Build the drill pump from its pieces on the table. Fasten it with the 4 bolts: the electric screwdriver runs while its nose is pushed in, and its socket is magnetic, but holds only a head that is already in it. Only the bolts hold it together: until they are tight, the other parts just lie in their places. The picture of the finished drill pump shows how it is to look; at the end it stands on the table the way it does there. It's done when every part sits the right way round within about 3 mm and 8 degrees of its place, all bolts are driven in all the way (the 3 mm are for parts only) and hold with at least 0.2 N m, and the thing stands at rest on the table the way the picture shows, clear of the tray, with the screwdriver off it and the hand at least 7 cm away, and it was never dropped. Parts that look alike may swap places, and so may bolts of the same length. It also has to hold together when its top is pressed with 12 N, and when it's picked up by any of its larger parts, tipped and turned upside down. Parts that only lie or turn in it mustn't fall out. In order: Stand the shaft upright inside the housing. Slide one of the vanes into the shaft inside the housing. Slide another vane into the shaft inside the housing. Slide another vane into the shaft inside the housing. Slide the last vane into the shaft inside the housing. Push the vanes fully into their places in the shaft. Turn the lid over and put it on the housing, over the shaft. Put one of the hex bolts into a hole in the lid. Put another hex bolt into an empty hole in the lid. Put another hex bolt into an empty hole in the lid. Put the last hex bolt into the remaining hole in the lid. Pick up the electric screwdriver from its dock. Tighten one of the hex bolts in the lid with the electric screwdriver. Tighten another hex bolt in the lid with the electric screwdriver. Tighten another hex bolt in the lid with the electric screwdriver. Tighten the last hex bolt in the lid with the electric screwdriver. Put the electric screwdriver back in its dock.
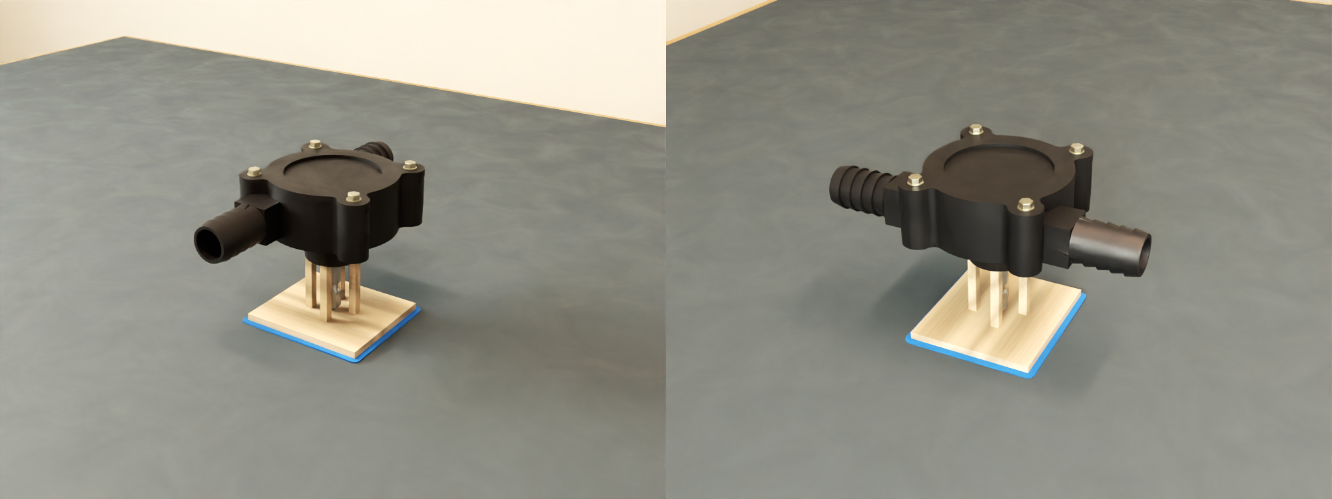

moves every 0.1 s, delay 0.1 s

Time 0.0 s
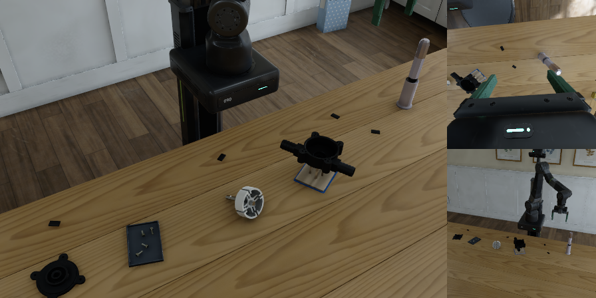C542 R612644529500600500587500549110e532547556

R499499500
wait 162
R498500498500500500460
R495500495500500500460
R490501489500500500460
R483502481501500500460
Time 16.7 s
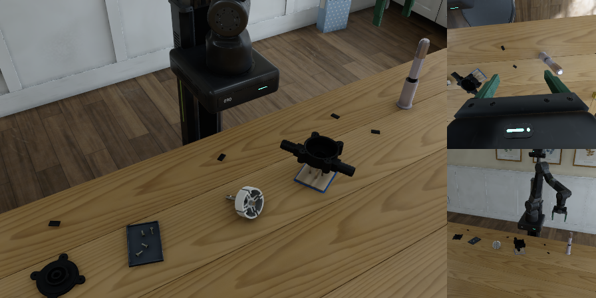C542 R611644528500600500587500549086e532546555

R477503473502499501460
R472503467503498503460
R470503464505498504460
R468504462506497505460
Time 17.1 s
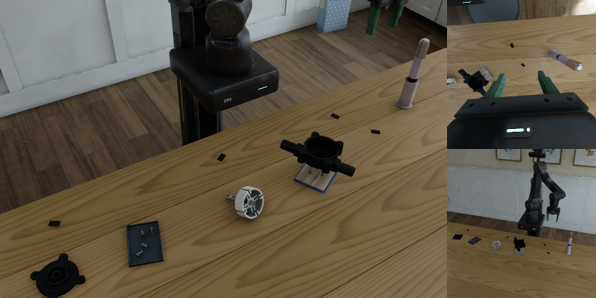C542 R601646516497600504586501551061e528546552

R467506461506497505470
R466507461505497505500
R466507461505497506500
R468507461506497506500
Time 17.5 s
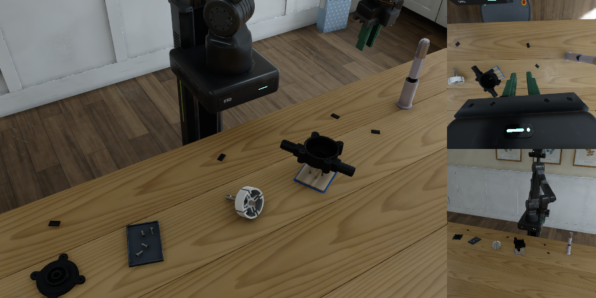C542 R586649499490599513584502554021e529547546

R469507461506497506500
R468508461506497506500
R468508461506497505500
R467509461506497505500
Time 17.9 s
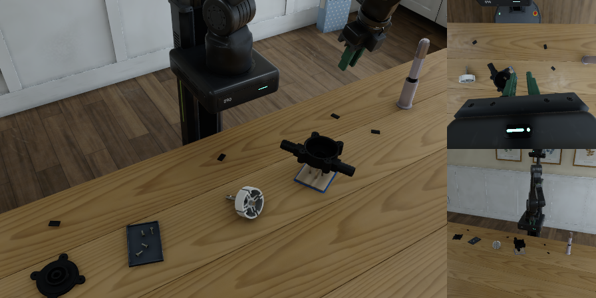C542 R572652482481596522581502558021e533550535

R468510461505496506500
R470511462505496506500
R470511463506497506500
R469512463506497505500
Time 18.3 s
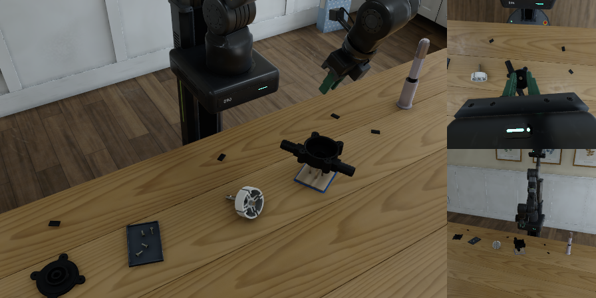C542 R558657465473591530578503563021e536555520

R469514462505497505500
R469515463505497506500
R470516463506497506500
R471518464506497505500
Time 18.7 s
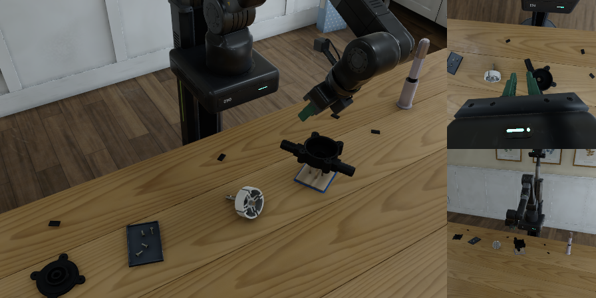C542 R544664448464586537575502566021e538564504

R472521465506496505500
R474524466505496505500
R476527468505497506500
R477530472506497506500
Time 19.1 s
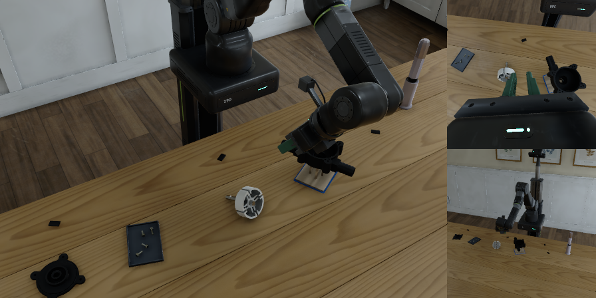C542 R532674433456579543571501570021e538578487

R480534477505497505500
R483536482504497503500
R486535487503498502500
R491531493501499502500
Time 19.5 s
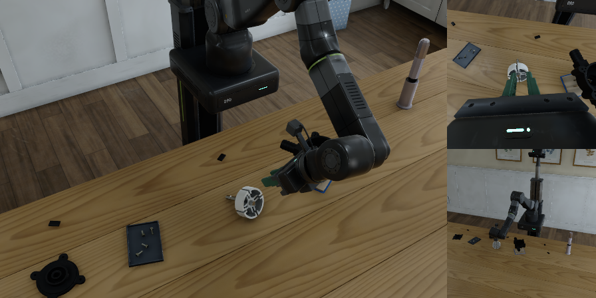C542 R523689423450572548569499573021e538595473

R496523497
R498514499
R499507500
R500503501
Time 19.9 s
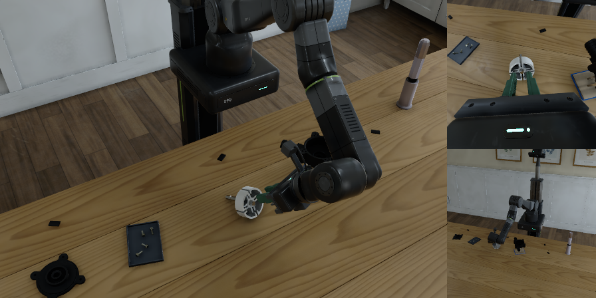C542 R521698421449571548568500573021e538603468

hold
R500499501
hold
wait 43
R500504502
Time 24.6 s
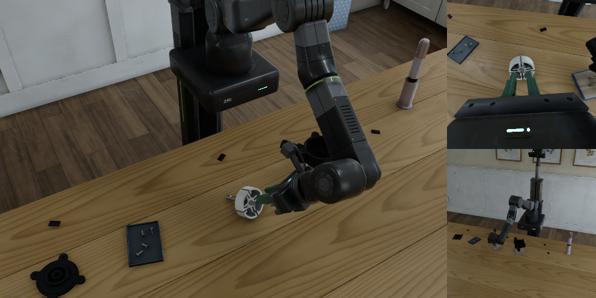C542 R521699421449571548568500573021e538604468

R499512503500499500500
R497520504
R496525506500499500500
R494522507500499500500
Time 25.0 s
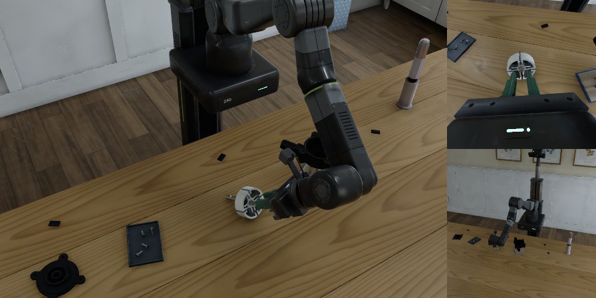C542 R520705422448571547567500574021e539606467

R493514508
R493507507
R494503506
R495502504
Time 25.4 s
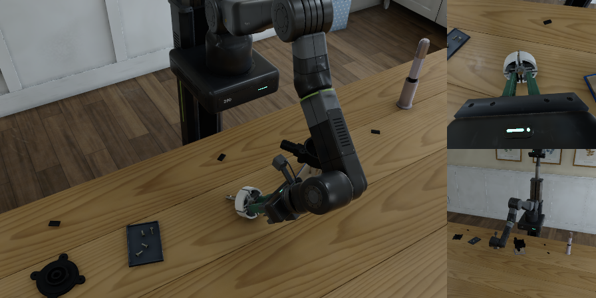C542 R517711425448571547567500574021e539608466

hold
R499500501
R500500501500499500479
hold
R500499501
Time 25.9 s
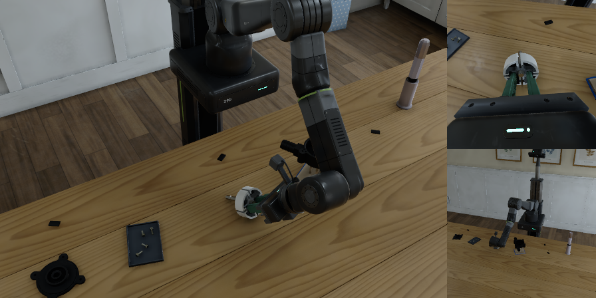C542 R516712426447571547566500575021e538608466

hold
hold
hold
hold
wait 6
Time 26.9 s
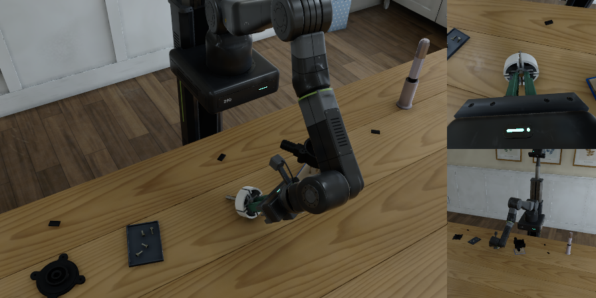C542 R516712426447571547566500575011e538608466

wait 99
R500498501
R500495501
R501488501
R501478502499499498500
R502470503499496494500
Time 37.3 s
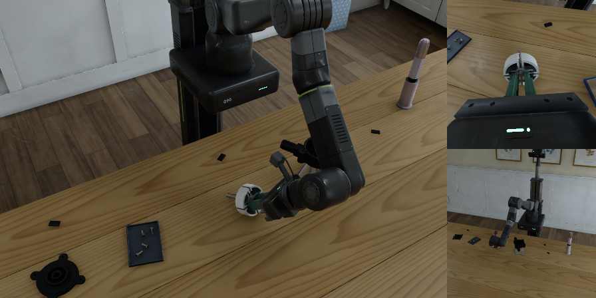C542 R517709426448571546566500575011e538606467

R505464505498492489500
R510462508497489485500
R514460512496487482500
R518460515495485480500
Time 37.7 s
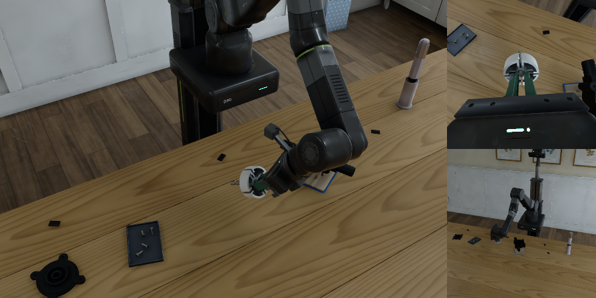C542 R520693428456582536554492584011e535589476

R522463517495485480500
R525466519496485480500
R527469521496485479500
R529472523496485479500
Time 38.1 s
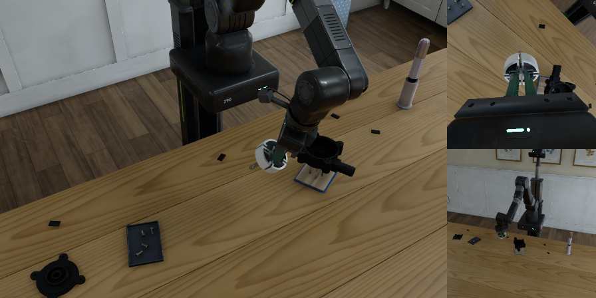C542 R530678436478595521529486595011e530569494

R531476525496485480500
R534479526496485480500
R536483527496485479500
R535487527496485479500
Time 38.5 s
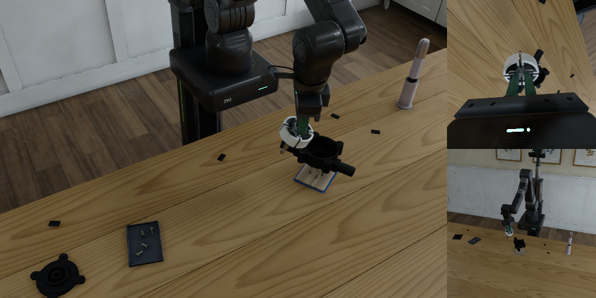C542 R545667446504599512502488599011e526556511

R533493526496486481500
R529499523497489484500
R523506518498492488500
R516511513499495492500
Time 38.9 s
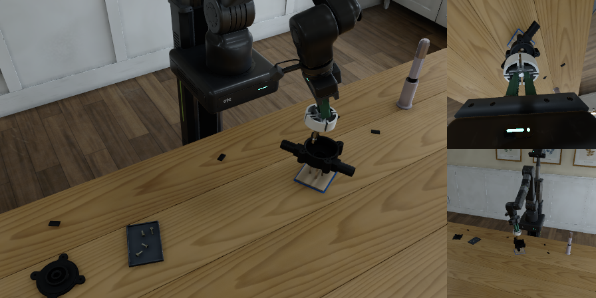C542 R559666457528596508481497598011e523551521

R509516508500497496500
R503518504
R500518502
R499515501
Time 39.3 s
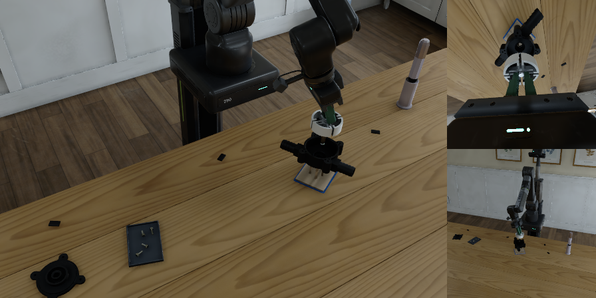C542 R562673459533594509477499597011e525553519

R499510501
R499505501
hold
hold
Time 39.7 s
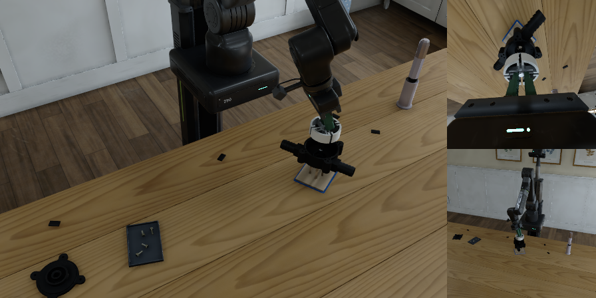C542 R562677459533594509477498597011e526554516

R499499501499500500500
hold
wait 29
R500499501
R500501501
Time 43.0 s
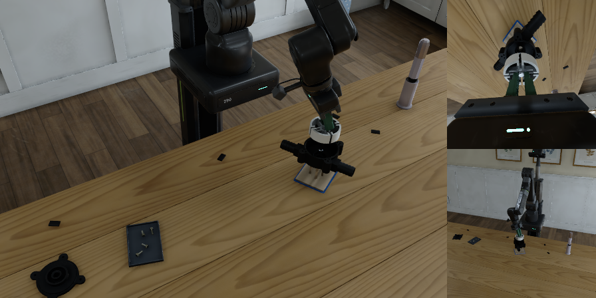C542 R562677459533594508477499597011e526554516

R499504500500500499500
R499508500
R500511501
R501513502
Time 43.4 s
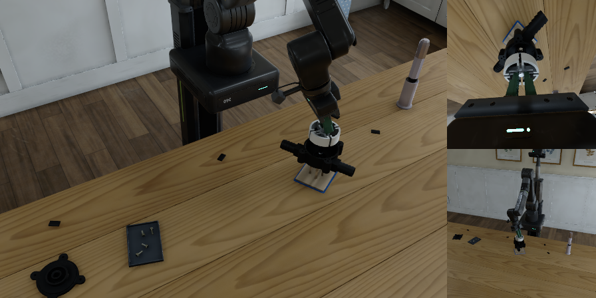C542 R562680459533594509477499597011e527555514

R500515502
R499515501
R499513500
R499511501
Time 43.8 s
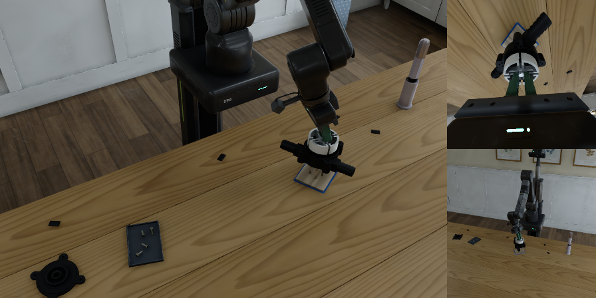C542 R562687459533594509477499597011e529558510

R499508501
R499506501
R500504501
R500502501
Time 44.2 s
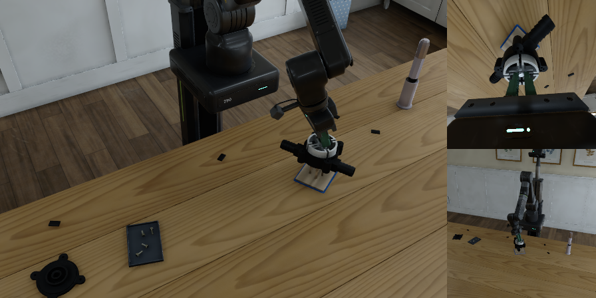C542 R562691459533594509477499597011e531560507

hold
hold
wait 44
R499500501500501500500
R499501501
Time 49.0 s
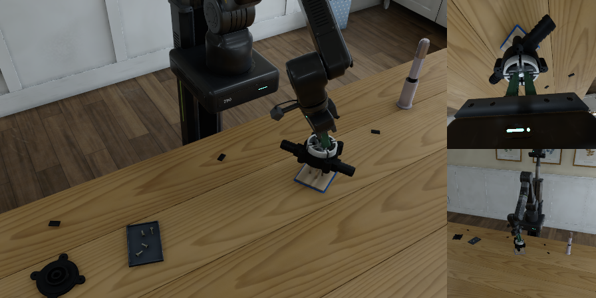C542 R562692459533594508477499597011e531560507

R499502500
R500502500
R500501501
R500501501
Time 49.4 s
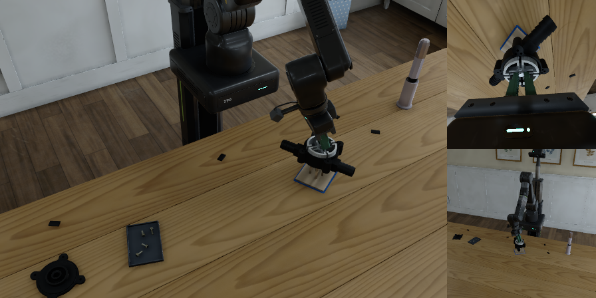C542 R562693459533594508478499598011e531561506

R499502501
R499503501499500500500
R499504501
R500504501
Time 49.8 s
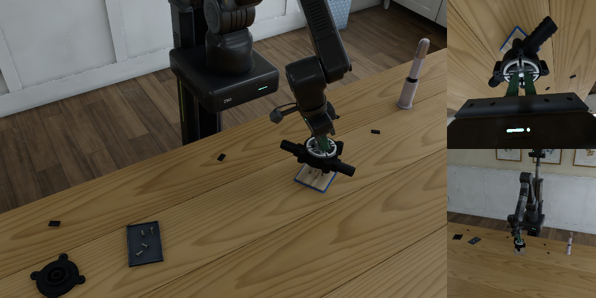C542 R562694460533594508478500598011e532561505

R500503501
R500502501
hold
R500501500500500500514
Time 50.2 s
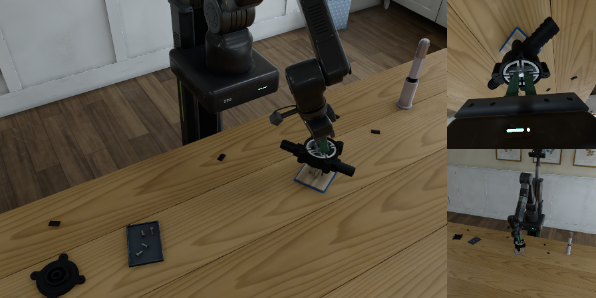C542 R562696460533594508478500598011e532562504

R500501500500500500509
hold
hold
hold
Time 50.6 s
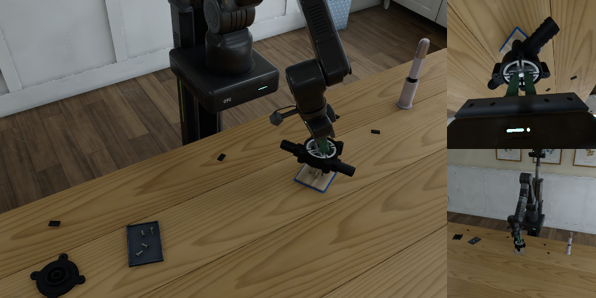C542 R562696459533594508478499598017e532562504

hold
hold
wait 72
R500497501
R500493502
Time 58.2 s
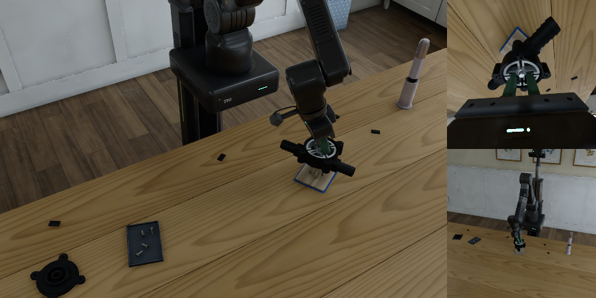C542 R562696459533594508478500598020e532563504

R499487503
R500483504500500501500
R502481508501502504500
R505481515502504508505
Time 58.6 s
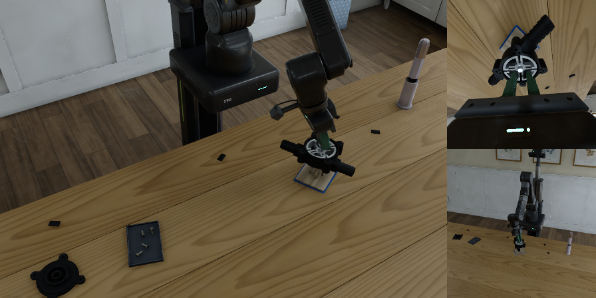C542 R562691460533594508478500598020e531560507

R509485524503507513500
R512490532505510518500
R513495536505511521500
R512499537505512522500
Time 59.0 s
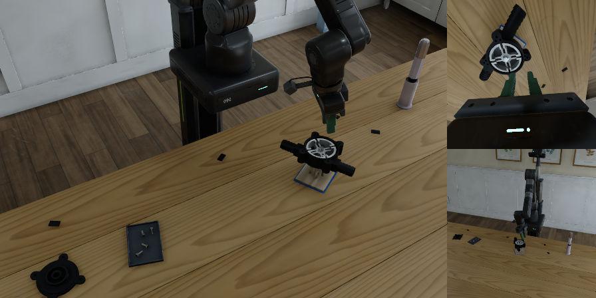C542 R566685470515598511489491599025e535556518

R512502537505513522500
R513504537505513523500
R512507537506512523500
R511509537506512522500
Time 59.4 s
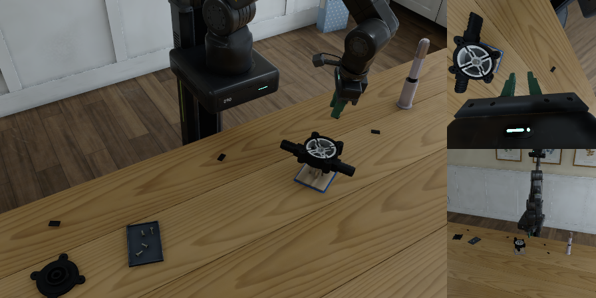C542 R573686486484597518513483598025e547558524

R511511537506513522500
R511512536506513522500
R511515534506512522500
R511518533506512522500
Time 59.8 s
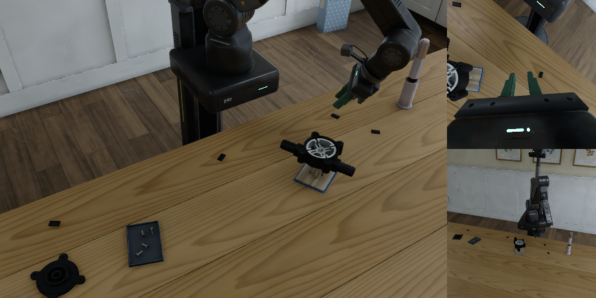C542 R579691502458585533537483591025e564568524

R510522531506513522500
R509525528505513522500
R507528524505511520500
R505530519505510517500
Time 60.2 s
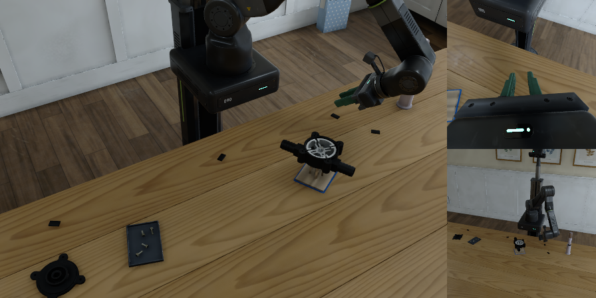C542 R584701515440563549558492581025e581586522

R503528513504507512500
R502524508502504507500
R501517505501502503500
R499509502
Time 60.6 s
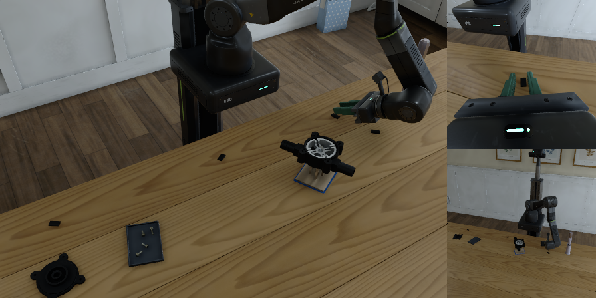C542 R586714521435547559567500574025e592604518

R499503500
R499501500
hold
hold
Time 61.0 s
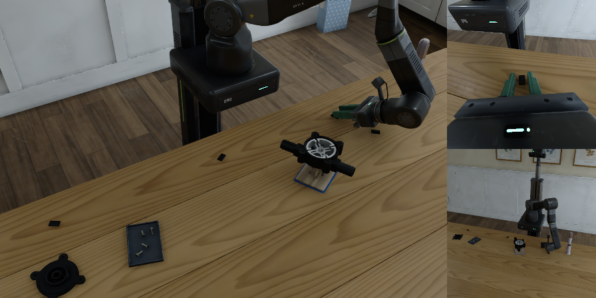C542 R586717521435547560567500574025e593606518

hold
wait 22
R499501500
R499503500499501500500
R500505500
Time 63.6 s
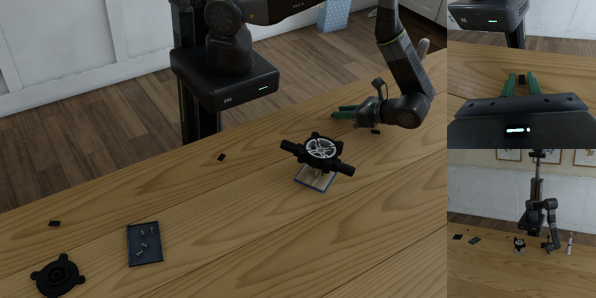C542 R586717521435547560568500574025e593606518

R500506500500501500500
R499504500
R499502500
hold
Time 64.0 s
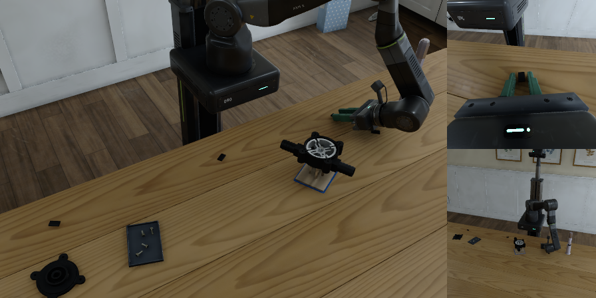C542 R586719521435547560569501573025e594608517

R499500500500500499475
hold
hold
hold
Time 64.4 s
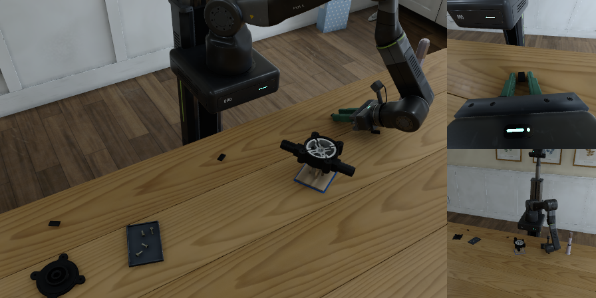C542 R586719521436547560569500573016e594608517

hold
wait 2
R500500501500500500500
hold
hold
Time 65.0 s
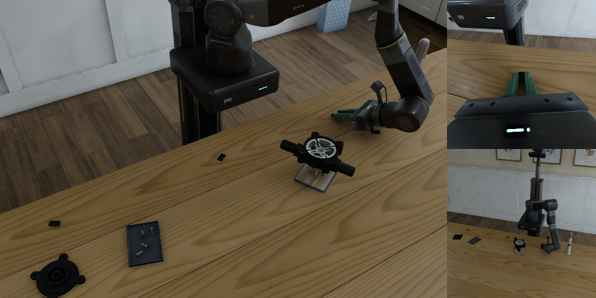C542 R586719521436547560569501573013e594609517

hold
hold
hold
hold
R499500500
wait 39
R499499501
R499496500
R498490500499499499500
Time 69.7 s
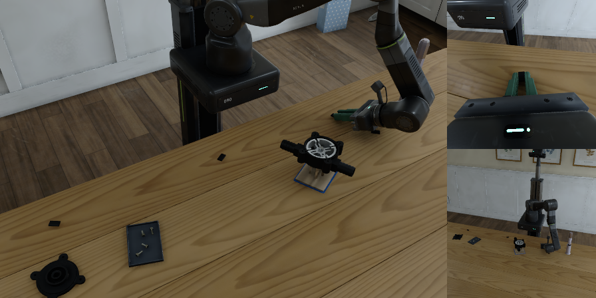C542 R586719521436547560569500573013e594609517

R497482498499498497500
R497474495498496493500
R495467490497493488500
R491464487496490483500
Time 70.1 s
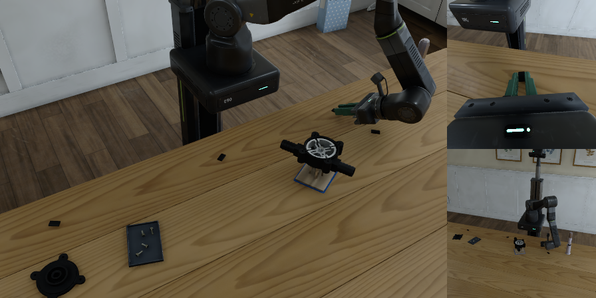C542 R586712520436552557566498575013e590600519

R488465481495488480500
R487467476494487478500
R486471473494487478500
R485475471494487478500
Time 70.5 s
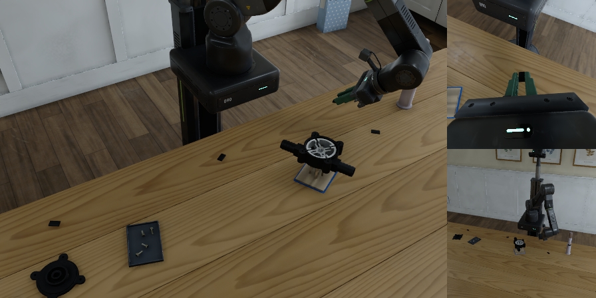C542 R582697512446573542550487586013e574577524

R483479469493487477500
R482482467493487477500
R482485465494487478500
R483488464494487478500
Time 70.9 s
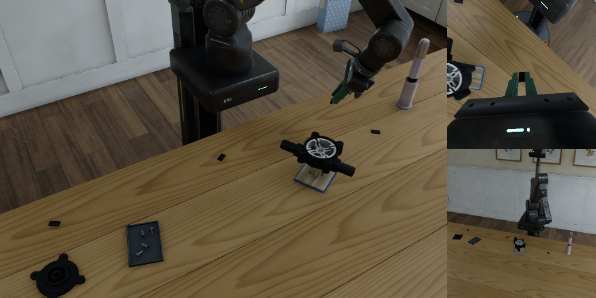C542 R575687498469592525527483595013e554561527

R482490464493487478500
R482492464493487478500
R483496465494487477500
R483501466494488479500
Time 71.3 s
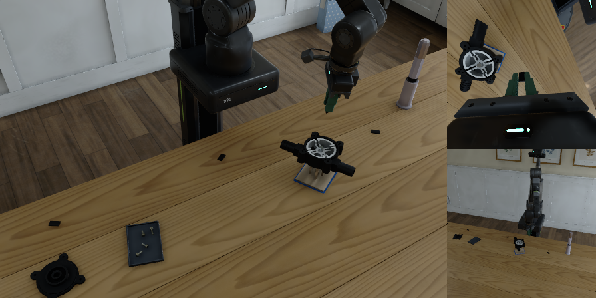C542 R567682482498599512502488599013e537553526

R485506469495490482500
R487511475496492486500
R491513482497495492500
R495512489498497496500
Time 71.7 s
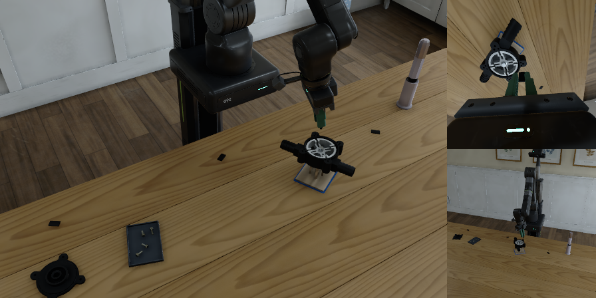C542 R559685469524597506484498599013e529554519

R498510496
R499506499
hold
R500500501
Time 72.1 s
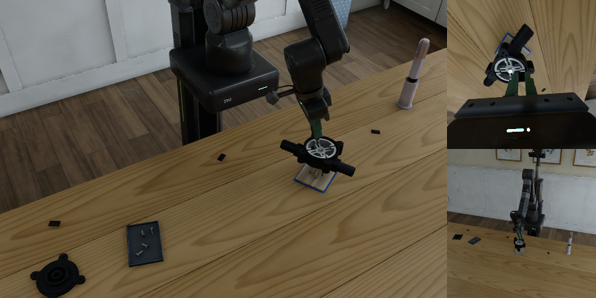C542 R558689466527596505482500598013e530556514

hold
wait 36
R499500501
R499502501500500499500
R499504501500500498500
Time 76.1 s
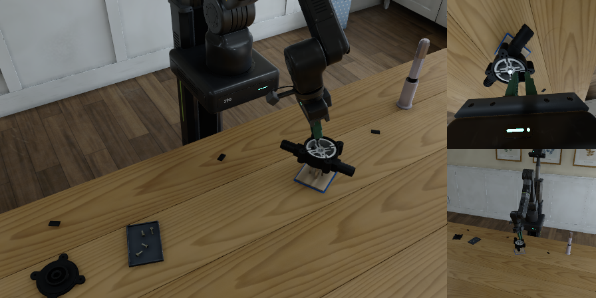C542 R558690466527596505482500598013e530556514

R499503502
R499502502
hold
R500501501
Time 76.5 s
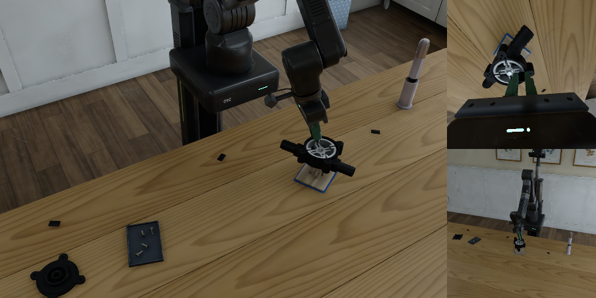C542 R558691466528596505482500598013e530557512

R501501501
R501501501
R501501501500500499500
R501501501501500496500
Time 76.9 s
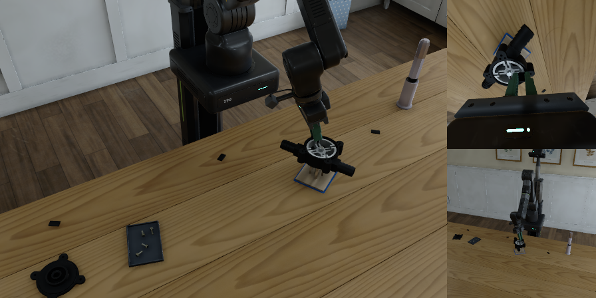C542 R558692466528596505482500598013e530557512

R499501501502500492500
R498502500502500490500
R498502500502500490500
R498502500502500492500
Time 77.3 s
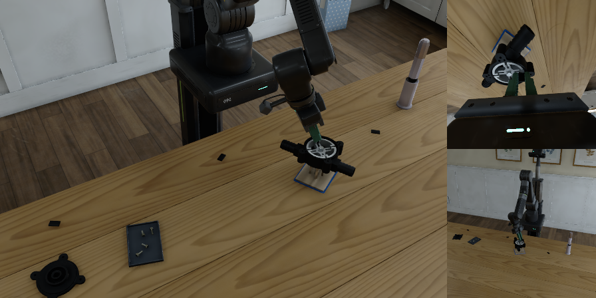C542 R558693466539592507482500598013e528558509

hold
R499500501
R499500502500500499500
hold
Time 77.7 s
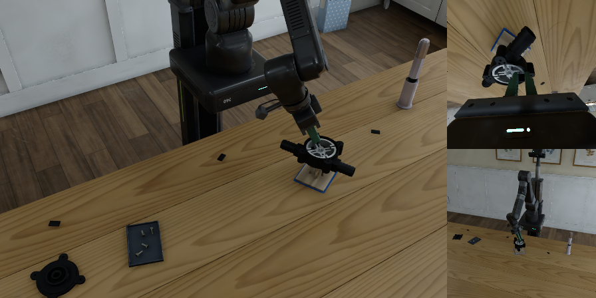C542 R557693466544589509482500598013e526559506

hold
R500499501
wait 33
R500499500500500502509
R500500500499499506500
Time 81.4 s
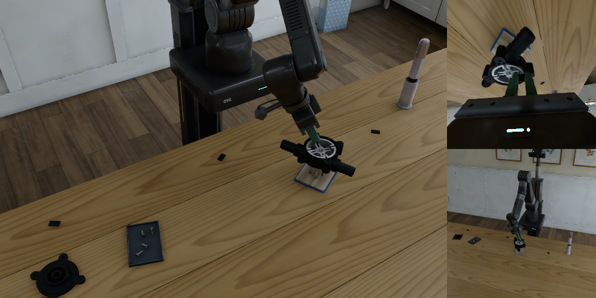C542 R557693466545589509482500598013e525559506

R500500500497499510500
R500500501496500515500
R500501501496500518500
R501501501495499518509
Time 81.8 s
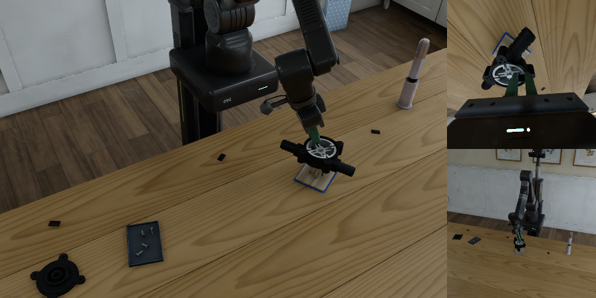C542 R557693466531595507481499598014e530558510

R500502500495499518500
R500502500496499515509
R501502500497500511515
R500501500498500506508
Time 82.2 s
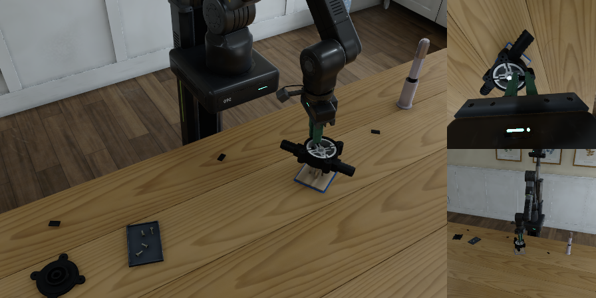C542 R558694466506600501480500598014e537559514

R499500501499500502497
hold
R499499501500500500500
R499500500500500500497
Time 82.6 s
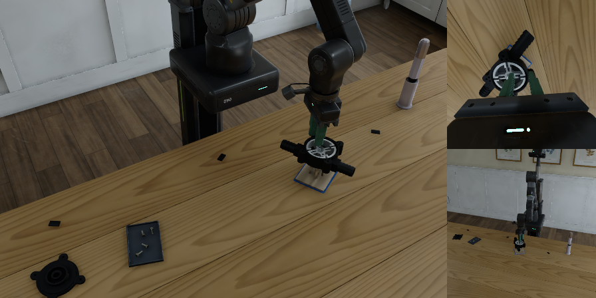C542 R558694466500600500480500598026e539559514

hold
R500499501
R500499501500500500509
hold
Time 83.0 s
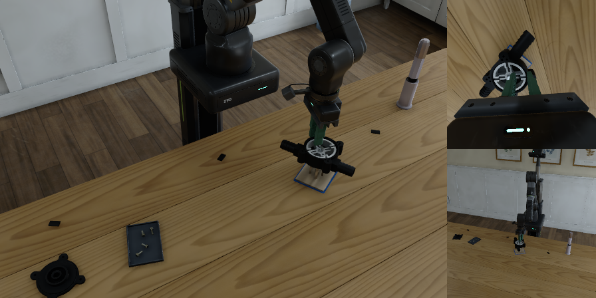C542 R558694466500600500480500598023e539559514

hold
hold
R499499501500500500497
hold
hold
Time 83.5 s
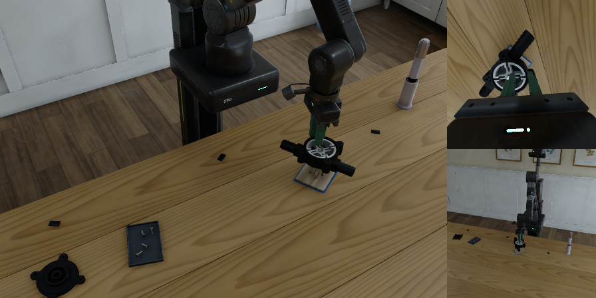C542 R558694466500600500480500598025e539559514

R499500501500500500509
hold
hold
R500499501500500500497
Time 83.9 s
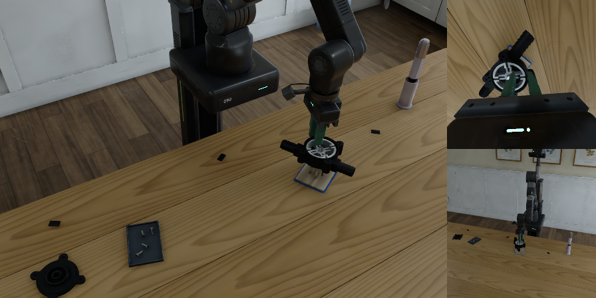C542 R558694466500600500480500598024e539559514

hold
hold
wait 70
R499498500
R499495501
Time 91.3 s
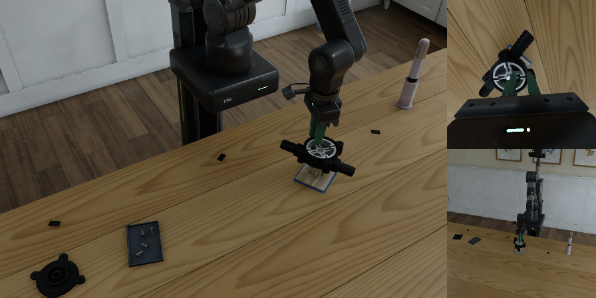C542 R558694466500600500480500598021e539559514

R497489501500501500500
R494482502501502501500
R488479502504507503500
R482481503507513505500
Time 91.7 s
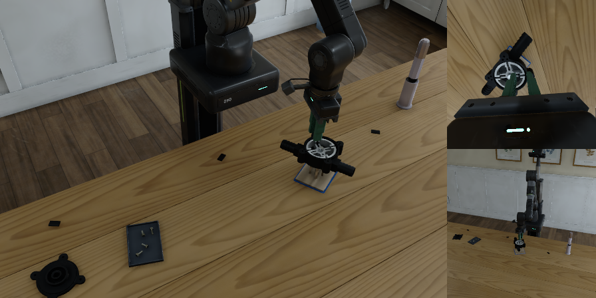C542 R557690466499600501481499598021e537557517

R477486504509518507503
R473491506511521509500
R472496505512523509500
R472500505513523509500
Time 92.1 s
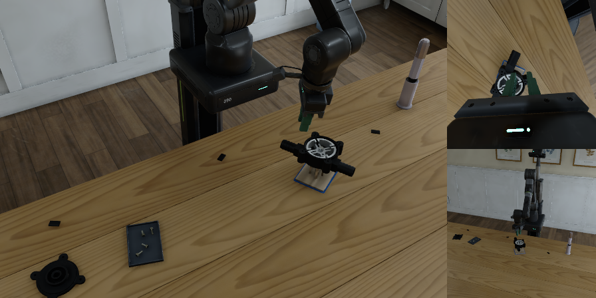C542 R547684468492598515508485599021e532556516

R472501505513523510500
R473502504512523510500
R473504504512523510500
R473506504513523509500
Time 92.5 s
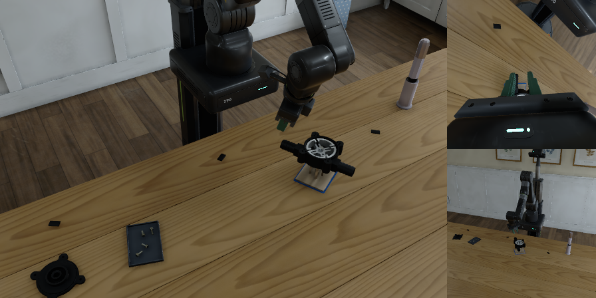C542 R535684469488592538544471585024e530560507

R472507505513523509500
R472507505512523510500
R473508505512523510500
R475510506512523509500
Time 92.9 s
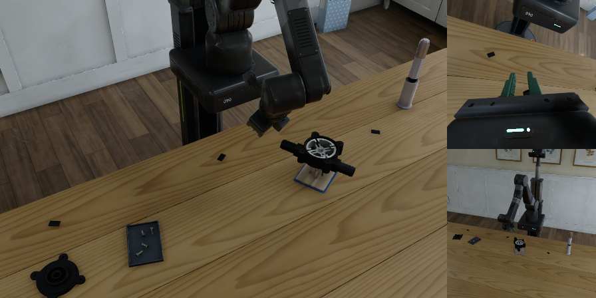C542 R523688471493581558575465557024e524567494

R476511505512523509500
R477512505512523510500
R478514505512522510500
R479515505512522509500
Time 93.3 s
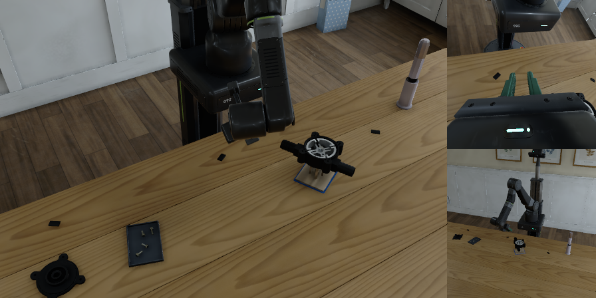C542 R512693473507568573593470519024e515575482

R480517505512523509500
R481519504512523509500
R483522503512523509500
R486525503511522509500
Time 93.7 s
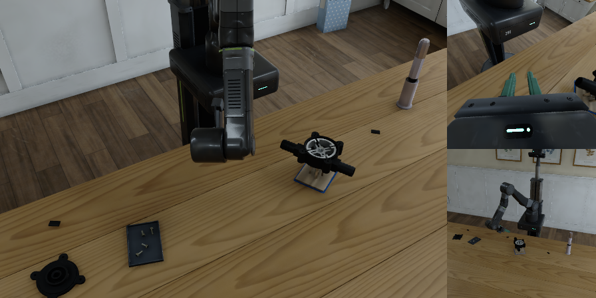C542 R502701475525556579597483481024e503586472

R490526502509518508500
R493526502507513505500
R495521502504508503500
R497514502
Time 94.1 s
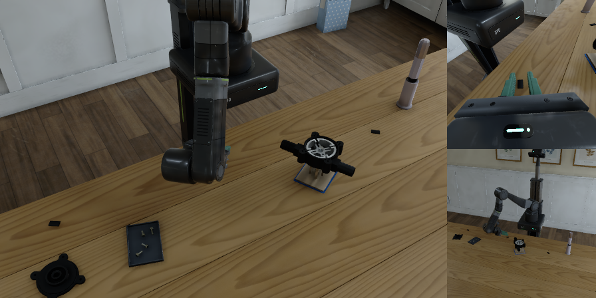C542 R497712476542547578588498453024e492599465

R500507502
hold
hold
hold
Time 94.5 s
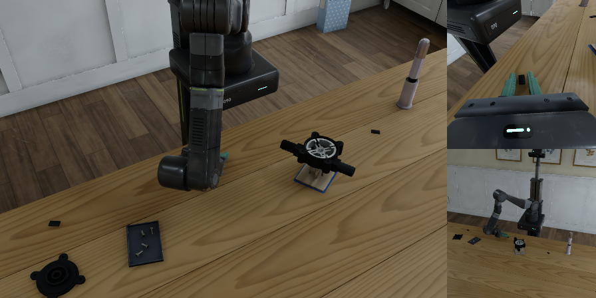C542 R496717476543547577587500451024e491603463

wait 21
R500500501
R500502501
R500505501500499501500
R500506501
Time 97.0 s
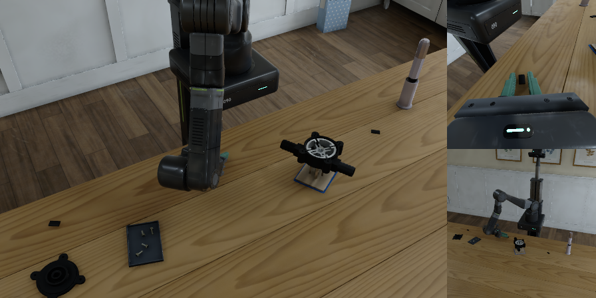C542 R496717476543547577587500451024e491603463

R500506501500499500500
R500504501
hold
R501500501
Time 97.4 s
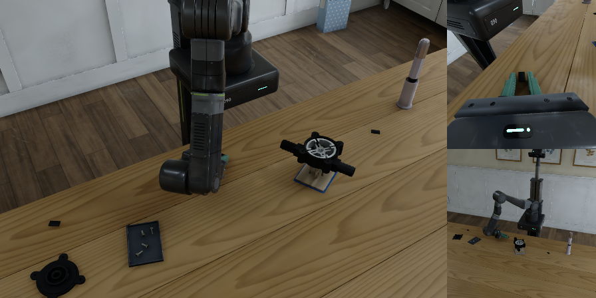C542 R496719476542547578588501452024e491605462

R501500501499500500475
hold
hold
R501500501500500500500
hold
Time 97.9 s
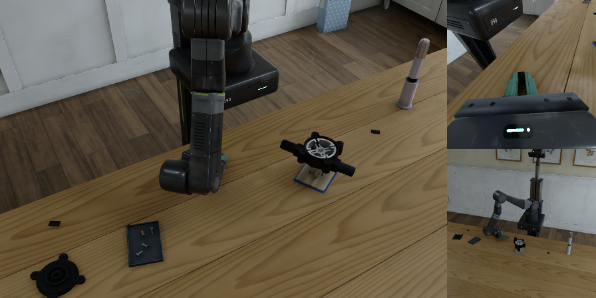C542 R496719476542547578588500452013e491605462

hold
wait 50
R501496501
R502491501499499500500
R503483501497497498500
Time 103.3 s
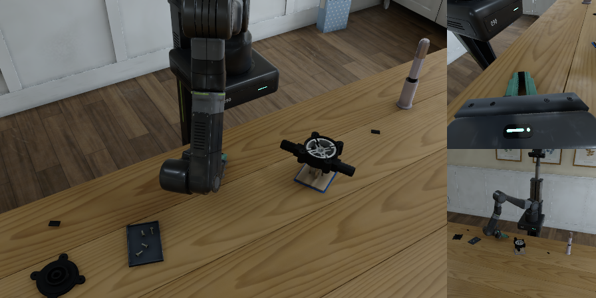C542 R496718476542547578588500452013e491605462

R505476500495493496500
R508470498492488494500
R512469497488483492500
R518469495486481492500
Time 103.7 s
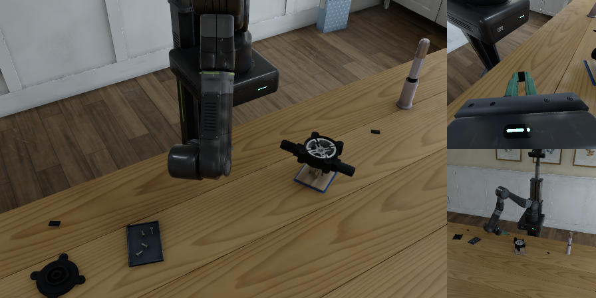C542 R499708475534553578593490466013e496595467

R523470493485481495500
R530471492483483498500
R535473490481485499500
R537477488481485497500
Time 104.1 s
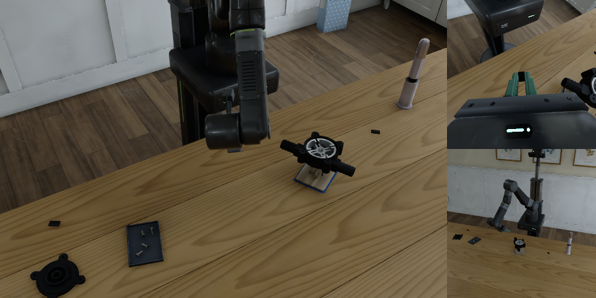C542 R511695471517570570598480497013e510578479

R537480487481484495500
R533484489482483492500
R529487491484481490500
R526490492486480489500
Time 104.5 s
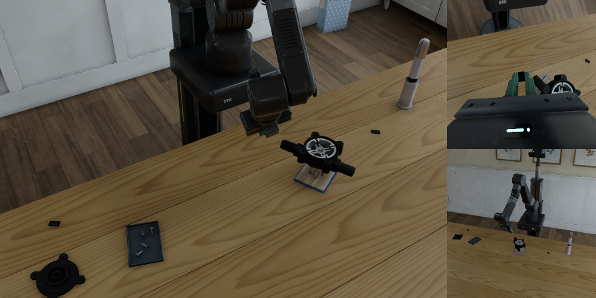C542 R526686465508586551592475528013e520566494

R525493492486480488500
R522495492487479488500
R520496493488478489500
R519497494489478489500
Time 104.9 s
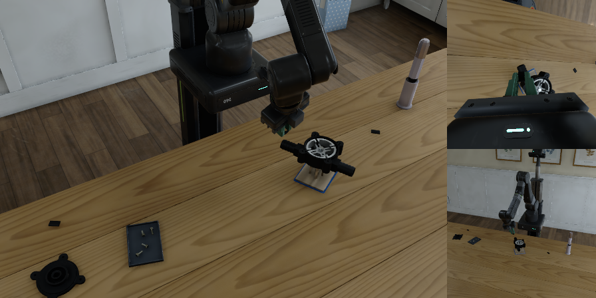C542 R537683461509593535573470562013e524561503

R518496495490478489500
R517497495490477490500
R516498495489477490500
R516499495489477490500
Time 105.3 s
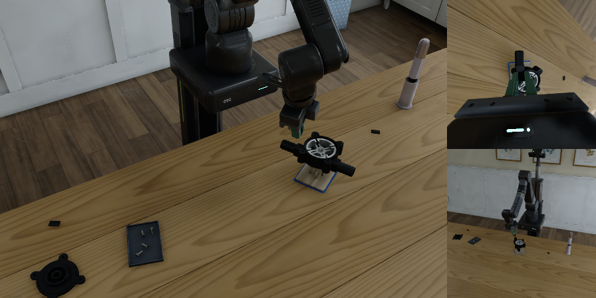C542 R545682458513596524542473587013e526559507

R516499495489477491500
R516500494489477491500
R517501495489477491500
R518505495490479492500
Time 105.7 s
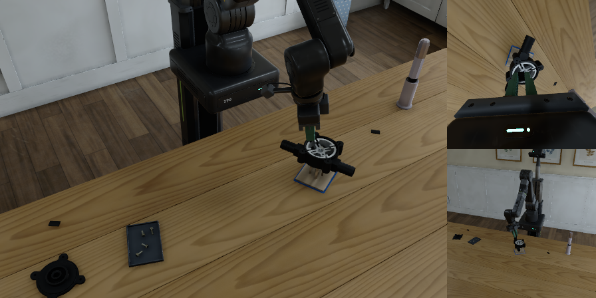C542 R553682455520597513505486599013e527558510

R518509495491483493500
R515513495494489495500
R510514497496495497500
R506510499498498499500
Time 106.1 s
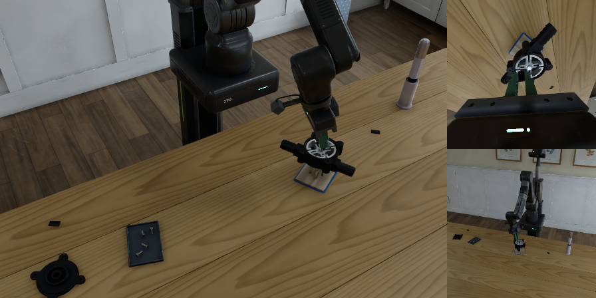C542 R560687453526596507482498598013e530559508

R502505500
R500502501
hold
hold
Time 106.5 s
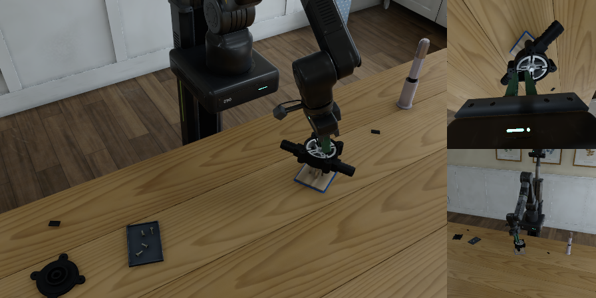C542 R561689453526596506481499598013e532561506

hold
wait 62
R500501500
R500503500499499499500
R499503500
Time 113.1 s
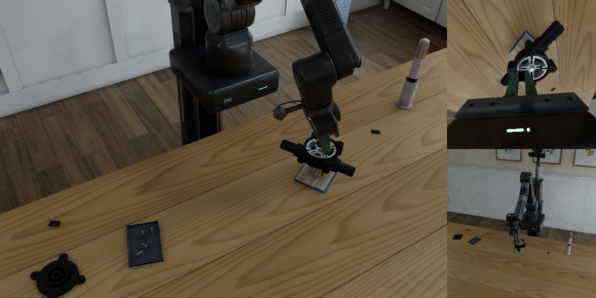C542 R561690452527596506481499598013e532561506

R499502501
R500502501
hold
R500501501
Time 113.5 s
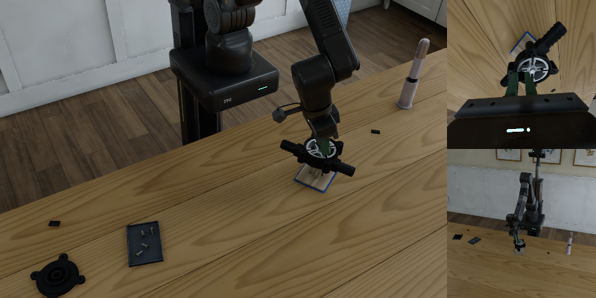C542 R561691452527596506480500598013e532562505

R501500501
R501501501
R501501501500500499500
R500501500501500495500
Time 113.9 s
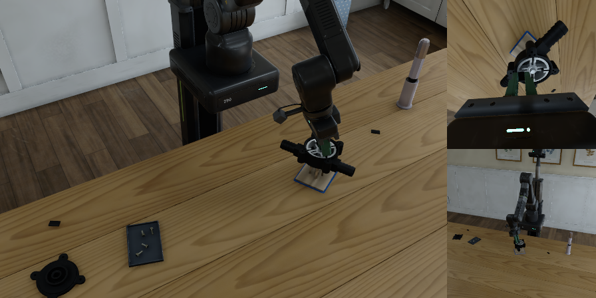C542 R561692452527596506480500598013e532562504

R498501500502500491500
R497501500503500489500
R497501500503500490500
R498502500501500494500
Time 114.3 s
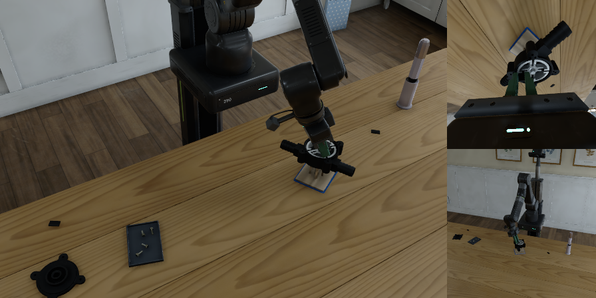C542 R561692452540591509480499598013e529563501

R499502500500500497500
hold
hold
hold
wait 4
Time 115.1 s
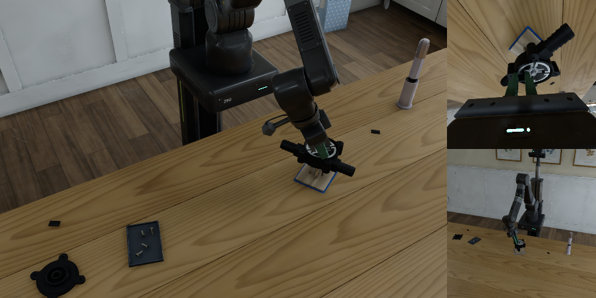C542 R560693452543590509480499598013e527564499

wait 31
R500499501500501501509
R500499500499501505500
R500500500498500509500
R500501501497500514500
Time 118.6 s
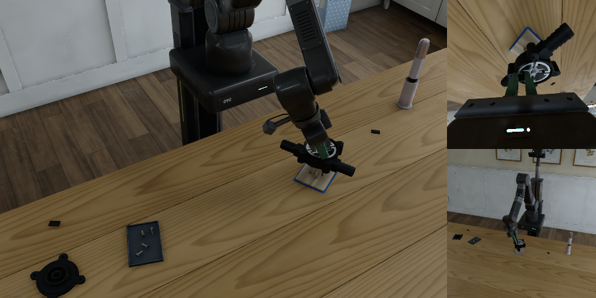C542 R560693452541591509481499598013e528564500

R500501501496500517500
R500502501495499518509
R499502501495500518500
R499503501496500516509
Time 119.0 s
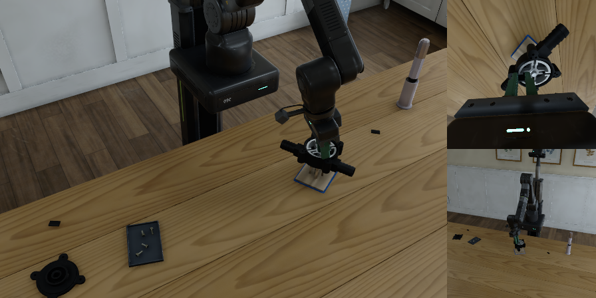C542 R561693452519598504480500598014e535563504

R499503501497500512514
R499503501498500507508
R499500501499500502497
hold
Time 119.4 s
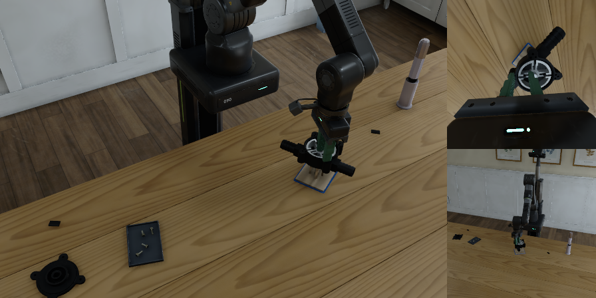C542 R561695452501600500481500598028e541564506

hold
R500499500500500500509
hold
R500500501500500500497
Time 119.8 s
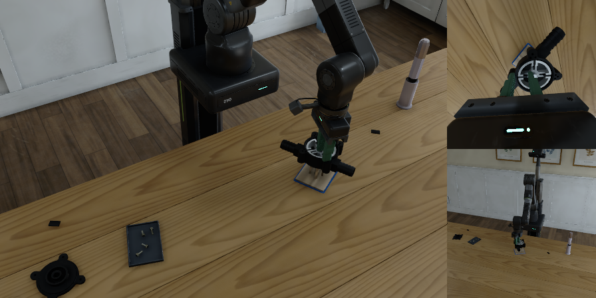C542 R561694452501600500481500598027e541564506

hold
hold
R499499500500500500497
hold
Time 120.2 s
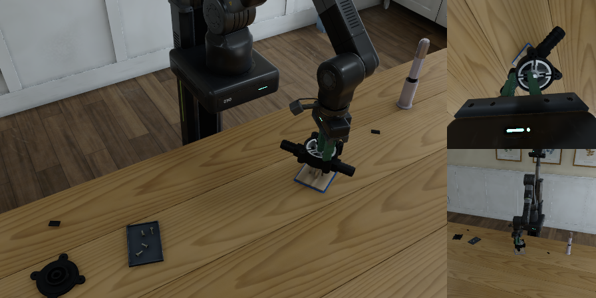C542 R561694452500600500481500598024e541564506

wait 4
R500499501500500500504
hold
hold
hold
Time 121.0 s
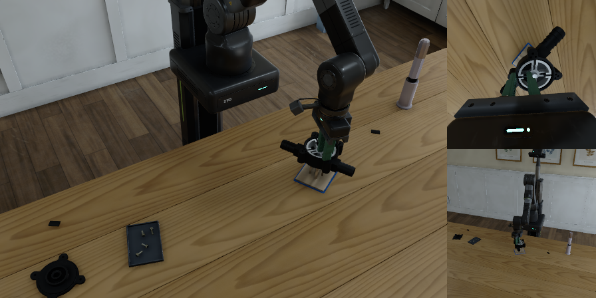C542 R561694452500600500481500598023e541564506

R499500501499500500497
hold
R499499501500500500500
R500499500500500500509
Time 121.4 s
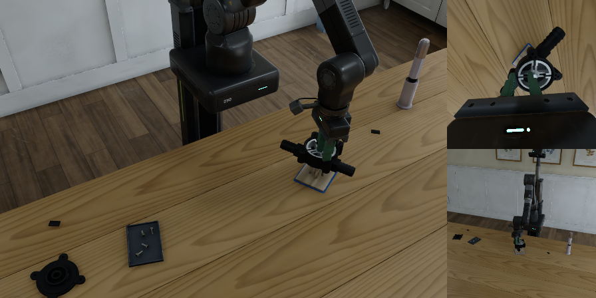C542 R561694452500600499481501598022e541564507

hold
hold
R499499501500500500497
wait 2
R500500501500500500509
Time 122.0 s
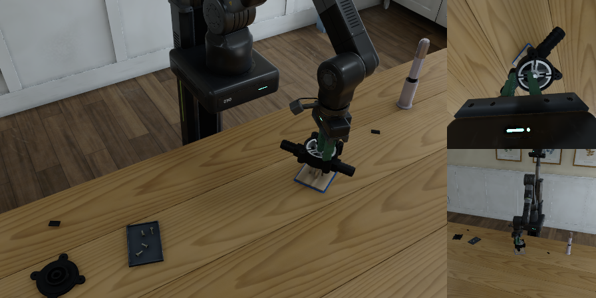C542 R561694452500600499481501598024e541564507

hold
hold
R499499500
hold
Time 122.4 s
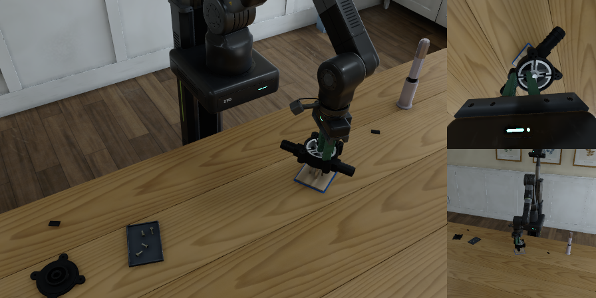C542 R561694452500600500481500598022e541564507

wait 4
R500499501500500500503
hold
hold
R499500501500500500497
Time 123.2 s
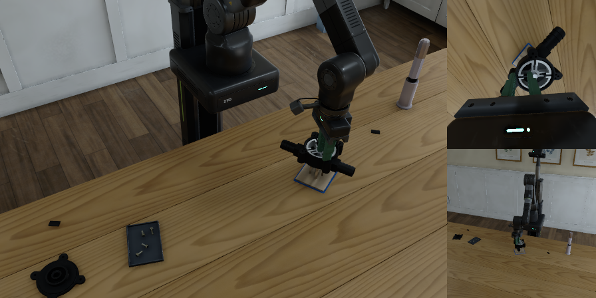C542 R561694452500600500481500598026e541564507

hold
hold
R499499500500500499496
hold
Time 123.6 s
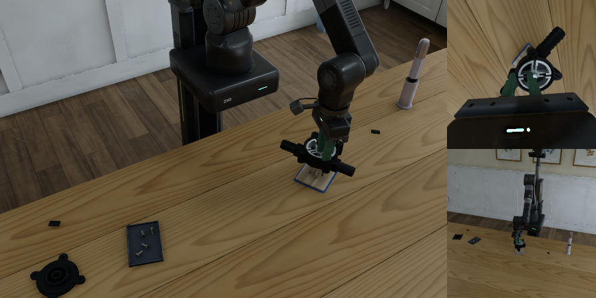C542 R561694452500600500481500598022e541564506

R500499501500500500500
hold
hold
hold
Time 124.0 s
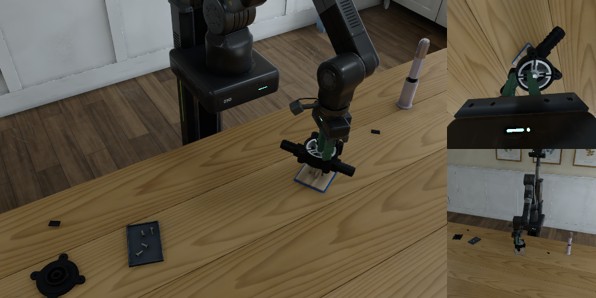C542 R561694452500600500481500598022e541564506

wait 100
R499498501
R499496501
R500495503
R500495505500501500500
R500497506
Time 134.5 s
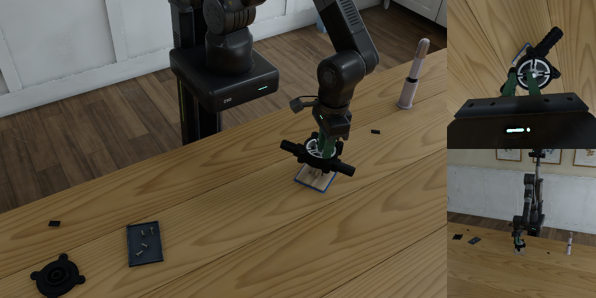C542 R561693452500600500481500598022e540563507

R501499507500502500477
R501501507
hold
R500500502
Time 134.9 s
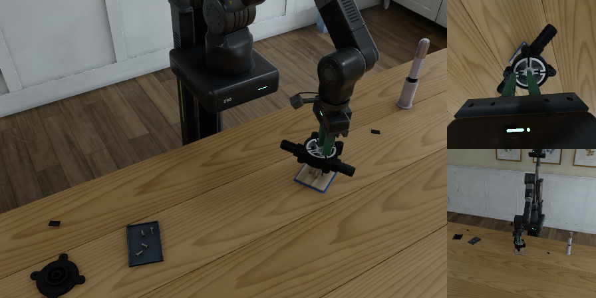C542 R561693455500600500483500599022e540562509

R500500501
hold
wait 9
R499500501
R499502501
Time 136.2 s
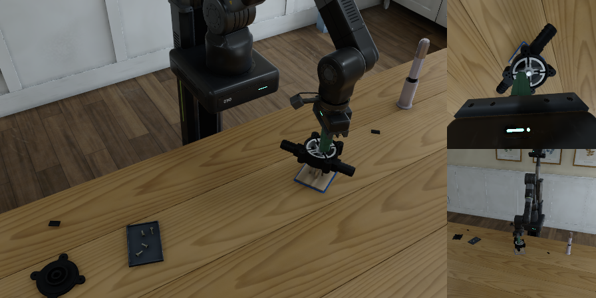C542 R561693455500600500483500599000e540562509

R499503500
R499504500500500501500
R499504501
R500503501
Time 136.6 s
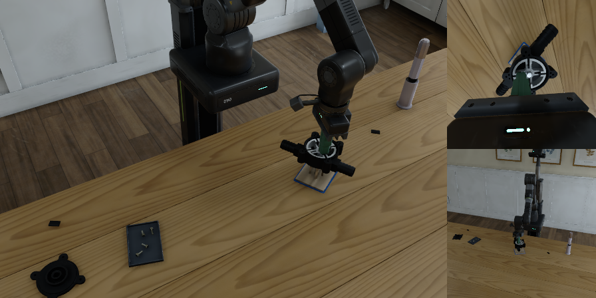C542 R561695455500600500483500599000e541563508

R500502501
R500501500
R500500500
R500500499
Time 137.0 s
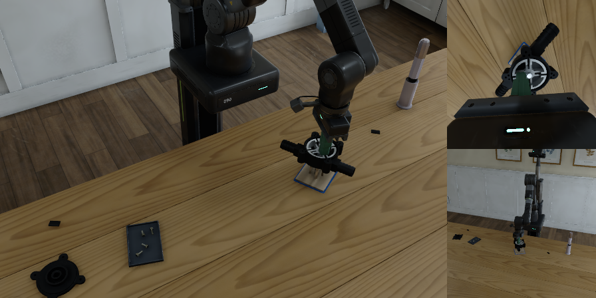C542 R561696455499600500483500599000e542564507

R501500498
R500500497
R500500497
hold
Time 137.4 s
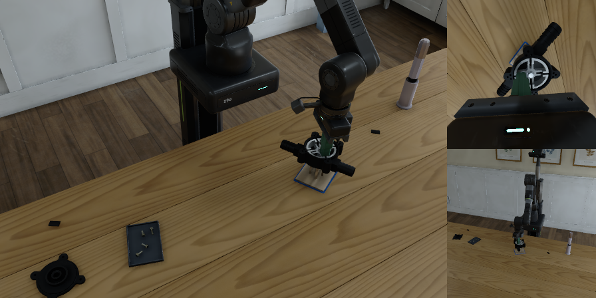C542 R562696454499600500483500599000e542564507

R499500499
hold
hold
hold
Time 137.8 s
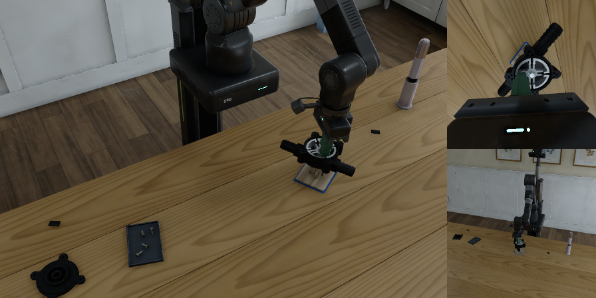C542 R562695453499600500483500599000e542564507

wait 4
R499498500
R500495499
R500493498
R500493498
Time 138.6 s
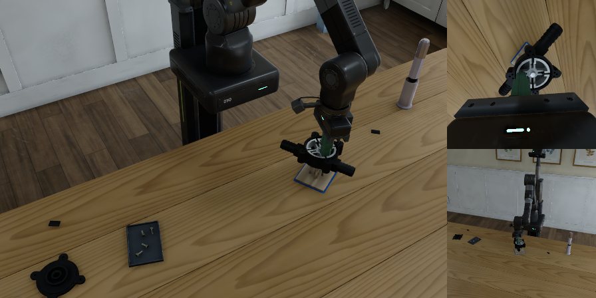C542 R562694453499600500483500599000e541564507

R500494498
R500496499500500500524
hold
hold
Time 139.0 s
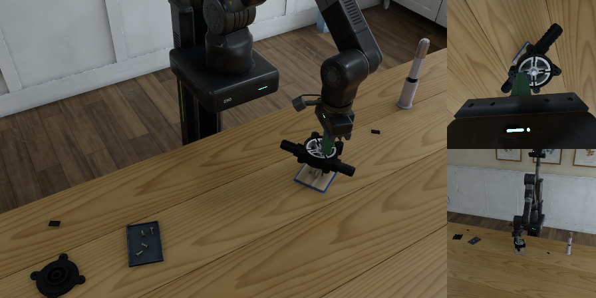C542 R562692452499600500483500599000e541563508

hold
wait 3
R499500500
hold
hold
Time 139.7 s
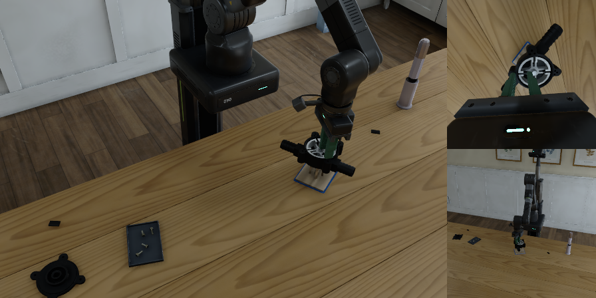C542 R562693452499600500483500599024e541563507

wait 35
R500499501500500500476
R499498502
R499498503
R499499504500501499500
R499500505
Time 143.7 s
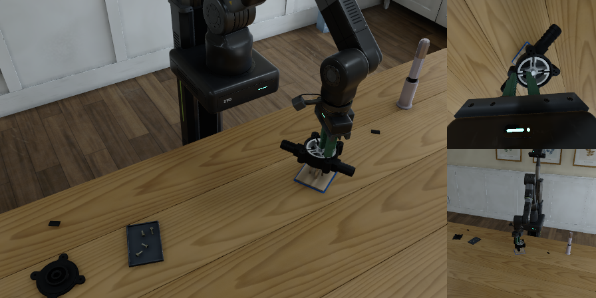C542 R562692452500600500483500599009e541563508

R498501506500501500500
R499502506
hold
hold
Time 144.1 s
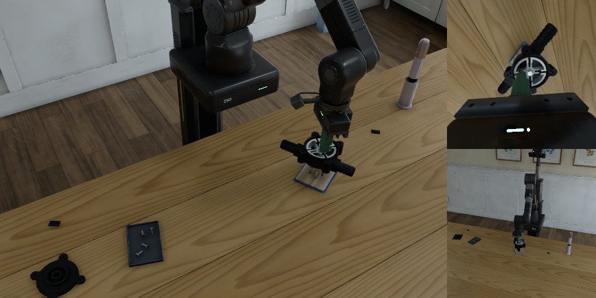C542 R561693454500600500484500599000e541563509

R499500501
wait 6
R500501501
R500503501
R500504501
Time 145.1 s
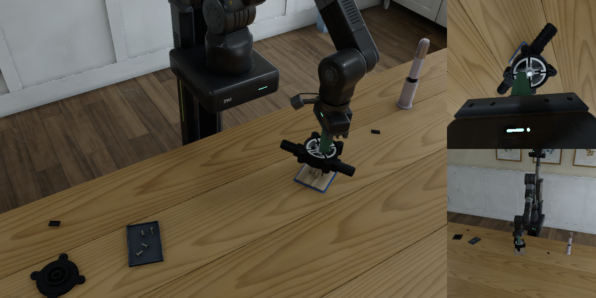C542 R561694455500600500484500599000e541563509

R499504500
R499503500
R499502500
R500501500
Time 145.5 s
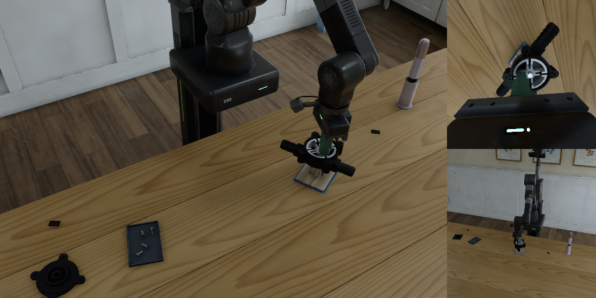C542 R561695454500600500484500599000e542564507

hold
R500500499
R500501498
R500501498
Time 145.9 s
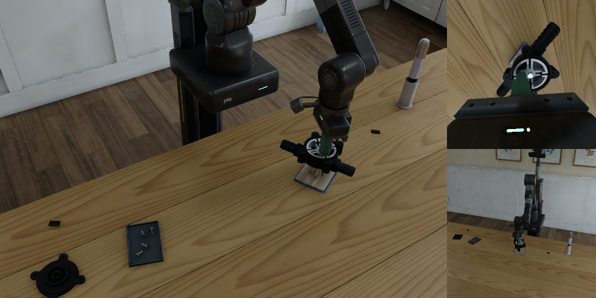C542 R562696454500600500484500599000e542564507

R500500498
R500500498
R500501498
hold
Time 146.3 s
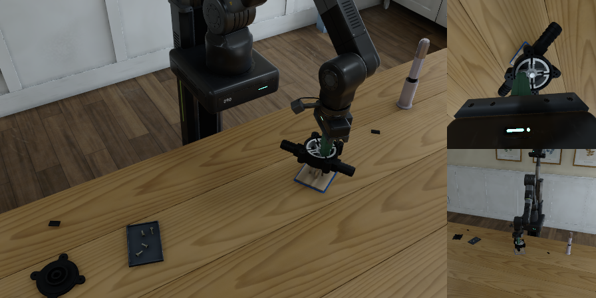C542 R562695453500600501484499599000e542564507

hold
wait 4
R500501499
R500499499
R500497499
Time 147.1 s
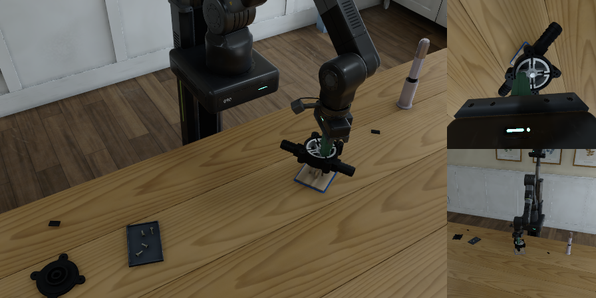C542 R562695453500600501484499599000e542564506

R500494499
R500492498
R499493498
R499495499500500500524
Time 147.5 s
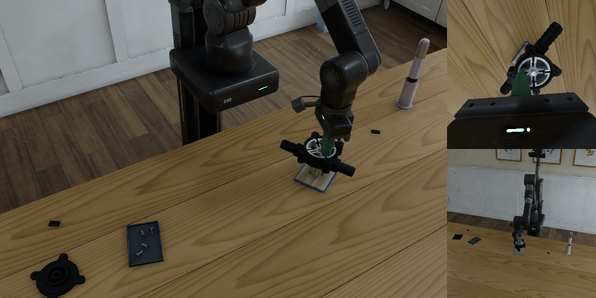C542 R562693452500600500484500599000e541564507

hold
hold
hold
hold
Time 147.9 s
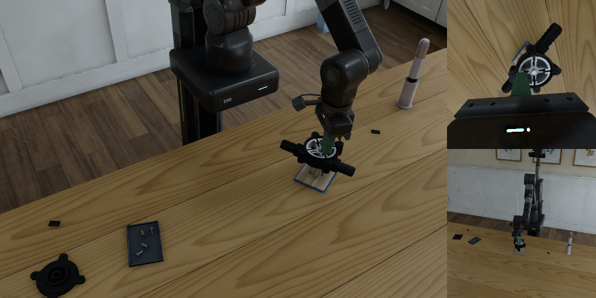C542 R562692452500600500484500599000e541563508

hold
hold
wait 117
R500499500500501500486
R500498501500502500500
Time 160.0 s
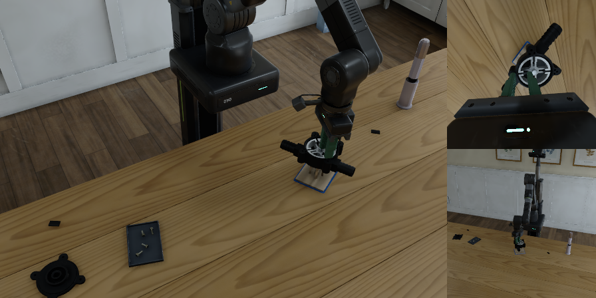C542 R562692452500600500484500599024e541563508

R499498502501504501500
R499497502502509503500
R499497502504515506500
R500498503505520508500
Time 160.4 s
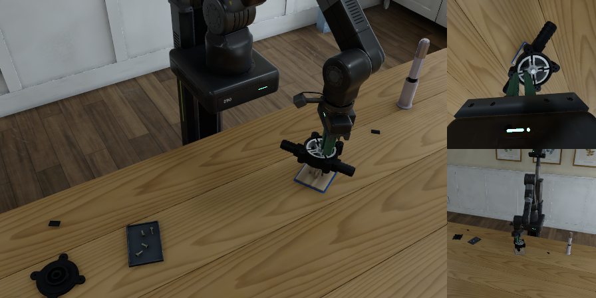C542 R562691452497600503495497600010e541563507

R500498503506523509500
R499498503506523509500
R499499503506523508500
R499499503506524508500
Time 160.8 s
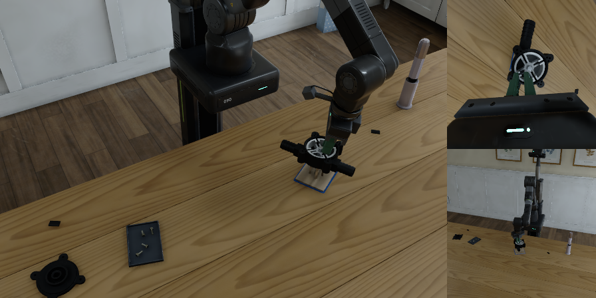C542 R562691453487598515530490595010e544567504

R499499503506524509500
R499499503506523509500
R498499503506523509500
R498499503506523509500
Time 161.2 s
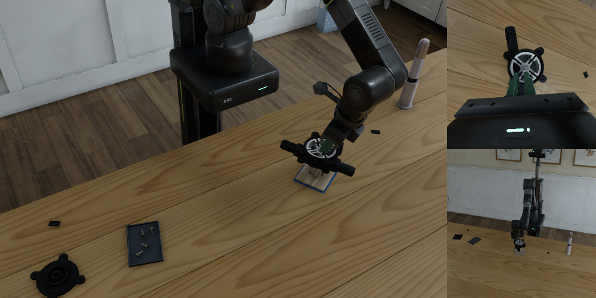C542 R562691453482594530563488576010e546571499

R499499503506523508500
R500499503506524508500
R499500503506524509500
R499500503507523509500
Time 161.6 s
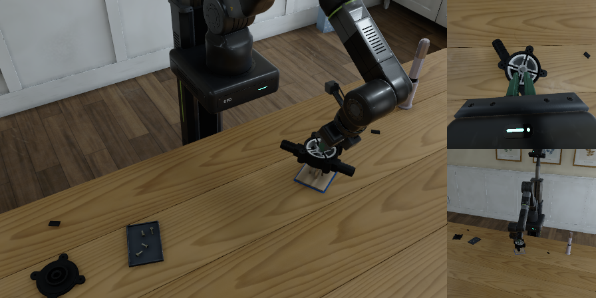C542 R561691454484588545588492547010e547576494

R499500503506521507500
R499501504504517506500
R498501504503512504500
R499501503502506502500
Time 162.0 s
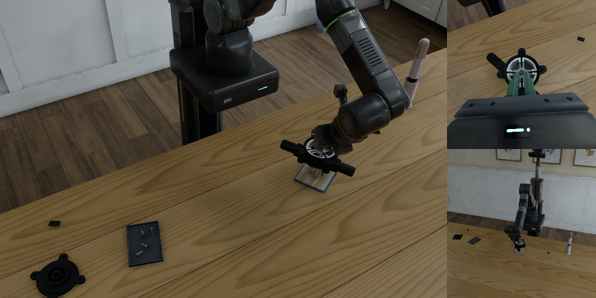C542 R561692456490583555598499519010e546580489

R499501502
hold
hold
hold
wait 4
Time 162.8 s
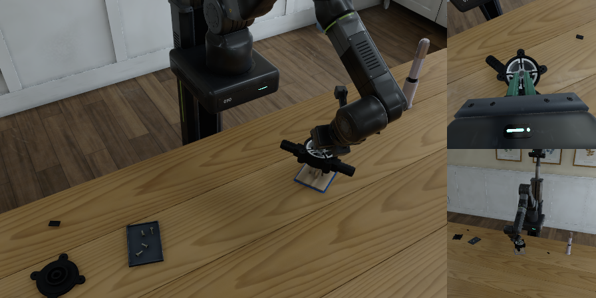C542 R560692456491582557599500516010e545580488

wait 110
R500500501
R500502501
R500504501
R500505501
R499505501
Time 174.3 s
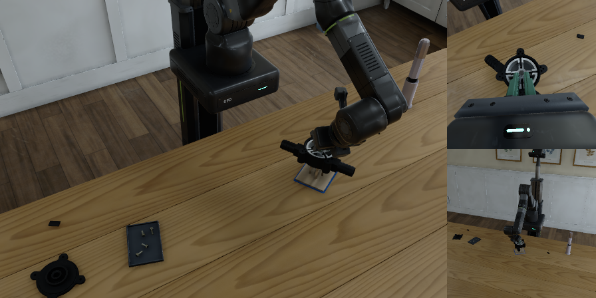C542 R561694456491582557599500516010e546581488

R499504501499500500500
R499503500
R500502501
hold
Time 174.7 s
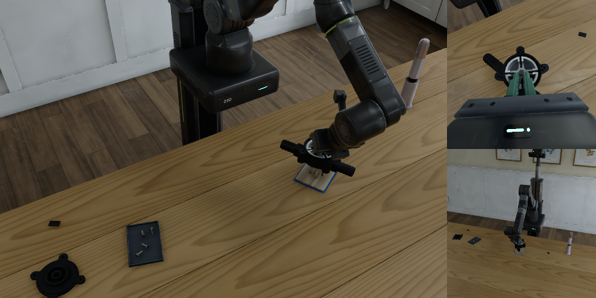C542 R560695456491582556599500516010e546582487

hold
R499499500500500500497
hold
R499499501500500500508
hold
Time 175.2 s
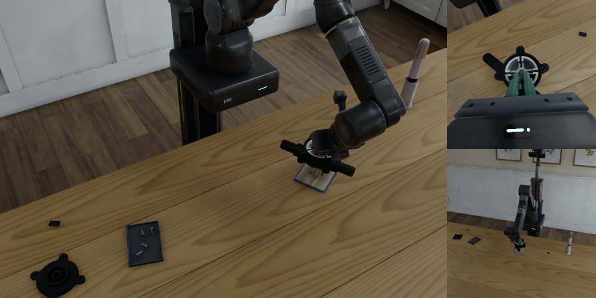C542 R560696456491582556599500516010e546582487

R500499501500500500497
R500500501500500500497
hold
hold
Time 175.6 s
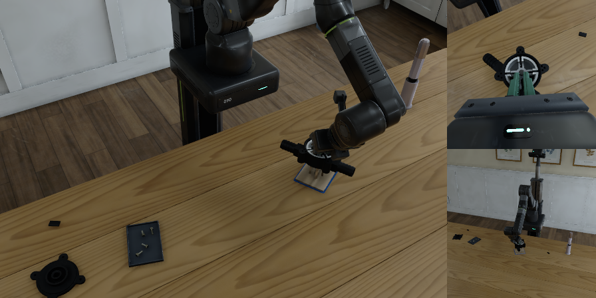C542 R560696456490582556599500516008e546582487

hold
hold
hold
R499499500500500500496
hold
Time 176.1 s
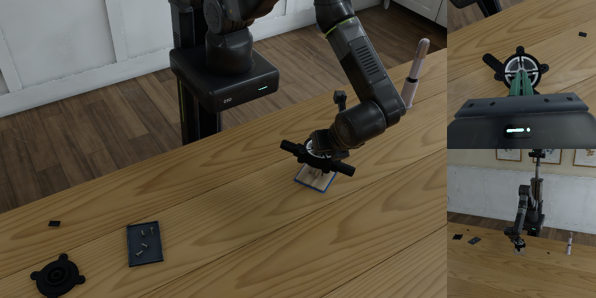C542 R560696456491582556599500516003e546582487

hold
R500499501500500500508
hold
hold
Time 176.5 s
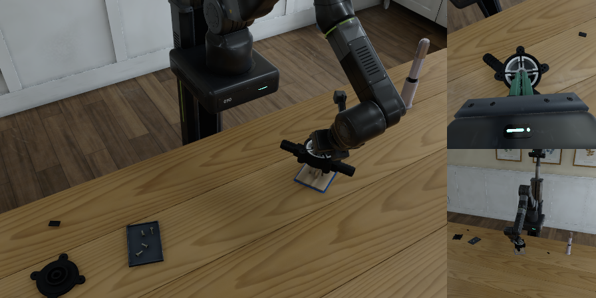C542 R560696456490582557599500516002e546582487

hold
hold
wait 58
R499498500
R500498499500498500500
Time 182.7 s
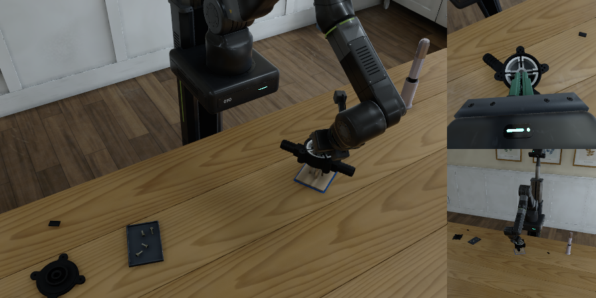C542 R560696456490582557599500516003e546582487

R500499499500497500500
R500500499500497500500
R500500498500497500500
hold
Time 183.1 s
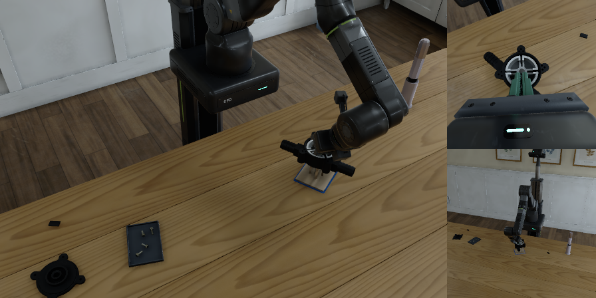C542 R561695455488582556598500520003e547583487

R500500500499499500514
R500500501499499500507
hold
hold
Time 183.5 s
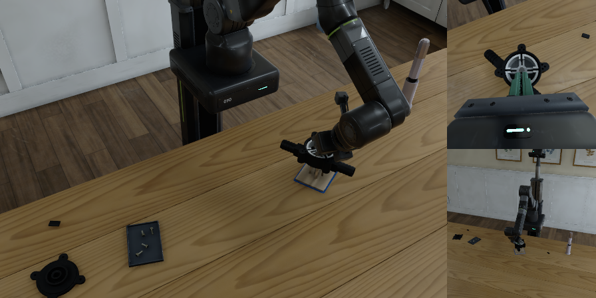C542 R561696455487582555598501522003e547583487

hold
R500499500500500500497
hold
hold
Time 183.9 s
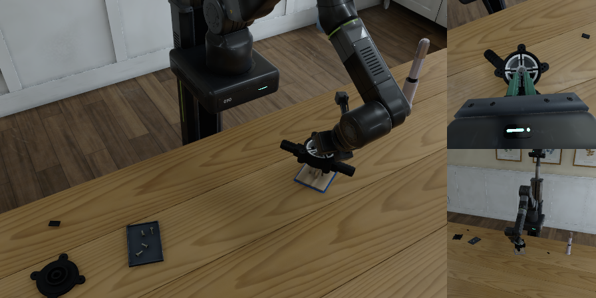C542 R561696455487582555598501522010e548583487

R499500501500500499497
hold
hold
hold
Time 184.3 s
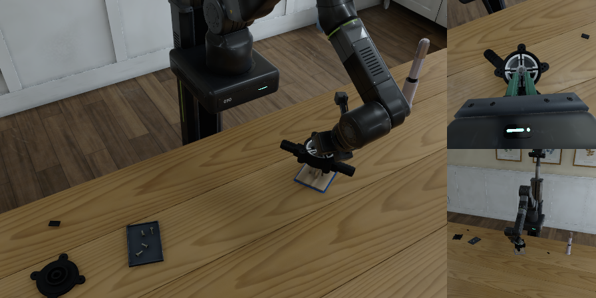C542 R561696455487582556598500522010e547583487

hold
hold
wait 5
R500498501
R500495501
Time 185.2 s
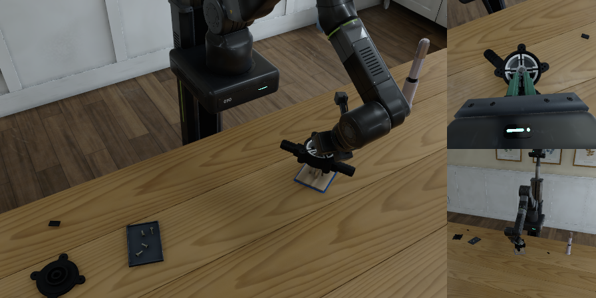C542 R561696455487582556598500522010e547583487

R499492501
R499492501
R500493501
hold
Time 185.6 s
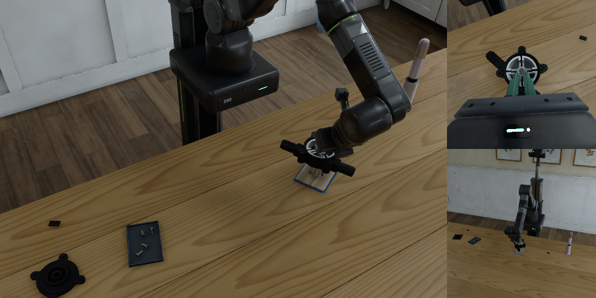C542 R561693455488582555598500522010e547582488

hold
hold
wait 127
R499498501500500500515
R498496500
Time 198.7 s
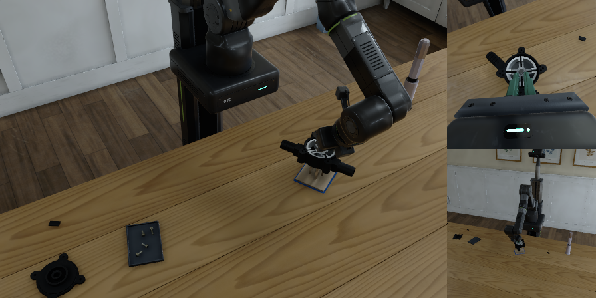C542 R561692455487582556598500522010e547581488

R495492499500501500500
R490489496500503500500
R481488492501506499500
R471490488503510498500
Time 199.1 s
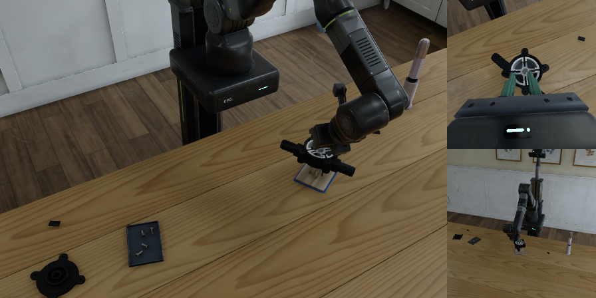C542 R558689453489582556598500519025e544580489

R464494484504515497500
R460498481505520496500
R457502481505523496500
R457505481505523496500
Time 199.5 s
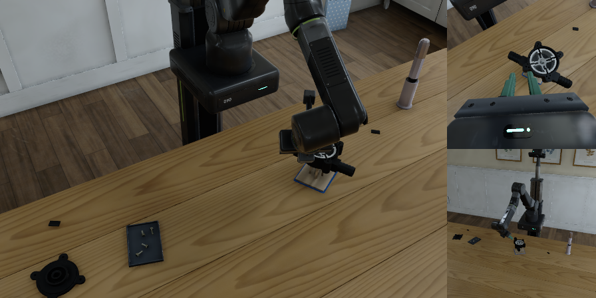C542 R541687446509578562600494493025e531580482

R458506482506523495500
R458508482506523495500
R458508482505524496500
R458509482505524496500
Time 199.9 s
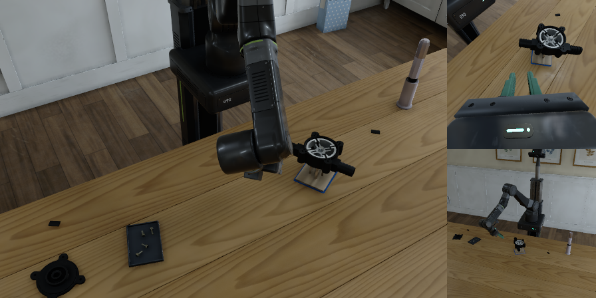C542 R522690438537571560590489458025e512585474

R458509481505524496500
R458509481506524495500
R458510482506524495500
R458510482505524496500
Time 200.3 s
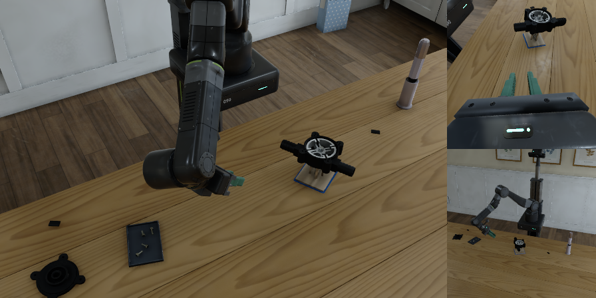C542 R503695430562563547567489427025e493593468

R458510482505524496500
R457510481506525495500
R456510481506525495500
R456510481505525496500
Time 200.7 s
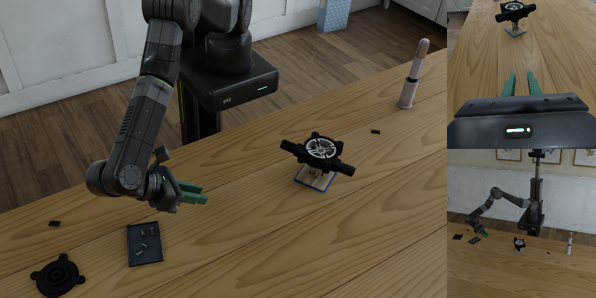C542 R483700422580554526535493406025e473602467

R457511482505524496500
R459510482504521496500
R463508484503516497500
R469506488502510498500
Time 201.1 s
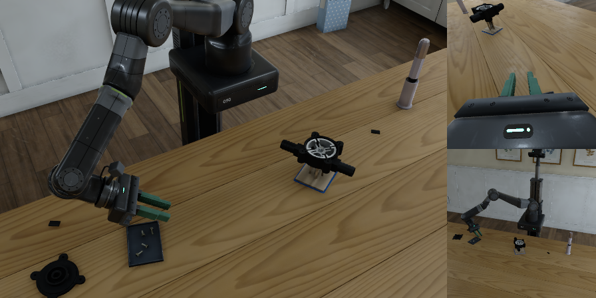C542 R464705414588548501501499400025e457612470

R478504492501505499500
R487501495500502500500
R494500497
hold
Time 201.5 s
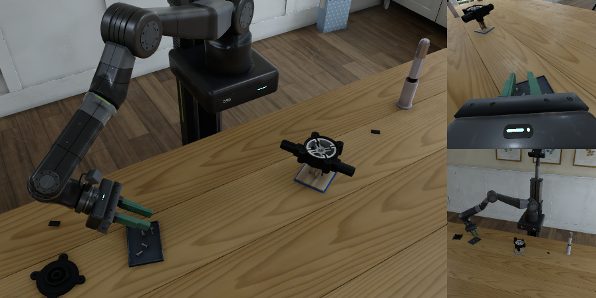C542 R455706410588547495495501400025e450619470

hold
hold
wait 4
B499498500
B494492500
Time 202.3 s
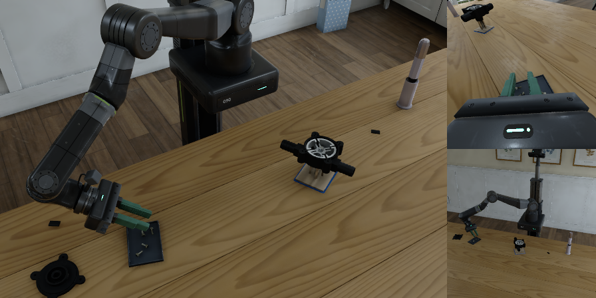C542 R455706410588547495494500400025e450619470

B486483500
R498499502 B477473501
B470465501
B465459501
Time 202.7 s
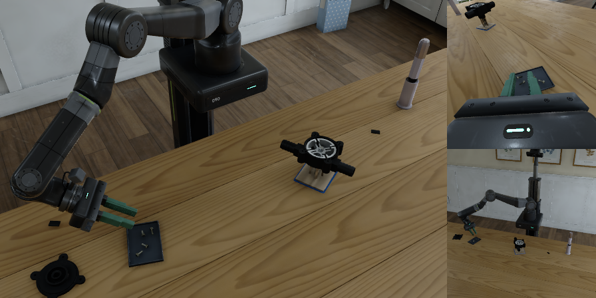C542 R443706412588547495495500400025e441619472

B462455500
B461453500
B462454501
B464457501
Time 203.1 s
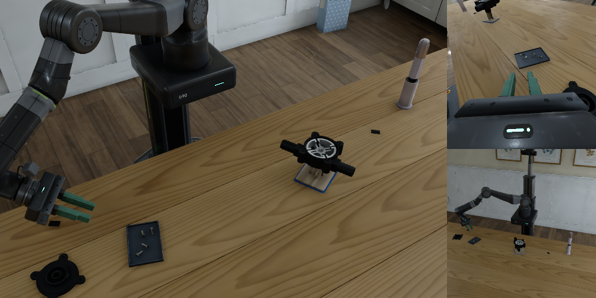C542 R418706417588547495495500400025e416619477

B468461501
B473468500
B480477500
B489487500
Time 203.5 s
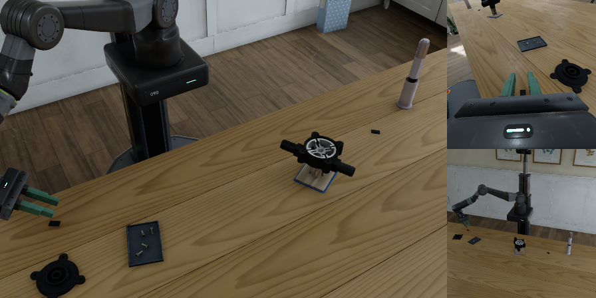C542 R397706421588547496495500400025e395619480

hold
hold
hold
hold
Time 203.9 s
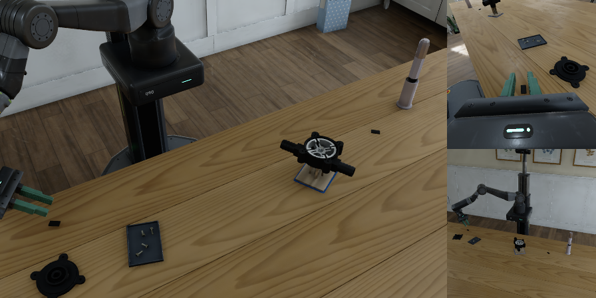C542 R396706421588547496495500400025e390619481

hold
hold
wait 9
R500500501
R500503501
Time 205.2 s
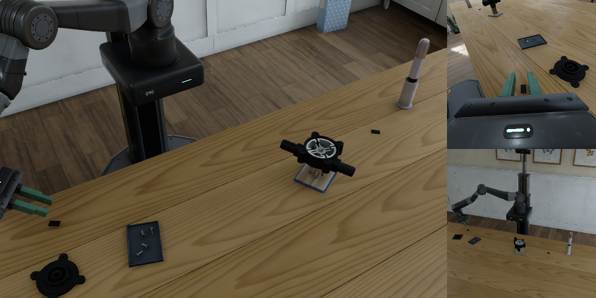C542 R395706421588547496495500400025e390619481

R499508501
R498514501
R497517501
R498517501
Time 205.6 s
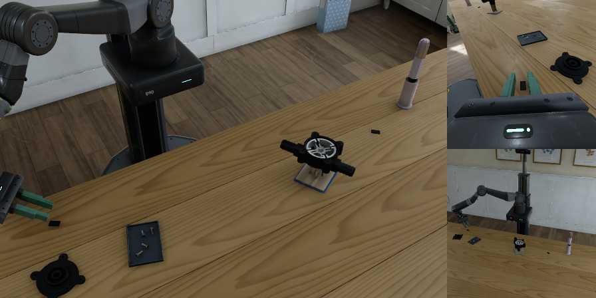C542 R395711421588547496495500400025e390623480

R500513501
R500508501
R500503501
hold
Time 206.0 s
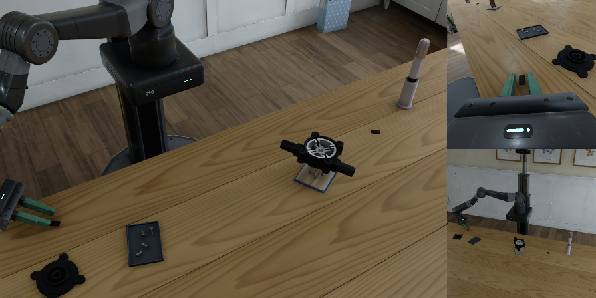C542 R394717421588547496495500400025e389628480

hold
R501499501
hold
hold
R500499501
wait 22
R500501501
R500504501500501500500
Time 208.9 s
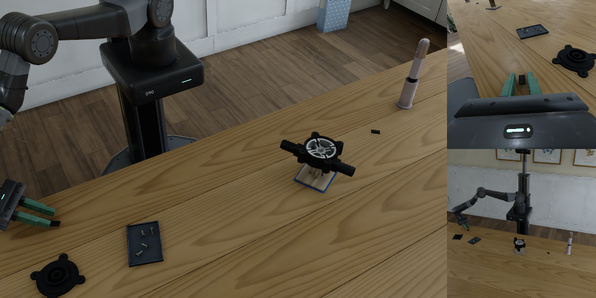C542 R394717421588547496495500400025e389628480

R500505501
R500505501
R500504501
hold
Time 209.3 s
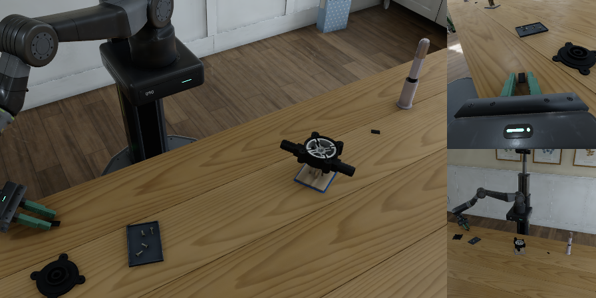C542 R394719421588547495494500400025e388630479

hold
R501500501500500501475
hold
hold
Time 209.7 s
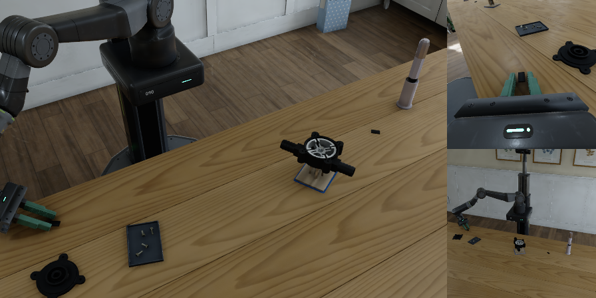C542 R394719421588547495494500400025e388630479

hold
hold
hold
hold
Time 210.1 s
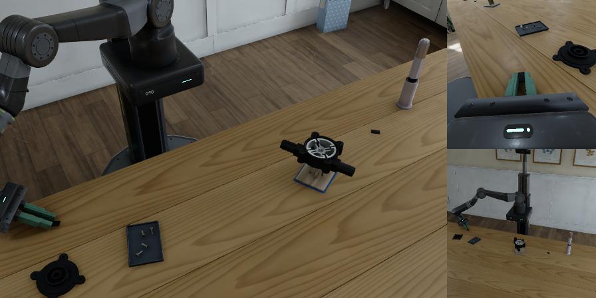C542 R394719421588547495494500400013e388630479

hold
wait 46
R501496501
R502491502
R507481503499499501500
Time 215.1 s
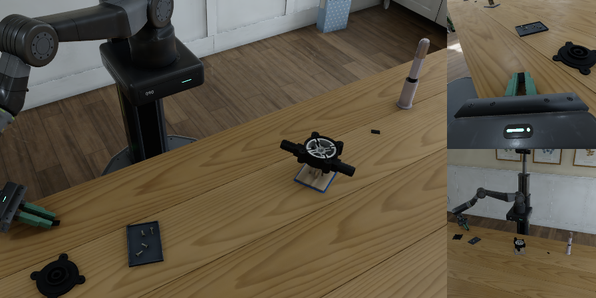C542 R394719421588547495494501400013e389629479

R513473504498497502500
R523469506496494503500
R533469509493491505500
R539472512491489507500
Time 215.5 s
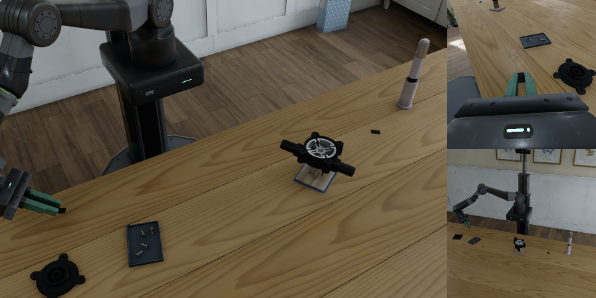C542 R402707422586550498500496400013e393617480

R542475514490487509500
R544477514490486509500
R546480513489486509500
R547484513489486509500
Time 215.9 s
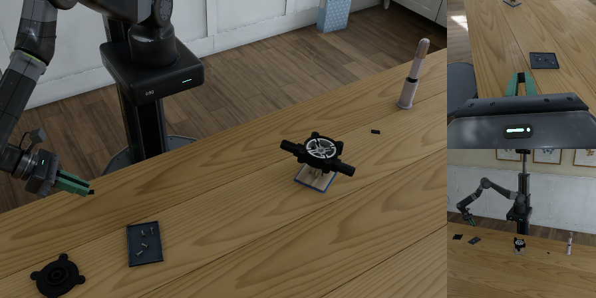C542 R421697427578562506521482404013e408597483

R548486513489486510500
R547487514489486510500
R547488515490486509500
R547490515490486509500
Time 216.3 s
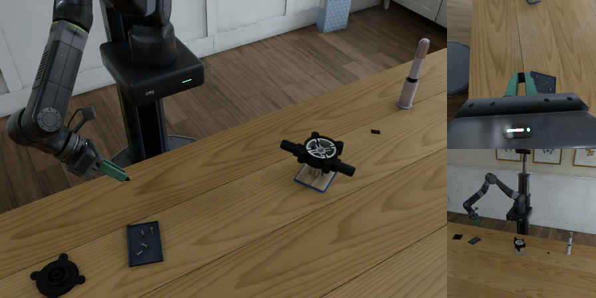C542 R442691432566574510545472415013e426582488

R548491515489486509500
R548492515489487509500
R548493514489487509500
R548492513489486509500
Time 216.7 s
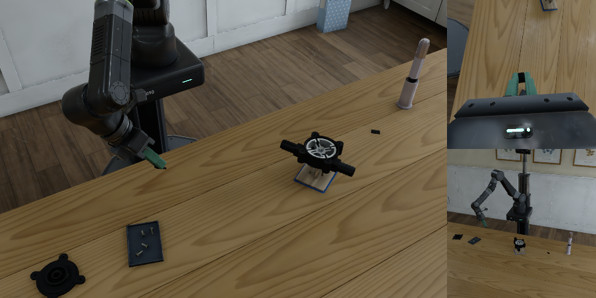C542 R463687437553584510565467432013e443572496

R548492512489486509500
R548493513489487509500
R549494514489487509500
R549495514489486509500
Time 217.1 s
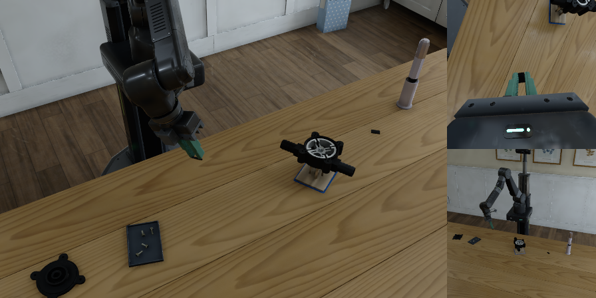C542 R485684442538592505582469453013e458565505

R549497513489486509500
R548497513489487508500
R546496513489487508500
R546497514489486509500
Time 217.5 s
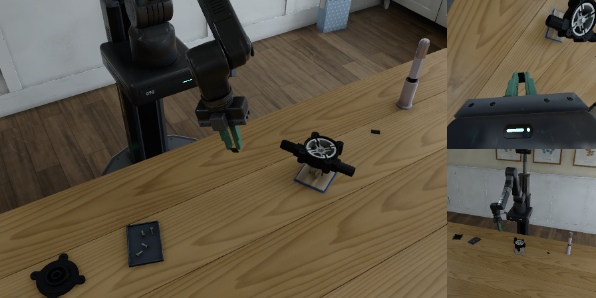C542 R507683447525597496594475476013e472563514

R547499514489486509500
R547500514489487509500
R547501514490487508500
R547503513490487508500
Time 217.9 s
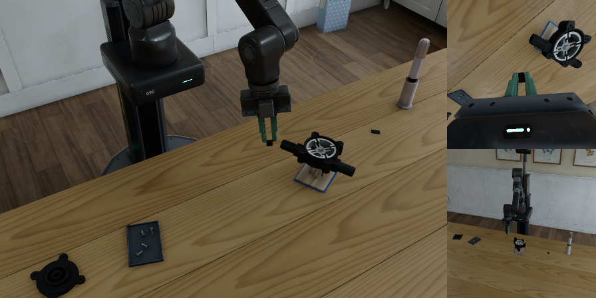C542 R529682452512598484599488500013e486564522

R545505512491489507500
R539507511494492505500
R532509510496495503500
R522511507
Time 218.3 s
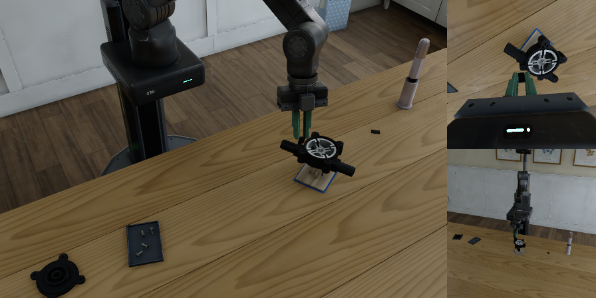C542 R548685457505597475599499515013e498569526

R513511504499499500500
R505508501
R501505501
hold
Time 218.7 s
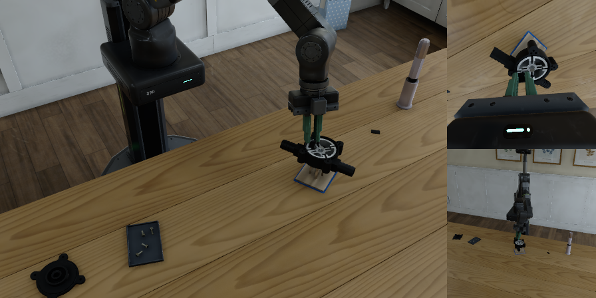C542 R553690458505596473599500517013e504573526

hold
hold
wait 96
R499498501
R499495500
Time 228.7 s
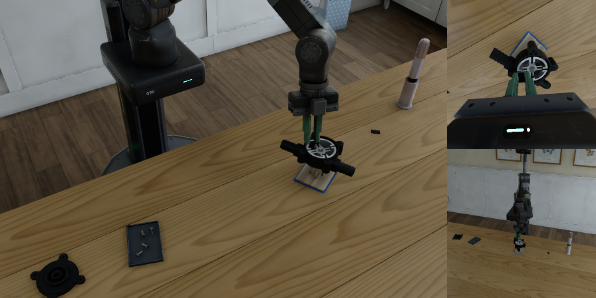C542 R553690459505596473599499517013e504573526

R498491500500501499500
R495486498499503499500
R490483495499507499500
R484484491500514500500
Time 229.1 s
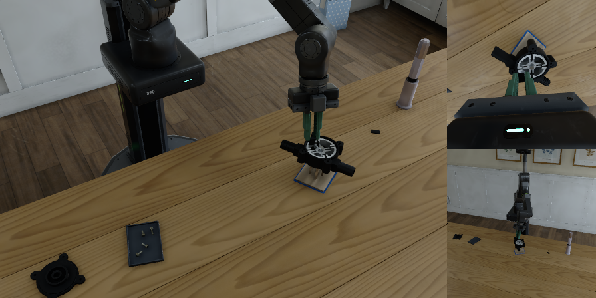C542 R553686458505596473599499515013e503571527

R480489487501520501500
R478495484501523503500
R476500484500525504500
R476504484500526504500
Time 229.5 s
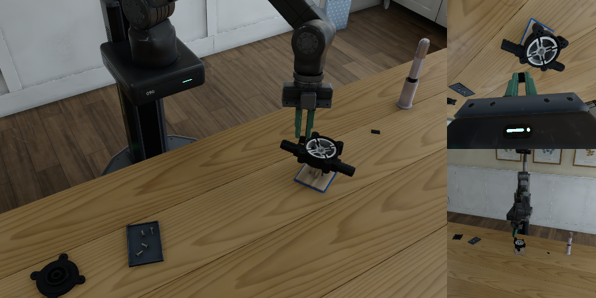C542 R545682453496596473599500487013e500570525

R477507486500526505500
R478510485499525505500
R479512485498525506500
R478513487497525506500
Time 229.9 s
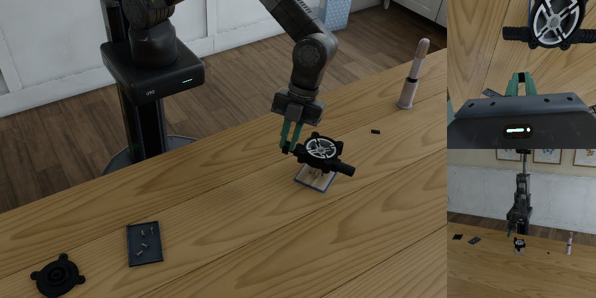C542 R534685446480595478586507450013e502575519

R479515487496525506500
R480516488496525507500
R482518488496525508500
R484520488494524508500
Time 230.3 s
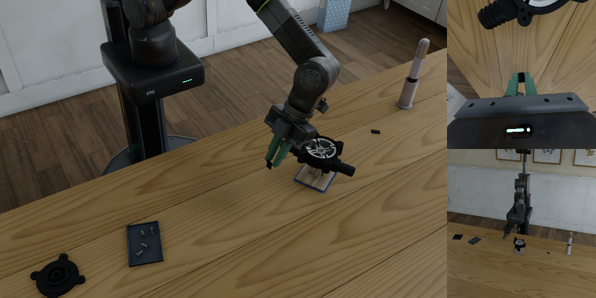C542 R525692440463592485560511421013e505584511

R485522490493523508500
R486523492493523509500
R488525492492522510500
R491526493492520509500
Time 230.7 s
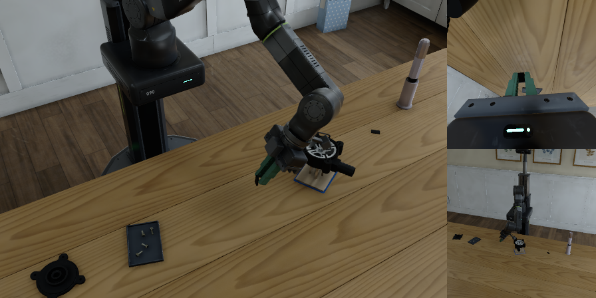C542 R519702436448585493525508404013e509598502

R494525495493516508500
R495522497495510506500
R496518499498505503500
R498511500499502501500
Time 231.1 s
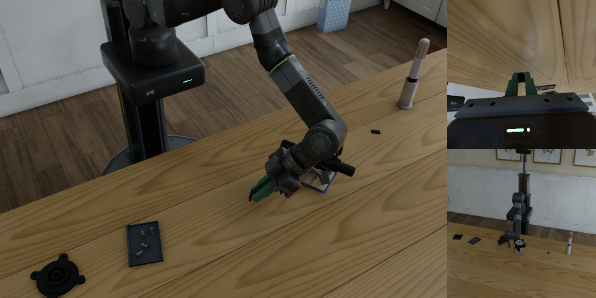C542 R516713434436577500501500400013e514614496

R499505500
hold
R499500500
hold
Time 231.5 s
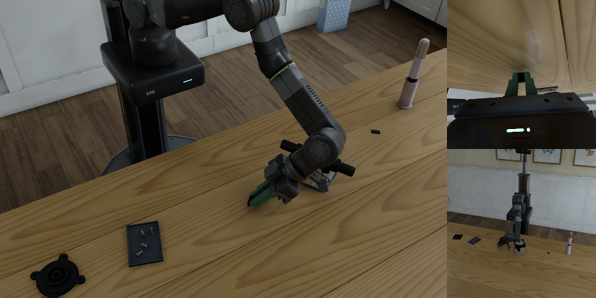C542 R515716433436577500499499400013e514617495

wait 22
R499500501500500500509
R499502501
R501503501501500499500
R503502501501500497500
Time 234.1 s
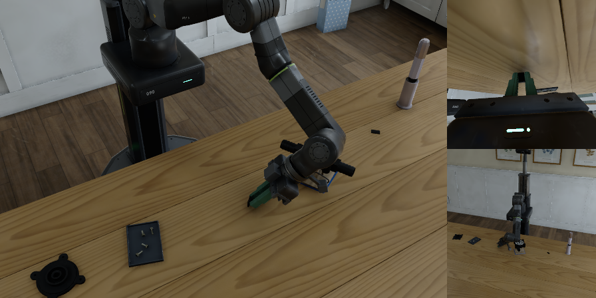C542 R515717433436577501499500400013e514617495

R504501501500501492509
R504501501500501486500
R503501501500500482509
R503501501500500480500
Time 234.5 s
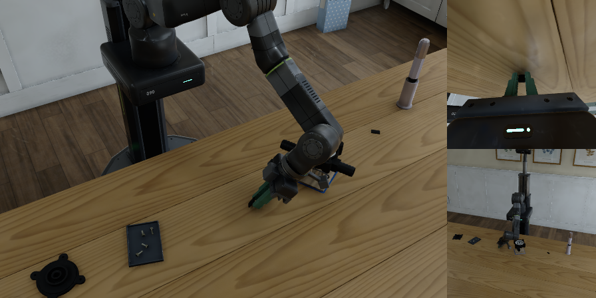C542 R517718434448585501498500400015e512613495

R503502500500500479500
R502502500501500479500
R502501500501500479500
R501501500500500479500
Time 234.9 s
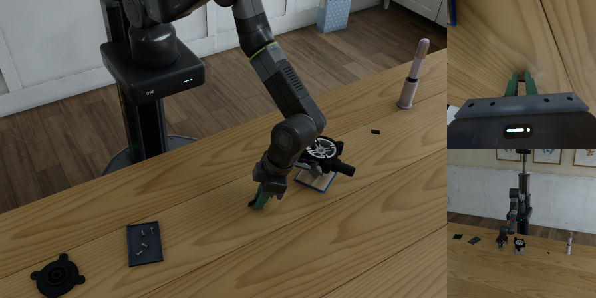C542 R519719434476597501499501400015e505602495

R500501500500500481500
R500500501500500484500
R501499501500500489511
R500499501500500495500
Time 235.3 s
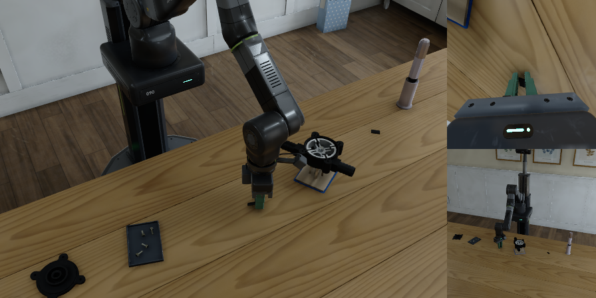C542 R519719434502600500499500400013e497595494

hold
hold
R500499500
hold
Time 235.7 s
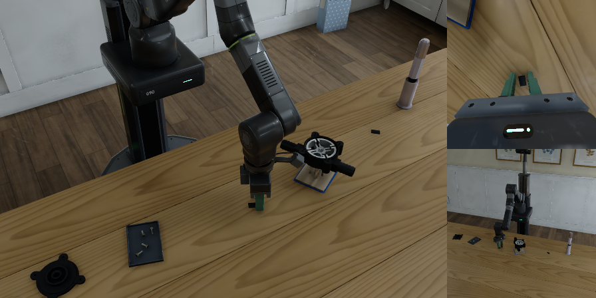C542 R519719434505600500499500400024e495594494

hold
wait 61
R499496501500500499500
R499494501500500497500
R499493501500499491500
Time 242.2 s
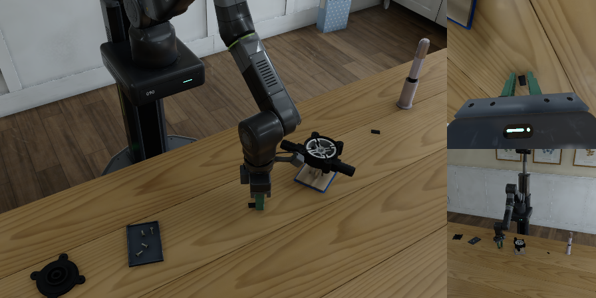C542 R519718434506600500499500400024e495594494

R498494500501499485500
R497495500502499480500
R497496500501498476500
R497496500501498474500
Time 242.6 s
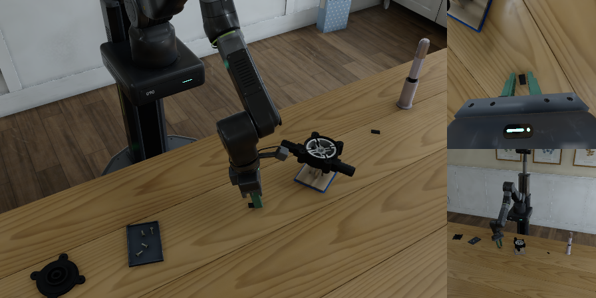C542 R519717434530595502501502400024e488590492

R497497500501499473500
R497498501502499473500
R497498501502498473500
R497497501501498473500
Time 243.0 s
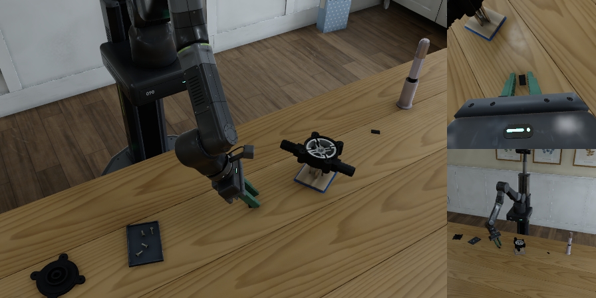C542 R517716434564577503503502400024e475592485

R496498501501498475500
R495499500501498480500
R496501500501499485500
R498501501500500491500
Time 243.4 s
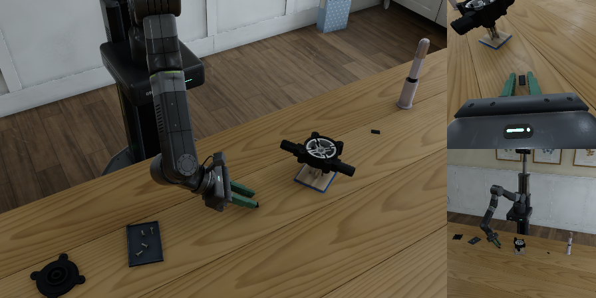C542 R516716433585552506506501400024e463601476

R499500501500500496500
hold
hold
hold
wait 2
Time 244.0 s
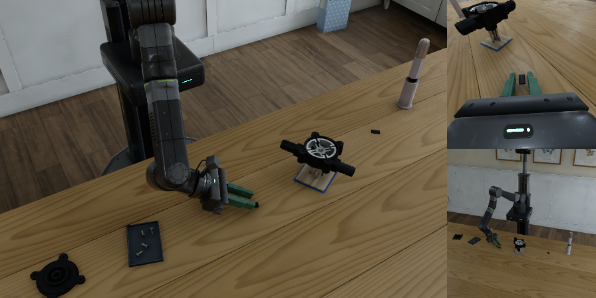C542 R515717433588547506506500400024e461605474

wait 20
R500502501
R500504501500499500500
R500505501
R500505501
R500504501
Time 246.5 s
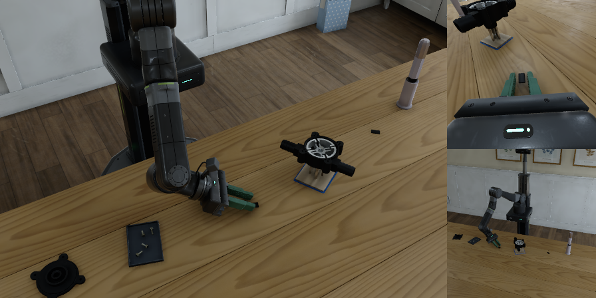C542 R515718433588547507507501400024e461606473

R500502501
R500501501
R500501501500500501475
hold
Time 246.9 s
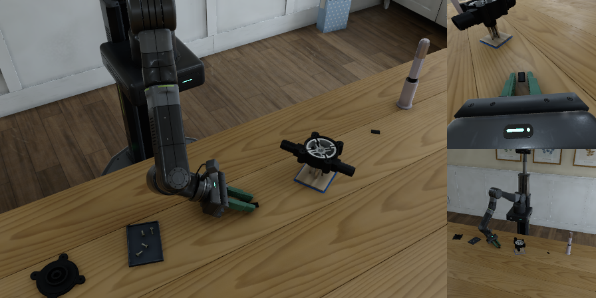C542 R515719433588547507507501400024e461607473

hold
hold
hold
hold
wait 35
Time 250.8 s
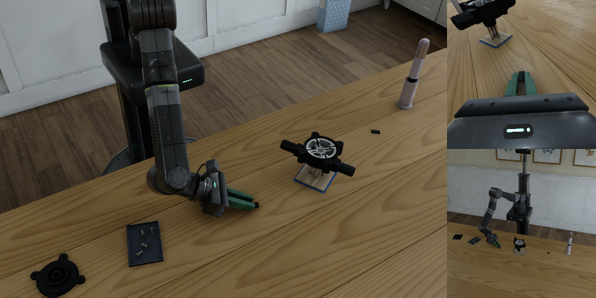C542 R515719433588547507507501400013e461607473

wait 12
R500499502
R500495502
R501488502498497501500
R502480502495494503500
R504475503491491506500
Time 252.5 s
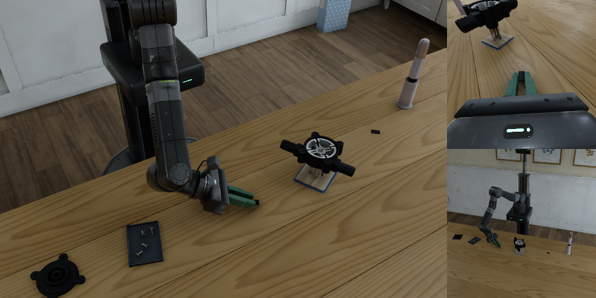C542 R515716433587548508510499401013e461605474

R505473505488486509500
R507474506486483510500
R509475506484482511500
R511477508484482511500
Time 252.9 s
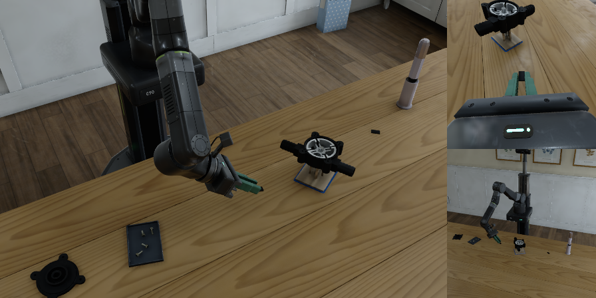C542 R518705435577562516532483407013e466594481

R512479510484482511500
R512481512484482511500
R513482513484482511500
R514483513484482511500
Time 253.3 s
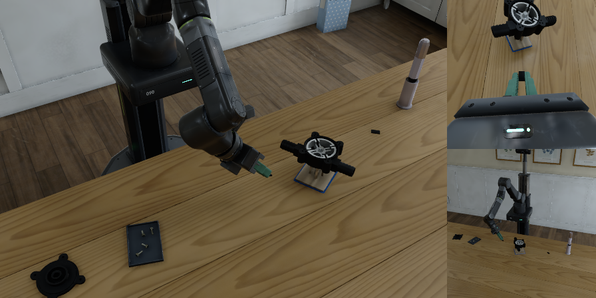C542 R523696439560578518560471426013e474583491

R516484513484483512500
R517485513484483512500
R518487513484482511500
R517489513484482511500
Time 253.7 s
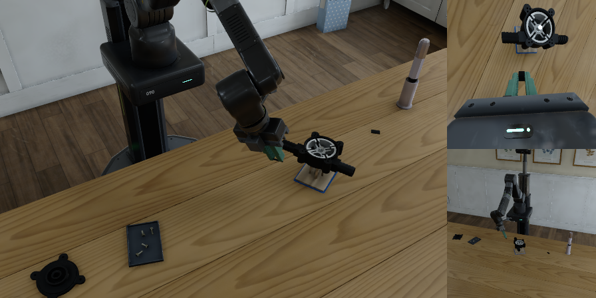C542 R531689444541591511583469453013e482575503

R517490514484482511500
R518491515484482511500
R518494516484482511500
R519496515484482511500
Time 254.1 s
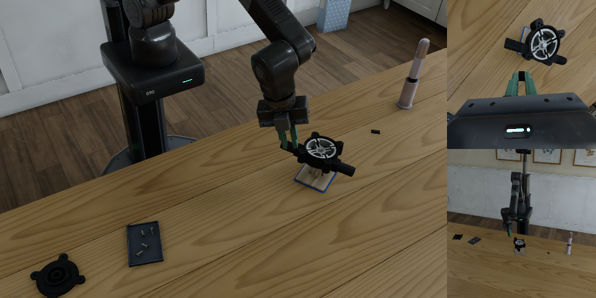C542 R539684449523597497596477485013e490570515

R520498515485483511500
R519502514486484510500
R517505513487485508500
R514509511490489506500
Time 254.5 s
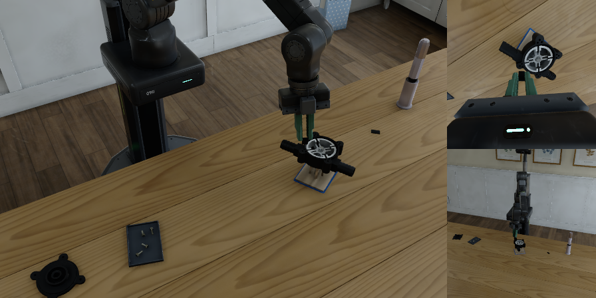C542 R549684456509597480599493514013e498569524

R509511508494494504500
R505510504
R502507502499499500500
hold
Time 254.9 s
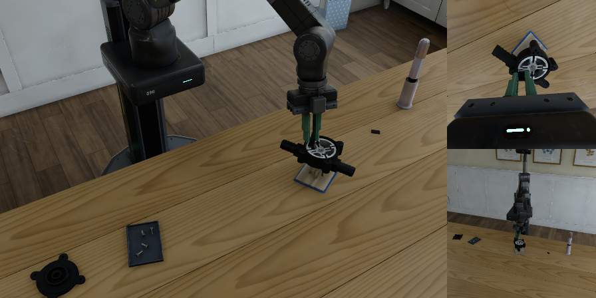C542 R553689458506596473597500523013e503572527

R499501500
hold
hold
hold
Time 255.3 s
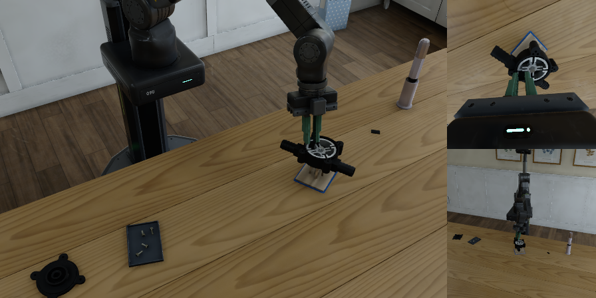C542 R553690458506596473597500523013e504572526

hold
hold
hold
hold
R499499501
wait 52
R498501500500498499500
R498502499
R498502500501499500500
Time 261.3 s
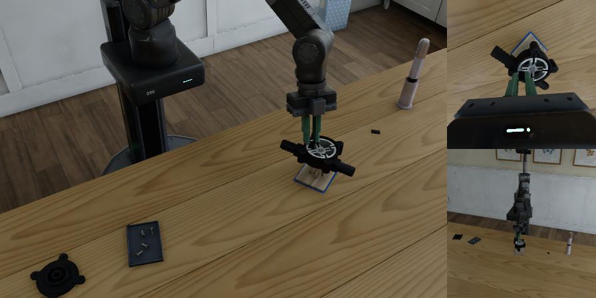C542 R553690458508596473597499525013e504572526

R499501500
R499501500
R499501500
R499500499
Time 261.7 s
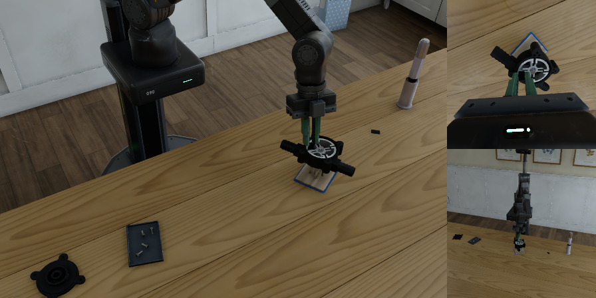C542 R553691458507596474597499525013e504573526

R500500499499500500500
R500501499498500499500
R499501500496500499500
R498501501492500498500
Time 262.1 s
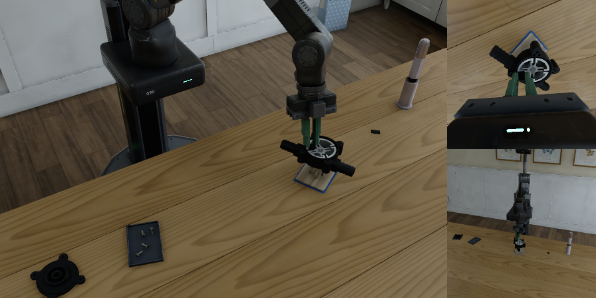C542 R553692458508596472597499525013e504573526

R499501501490500498500
R499501502490500498500
R499501503492500498500
R499502502496499498500
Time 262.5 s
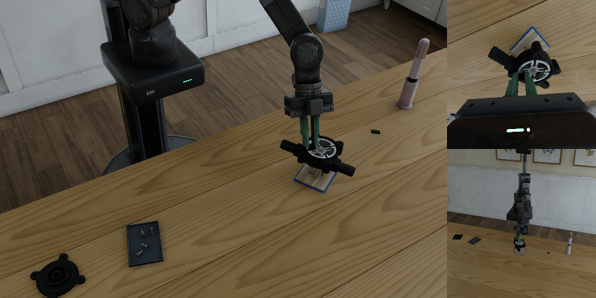C542 R553693458510591459597501525013e505572528

hold
R499500500500499499500
hold
hold
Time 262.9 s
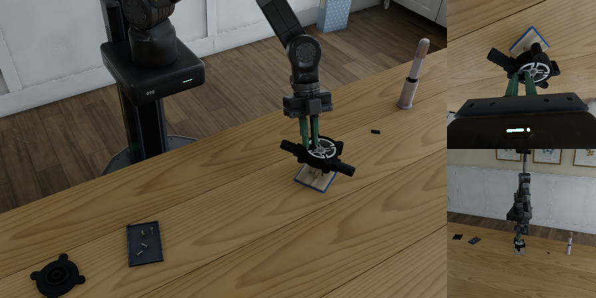C542 R553693459512590457596500526013e505572528

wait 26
R498499500500500501509
R498500500504501502500
R498500500509502502500
R498500499513503503500
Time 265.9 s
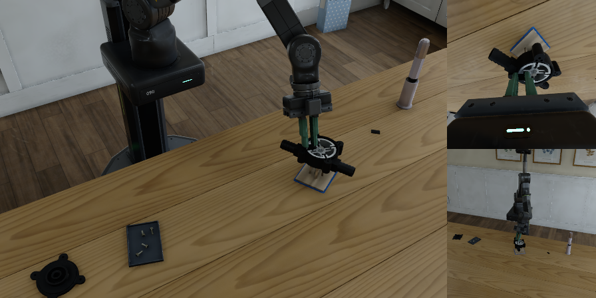C542 R553693458510591459597501526013e505573527

R499501500516503504500
R500502501518503505509
R500502501518503505500
R500501500516502504500
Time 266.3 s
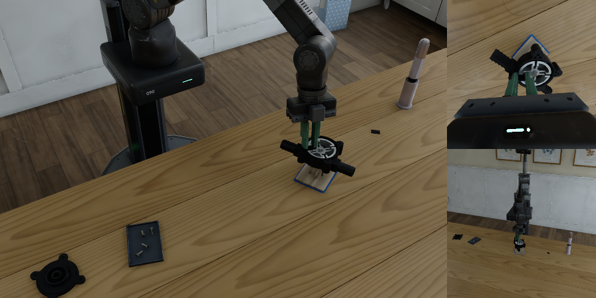C542 R553694458504598481598500522014e506576523

R499501501513502503514
R498500500507501502508
R498499500502500500497
R499499501
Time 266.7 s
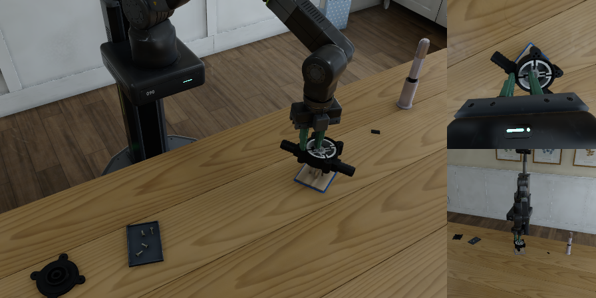C542 R553695458499600499598501519028e507581518

hold
R499500500500501500496
R499500500500500500497
R499499500500500500500
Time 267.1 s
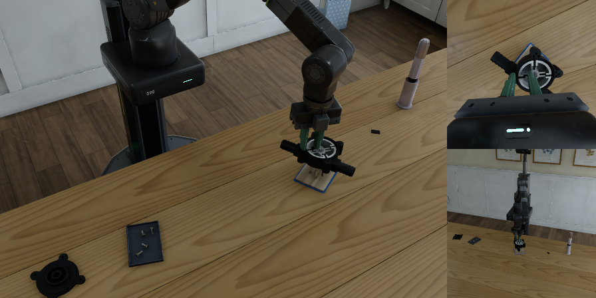C542 R553695458500600499598500519025e507581518

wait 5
R499499501500500500505
hold
hold
hold
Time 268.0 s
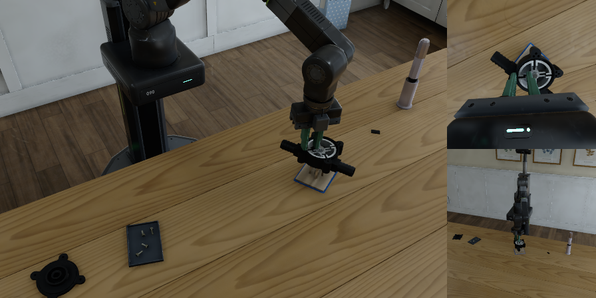C542 R553695458499600500598501519020e507581518

R499499500500500500497
hold
hold
R499500501500500500496
hold
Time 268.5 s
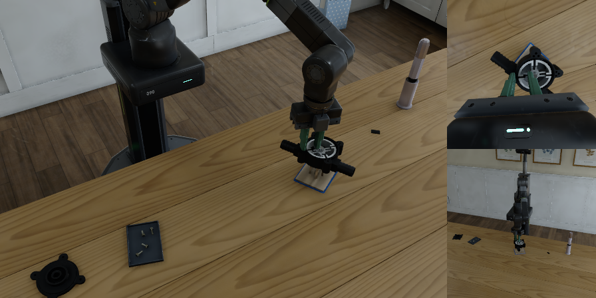C542 R553695458499600500598501519023e507581518

hold
hold
R499499500
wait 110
R499495500
R499490501
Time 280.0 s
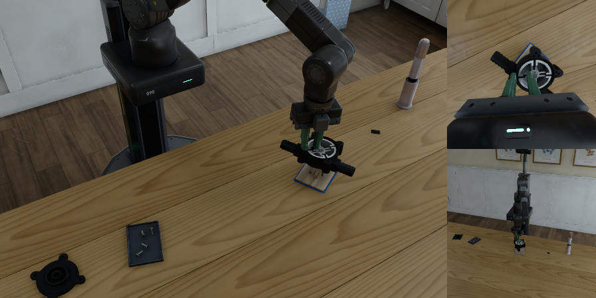C542 R553695458499600500598501519021e507581518

R502484503500501499500
R506480506502504498500
R513479512505509495500
R520482516507514493503
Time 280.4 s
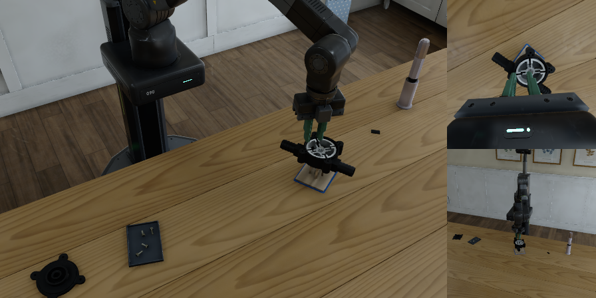C542 R555688460502600502599498514021e506578519

R524488520509519491500
R527494521511522489500
R527498522512522488500
R526501522512522488500
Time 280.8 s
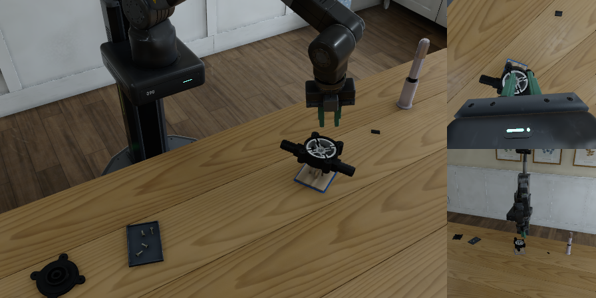C542 R566683468519597513597484483024e505576521

R527503522512523488500
R527504522512523487500
R527506522512523487500
R526507522511523488500
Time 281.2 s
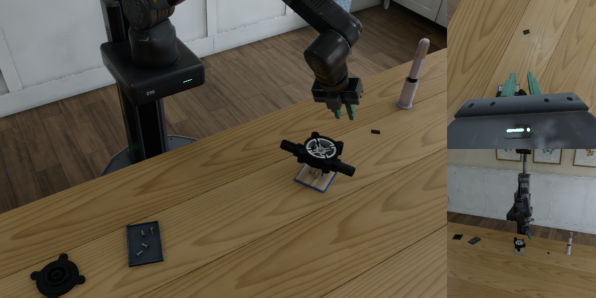C542 R579686478542589519581473448024e505576522

R525508521511523488500
R525509521512523488500
R524511520512523488500
R523513521511522488500
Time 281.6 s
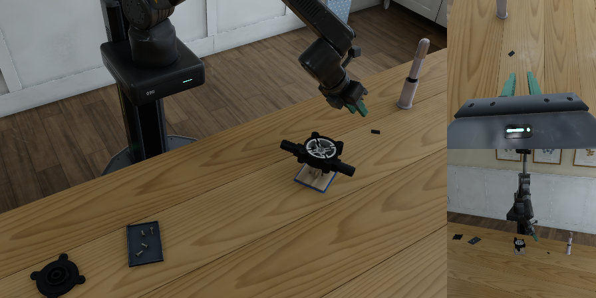C542 R590690487563576515552472419024e507576524

R522514521511522488500
R521516519511522488500
R518517516510520489500
R515517513509518490500
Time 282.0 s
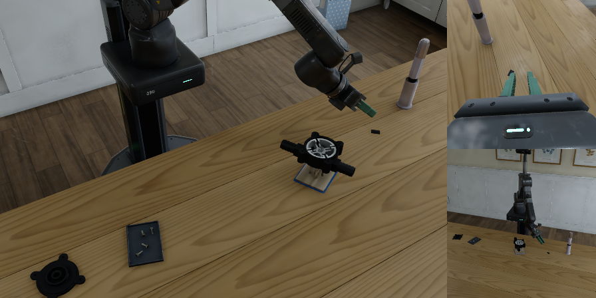C542 R601697496578562502518481404024e512580525

R513517511509517491500
R511517510508515492500
R509520509507514493500
R508522506507513493500
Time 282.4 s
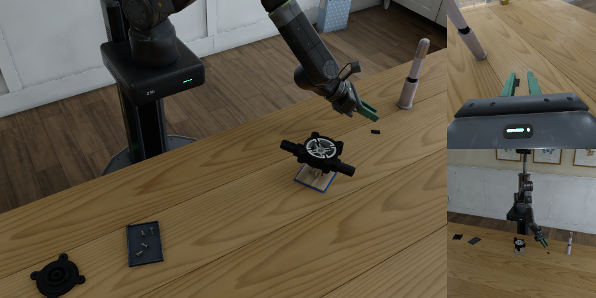C542 R607705501584553489492492401024e518588523

R505523505505510494500
R503522504503507496500
R501516502
R500509501
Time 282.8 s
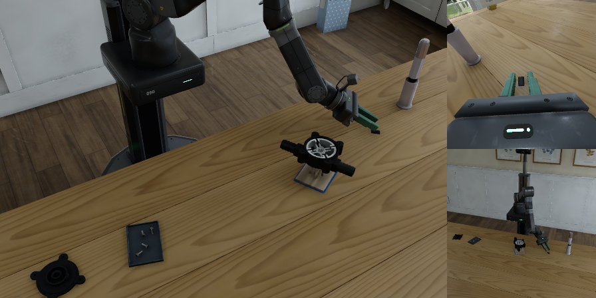C542 R610715503586548481478500403024e524599520

R499503501500500499500
hold
hold
hold
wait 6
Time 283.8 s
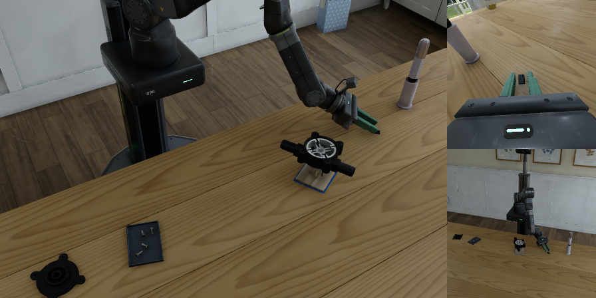C542 R610717503586547481478500403024e525601520

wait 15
R499500500
R499503500
R499505500
R500505501
R500504501
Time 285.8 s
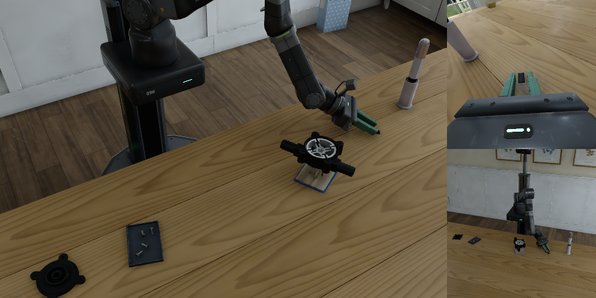C542 R610719503586547481478500403024e526603519

R499502501
hold
R499500500500500500475
hold
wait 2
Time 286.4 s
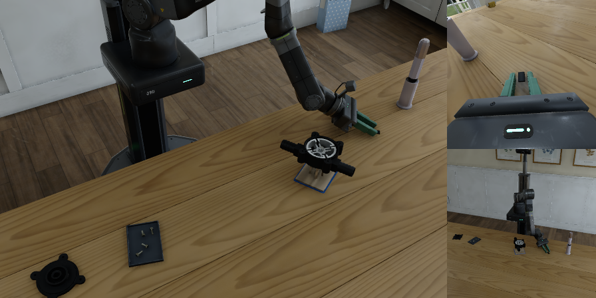C542 R610719503586547481478500403024e526604519

hold
hold
hold
hold
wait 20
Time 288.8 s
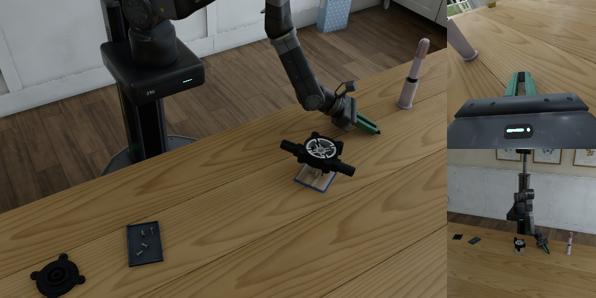C542 R610719503586547481478501403013e526604519

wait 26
R499499500
R499496500
R499489500499499501500
R498480499497497502500
R497475498495493504500
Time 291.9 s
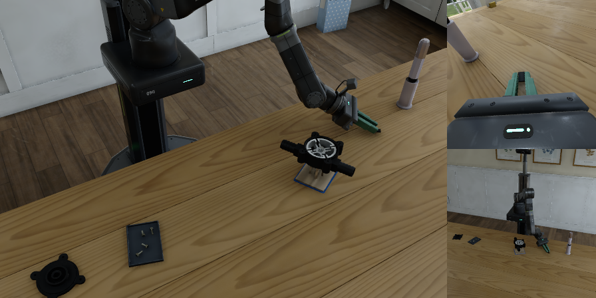C542 R610716503586548481479499402013e526602519

R495475497494490507500
R493477495492489509500
R492481494492488509500
R493484494492489509500
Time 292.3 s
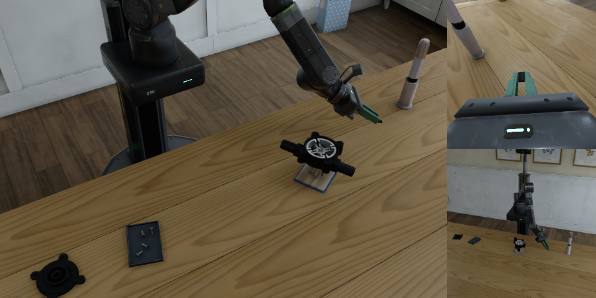C542 R608706501583555489495488401013e520591523

R493485494492489509500
R492483493493490508500
R490483491495491509500
R487484489495490511500
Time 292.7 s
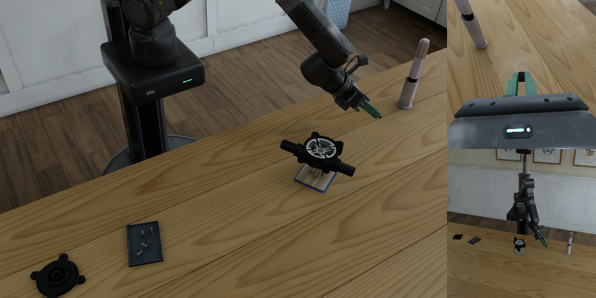C542 R605699497576564496513478403013e517583528

R484483486495490513500
R481483483494489515500
R478482481492487516500
R476483480490485517500
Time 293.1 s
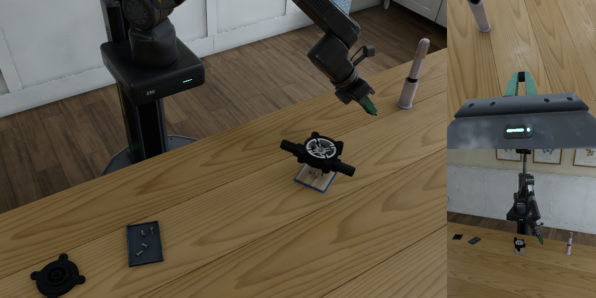C542 R598692491562578502534475409013e513578531

R475486480488484516500
R477489481487482515500
R479491483487481514500
R480492483488481513500
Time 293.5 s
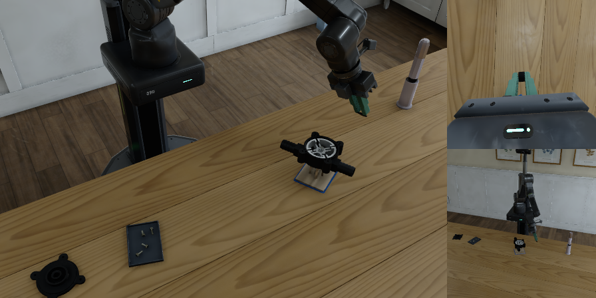C542 R588685482542591500562472427013e510575532

R481494484488480512500
R482496485488479511500
R484496486488478510500
R485496487489478510500
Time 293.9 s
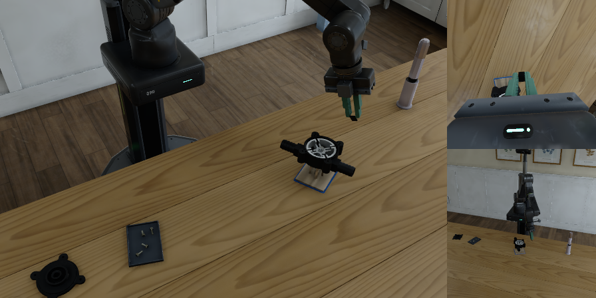C542 R581683475526596494586474455013e509574531

R485497487490478510500
R485499486489478510500
R484501485489479510500
R483503485489481511500
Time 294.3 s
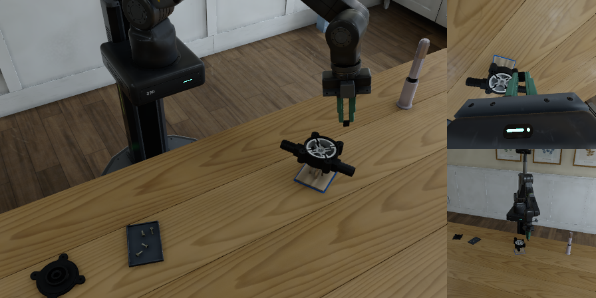C542 R575682469514598484598485491013e510575531

R482506485490484510500
R484510487492488508500
R488513490495492505500
R492513494498496503500
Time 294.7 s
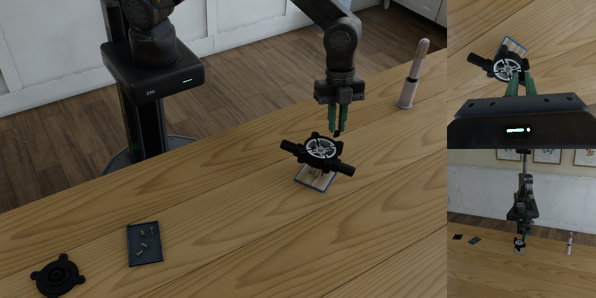C542 R568686463505596474599499514013e510576530

R496509498499499501500
R498504500
hold
hold
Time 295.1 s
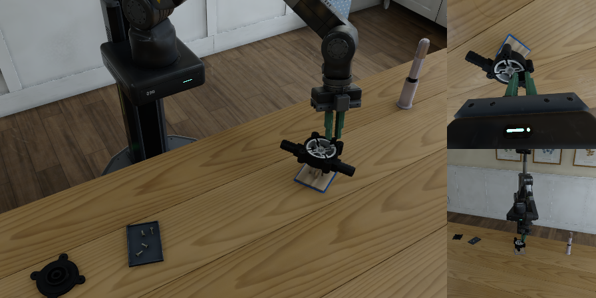C542 R567690461504596473599501516013e512578528

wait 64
R499500500
R499502499
R499503499500500499500
R499503500
R499502500
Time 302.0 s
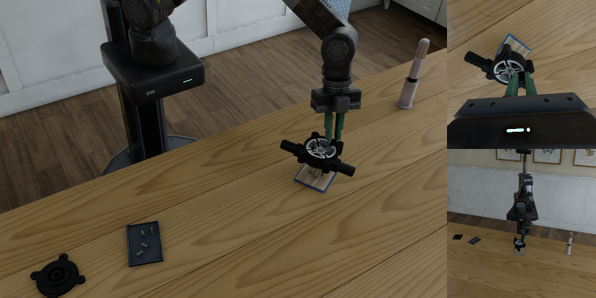C542 R567691461504596473599500516013e512578528

R499501500
R499500499
R499500499
R500501499499500500500
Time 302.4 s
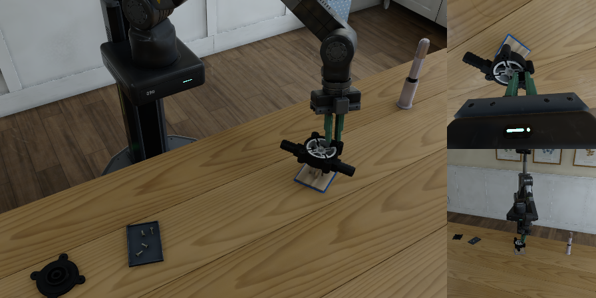C542 R567691461504596473599500516013e512579528

R500501499498500500500
R499500500496500499500
R498500501493500498500
R498501501490500498500
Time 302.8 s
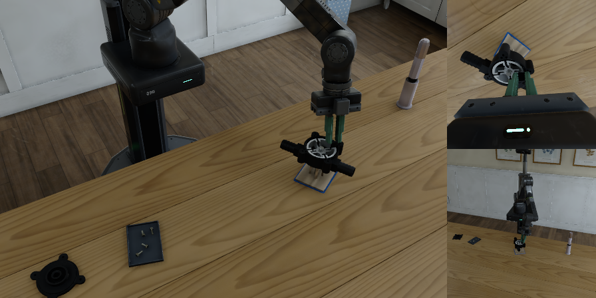C542 R568692461505595470599500516013e512579528

R498502502490500498500
R499502503492499498500
hold
R499500501498499499500
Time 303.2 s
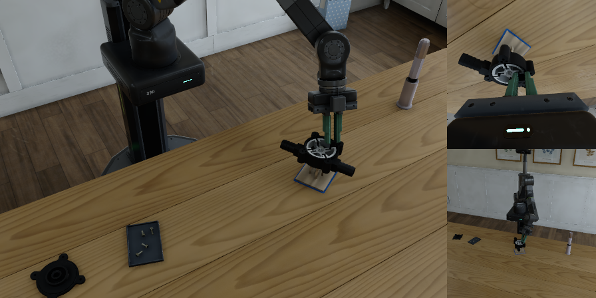C542 R567693461507590457599500516013e513578531

hold
hold
hold
hold
hold
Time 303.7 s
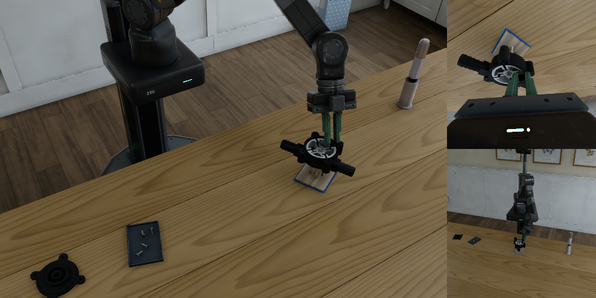C542 R567693462508589456599500517013e513578531

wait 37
R498499500502500500509
R498499500506500501500
R498499500510499502500
R498500500515499504500
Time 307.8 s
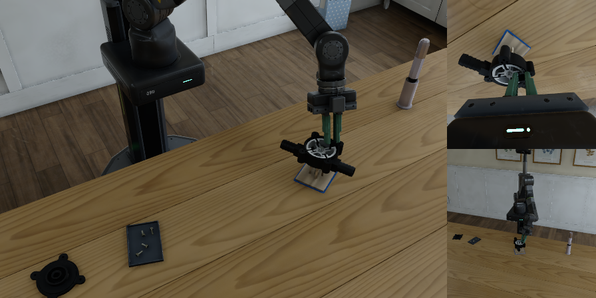C542 R567693461507592461598499517014e513578530

R498501500518499504509
R499502501518499504500
R499502501517499504500
R499502501515499503509
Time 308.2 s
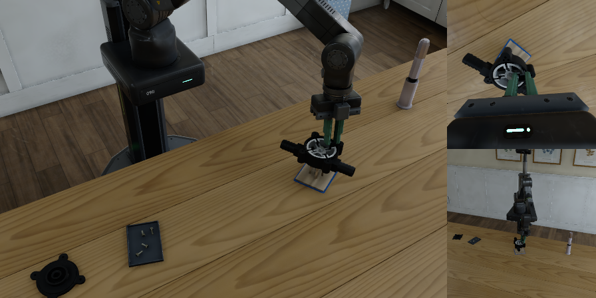C542 R567694461502599486598500519015e513581525

R499501500512499502514
R498500500506499501508
R499499501502500500497
R499499501500500500500
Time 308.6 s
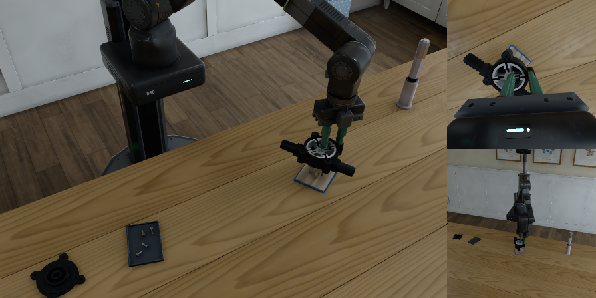C542 R567695461500600500598500520028e514586520

hold
R499499500500500500497
hold
hold
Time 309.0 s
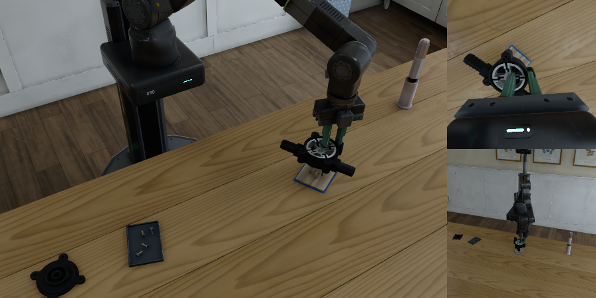C542 R567695461500600500598500520025e514586520

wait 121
R498498500
R498496500
R498493500
R496490499
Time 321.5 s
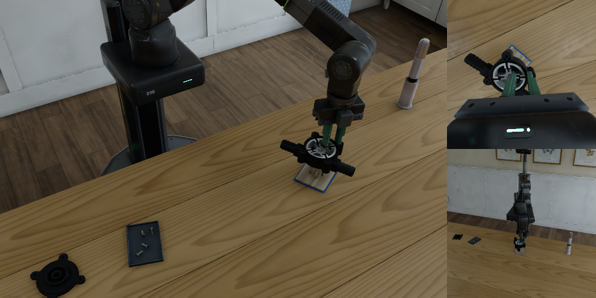C542 R567694461500600500598500520022e514586520

R493491497
R489496495
R487501495500501500495
R487505495
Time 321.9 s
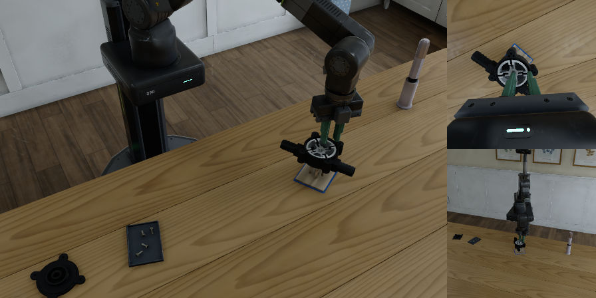C542 R564691460500600500598500520022e512584520

R490506497
R494505499500500500505
R497503500
hold
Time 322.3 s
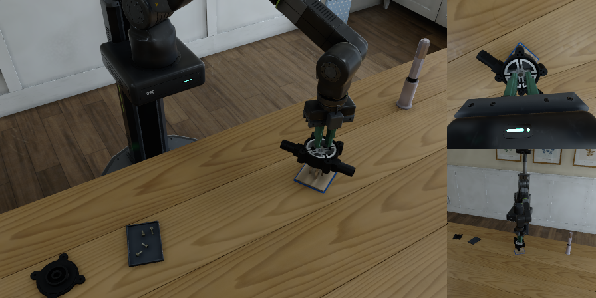C542 R561694459500600500598500519017e510584518

R499500500
hold
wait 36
R499500500
R499502500
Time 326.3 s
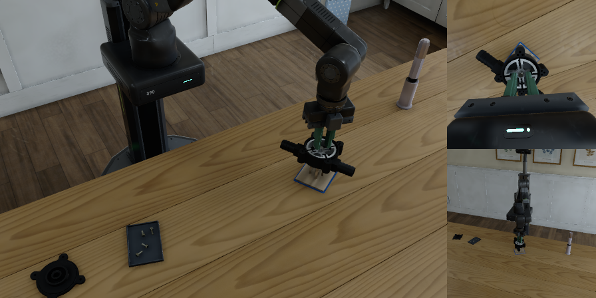C542 R561694458500600500598500519017e511584518

R498504500
R498505500
R498504500
R499502501500500500516
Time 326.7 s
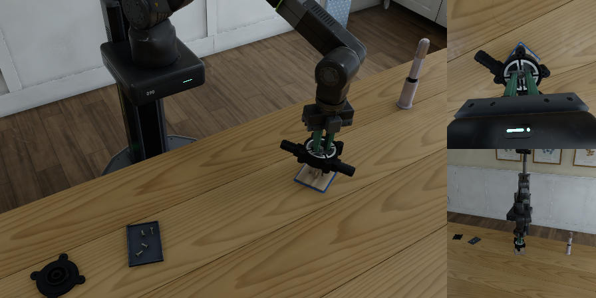C542 R560696458500600500598500519017e511585517

R499500501
hold
hold
R499499500
hold
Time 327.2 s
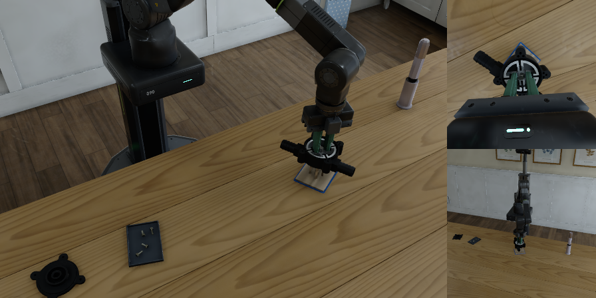C542 R560697458500600500598500519017e511585517

hold
hold
hold
hold
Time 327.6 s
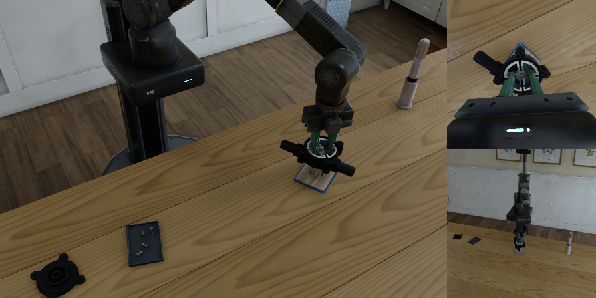C542 R560697458500600500598500519030e511585517

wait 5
R498499500500500501490
R498499500500500501490
R499499500500500500490
R499499501500500500496
hold
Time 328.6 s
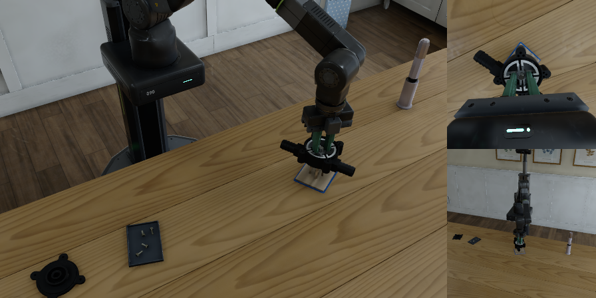C542 R560697458500600500598500519020e511585517

hold
R499499500
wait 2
R499498500
R499495500500498500500
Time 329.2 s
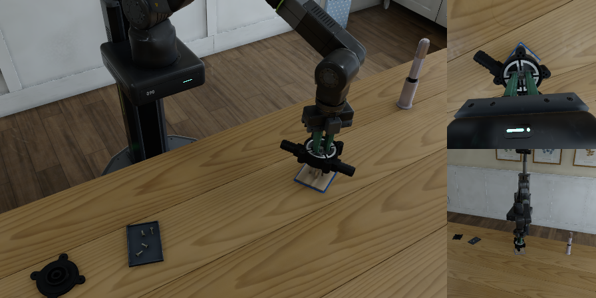C542 R560697458500600500598500519016e511585517

R499494501500491500500
R499495501499482500500
R499497500499474500500
R499499500500469500500
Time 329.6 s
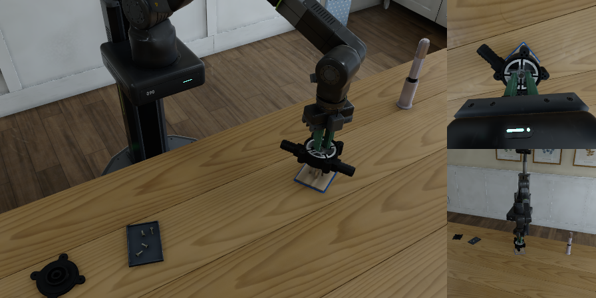C542 R560695458500600499592500538016e511584518

R499499501500467500500
R499499501500466500500
R499499501500465500500
R499500500500466500500
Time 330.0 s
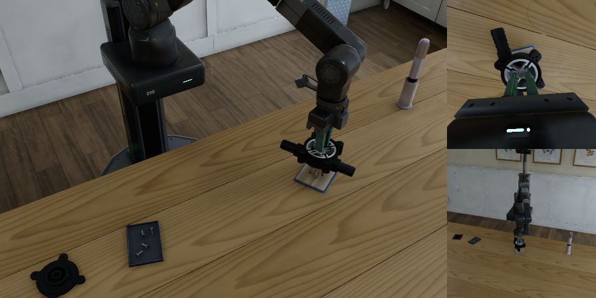C542 R561695459500600499562501579016e511584518

R498499501500466500500
R498499501500466500500
R499499500500466500500
R499499500500467500500
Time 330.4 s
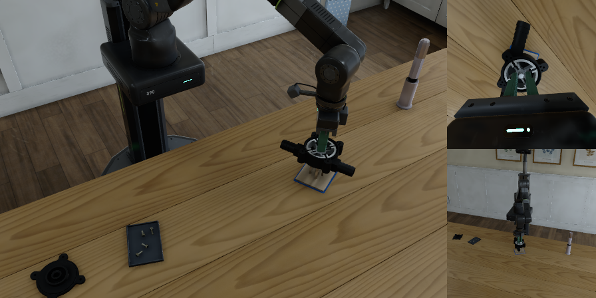C542 R561695459500600499514501599016e511584518

R499501500500475500500
R499503501500485500500
R499504501500492500500
R499503500
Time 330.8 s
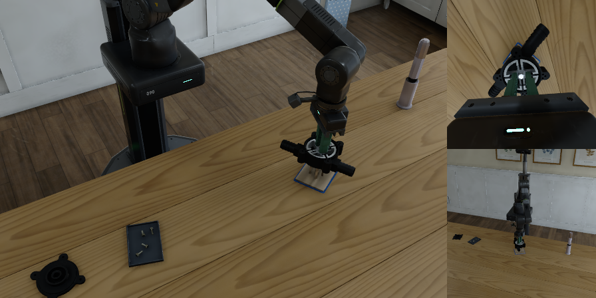C542 R561696459500600499481501598016e511585518

R499501500
R498499501499501500517
hold
R499499501500500499500
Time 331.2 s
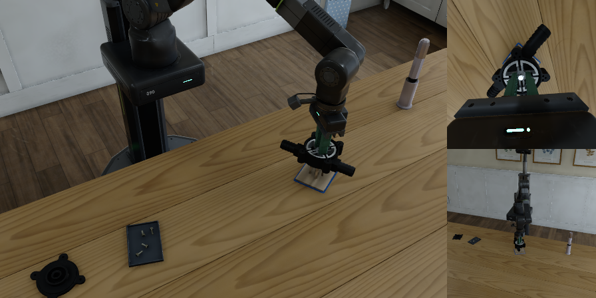C542 R560697460499600499481501598016e511585518

hold
hold
hold
hold
hold
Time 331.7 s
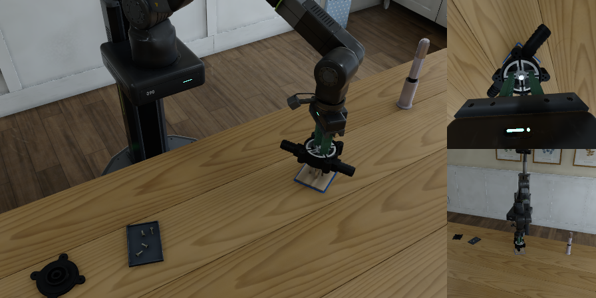C542 R561697459500600499480501598030e511585518

hold
hold
hold
R499499501500500500492
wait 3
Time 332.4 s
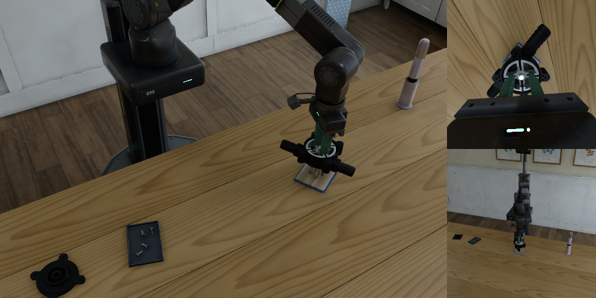C542 R561697459500600499480501598030e511585518

hold
hold
hold
hold
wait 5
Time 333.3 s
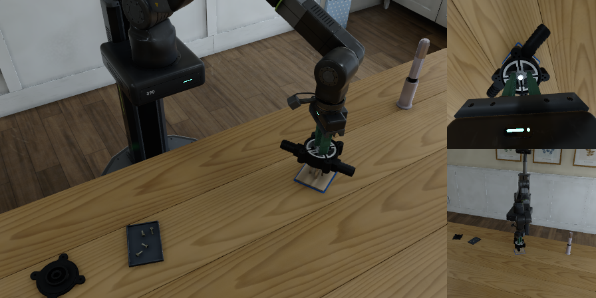C542 R561697460500600499480501598022e511585518

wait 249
R499497500
R498494500
R497488499
R495484498
R489483494500501500500
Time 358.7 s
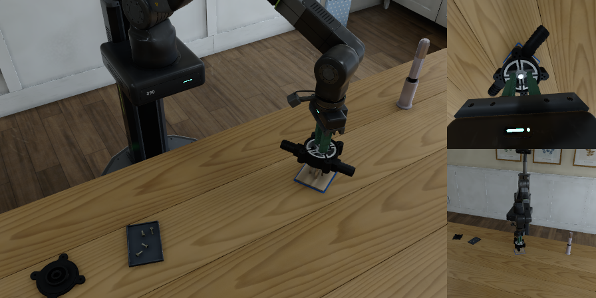C542 R560694459500600499480501598022e510583518

R480483490500502500540
R469486484500503500540
R461488479500505500540
R456491475500508500540
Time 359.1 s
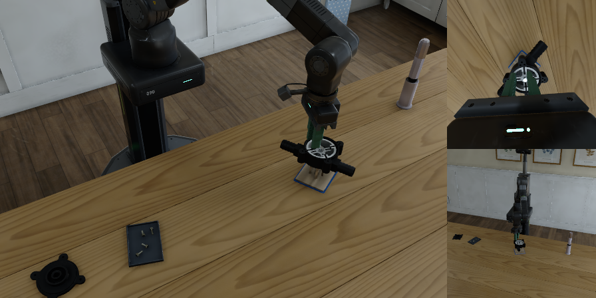C542 R552688455500600499483501599022e504578517

R455494473500509500540
R454497473500510500540
R454499473500510500524
R454499473500510500500
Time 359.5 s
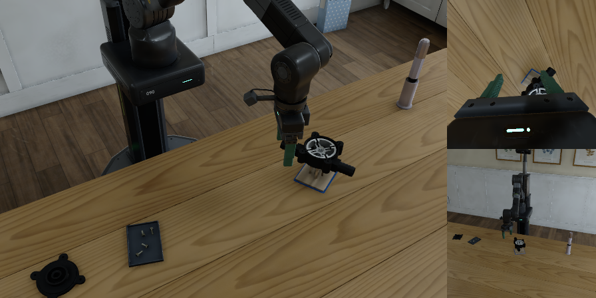C542 R532685444500600499496501600091e494575511

R453500473500510501500
R452501474500510501500
R453501474500510500500
R453501474500510500500
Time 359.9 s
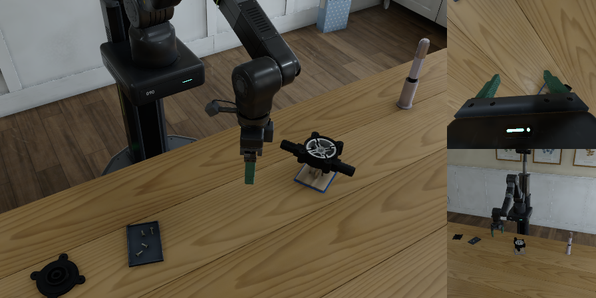C542 R511686432500600499512501599094e485575504

R454501475500510500500
R454502475500510500500
R454503473500510500500
R456504472499510501500
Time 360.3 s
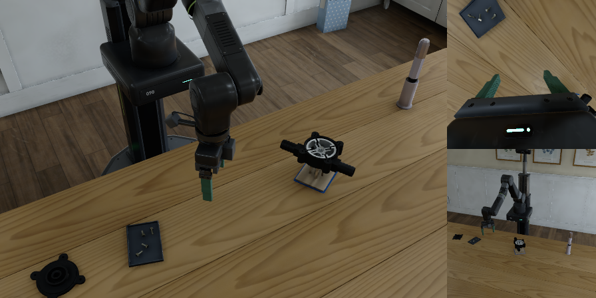C542 R490686420500600500527500596094e475578497

R457505473499510501500
R457506474500510500500
R456507474500510500500
R457508474500510500500
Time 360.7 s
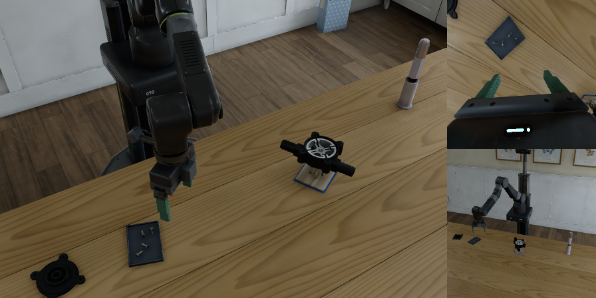C542 R471689408500600500542500591094e465583488

R457510476500509500500
R456511476499509500500
R456511475499510500500
R456511475500510500500
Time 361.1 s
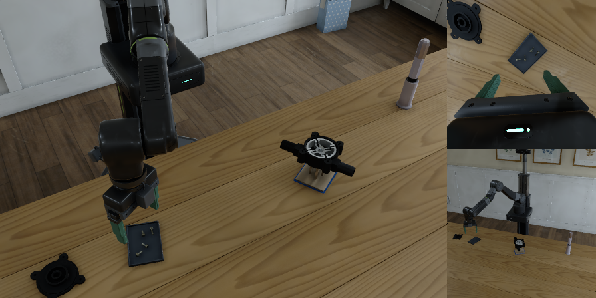C542 R451694397500600500554500584094e455593480

R457512475500510501500
R458515476499510501500
R458518476499510500500
R462522478500508500500
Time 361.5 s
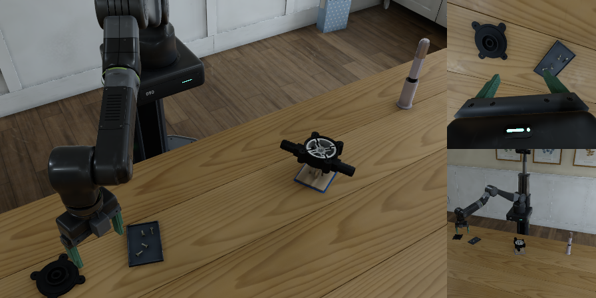C542 R431700386500600500567500574094e445607471

R468526482500506500500
R477527487499504500500
R484525491
R492519495499501501500
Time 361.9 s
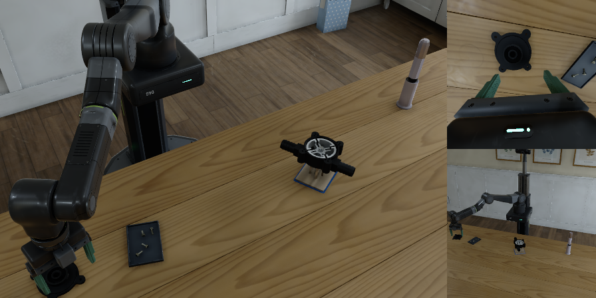C542 R416711377501600500574499567094e437627465

R496511498
R499504500
R500501501500500500500
hold
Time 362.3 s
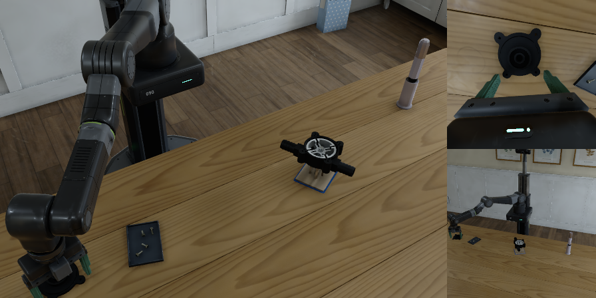C542 R414717376500600500575500567094e436635463

R501498502
hold
hold
hold
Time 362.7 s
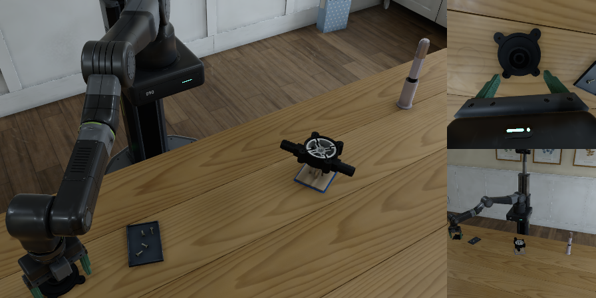C542 R414717376500600500575500567094e436635463

R500499501
hold
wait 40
R500501501
R500504501
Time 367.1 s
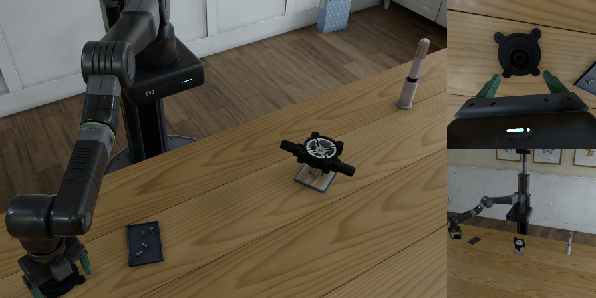C542 R414717376500600500575500567094e436635463

R500507502
R500507502
R500505502
R500502501
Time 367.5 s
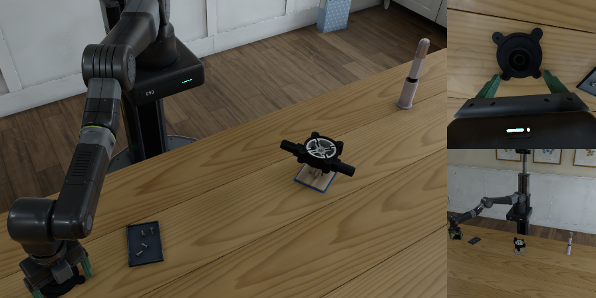C542 R414720376500600500575500567094e436637463

hold
hold
R501499502499500500497
hold
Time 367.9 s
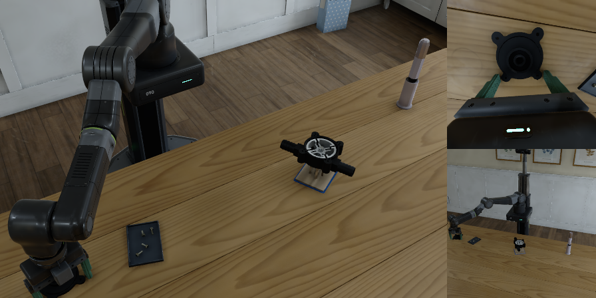C542 R414721376500600500575500567094e436638463

hold
R500500501500500500509
R500500501500500500497
hold
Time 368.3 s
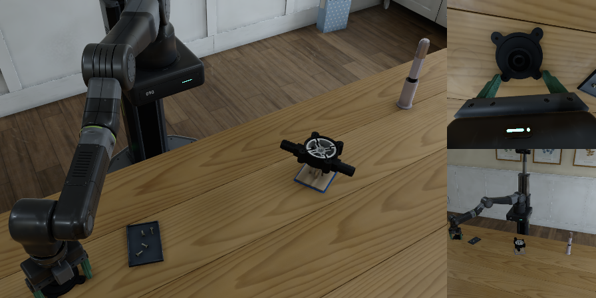C542 R414721376500600500575500567091e436637463

hold
R500499501500500500509
R500499501500500500509
hold
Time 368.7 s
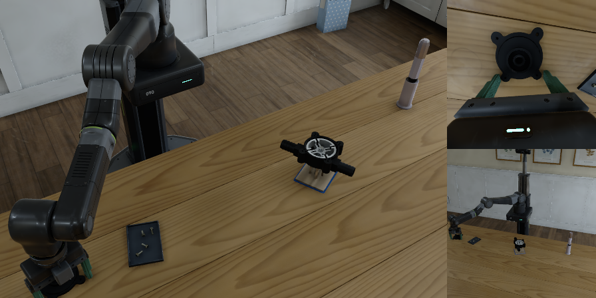C542 R414721376500600500575500567093e436637463

hold
R500499501499500500497
hold
R500500502500500500500
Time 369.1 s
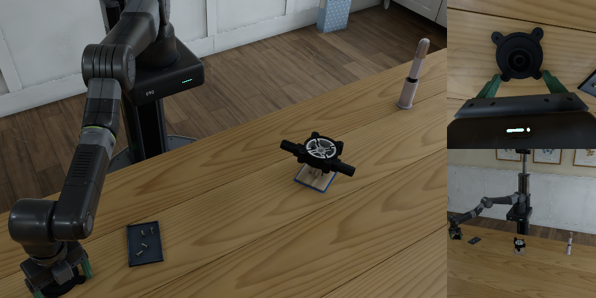C542 R414721376500600499575500567092e436637463

R500500502500500500509
R500499501500500500497
hold
hold
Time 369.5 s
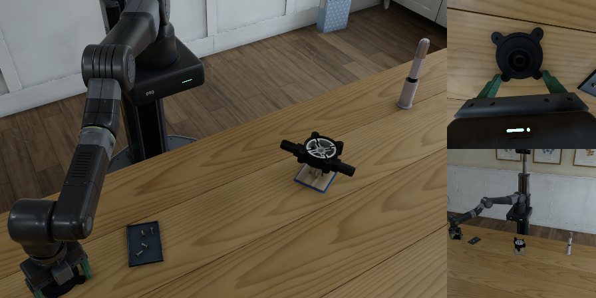C542 R414721376500600500575500567091e436637463

hold
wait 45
R500495502
R499489502
R497481504
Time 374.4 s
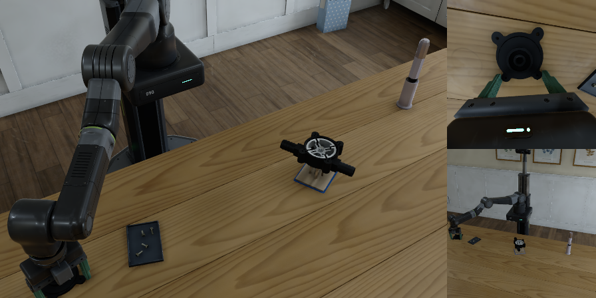C542 R414720376500600500575500567087e436637463

R496475506
R494471508
R492472511
R490474514
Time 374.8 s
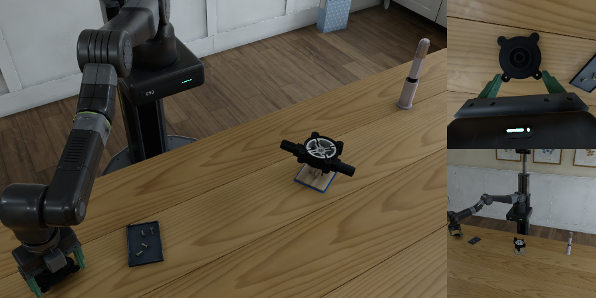C542 R412711378500600500575500567087e435627465

R488476515
R486479517
R485483518
R489488514
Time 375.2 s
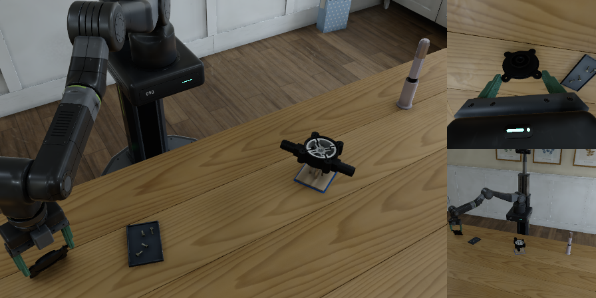C542 R407701384500600500575500567087e432614469

R493493509
R497497505500500500497
R499498502500500500496
R500499502500500500509
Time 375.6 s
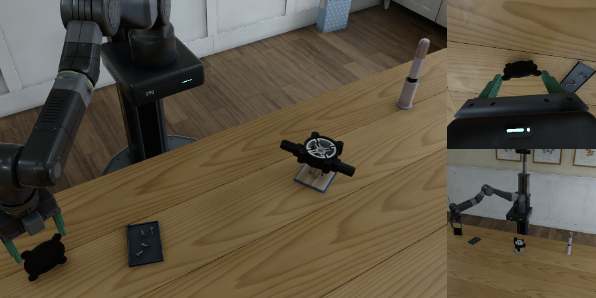C542 R403698388500600500575500567086e430608472

hold
R501499501500500500497
hold
hold
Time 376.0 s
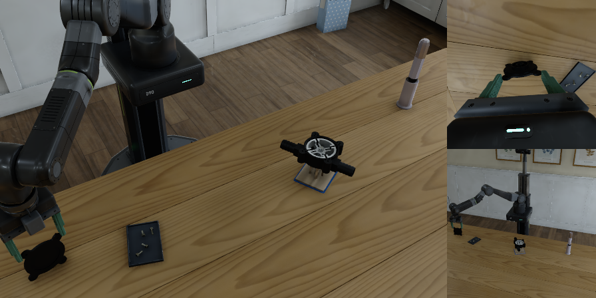C542 R403698388501600500575500567084e430608472

R500499502499500500509
hold
R500499501500500500497
R500499501500500500496
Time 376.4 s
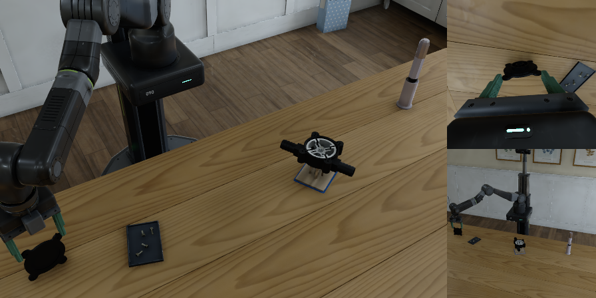C542 R403698388501600499575500567084e430607472

R500499501500500500509
hold
hold
hold
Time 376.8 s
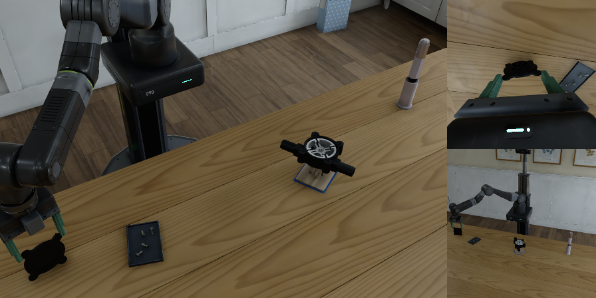C542 R403698388501600500575500567084e430608472

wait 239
R500500501
R500501501
R500502501500500501514
R500503501
R501504501499500500500
hold
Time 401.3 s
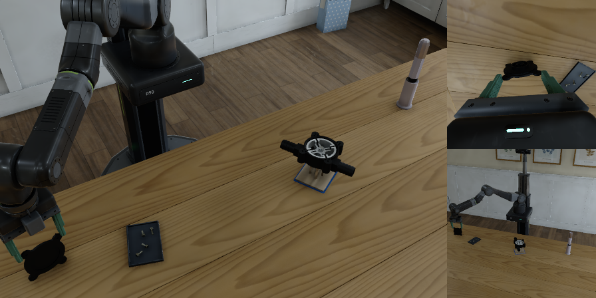C542 R403698388500600500575500567084e430608471

R500504502500500500505
R499503500499500501497
hold
R498505500499500501497
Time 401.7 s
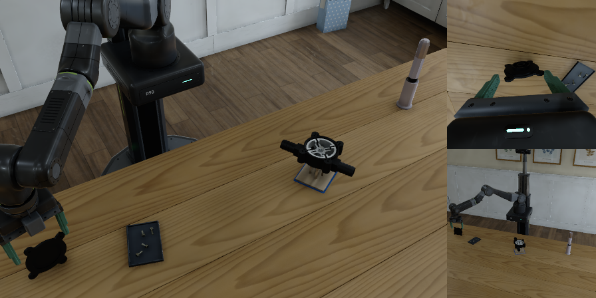C542 R403698388501600500575499567089e430609471

R498505499
R499500499
R499499500500500501497
R499501500500500500500
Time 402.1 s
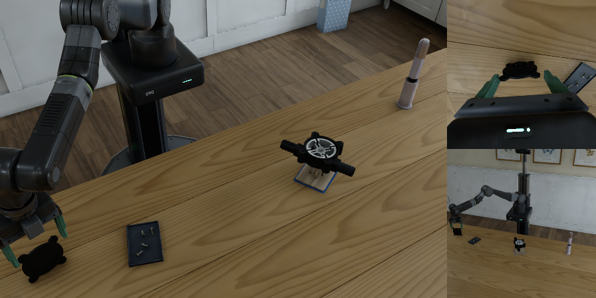C542 R402700387501600499575500567096e430610471

R499502499500500500490
R499502500500500500497
R500501501
hold
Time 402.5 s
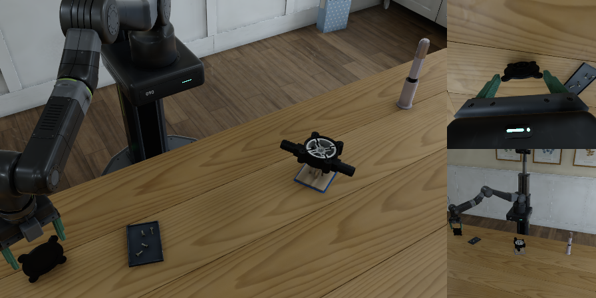C542 R402701387500600500575500567093e429612470

R500498501
hold
R500498501500500500497
hold
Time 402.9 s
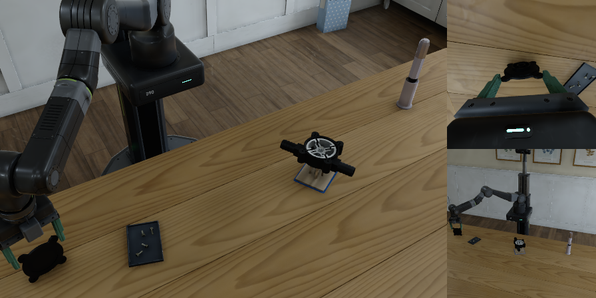C542 R402701387501600500575500567090e429612470

hold
R500499502499500500509
R500499502499500500497
R500499501500500500500
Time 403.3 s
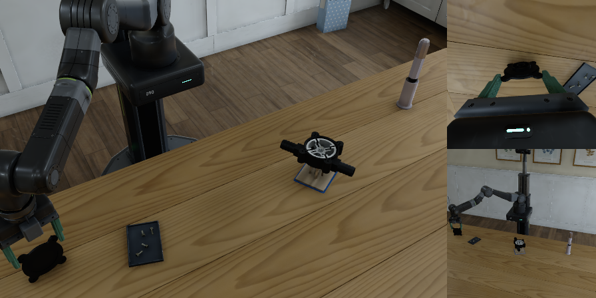C542 R402701387500600499575500567087e429611470

hold
R501499501
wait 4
R500499501500500500503
hold
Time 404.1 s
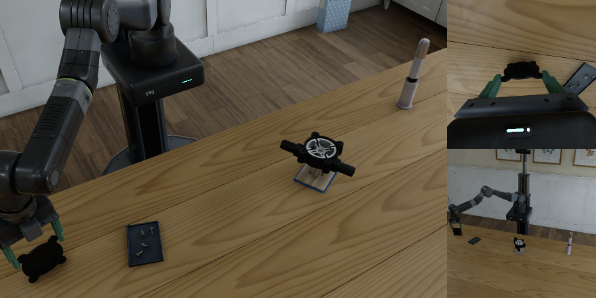C542 R402701387500600499575500567087e429611470

hold
hold
R500499502500500500503
R501499502500500500497
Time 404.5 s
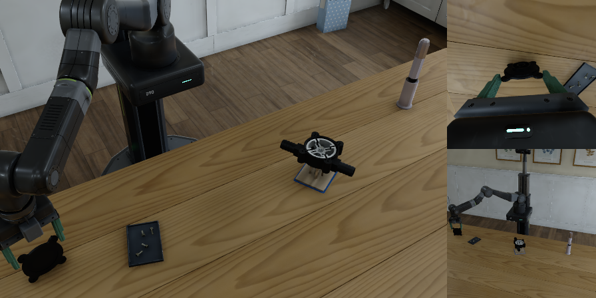C542 R402701387500600500575500567090e429612470

R501498501
hold
hold
hold
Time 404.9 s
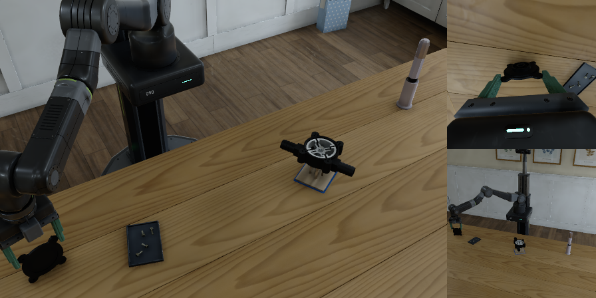C542 R402701387500600500575500567087e429612470

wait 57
R500499502499500499497
R499498502497500498500
R498496503494500495500
R498496505490500491500
R496495506487500488500
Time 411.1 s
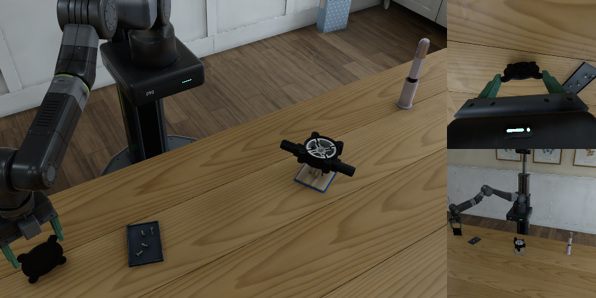C542 R401701387504600495575500567087e428608472

R493497509487500487500
R490501511488500489500
R488505513491500492500
R487507515495500496500
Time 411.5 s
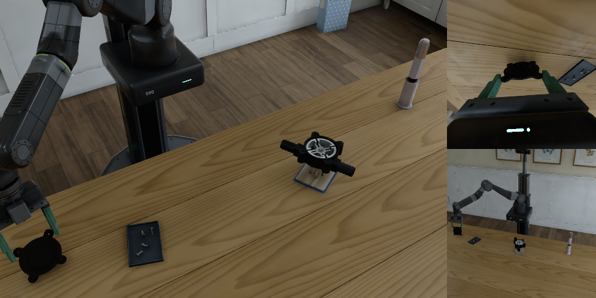C542 R398700390521595476575500567087e420599478

R487510516499500499500
R488513515503500502500
R489516514506500505500
R491519513509500508500
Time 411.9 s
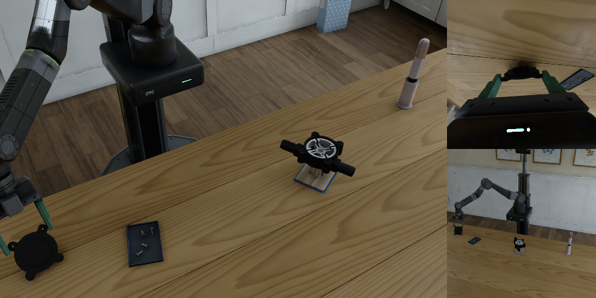C542 R392704397523594474575500567087e415597480

R492521512511500510500
R493522510511500511500
R493521509511500511500
R494519509510500510500
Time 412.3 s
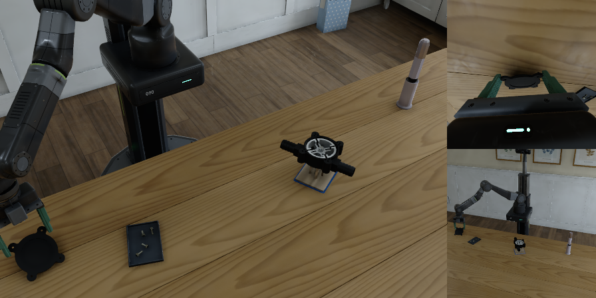C542 R388713402511599488575500567087e417603477

R496514506507500507500
R497507503504500504500
R499503502
hold
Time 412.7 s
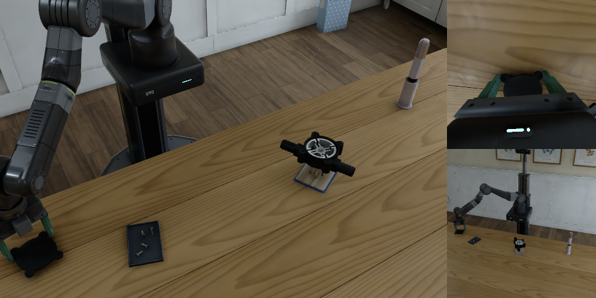C542 R386720404501600499574500567087e419609473

hold
hold
hold
hold
hold
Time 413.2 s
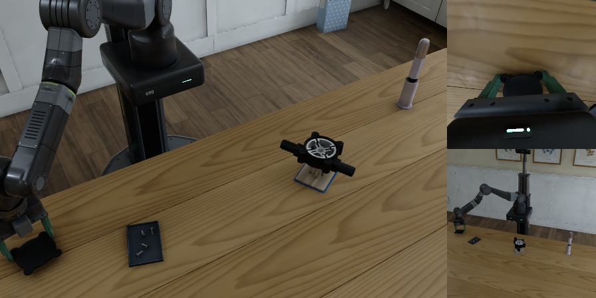C542 R386720404500600500574500567087e419609473

hold
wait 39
R500500501500500500514
hold
hold
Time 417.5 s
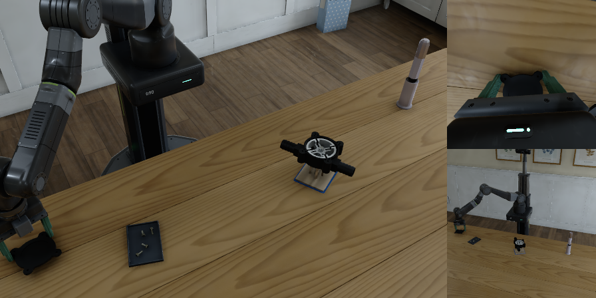C542 R386720404500600500574500567087e419609473

hold
hold
R501498501
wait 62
R501498500
R503498498
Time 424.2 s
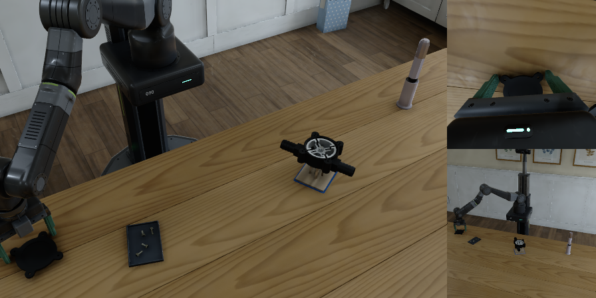C542 R386720404500600500574500567101e419609473

R506497496
R509496493
R510495490
R510495490
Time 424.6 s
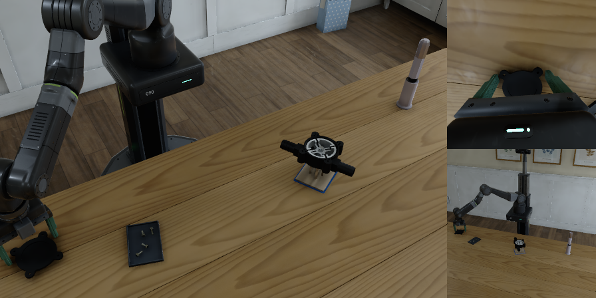C542 R388720401500600500574500567101e421610472

R509495491
R507496494
R505497497
R502498499
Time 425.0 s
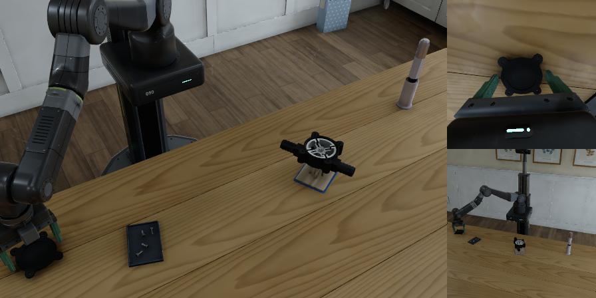C542 R392718397500600500574500567101e423612471

hold
hold
R500499501500501500460
R500499501500501500460
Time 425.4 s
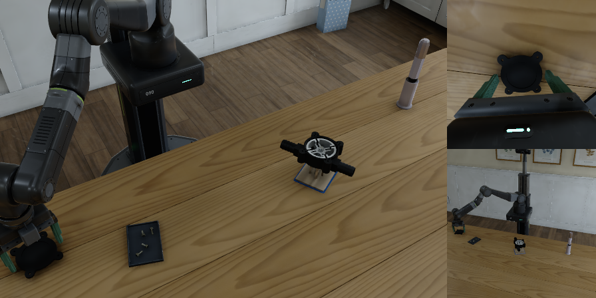C542 R392718397500600500575500567101e423612471

R500499501499500500460
hold
hold
R500498501500500501490
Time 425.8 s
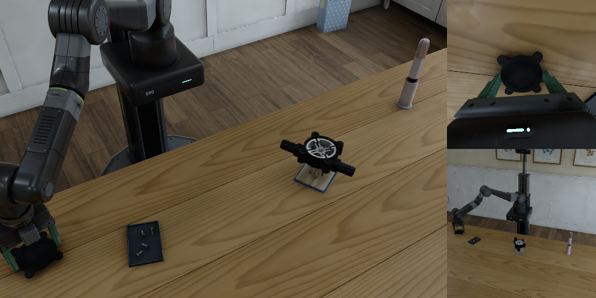C542 R392718397500600499575500566088e423612471

R501498501500500500490
R501499501500500500490
hold
hold
hold
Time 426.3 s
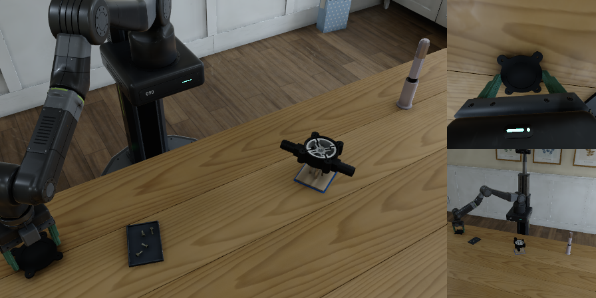C542 R392718397500600499575501566088e424612471

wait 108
R500498501
R501495502
R501491502
R506483504500501500500
R512475506
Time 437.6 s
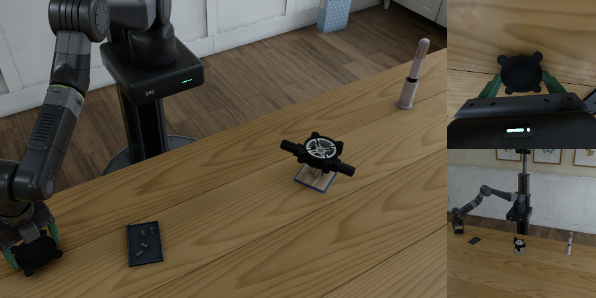C542 R393715397500600499575501566088e424611471

R521470509500503500500
R529469512501506500500
R536472515501508500500
R540476518501510500500
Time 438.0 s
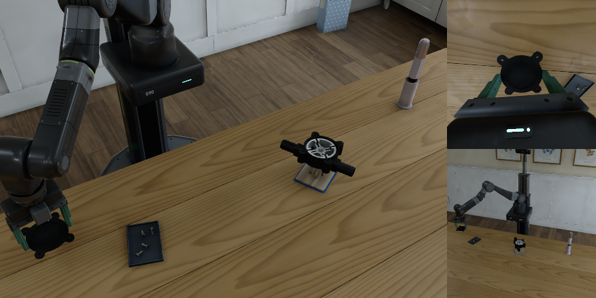C542 R403703400500600500579500561088e429600476

R544479519501511500500
R546481520502511500500
R546483521501512500500
R545485521501512500500
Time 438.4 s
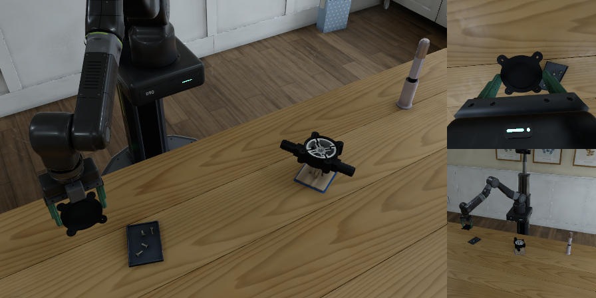C542 R423695408499600501588500547088e440587483

R546487521501511499500
R548490521501511499500
R548491520501511500500
R548491520501511500500
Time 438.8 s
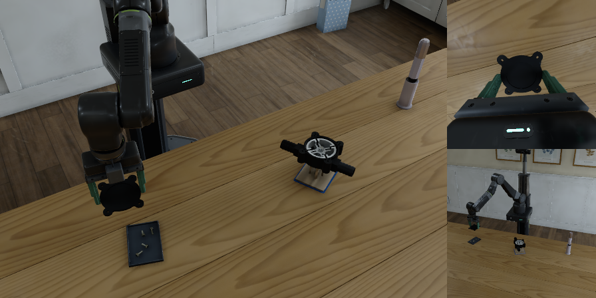C542 R444690416500600502595499530088e450578490

R547491520501511500500
R547491521501512500500
R547491520501512500500
R547492518501511500500
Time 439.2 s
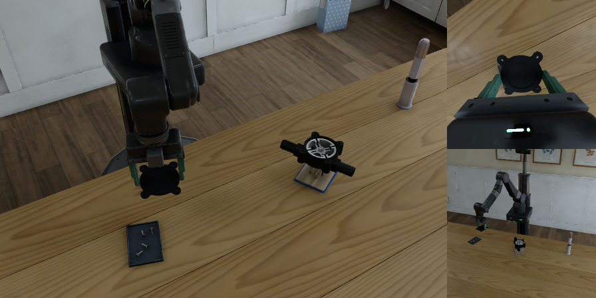C542 R465686424500600504599499512088e461573497

R548493517502511499500
R549494518501511499500
R549495519501511500500
R548495519501511500500
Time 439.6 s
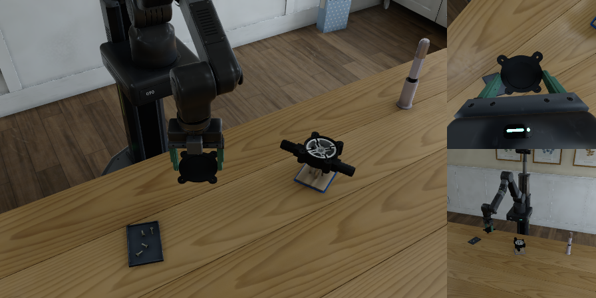C542 R486684431501600505600499495088e471571502

R548496519501512500500
R548497520501512500500
R548498520501511499500
R547498520501511499500
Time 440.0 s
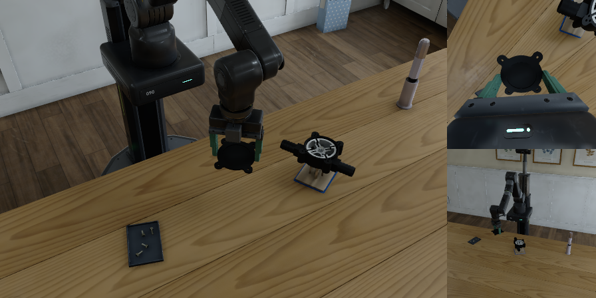C542 R508683439502600506597500477088e481571507

R547499520501511500500
R548499520501511500500
R548500520501511500500
R547500520501511499500
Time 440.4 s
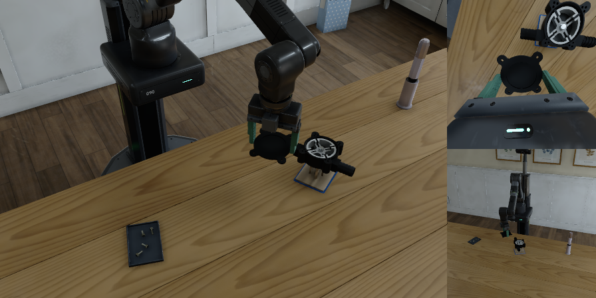C542 R530682447503600507592500461088e490573512

R545502520501511499500
R542504519501509500500
R538507516500506500500
R532510513500504499500
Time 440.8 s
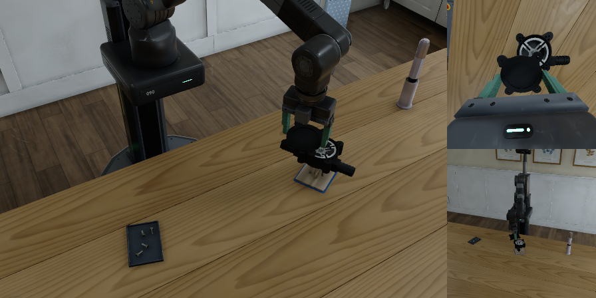C542 R549684455504600508585501447088e500577515

R523510509
R514510506500501499500
R508507503
R503505501500500500500
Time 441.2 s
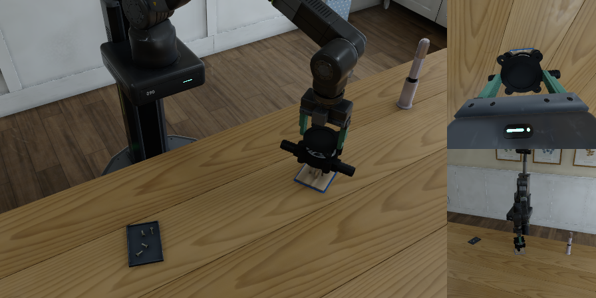C542 R559689459505600508583500445088e507581517

hold
R499500501
R498499501
hold
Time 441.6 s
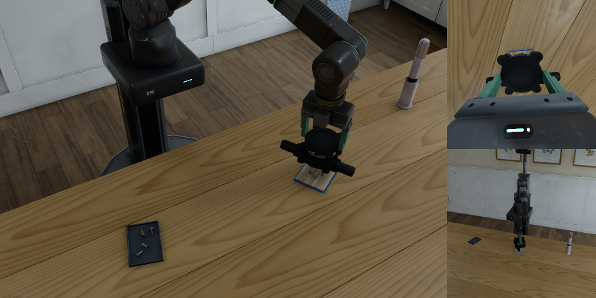C542 R560690459505600508583500445088e508583516

hold
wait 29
R499502500
R500504500500500499500
R500504500
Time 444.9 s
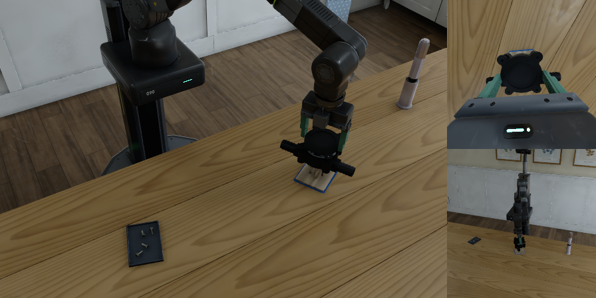C542 R560691459505600508583500445088e508583516

R499503500
R498503500
hold
R498502500
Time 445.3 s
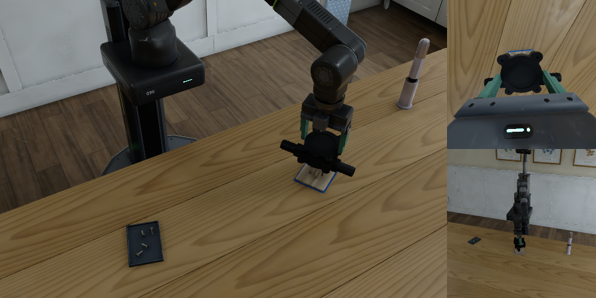C542 R560692458506600508583500445088e508583516

R498502499
R498502499
hold
R498500500
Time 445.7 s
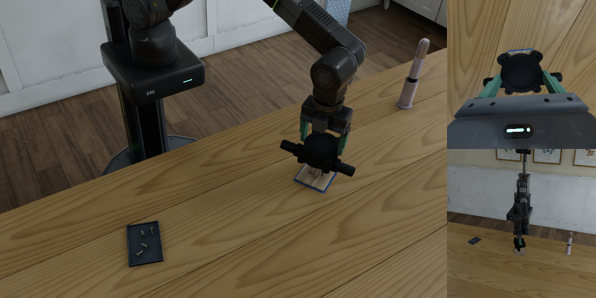C542 R559693458506600508583500445088e508584515

R498500500499500500500
R499501501497500502500
R500501501495500503500
R500502501494500503500
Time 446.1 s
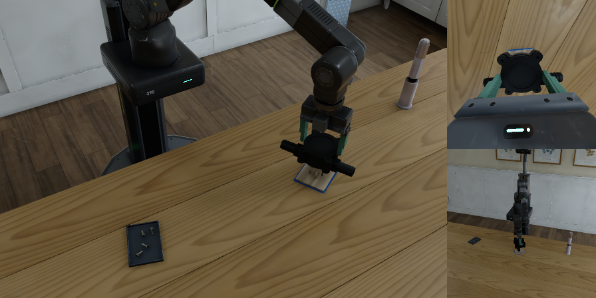C542 R559694458504600505583500445088e509584516

R500501501495500502500
R500501501497500502500
R499501501
hold
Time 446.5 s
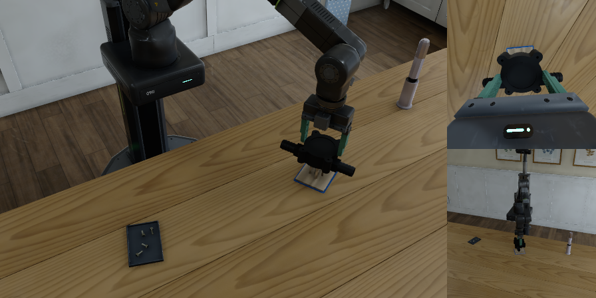C542 R560694458500600499583500445088e510584518

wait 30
R499501501500500500514
R499501501500500500512
hold
hold
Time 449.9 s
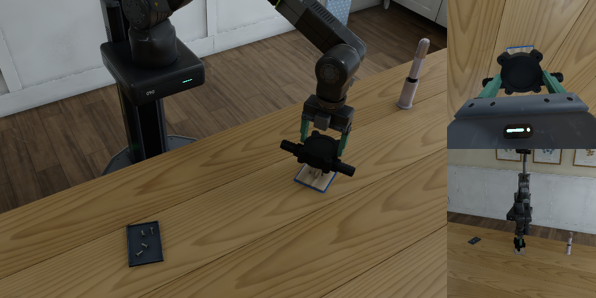C542 R560695458500600499583500445088e511584518

R499499500
hold
hold
hold
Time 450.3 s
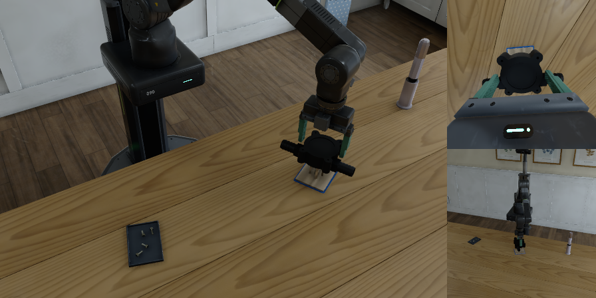C542 R560695458500600499583500445100e511584518

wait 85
R499496501
R499493501
R498487501
R496482500
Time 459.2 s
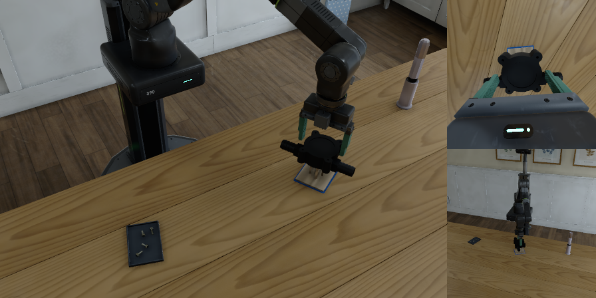C542 R560693458500600499583500445100e510583518

R490482498502500498500
R482486495504501497460
R473491492507501495460
R465498491510501493460
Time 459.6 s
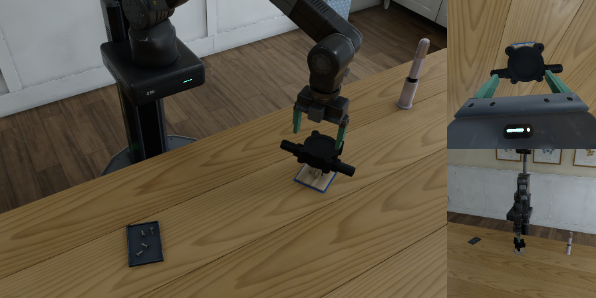C542 R554687457503600503583499444100e506579518

R458504489512501492500
R456508487513501491460
R456512487514502491460
R457514487514502491460
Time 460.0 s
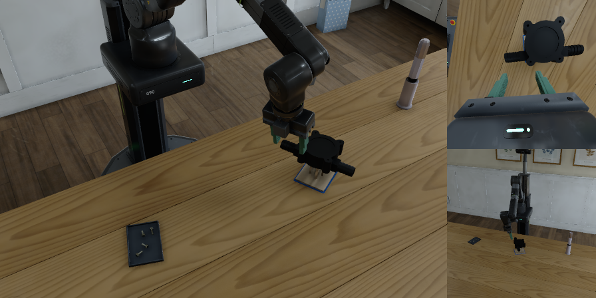C542 R536689452516596521582499443060e494577509

R458515488514501490460
R460515489514501490470
R460515488514502491500
R460515488514502491500
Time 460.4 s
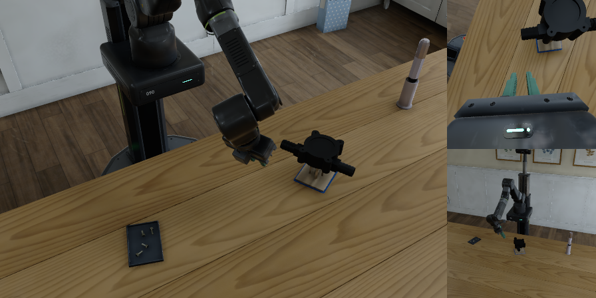C542 R518696447531586540580499440019e483584495

R460516488514501491500
R460516487513501491500
R462515488512501492500
R465514489511501493500
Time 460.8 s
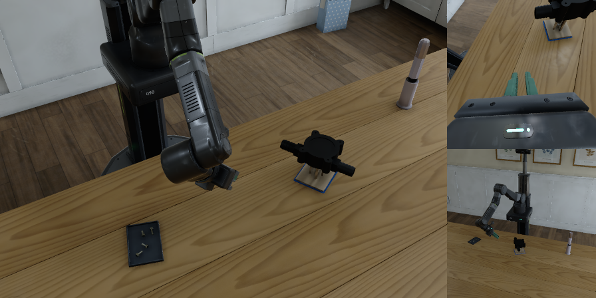C542 R500704441543571555579500438015e471597480

R470512491508501495500
R476509493504501497500
R484505495502500499500
R490502498
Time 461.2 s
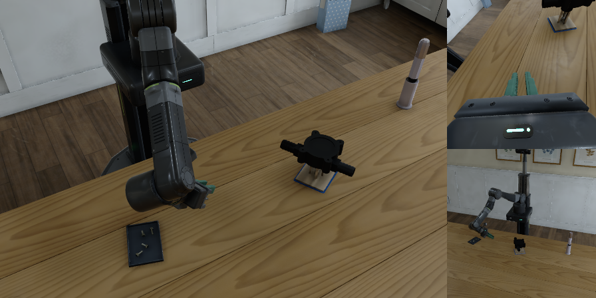C542 R487709437549562561578501437015e461608472

R495501499
hold
hold
hold
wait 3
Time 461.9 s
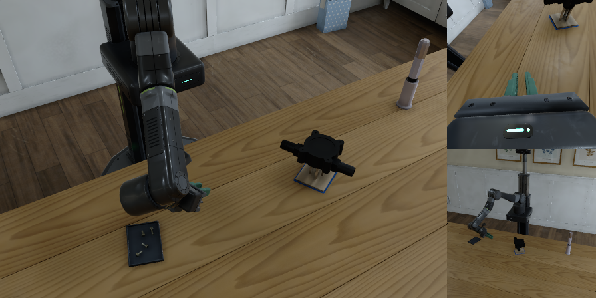C542 R485710437548562562578501438015e459610471

B502494500
B506482500
B510469500
B514458500
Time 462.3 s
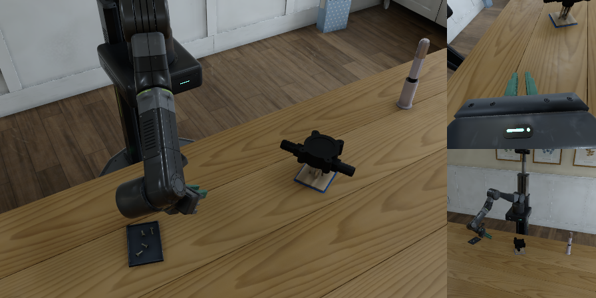C542 R482710433548562562578501438015e457610468

B517450500
R499499501 B518445500
B518444500
B517446500
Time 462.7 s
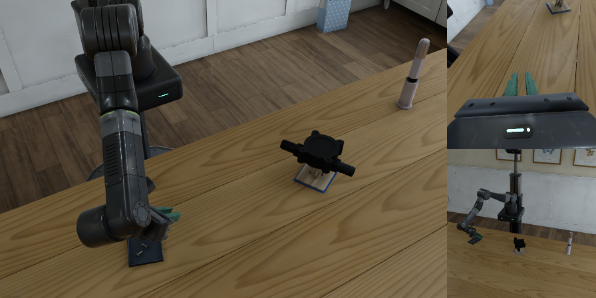C542 R466710415548562562578501438015e442610452

B516451500
B513459500
B510471500
B506484500
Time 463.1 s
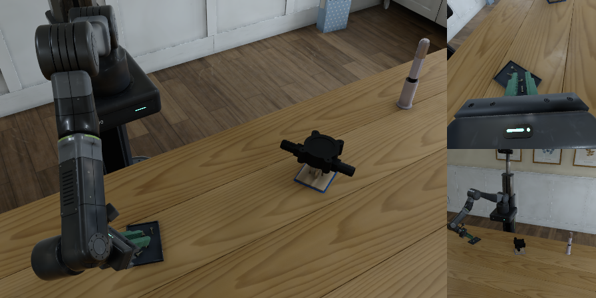C542 R451710399548562562578501438015e427610435

hold
hold
hold
hold
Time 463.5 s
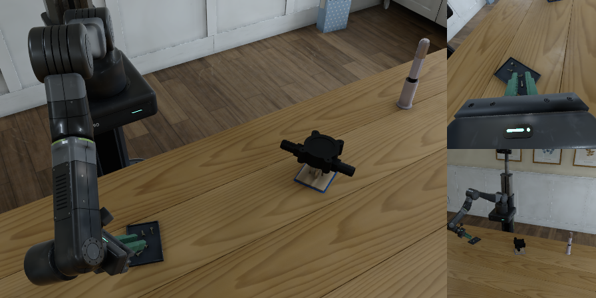C542 R450709398548562562578501438015e424610432

hold
hold
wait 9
R500500501
R499501500
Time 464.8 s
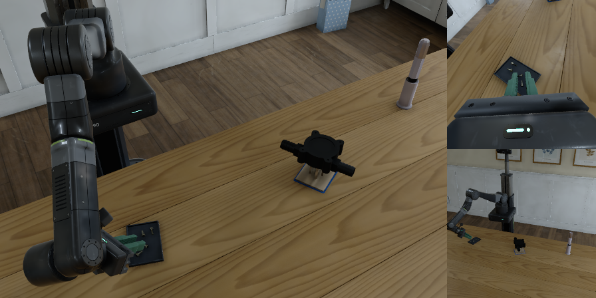C542 R450710398548562562578501438015e424610432

R499504500
R499506500
R499507501500501499500
R499506501
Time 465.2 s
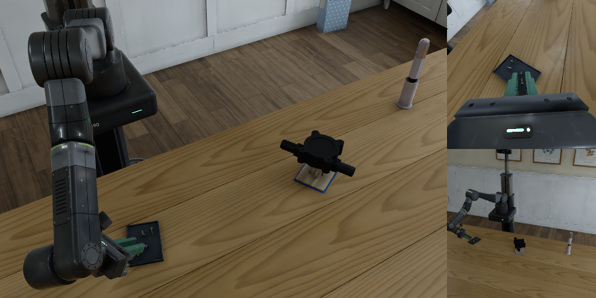C542 R450712397549562562578501438015e424612431

R499504501
hold
hold
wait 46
R500501501499499500500
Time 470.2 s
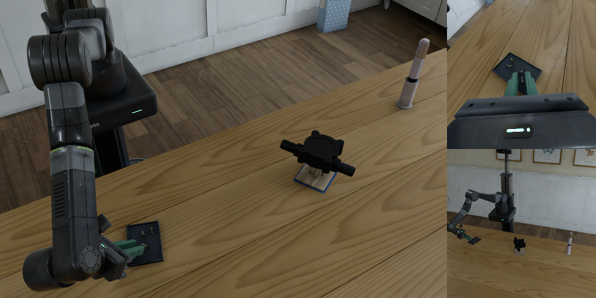C542 R449714397549561562578501437015e423613431

R500504501
R501507501
R501508501500499500500
R500507501
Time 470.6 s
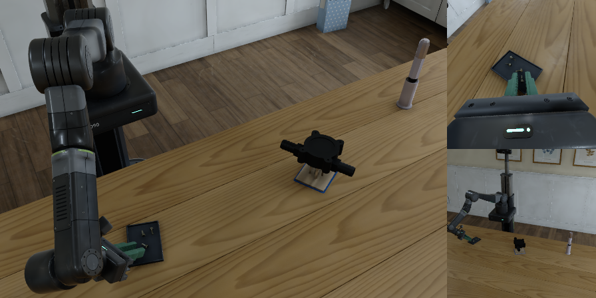C542 R449716397549562562578500438015e424614430

R499506501499499500500
R499504501
hold
R501500501
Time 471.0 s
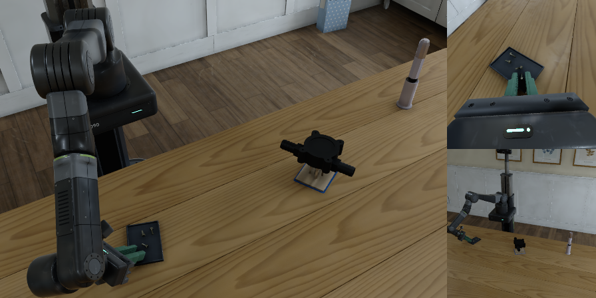C542 R449719397548562562579500439015e424617429

R501500501500500500485
hold
hold
hold
hold
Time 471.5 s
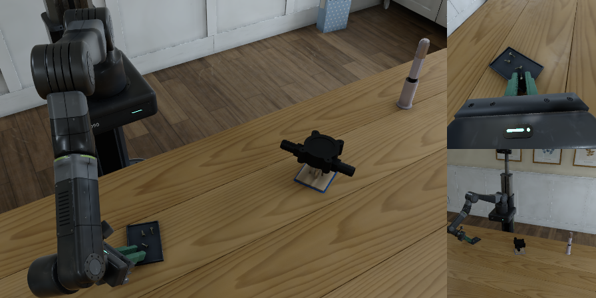C542 R449719397548562562579500439011e424617429

R500499501
hold
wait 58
R501495501
R502489502
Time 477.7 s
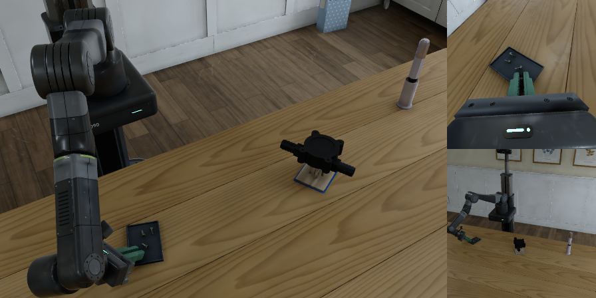C542 R449719397548562562579500439008e424617429

R504480503499498500500
R507473505497496499500
R514467510494491498500
R521465515491486497500
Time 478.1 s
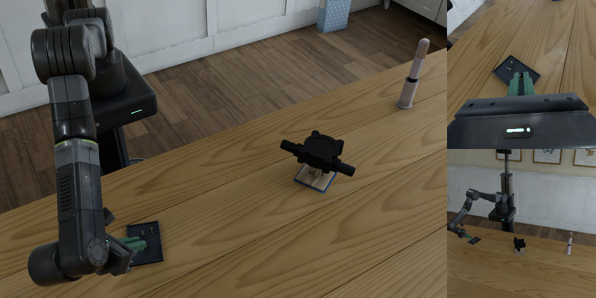C542 R451709398546563562582497443008e425610432

R528467519489482496500
R532471522487479495500
R535476524486478495500
R537480525486478496500
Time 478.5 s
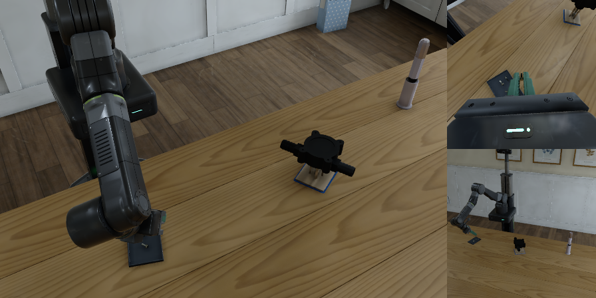C542 R465696406532573561594483470008e435595442

R538483525487478496500
R539484526487479495500
R540487526486479494500
R540489526486478495500
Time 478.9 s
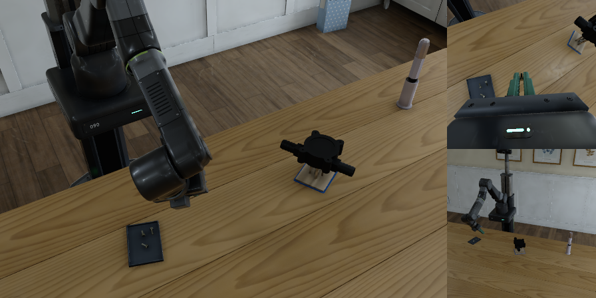C542 R482688417518583553596475507008e448584456

R541491526486478495500
R542491526486479495500
R540492526486479495500
R539492526486478494500
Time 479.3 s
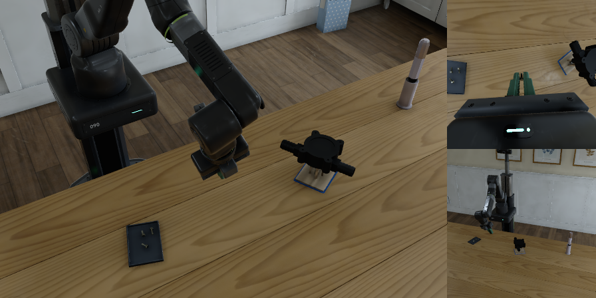C542 R502684428509592538586474544008e458576470

R540493526486478494500
R542495527485478495500
R542497528485478495500
R541498527486478494500
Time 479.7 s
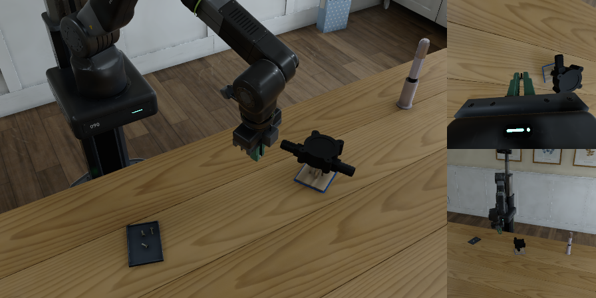C542 R521682439506598519563482575008e466572485

R541501526487479494500
R540504525487481495500
R535508523490485496500
R528510519493489497500
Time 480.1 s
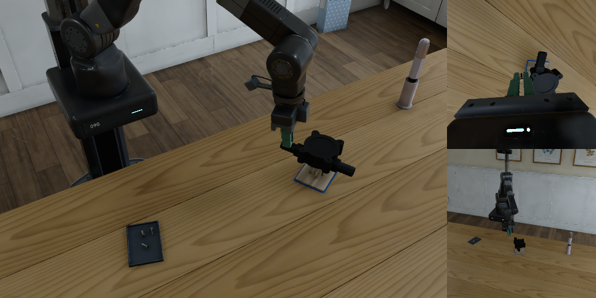C542 R539683450509600501536495593008e473571496

R519511512496494498500
R512510507498497499500
R505508503
R501504502
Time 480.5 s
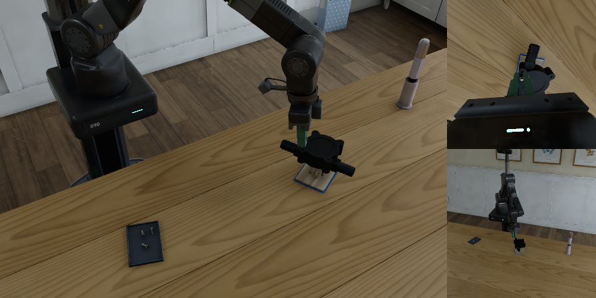C542 R548688455511599497528500596008e479575500

R499501501
hold
hold
R499499500
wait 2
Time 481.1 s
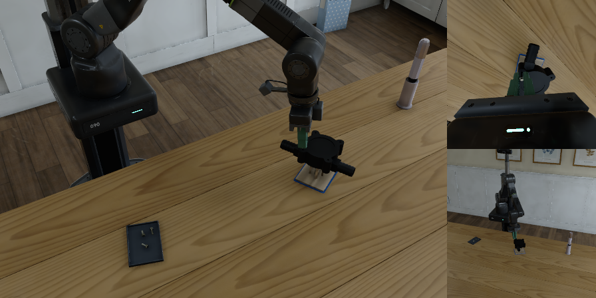C542 R548689455511599497528500596008e480576500

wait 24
R499500501
R499502501
R499503501
R499502501
R499501500
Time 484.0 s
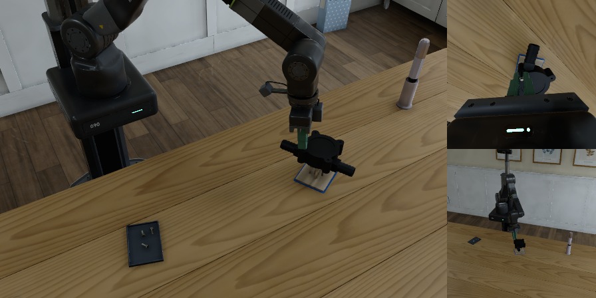C542 R548690455511599497528500596008e480576500

R499501500
R499500500500500499500
R499500501499500496500
R499500501498500492500
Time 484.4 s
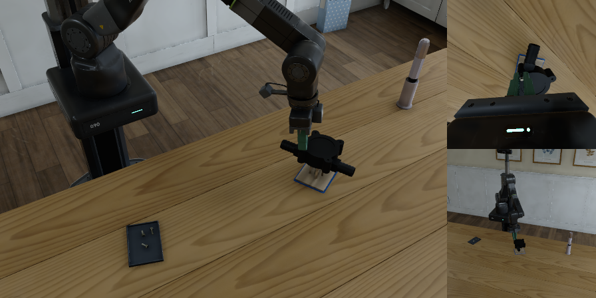C542 R548691455512599497528500596008e481577500

R498500501498500489500
R498500500497500487500
R497501500497500487500
R497501501497500488500
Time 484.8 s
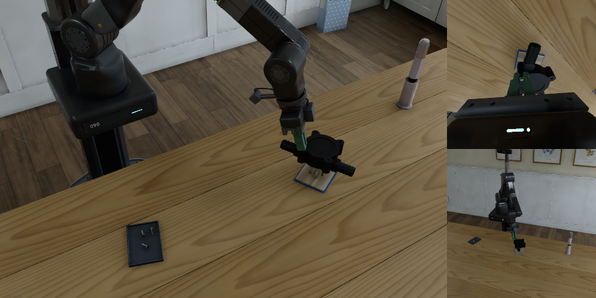C542 R548692456529595493528499596008e477573501

R497502500497501490500
R497502500498501492514
R498501500499500495506
hold
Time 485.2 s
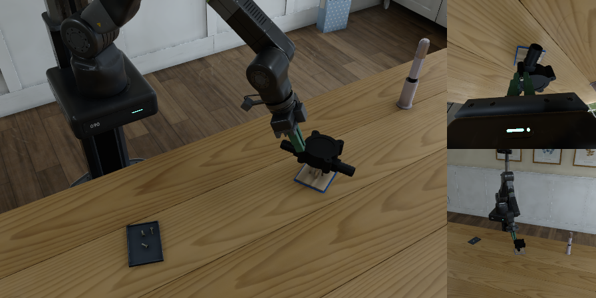C542 R547693456542590489528499596008e474571501

hold
hold
hold
hold
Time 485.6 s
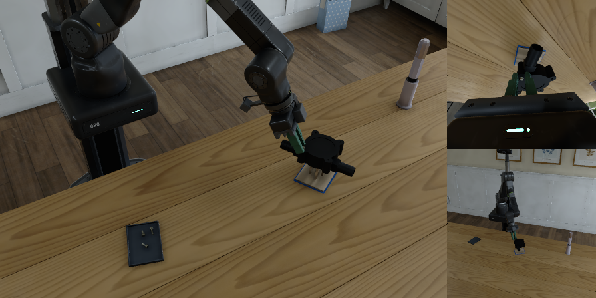C542 R547693456542590489528499596014e474570501

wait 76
R498497501
R498494501
R498490501
R497485499
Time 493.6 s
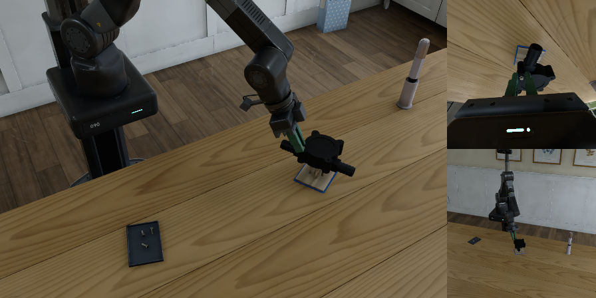C542 R547692456542590489528499596014e473570501

R492483496501500501500
R485482492501500503500
R476484487503501506500
R466487481505502510500
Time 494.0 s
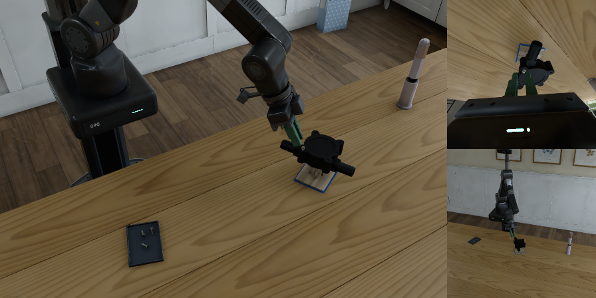C542 R544685454540591490528498596014e469566502

R461491478506503514500
R458495476506503516500
R457498475507503516500
R458500475507504517500
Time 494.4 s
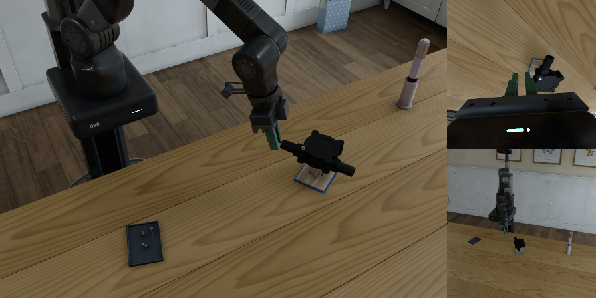C542 R527681445522597497532496594014e463564497

R458503476507504517500
R457504476507503517500
R456505475507503517500
R456507475507504517500
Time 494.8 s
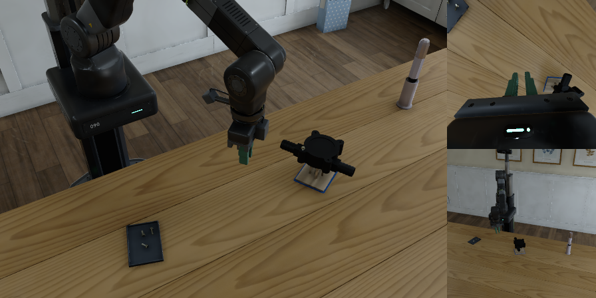C542 R509683434498600508539494592014e463568487

R457509475507504517500
R457510475507503517500
R457512476507503517500
R457513476507503517500
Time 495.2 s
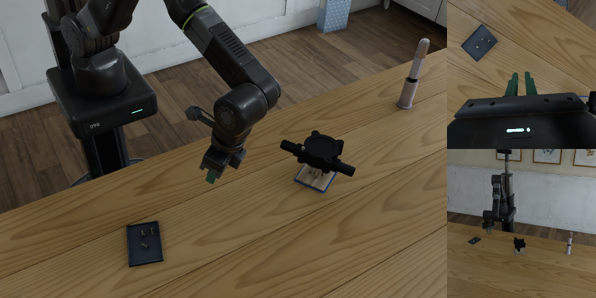C542 R490687423474594520546494589014e464577475

R457515477507503517500
R458518478507503517500
R461521479507503517500
R464524480507503517500
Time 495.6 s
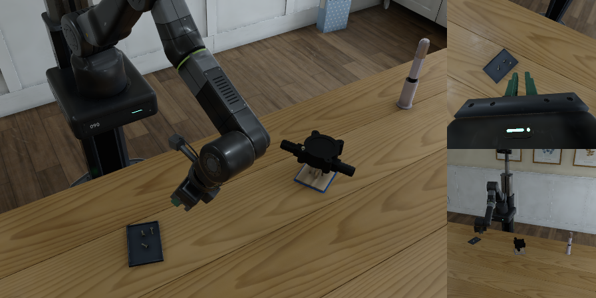C542 R471694413453582532551496586014e465591461

R468527482506503515500
R473530485505503512500
R480529489503502509500
R488525493502500505500
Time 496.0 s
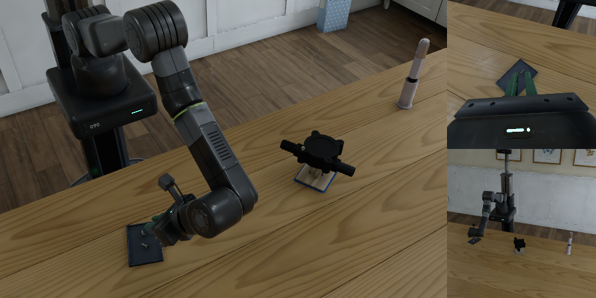C542 R456706405438566543556499583014e465611448

R493518497501500502500
R496512500
R499506501
R500502501
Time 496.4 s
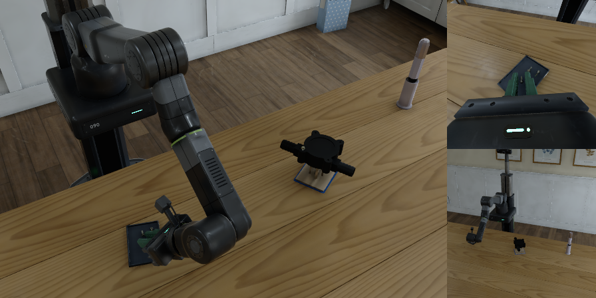C542 R453715403435561545557500582014e465620444

hold
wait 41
R499502500
R499505500
R499506500499499500500
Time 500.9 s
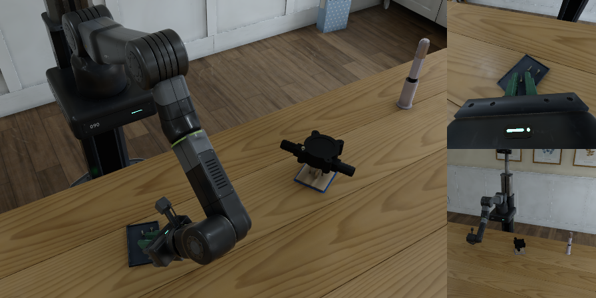C542 R453716403435562545557500582014e465621444

R499506501
R499504501
hold
hold
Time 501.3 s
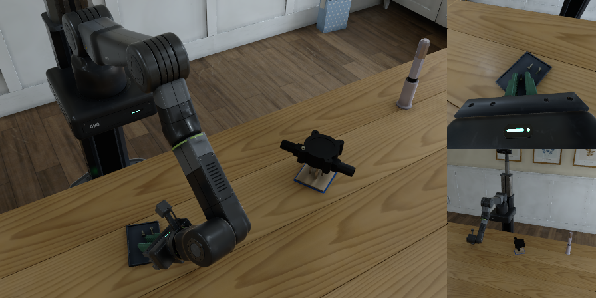C542 R452719403435562544556500583014e465622444

R500500501500500500486
hold
hold
hold
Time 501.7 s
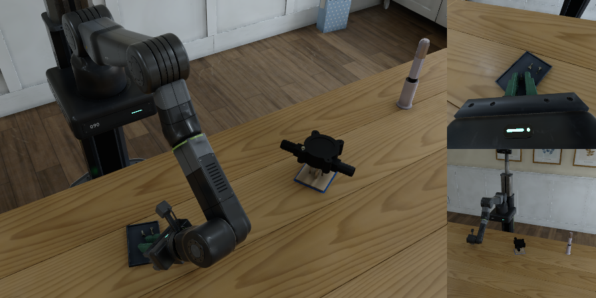C542 R453719403435562544556500583014e465623443

hold
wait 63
R499499501
R499496500
R500492500
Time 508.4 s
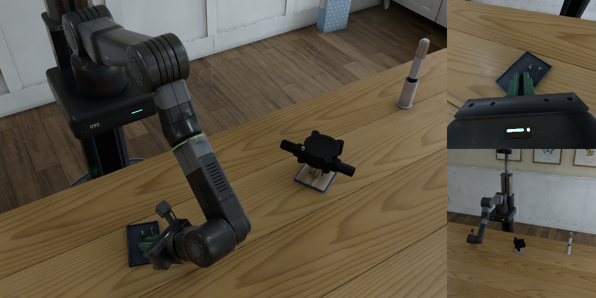C542 R452719403435562544556500583008e465623443

R500487501
R499482501
R499480501
R499482501
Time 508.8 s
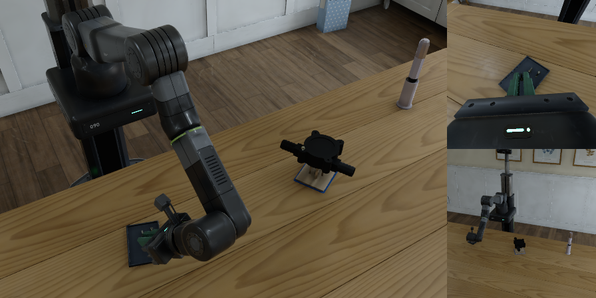C542 R452713403435562544556501583008e465619444

R500487500
R500492500
hold
hold
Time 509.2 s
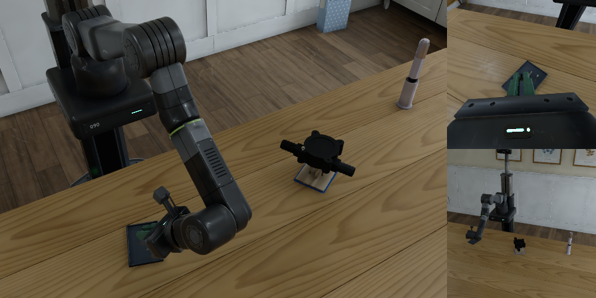C542 R452708403435562544556500583008e464615445

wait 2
R500499501
hold
B500501500
B500507500
B500518500
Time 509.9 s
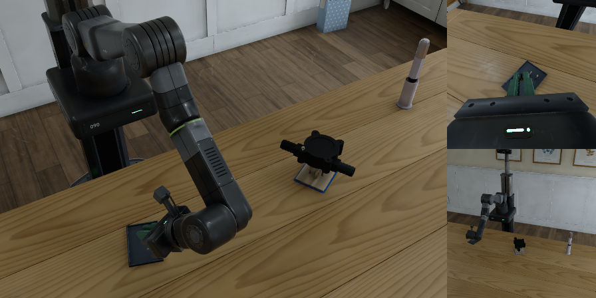C542 R453708403435562544556500583008e464615446

B500530500
B500541501
B500550501
B500556500
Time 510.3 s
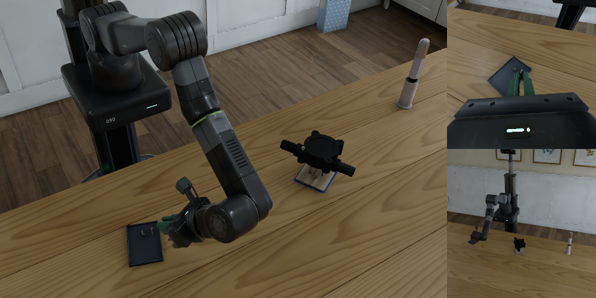C542 R466708410435562544556500583008e475615452

B500561500
B500563501
B500564501
B500561501
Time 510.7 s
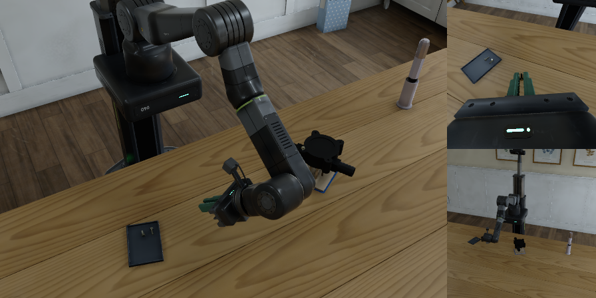C542 R490708424435562544556500583008e498615465

B500556500
B500550500
B500541501
B500531501
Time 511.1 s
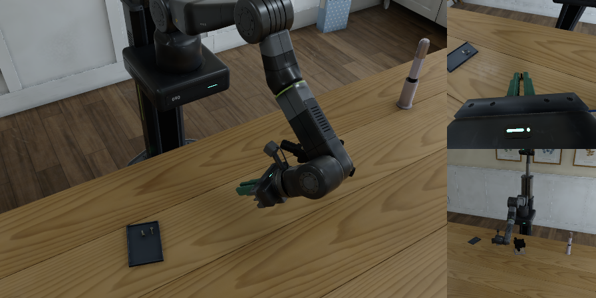C542 R511708436434562543556501583008e520615477

B500519500
B500508500
hold
hold
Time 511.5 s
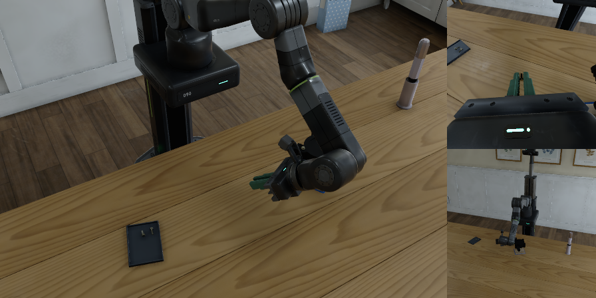C542 R517708440434562543555501583008e528615482

hold
hold
hold
hold
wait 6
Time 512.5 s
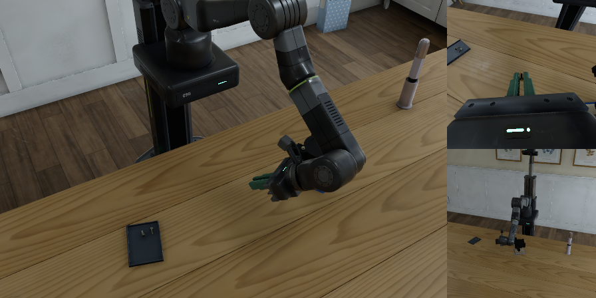C542 R517708440434562543556500583008e528615482

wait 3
R500499501
R502496503
R505492505499502499500
R510485510495506498500
R515480513491510497500
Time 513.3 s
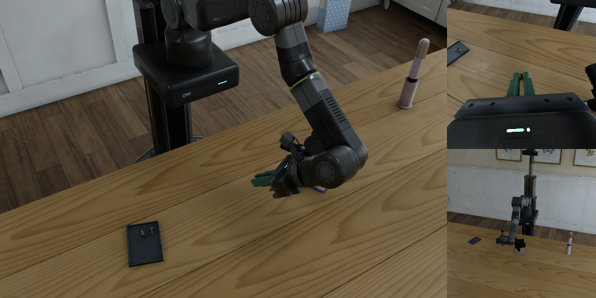C542 R519706441436563544558501582008e528613483

R519477515487515496500
R519477517485519495500
R520477517483520494500
R520478517483520494500
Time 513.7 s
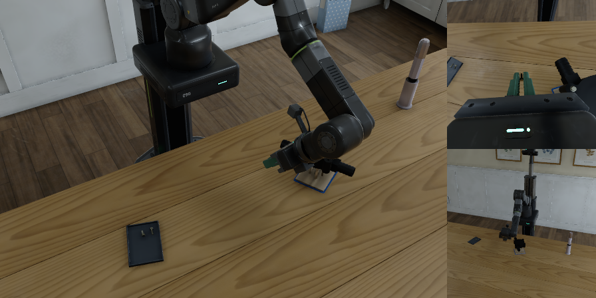C542 R527696447451576543576513564008e526599490

R520479518483520494500
R520480518483521493500
R521481520483521493500
R522483520483520494500
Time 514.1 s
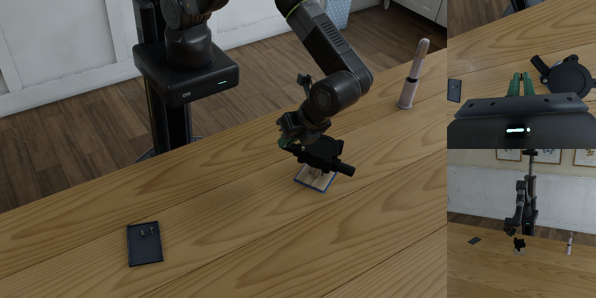C542 R536687454470590533593518533008e522581502

R523486520482520494500
R524489520482520494500
R525492520483520494500
R525497520483520493500
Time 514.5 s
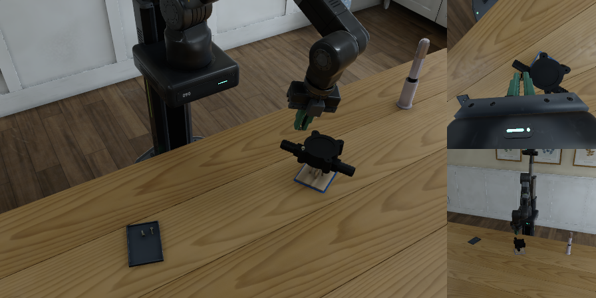C542 R547681463486598514599515498008e518567516

R522506519484519494500
R518513518486517495500
R513517512490512496500
R507517507494507497500
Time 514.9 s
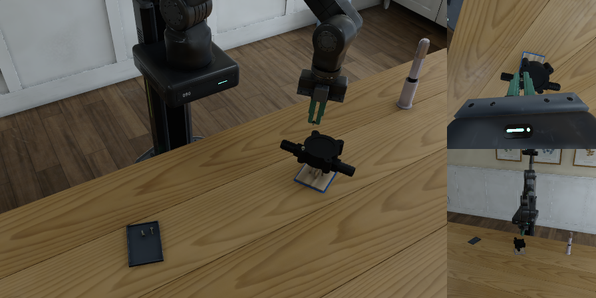C542 R556685471494600494595504470008e519562527

R503513503497503499500
R501507501
R499503500
R498500500
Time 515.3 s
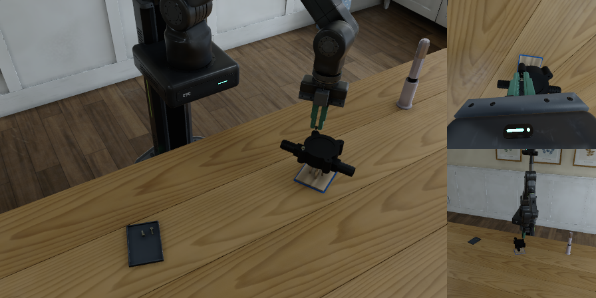C542 R558690472495599490594501466008e522564528

hold
hold
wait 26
R500501500500501499500
R500503500500502499500
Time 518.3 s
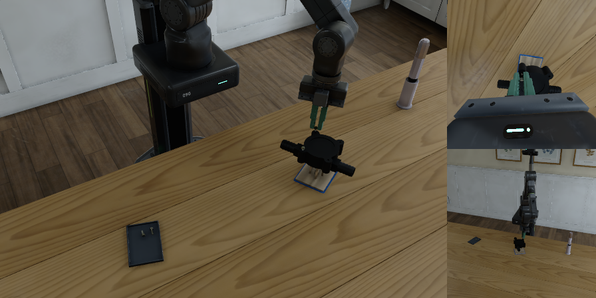C542 R558690472496599490594501466008e522564528

R500503500500502499500
R499502500
R499501499
R499501499499500500500
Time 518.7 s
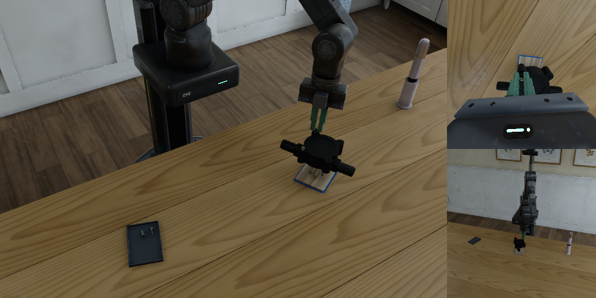C542 R558691471496599490593500464008e523565527

R499501500497500501500
R499501500494500503500
R499501500490500504500
R500501501488500504500
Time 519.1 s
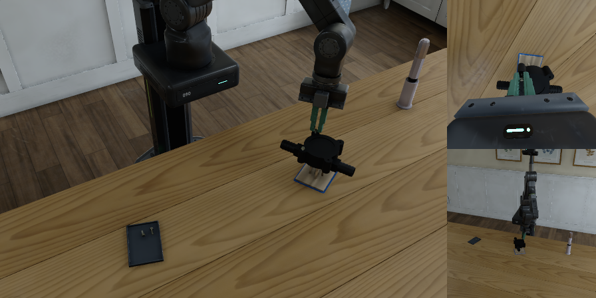C542 R558692471493598484593500463008e524565528

R500502501488500504500
R500502501489500504500
R500503501489500504500
R500502502490500503514
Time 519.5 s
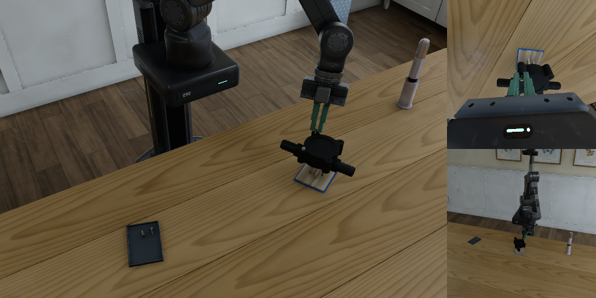C542 R558692472487593467593500463008e527565532

R500501502494500502506
hold
hold
hold
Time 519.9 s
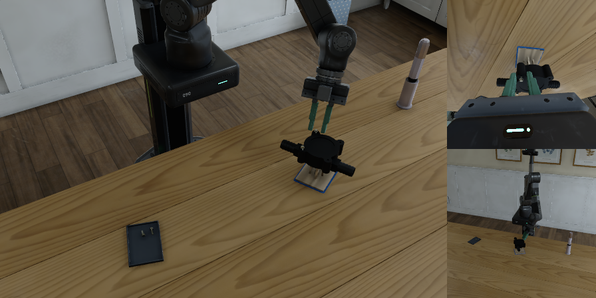C542 R559693472484590460593500463022e530566533

hold
hold
hold
hold
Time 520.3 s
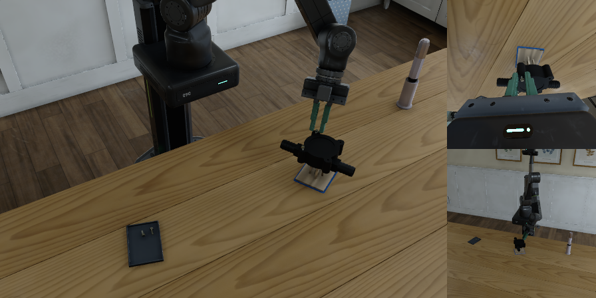C542 R559693472484590460593500463014e530566533

hold
hold
hold
hold
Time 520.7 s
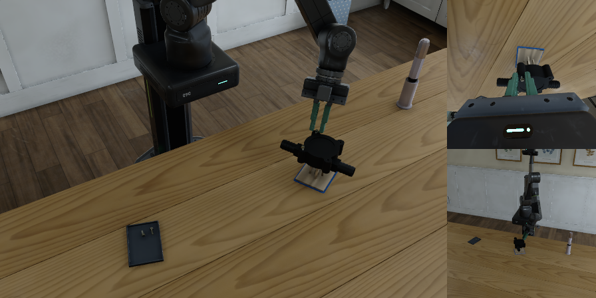C542 R559693472484590460593500463014e530566533

hold
hold
hold
hold
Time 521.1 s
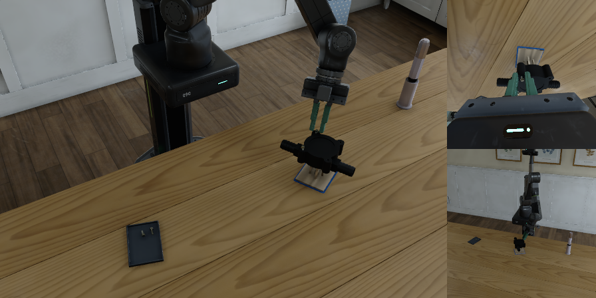C542 R559693472484590460593500463014e530566533

hold
hold
hold
hold
hold
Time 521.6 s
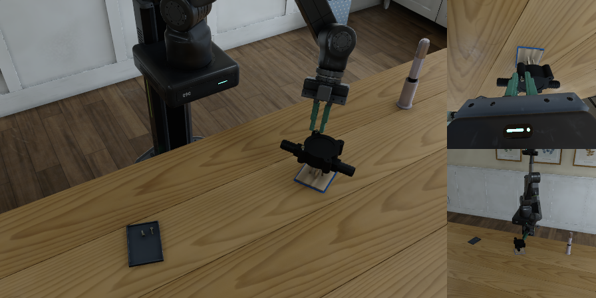C542 R559693472484590460593500463014e530566533

hold
hold
hold
hold
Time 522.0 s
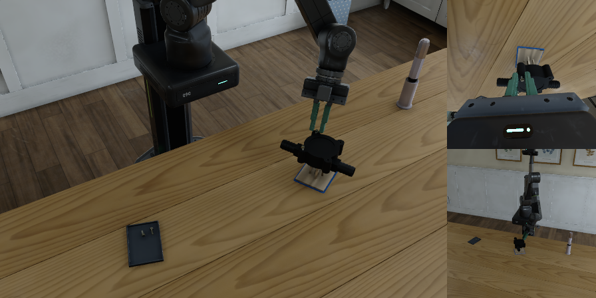C542 R559693472484590460593500463014e530566533

hold
hold
hold
hold
hold
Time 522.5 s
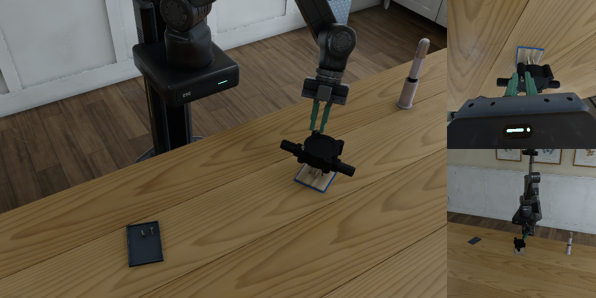C542 R559693472484590460593500463014e530566533

hold
hold
hold
hold
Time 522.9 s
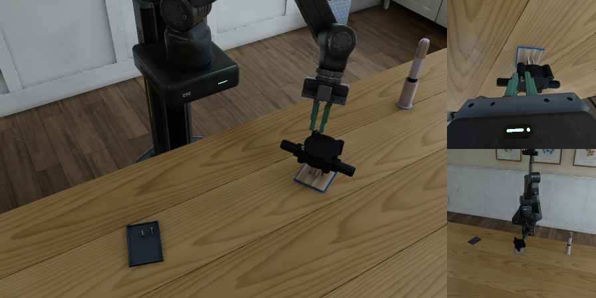C542 R559693472484590460593500463014e530566533

hold
hold
hold
hold
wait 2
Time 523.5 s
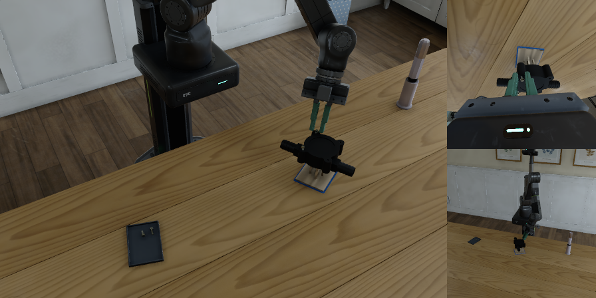C542 R559693472484590460593500463014e530566533

hold
hold
hold
hold
hold
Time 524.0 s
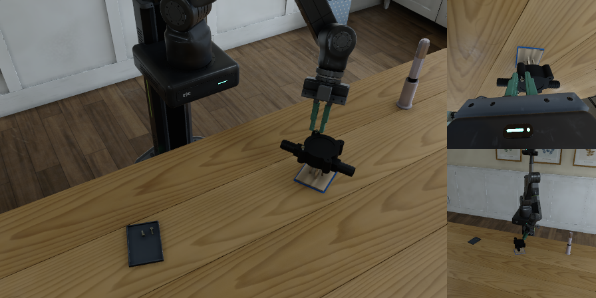C542 R559693472484590460593500463014e530566533

hold
hold
hold
hold
hold
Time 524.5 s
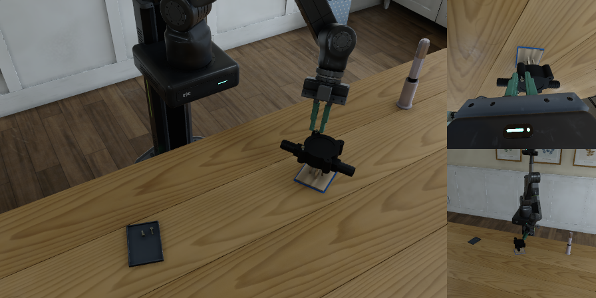C542 R559693472484590460593500463014e530566533

hold
hold
hold
hold
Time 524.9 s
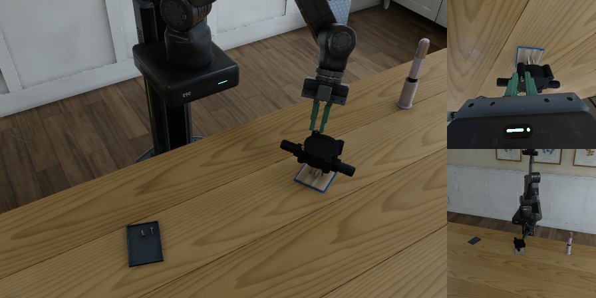C542 R559693472484590460593500463014e530566533

hold
hold
hold
hold
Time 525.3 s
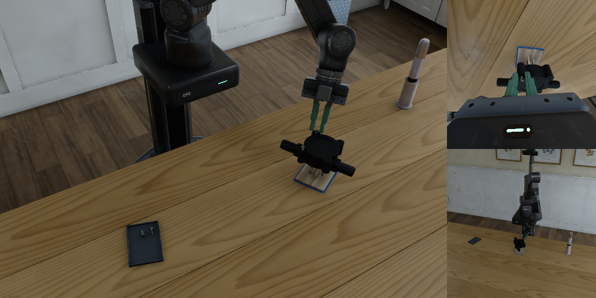C542 R559693472484590460593500463014e530566533

hold
hold
hold
hold
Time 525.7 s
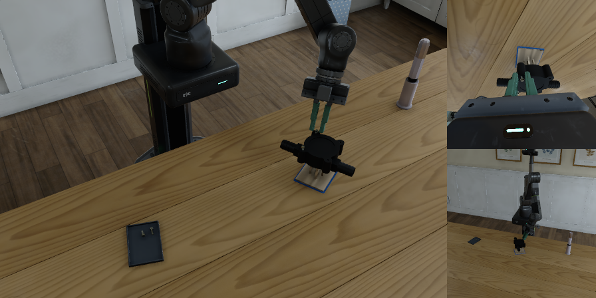C542 R559693472484590460593500463014e530566533

hold
hold
hold
hold
hold
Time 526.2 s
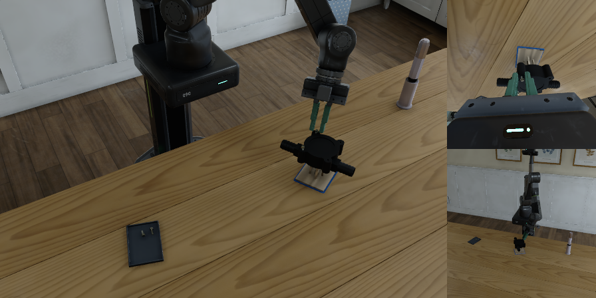C542 R559693472484590460593500463014e530566533

hold
hold
hold
hold
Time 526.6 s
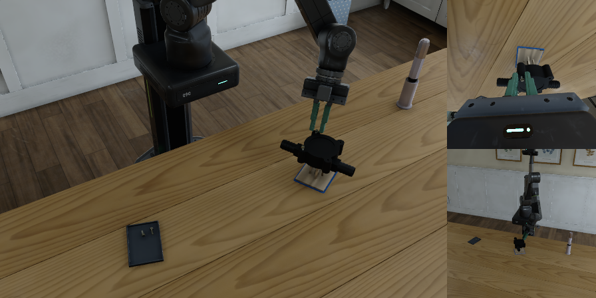C542 R559693472484590460593500463014e530566533

hold
hold
hold
hold
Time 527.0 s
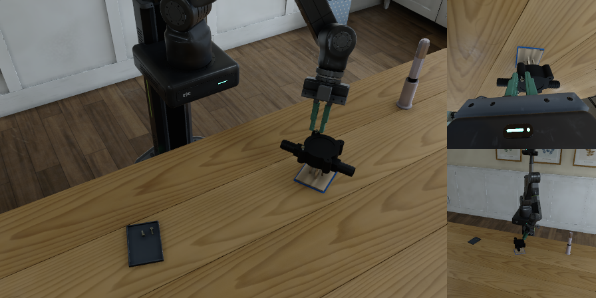C542 R559693472484590460593500463014e530566533

hold
hold
hold
hold
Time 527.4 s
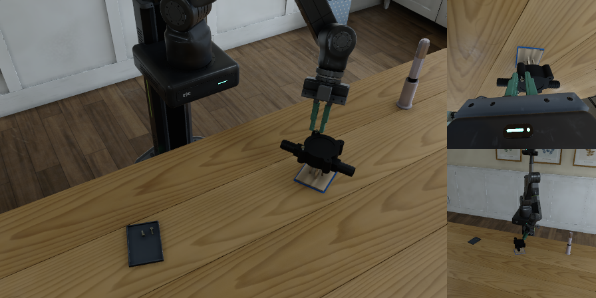C542 R559693472484590460593500463014e530566533

hold
hold
hold
hold
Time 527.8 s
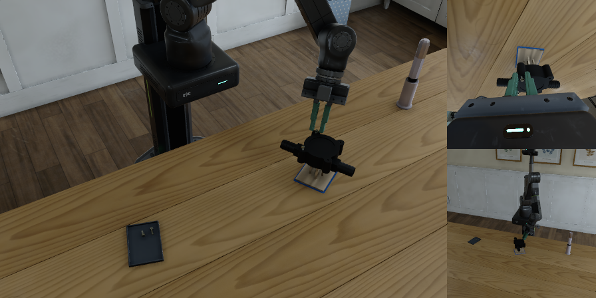C542 R559693472484590460593500463014e530566533

hold
R499497500
R499494500
R498490500
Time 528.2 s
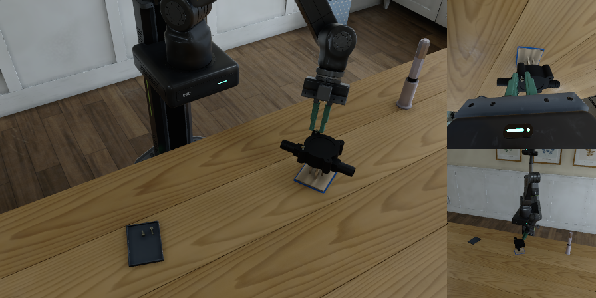C542 R559693472484590460593500463014e530566533

R496486499
R492484496500501500500
R486484492500503499500
R479485487500508498500
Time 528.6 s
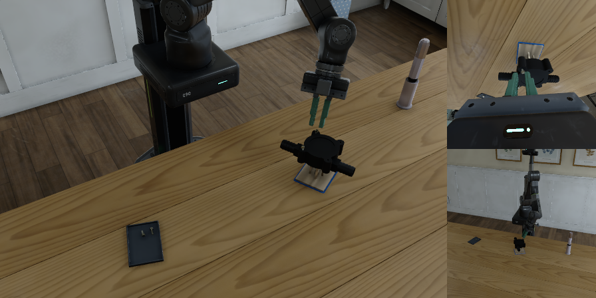C542 R557687471484590460593500463014e526563534

R470487482500514497500
R464490478500520495500
R460493476500524494500
R459496475500526494500
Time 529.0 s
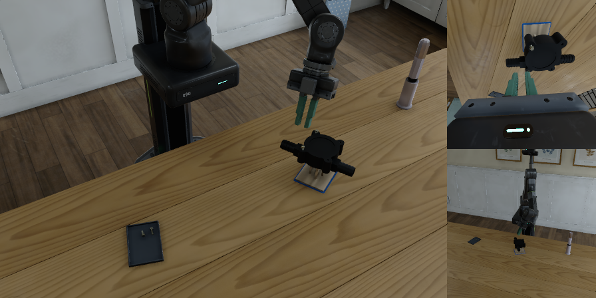C542 R545682464481591464583496445014e518560531

R459500474500526494500
R459502475499526494500
R459502475499527494500
R459503476500527494500
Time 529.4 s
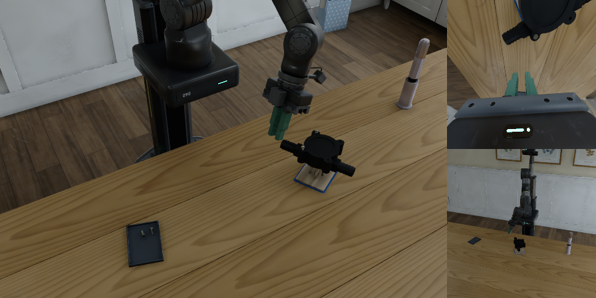C542 R527682453477593472554489417014e511560523

R459506476500526494500
R459507476500526495500
R459506476500526495500
R460506477499526494500
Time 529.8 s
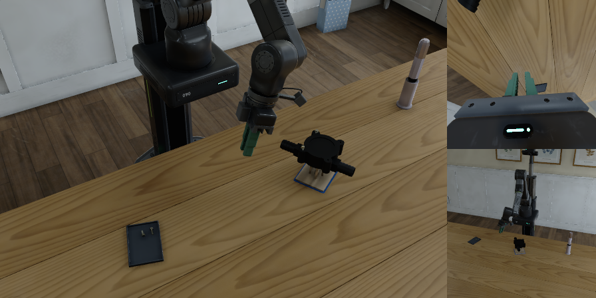C542 R508685442477596482515486402014e504563513

R461507478499526494500
R461508478500526494500
R461510477500526494500
R461511477500527494500
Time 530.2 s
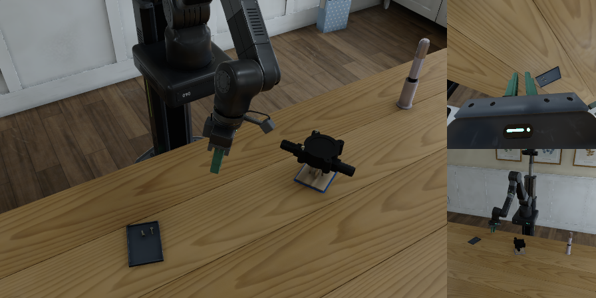C542 R490688432481598491474486404014e495567503

R462512477500527494500
R462513478500526494500
R463515479499526494500
R464518479499526494500
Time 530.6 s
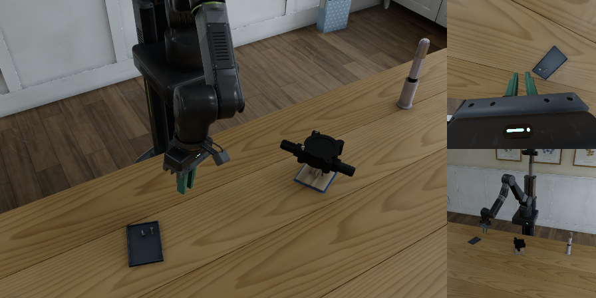C542 R473694422488599498437491423014e485574492

R465520479500526494500
R468524481500523495500
R473528484499520496500
R481529488499515497500
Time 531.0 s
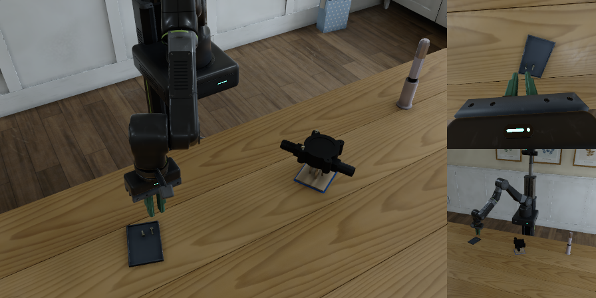C542 R457704413497600501412497453014e474585481

R488526492499508498500
R493520496500504499500
R498512500
R500506501
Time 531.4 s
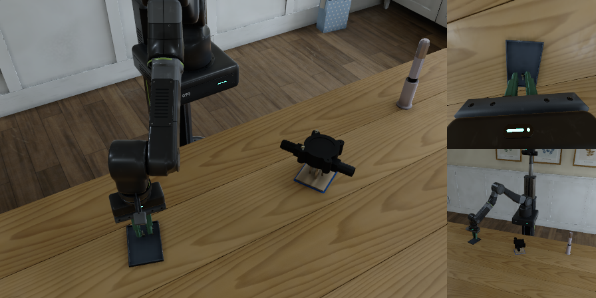C542 R451715409500600501405501467014e469595475

hold
hold
hold
hold
hold
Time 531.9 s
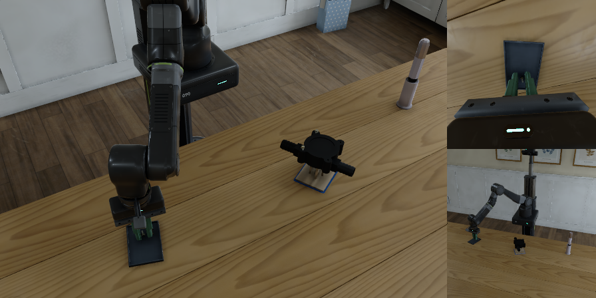C542 R451717409500600501405501467014e469596474

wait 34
R500500501
R500503501499499500500
R500505501
R500505501499500501500
R500504501
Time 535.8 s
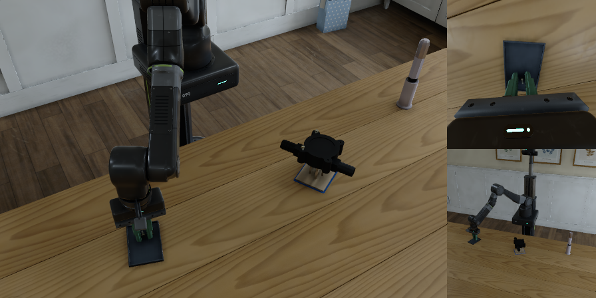C542 R451719409500600500406500467014e469596474

R501502501
hold
R500499501500500500486
hold
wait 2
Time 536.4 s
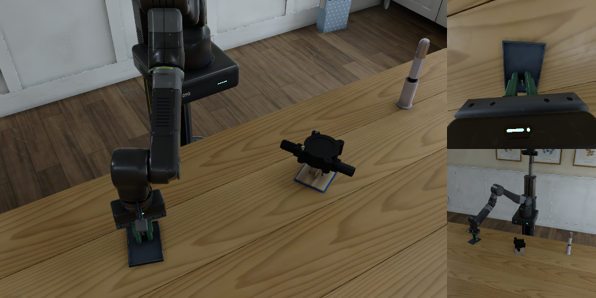C542 R451720409500600500406500467014e469597473

hold
hold
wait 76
R501495501
R501489501499499499500
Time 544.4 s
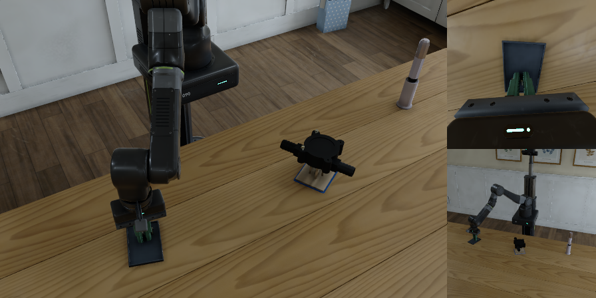C542 R451720409500600500406500467008e469597473

R504480503499498499500
R508472505499496497500
R517466507499491494500
R525464510498486491500
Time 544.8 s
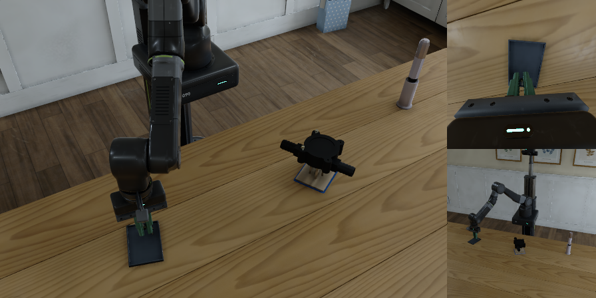C542 R452712410502600498407501464008e470591477

R534466513497483488500
R540470516497480486500
R542474517497478485500
R543477519497478485500
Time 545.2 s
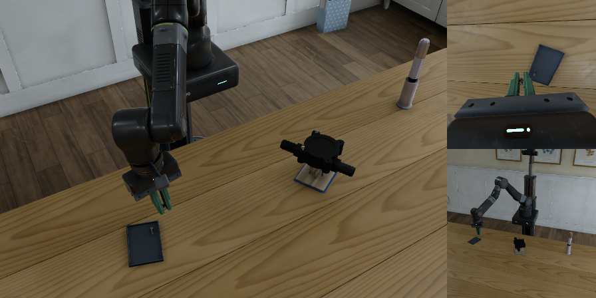C542 R466698415519598496420513441008e472580485

R545480519496479485500
R547481518496479485500
R548484519497478485500
R549486519497478485500
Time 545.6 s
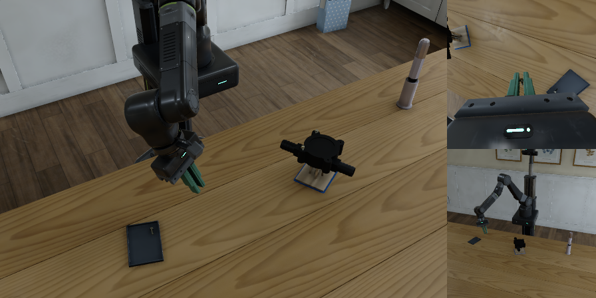C542 R486689422540592500448523418008e475574491

R550487519497478484500
R550487519496478484500
R550490520496478485500
R551492521497478485500
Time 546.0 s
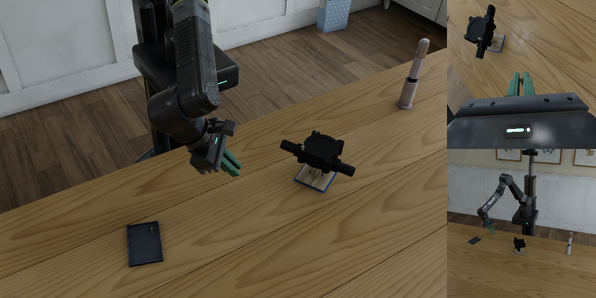C542 R508684429557581512483526405008e480573492

R550494519497478485500
R549495518496478485500
R548497519496478485500
R547498520497479485500
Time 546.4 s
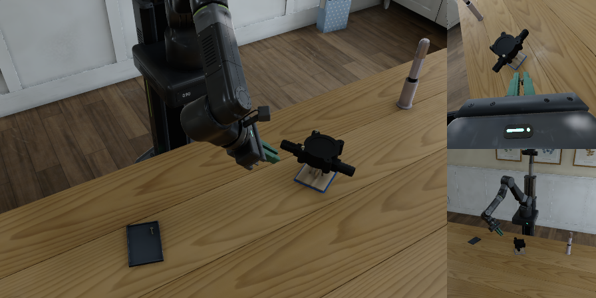C542 R530681436567569528521519404008e488577490

R547501520497480486500
R545504519497481487500
R540507517498485489500
R534510514498490492500
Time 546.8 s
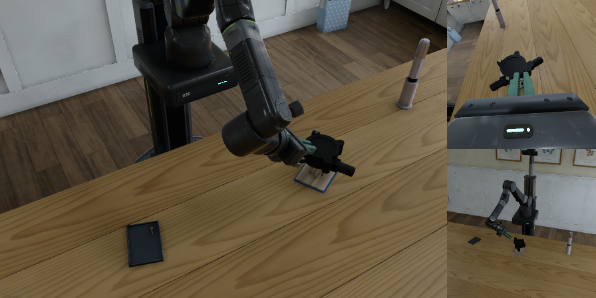C542 R551682444568556547553506415008e499585486

R524511510499494496500
R515511505
R507509502
R503505502499500499500
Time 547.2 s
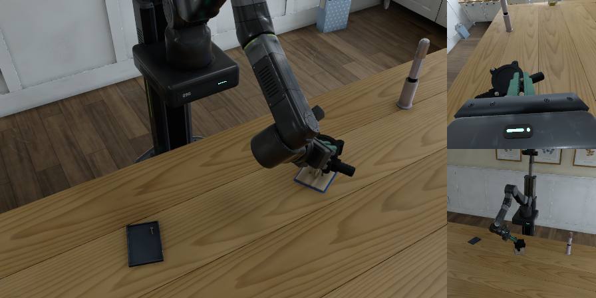C542 R562687448567552553562501421008e506591484

R501502501
R500501501500500500500
hold
hold
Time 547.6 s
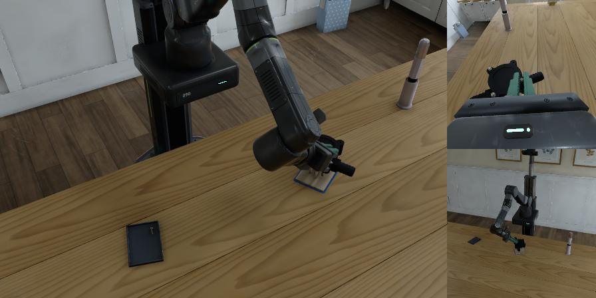C542 R563689448567552553562500421008e507592483

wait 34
R500500501499500500500
R500501501
R500502501499500500500
R500502501
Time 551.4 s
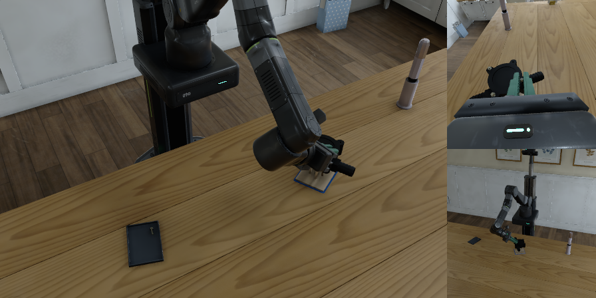C542 R563689448567552552562500421008e507592483

hold
R500500501
R500500501502500497500
R500500500504500495500
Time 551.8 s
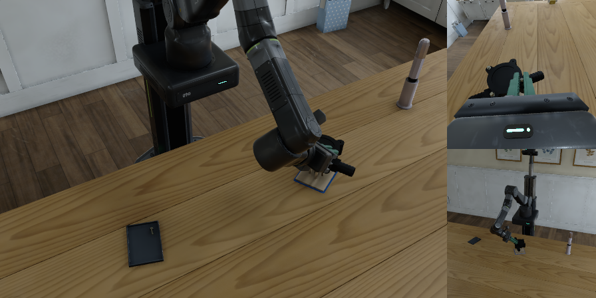C542 R564690448567552552562499421008e507592483

R499500499506500492500
R499499499508500490500
R498500500509500490500
R498500500508500490500
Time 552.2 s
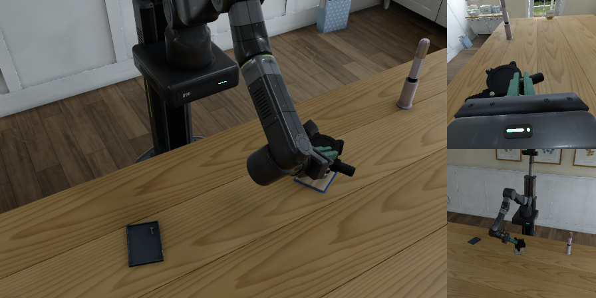C542 R563690447573538557562500421008e505598479

R498501499507500491500
R498502499506500492514
R499501500504500495506
R499500501
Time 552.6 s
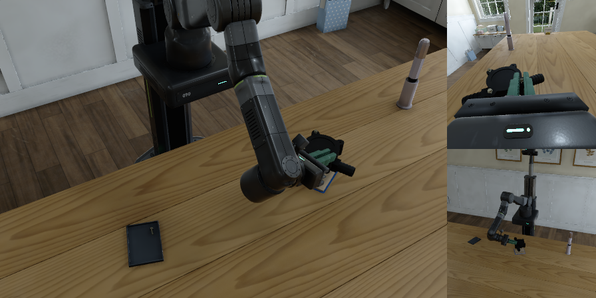C542 R563691447577522560562499421012e503606474

hold
hold
hold
hold
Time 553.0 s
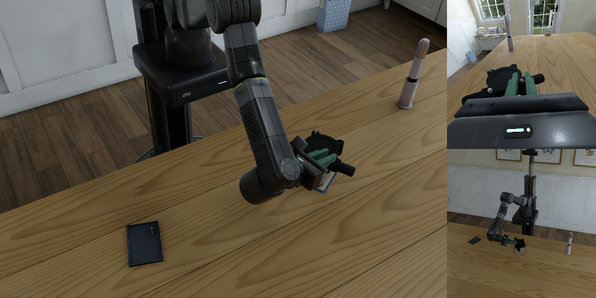C542 R563691447577522560562500421014e503607473

hold
hold
hold
hold
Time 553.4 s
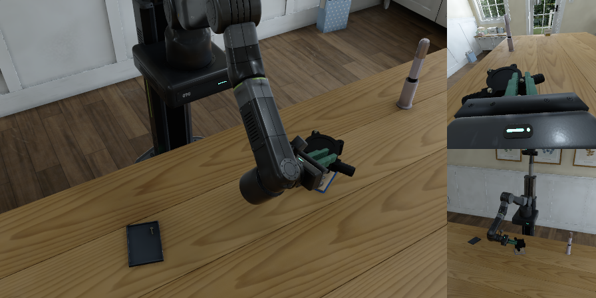C542 R563691447577522560562500421014e503607473

hold
hold
hold
hold
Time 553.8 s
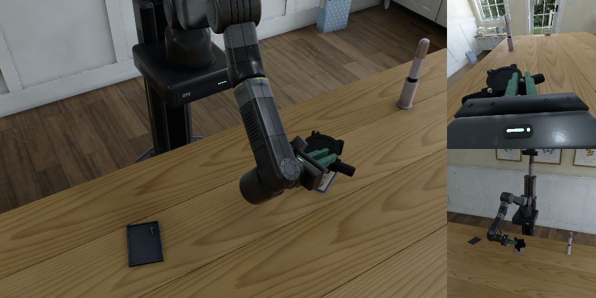C542 R563691447577522560562500421014e503607473

hold
hold
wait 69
R500498501
R500495501
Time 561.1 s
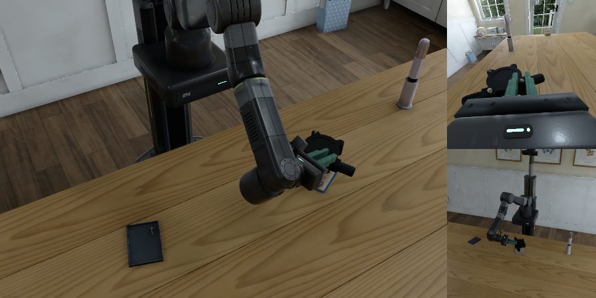C542 R563691447577522560562500421014e503607473

R499491501
R497487500
R492483498500502500500
R483482496500504501500
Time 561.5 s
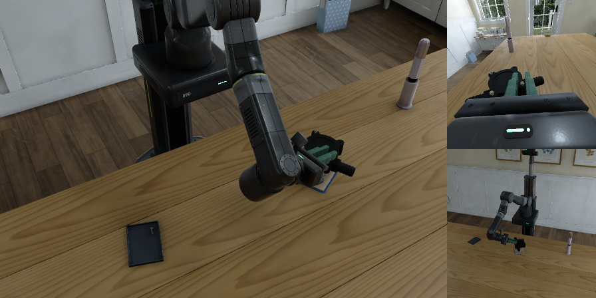C542 R562688447577522560562500421014e502605474

R474483492500508502503
R464487488501513503500
R456491486501517505500
R453495485501520506500
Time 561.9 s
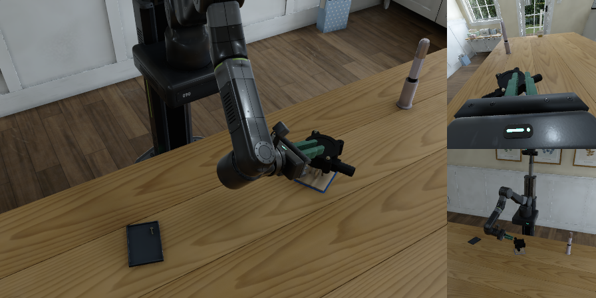C542 R551681443583523550551502414014e493596476

R454498485502522506503
R454502485502523507495
R454504485501523507500
R453505485501522507500
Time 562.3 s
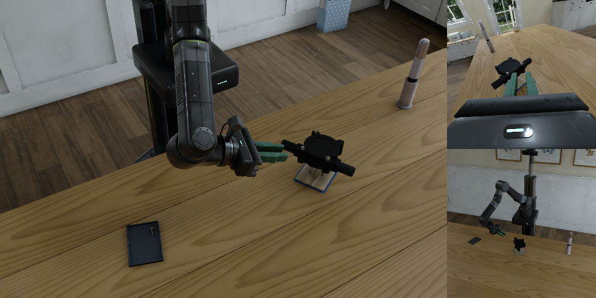C542 R530680437593531521520508402017e478586481

R451506485502522507500
R451508485502523507500
R452510485501523507500
R453510485501523507500
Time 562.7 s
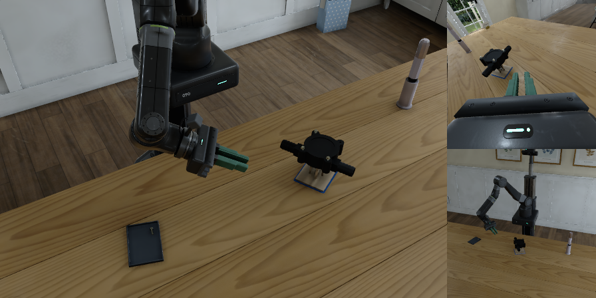C542 R508684430591540490484511402012e464580486

R454511484501523507500
R455513484501522507500
R456514485502522507500
R456517486502523507500
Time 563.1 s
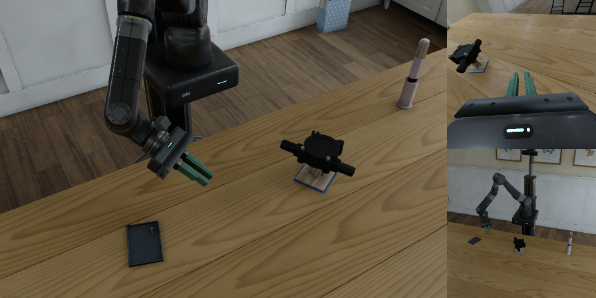C542 R487689423578549461451510413012e455577490

R457520487501523507500
R459524487501523507500
R462527487501522506500
R467529489501519506500
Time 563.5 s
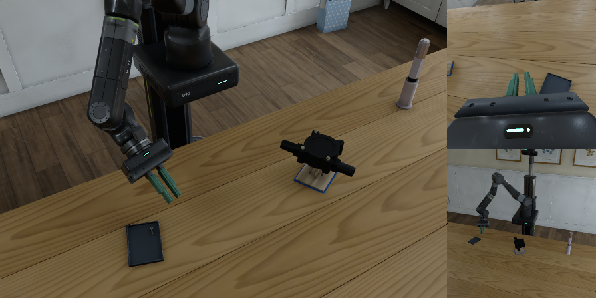C542 R467698418555557439424505436012e449578490

R475530492501515505500
R484528495501509503500
R491524498500505502500
R496516500
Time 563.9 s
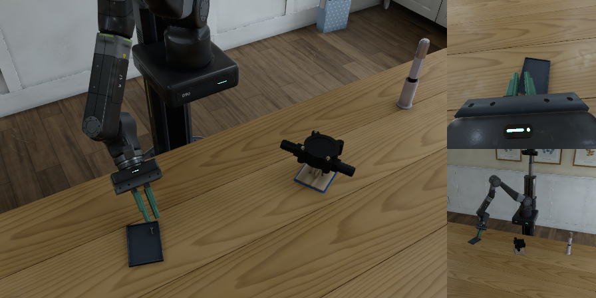C542 R456711414537562430411501454012e444585485

R499508501
R500502501
hold
hold
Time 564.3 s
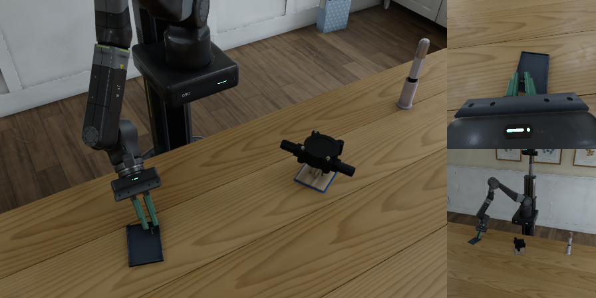C542 R455716414535562429410500456012e442589483

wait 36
R500501501
R500503501
R500504501
R501505501
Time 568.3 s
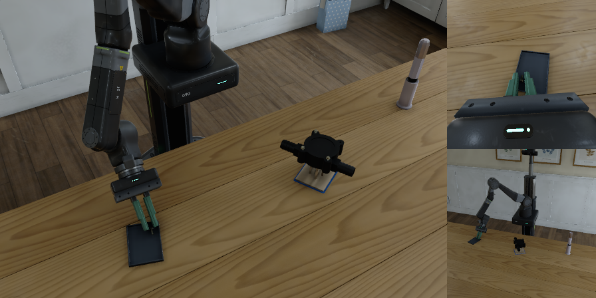C542 R455717414535562429410500456012e442590483

R501504501
hold
hold
R500499501500501499488
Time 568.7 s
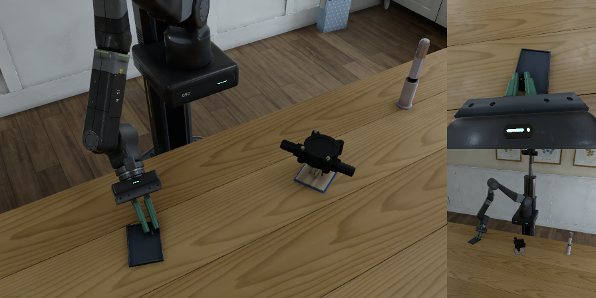C542 R455719414535562429410500456012e441592482

hold
R500499501500500500500
hold
hold
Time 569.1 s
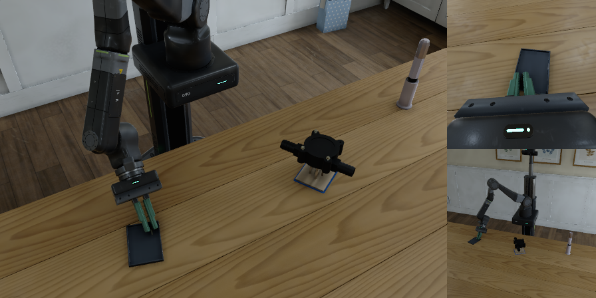C542 R455719414535562429410501456008e441592482

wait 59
R501496501
R501490502
R504482503500498501500
R508476504500496503500
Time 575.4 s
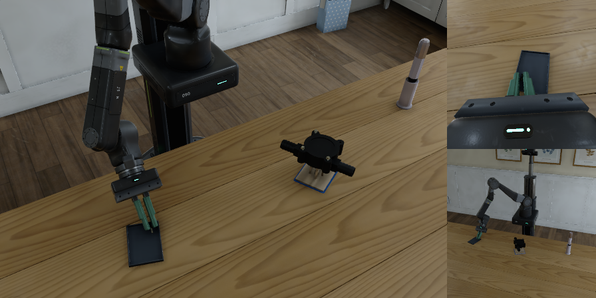C542 R455716414535562429410501456008e442590483

R516471508500492506500
R524469512500487508500
R530470515500482511500
R534473517500479513500
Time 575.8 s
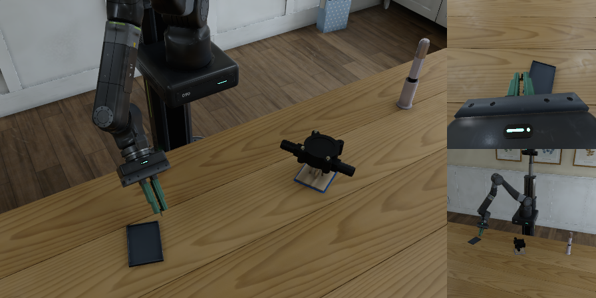C542 R463704417539565435418492443008e450579489

R538476518500478514500
R541480519500478514500
R542483520500478514500
R541485521500478514500
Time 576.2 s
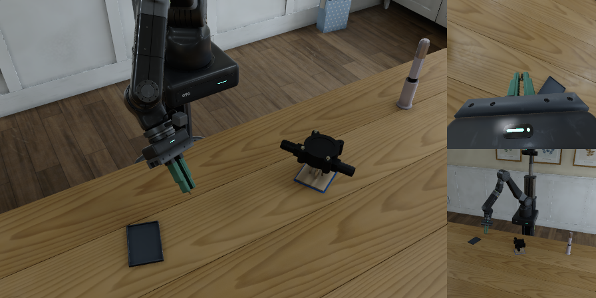C542 R480694424544574450445477419008e464568498

R542486520500477515500
R542488519500477515500
R543489518500478514500
R543491518500478514500
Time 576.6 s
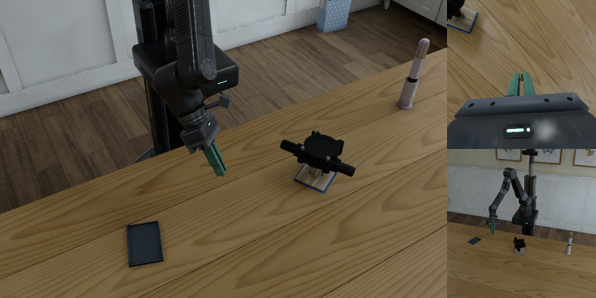C542 R499688432541584465482470406008e478562506

R542492519500478514500
R541492520500478514500
R541492521500478514500
R542493521500478514500
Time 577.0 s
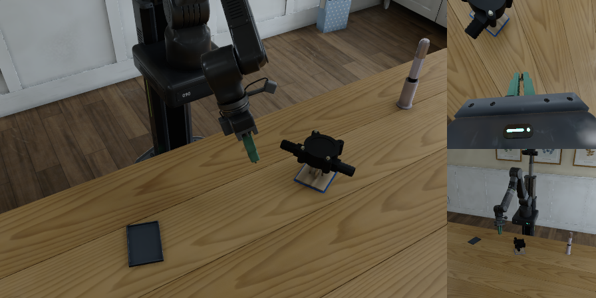C542 R518684439531592478521471407008e491560512

R542494520500478514500
R541495520500478514500
R541497519500477513500
R542499519500477513500
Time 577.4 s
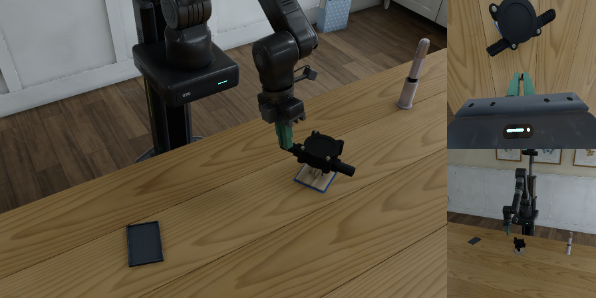C542 R537682447516598487557480420008e503560518

R542501520500478514500
R542502521500479514500
R541502521500480513500
R538503520500482511500
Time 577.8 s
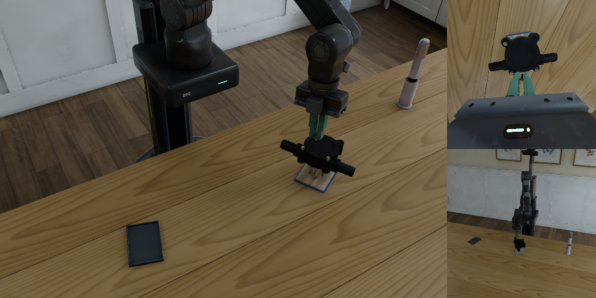C542 R556682455499599490583495444008e517564521

R531507517500486508500
R525511513500491505500
R517512509500495502500
R510511505500498501500
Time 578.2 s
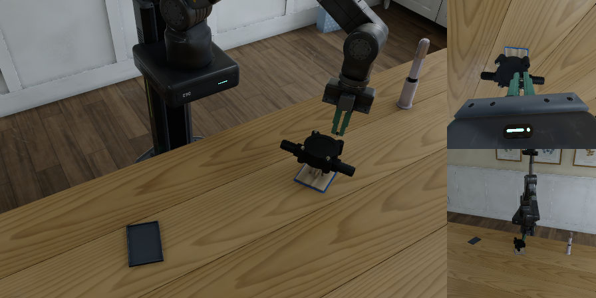C542 R570686461489599489592506460008e529570523

R505508503
R501505502
hold
hold
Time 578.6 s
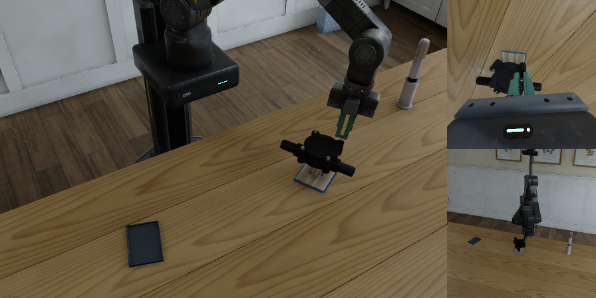C542 R572690462489599489592506461008e532573523

R499499500
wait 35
R499500500501499499500
R499501501504499496500
R498501501505500494500
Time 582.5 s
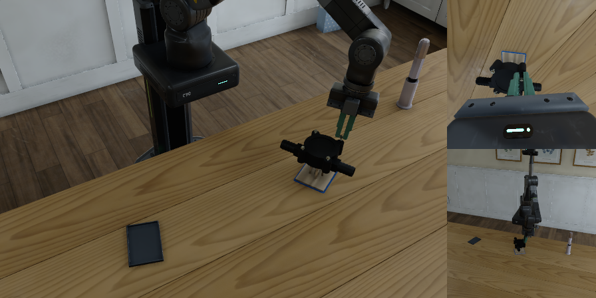C542 R572690462489599489592506462008e532573523

R498501500503500496500
R499501500
R499501500
R498500500499500501500
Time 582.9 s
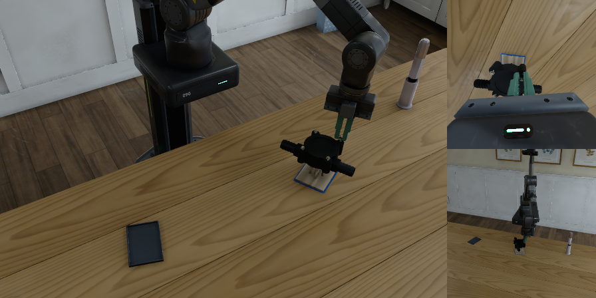C542 R572691462495600494593503462008e531573521

R498500500497500503500
R499501501495500505500
R499501501492500507500
R499502501491500509500
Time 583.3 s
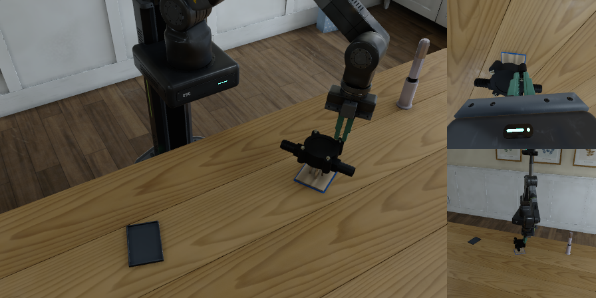C542 R572691462490599490592505462008e532573522

R500502502491500509500
R500503502491500509500
R500502501491500508500
R500501501493500506514
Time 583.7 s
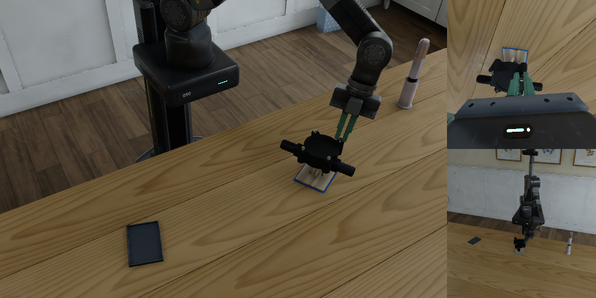C542 R572692463477595477591513461008e537576525

R499500501496500503506
hold
hold
hold
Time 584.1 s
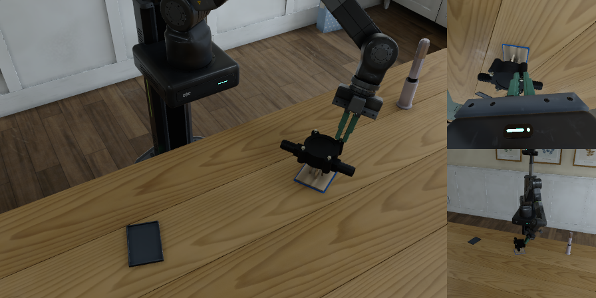C542 R573693463471591471590516460009e540578527

hold
hold
hold
hold
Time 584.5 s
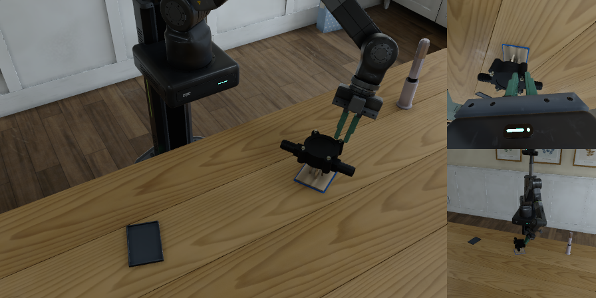C542 R573693463471591471590516460014e540577527

hold
hold
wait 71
R499496500
R499493500
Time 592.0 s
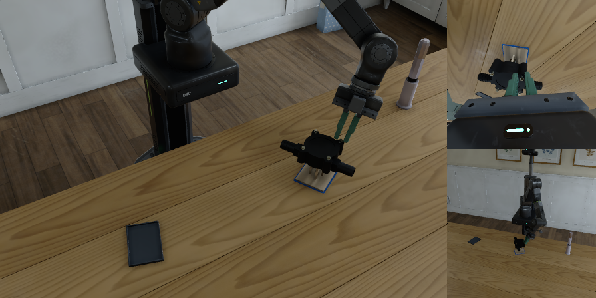C542 R573693463471591471590516460014e540577527

R499486501
R500479503
R504472507501500499500
R508466510502500498534
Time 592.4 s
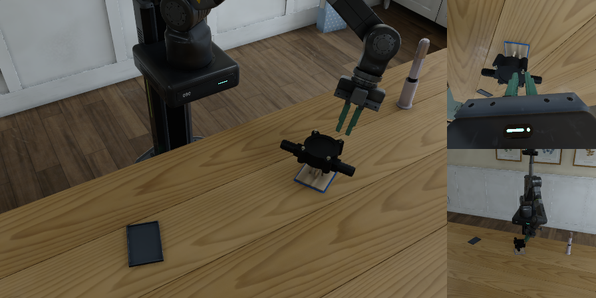C542 R573685464472591471590515460014e538575528

R515463517503500497500
R521463523504500497500
R525467528504500497500
R528473531505500496500
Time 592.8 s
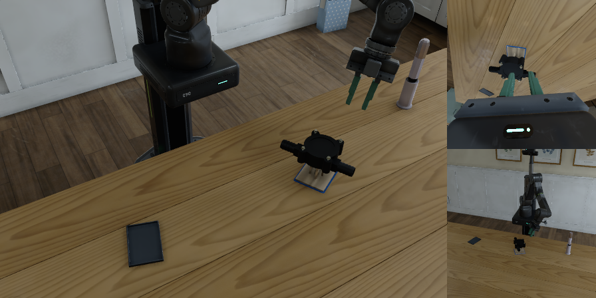C542 R581670472476594475591513461039e534568535

R529476534505500495500
R530478535504500496500
R531481536504500496500
R532485536505500496500
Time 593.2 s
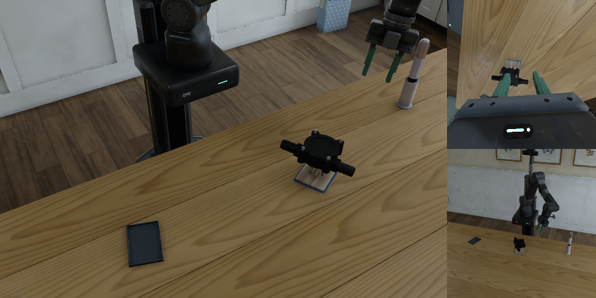C542 R595660486482596481592510462048e534566542

R532488536505500496500
R532489536505500495500
R532491536505500495500
R533493537505500496500
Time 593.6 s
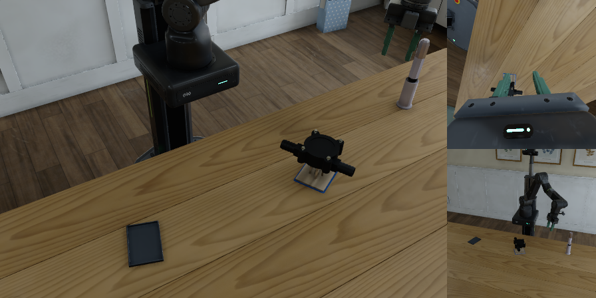C542 R611655502488599488592506462048e538568548

R533494537504499496500
R533495536504499495500
R533496536505500495500
R533499536505500496500
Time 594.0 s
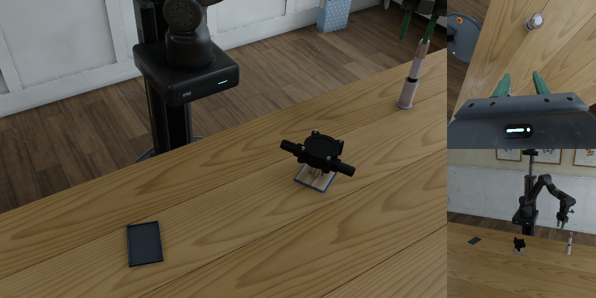C542 R626653518495600494593503463048e544572553

R530503534504500496500
R525508531503500496500
R518511524
R512512516501500499500
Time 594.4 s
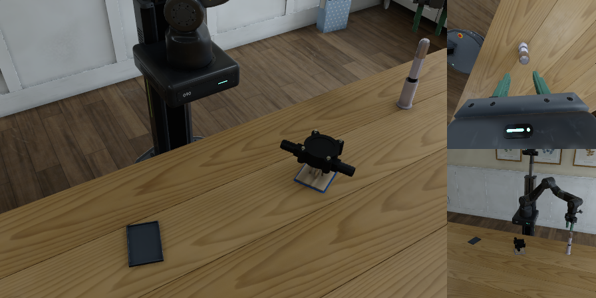C542 R639655532500600499593500463048e551578558

R506511509
R502507503
R499503501
hold
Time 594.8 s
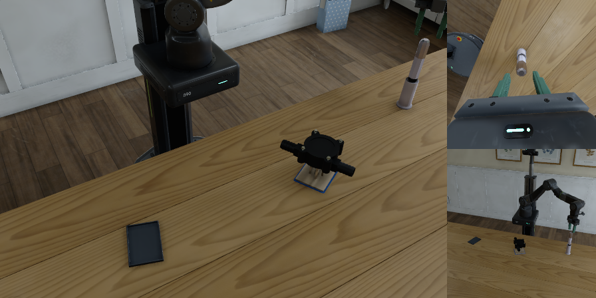C542 R642660535500600500593500463048e555582560

hold
R499499500
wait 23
R498505500
R498512500500499499500
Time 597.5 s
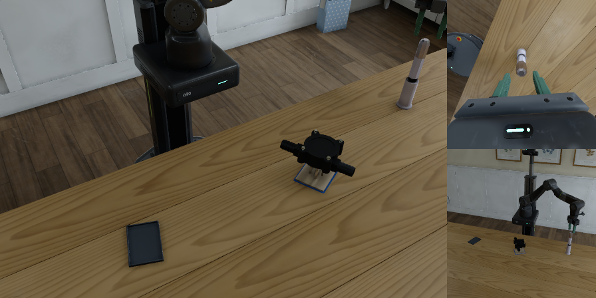C542 R642660535500600500593500463048e555582560

R499519500
R499522501
R499524501
R498524501
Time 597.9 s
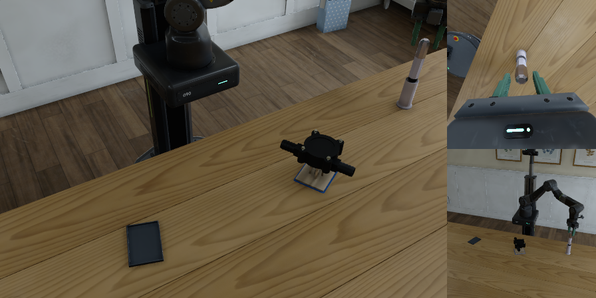C542 R643669535501600500593499464048e556584560

R498522501
R498518501
R499513500
R499509500
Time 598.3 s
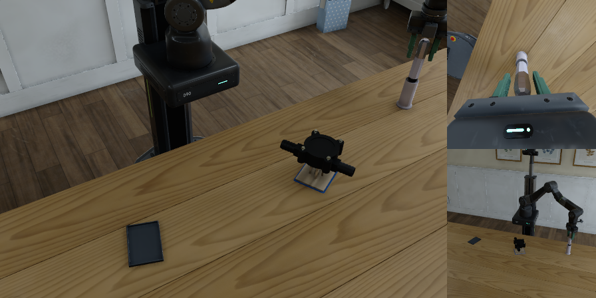C542 R642679535501600500593499464048e558587559

R499505500
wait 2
R498498500500500500460
R498499500500500500460
R499499500500500500460
hold
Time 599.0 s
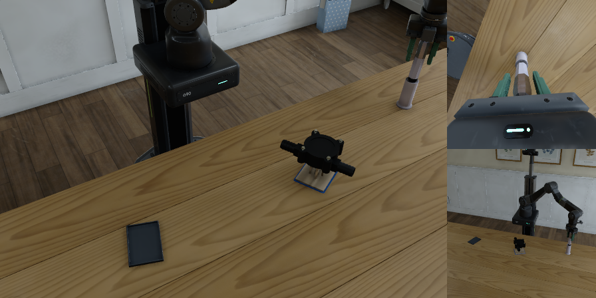C542 R642681535501600500593499464048e559588559

hold
hold
hold
R498499501500500500490
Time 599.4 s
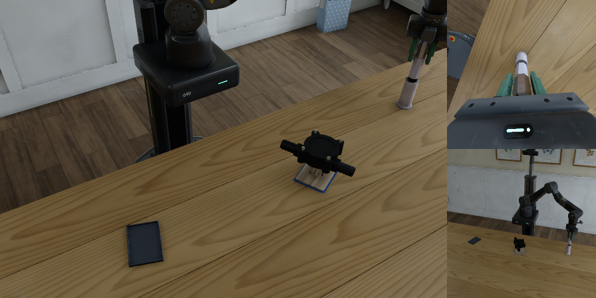C542 R642681535501600500593499464027e559588559

R498499501500500500490
R498499501500500500490
hold
hold
hold
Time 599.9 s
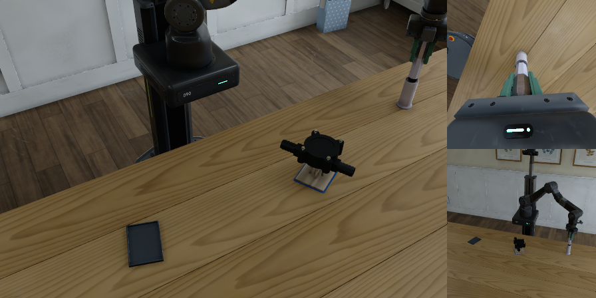C542 R642681535501600500593499464027e559588559

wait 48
R498497500
R498493500
R498487500
R499481500
R500477500
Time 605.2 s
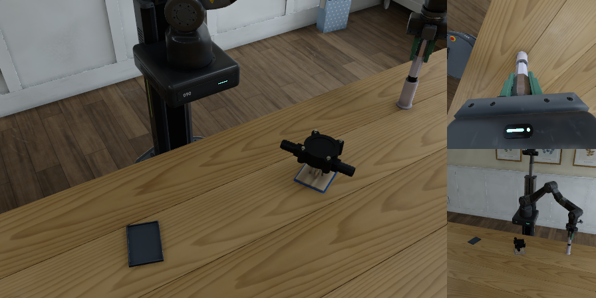C542 R642679535500600500593500464027e558587559

R500475500
R499475500
R499476500
R498476500
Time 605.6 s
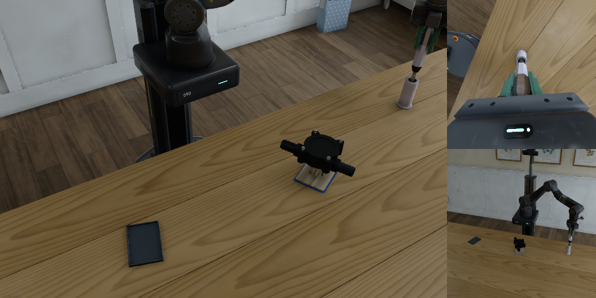C542 R642669535500600500593500464027e556584560

R499476500
R499476501
R497476501
R495474499
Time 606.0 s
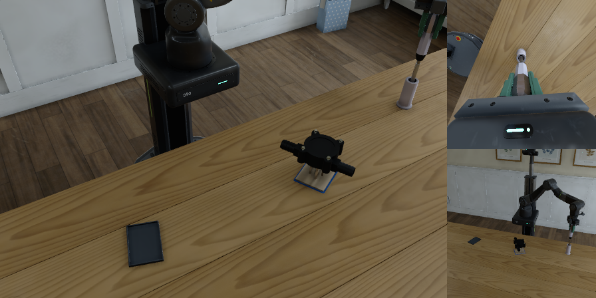C542 R642659535500600500593500464027e554582560

R493472495
R487471487
R481472480
R475474473
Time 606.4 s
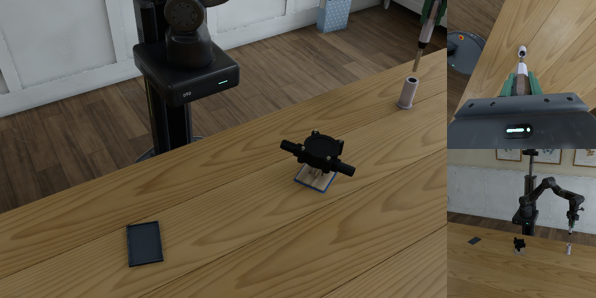C542 R639648532500600500593500464027e551577559

R470478468
R467482465
R465486463
R465489462
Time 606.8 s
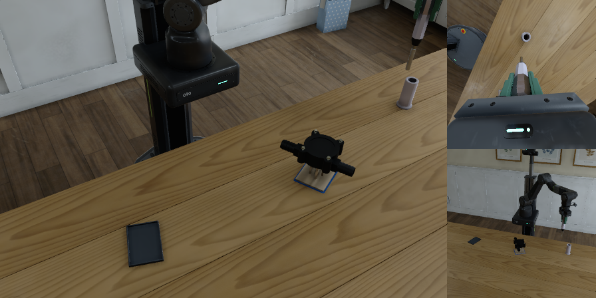C542 R627639519501600500593499464027e541569553

R465491463
R464492464
R464493464
R464495462
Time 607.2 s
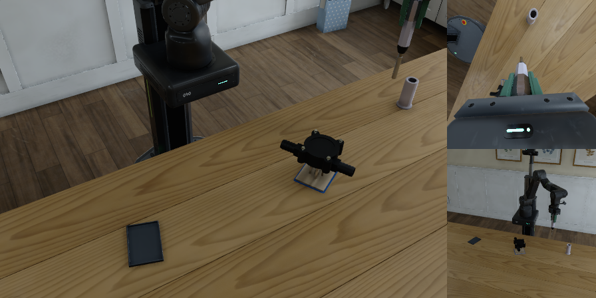C542 R612635503501600500593499464027e531563547

R463497461
R462498461
R462498463
R464501464
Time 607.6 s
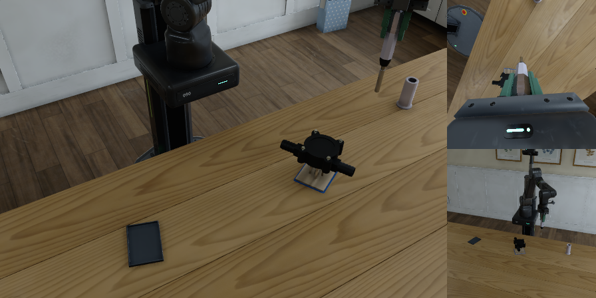C542 R595635486501600500593499464027e522559541

R466504464
R468508466
R470511468
R475513474
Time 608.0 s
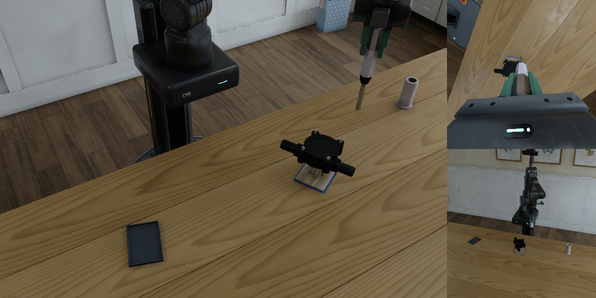C542 R580637470501600500593500464027e517558535

R482514481
R489512489
R494509496
R497505500
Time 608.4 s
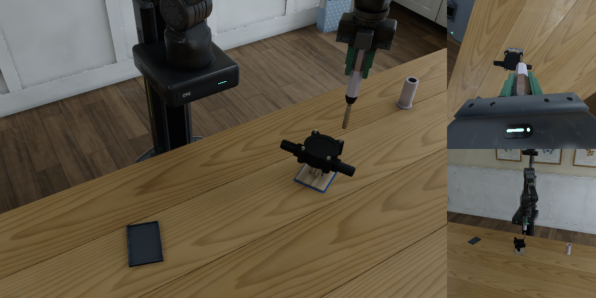C542 R572644461500600500593500464027e515559530

hold
hold
hold
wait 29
R499500500
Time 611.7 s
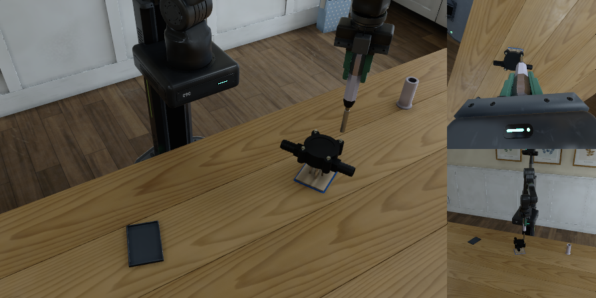C542 R571645461500600500593500464027e515559530

R500504501
R500508502
R500510502
R499510502
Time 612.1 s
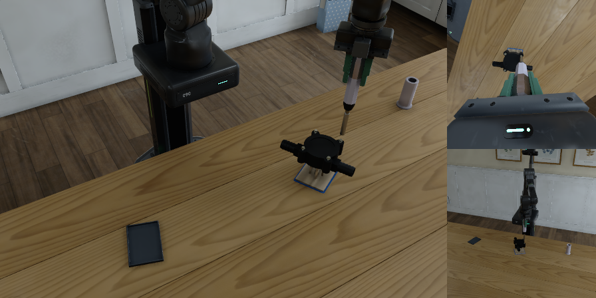C542 R572648461500600500593500464027e516560530

R499508502
R499505501
R498503500
R498501500
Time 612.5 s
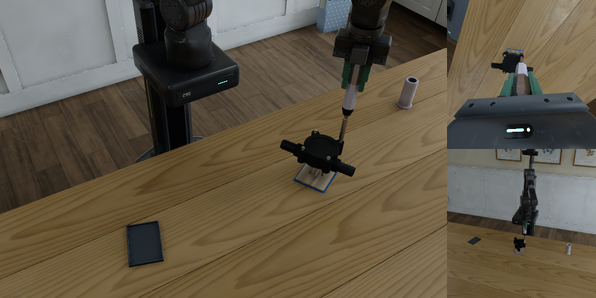C542 R572652461500600500593500464027e517560529

R499501501
R499501501
R499502501
R499502501
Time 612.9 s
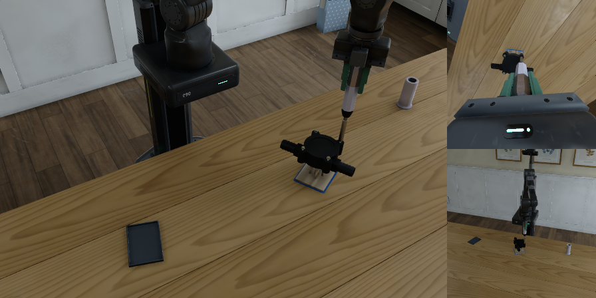C542 R572653461500600500593500464027e517561529

R499504501
R499505500
R499505500
R499505501
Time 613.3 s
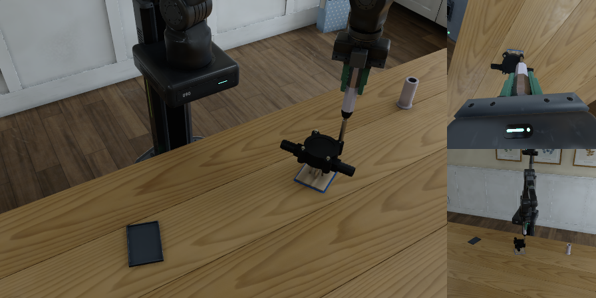C542 R572654461500600500593500464027e518561529

R499505501
hold
R499505500
hold
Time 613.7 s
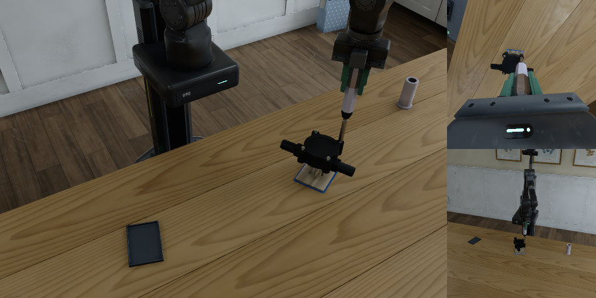C542 R572655462500600500593500464027e518561529

hold
hold
R499505500
hold
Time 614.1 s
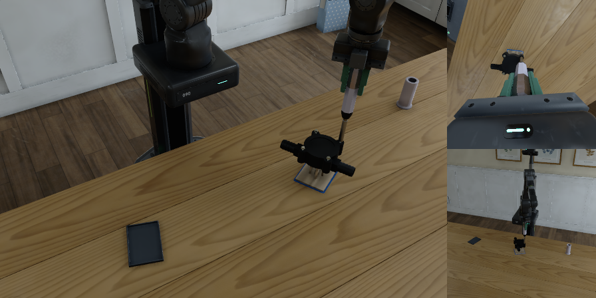C542 R572655462500600500593500464027e518561528

hold
R499505500
R499506500
hold
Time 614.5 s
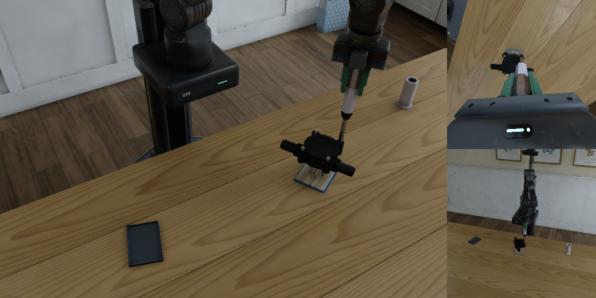C542 R572655461500600500593500464027e518561528

hold
hold
R499506500
hold
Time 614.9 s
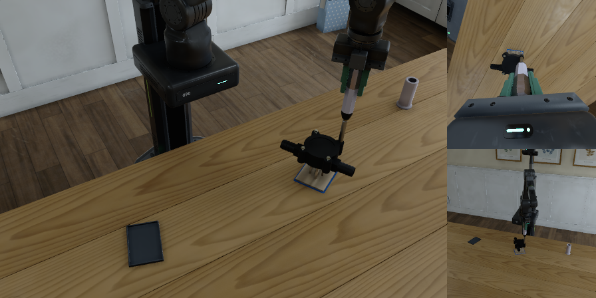C542 R572655461500600500593500464027e518561528

hold
R498506501
hold
R499506501
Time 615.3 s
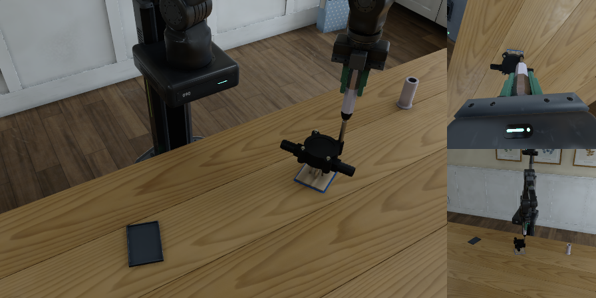C542 R572655462501600500593499464027e518561528

hold
R499506500
hold
hold
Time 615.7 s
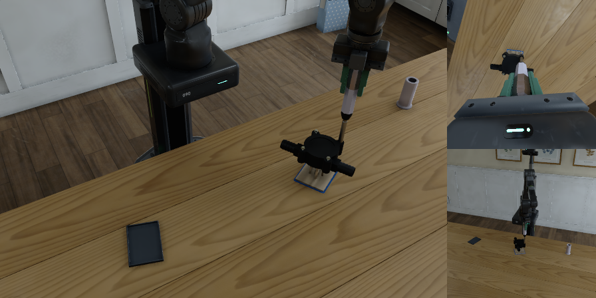C542 R572655462501600500593499464027e518561528

R499506501
hold
hold
hold
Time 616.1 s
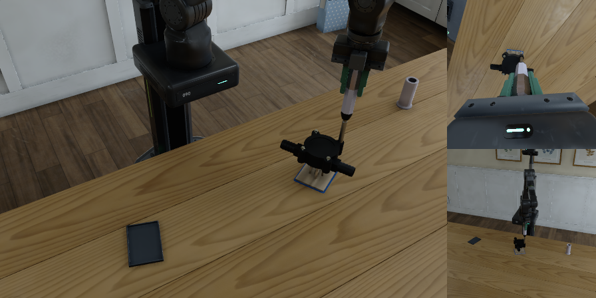C542 R572656462501600500593499464027e518561528

hold
hold
hold
hold
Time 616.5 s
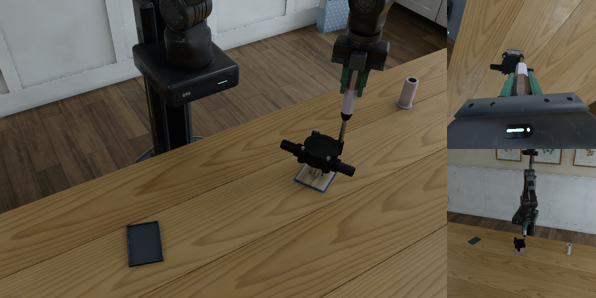C542 R572656462501600500593499464027e518561528

hold
hold
hold
hold
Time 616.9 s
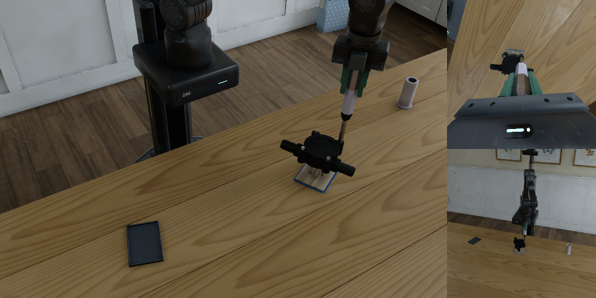C542 R572656462501600500593499464027e518561528

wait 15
R499502500
R499499500
R498493501
R497487500
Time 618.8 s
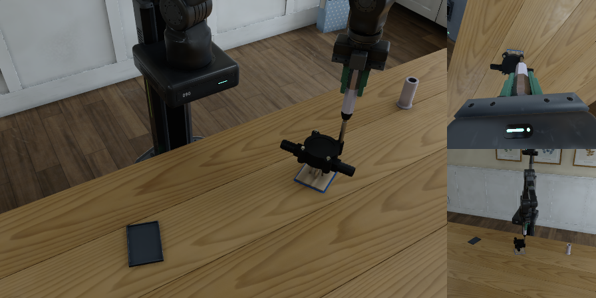C542 R572655461500600500593500464027e518561528

R492479499
R485475497
R476476494
R468480490
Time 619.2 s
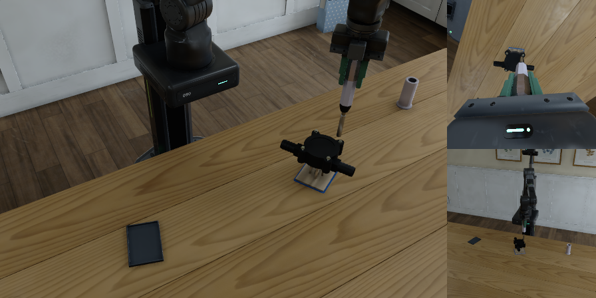C542 R569648461500600500593500464027e514559530

R463486488
R462492488
R468499490
R476505493
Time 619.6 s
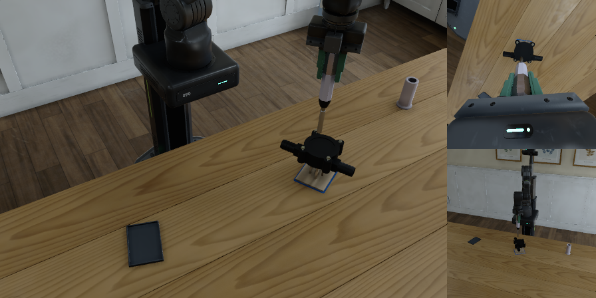C542 R554642456500600500593500464027e506555531

R485507497
R493506499
hold
R499500501
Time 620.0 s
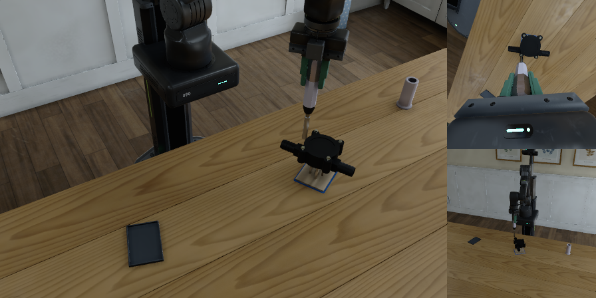C542 R547645454500600500593500464027e503554530

hold
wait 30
R499499501
R499502501
R500506502
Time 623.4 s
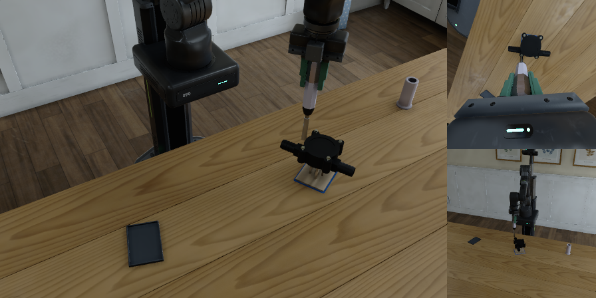C542 R547646454500600500593500464027e503554530

R500509503
R500511503
R500510502
R500506501
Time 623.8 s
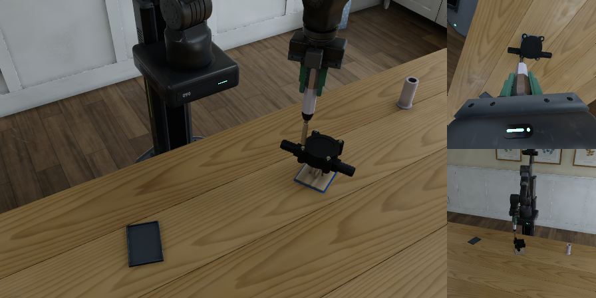C542 R547651455500600500593500464027e504555529

R500503501
R499502501
R499502501
R499502501
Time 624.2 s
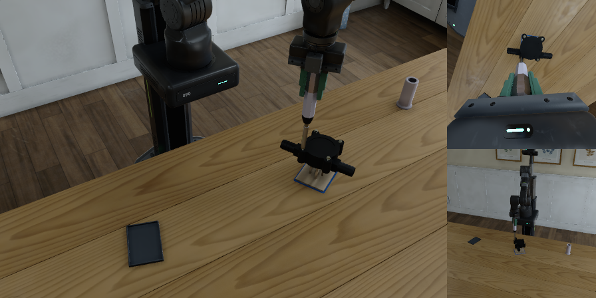C542 R547653455500600500593500464027e505555529

R499503501
R499504501
R499505501
R499506501
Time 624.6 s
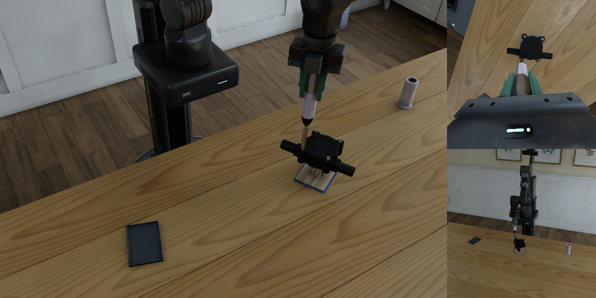C542 R547653455500600500593500464027e505556528

R500506501
R500507501
hold
R499507501
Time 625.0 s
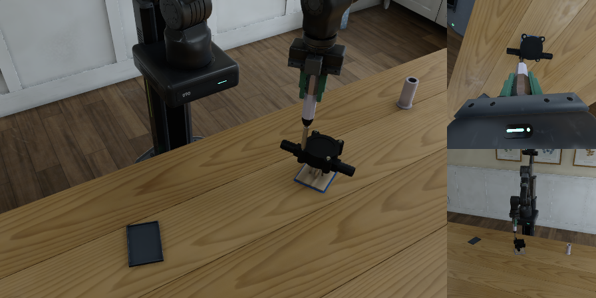C542 R547654455500600499593500464027e506556528

hold
R499505500
hold
hold
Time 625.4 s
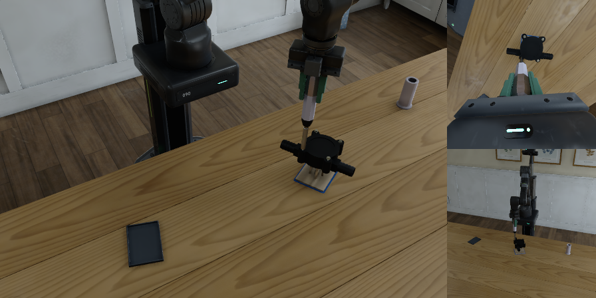C542 R547655455500600500593500464027e506556528

hold
R500505501
hold
hold
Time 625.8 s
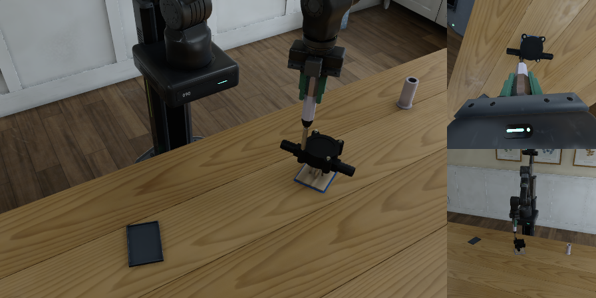C542 R547655455500600500593500464027e506556528

hold
R499505500
hold
hold
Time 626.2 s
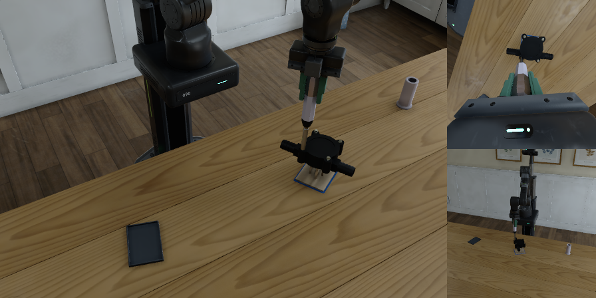C542 R547655455500600500593500464027e506556528

R500505501
hold
hold
R500505500
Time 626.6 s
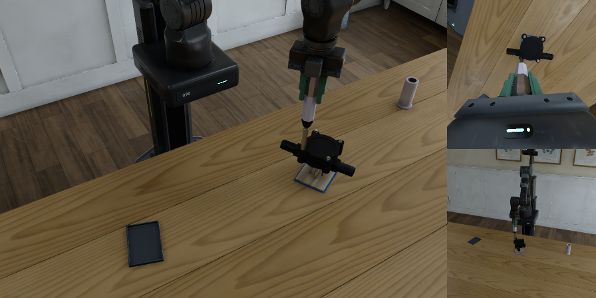C542 R547655455500600500593500464027e506556528

hold
R500505501
R499505501
hold
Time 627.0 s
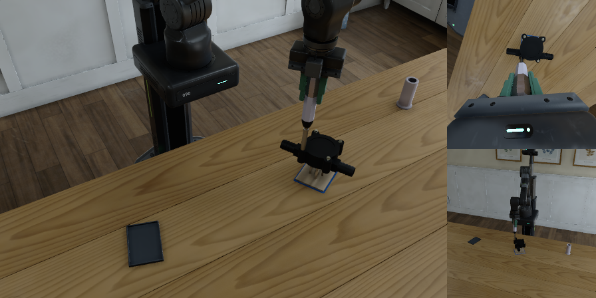C542 R547655455500600500593500464027e506556527

hold
hold
R499505501
R499506501
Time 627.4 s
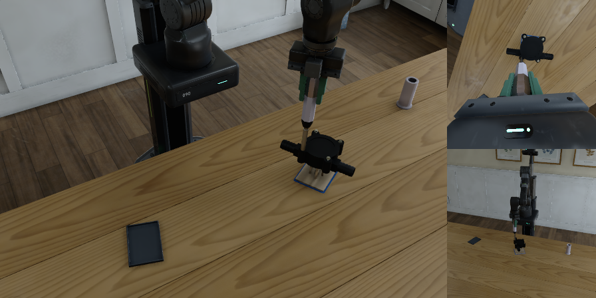C542 R547656455500600500593500464027e506556527

hold
hold
hold
hold
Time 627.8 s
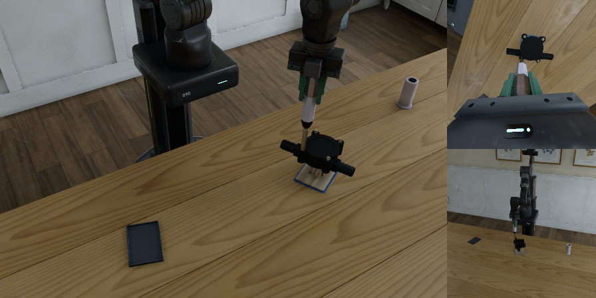C542 R547656455500600500593500464027e506556528

hold
hold
hold
hold
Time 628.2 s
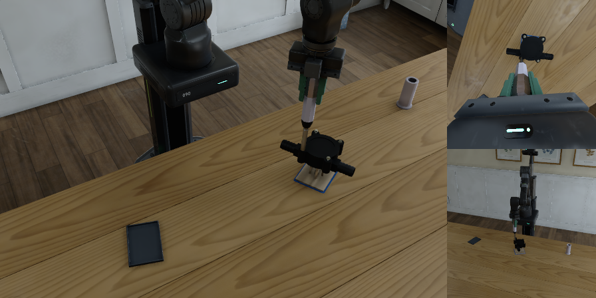C542 R547656455500600500593500464027e506556527

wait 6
R500504500
R500502500
R499498501
R499491500
R501484499
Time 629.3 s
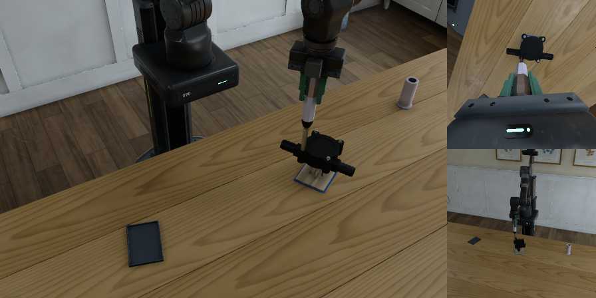C542 R547655455500600500593500464027e506556528

R506477495
R512476492
R519480487
R524484483
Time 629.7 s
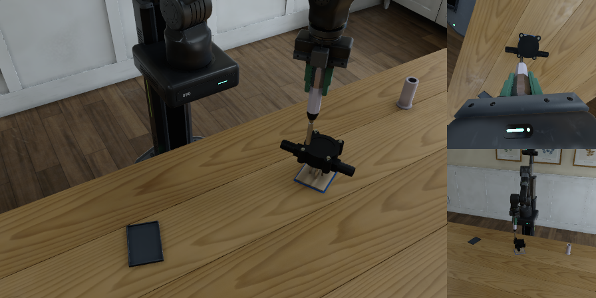C542 R550647452500600500593500464027e506556528

R523492484
R518500489
R510503495
R504503498
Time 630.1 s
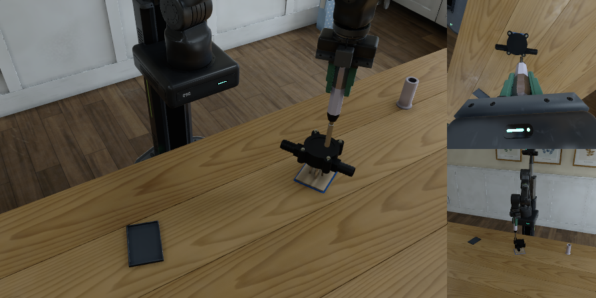C542 R560644445500600500593500464027e513561522

hold
hold
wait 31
R500502501
R500506502
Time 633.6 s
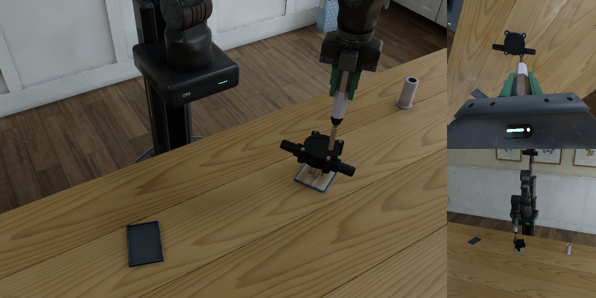C542 R561645445500600500593500464027e514562521

R500510502
R500512502
R499510502
R499507502
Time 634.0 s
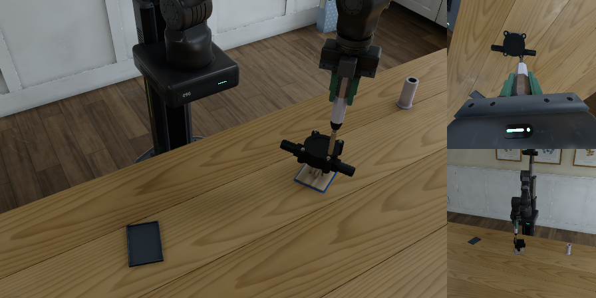C542 R562650445500600500593500464027e514563521

R499504501
R499502501
R499501501
R499502501
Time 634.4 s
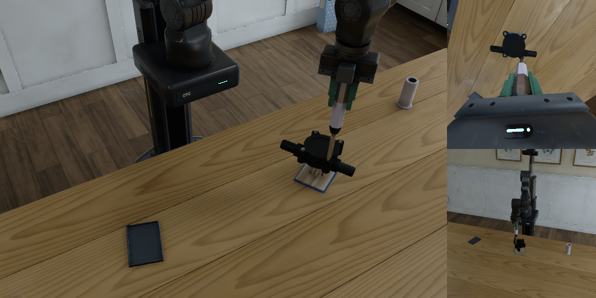C542 R561653445500600500593500464027e515564520

R499504501
R499505501
R499505501
R499506501
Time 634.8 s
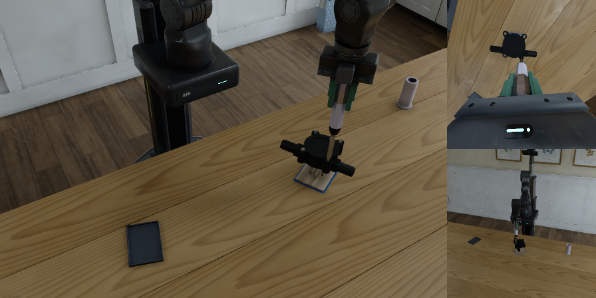C542 R561653446500600500593500464027e515564520

R499506501
R499506501
hold
R499505500
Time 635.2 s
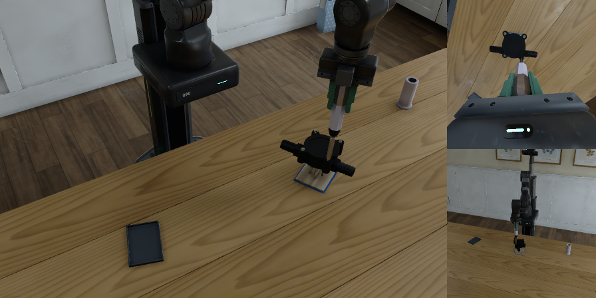C542 R561655446500600500593500464027e515564520

hold
hold
R499505501
hold
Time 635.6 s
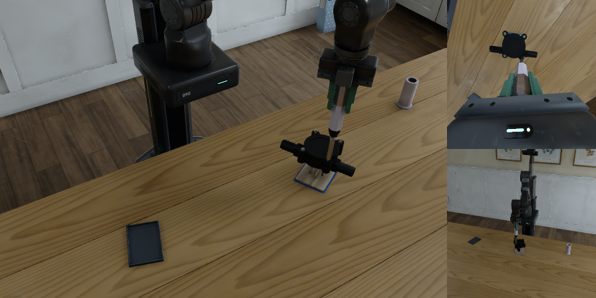C542 R561655445500600500593500464027e515564520

hold
hold
R499505501
hold
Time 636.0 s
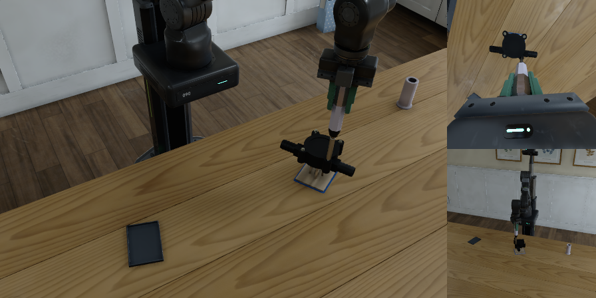C542 R561655445500600500593500464027e515564520

hold
R499505501
hold
R499505501
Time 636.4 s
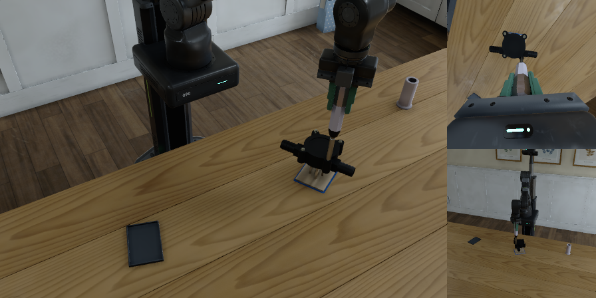C542 R561655445500600500593500464027e515564520

hold
R500505500
hold
R499506500
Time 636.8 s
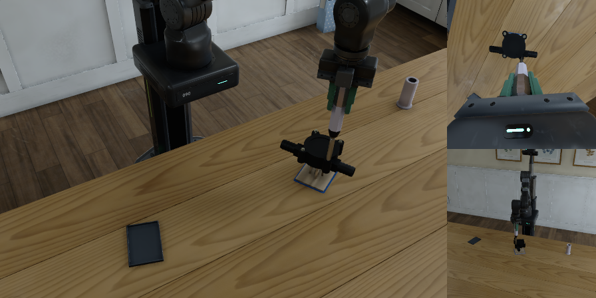C542 R561655445500600500593500464027e516564519

hold
hold
hold
R499506501
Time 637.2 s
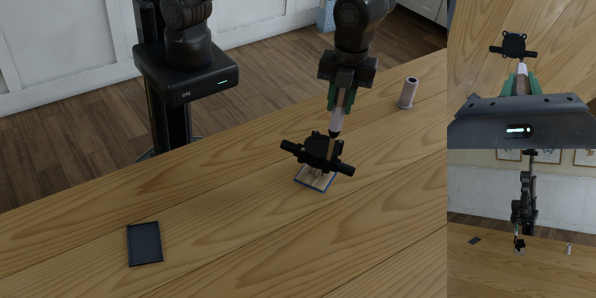C542 R561655445500600500593500464027e516564519

hold
hold
hold
hold
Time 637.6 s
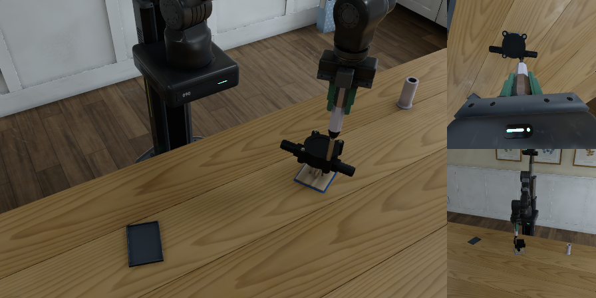C542 R561656445500600500593500464027e516564519

hold
hold
hold
hold
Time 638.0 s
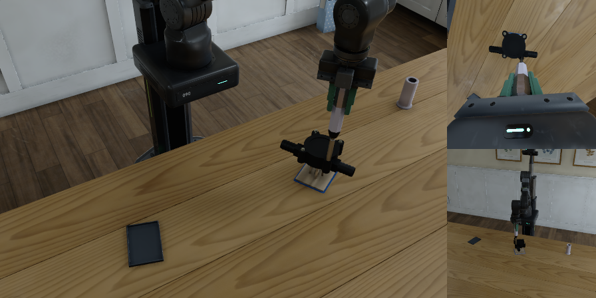C542 R561656445500600500593500464027e516564519

hold
hold
hold
hold
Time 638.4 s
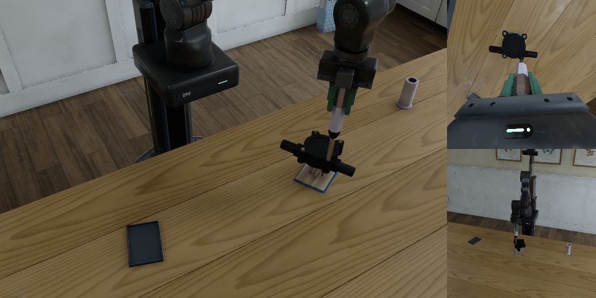C542 R561656445500600500593500464027e516564519

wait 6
R499504501
R499501501
R499496501
R499489502
R498483505
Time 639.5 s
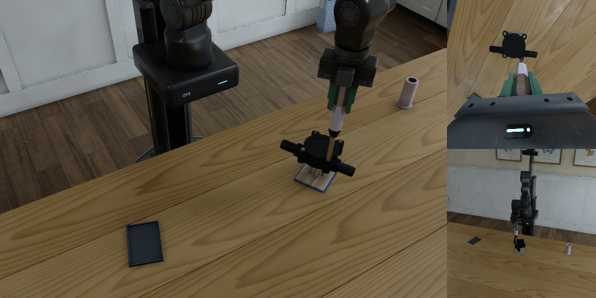C542 R561655445500600500593500464027e515564520

R497475511
R496476520
R496479529
R494483535
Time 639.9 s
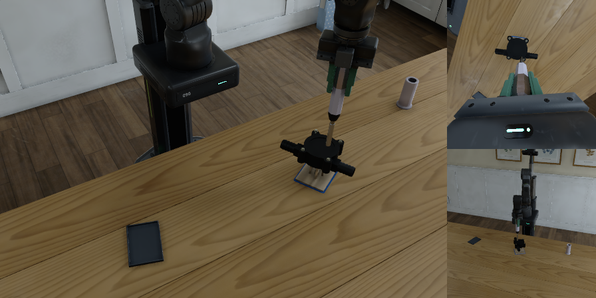C542 R561646452500600500593500464027e512560525

R492489537
R492496533
R493503526
R495507517
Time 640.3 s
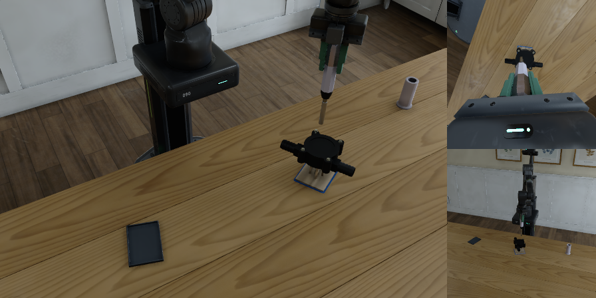C542 R558643467500600499593499464027e506553536

R497506509
R499502504
R499500502
hold
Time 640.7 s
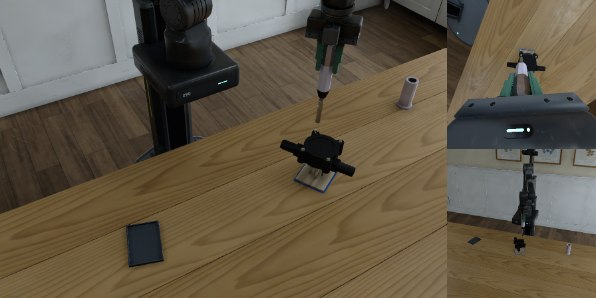C542 R558645470500600500593500464027e505552538

hold
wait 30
R499500501
R499504501
R500508502
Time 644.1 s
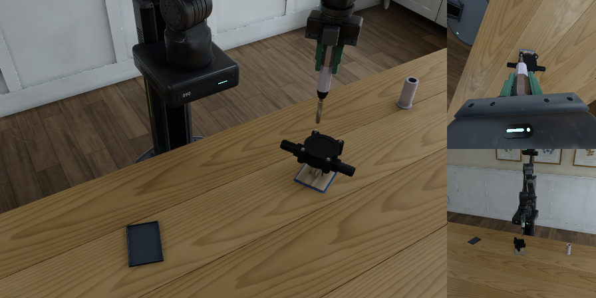C542 R558646470500600500593500464027e505552538

R501511503
R501511503
R500508502
R499505501
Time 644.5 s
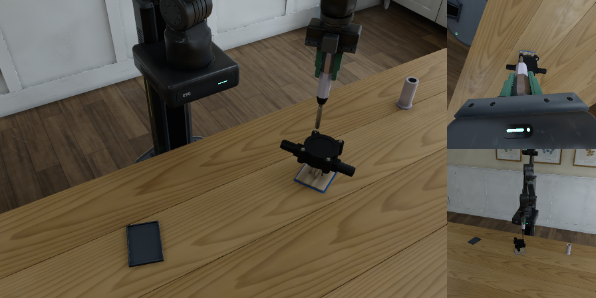C542 R558651471500600500593500464027e506553537

R499503501
R499502501
R499501500
R499502500
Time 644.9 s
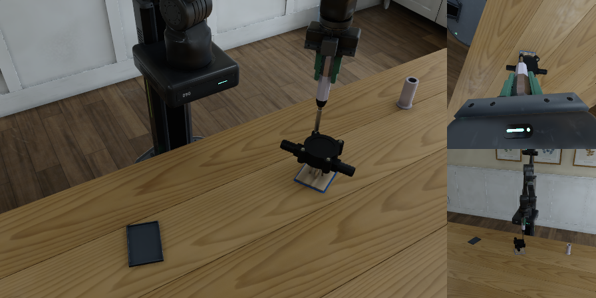C542 R558653471500600500593500464027e507553537

R499504500
R499505501
R499506501
R499506501
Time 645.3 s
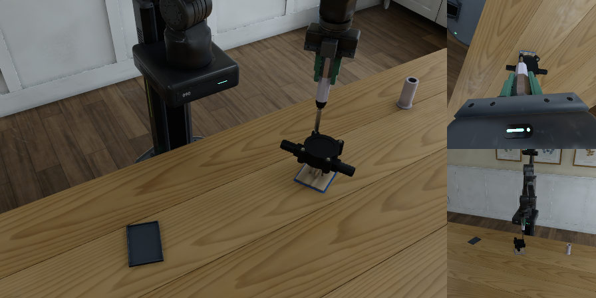C542 R558654471500600499593500464027e507553537

R499507501
R499508500
R499508501500500500490
R499508500500500500490
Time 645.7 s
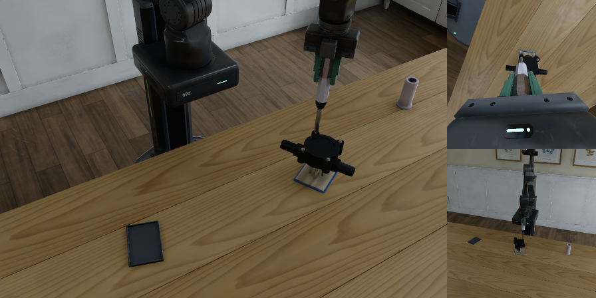C542 R558654471501600500593499464027e507553537

R500505500500500500490
R499506500500500500490
hold
hold
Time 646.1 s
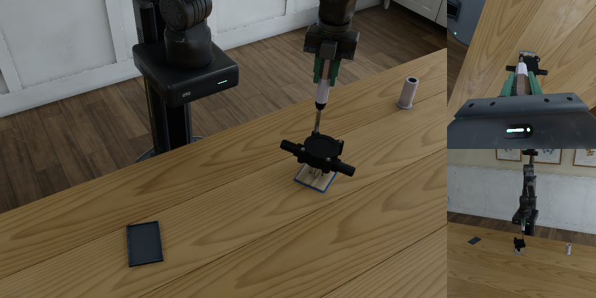C542 R558655471500600500593500464027e507554536

hold
hold
hold
R499506500
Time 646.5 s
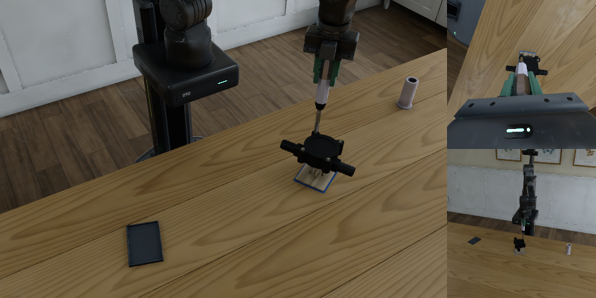C542 R558655471500600500593500464027e507554536

hold
hold
hold
hold
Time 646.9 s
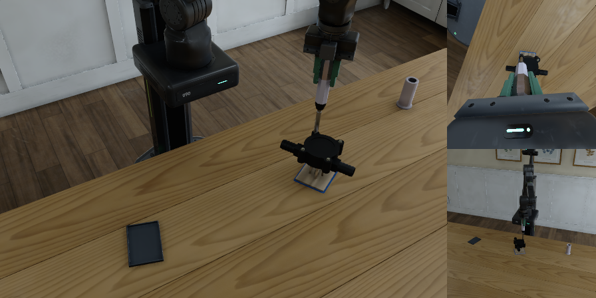C542 R558655471500600500593500464027e508554536

hold
hold
R499505501
hold
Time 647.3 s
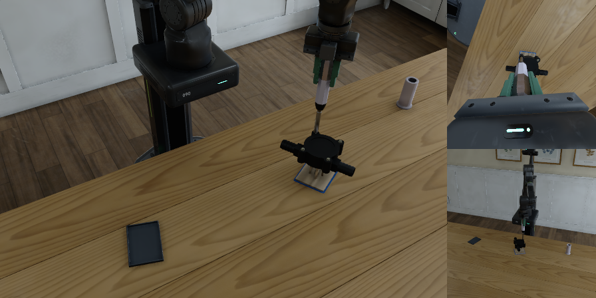C542 R558655471500600500593500464027e508554536

R499506501
hold
hold
hold
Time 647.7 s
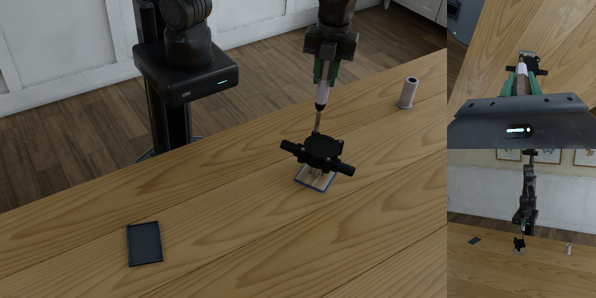C542 R558655471500600500593500464027e508554536

hold
R499506501
hold
hold
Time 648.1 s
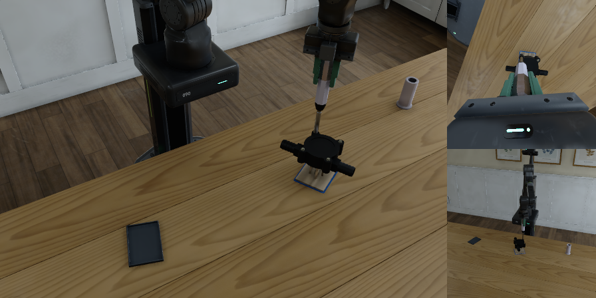C542 R558656471500600500593499464027e508554536

hold
hold
R499505500
hold
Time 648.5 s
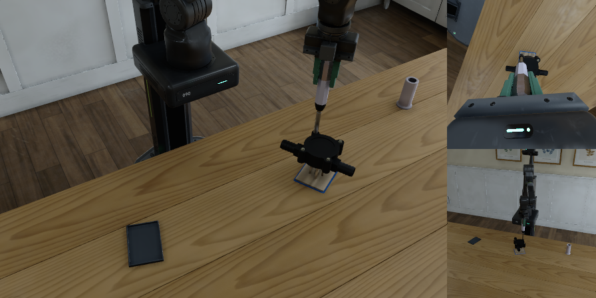C542 R558656471500600500593499464027e508554536

hold
hold
hold
hold
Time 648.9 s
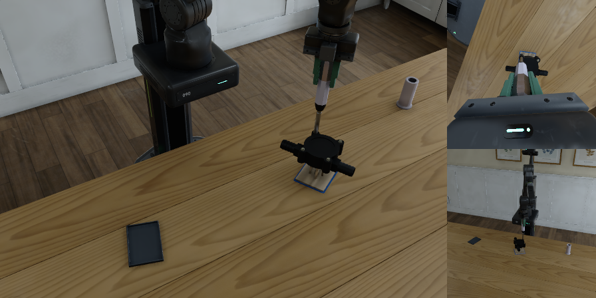C542 R558656471500600500594500465027e508554536

hold
hold
hold
hold
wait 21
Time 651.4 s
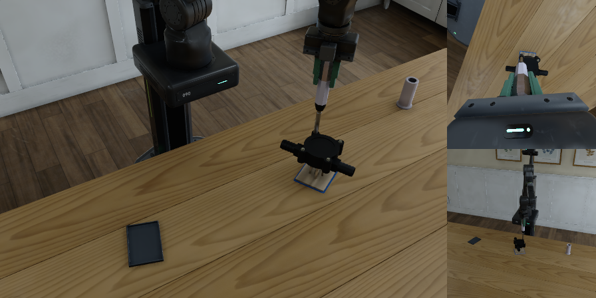C542 R558656471500600500593500464027e508554536

hold
hold
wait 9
R499502501
R499499500
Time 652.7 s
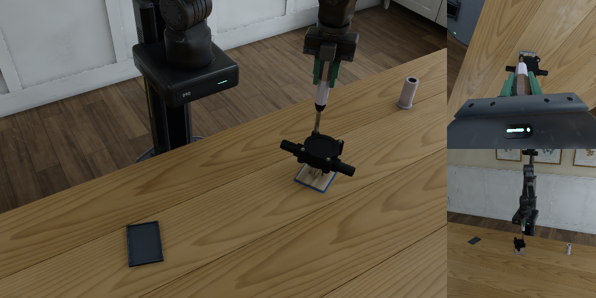C542 R558656471500600500593500464027e508554536

R500494501
R501488502
R505482506
R511478511
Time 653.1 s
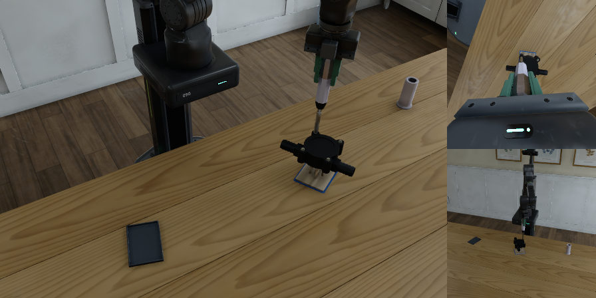C542 R558654471500600500593500464027e507553537

R519479517
R527480522
R533483527
R536488531
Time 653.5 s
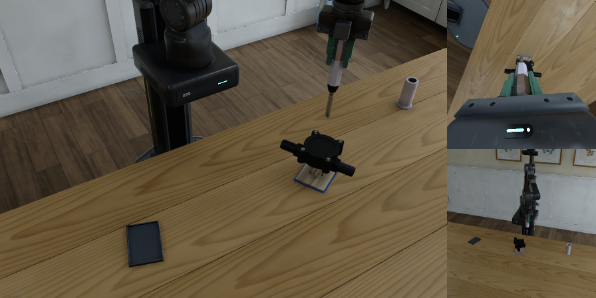C542 R567645478500600500593500464027e508552541

R537492532
R537493532
R538495532
R539497531
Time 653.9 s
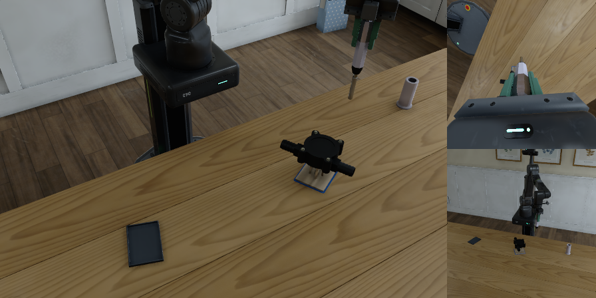C542 R584641491500600500593500464027e514554546

R539498531
R538497531
R538498531
R537500532
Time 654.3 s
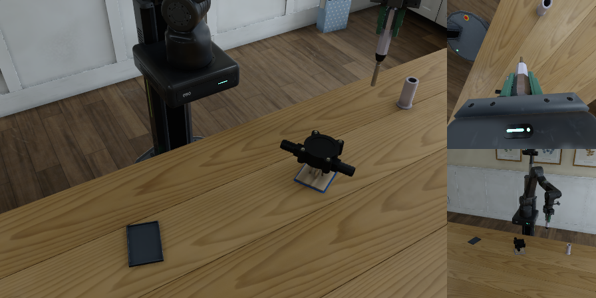C542 R602640504500600500593500464027e524558549

R537502532
R537502532
R537504531
R537507532
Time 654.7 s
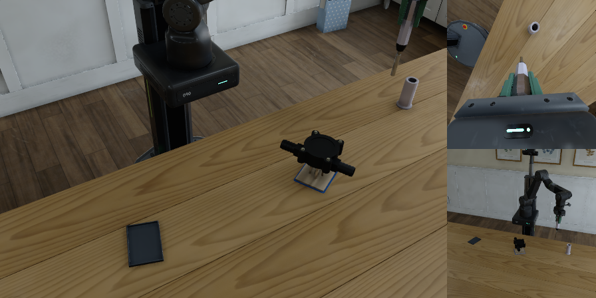C542 R620641518500600500593500464027e536565553

R536511530
R533515528
R526518522
R517520515
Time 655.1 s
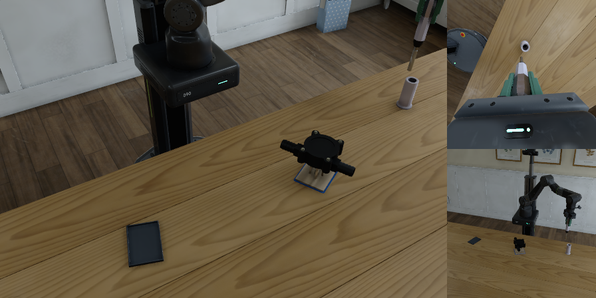C542 R637647531500600500593500464027e549575558

R508520508
R502521503
R500521501
R499522500
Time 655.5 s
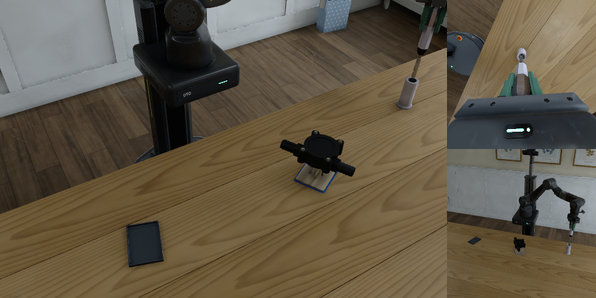C542 R642657535500600500593500464027e554581560

R498521500
R498520500
R498516500
R498511500
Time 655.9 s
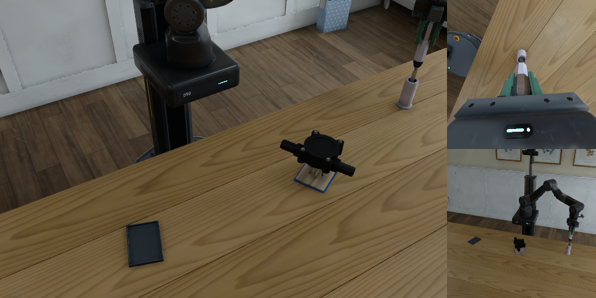C542 R642667535500600500593499464027e556583560

R498504500
hold
hold
hold
hold
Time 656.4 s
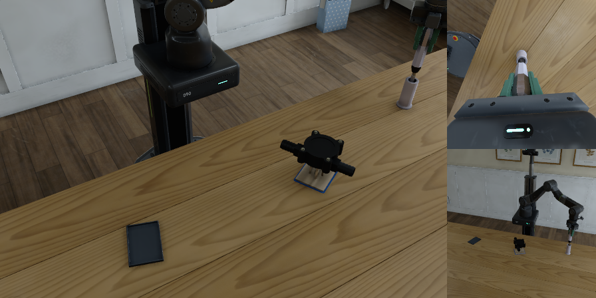C542 R642671535500600500593500464027e556584560

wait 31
R499501500
R499504500
R499508500
R499511500
R499511500
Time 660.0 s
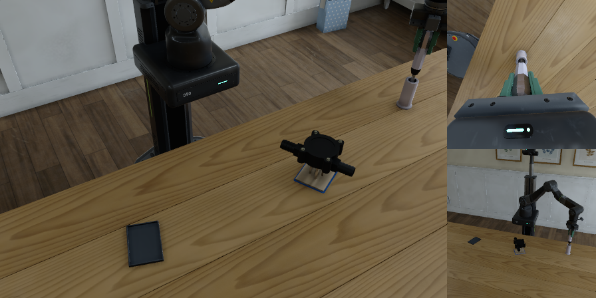C542 R642673535500600500593499464027e557585559

R498510501
R498509501
R498507501
R498504500
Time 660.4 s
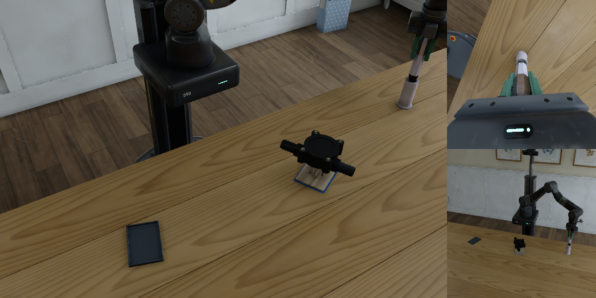C542 R642679535500600500593500464027e558587559

R498503500500500500520
hold
R498500500
hold
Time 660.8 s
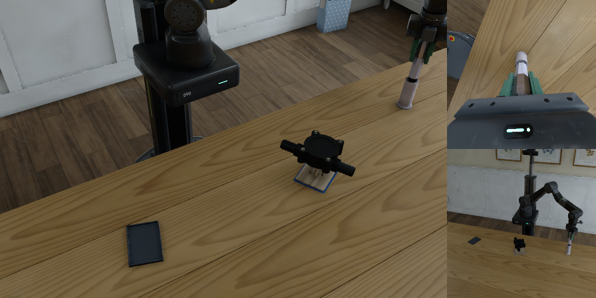C542 R642681535501600500593499464040e559587559

hold
hold
R499499501
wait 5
R499497500
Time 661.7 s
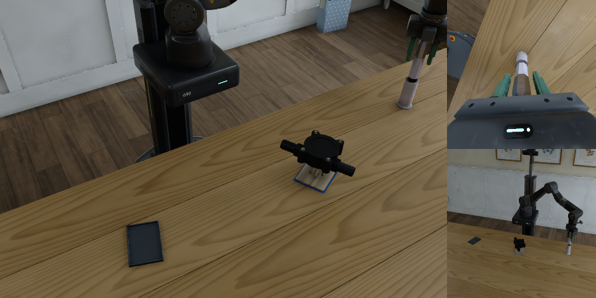C542 R642681535500600500593500464047e559588559

R499493500
R498486499
R498478499
R498471499
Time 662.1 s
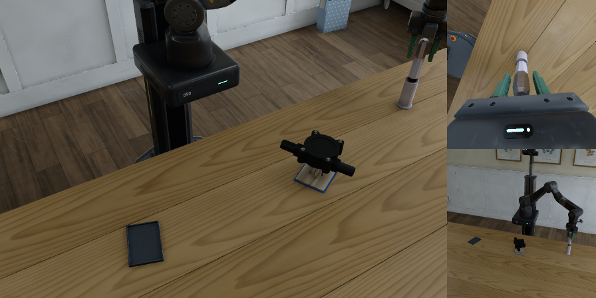C542 R642677535500600500593500464047e558587559

R499468500
R498468501
R496469504
R494471508
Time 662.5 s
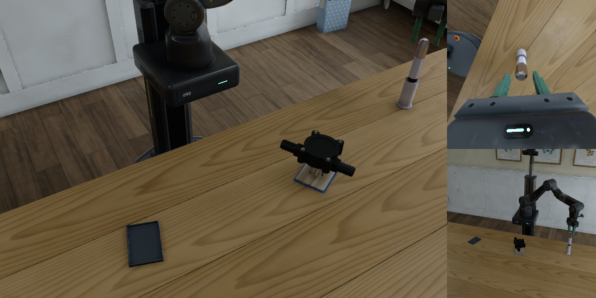C542 R642663535500600500593500464047e555583559

R493474513
R492479515
R493485512
R495491506
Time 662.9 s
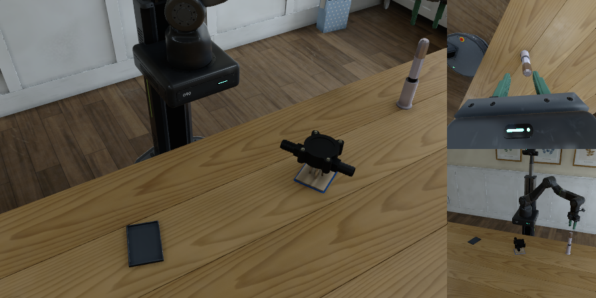C542 R639653540500600500593500464047e551578562

R497496502
R498499501
hold
hold
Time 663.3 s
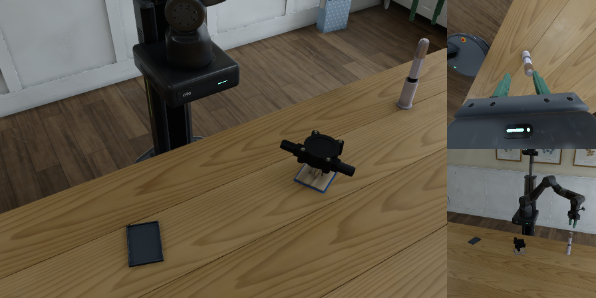C542 R639652541500600500593500464047e550576563

hold
hold
hold
hold
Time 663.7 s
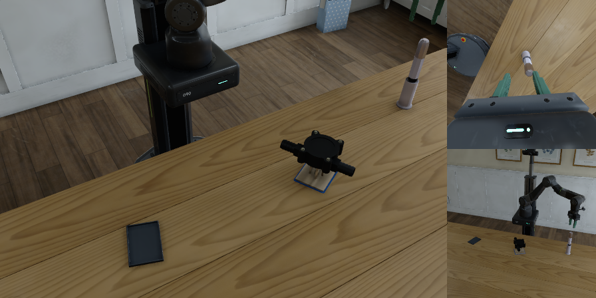C542 R639652541500600500593500464047e550576563

hold
hold
hold
hold
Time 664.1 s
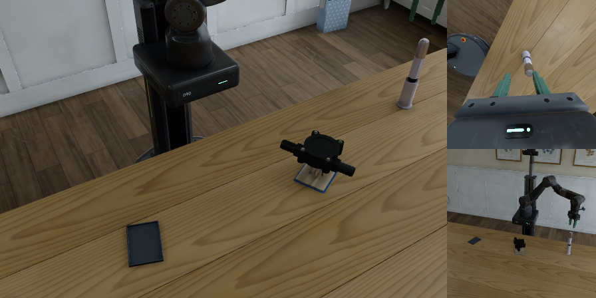C542 R639652541500600500593500464047e550576563

done
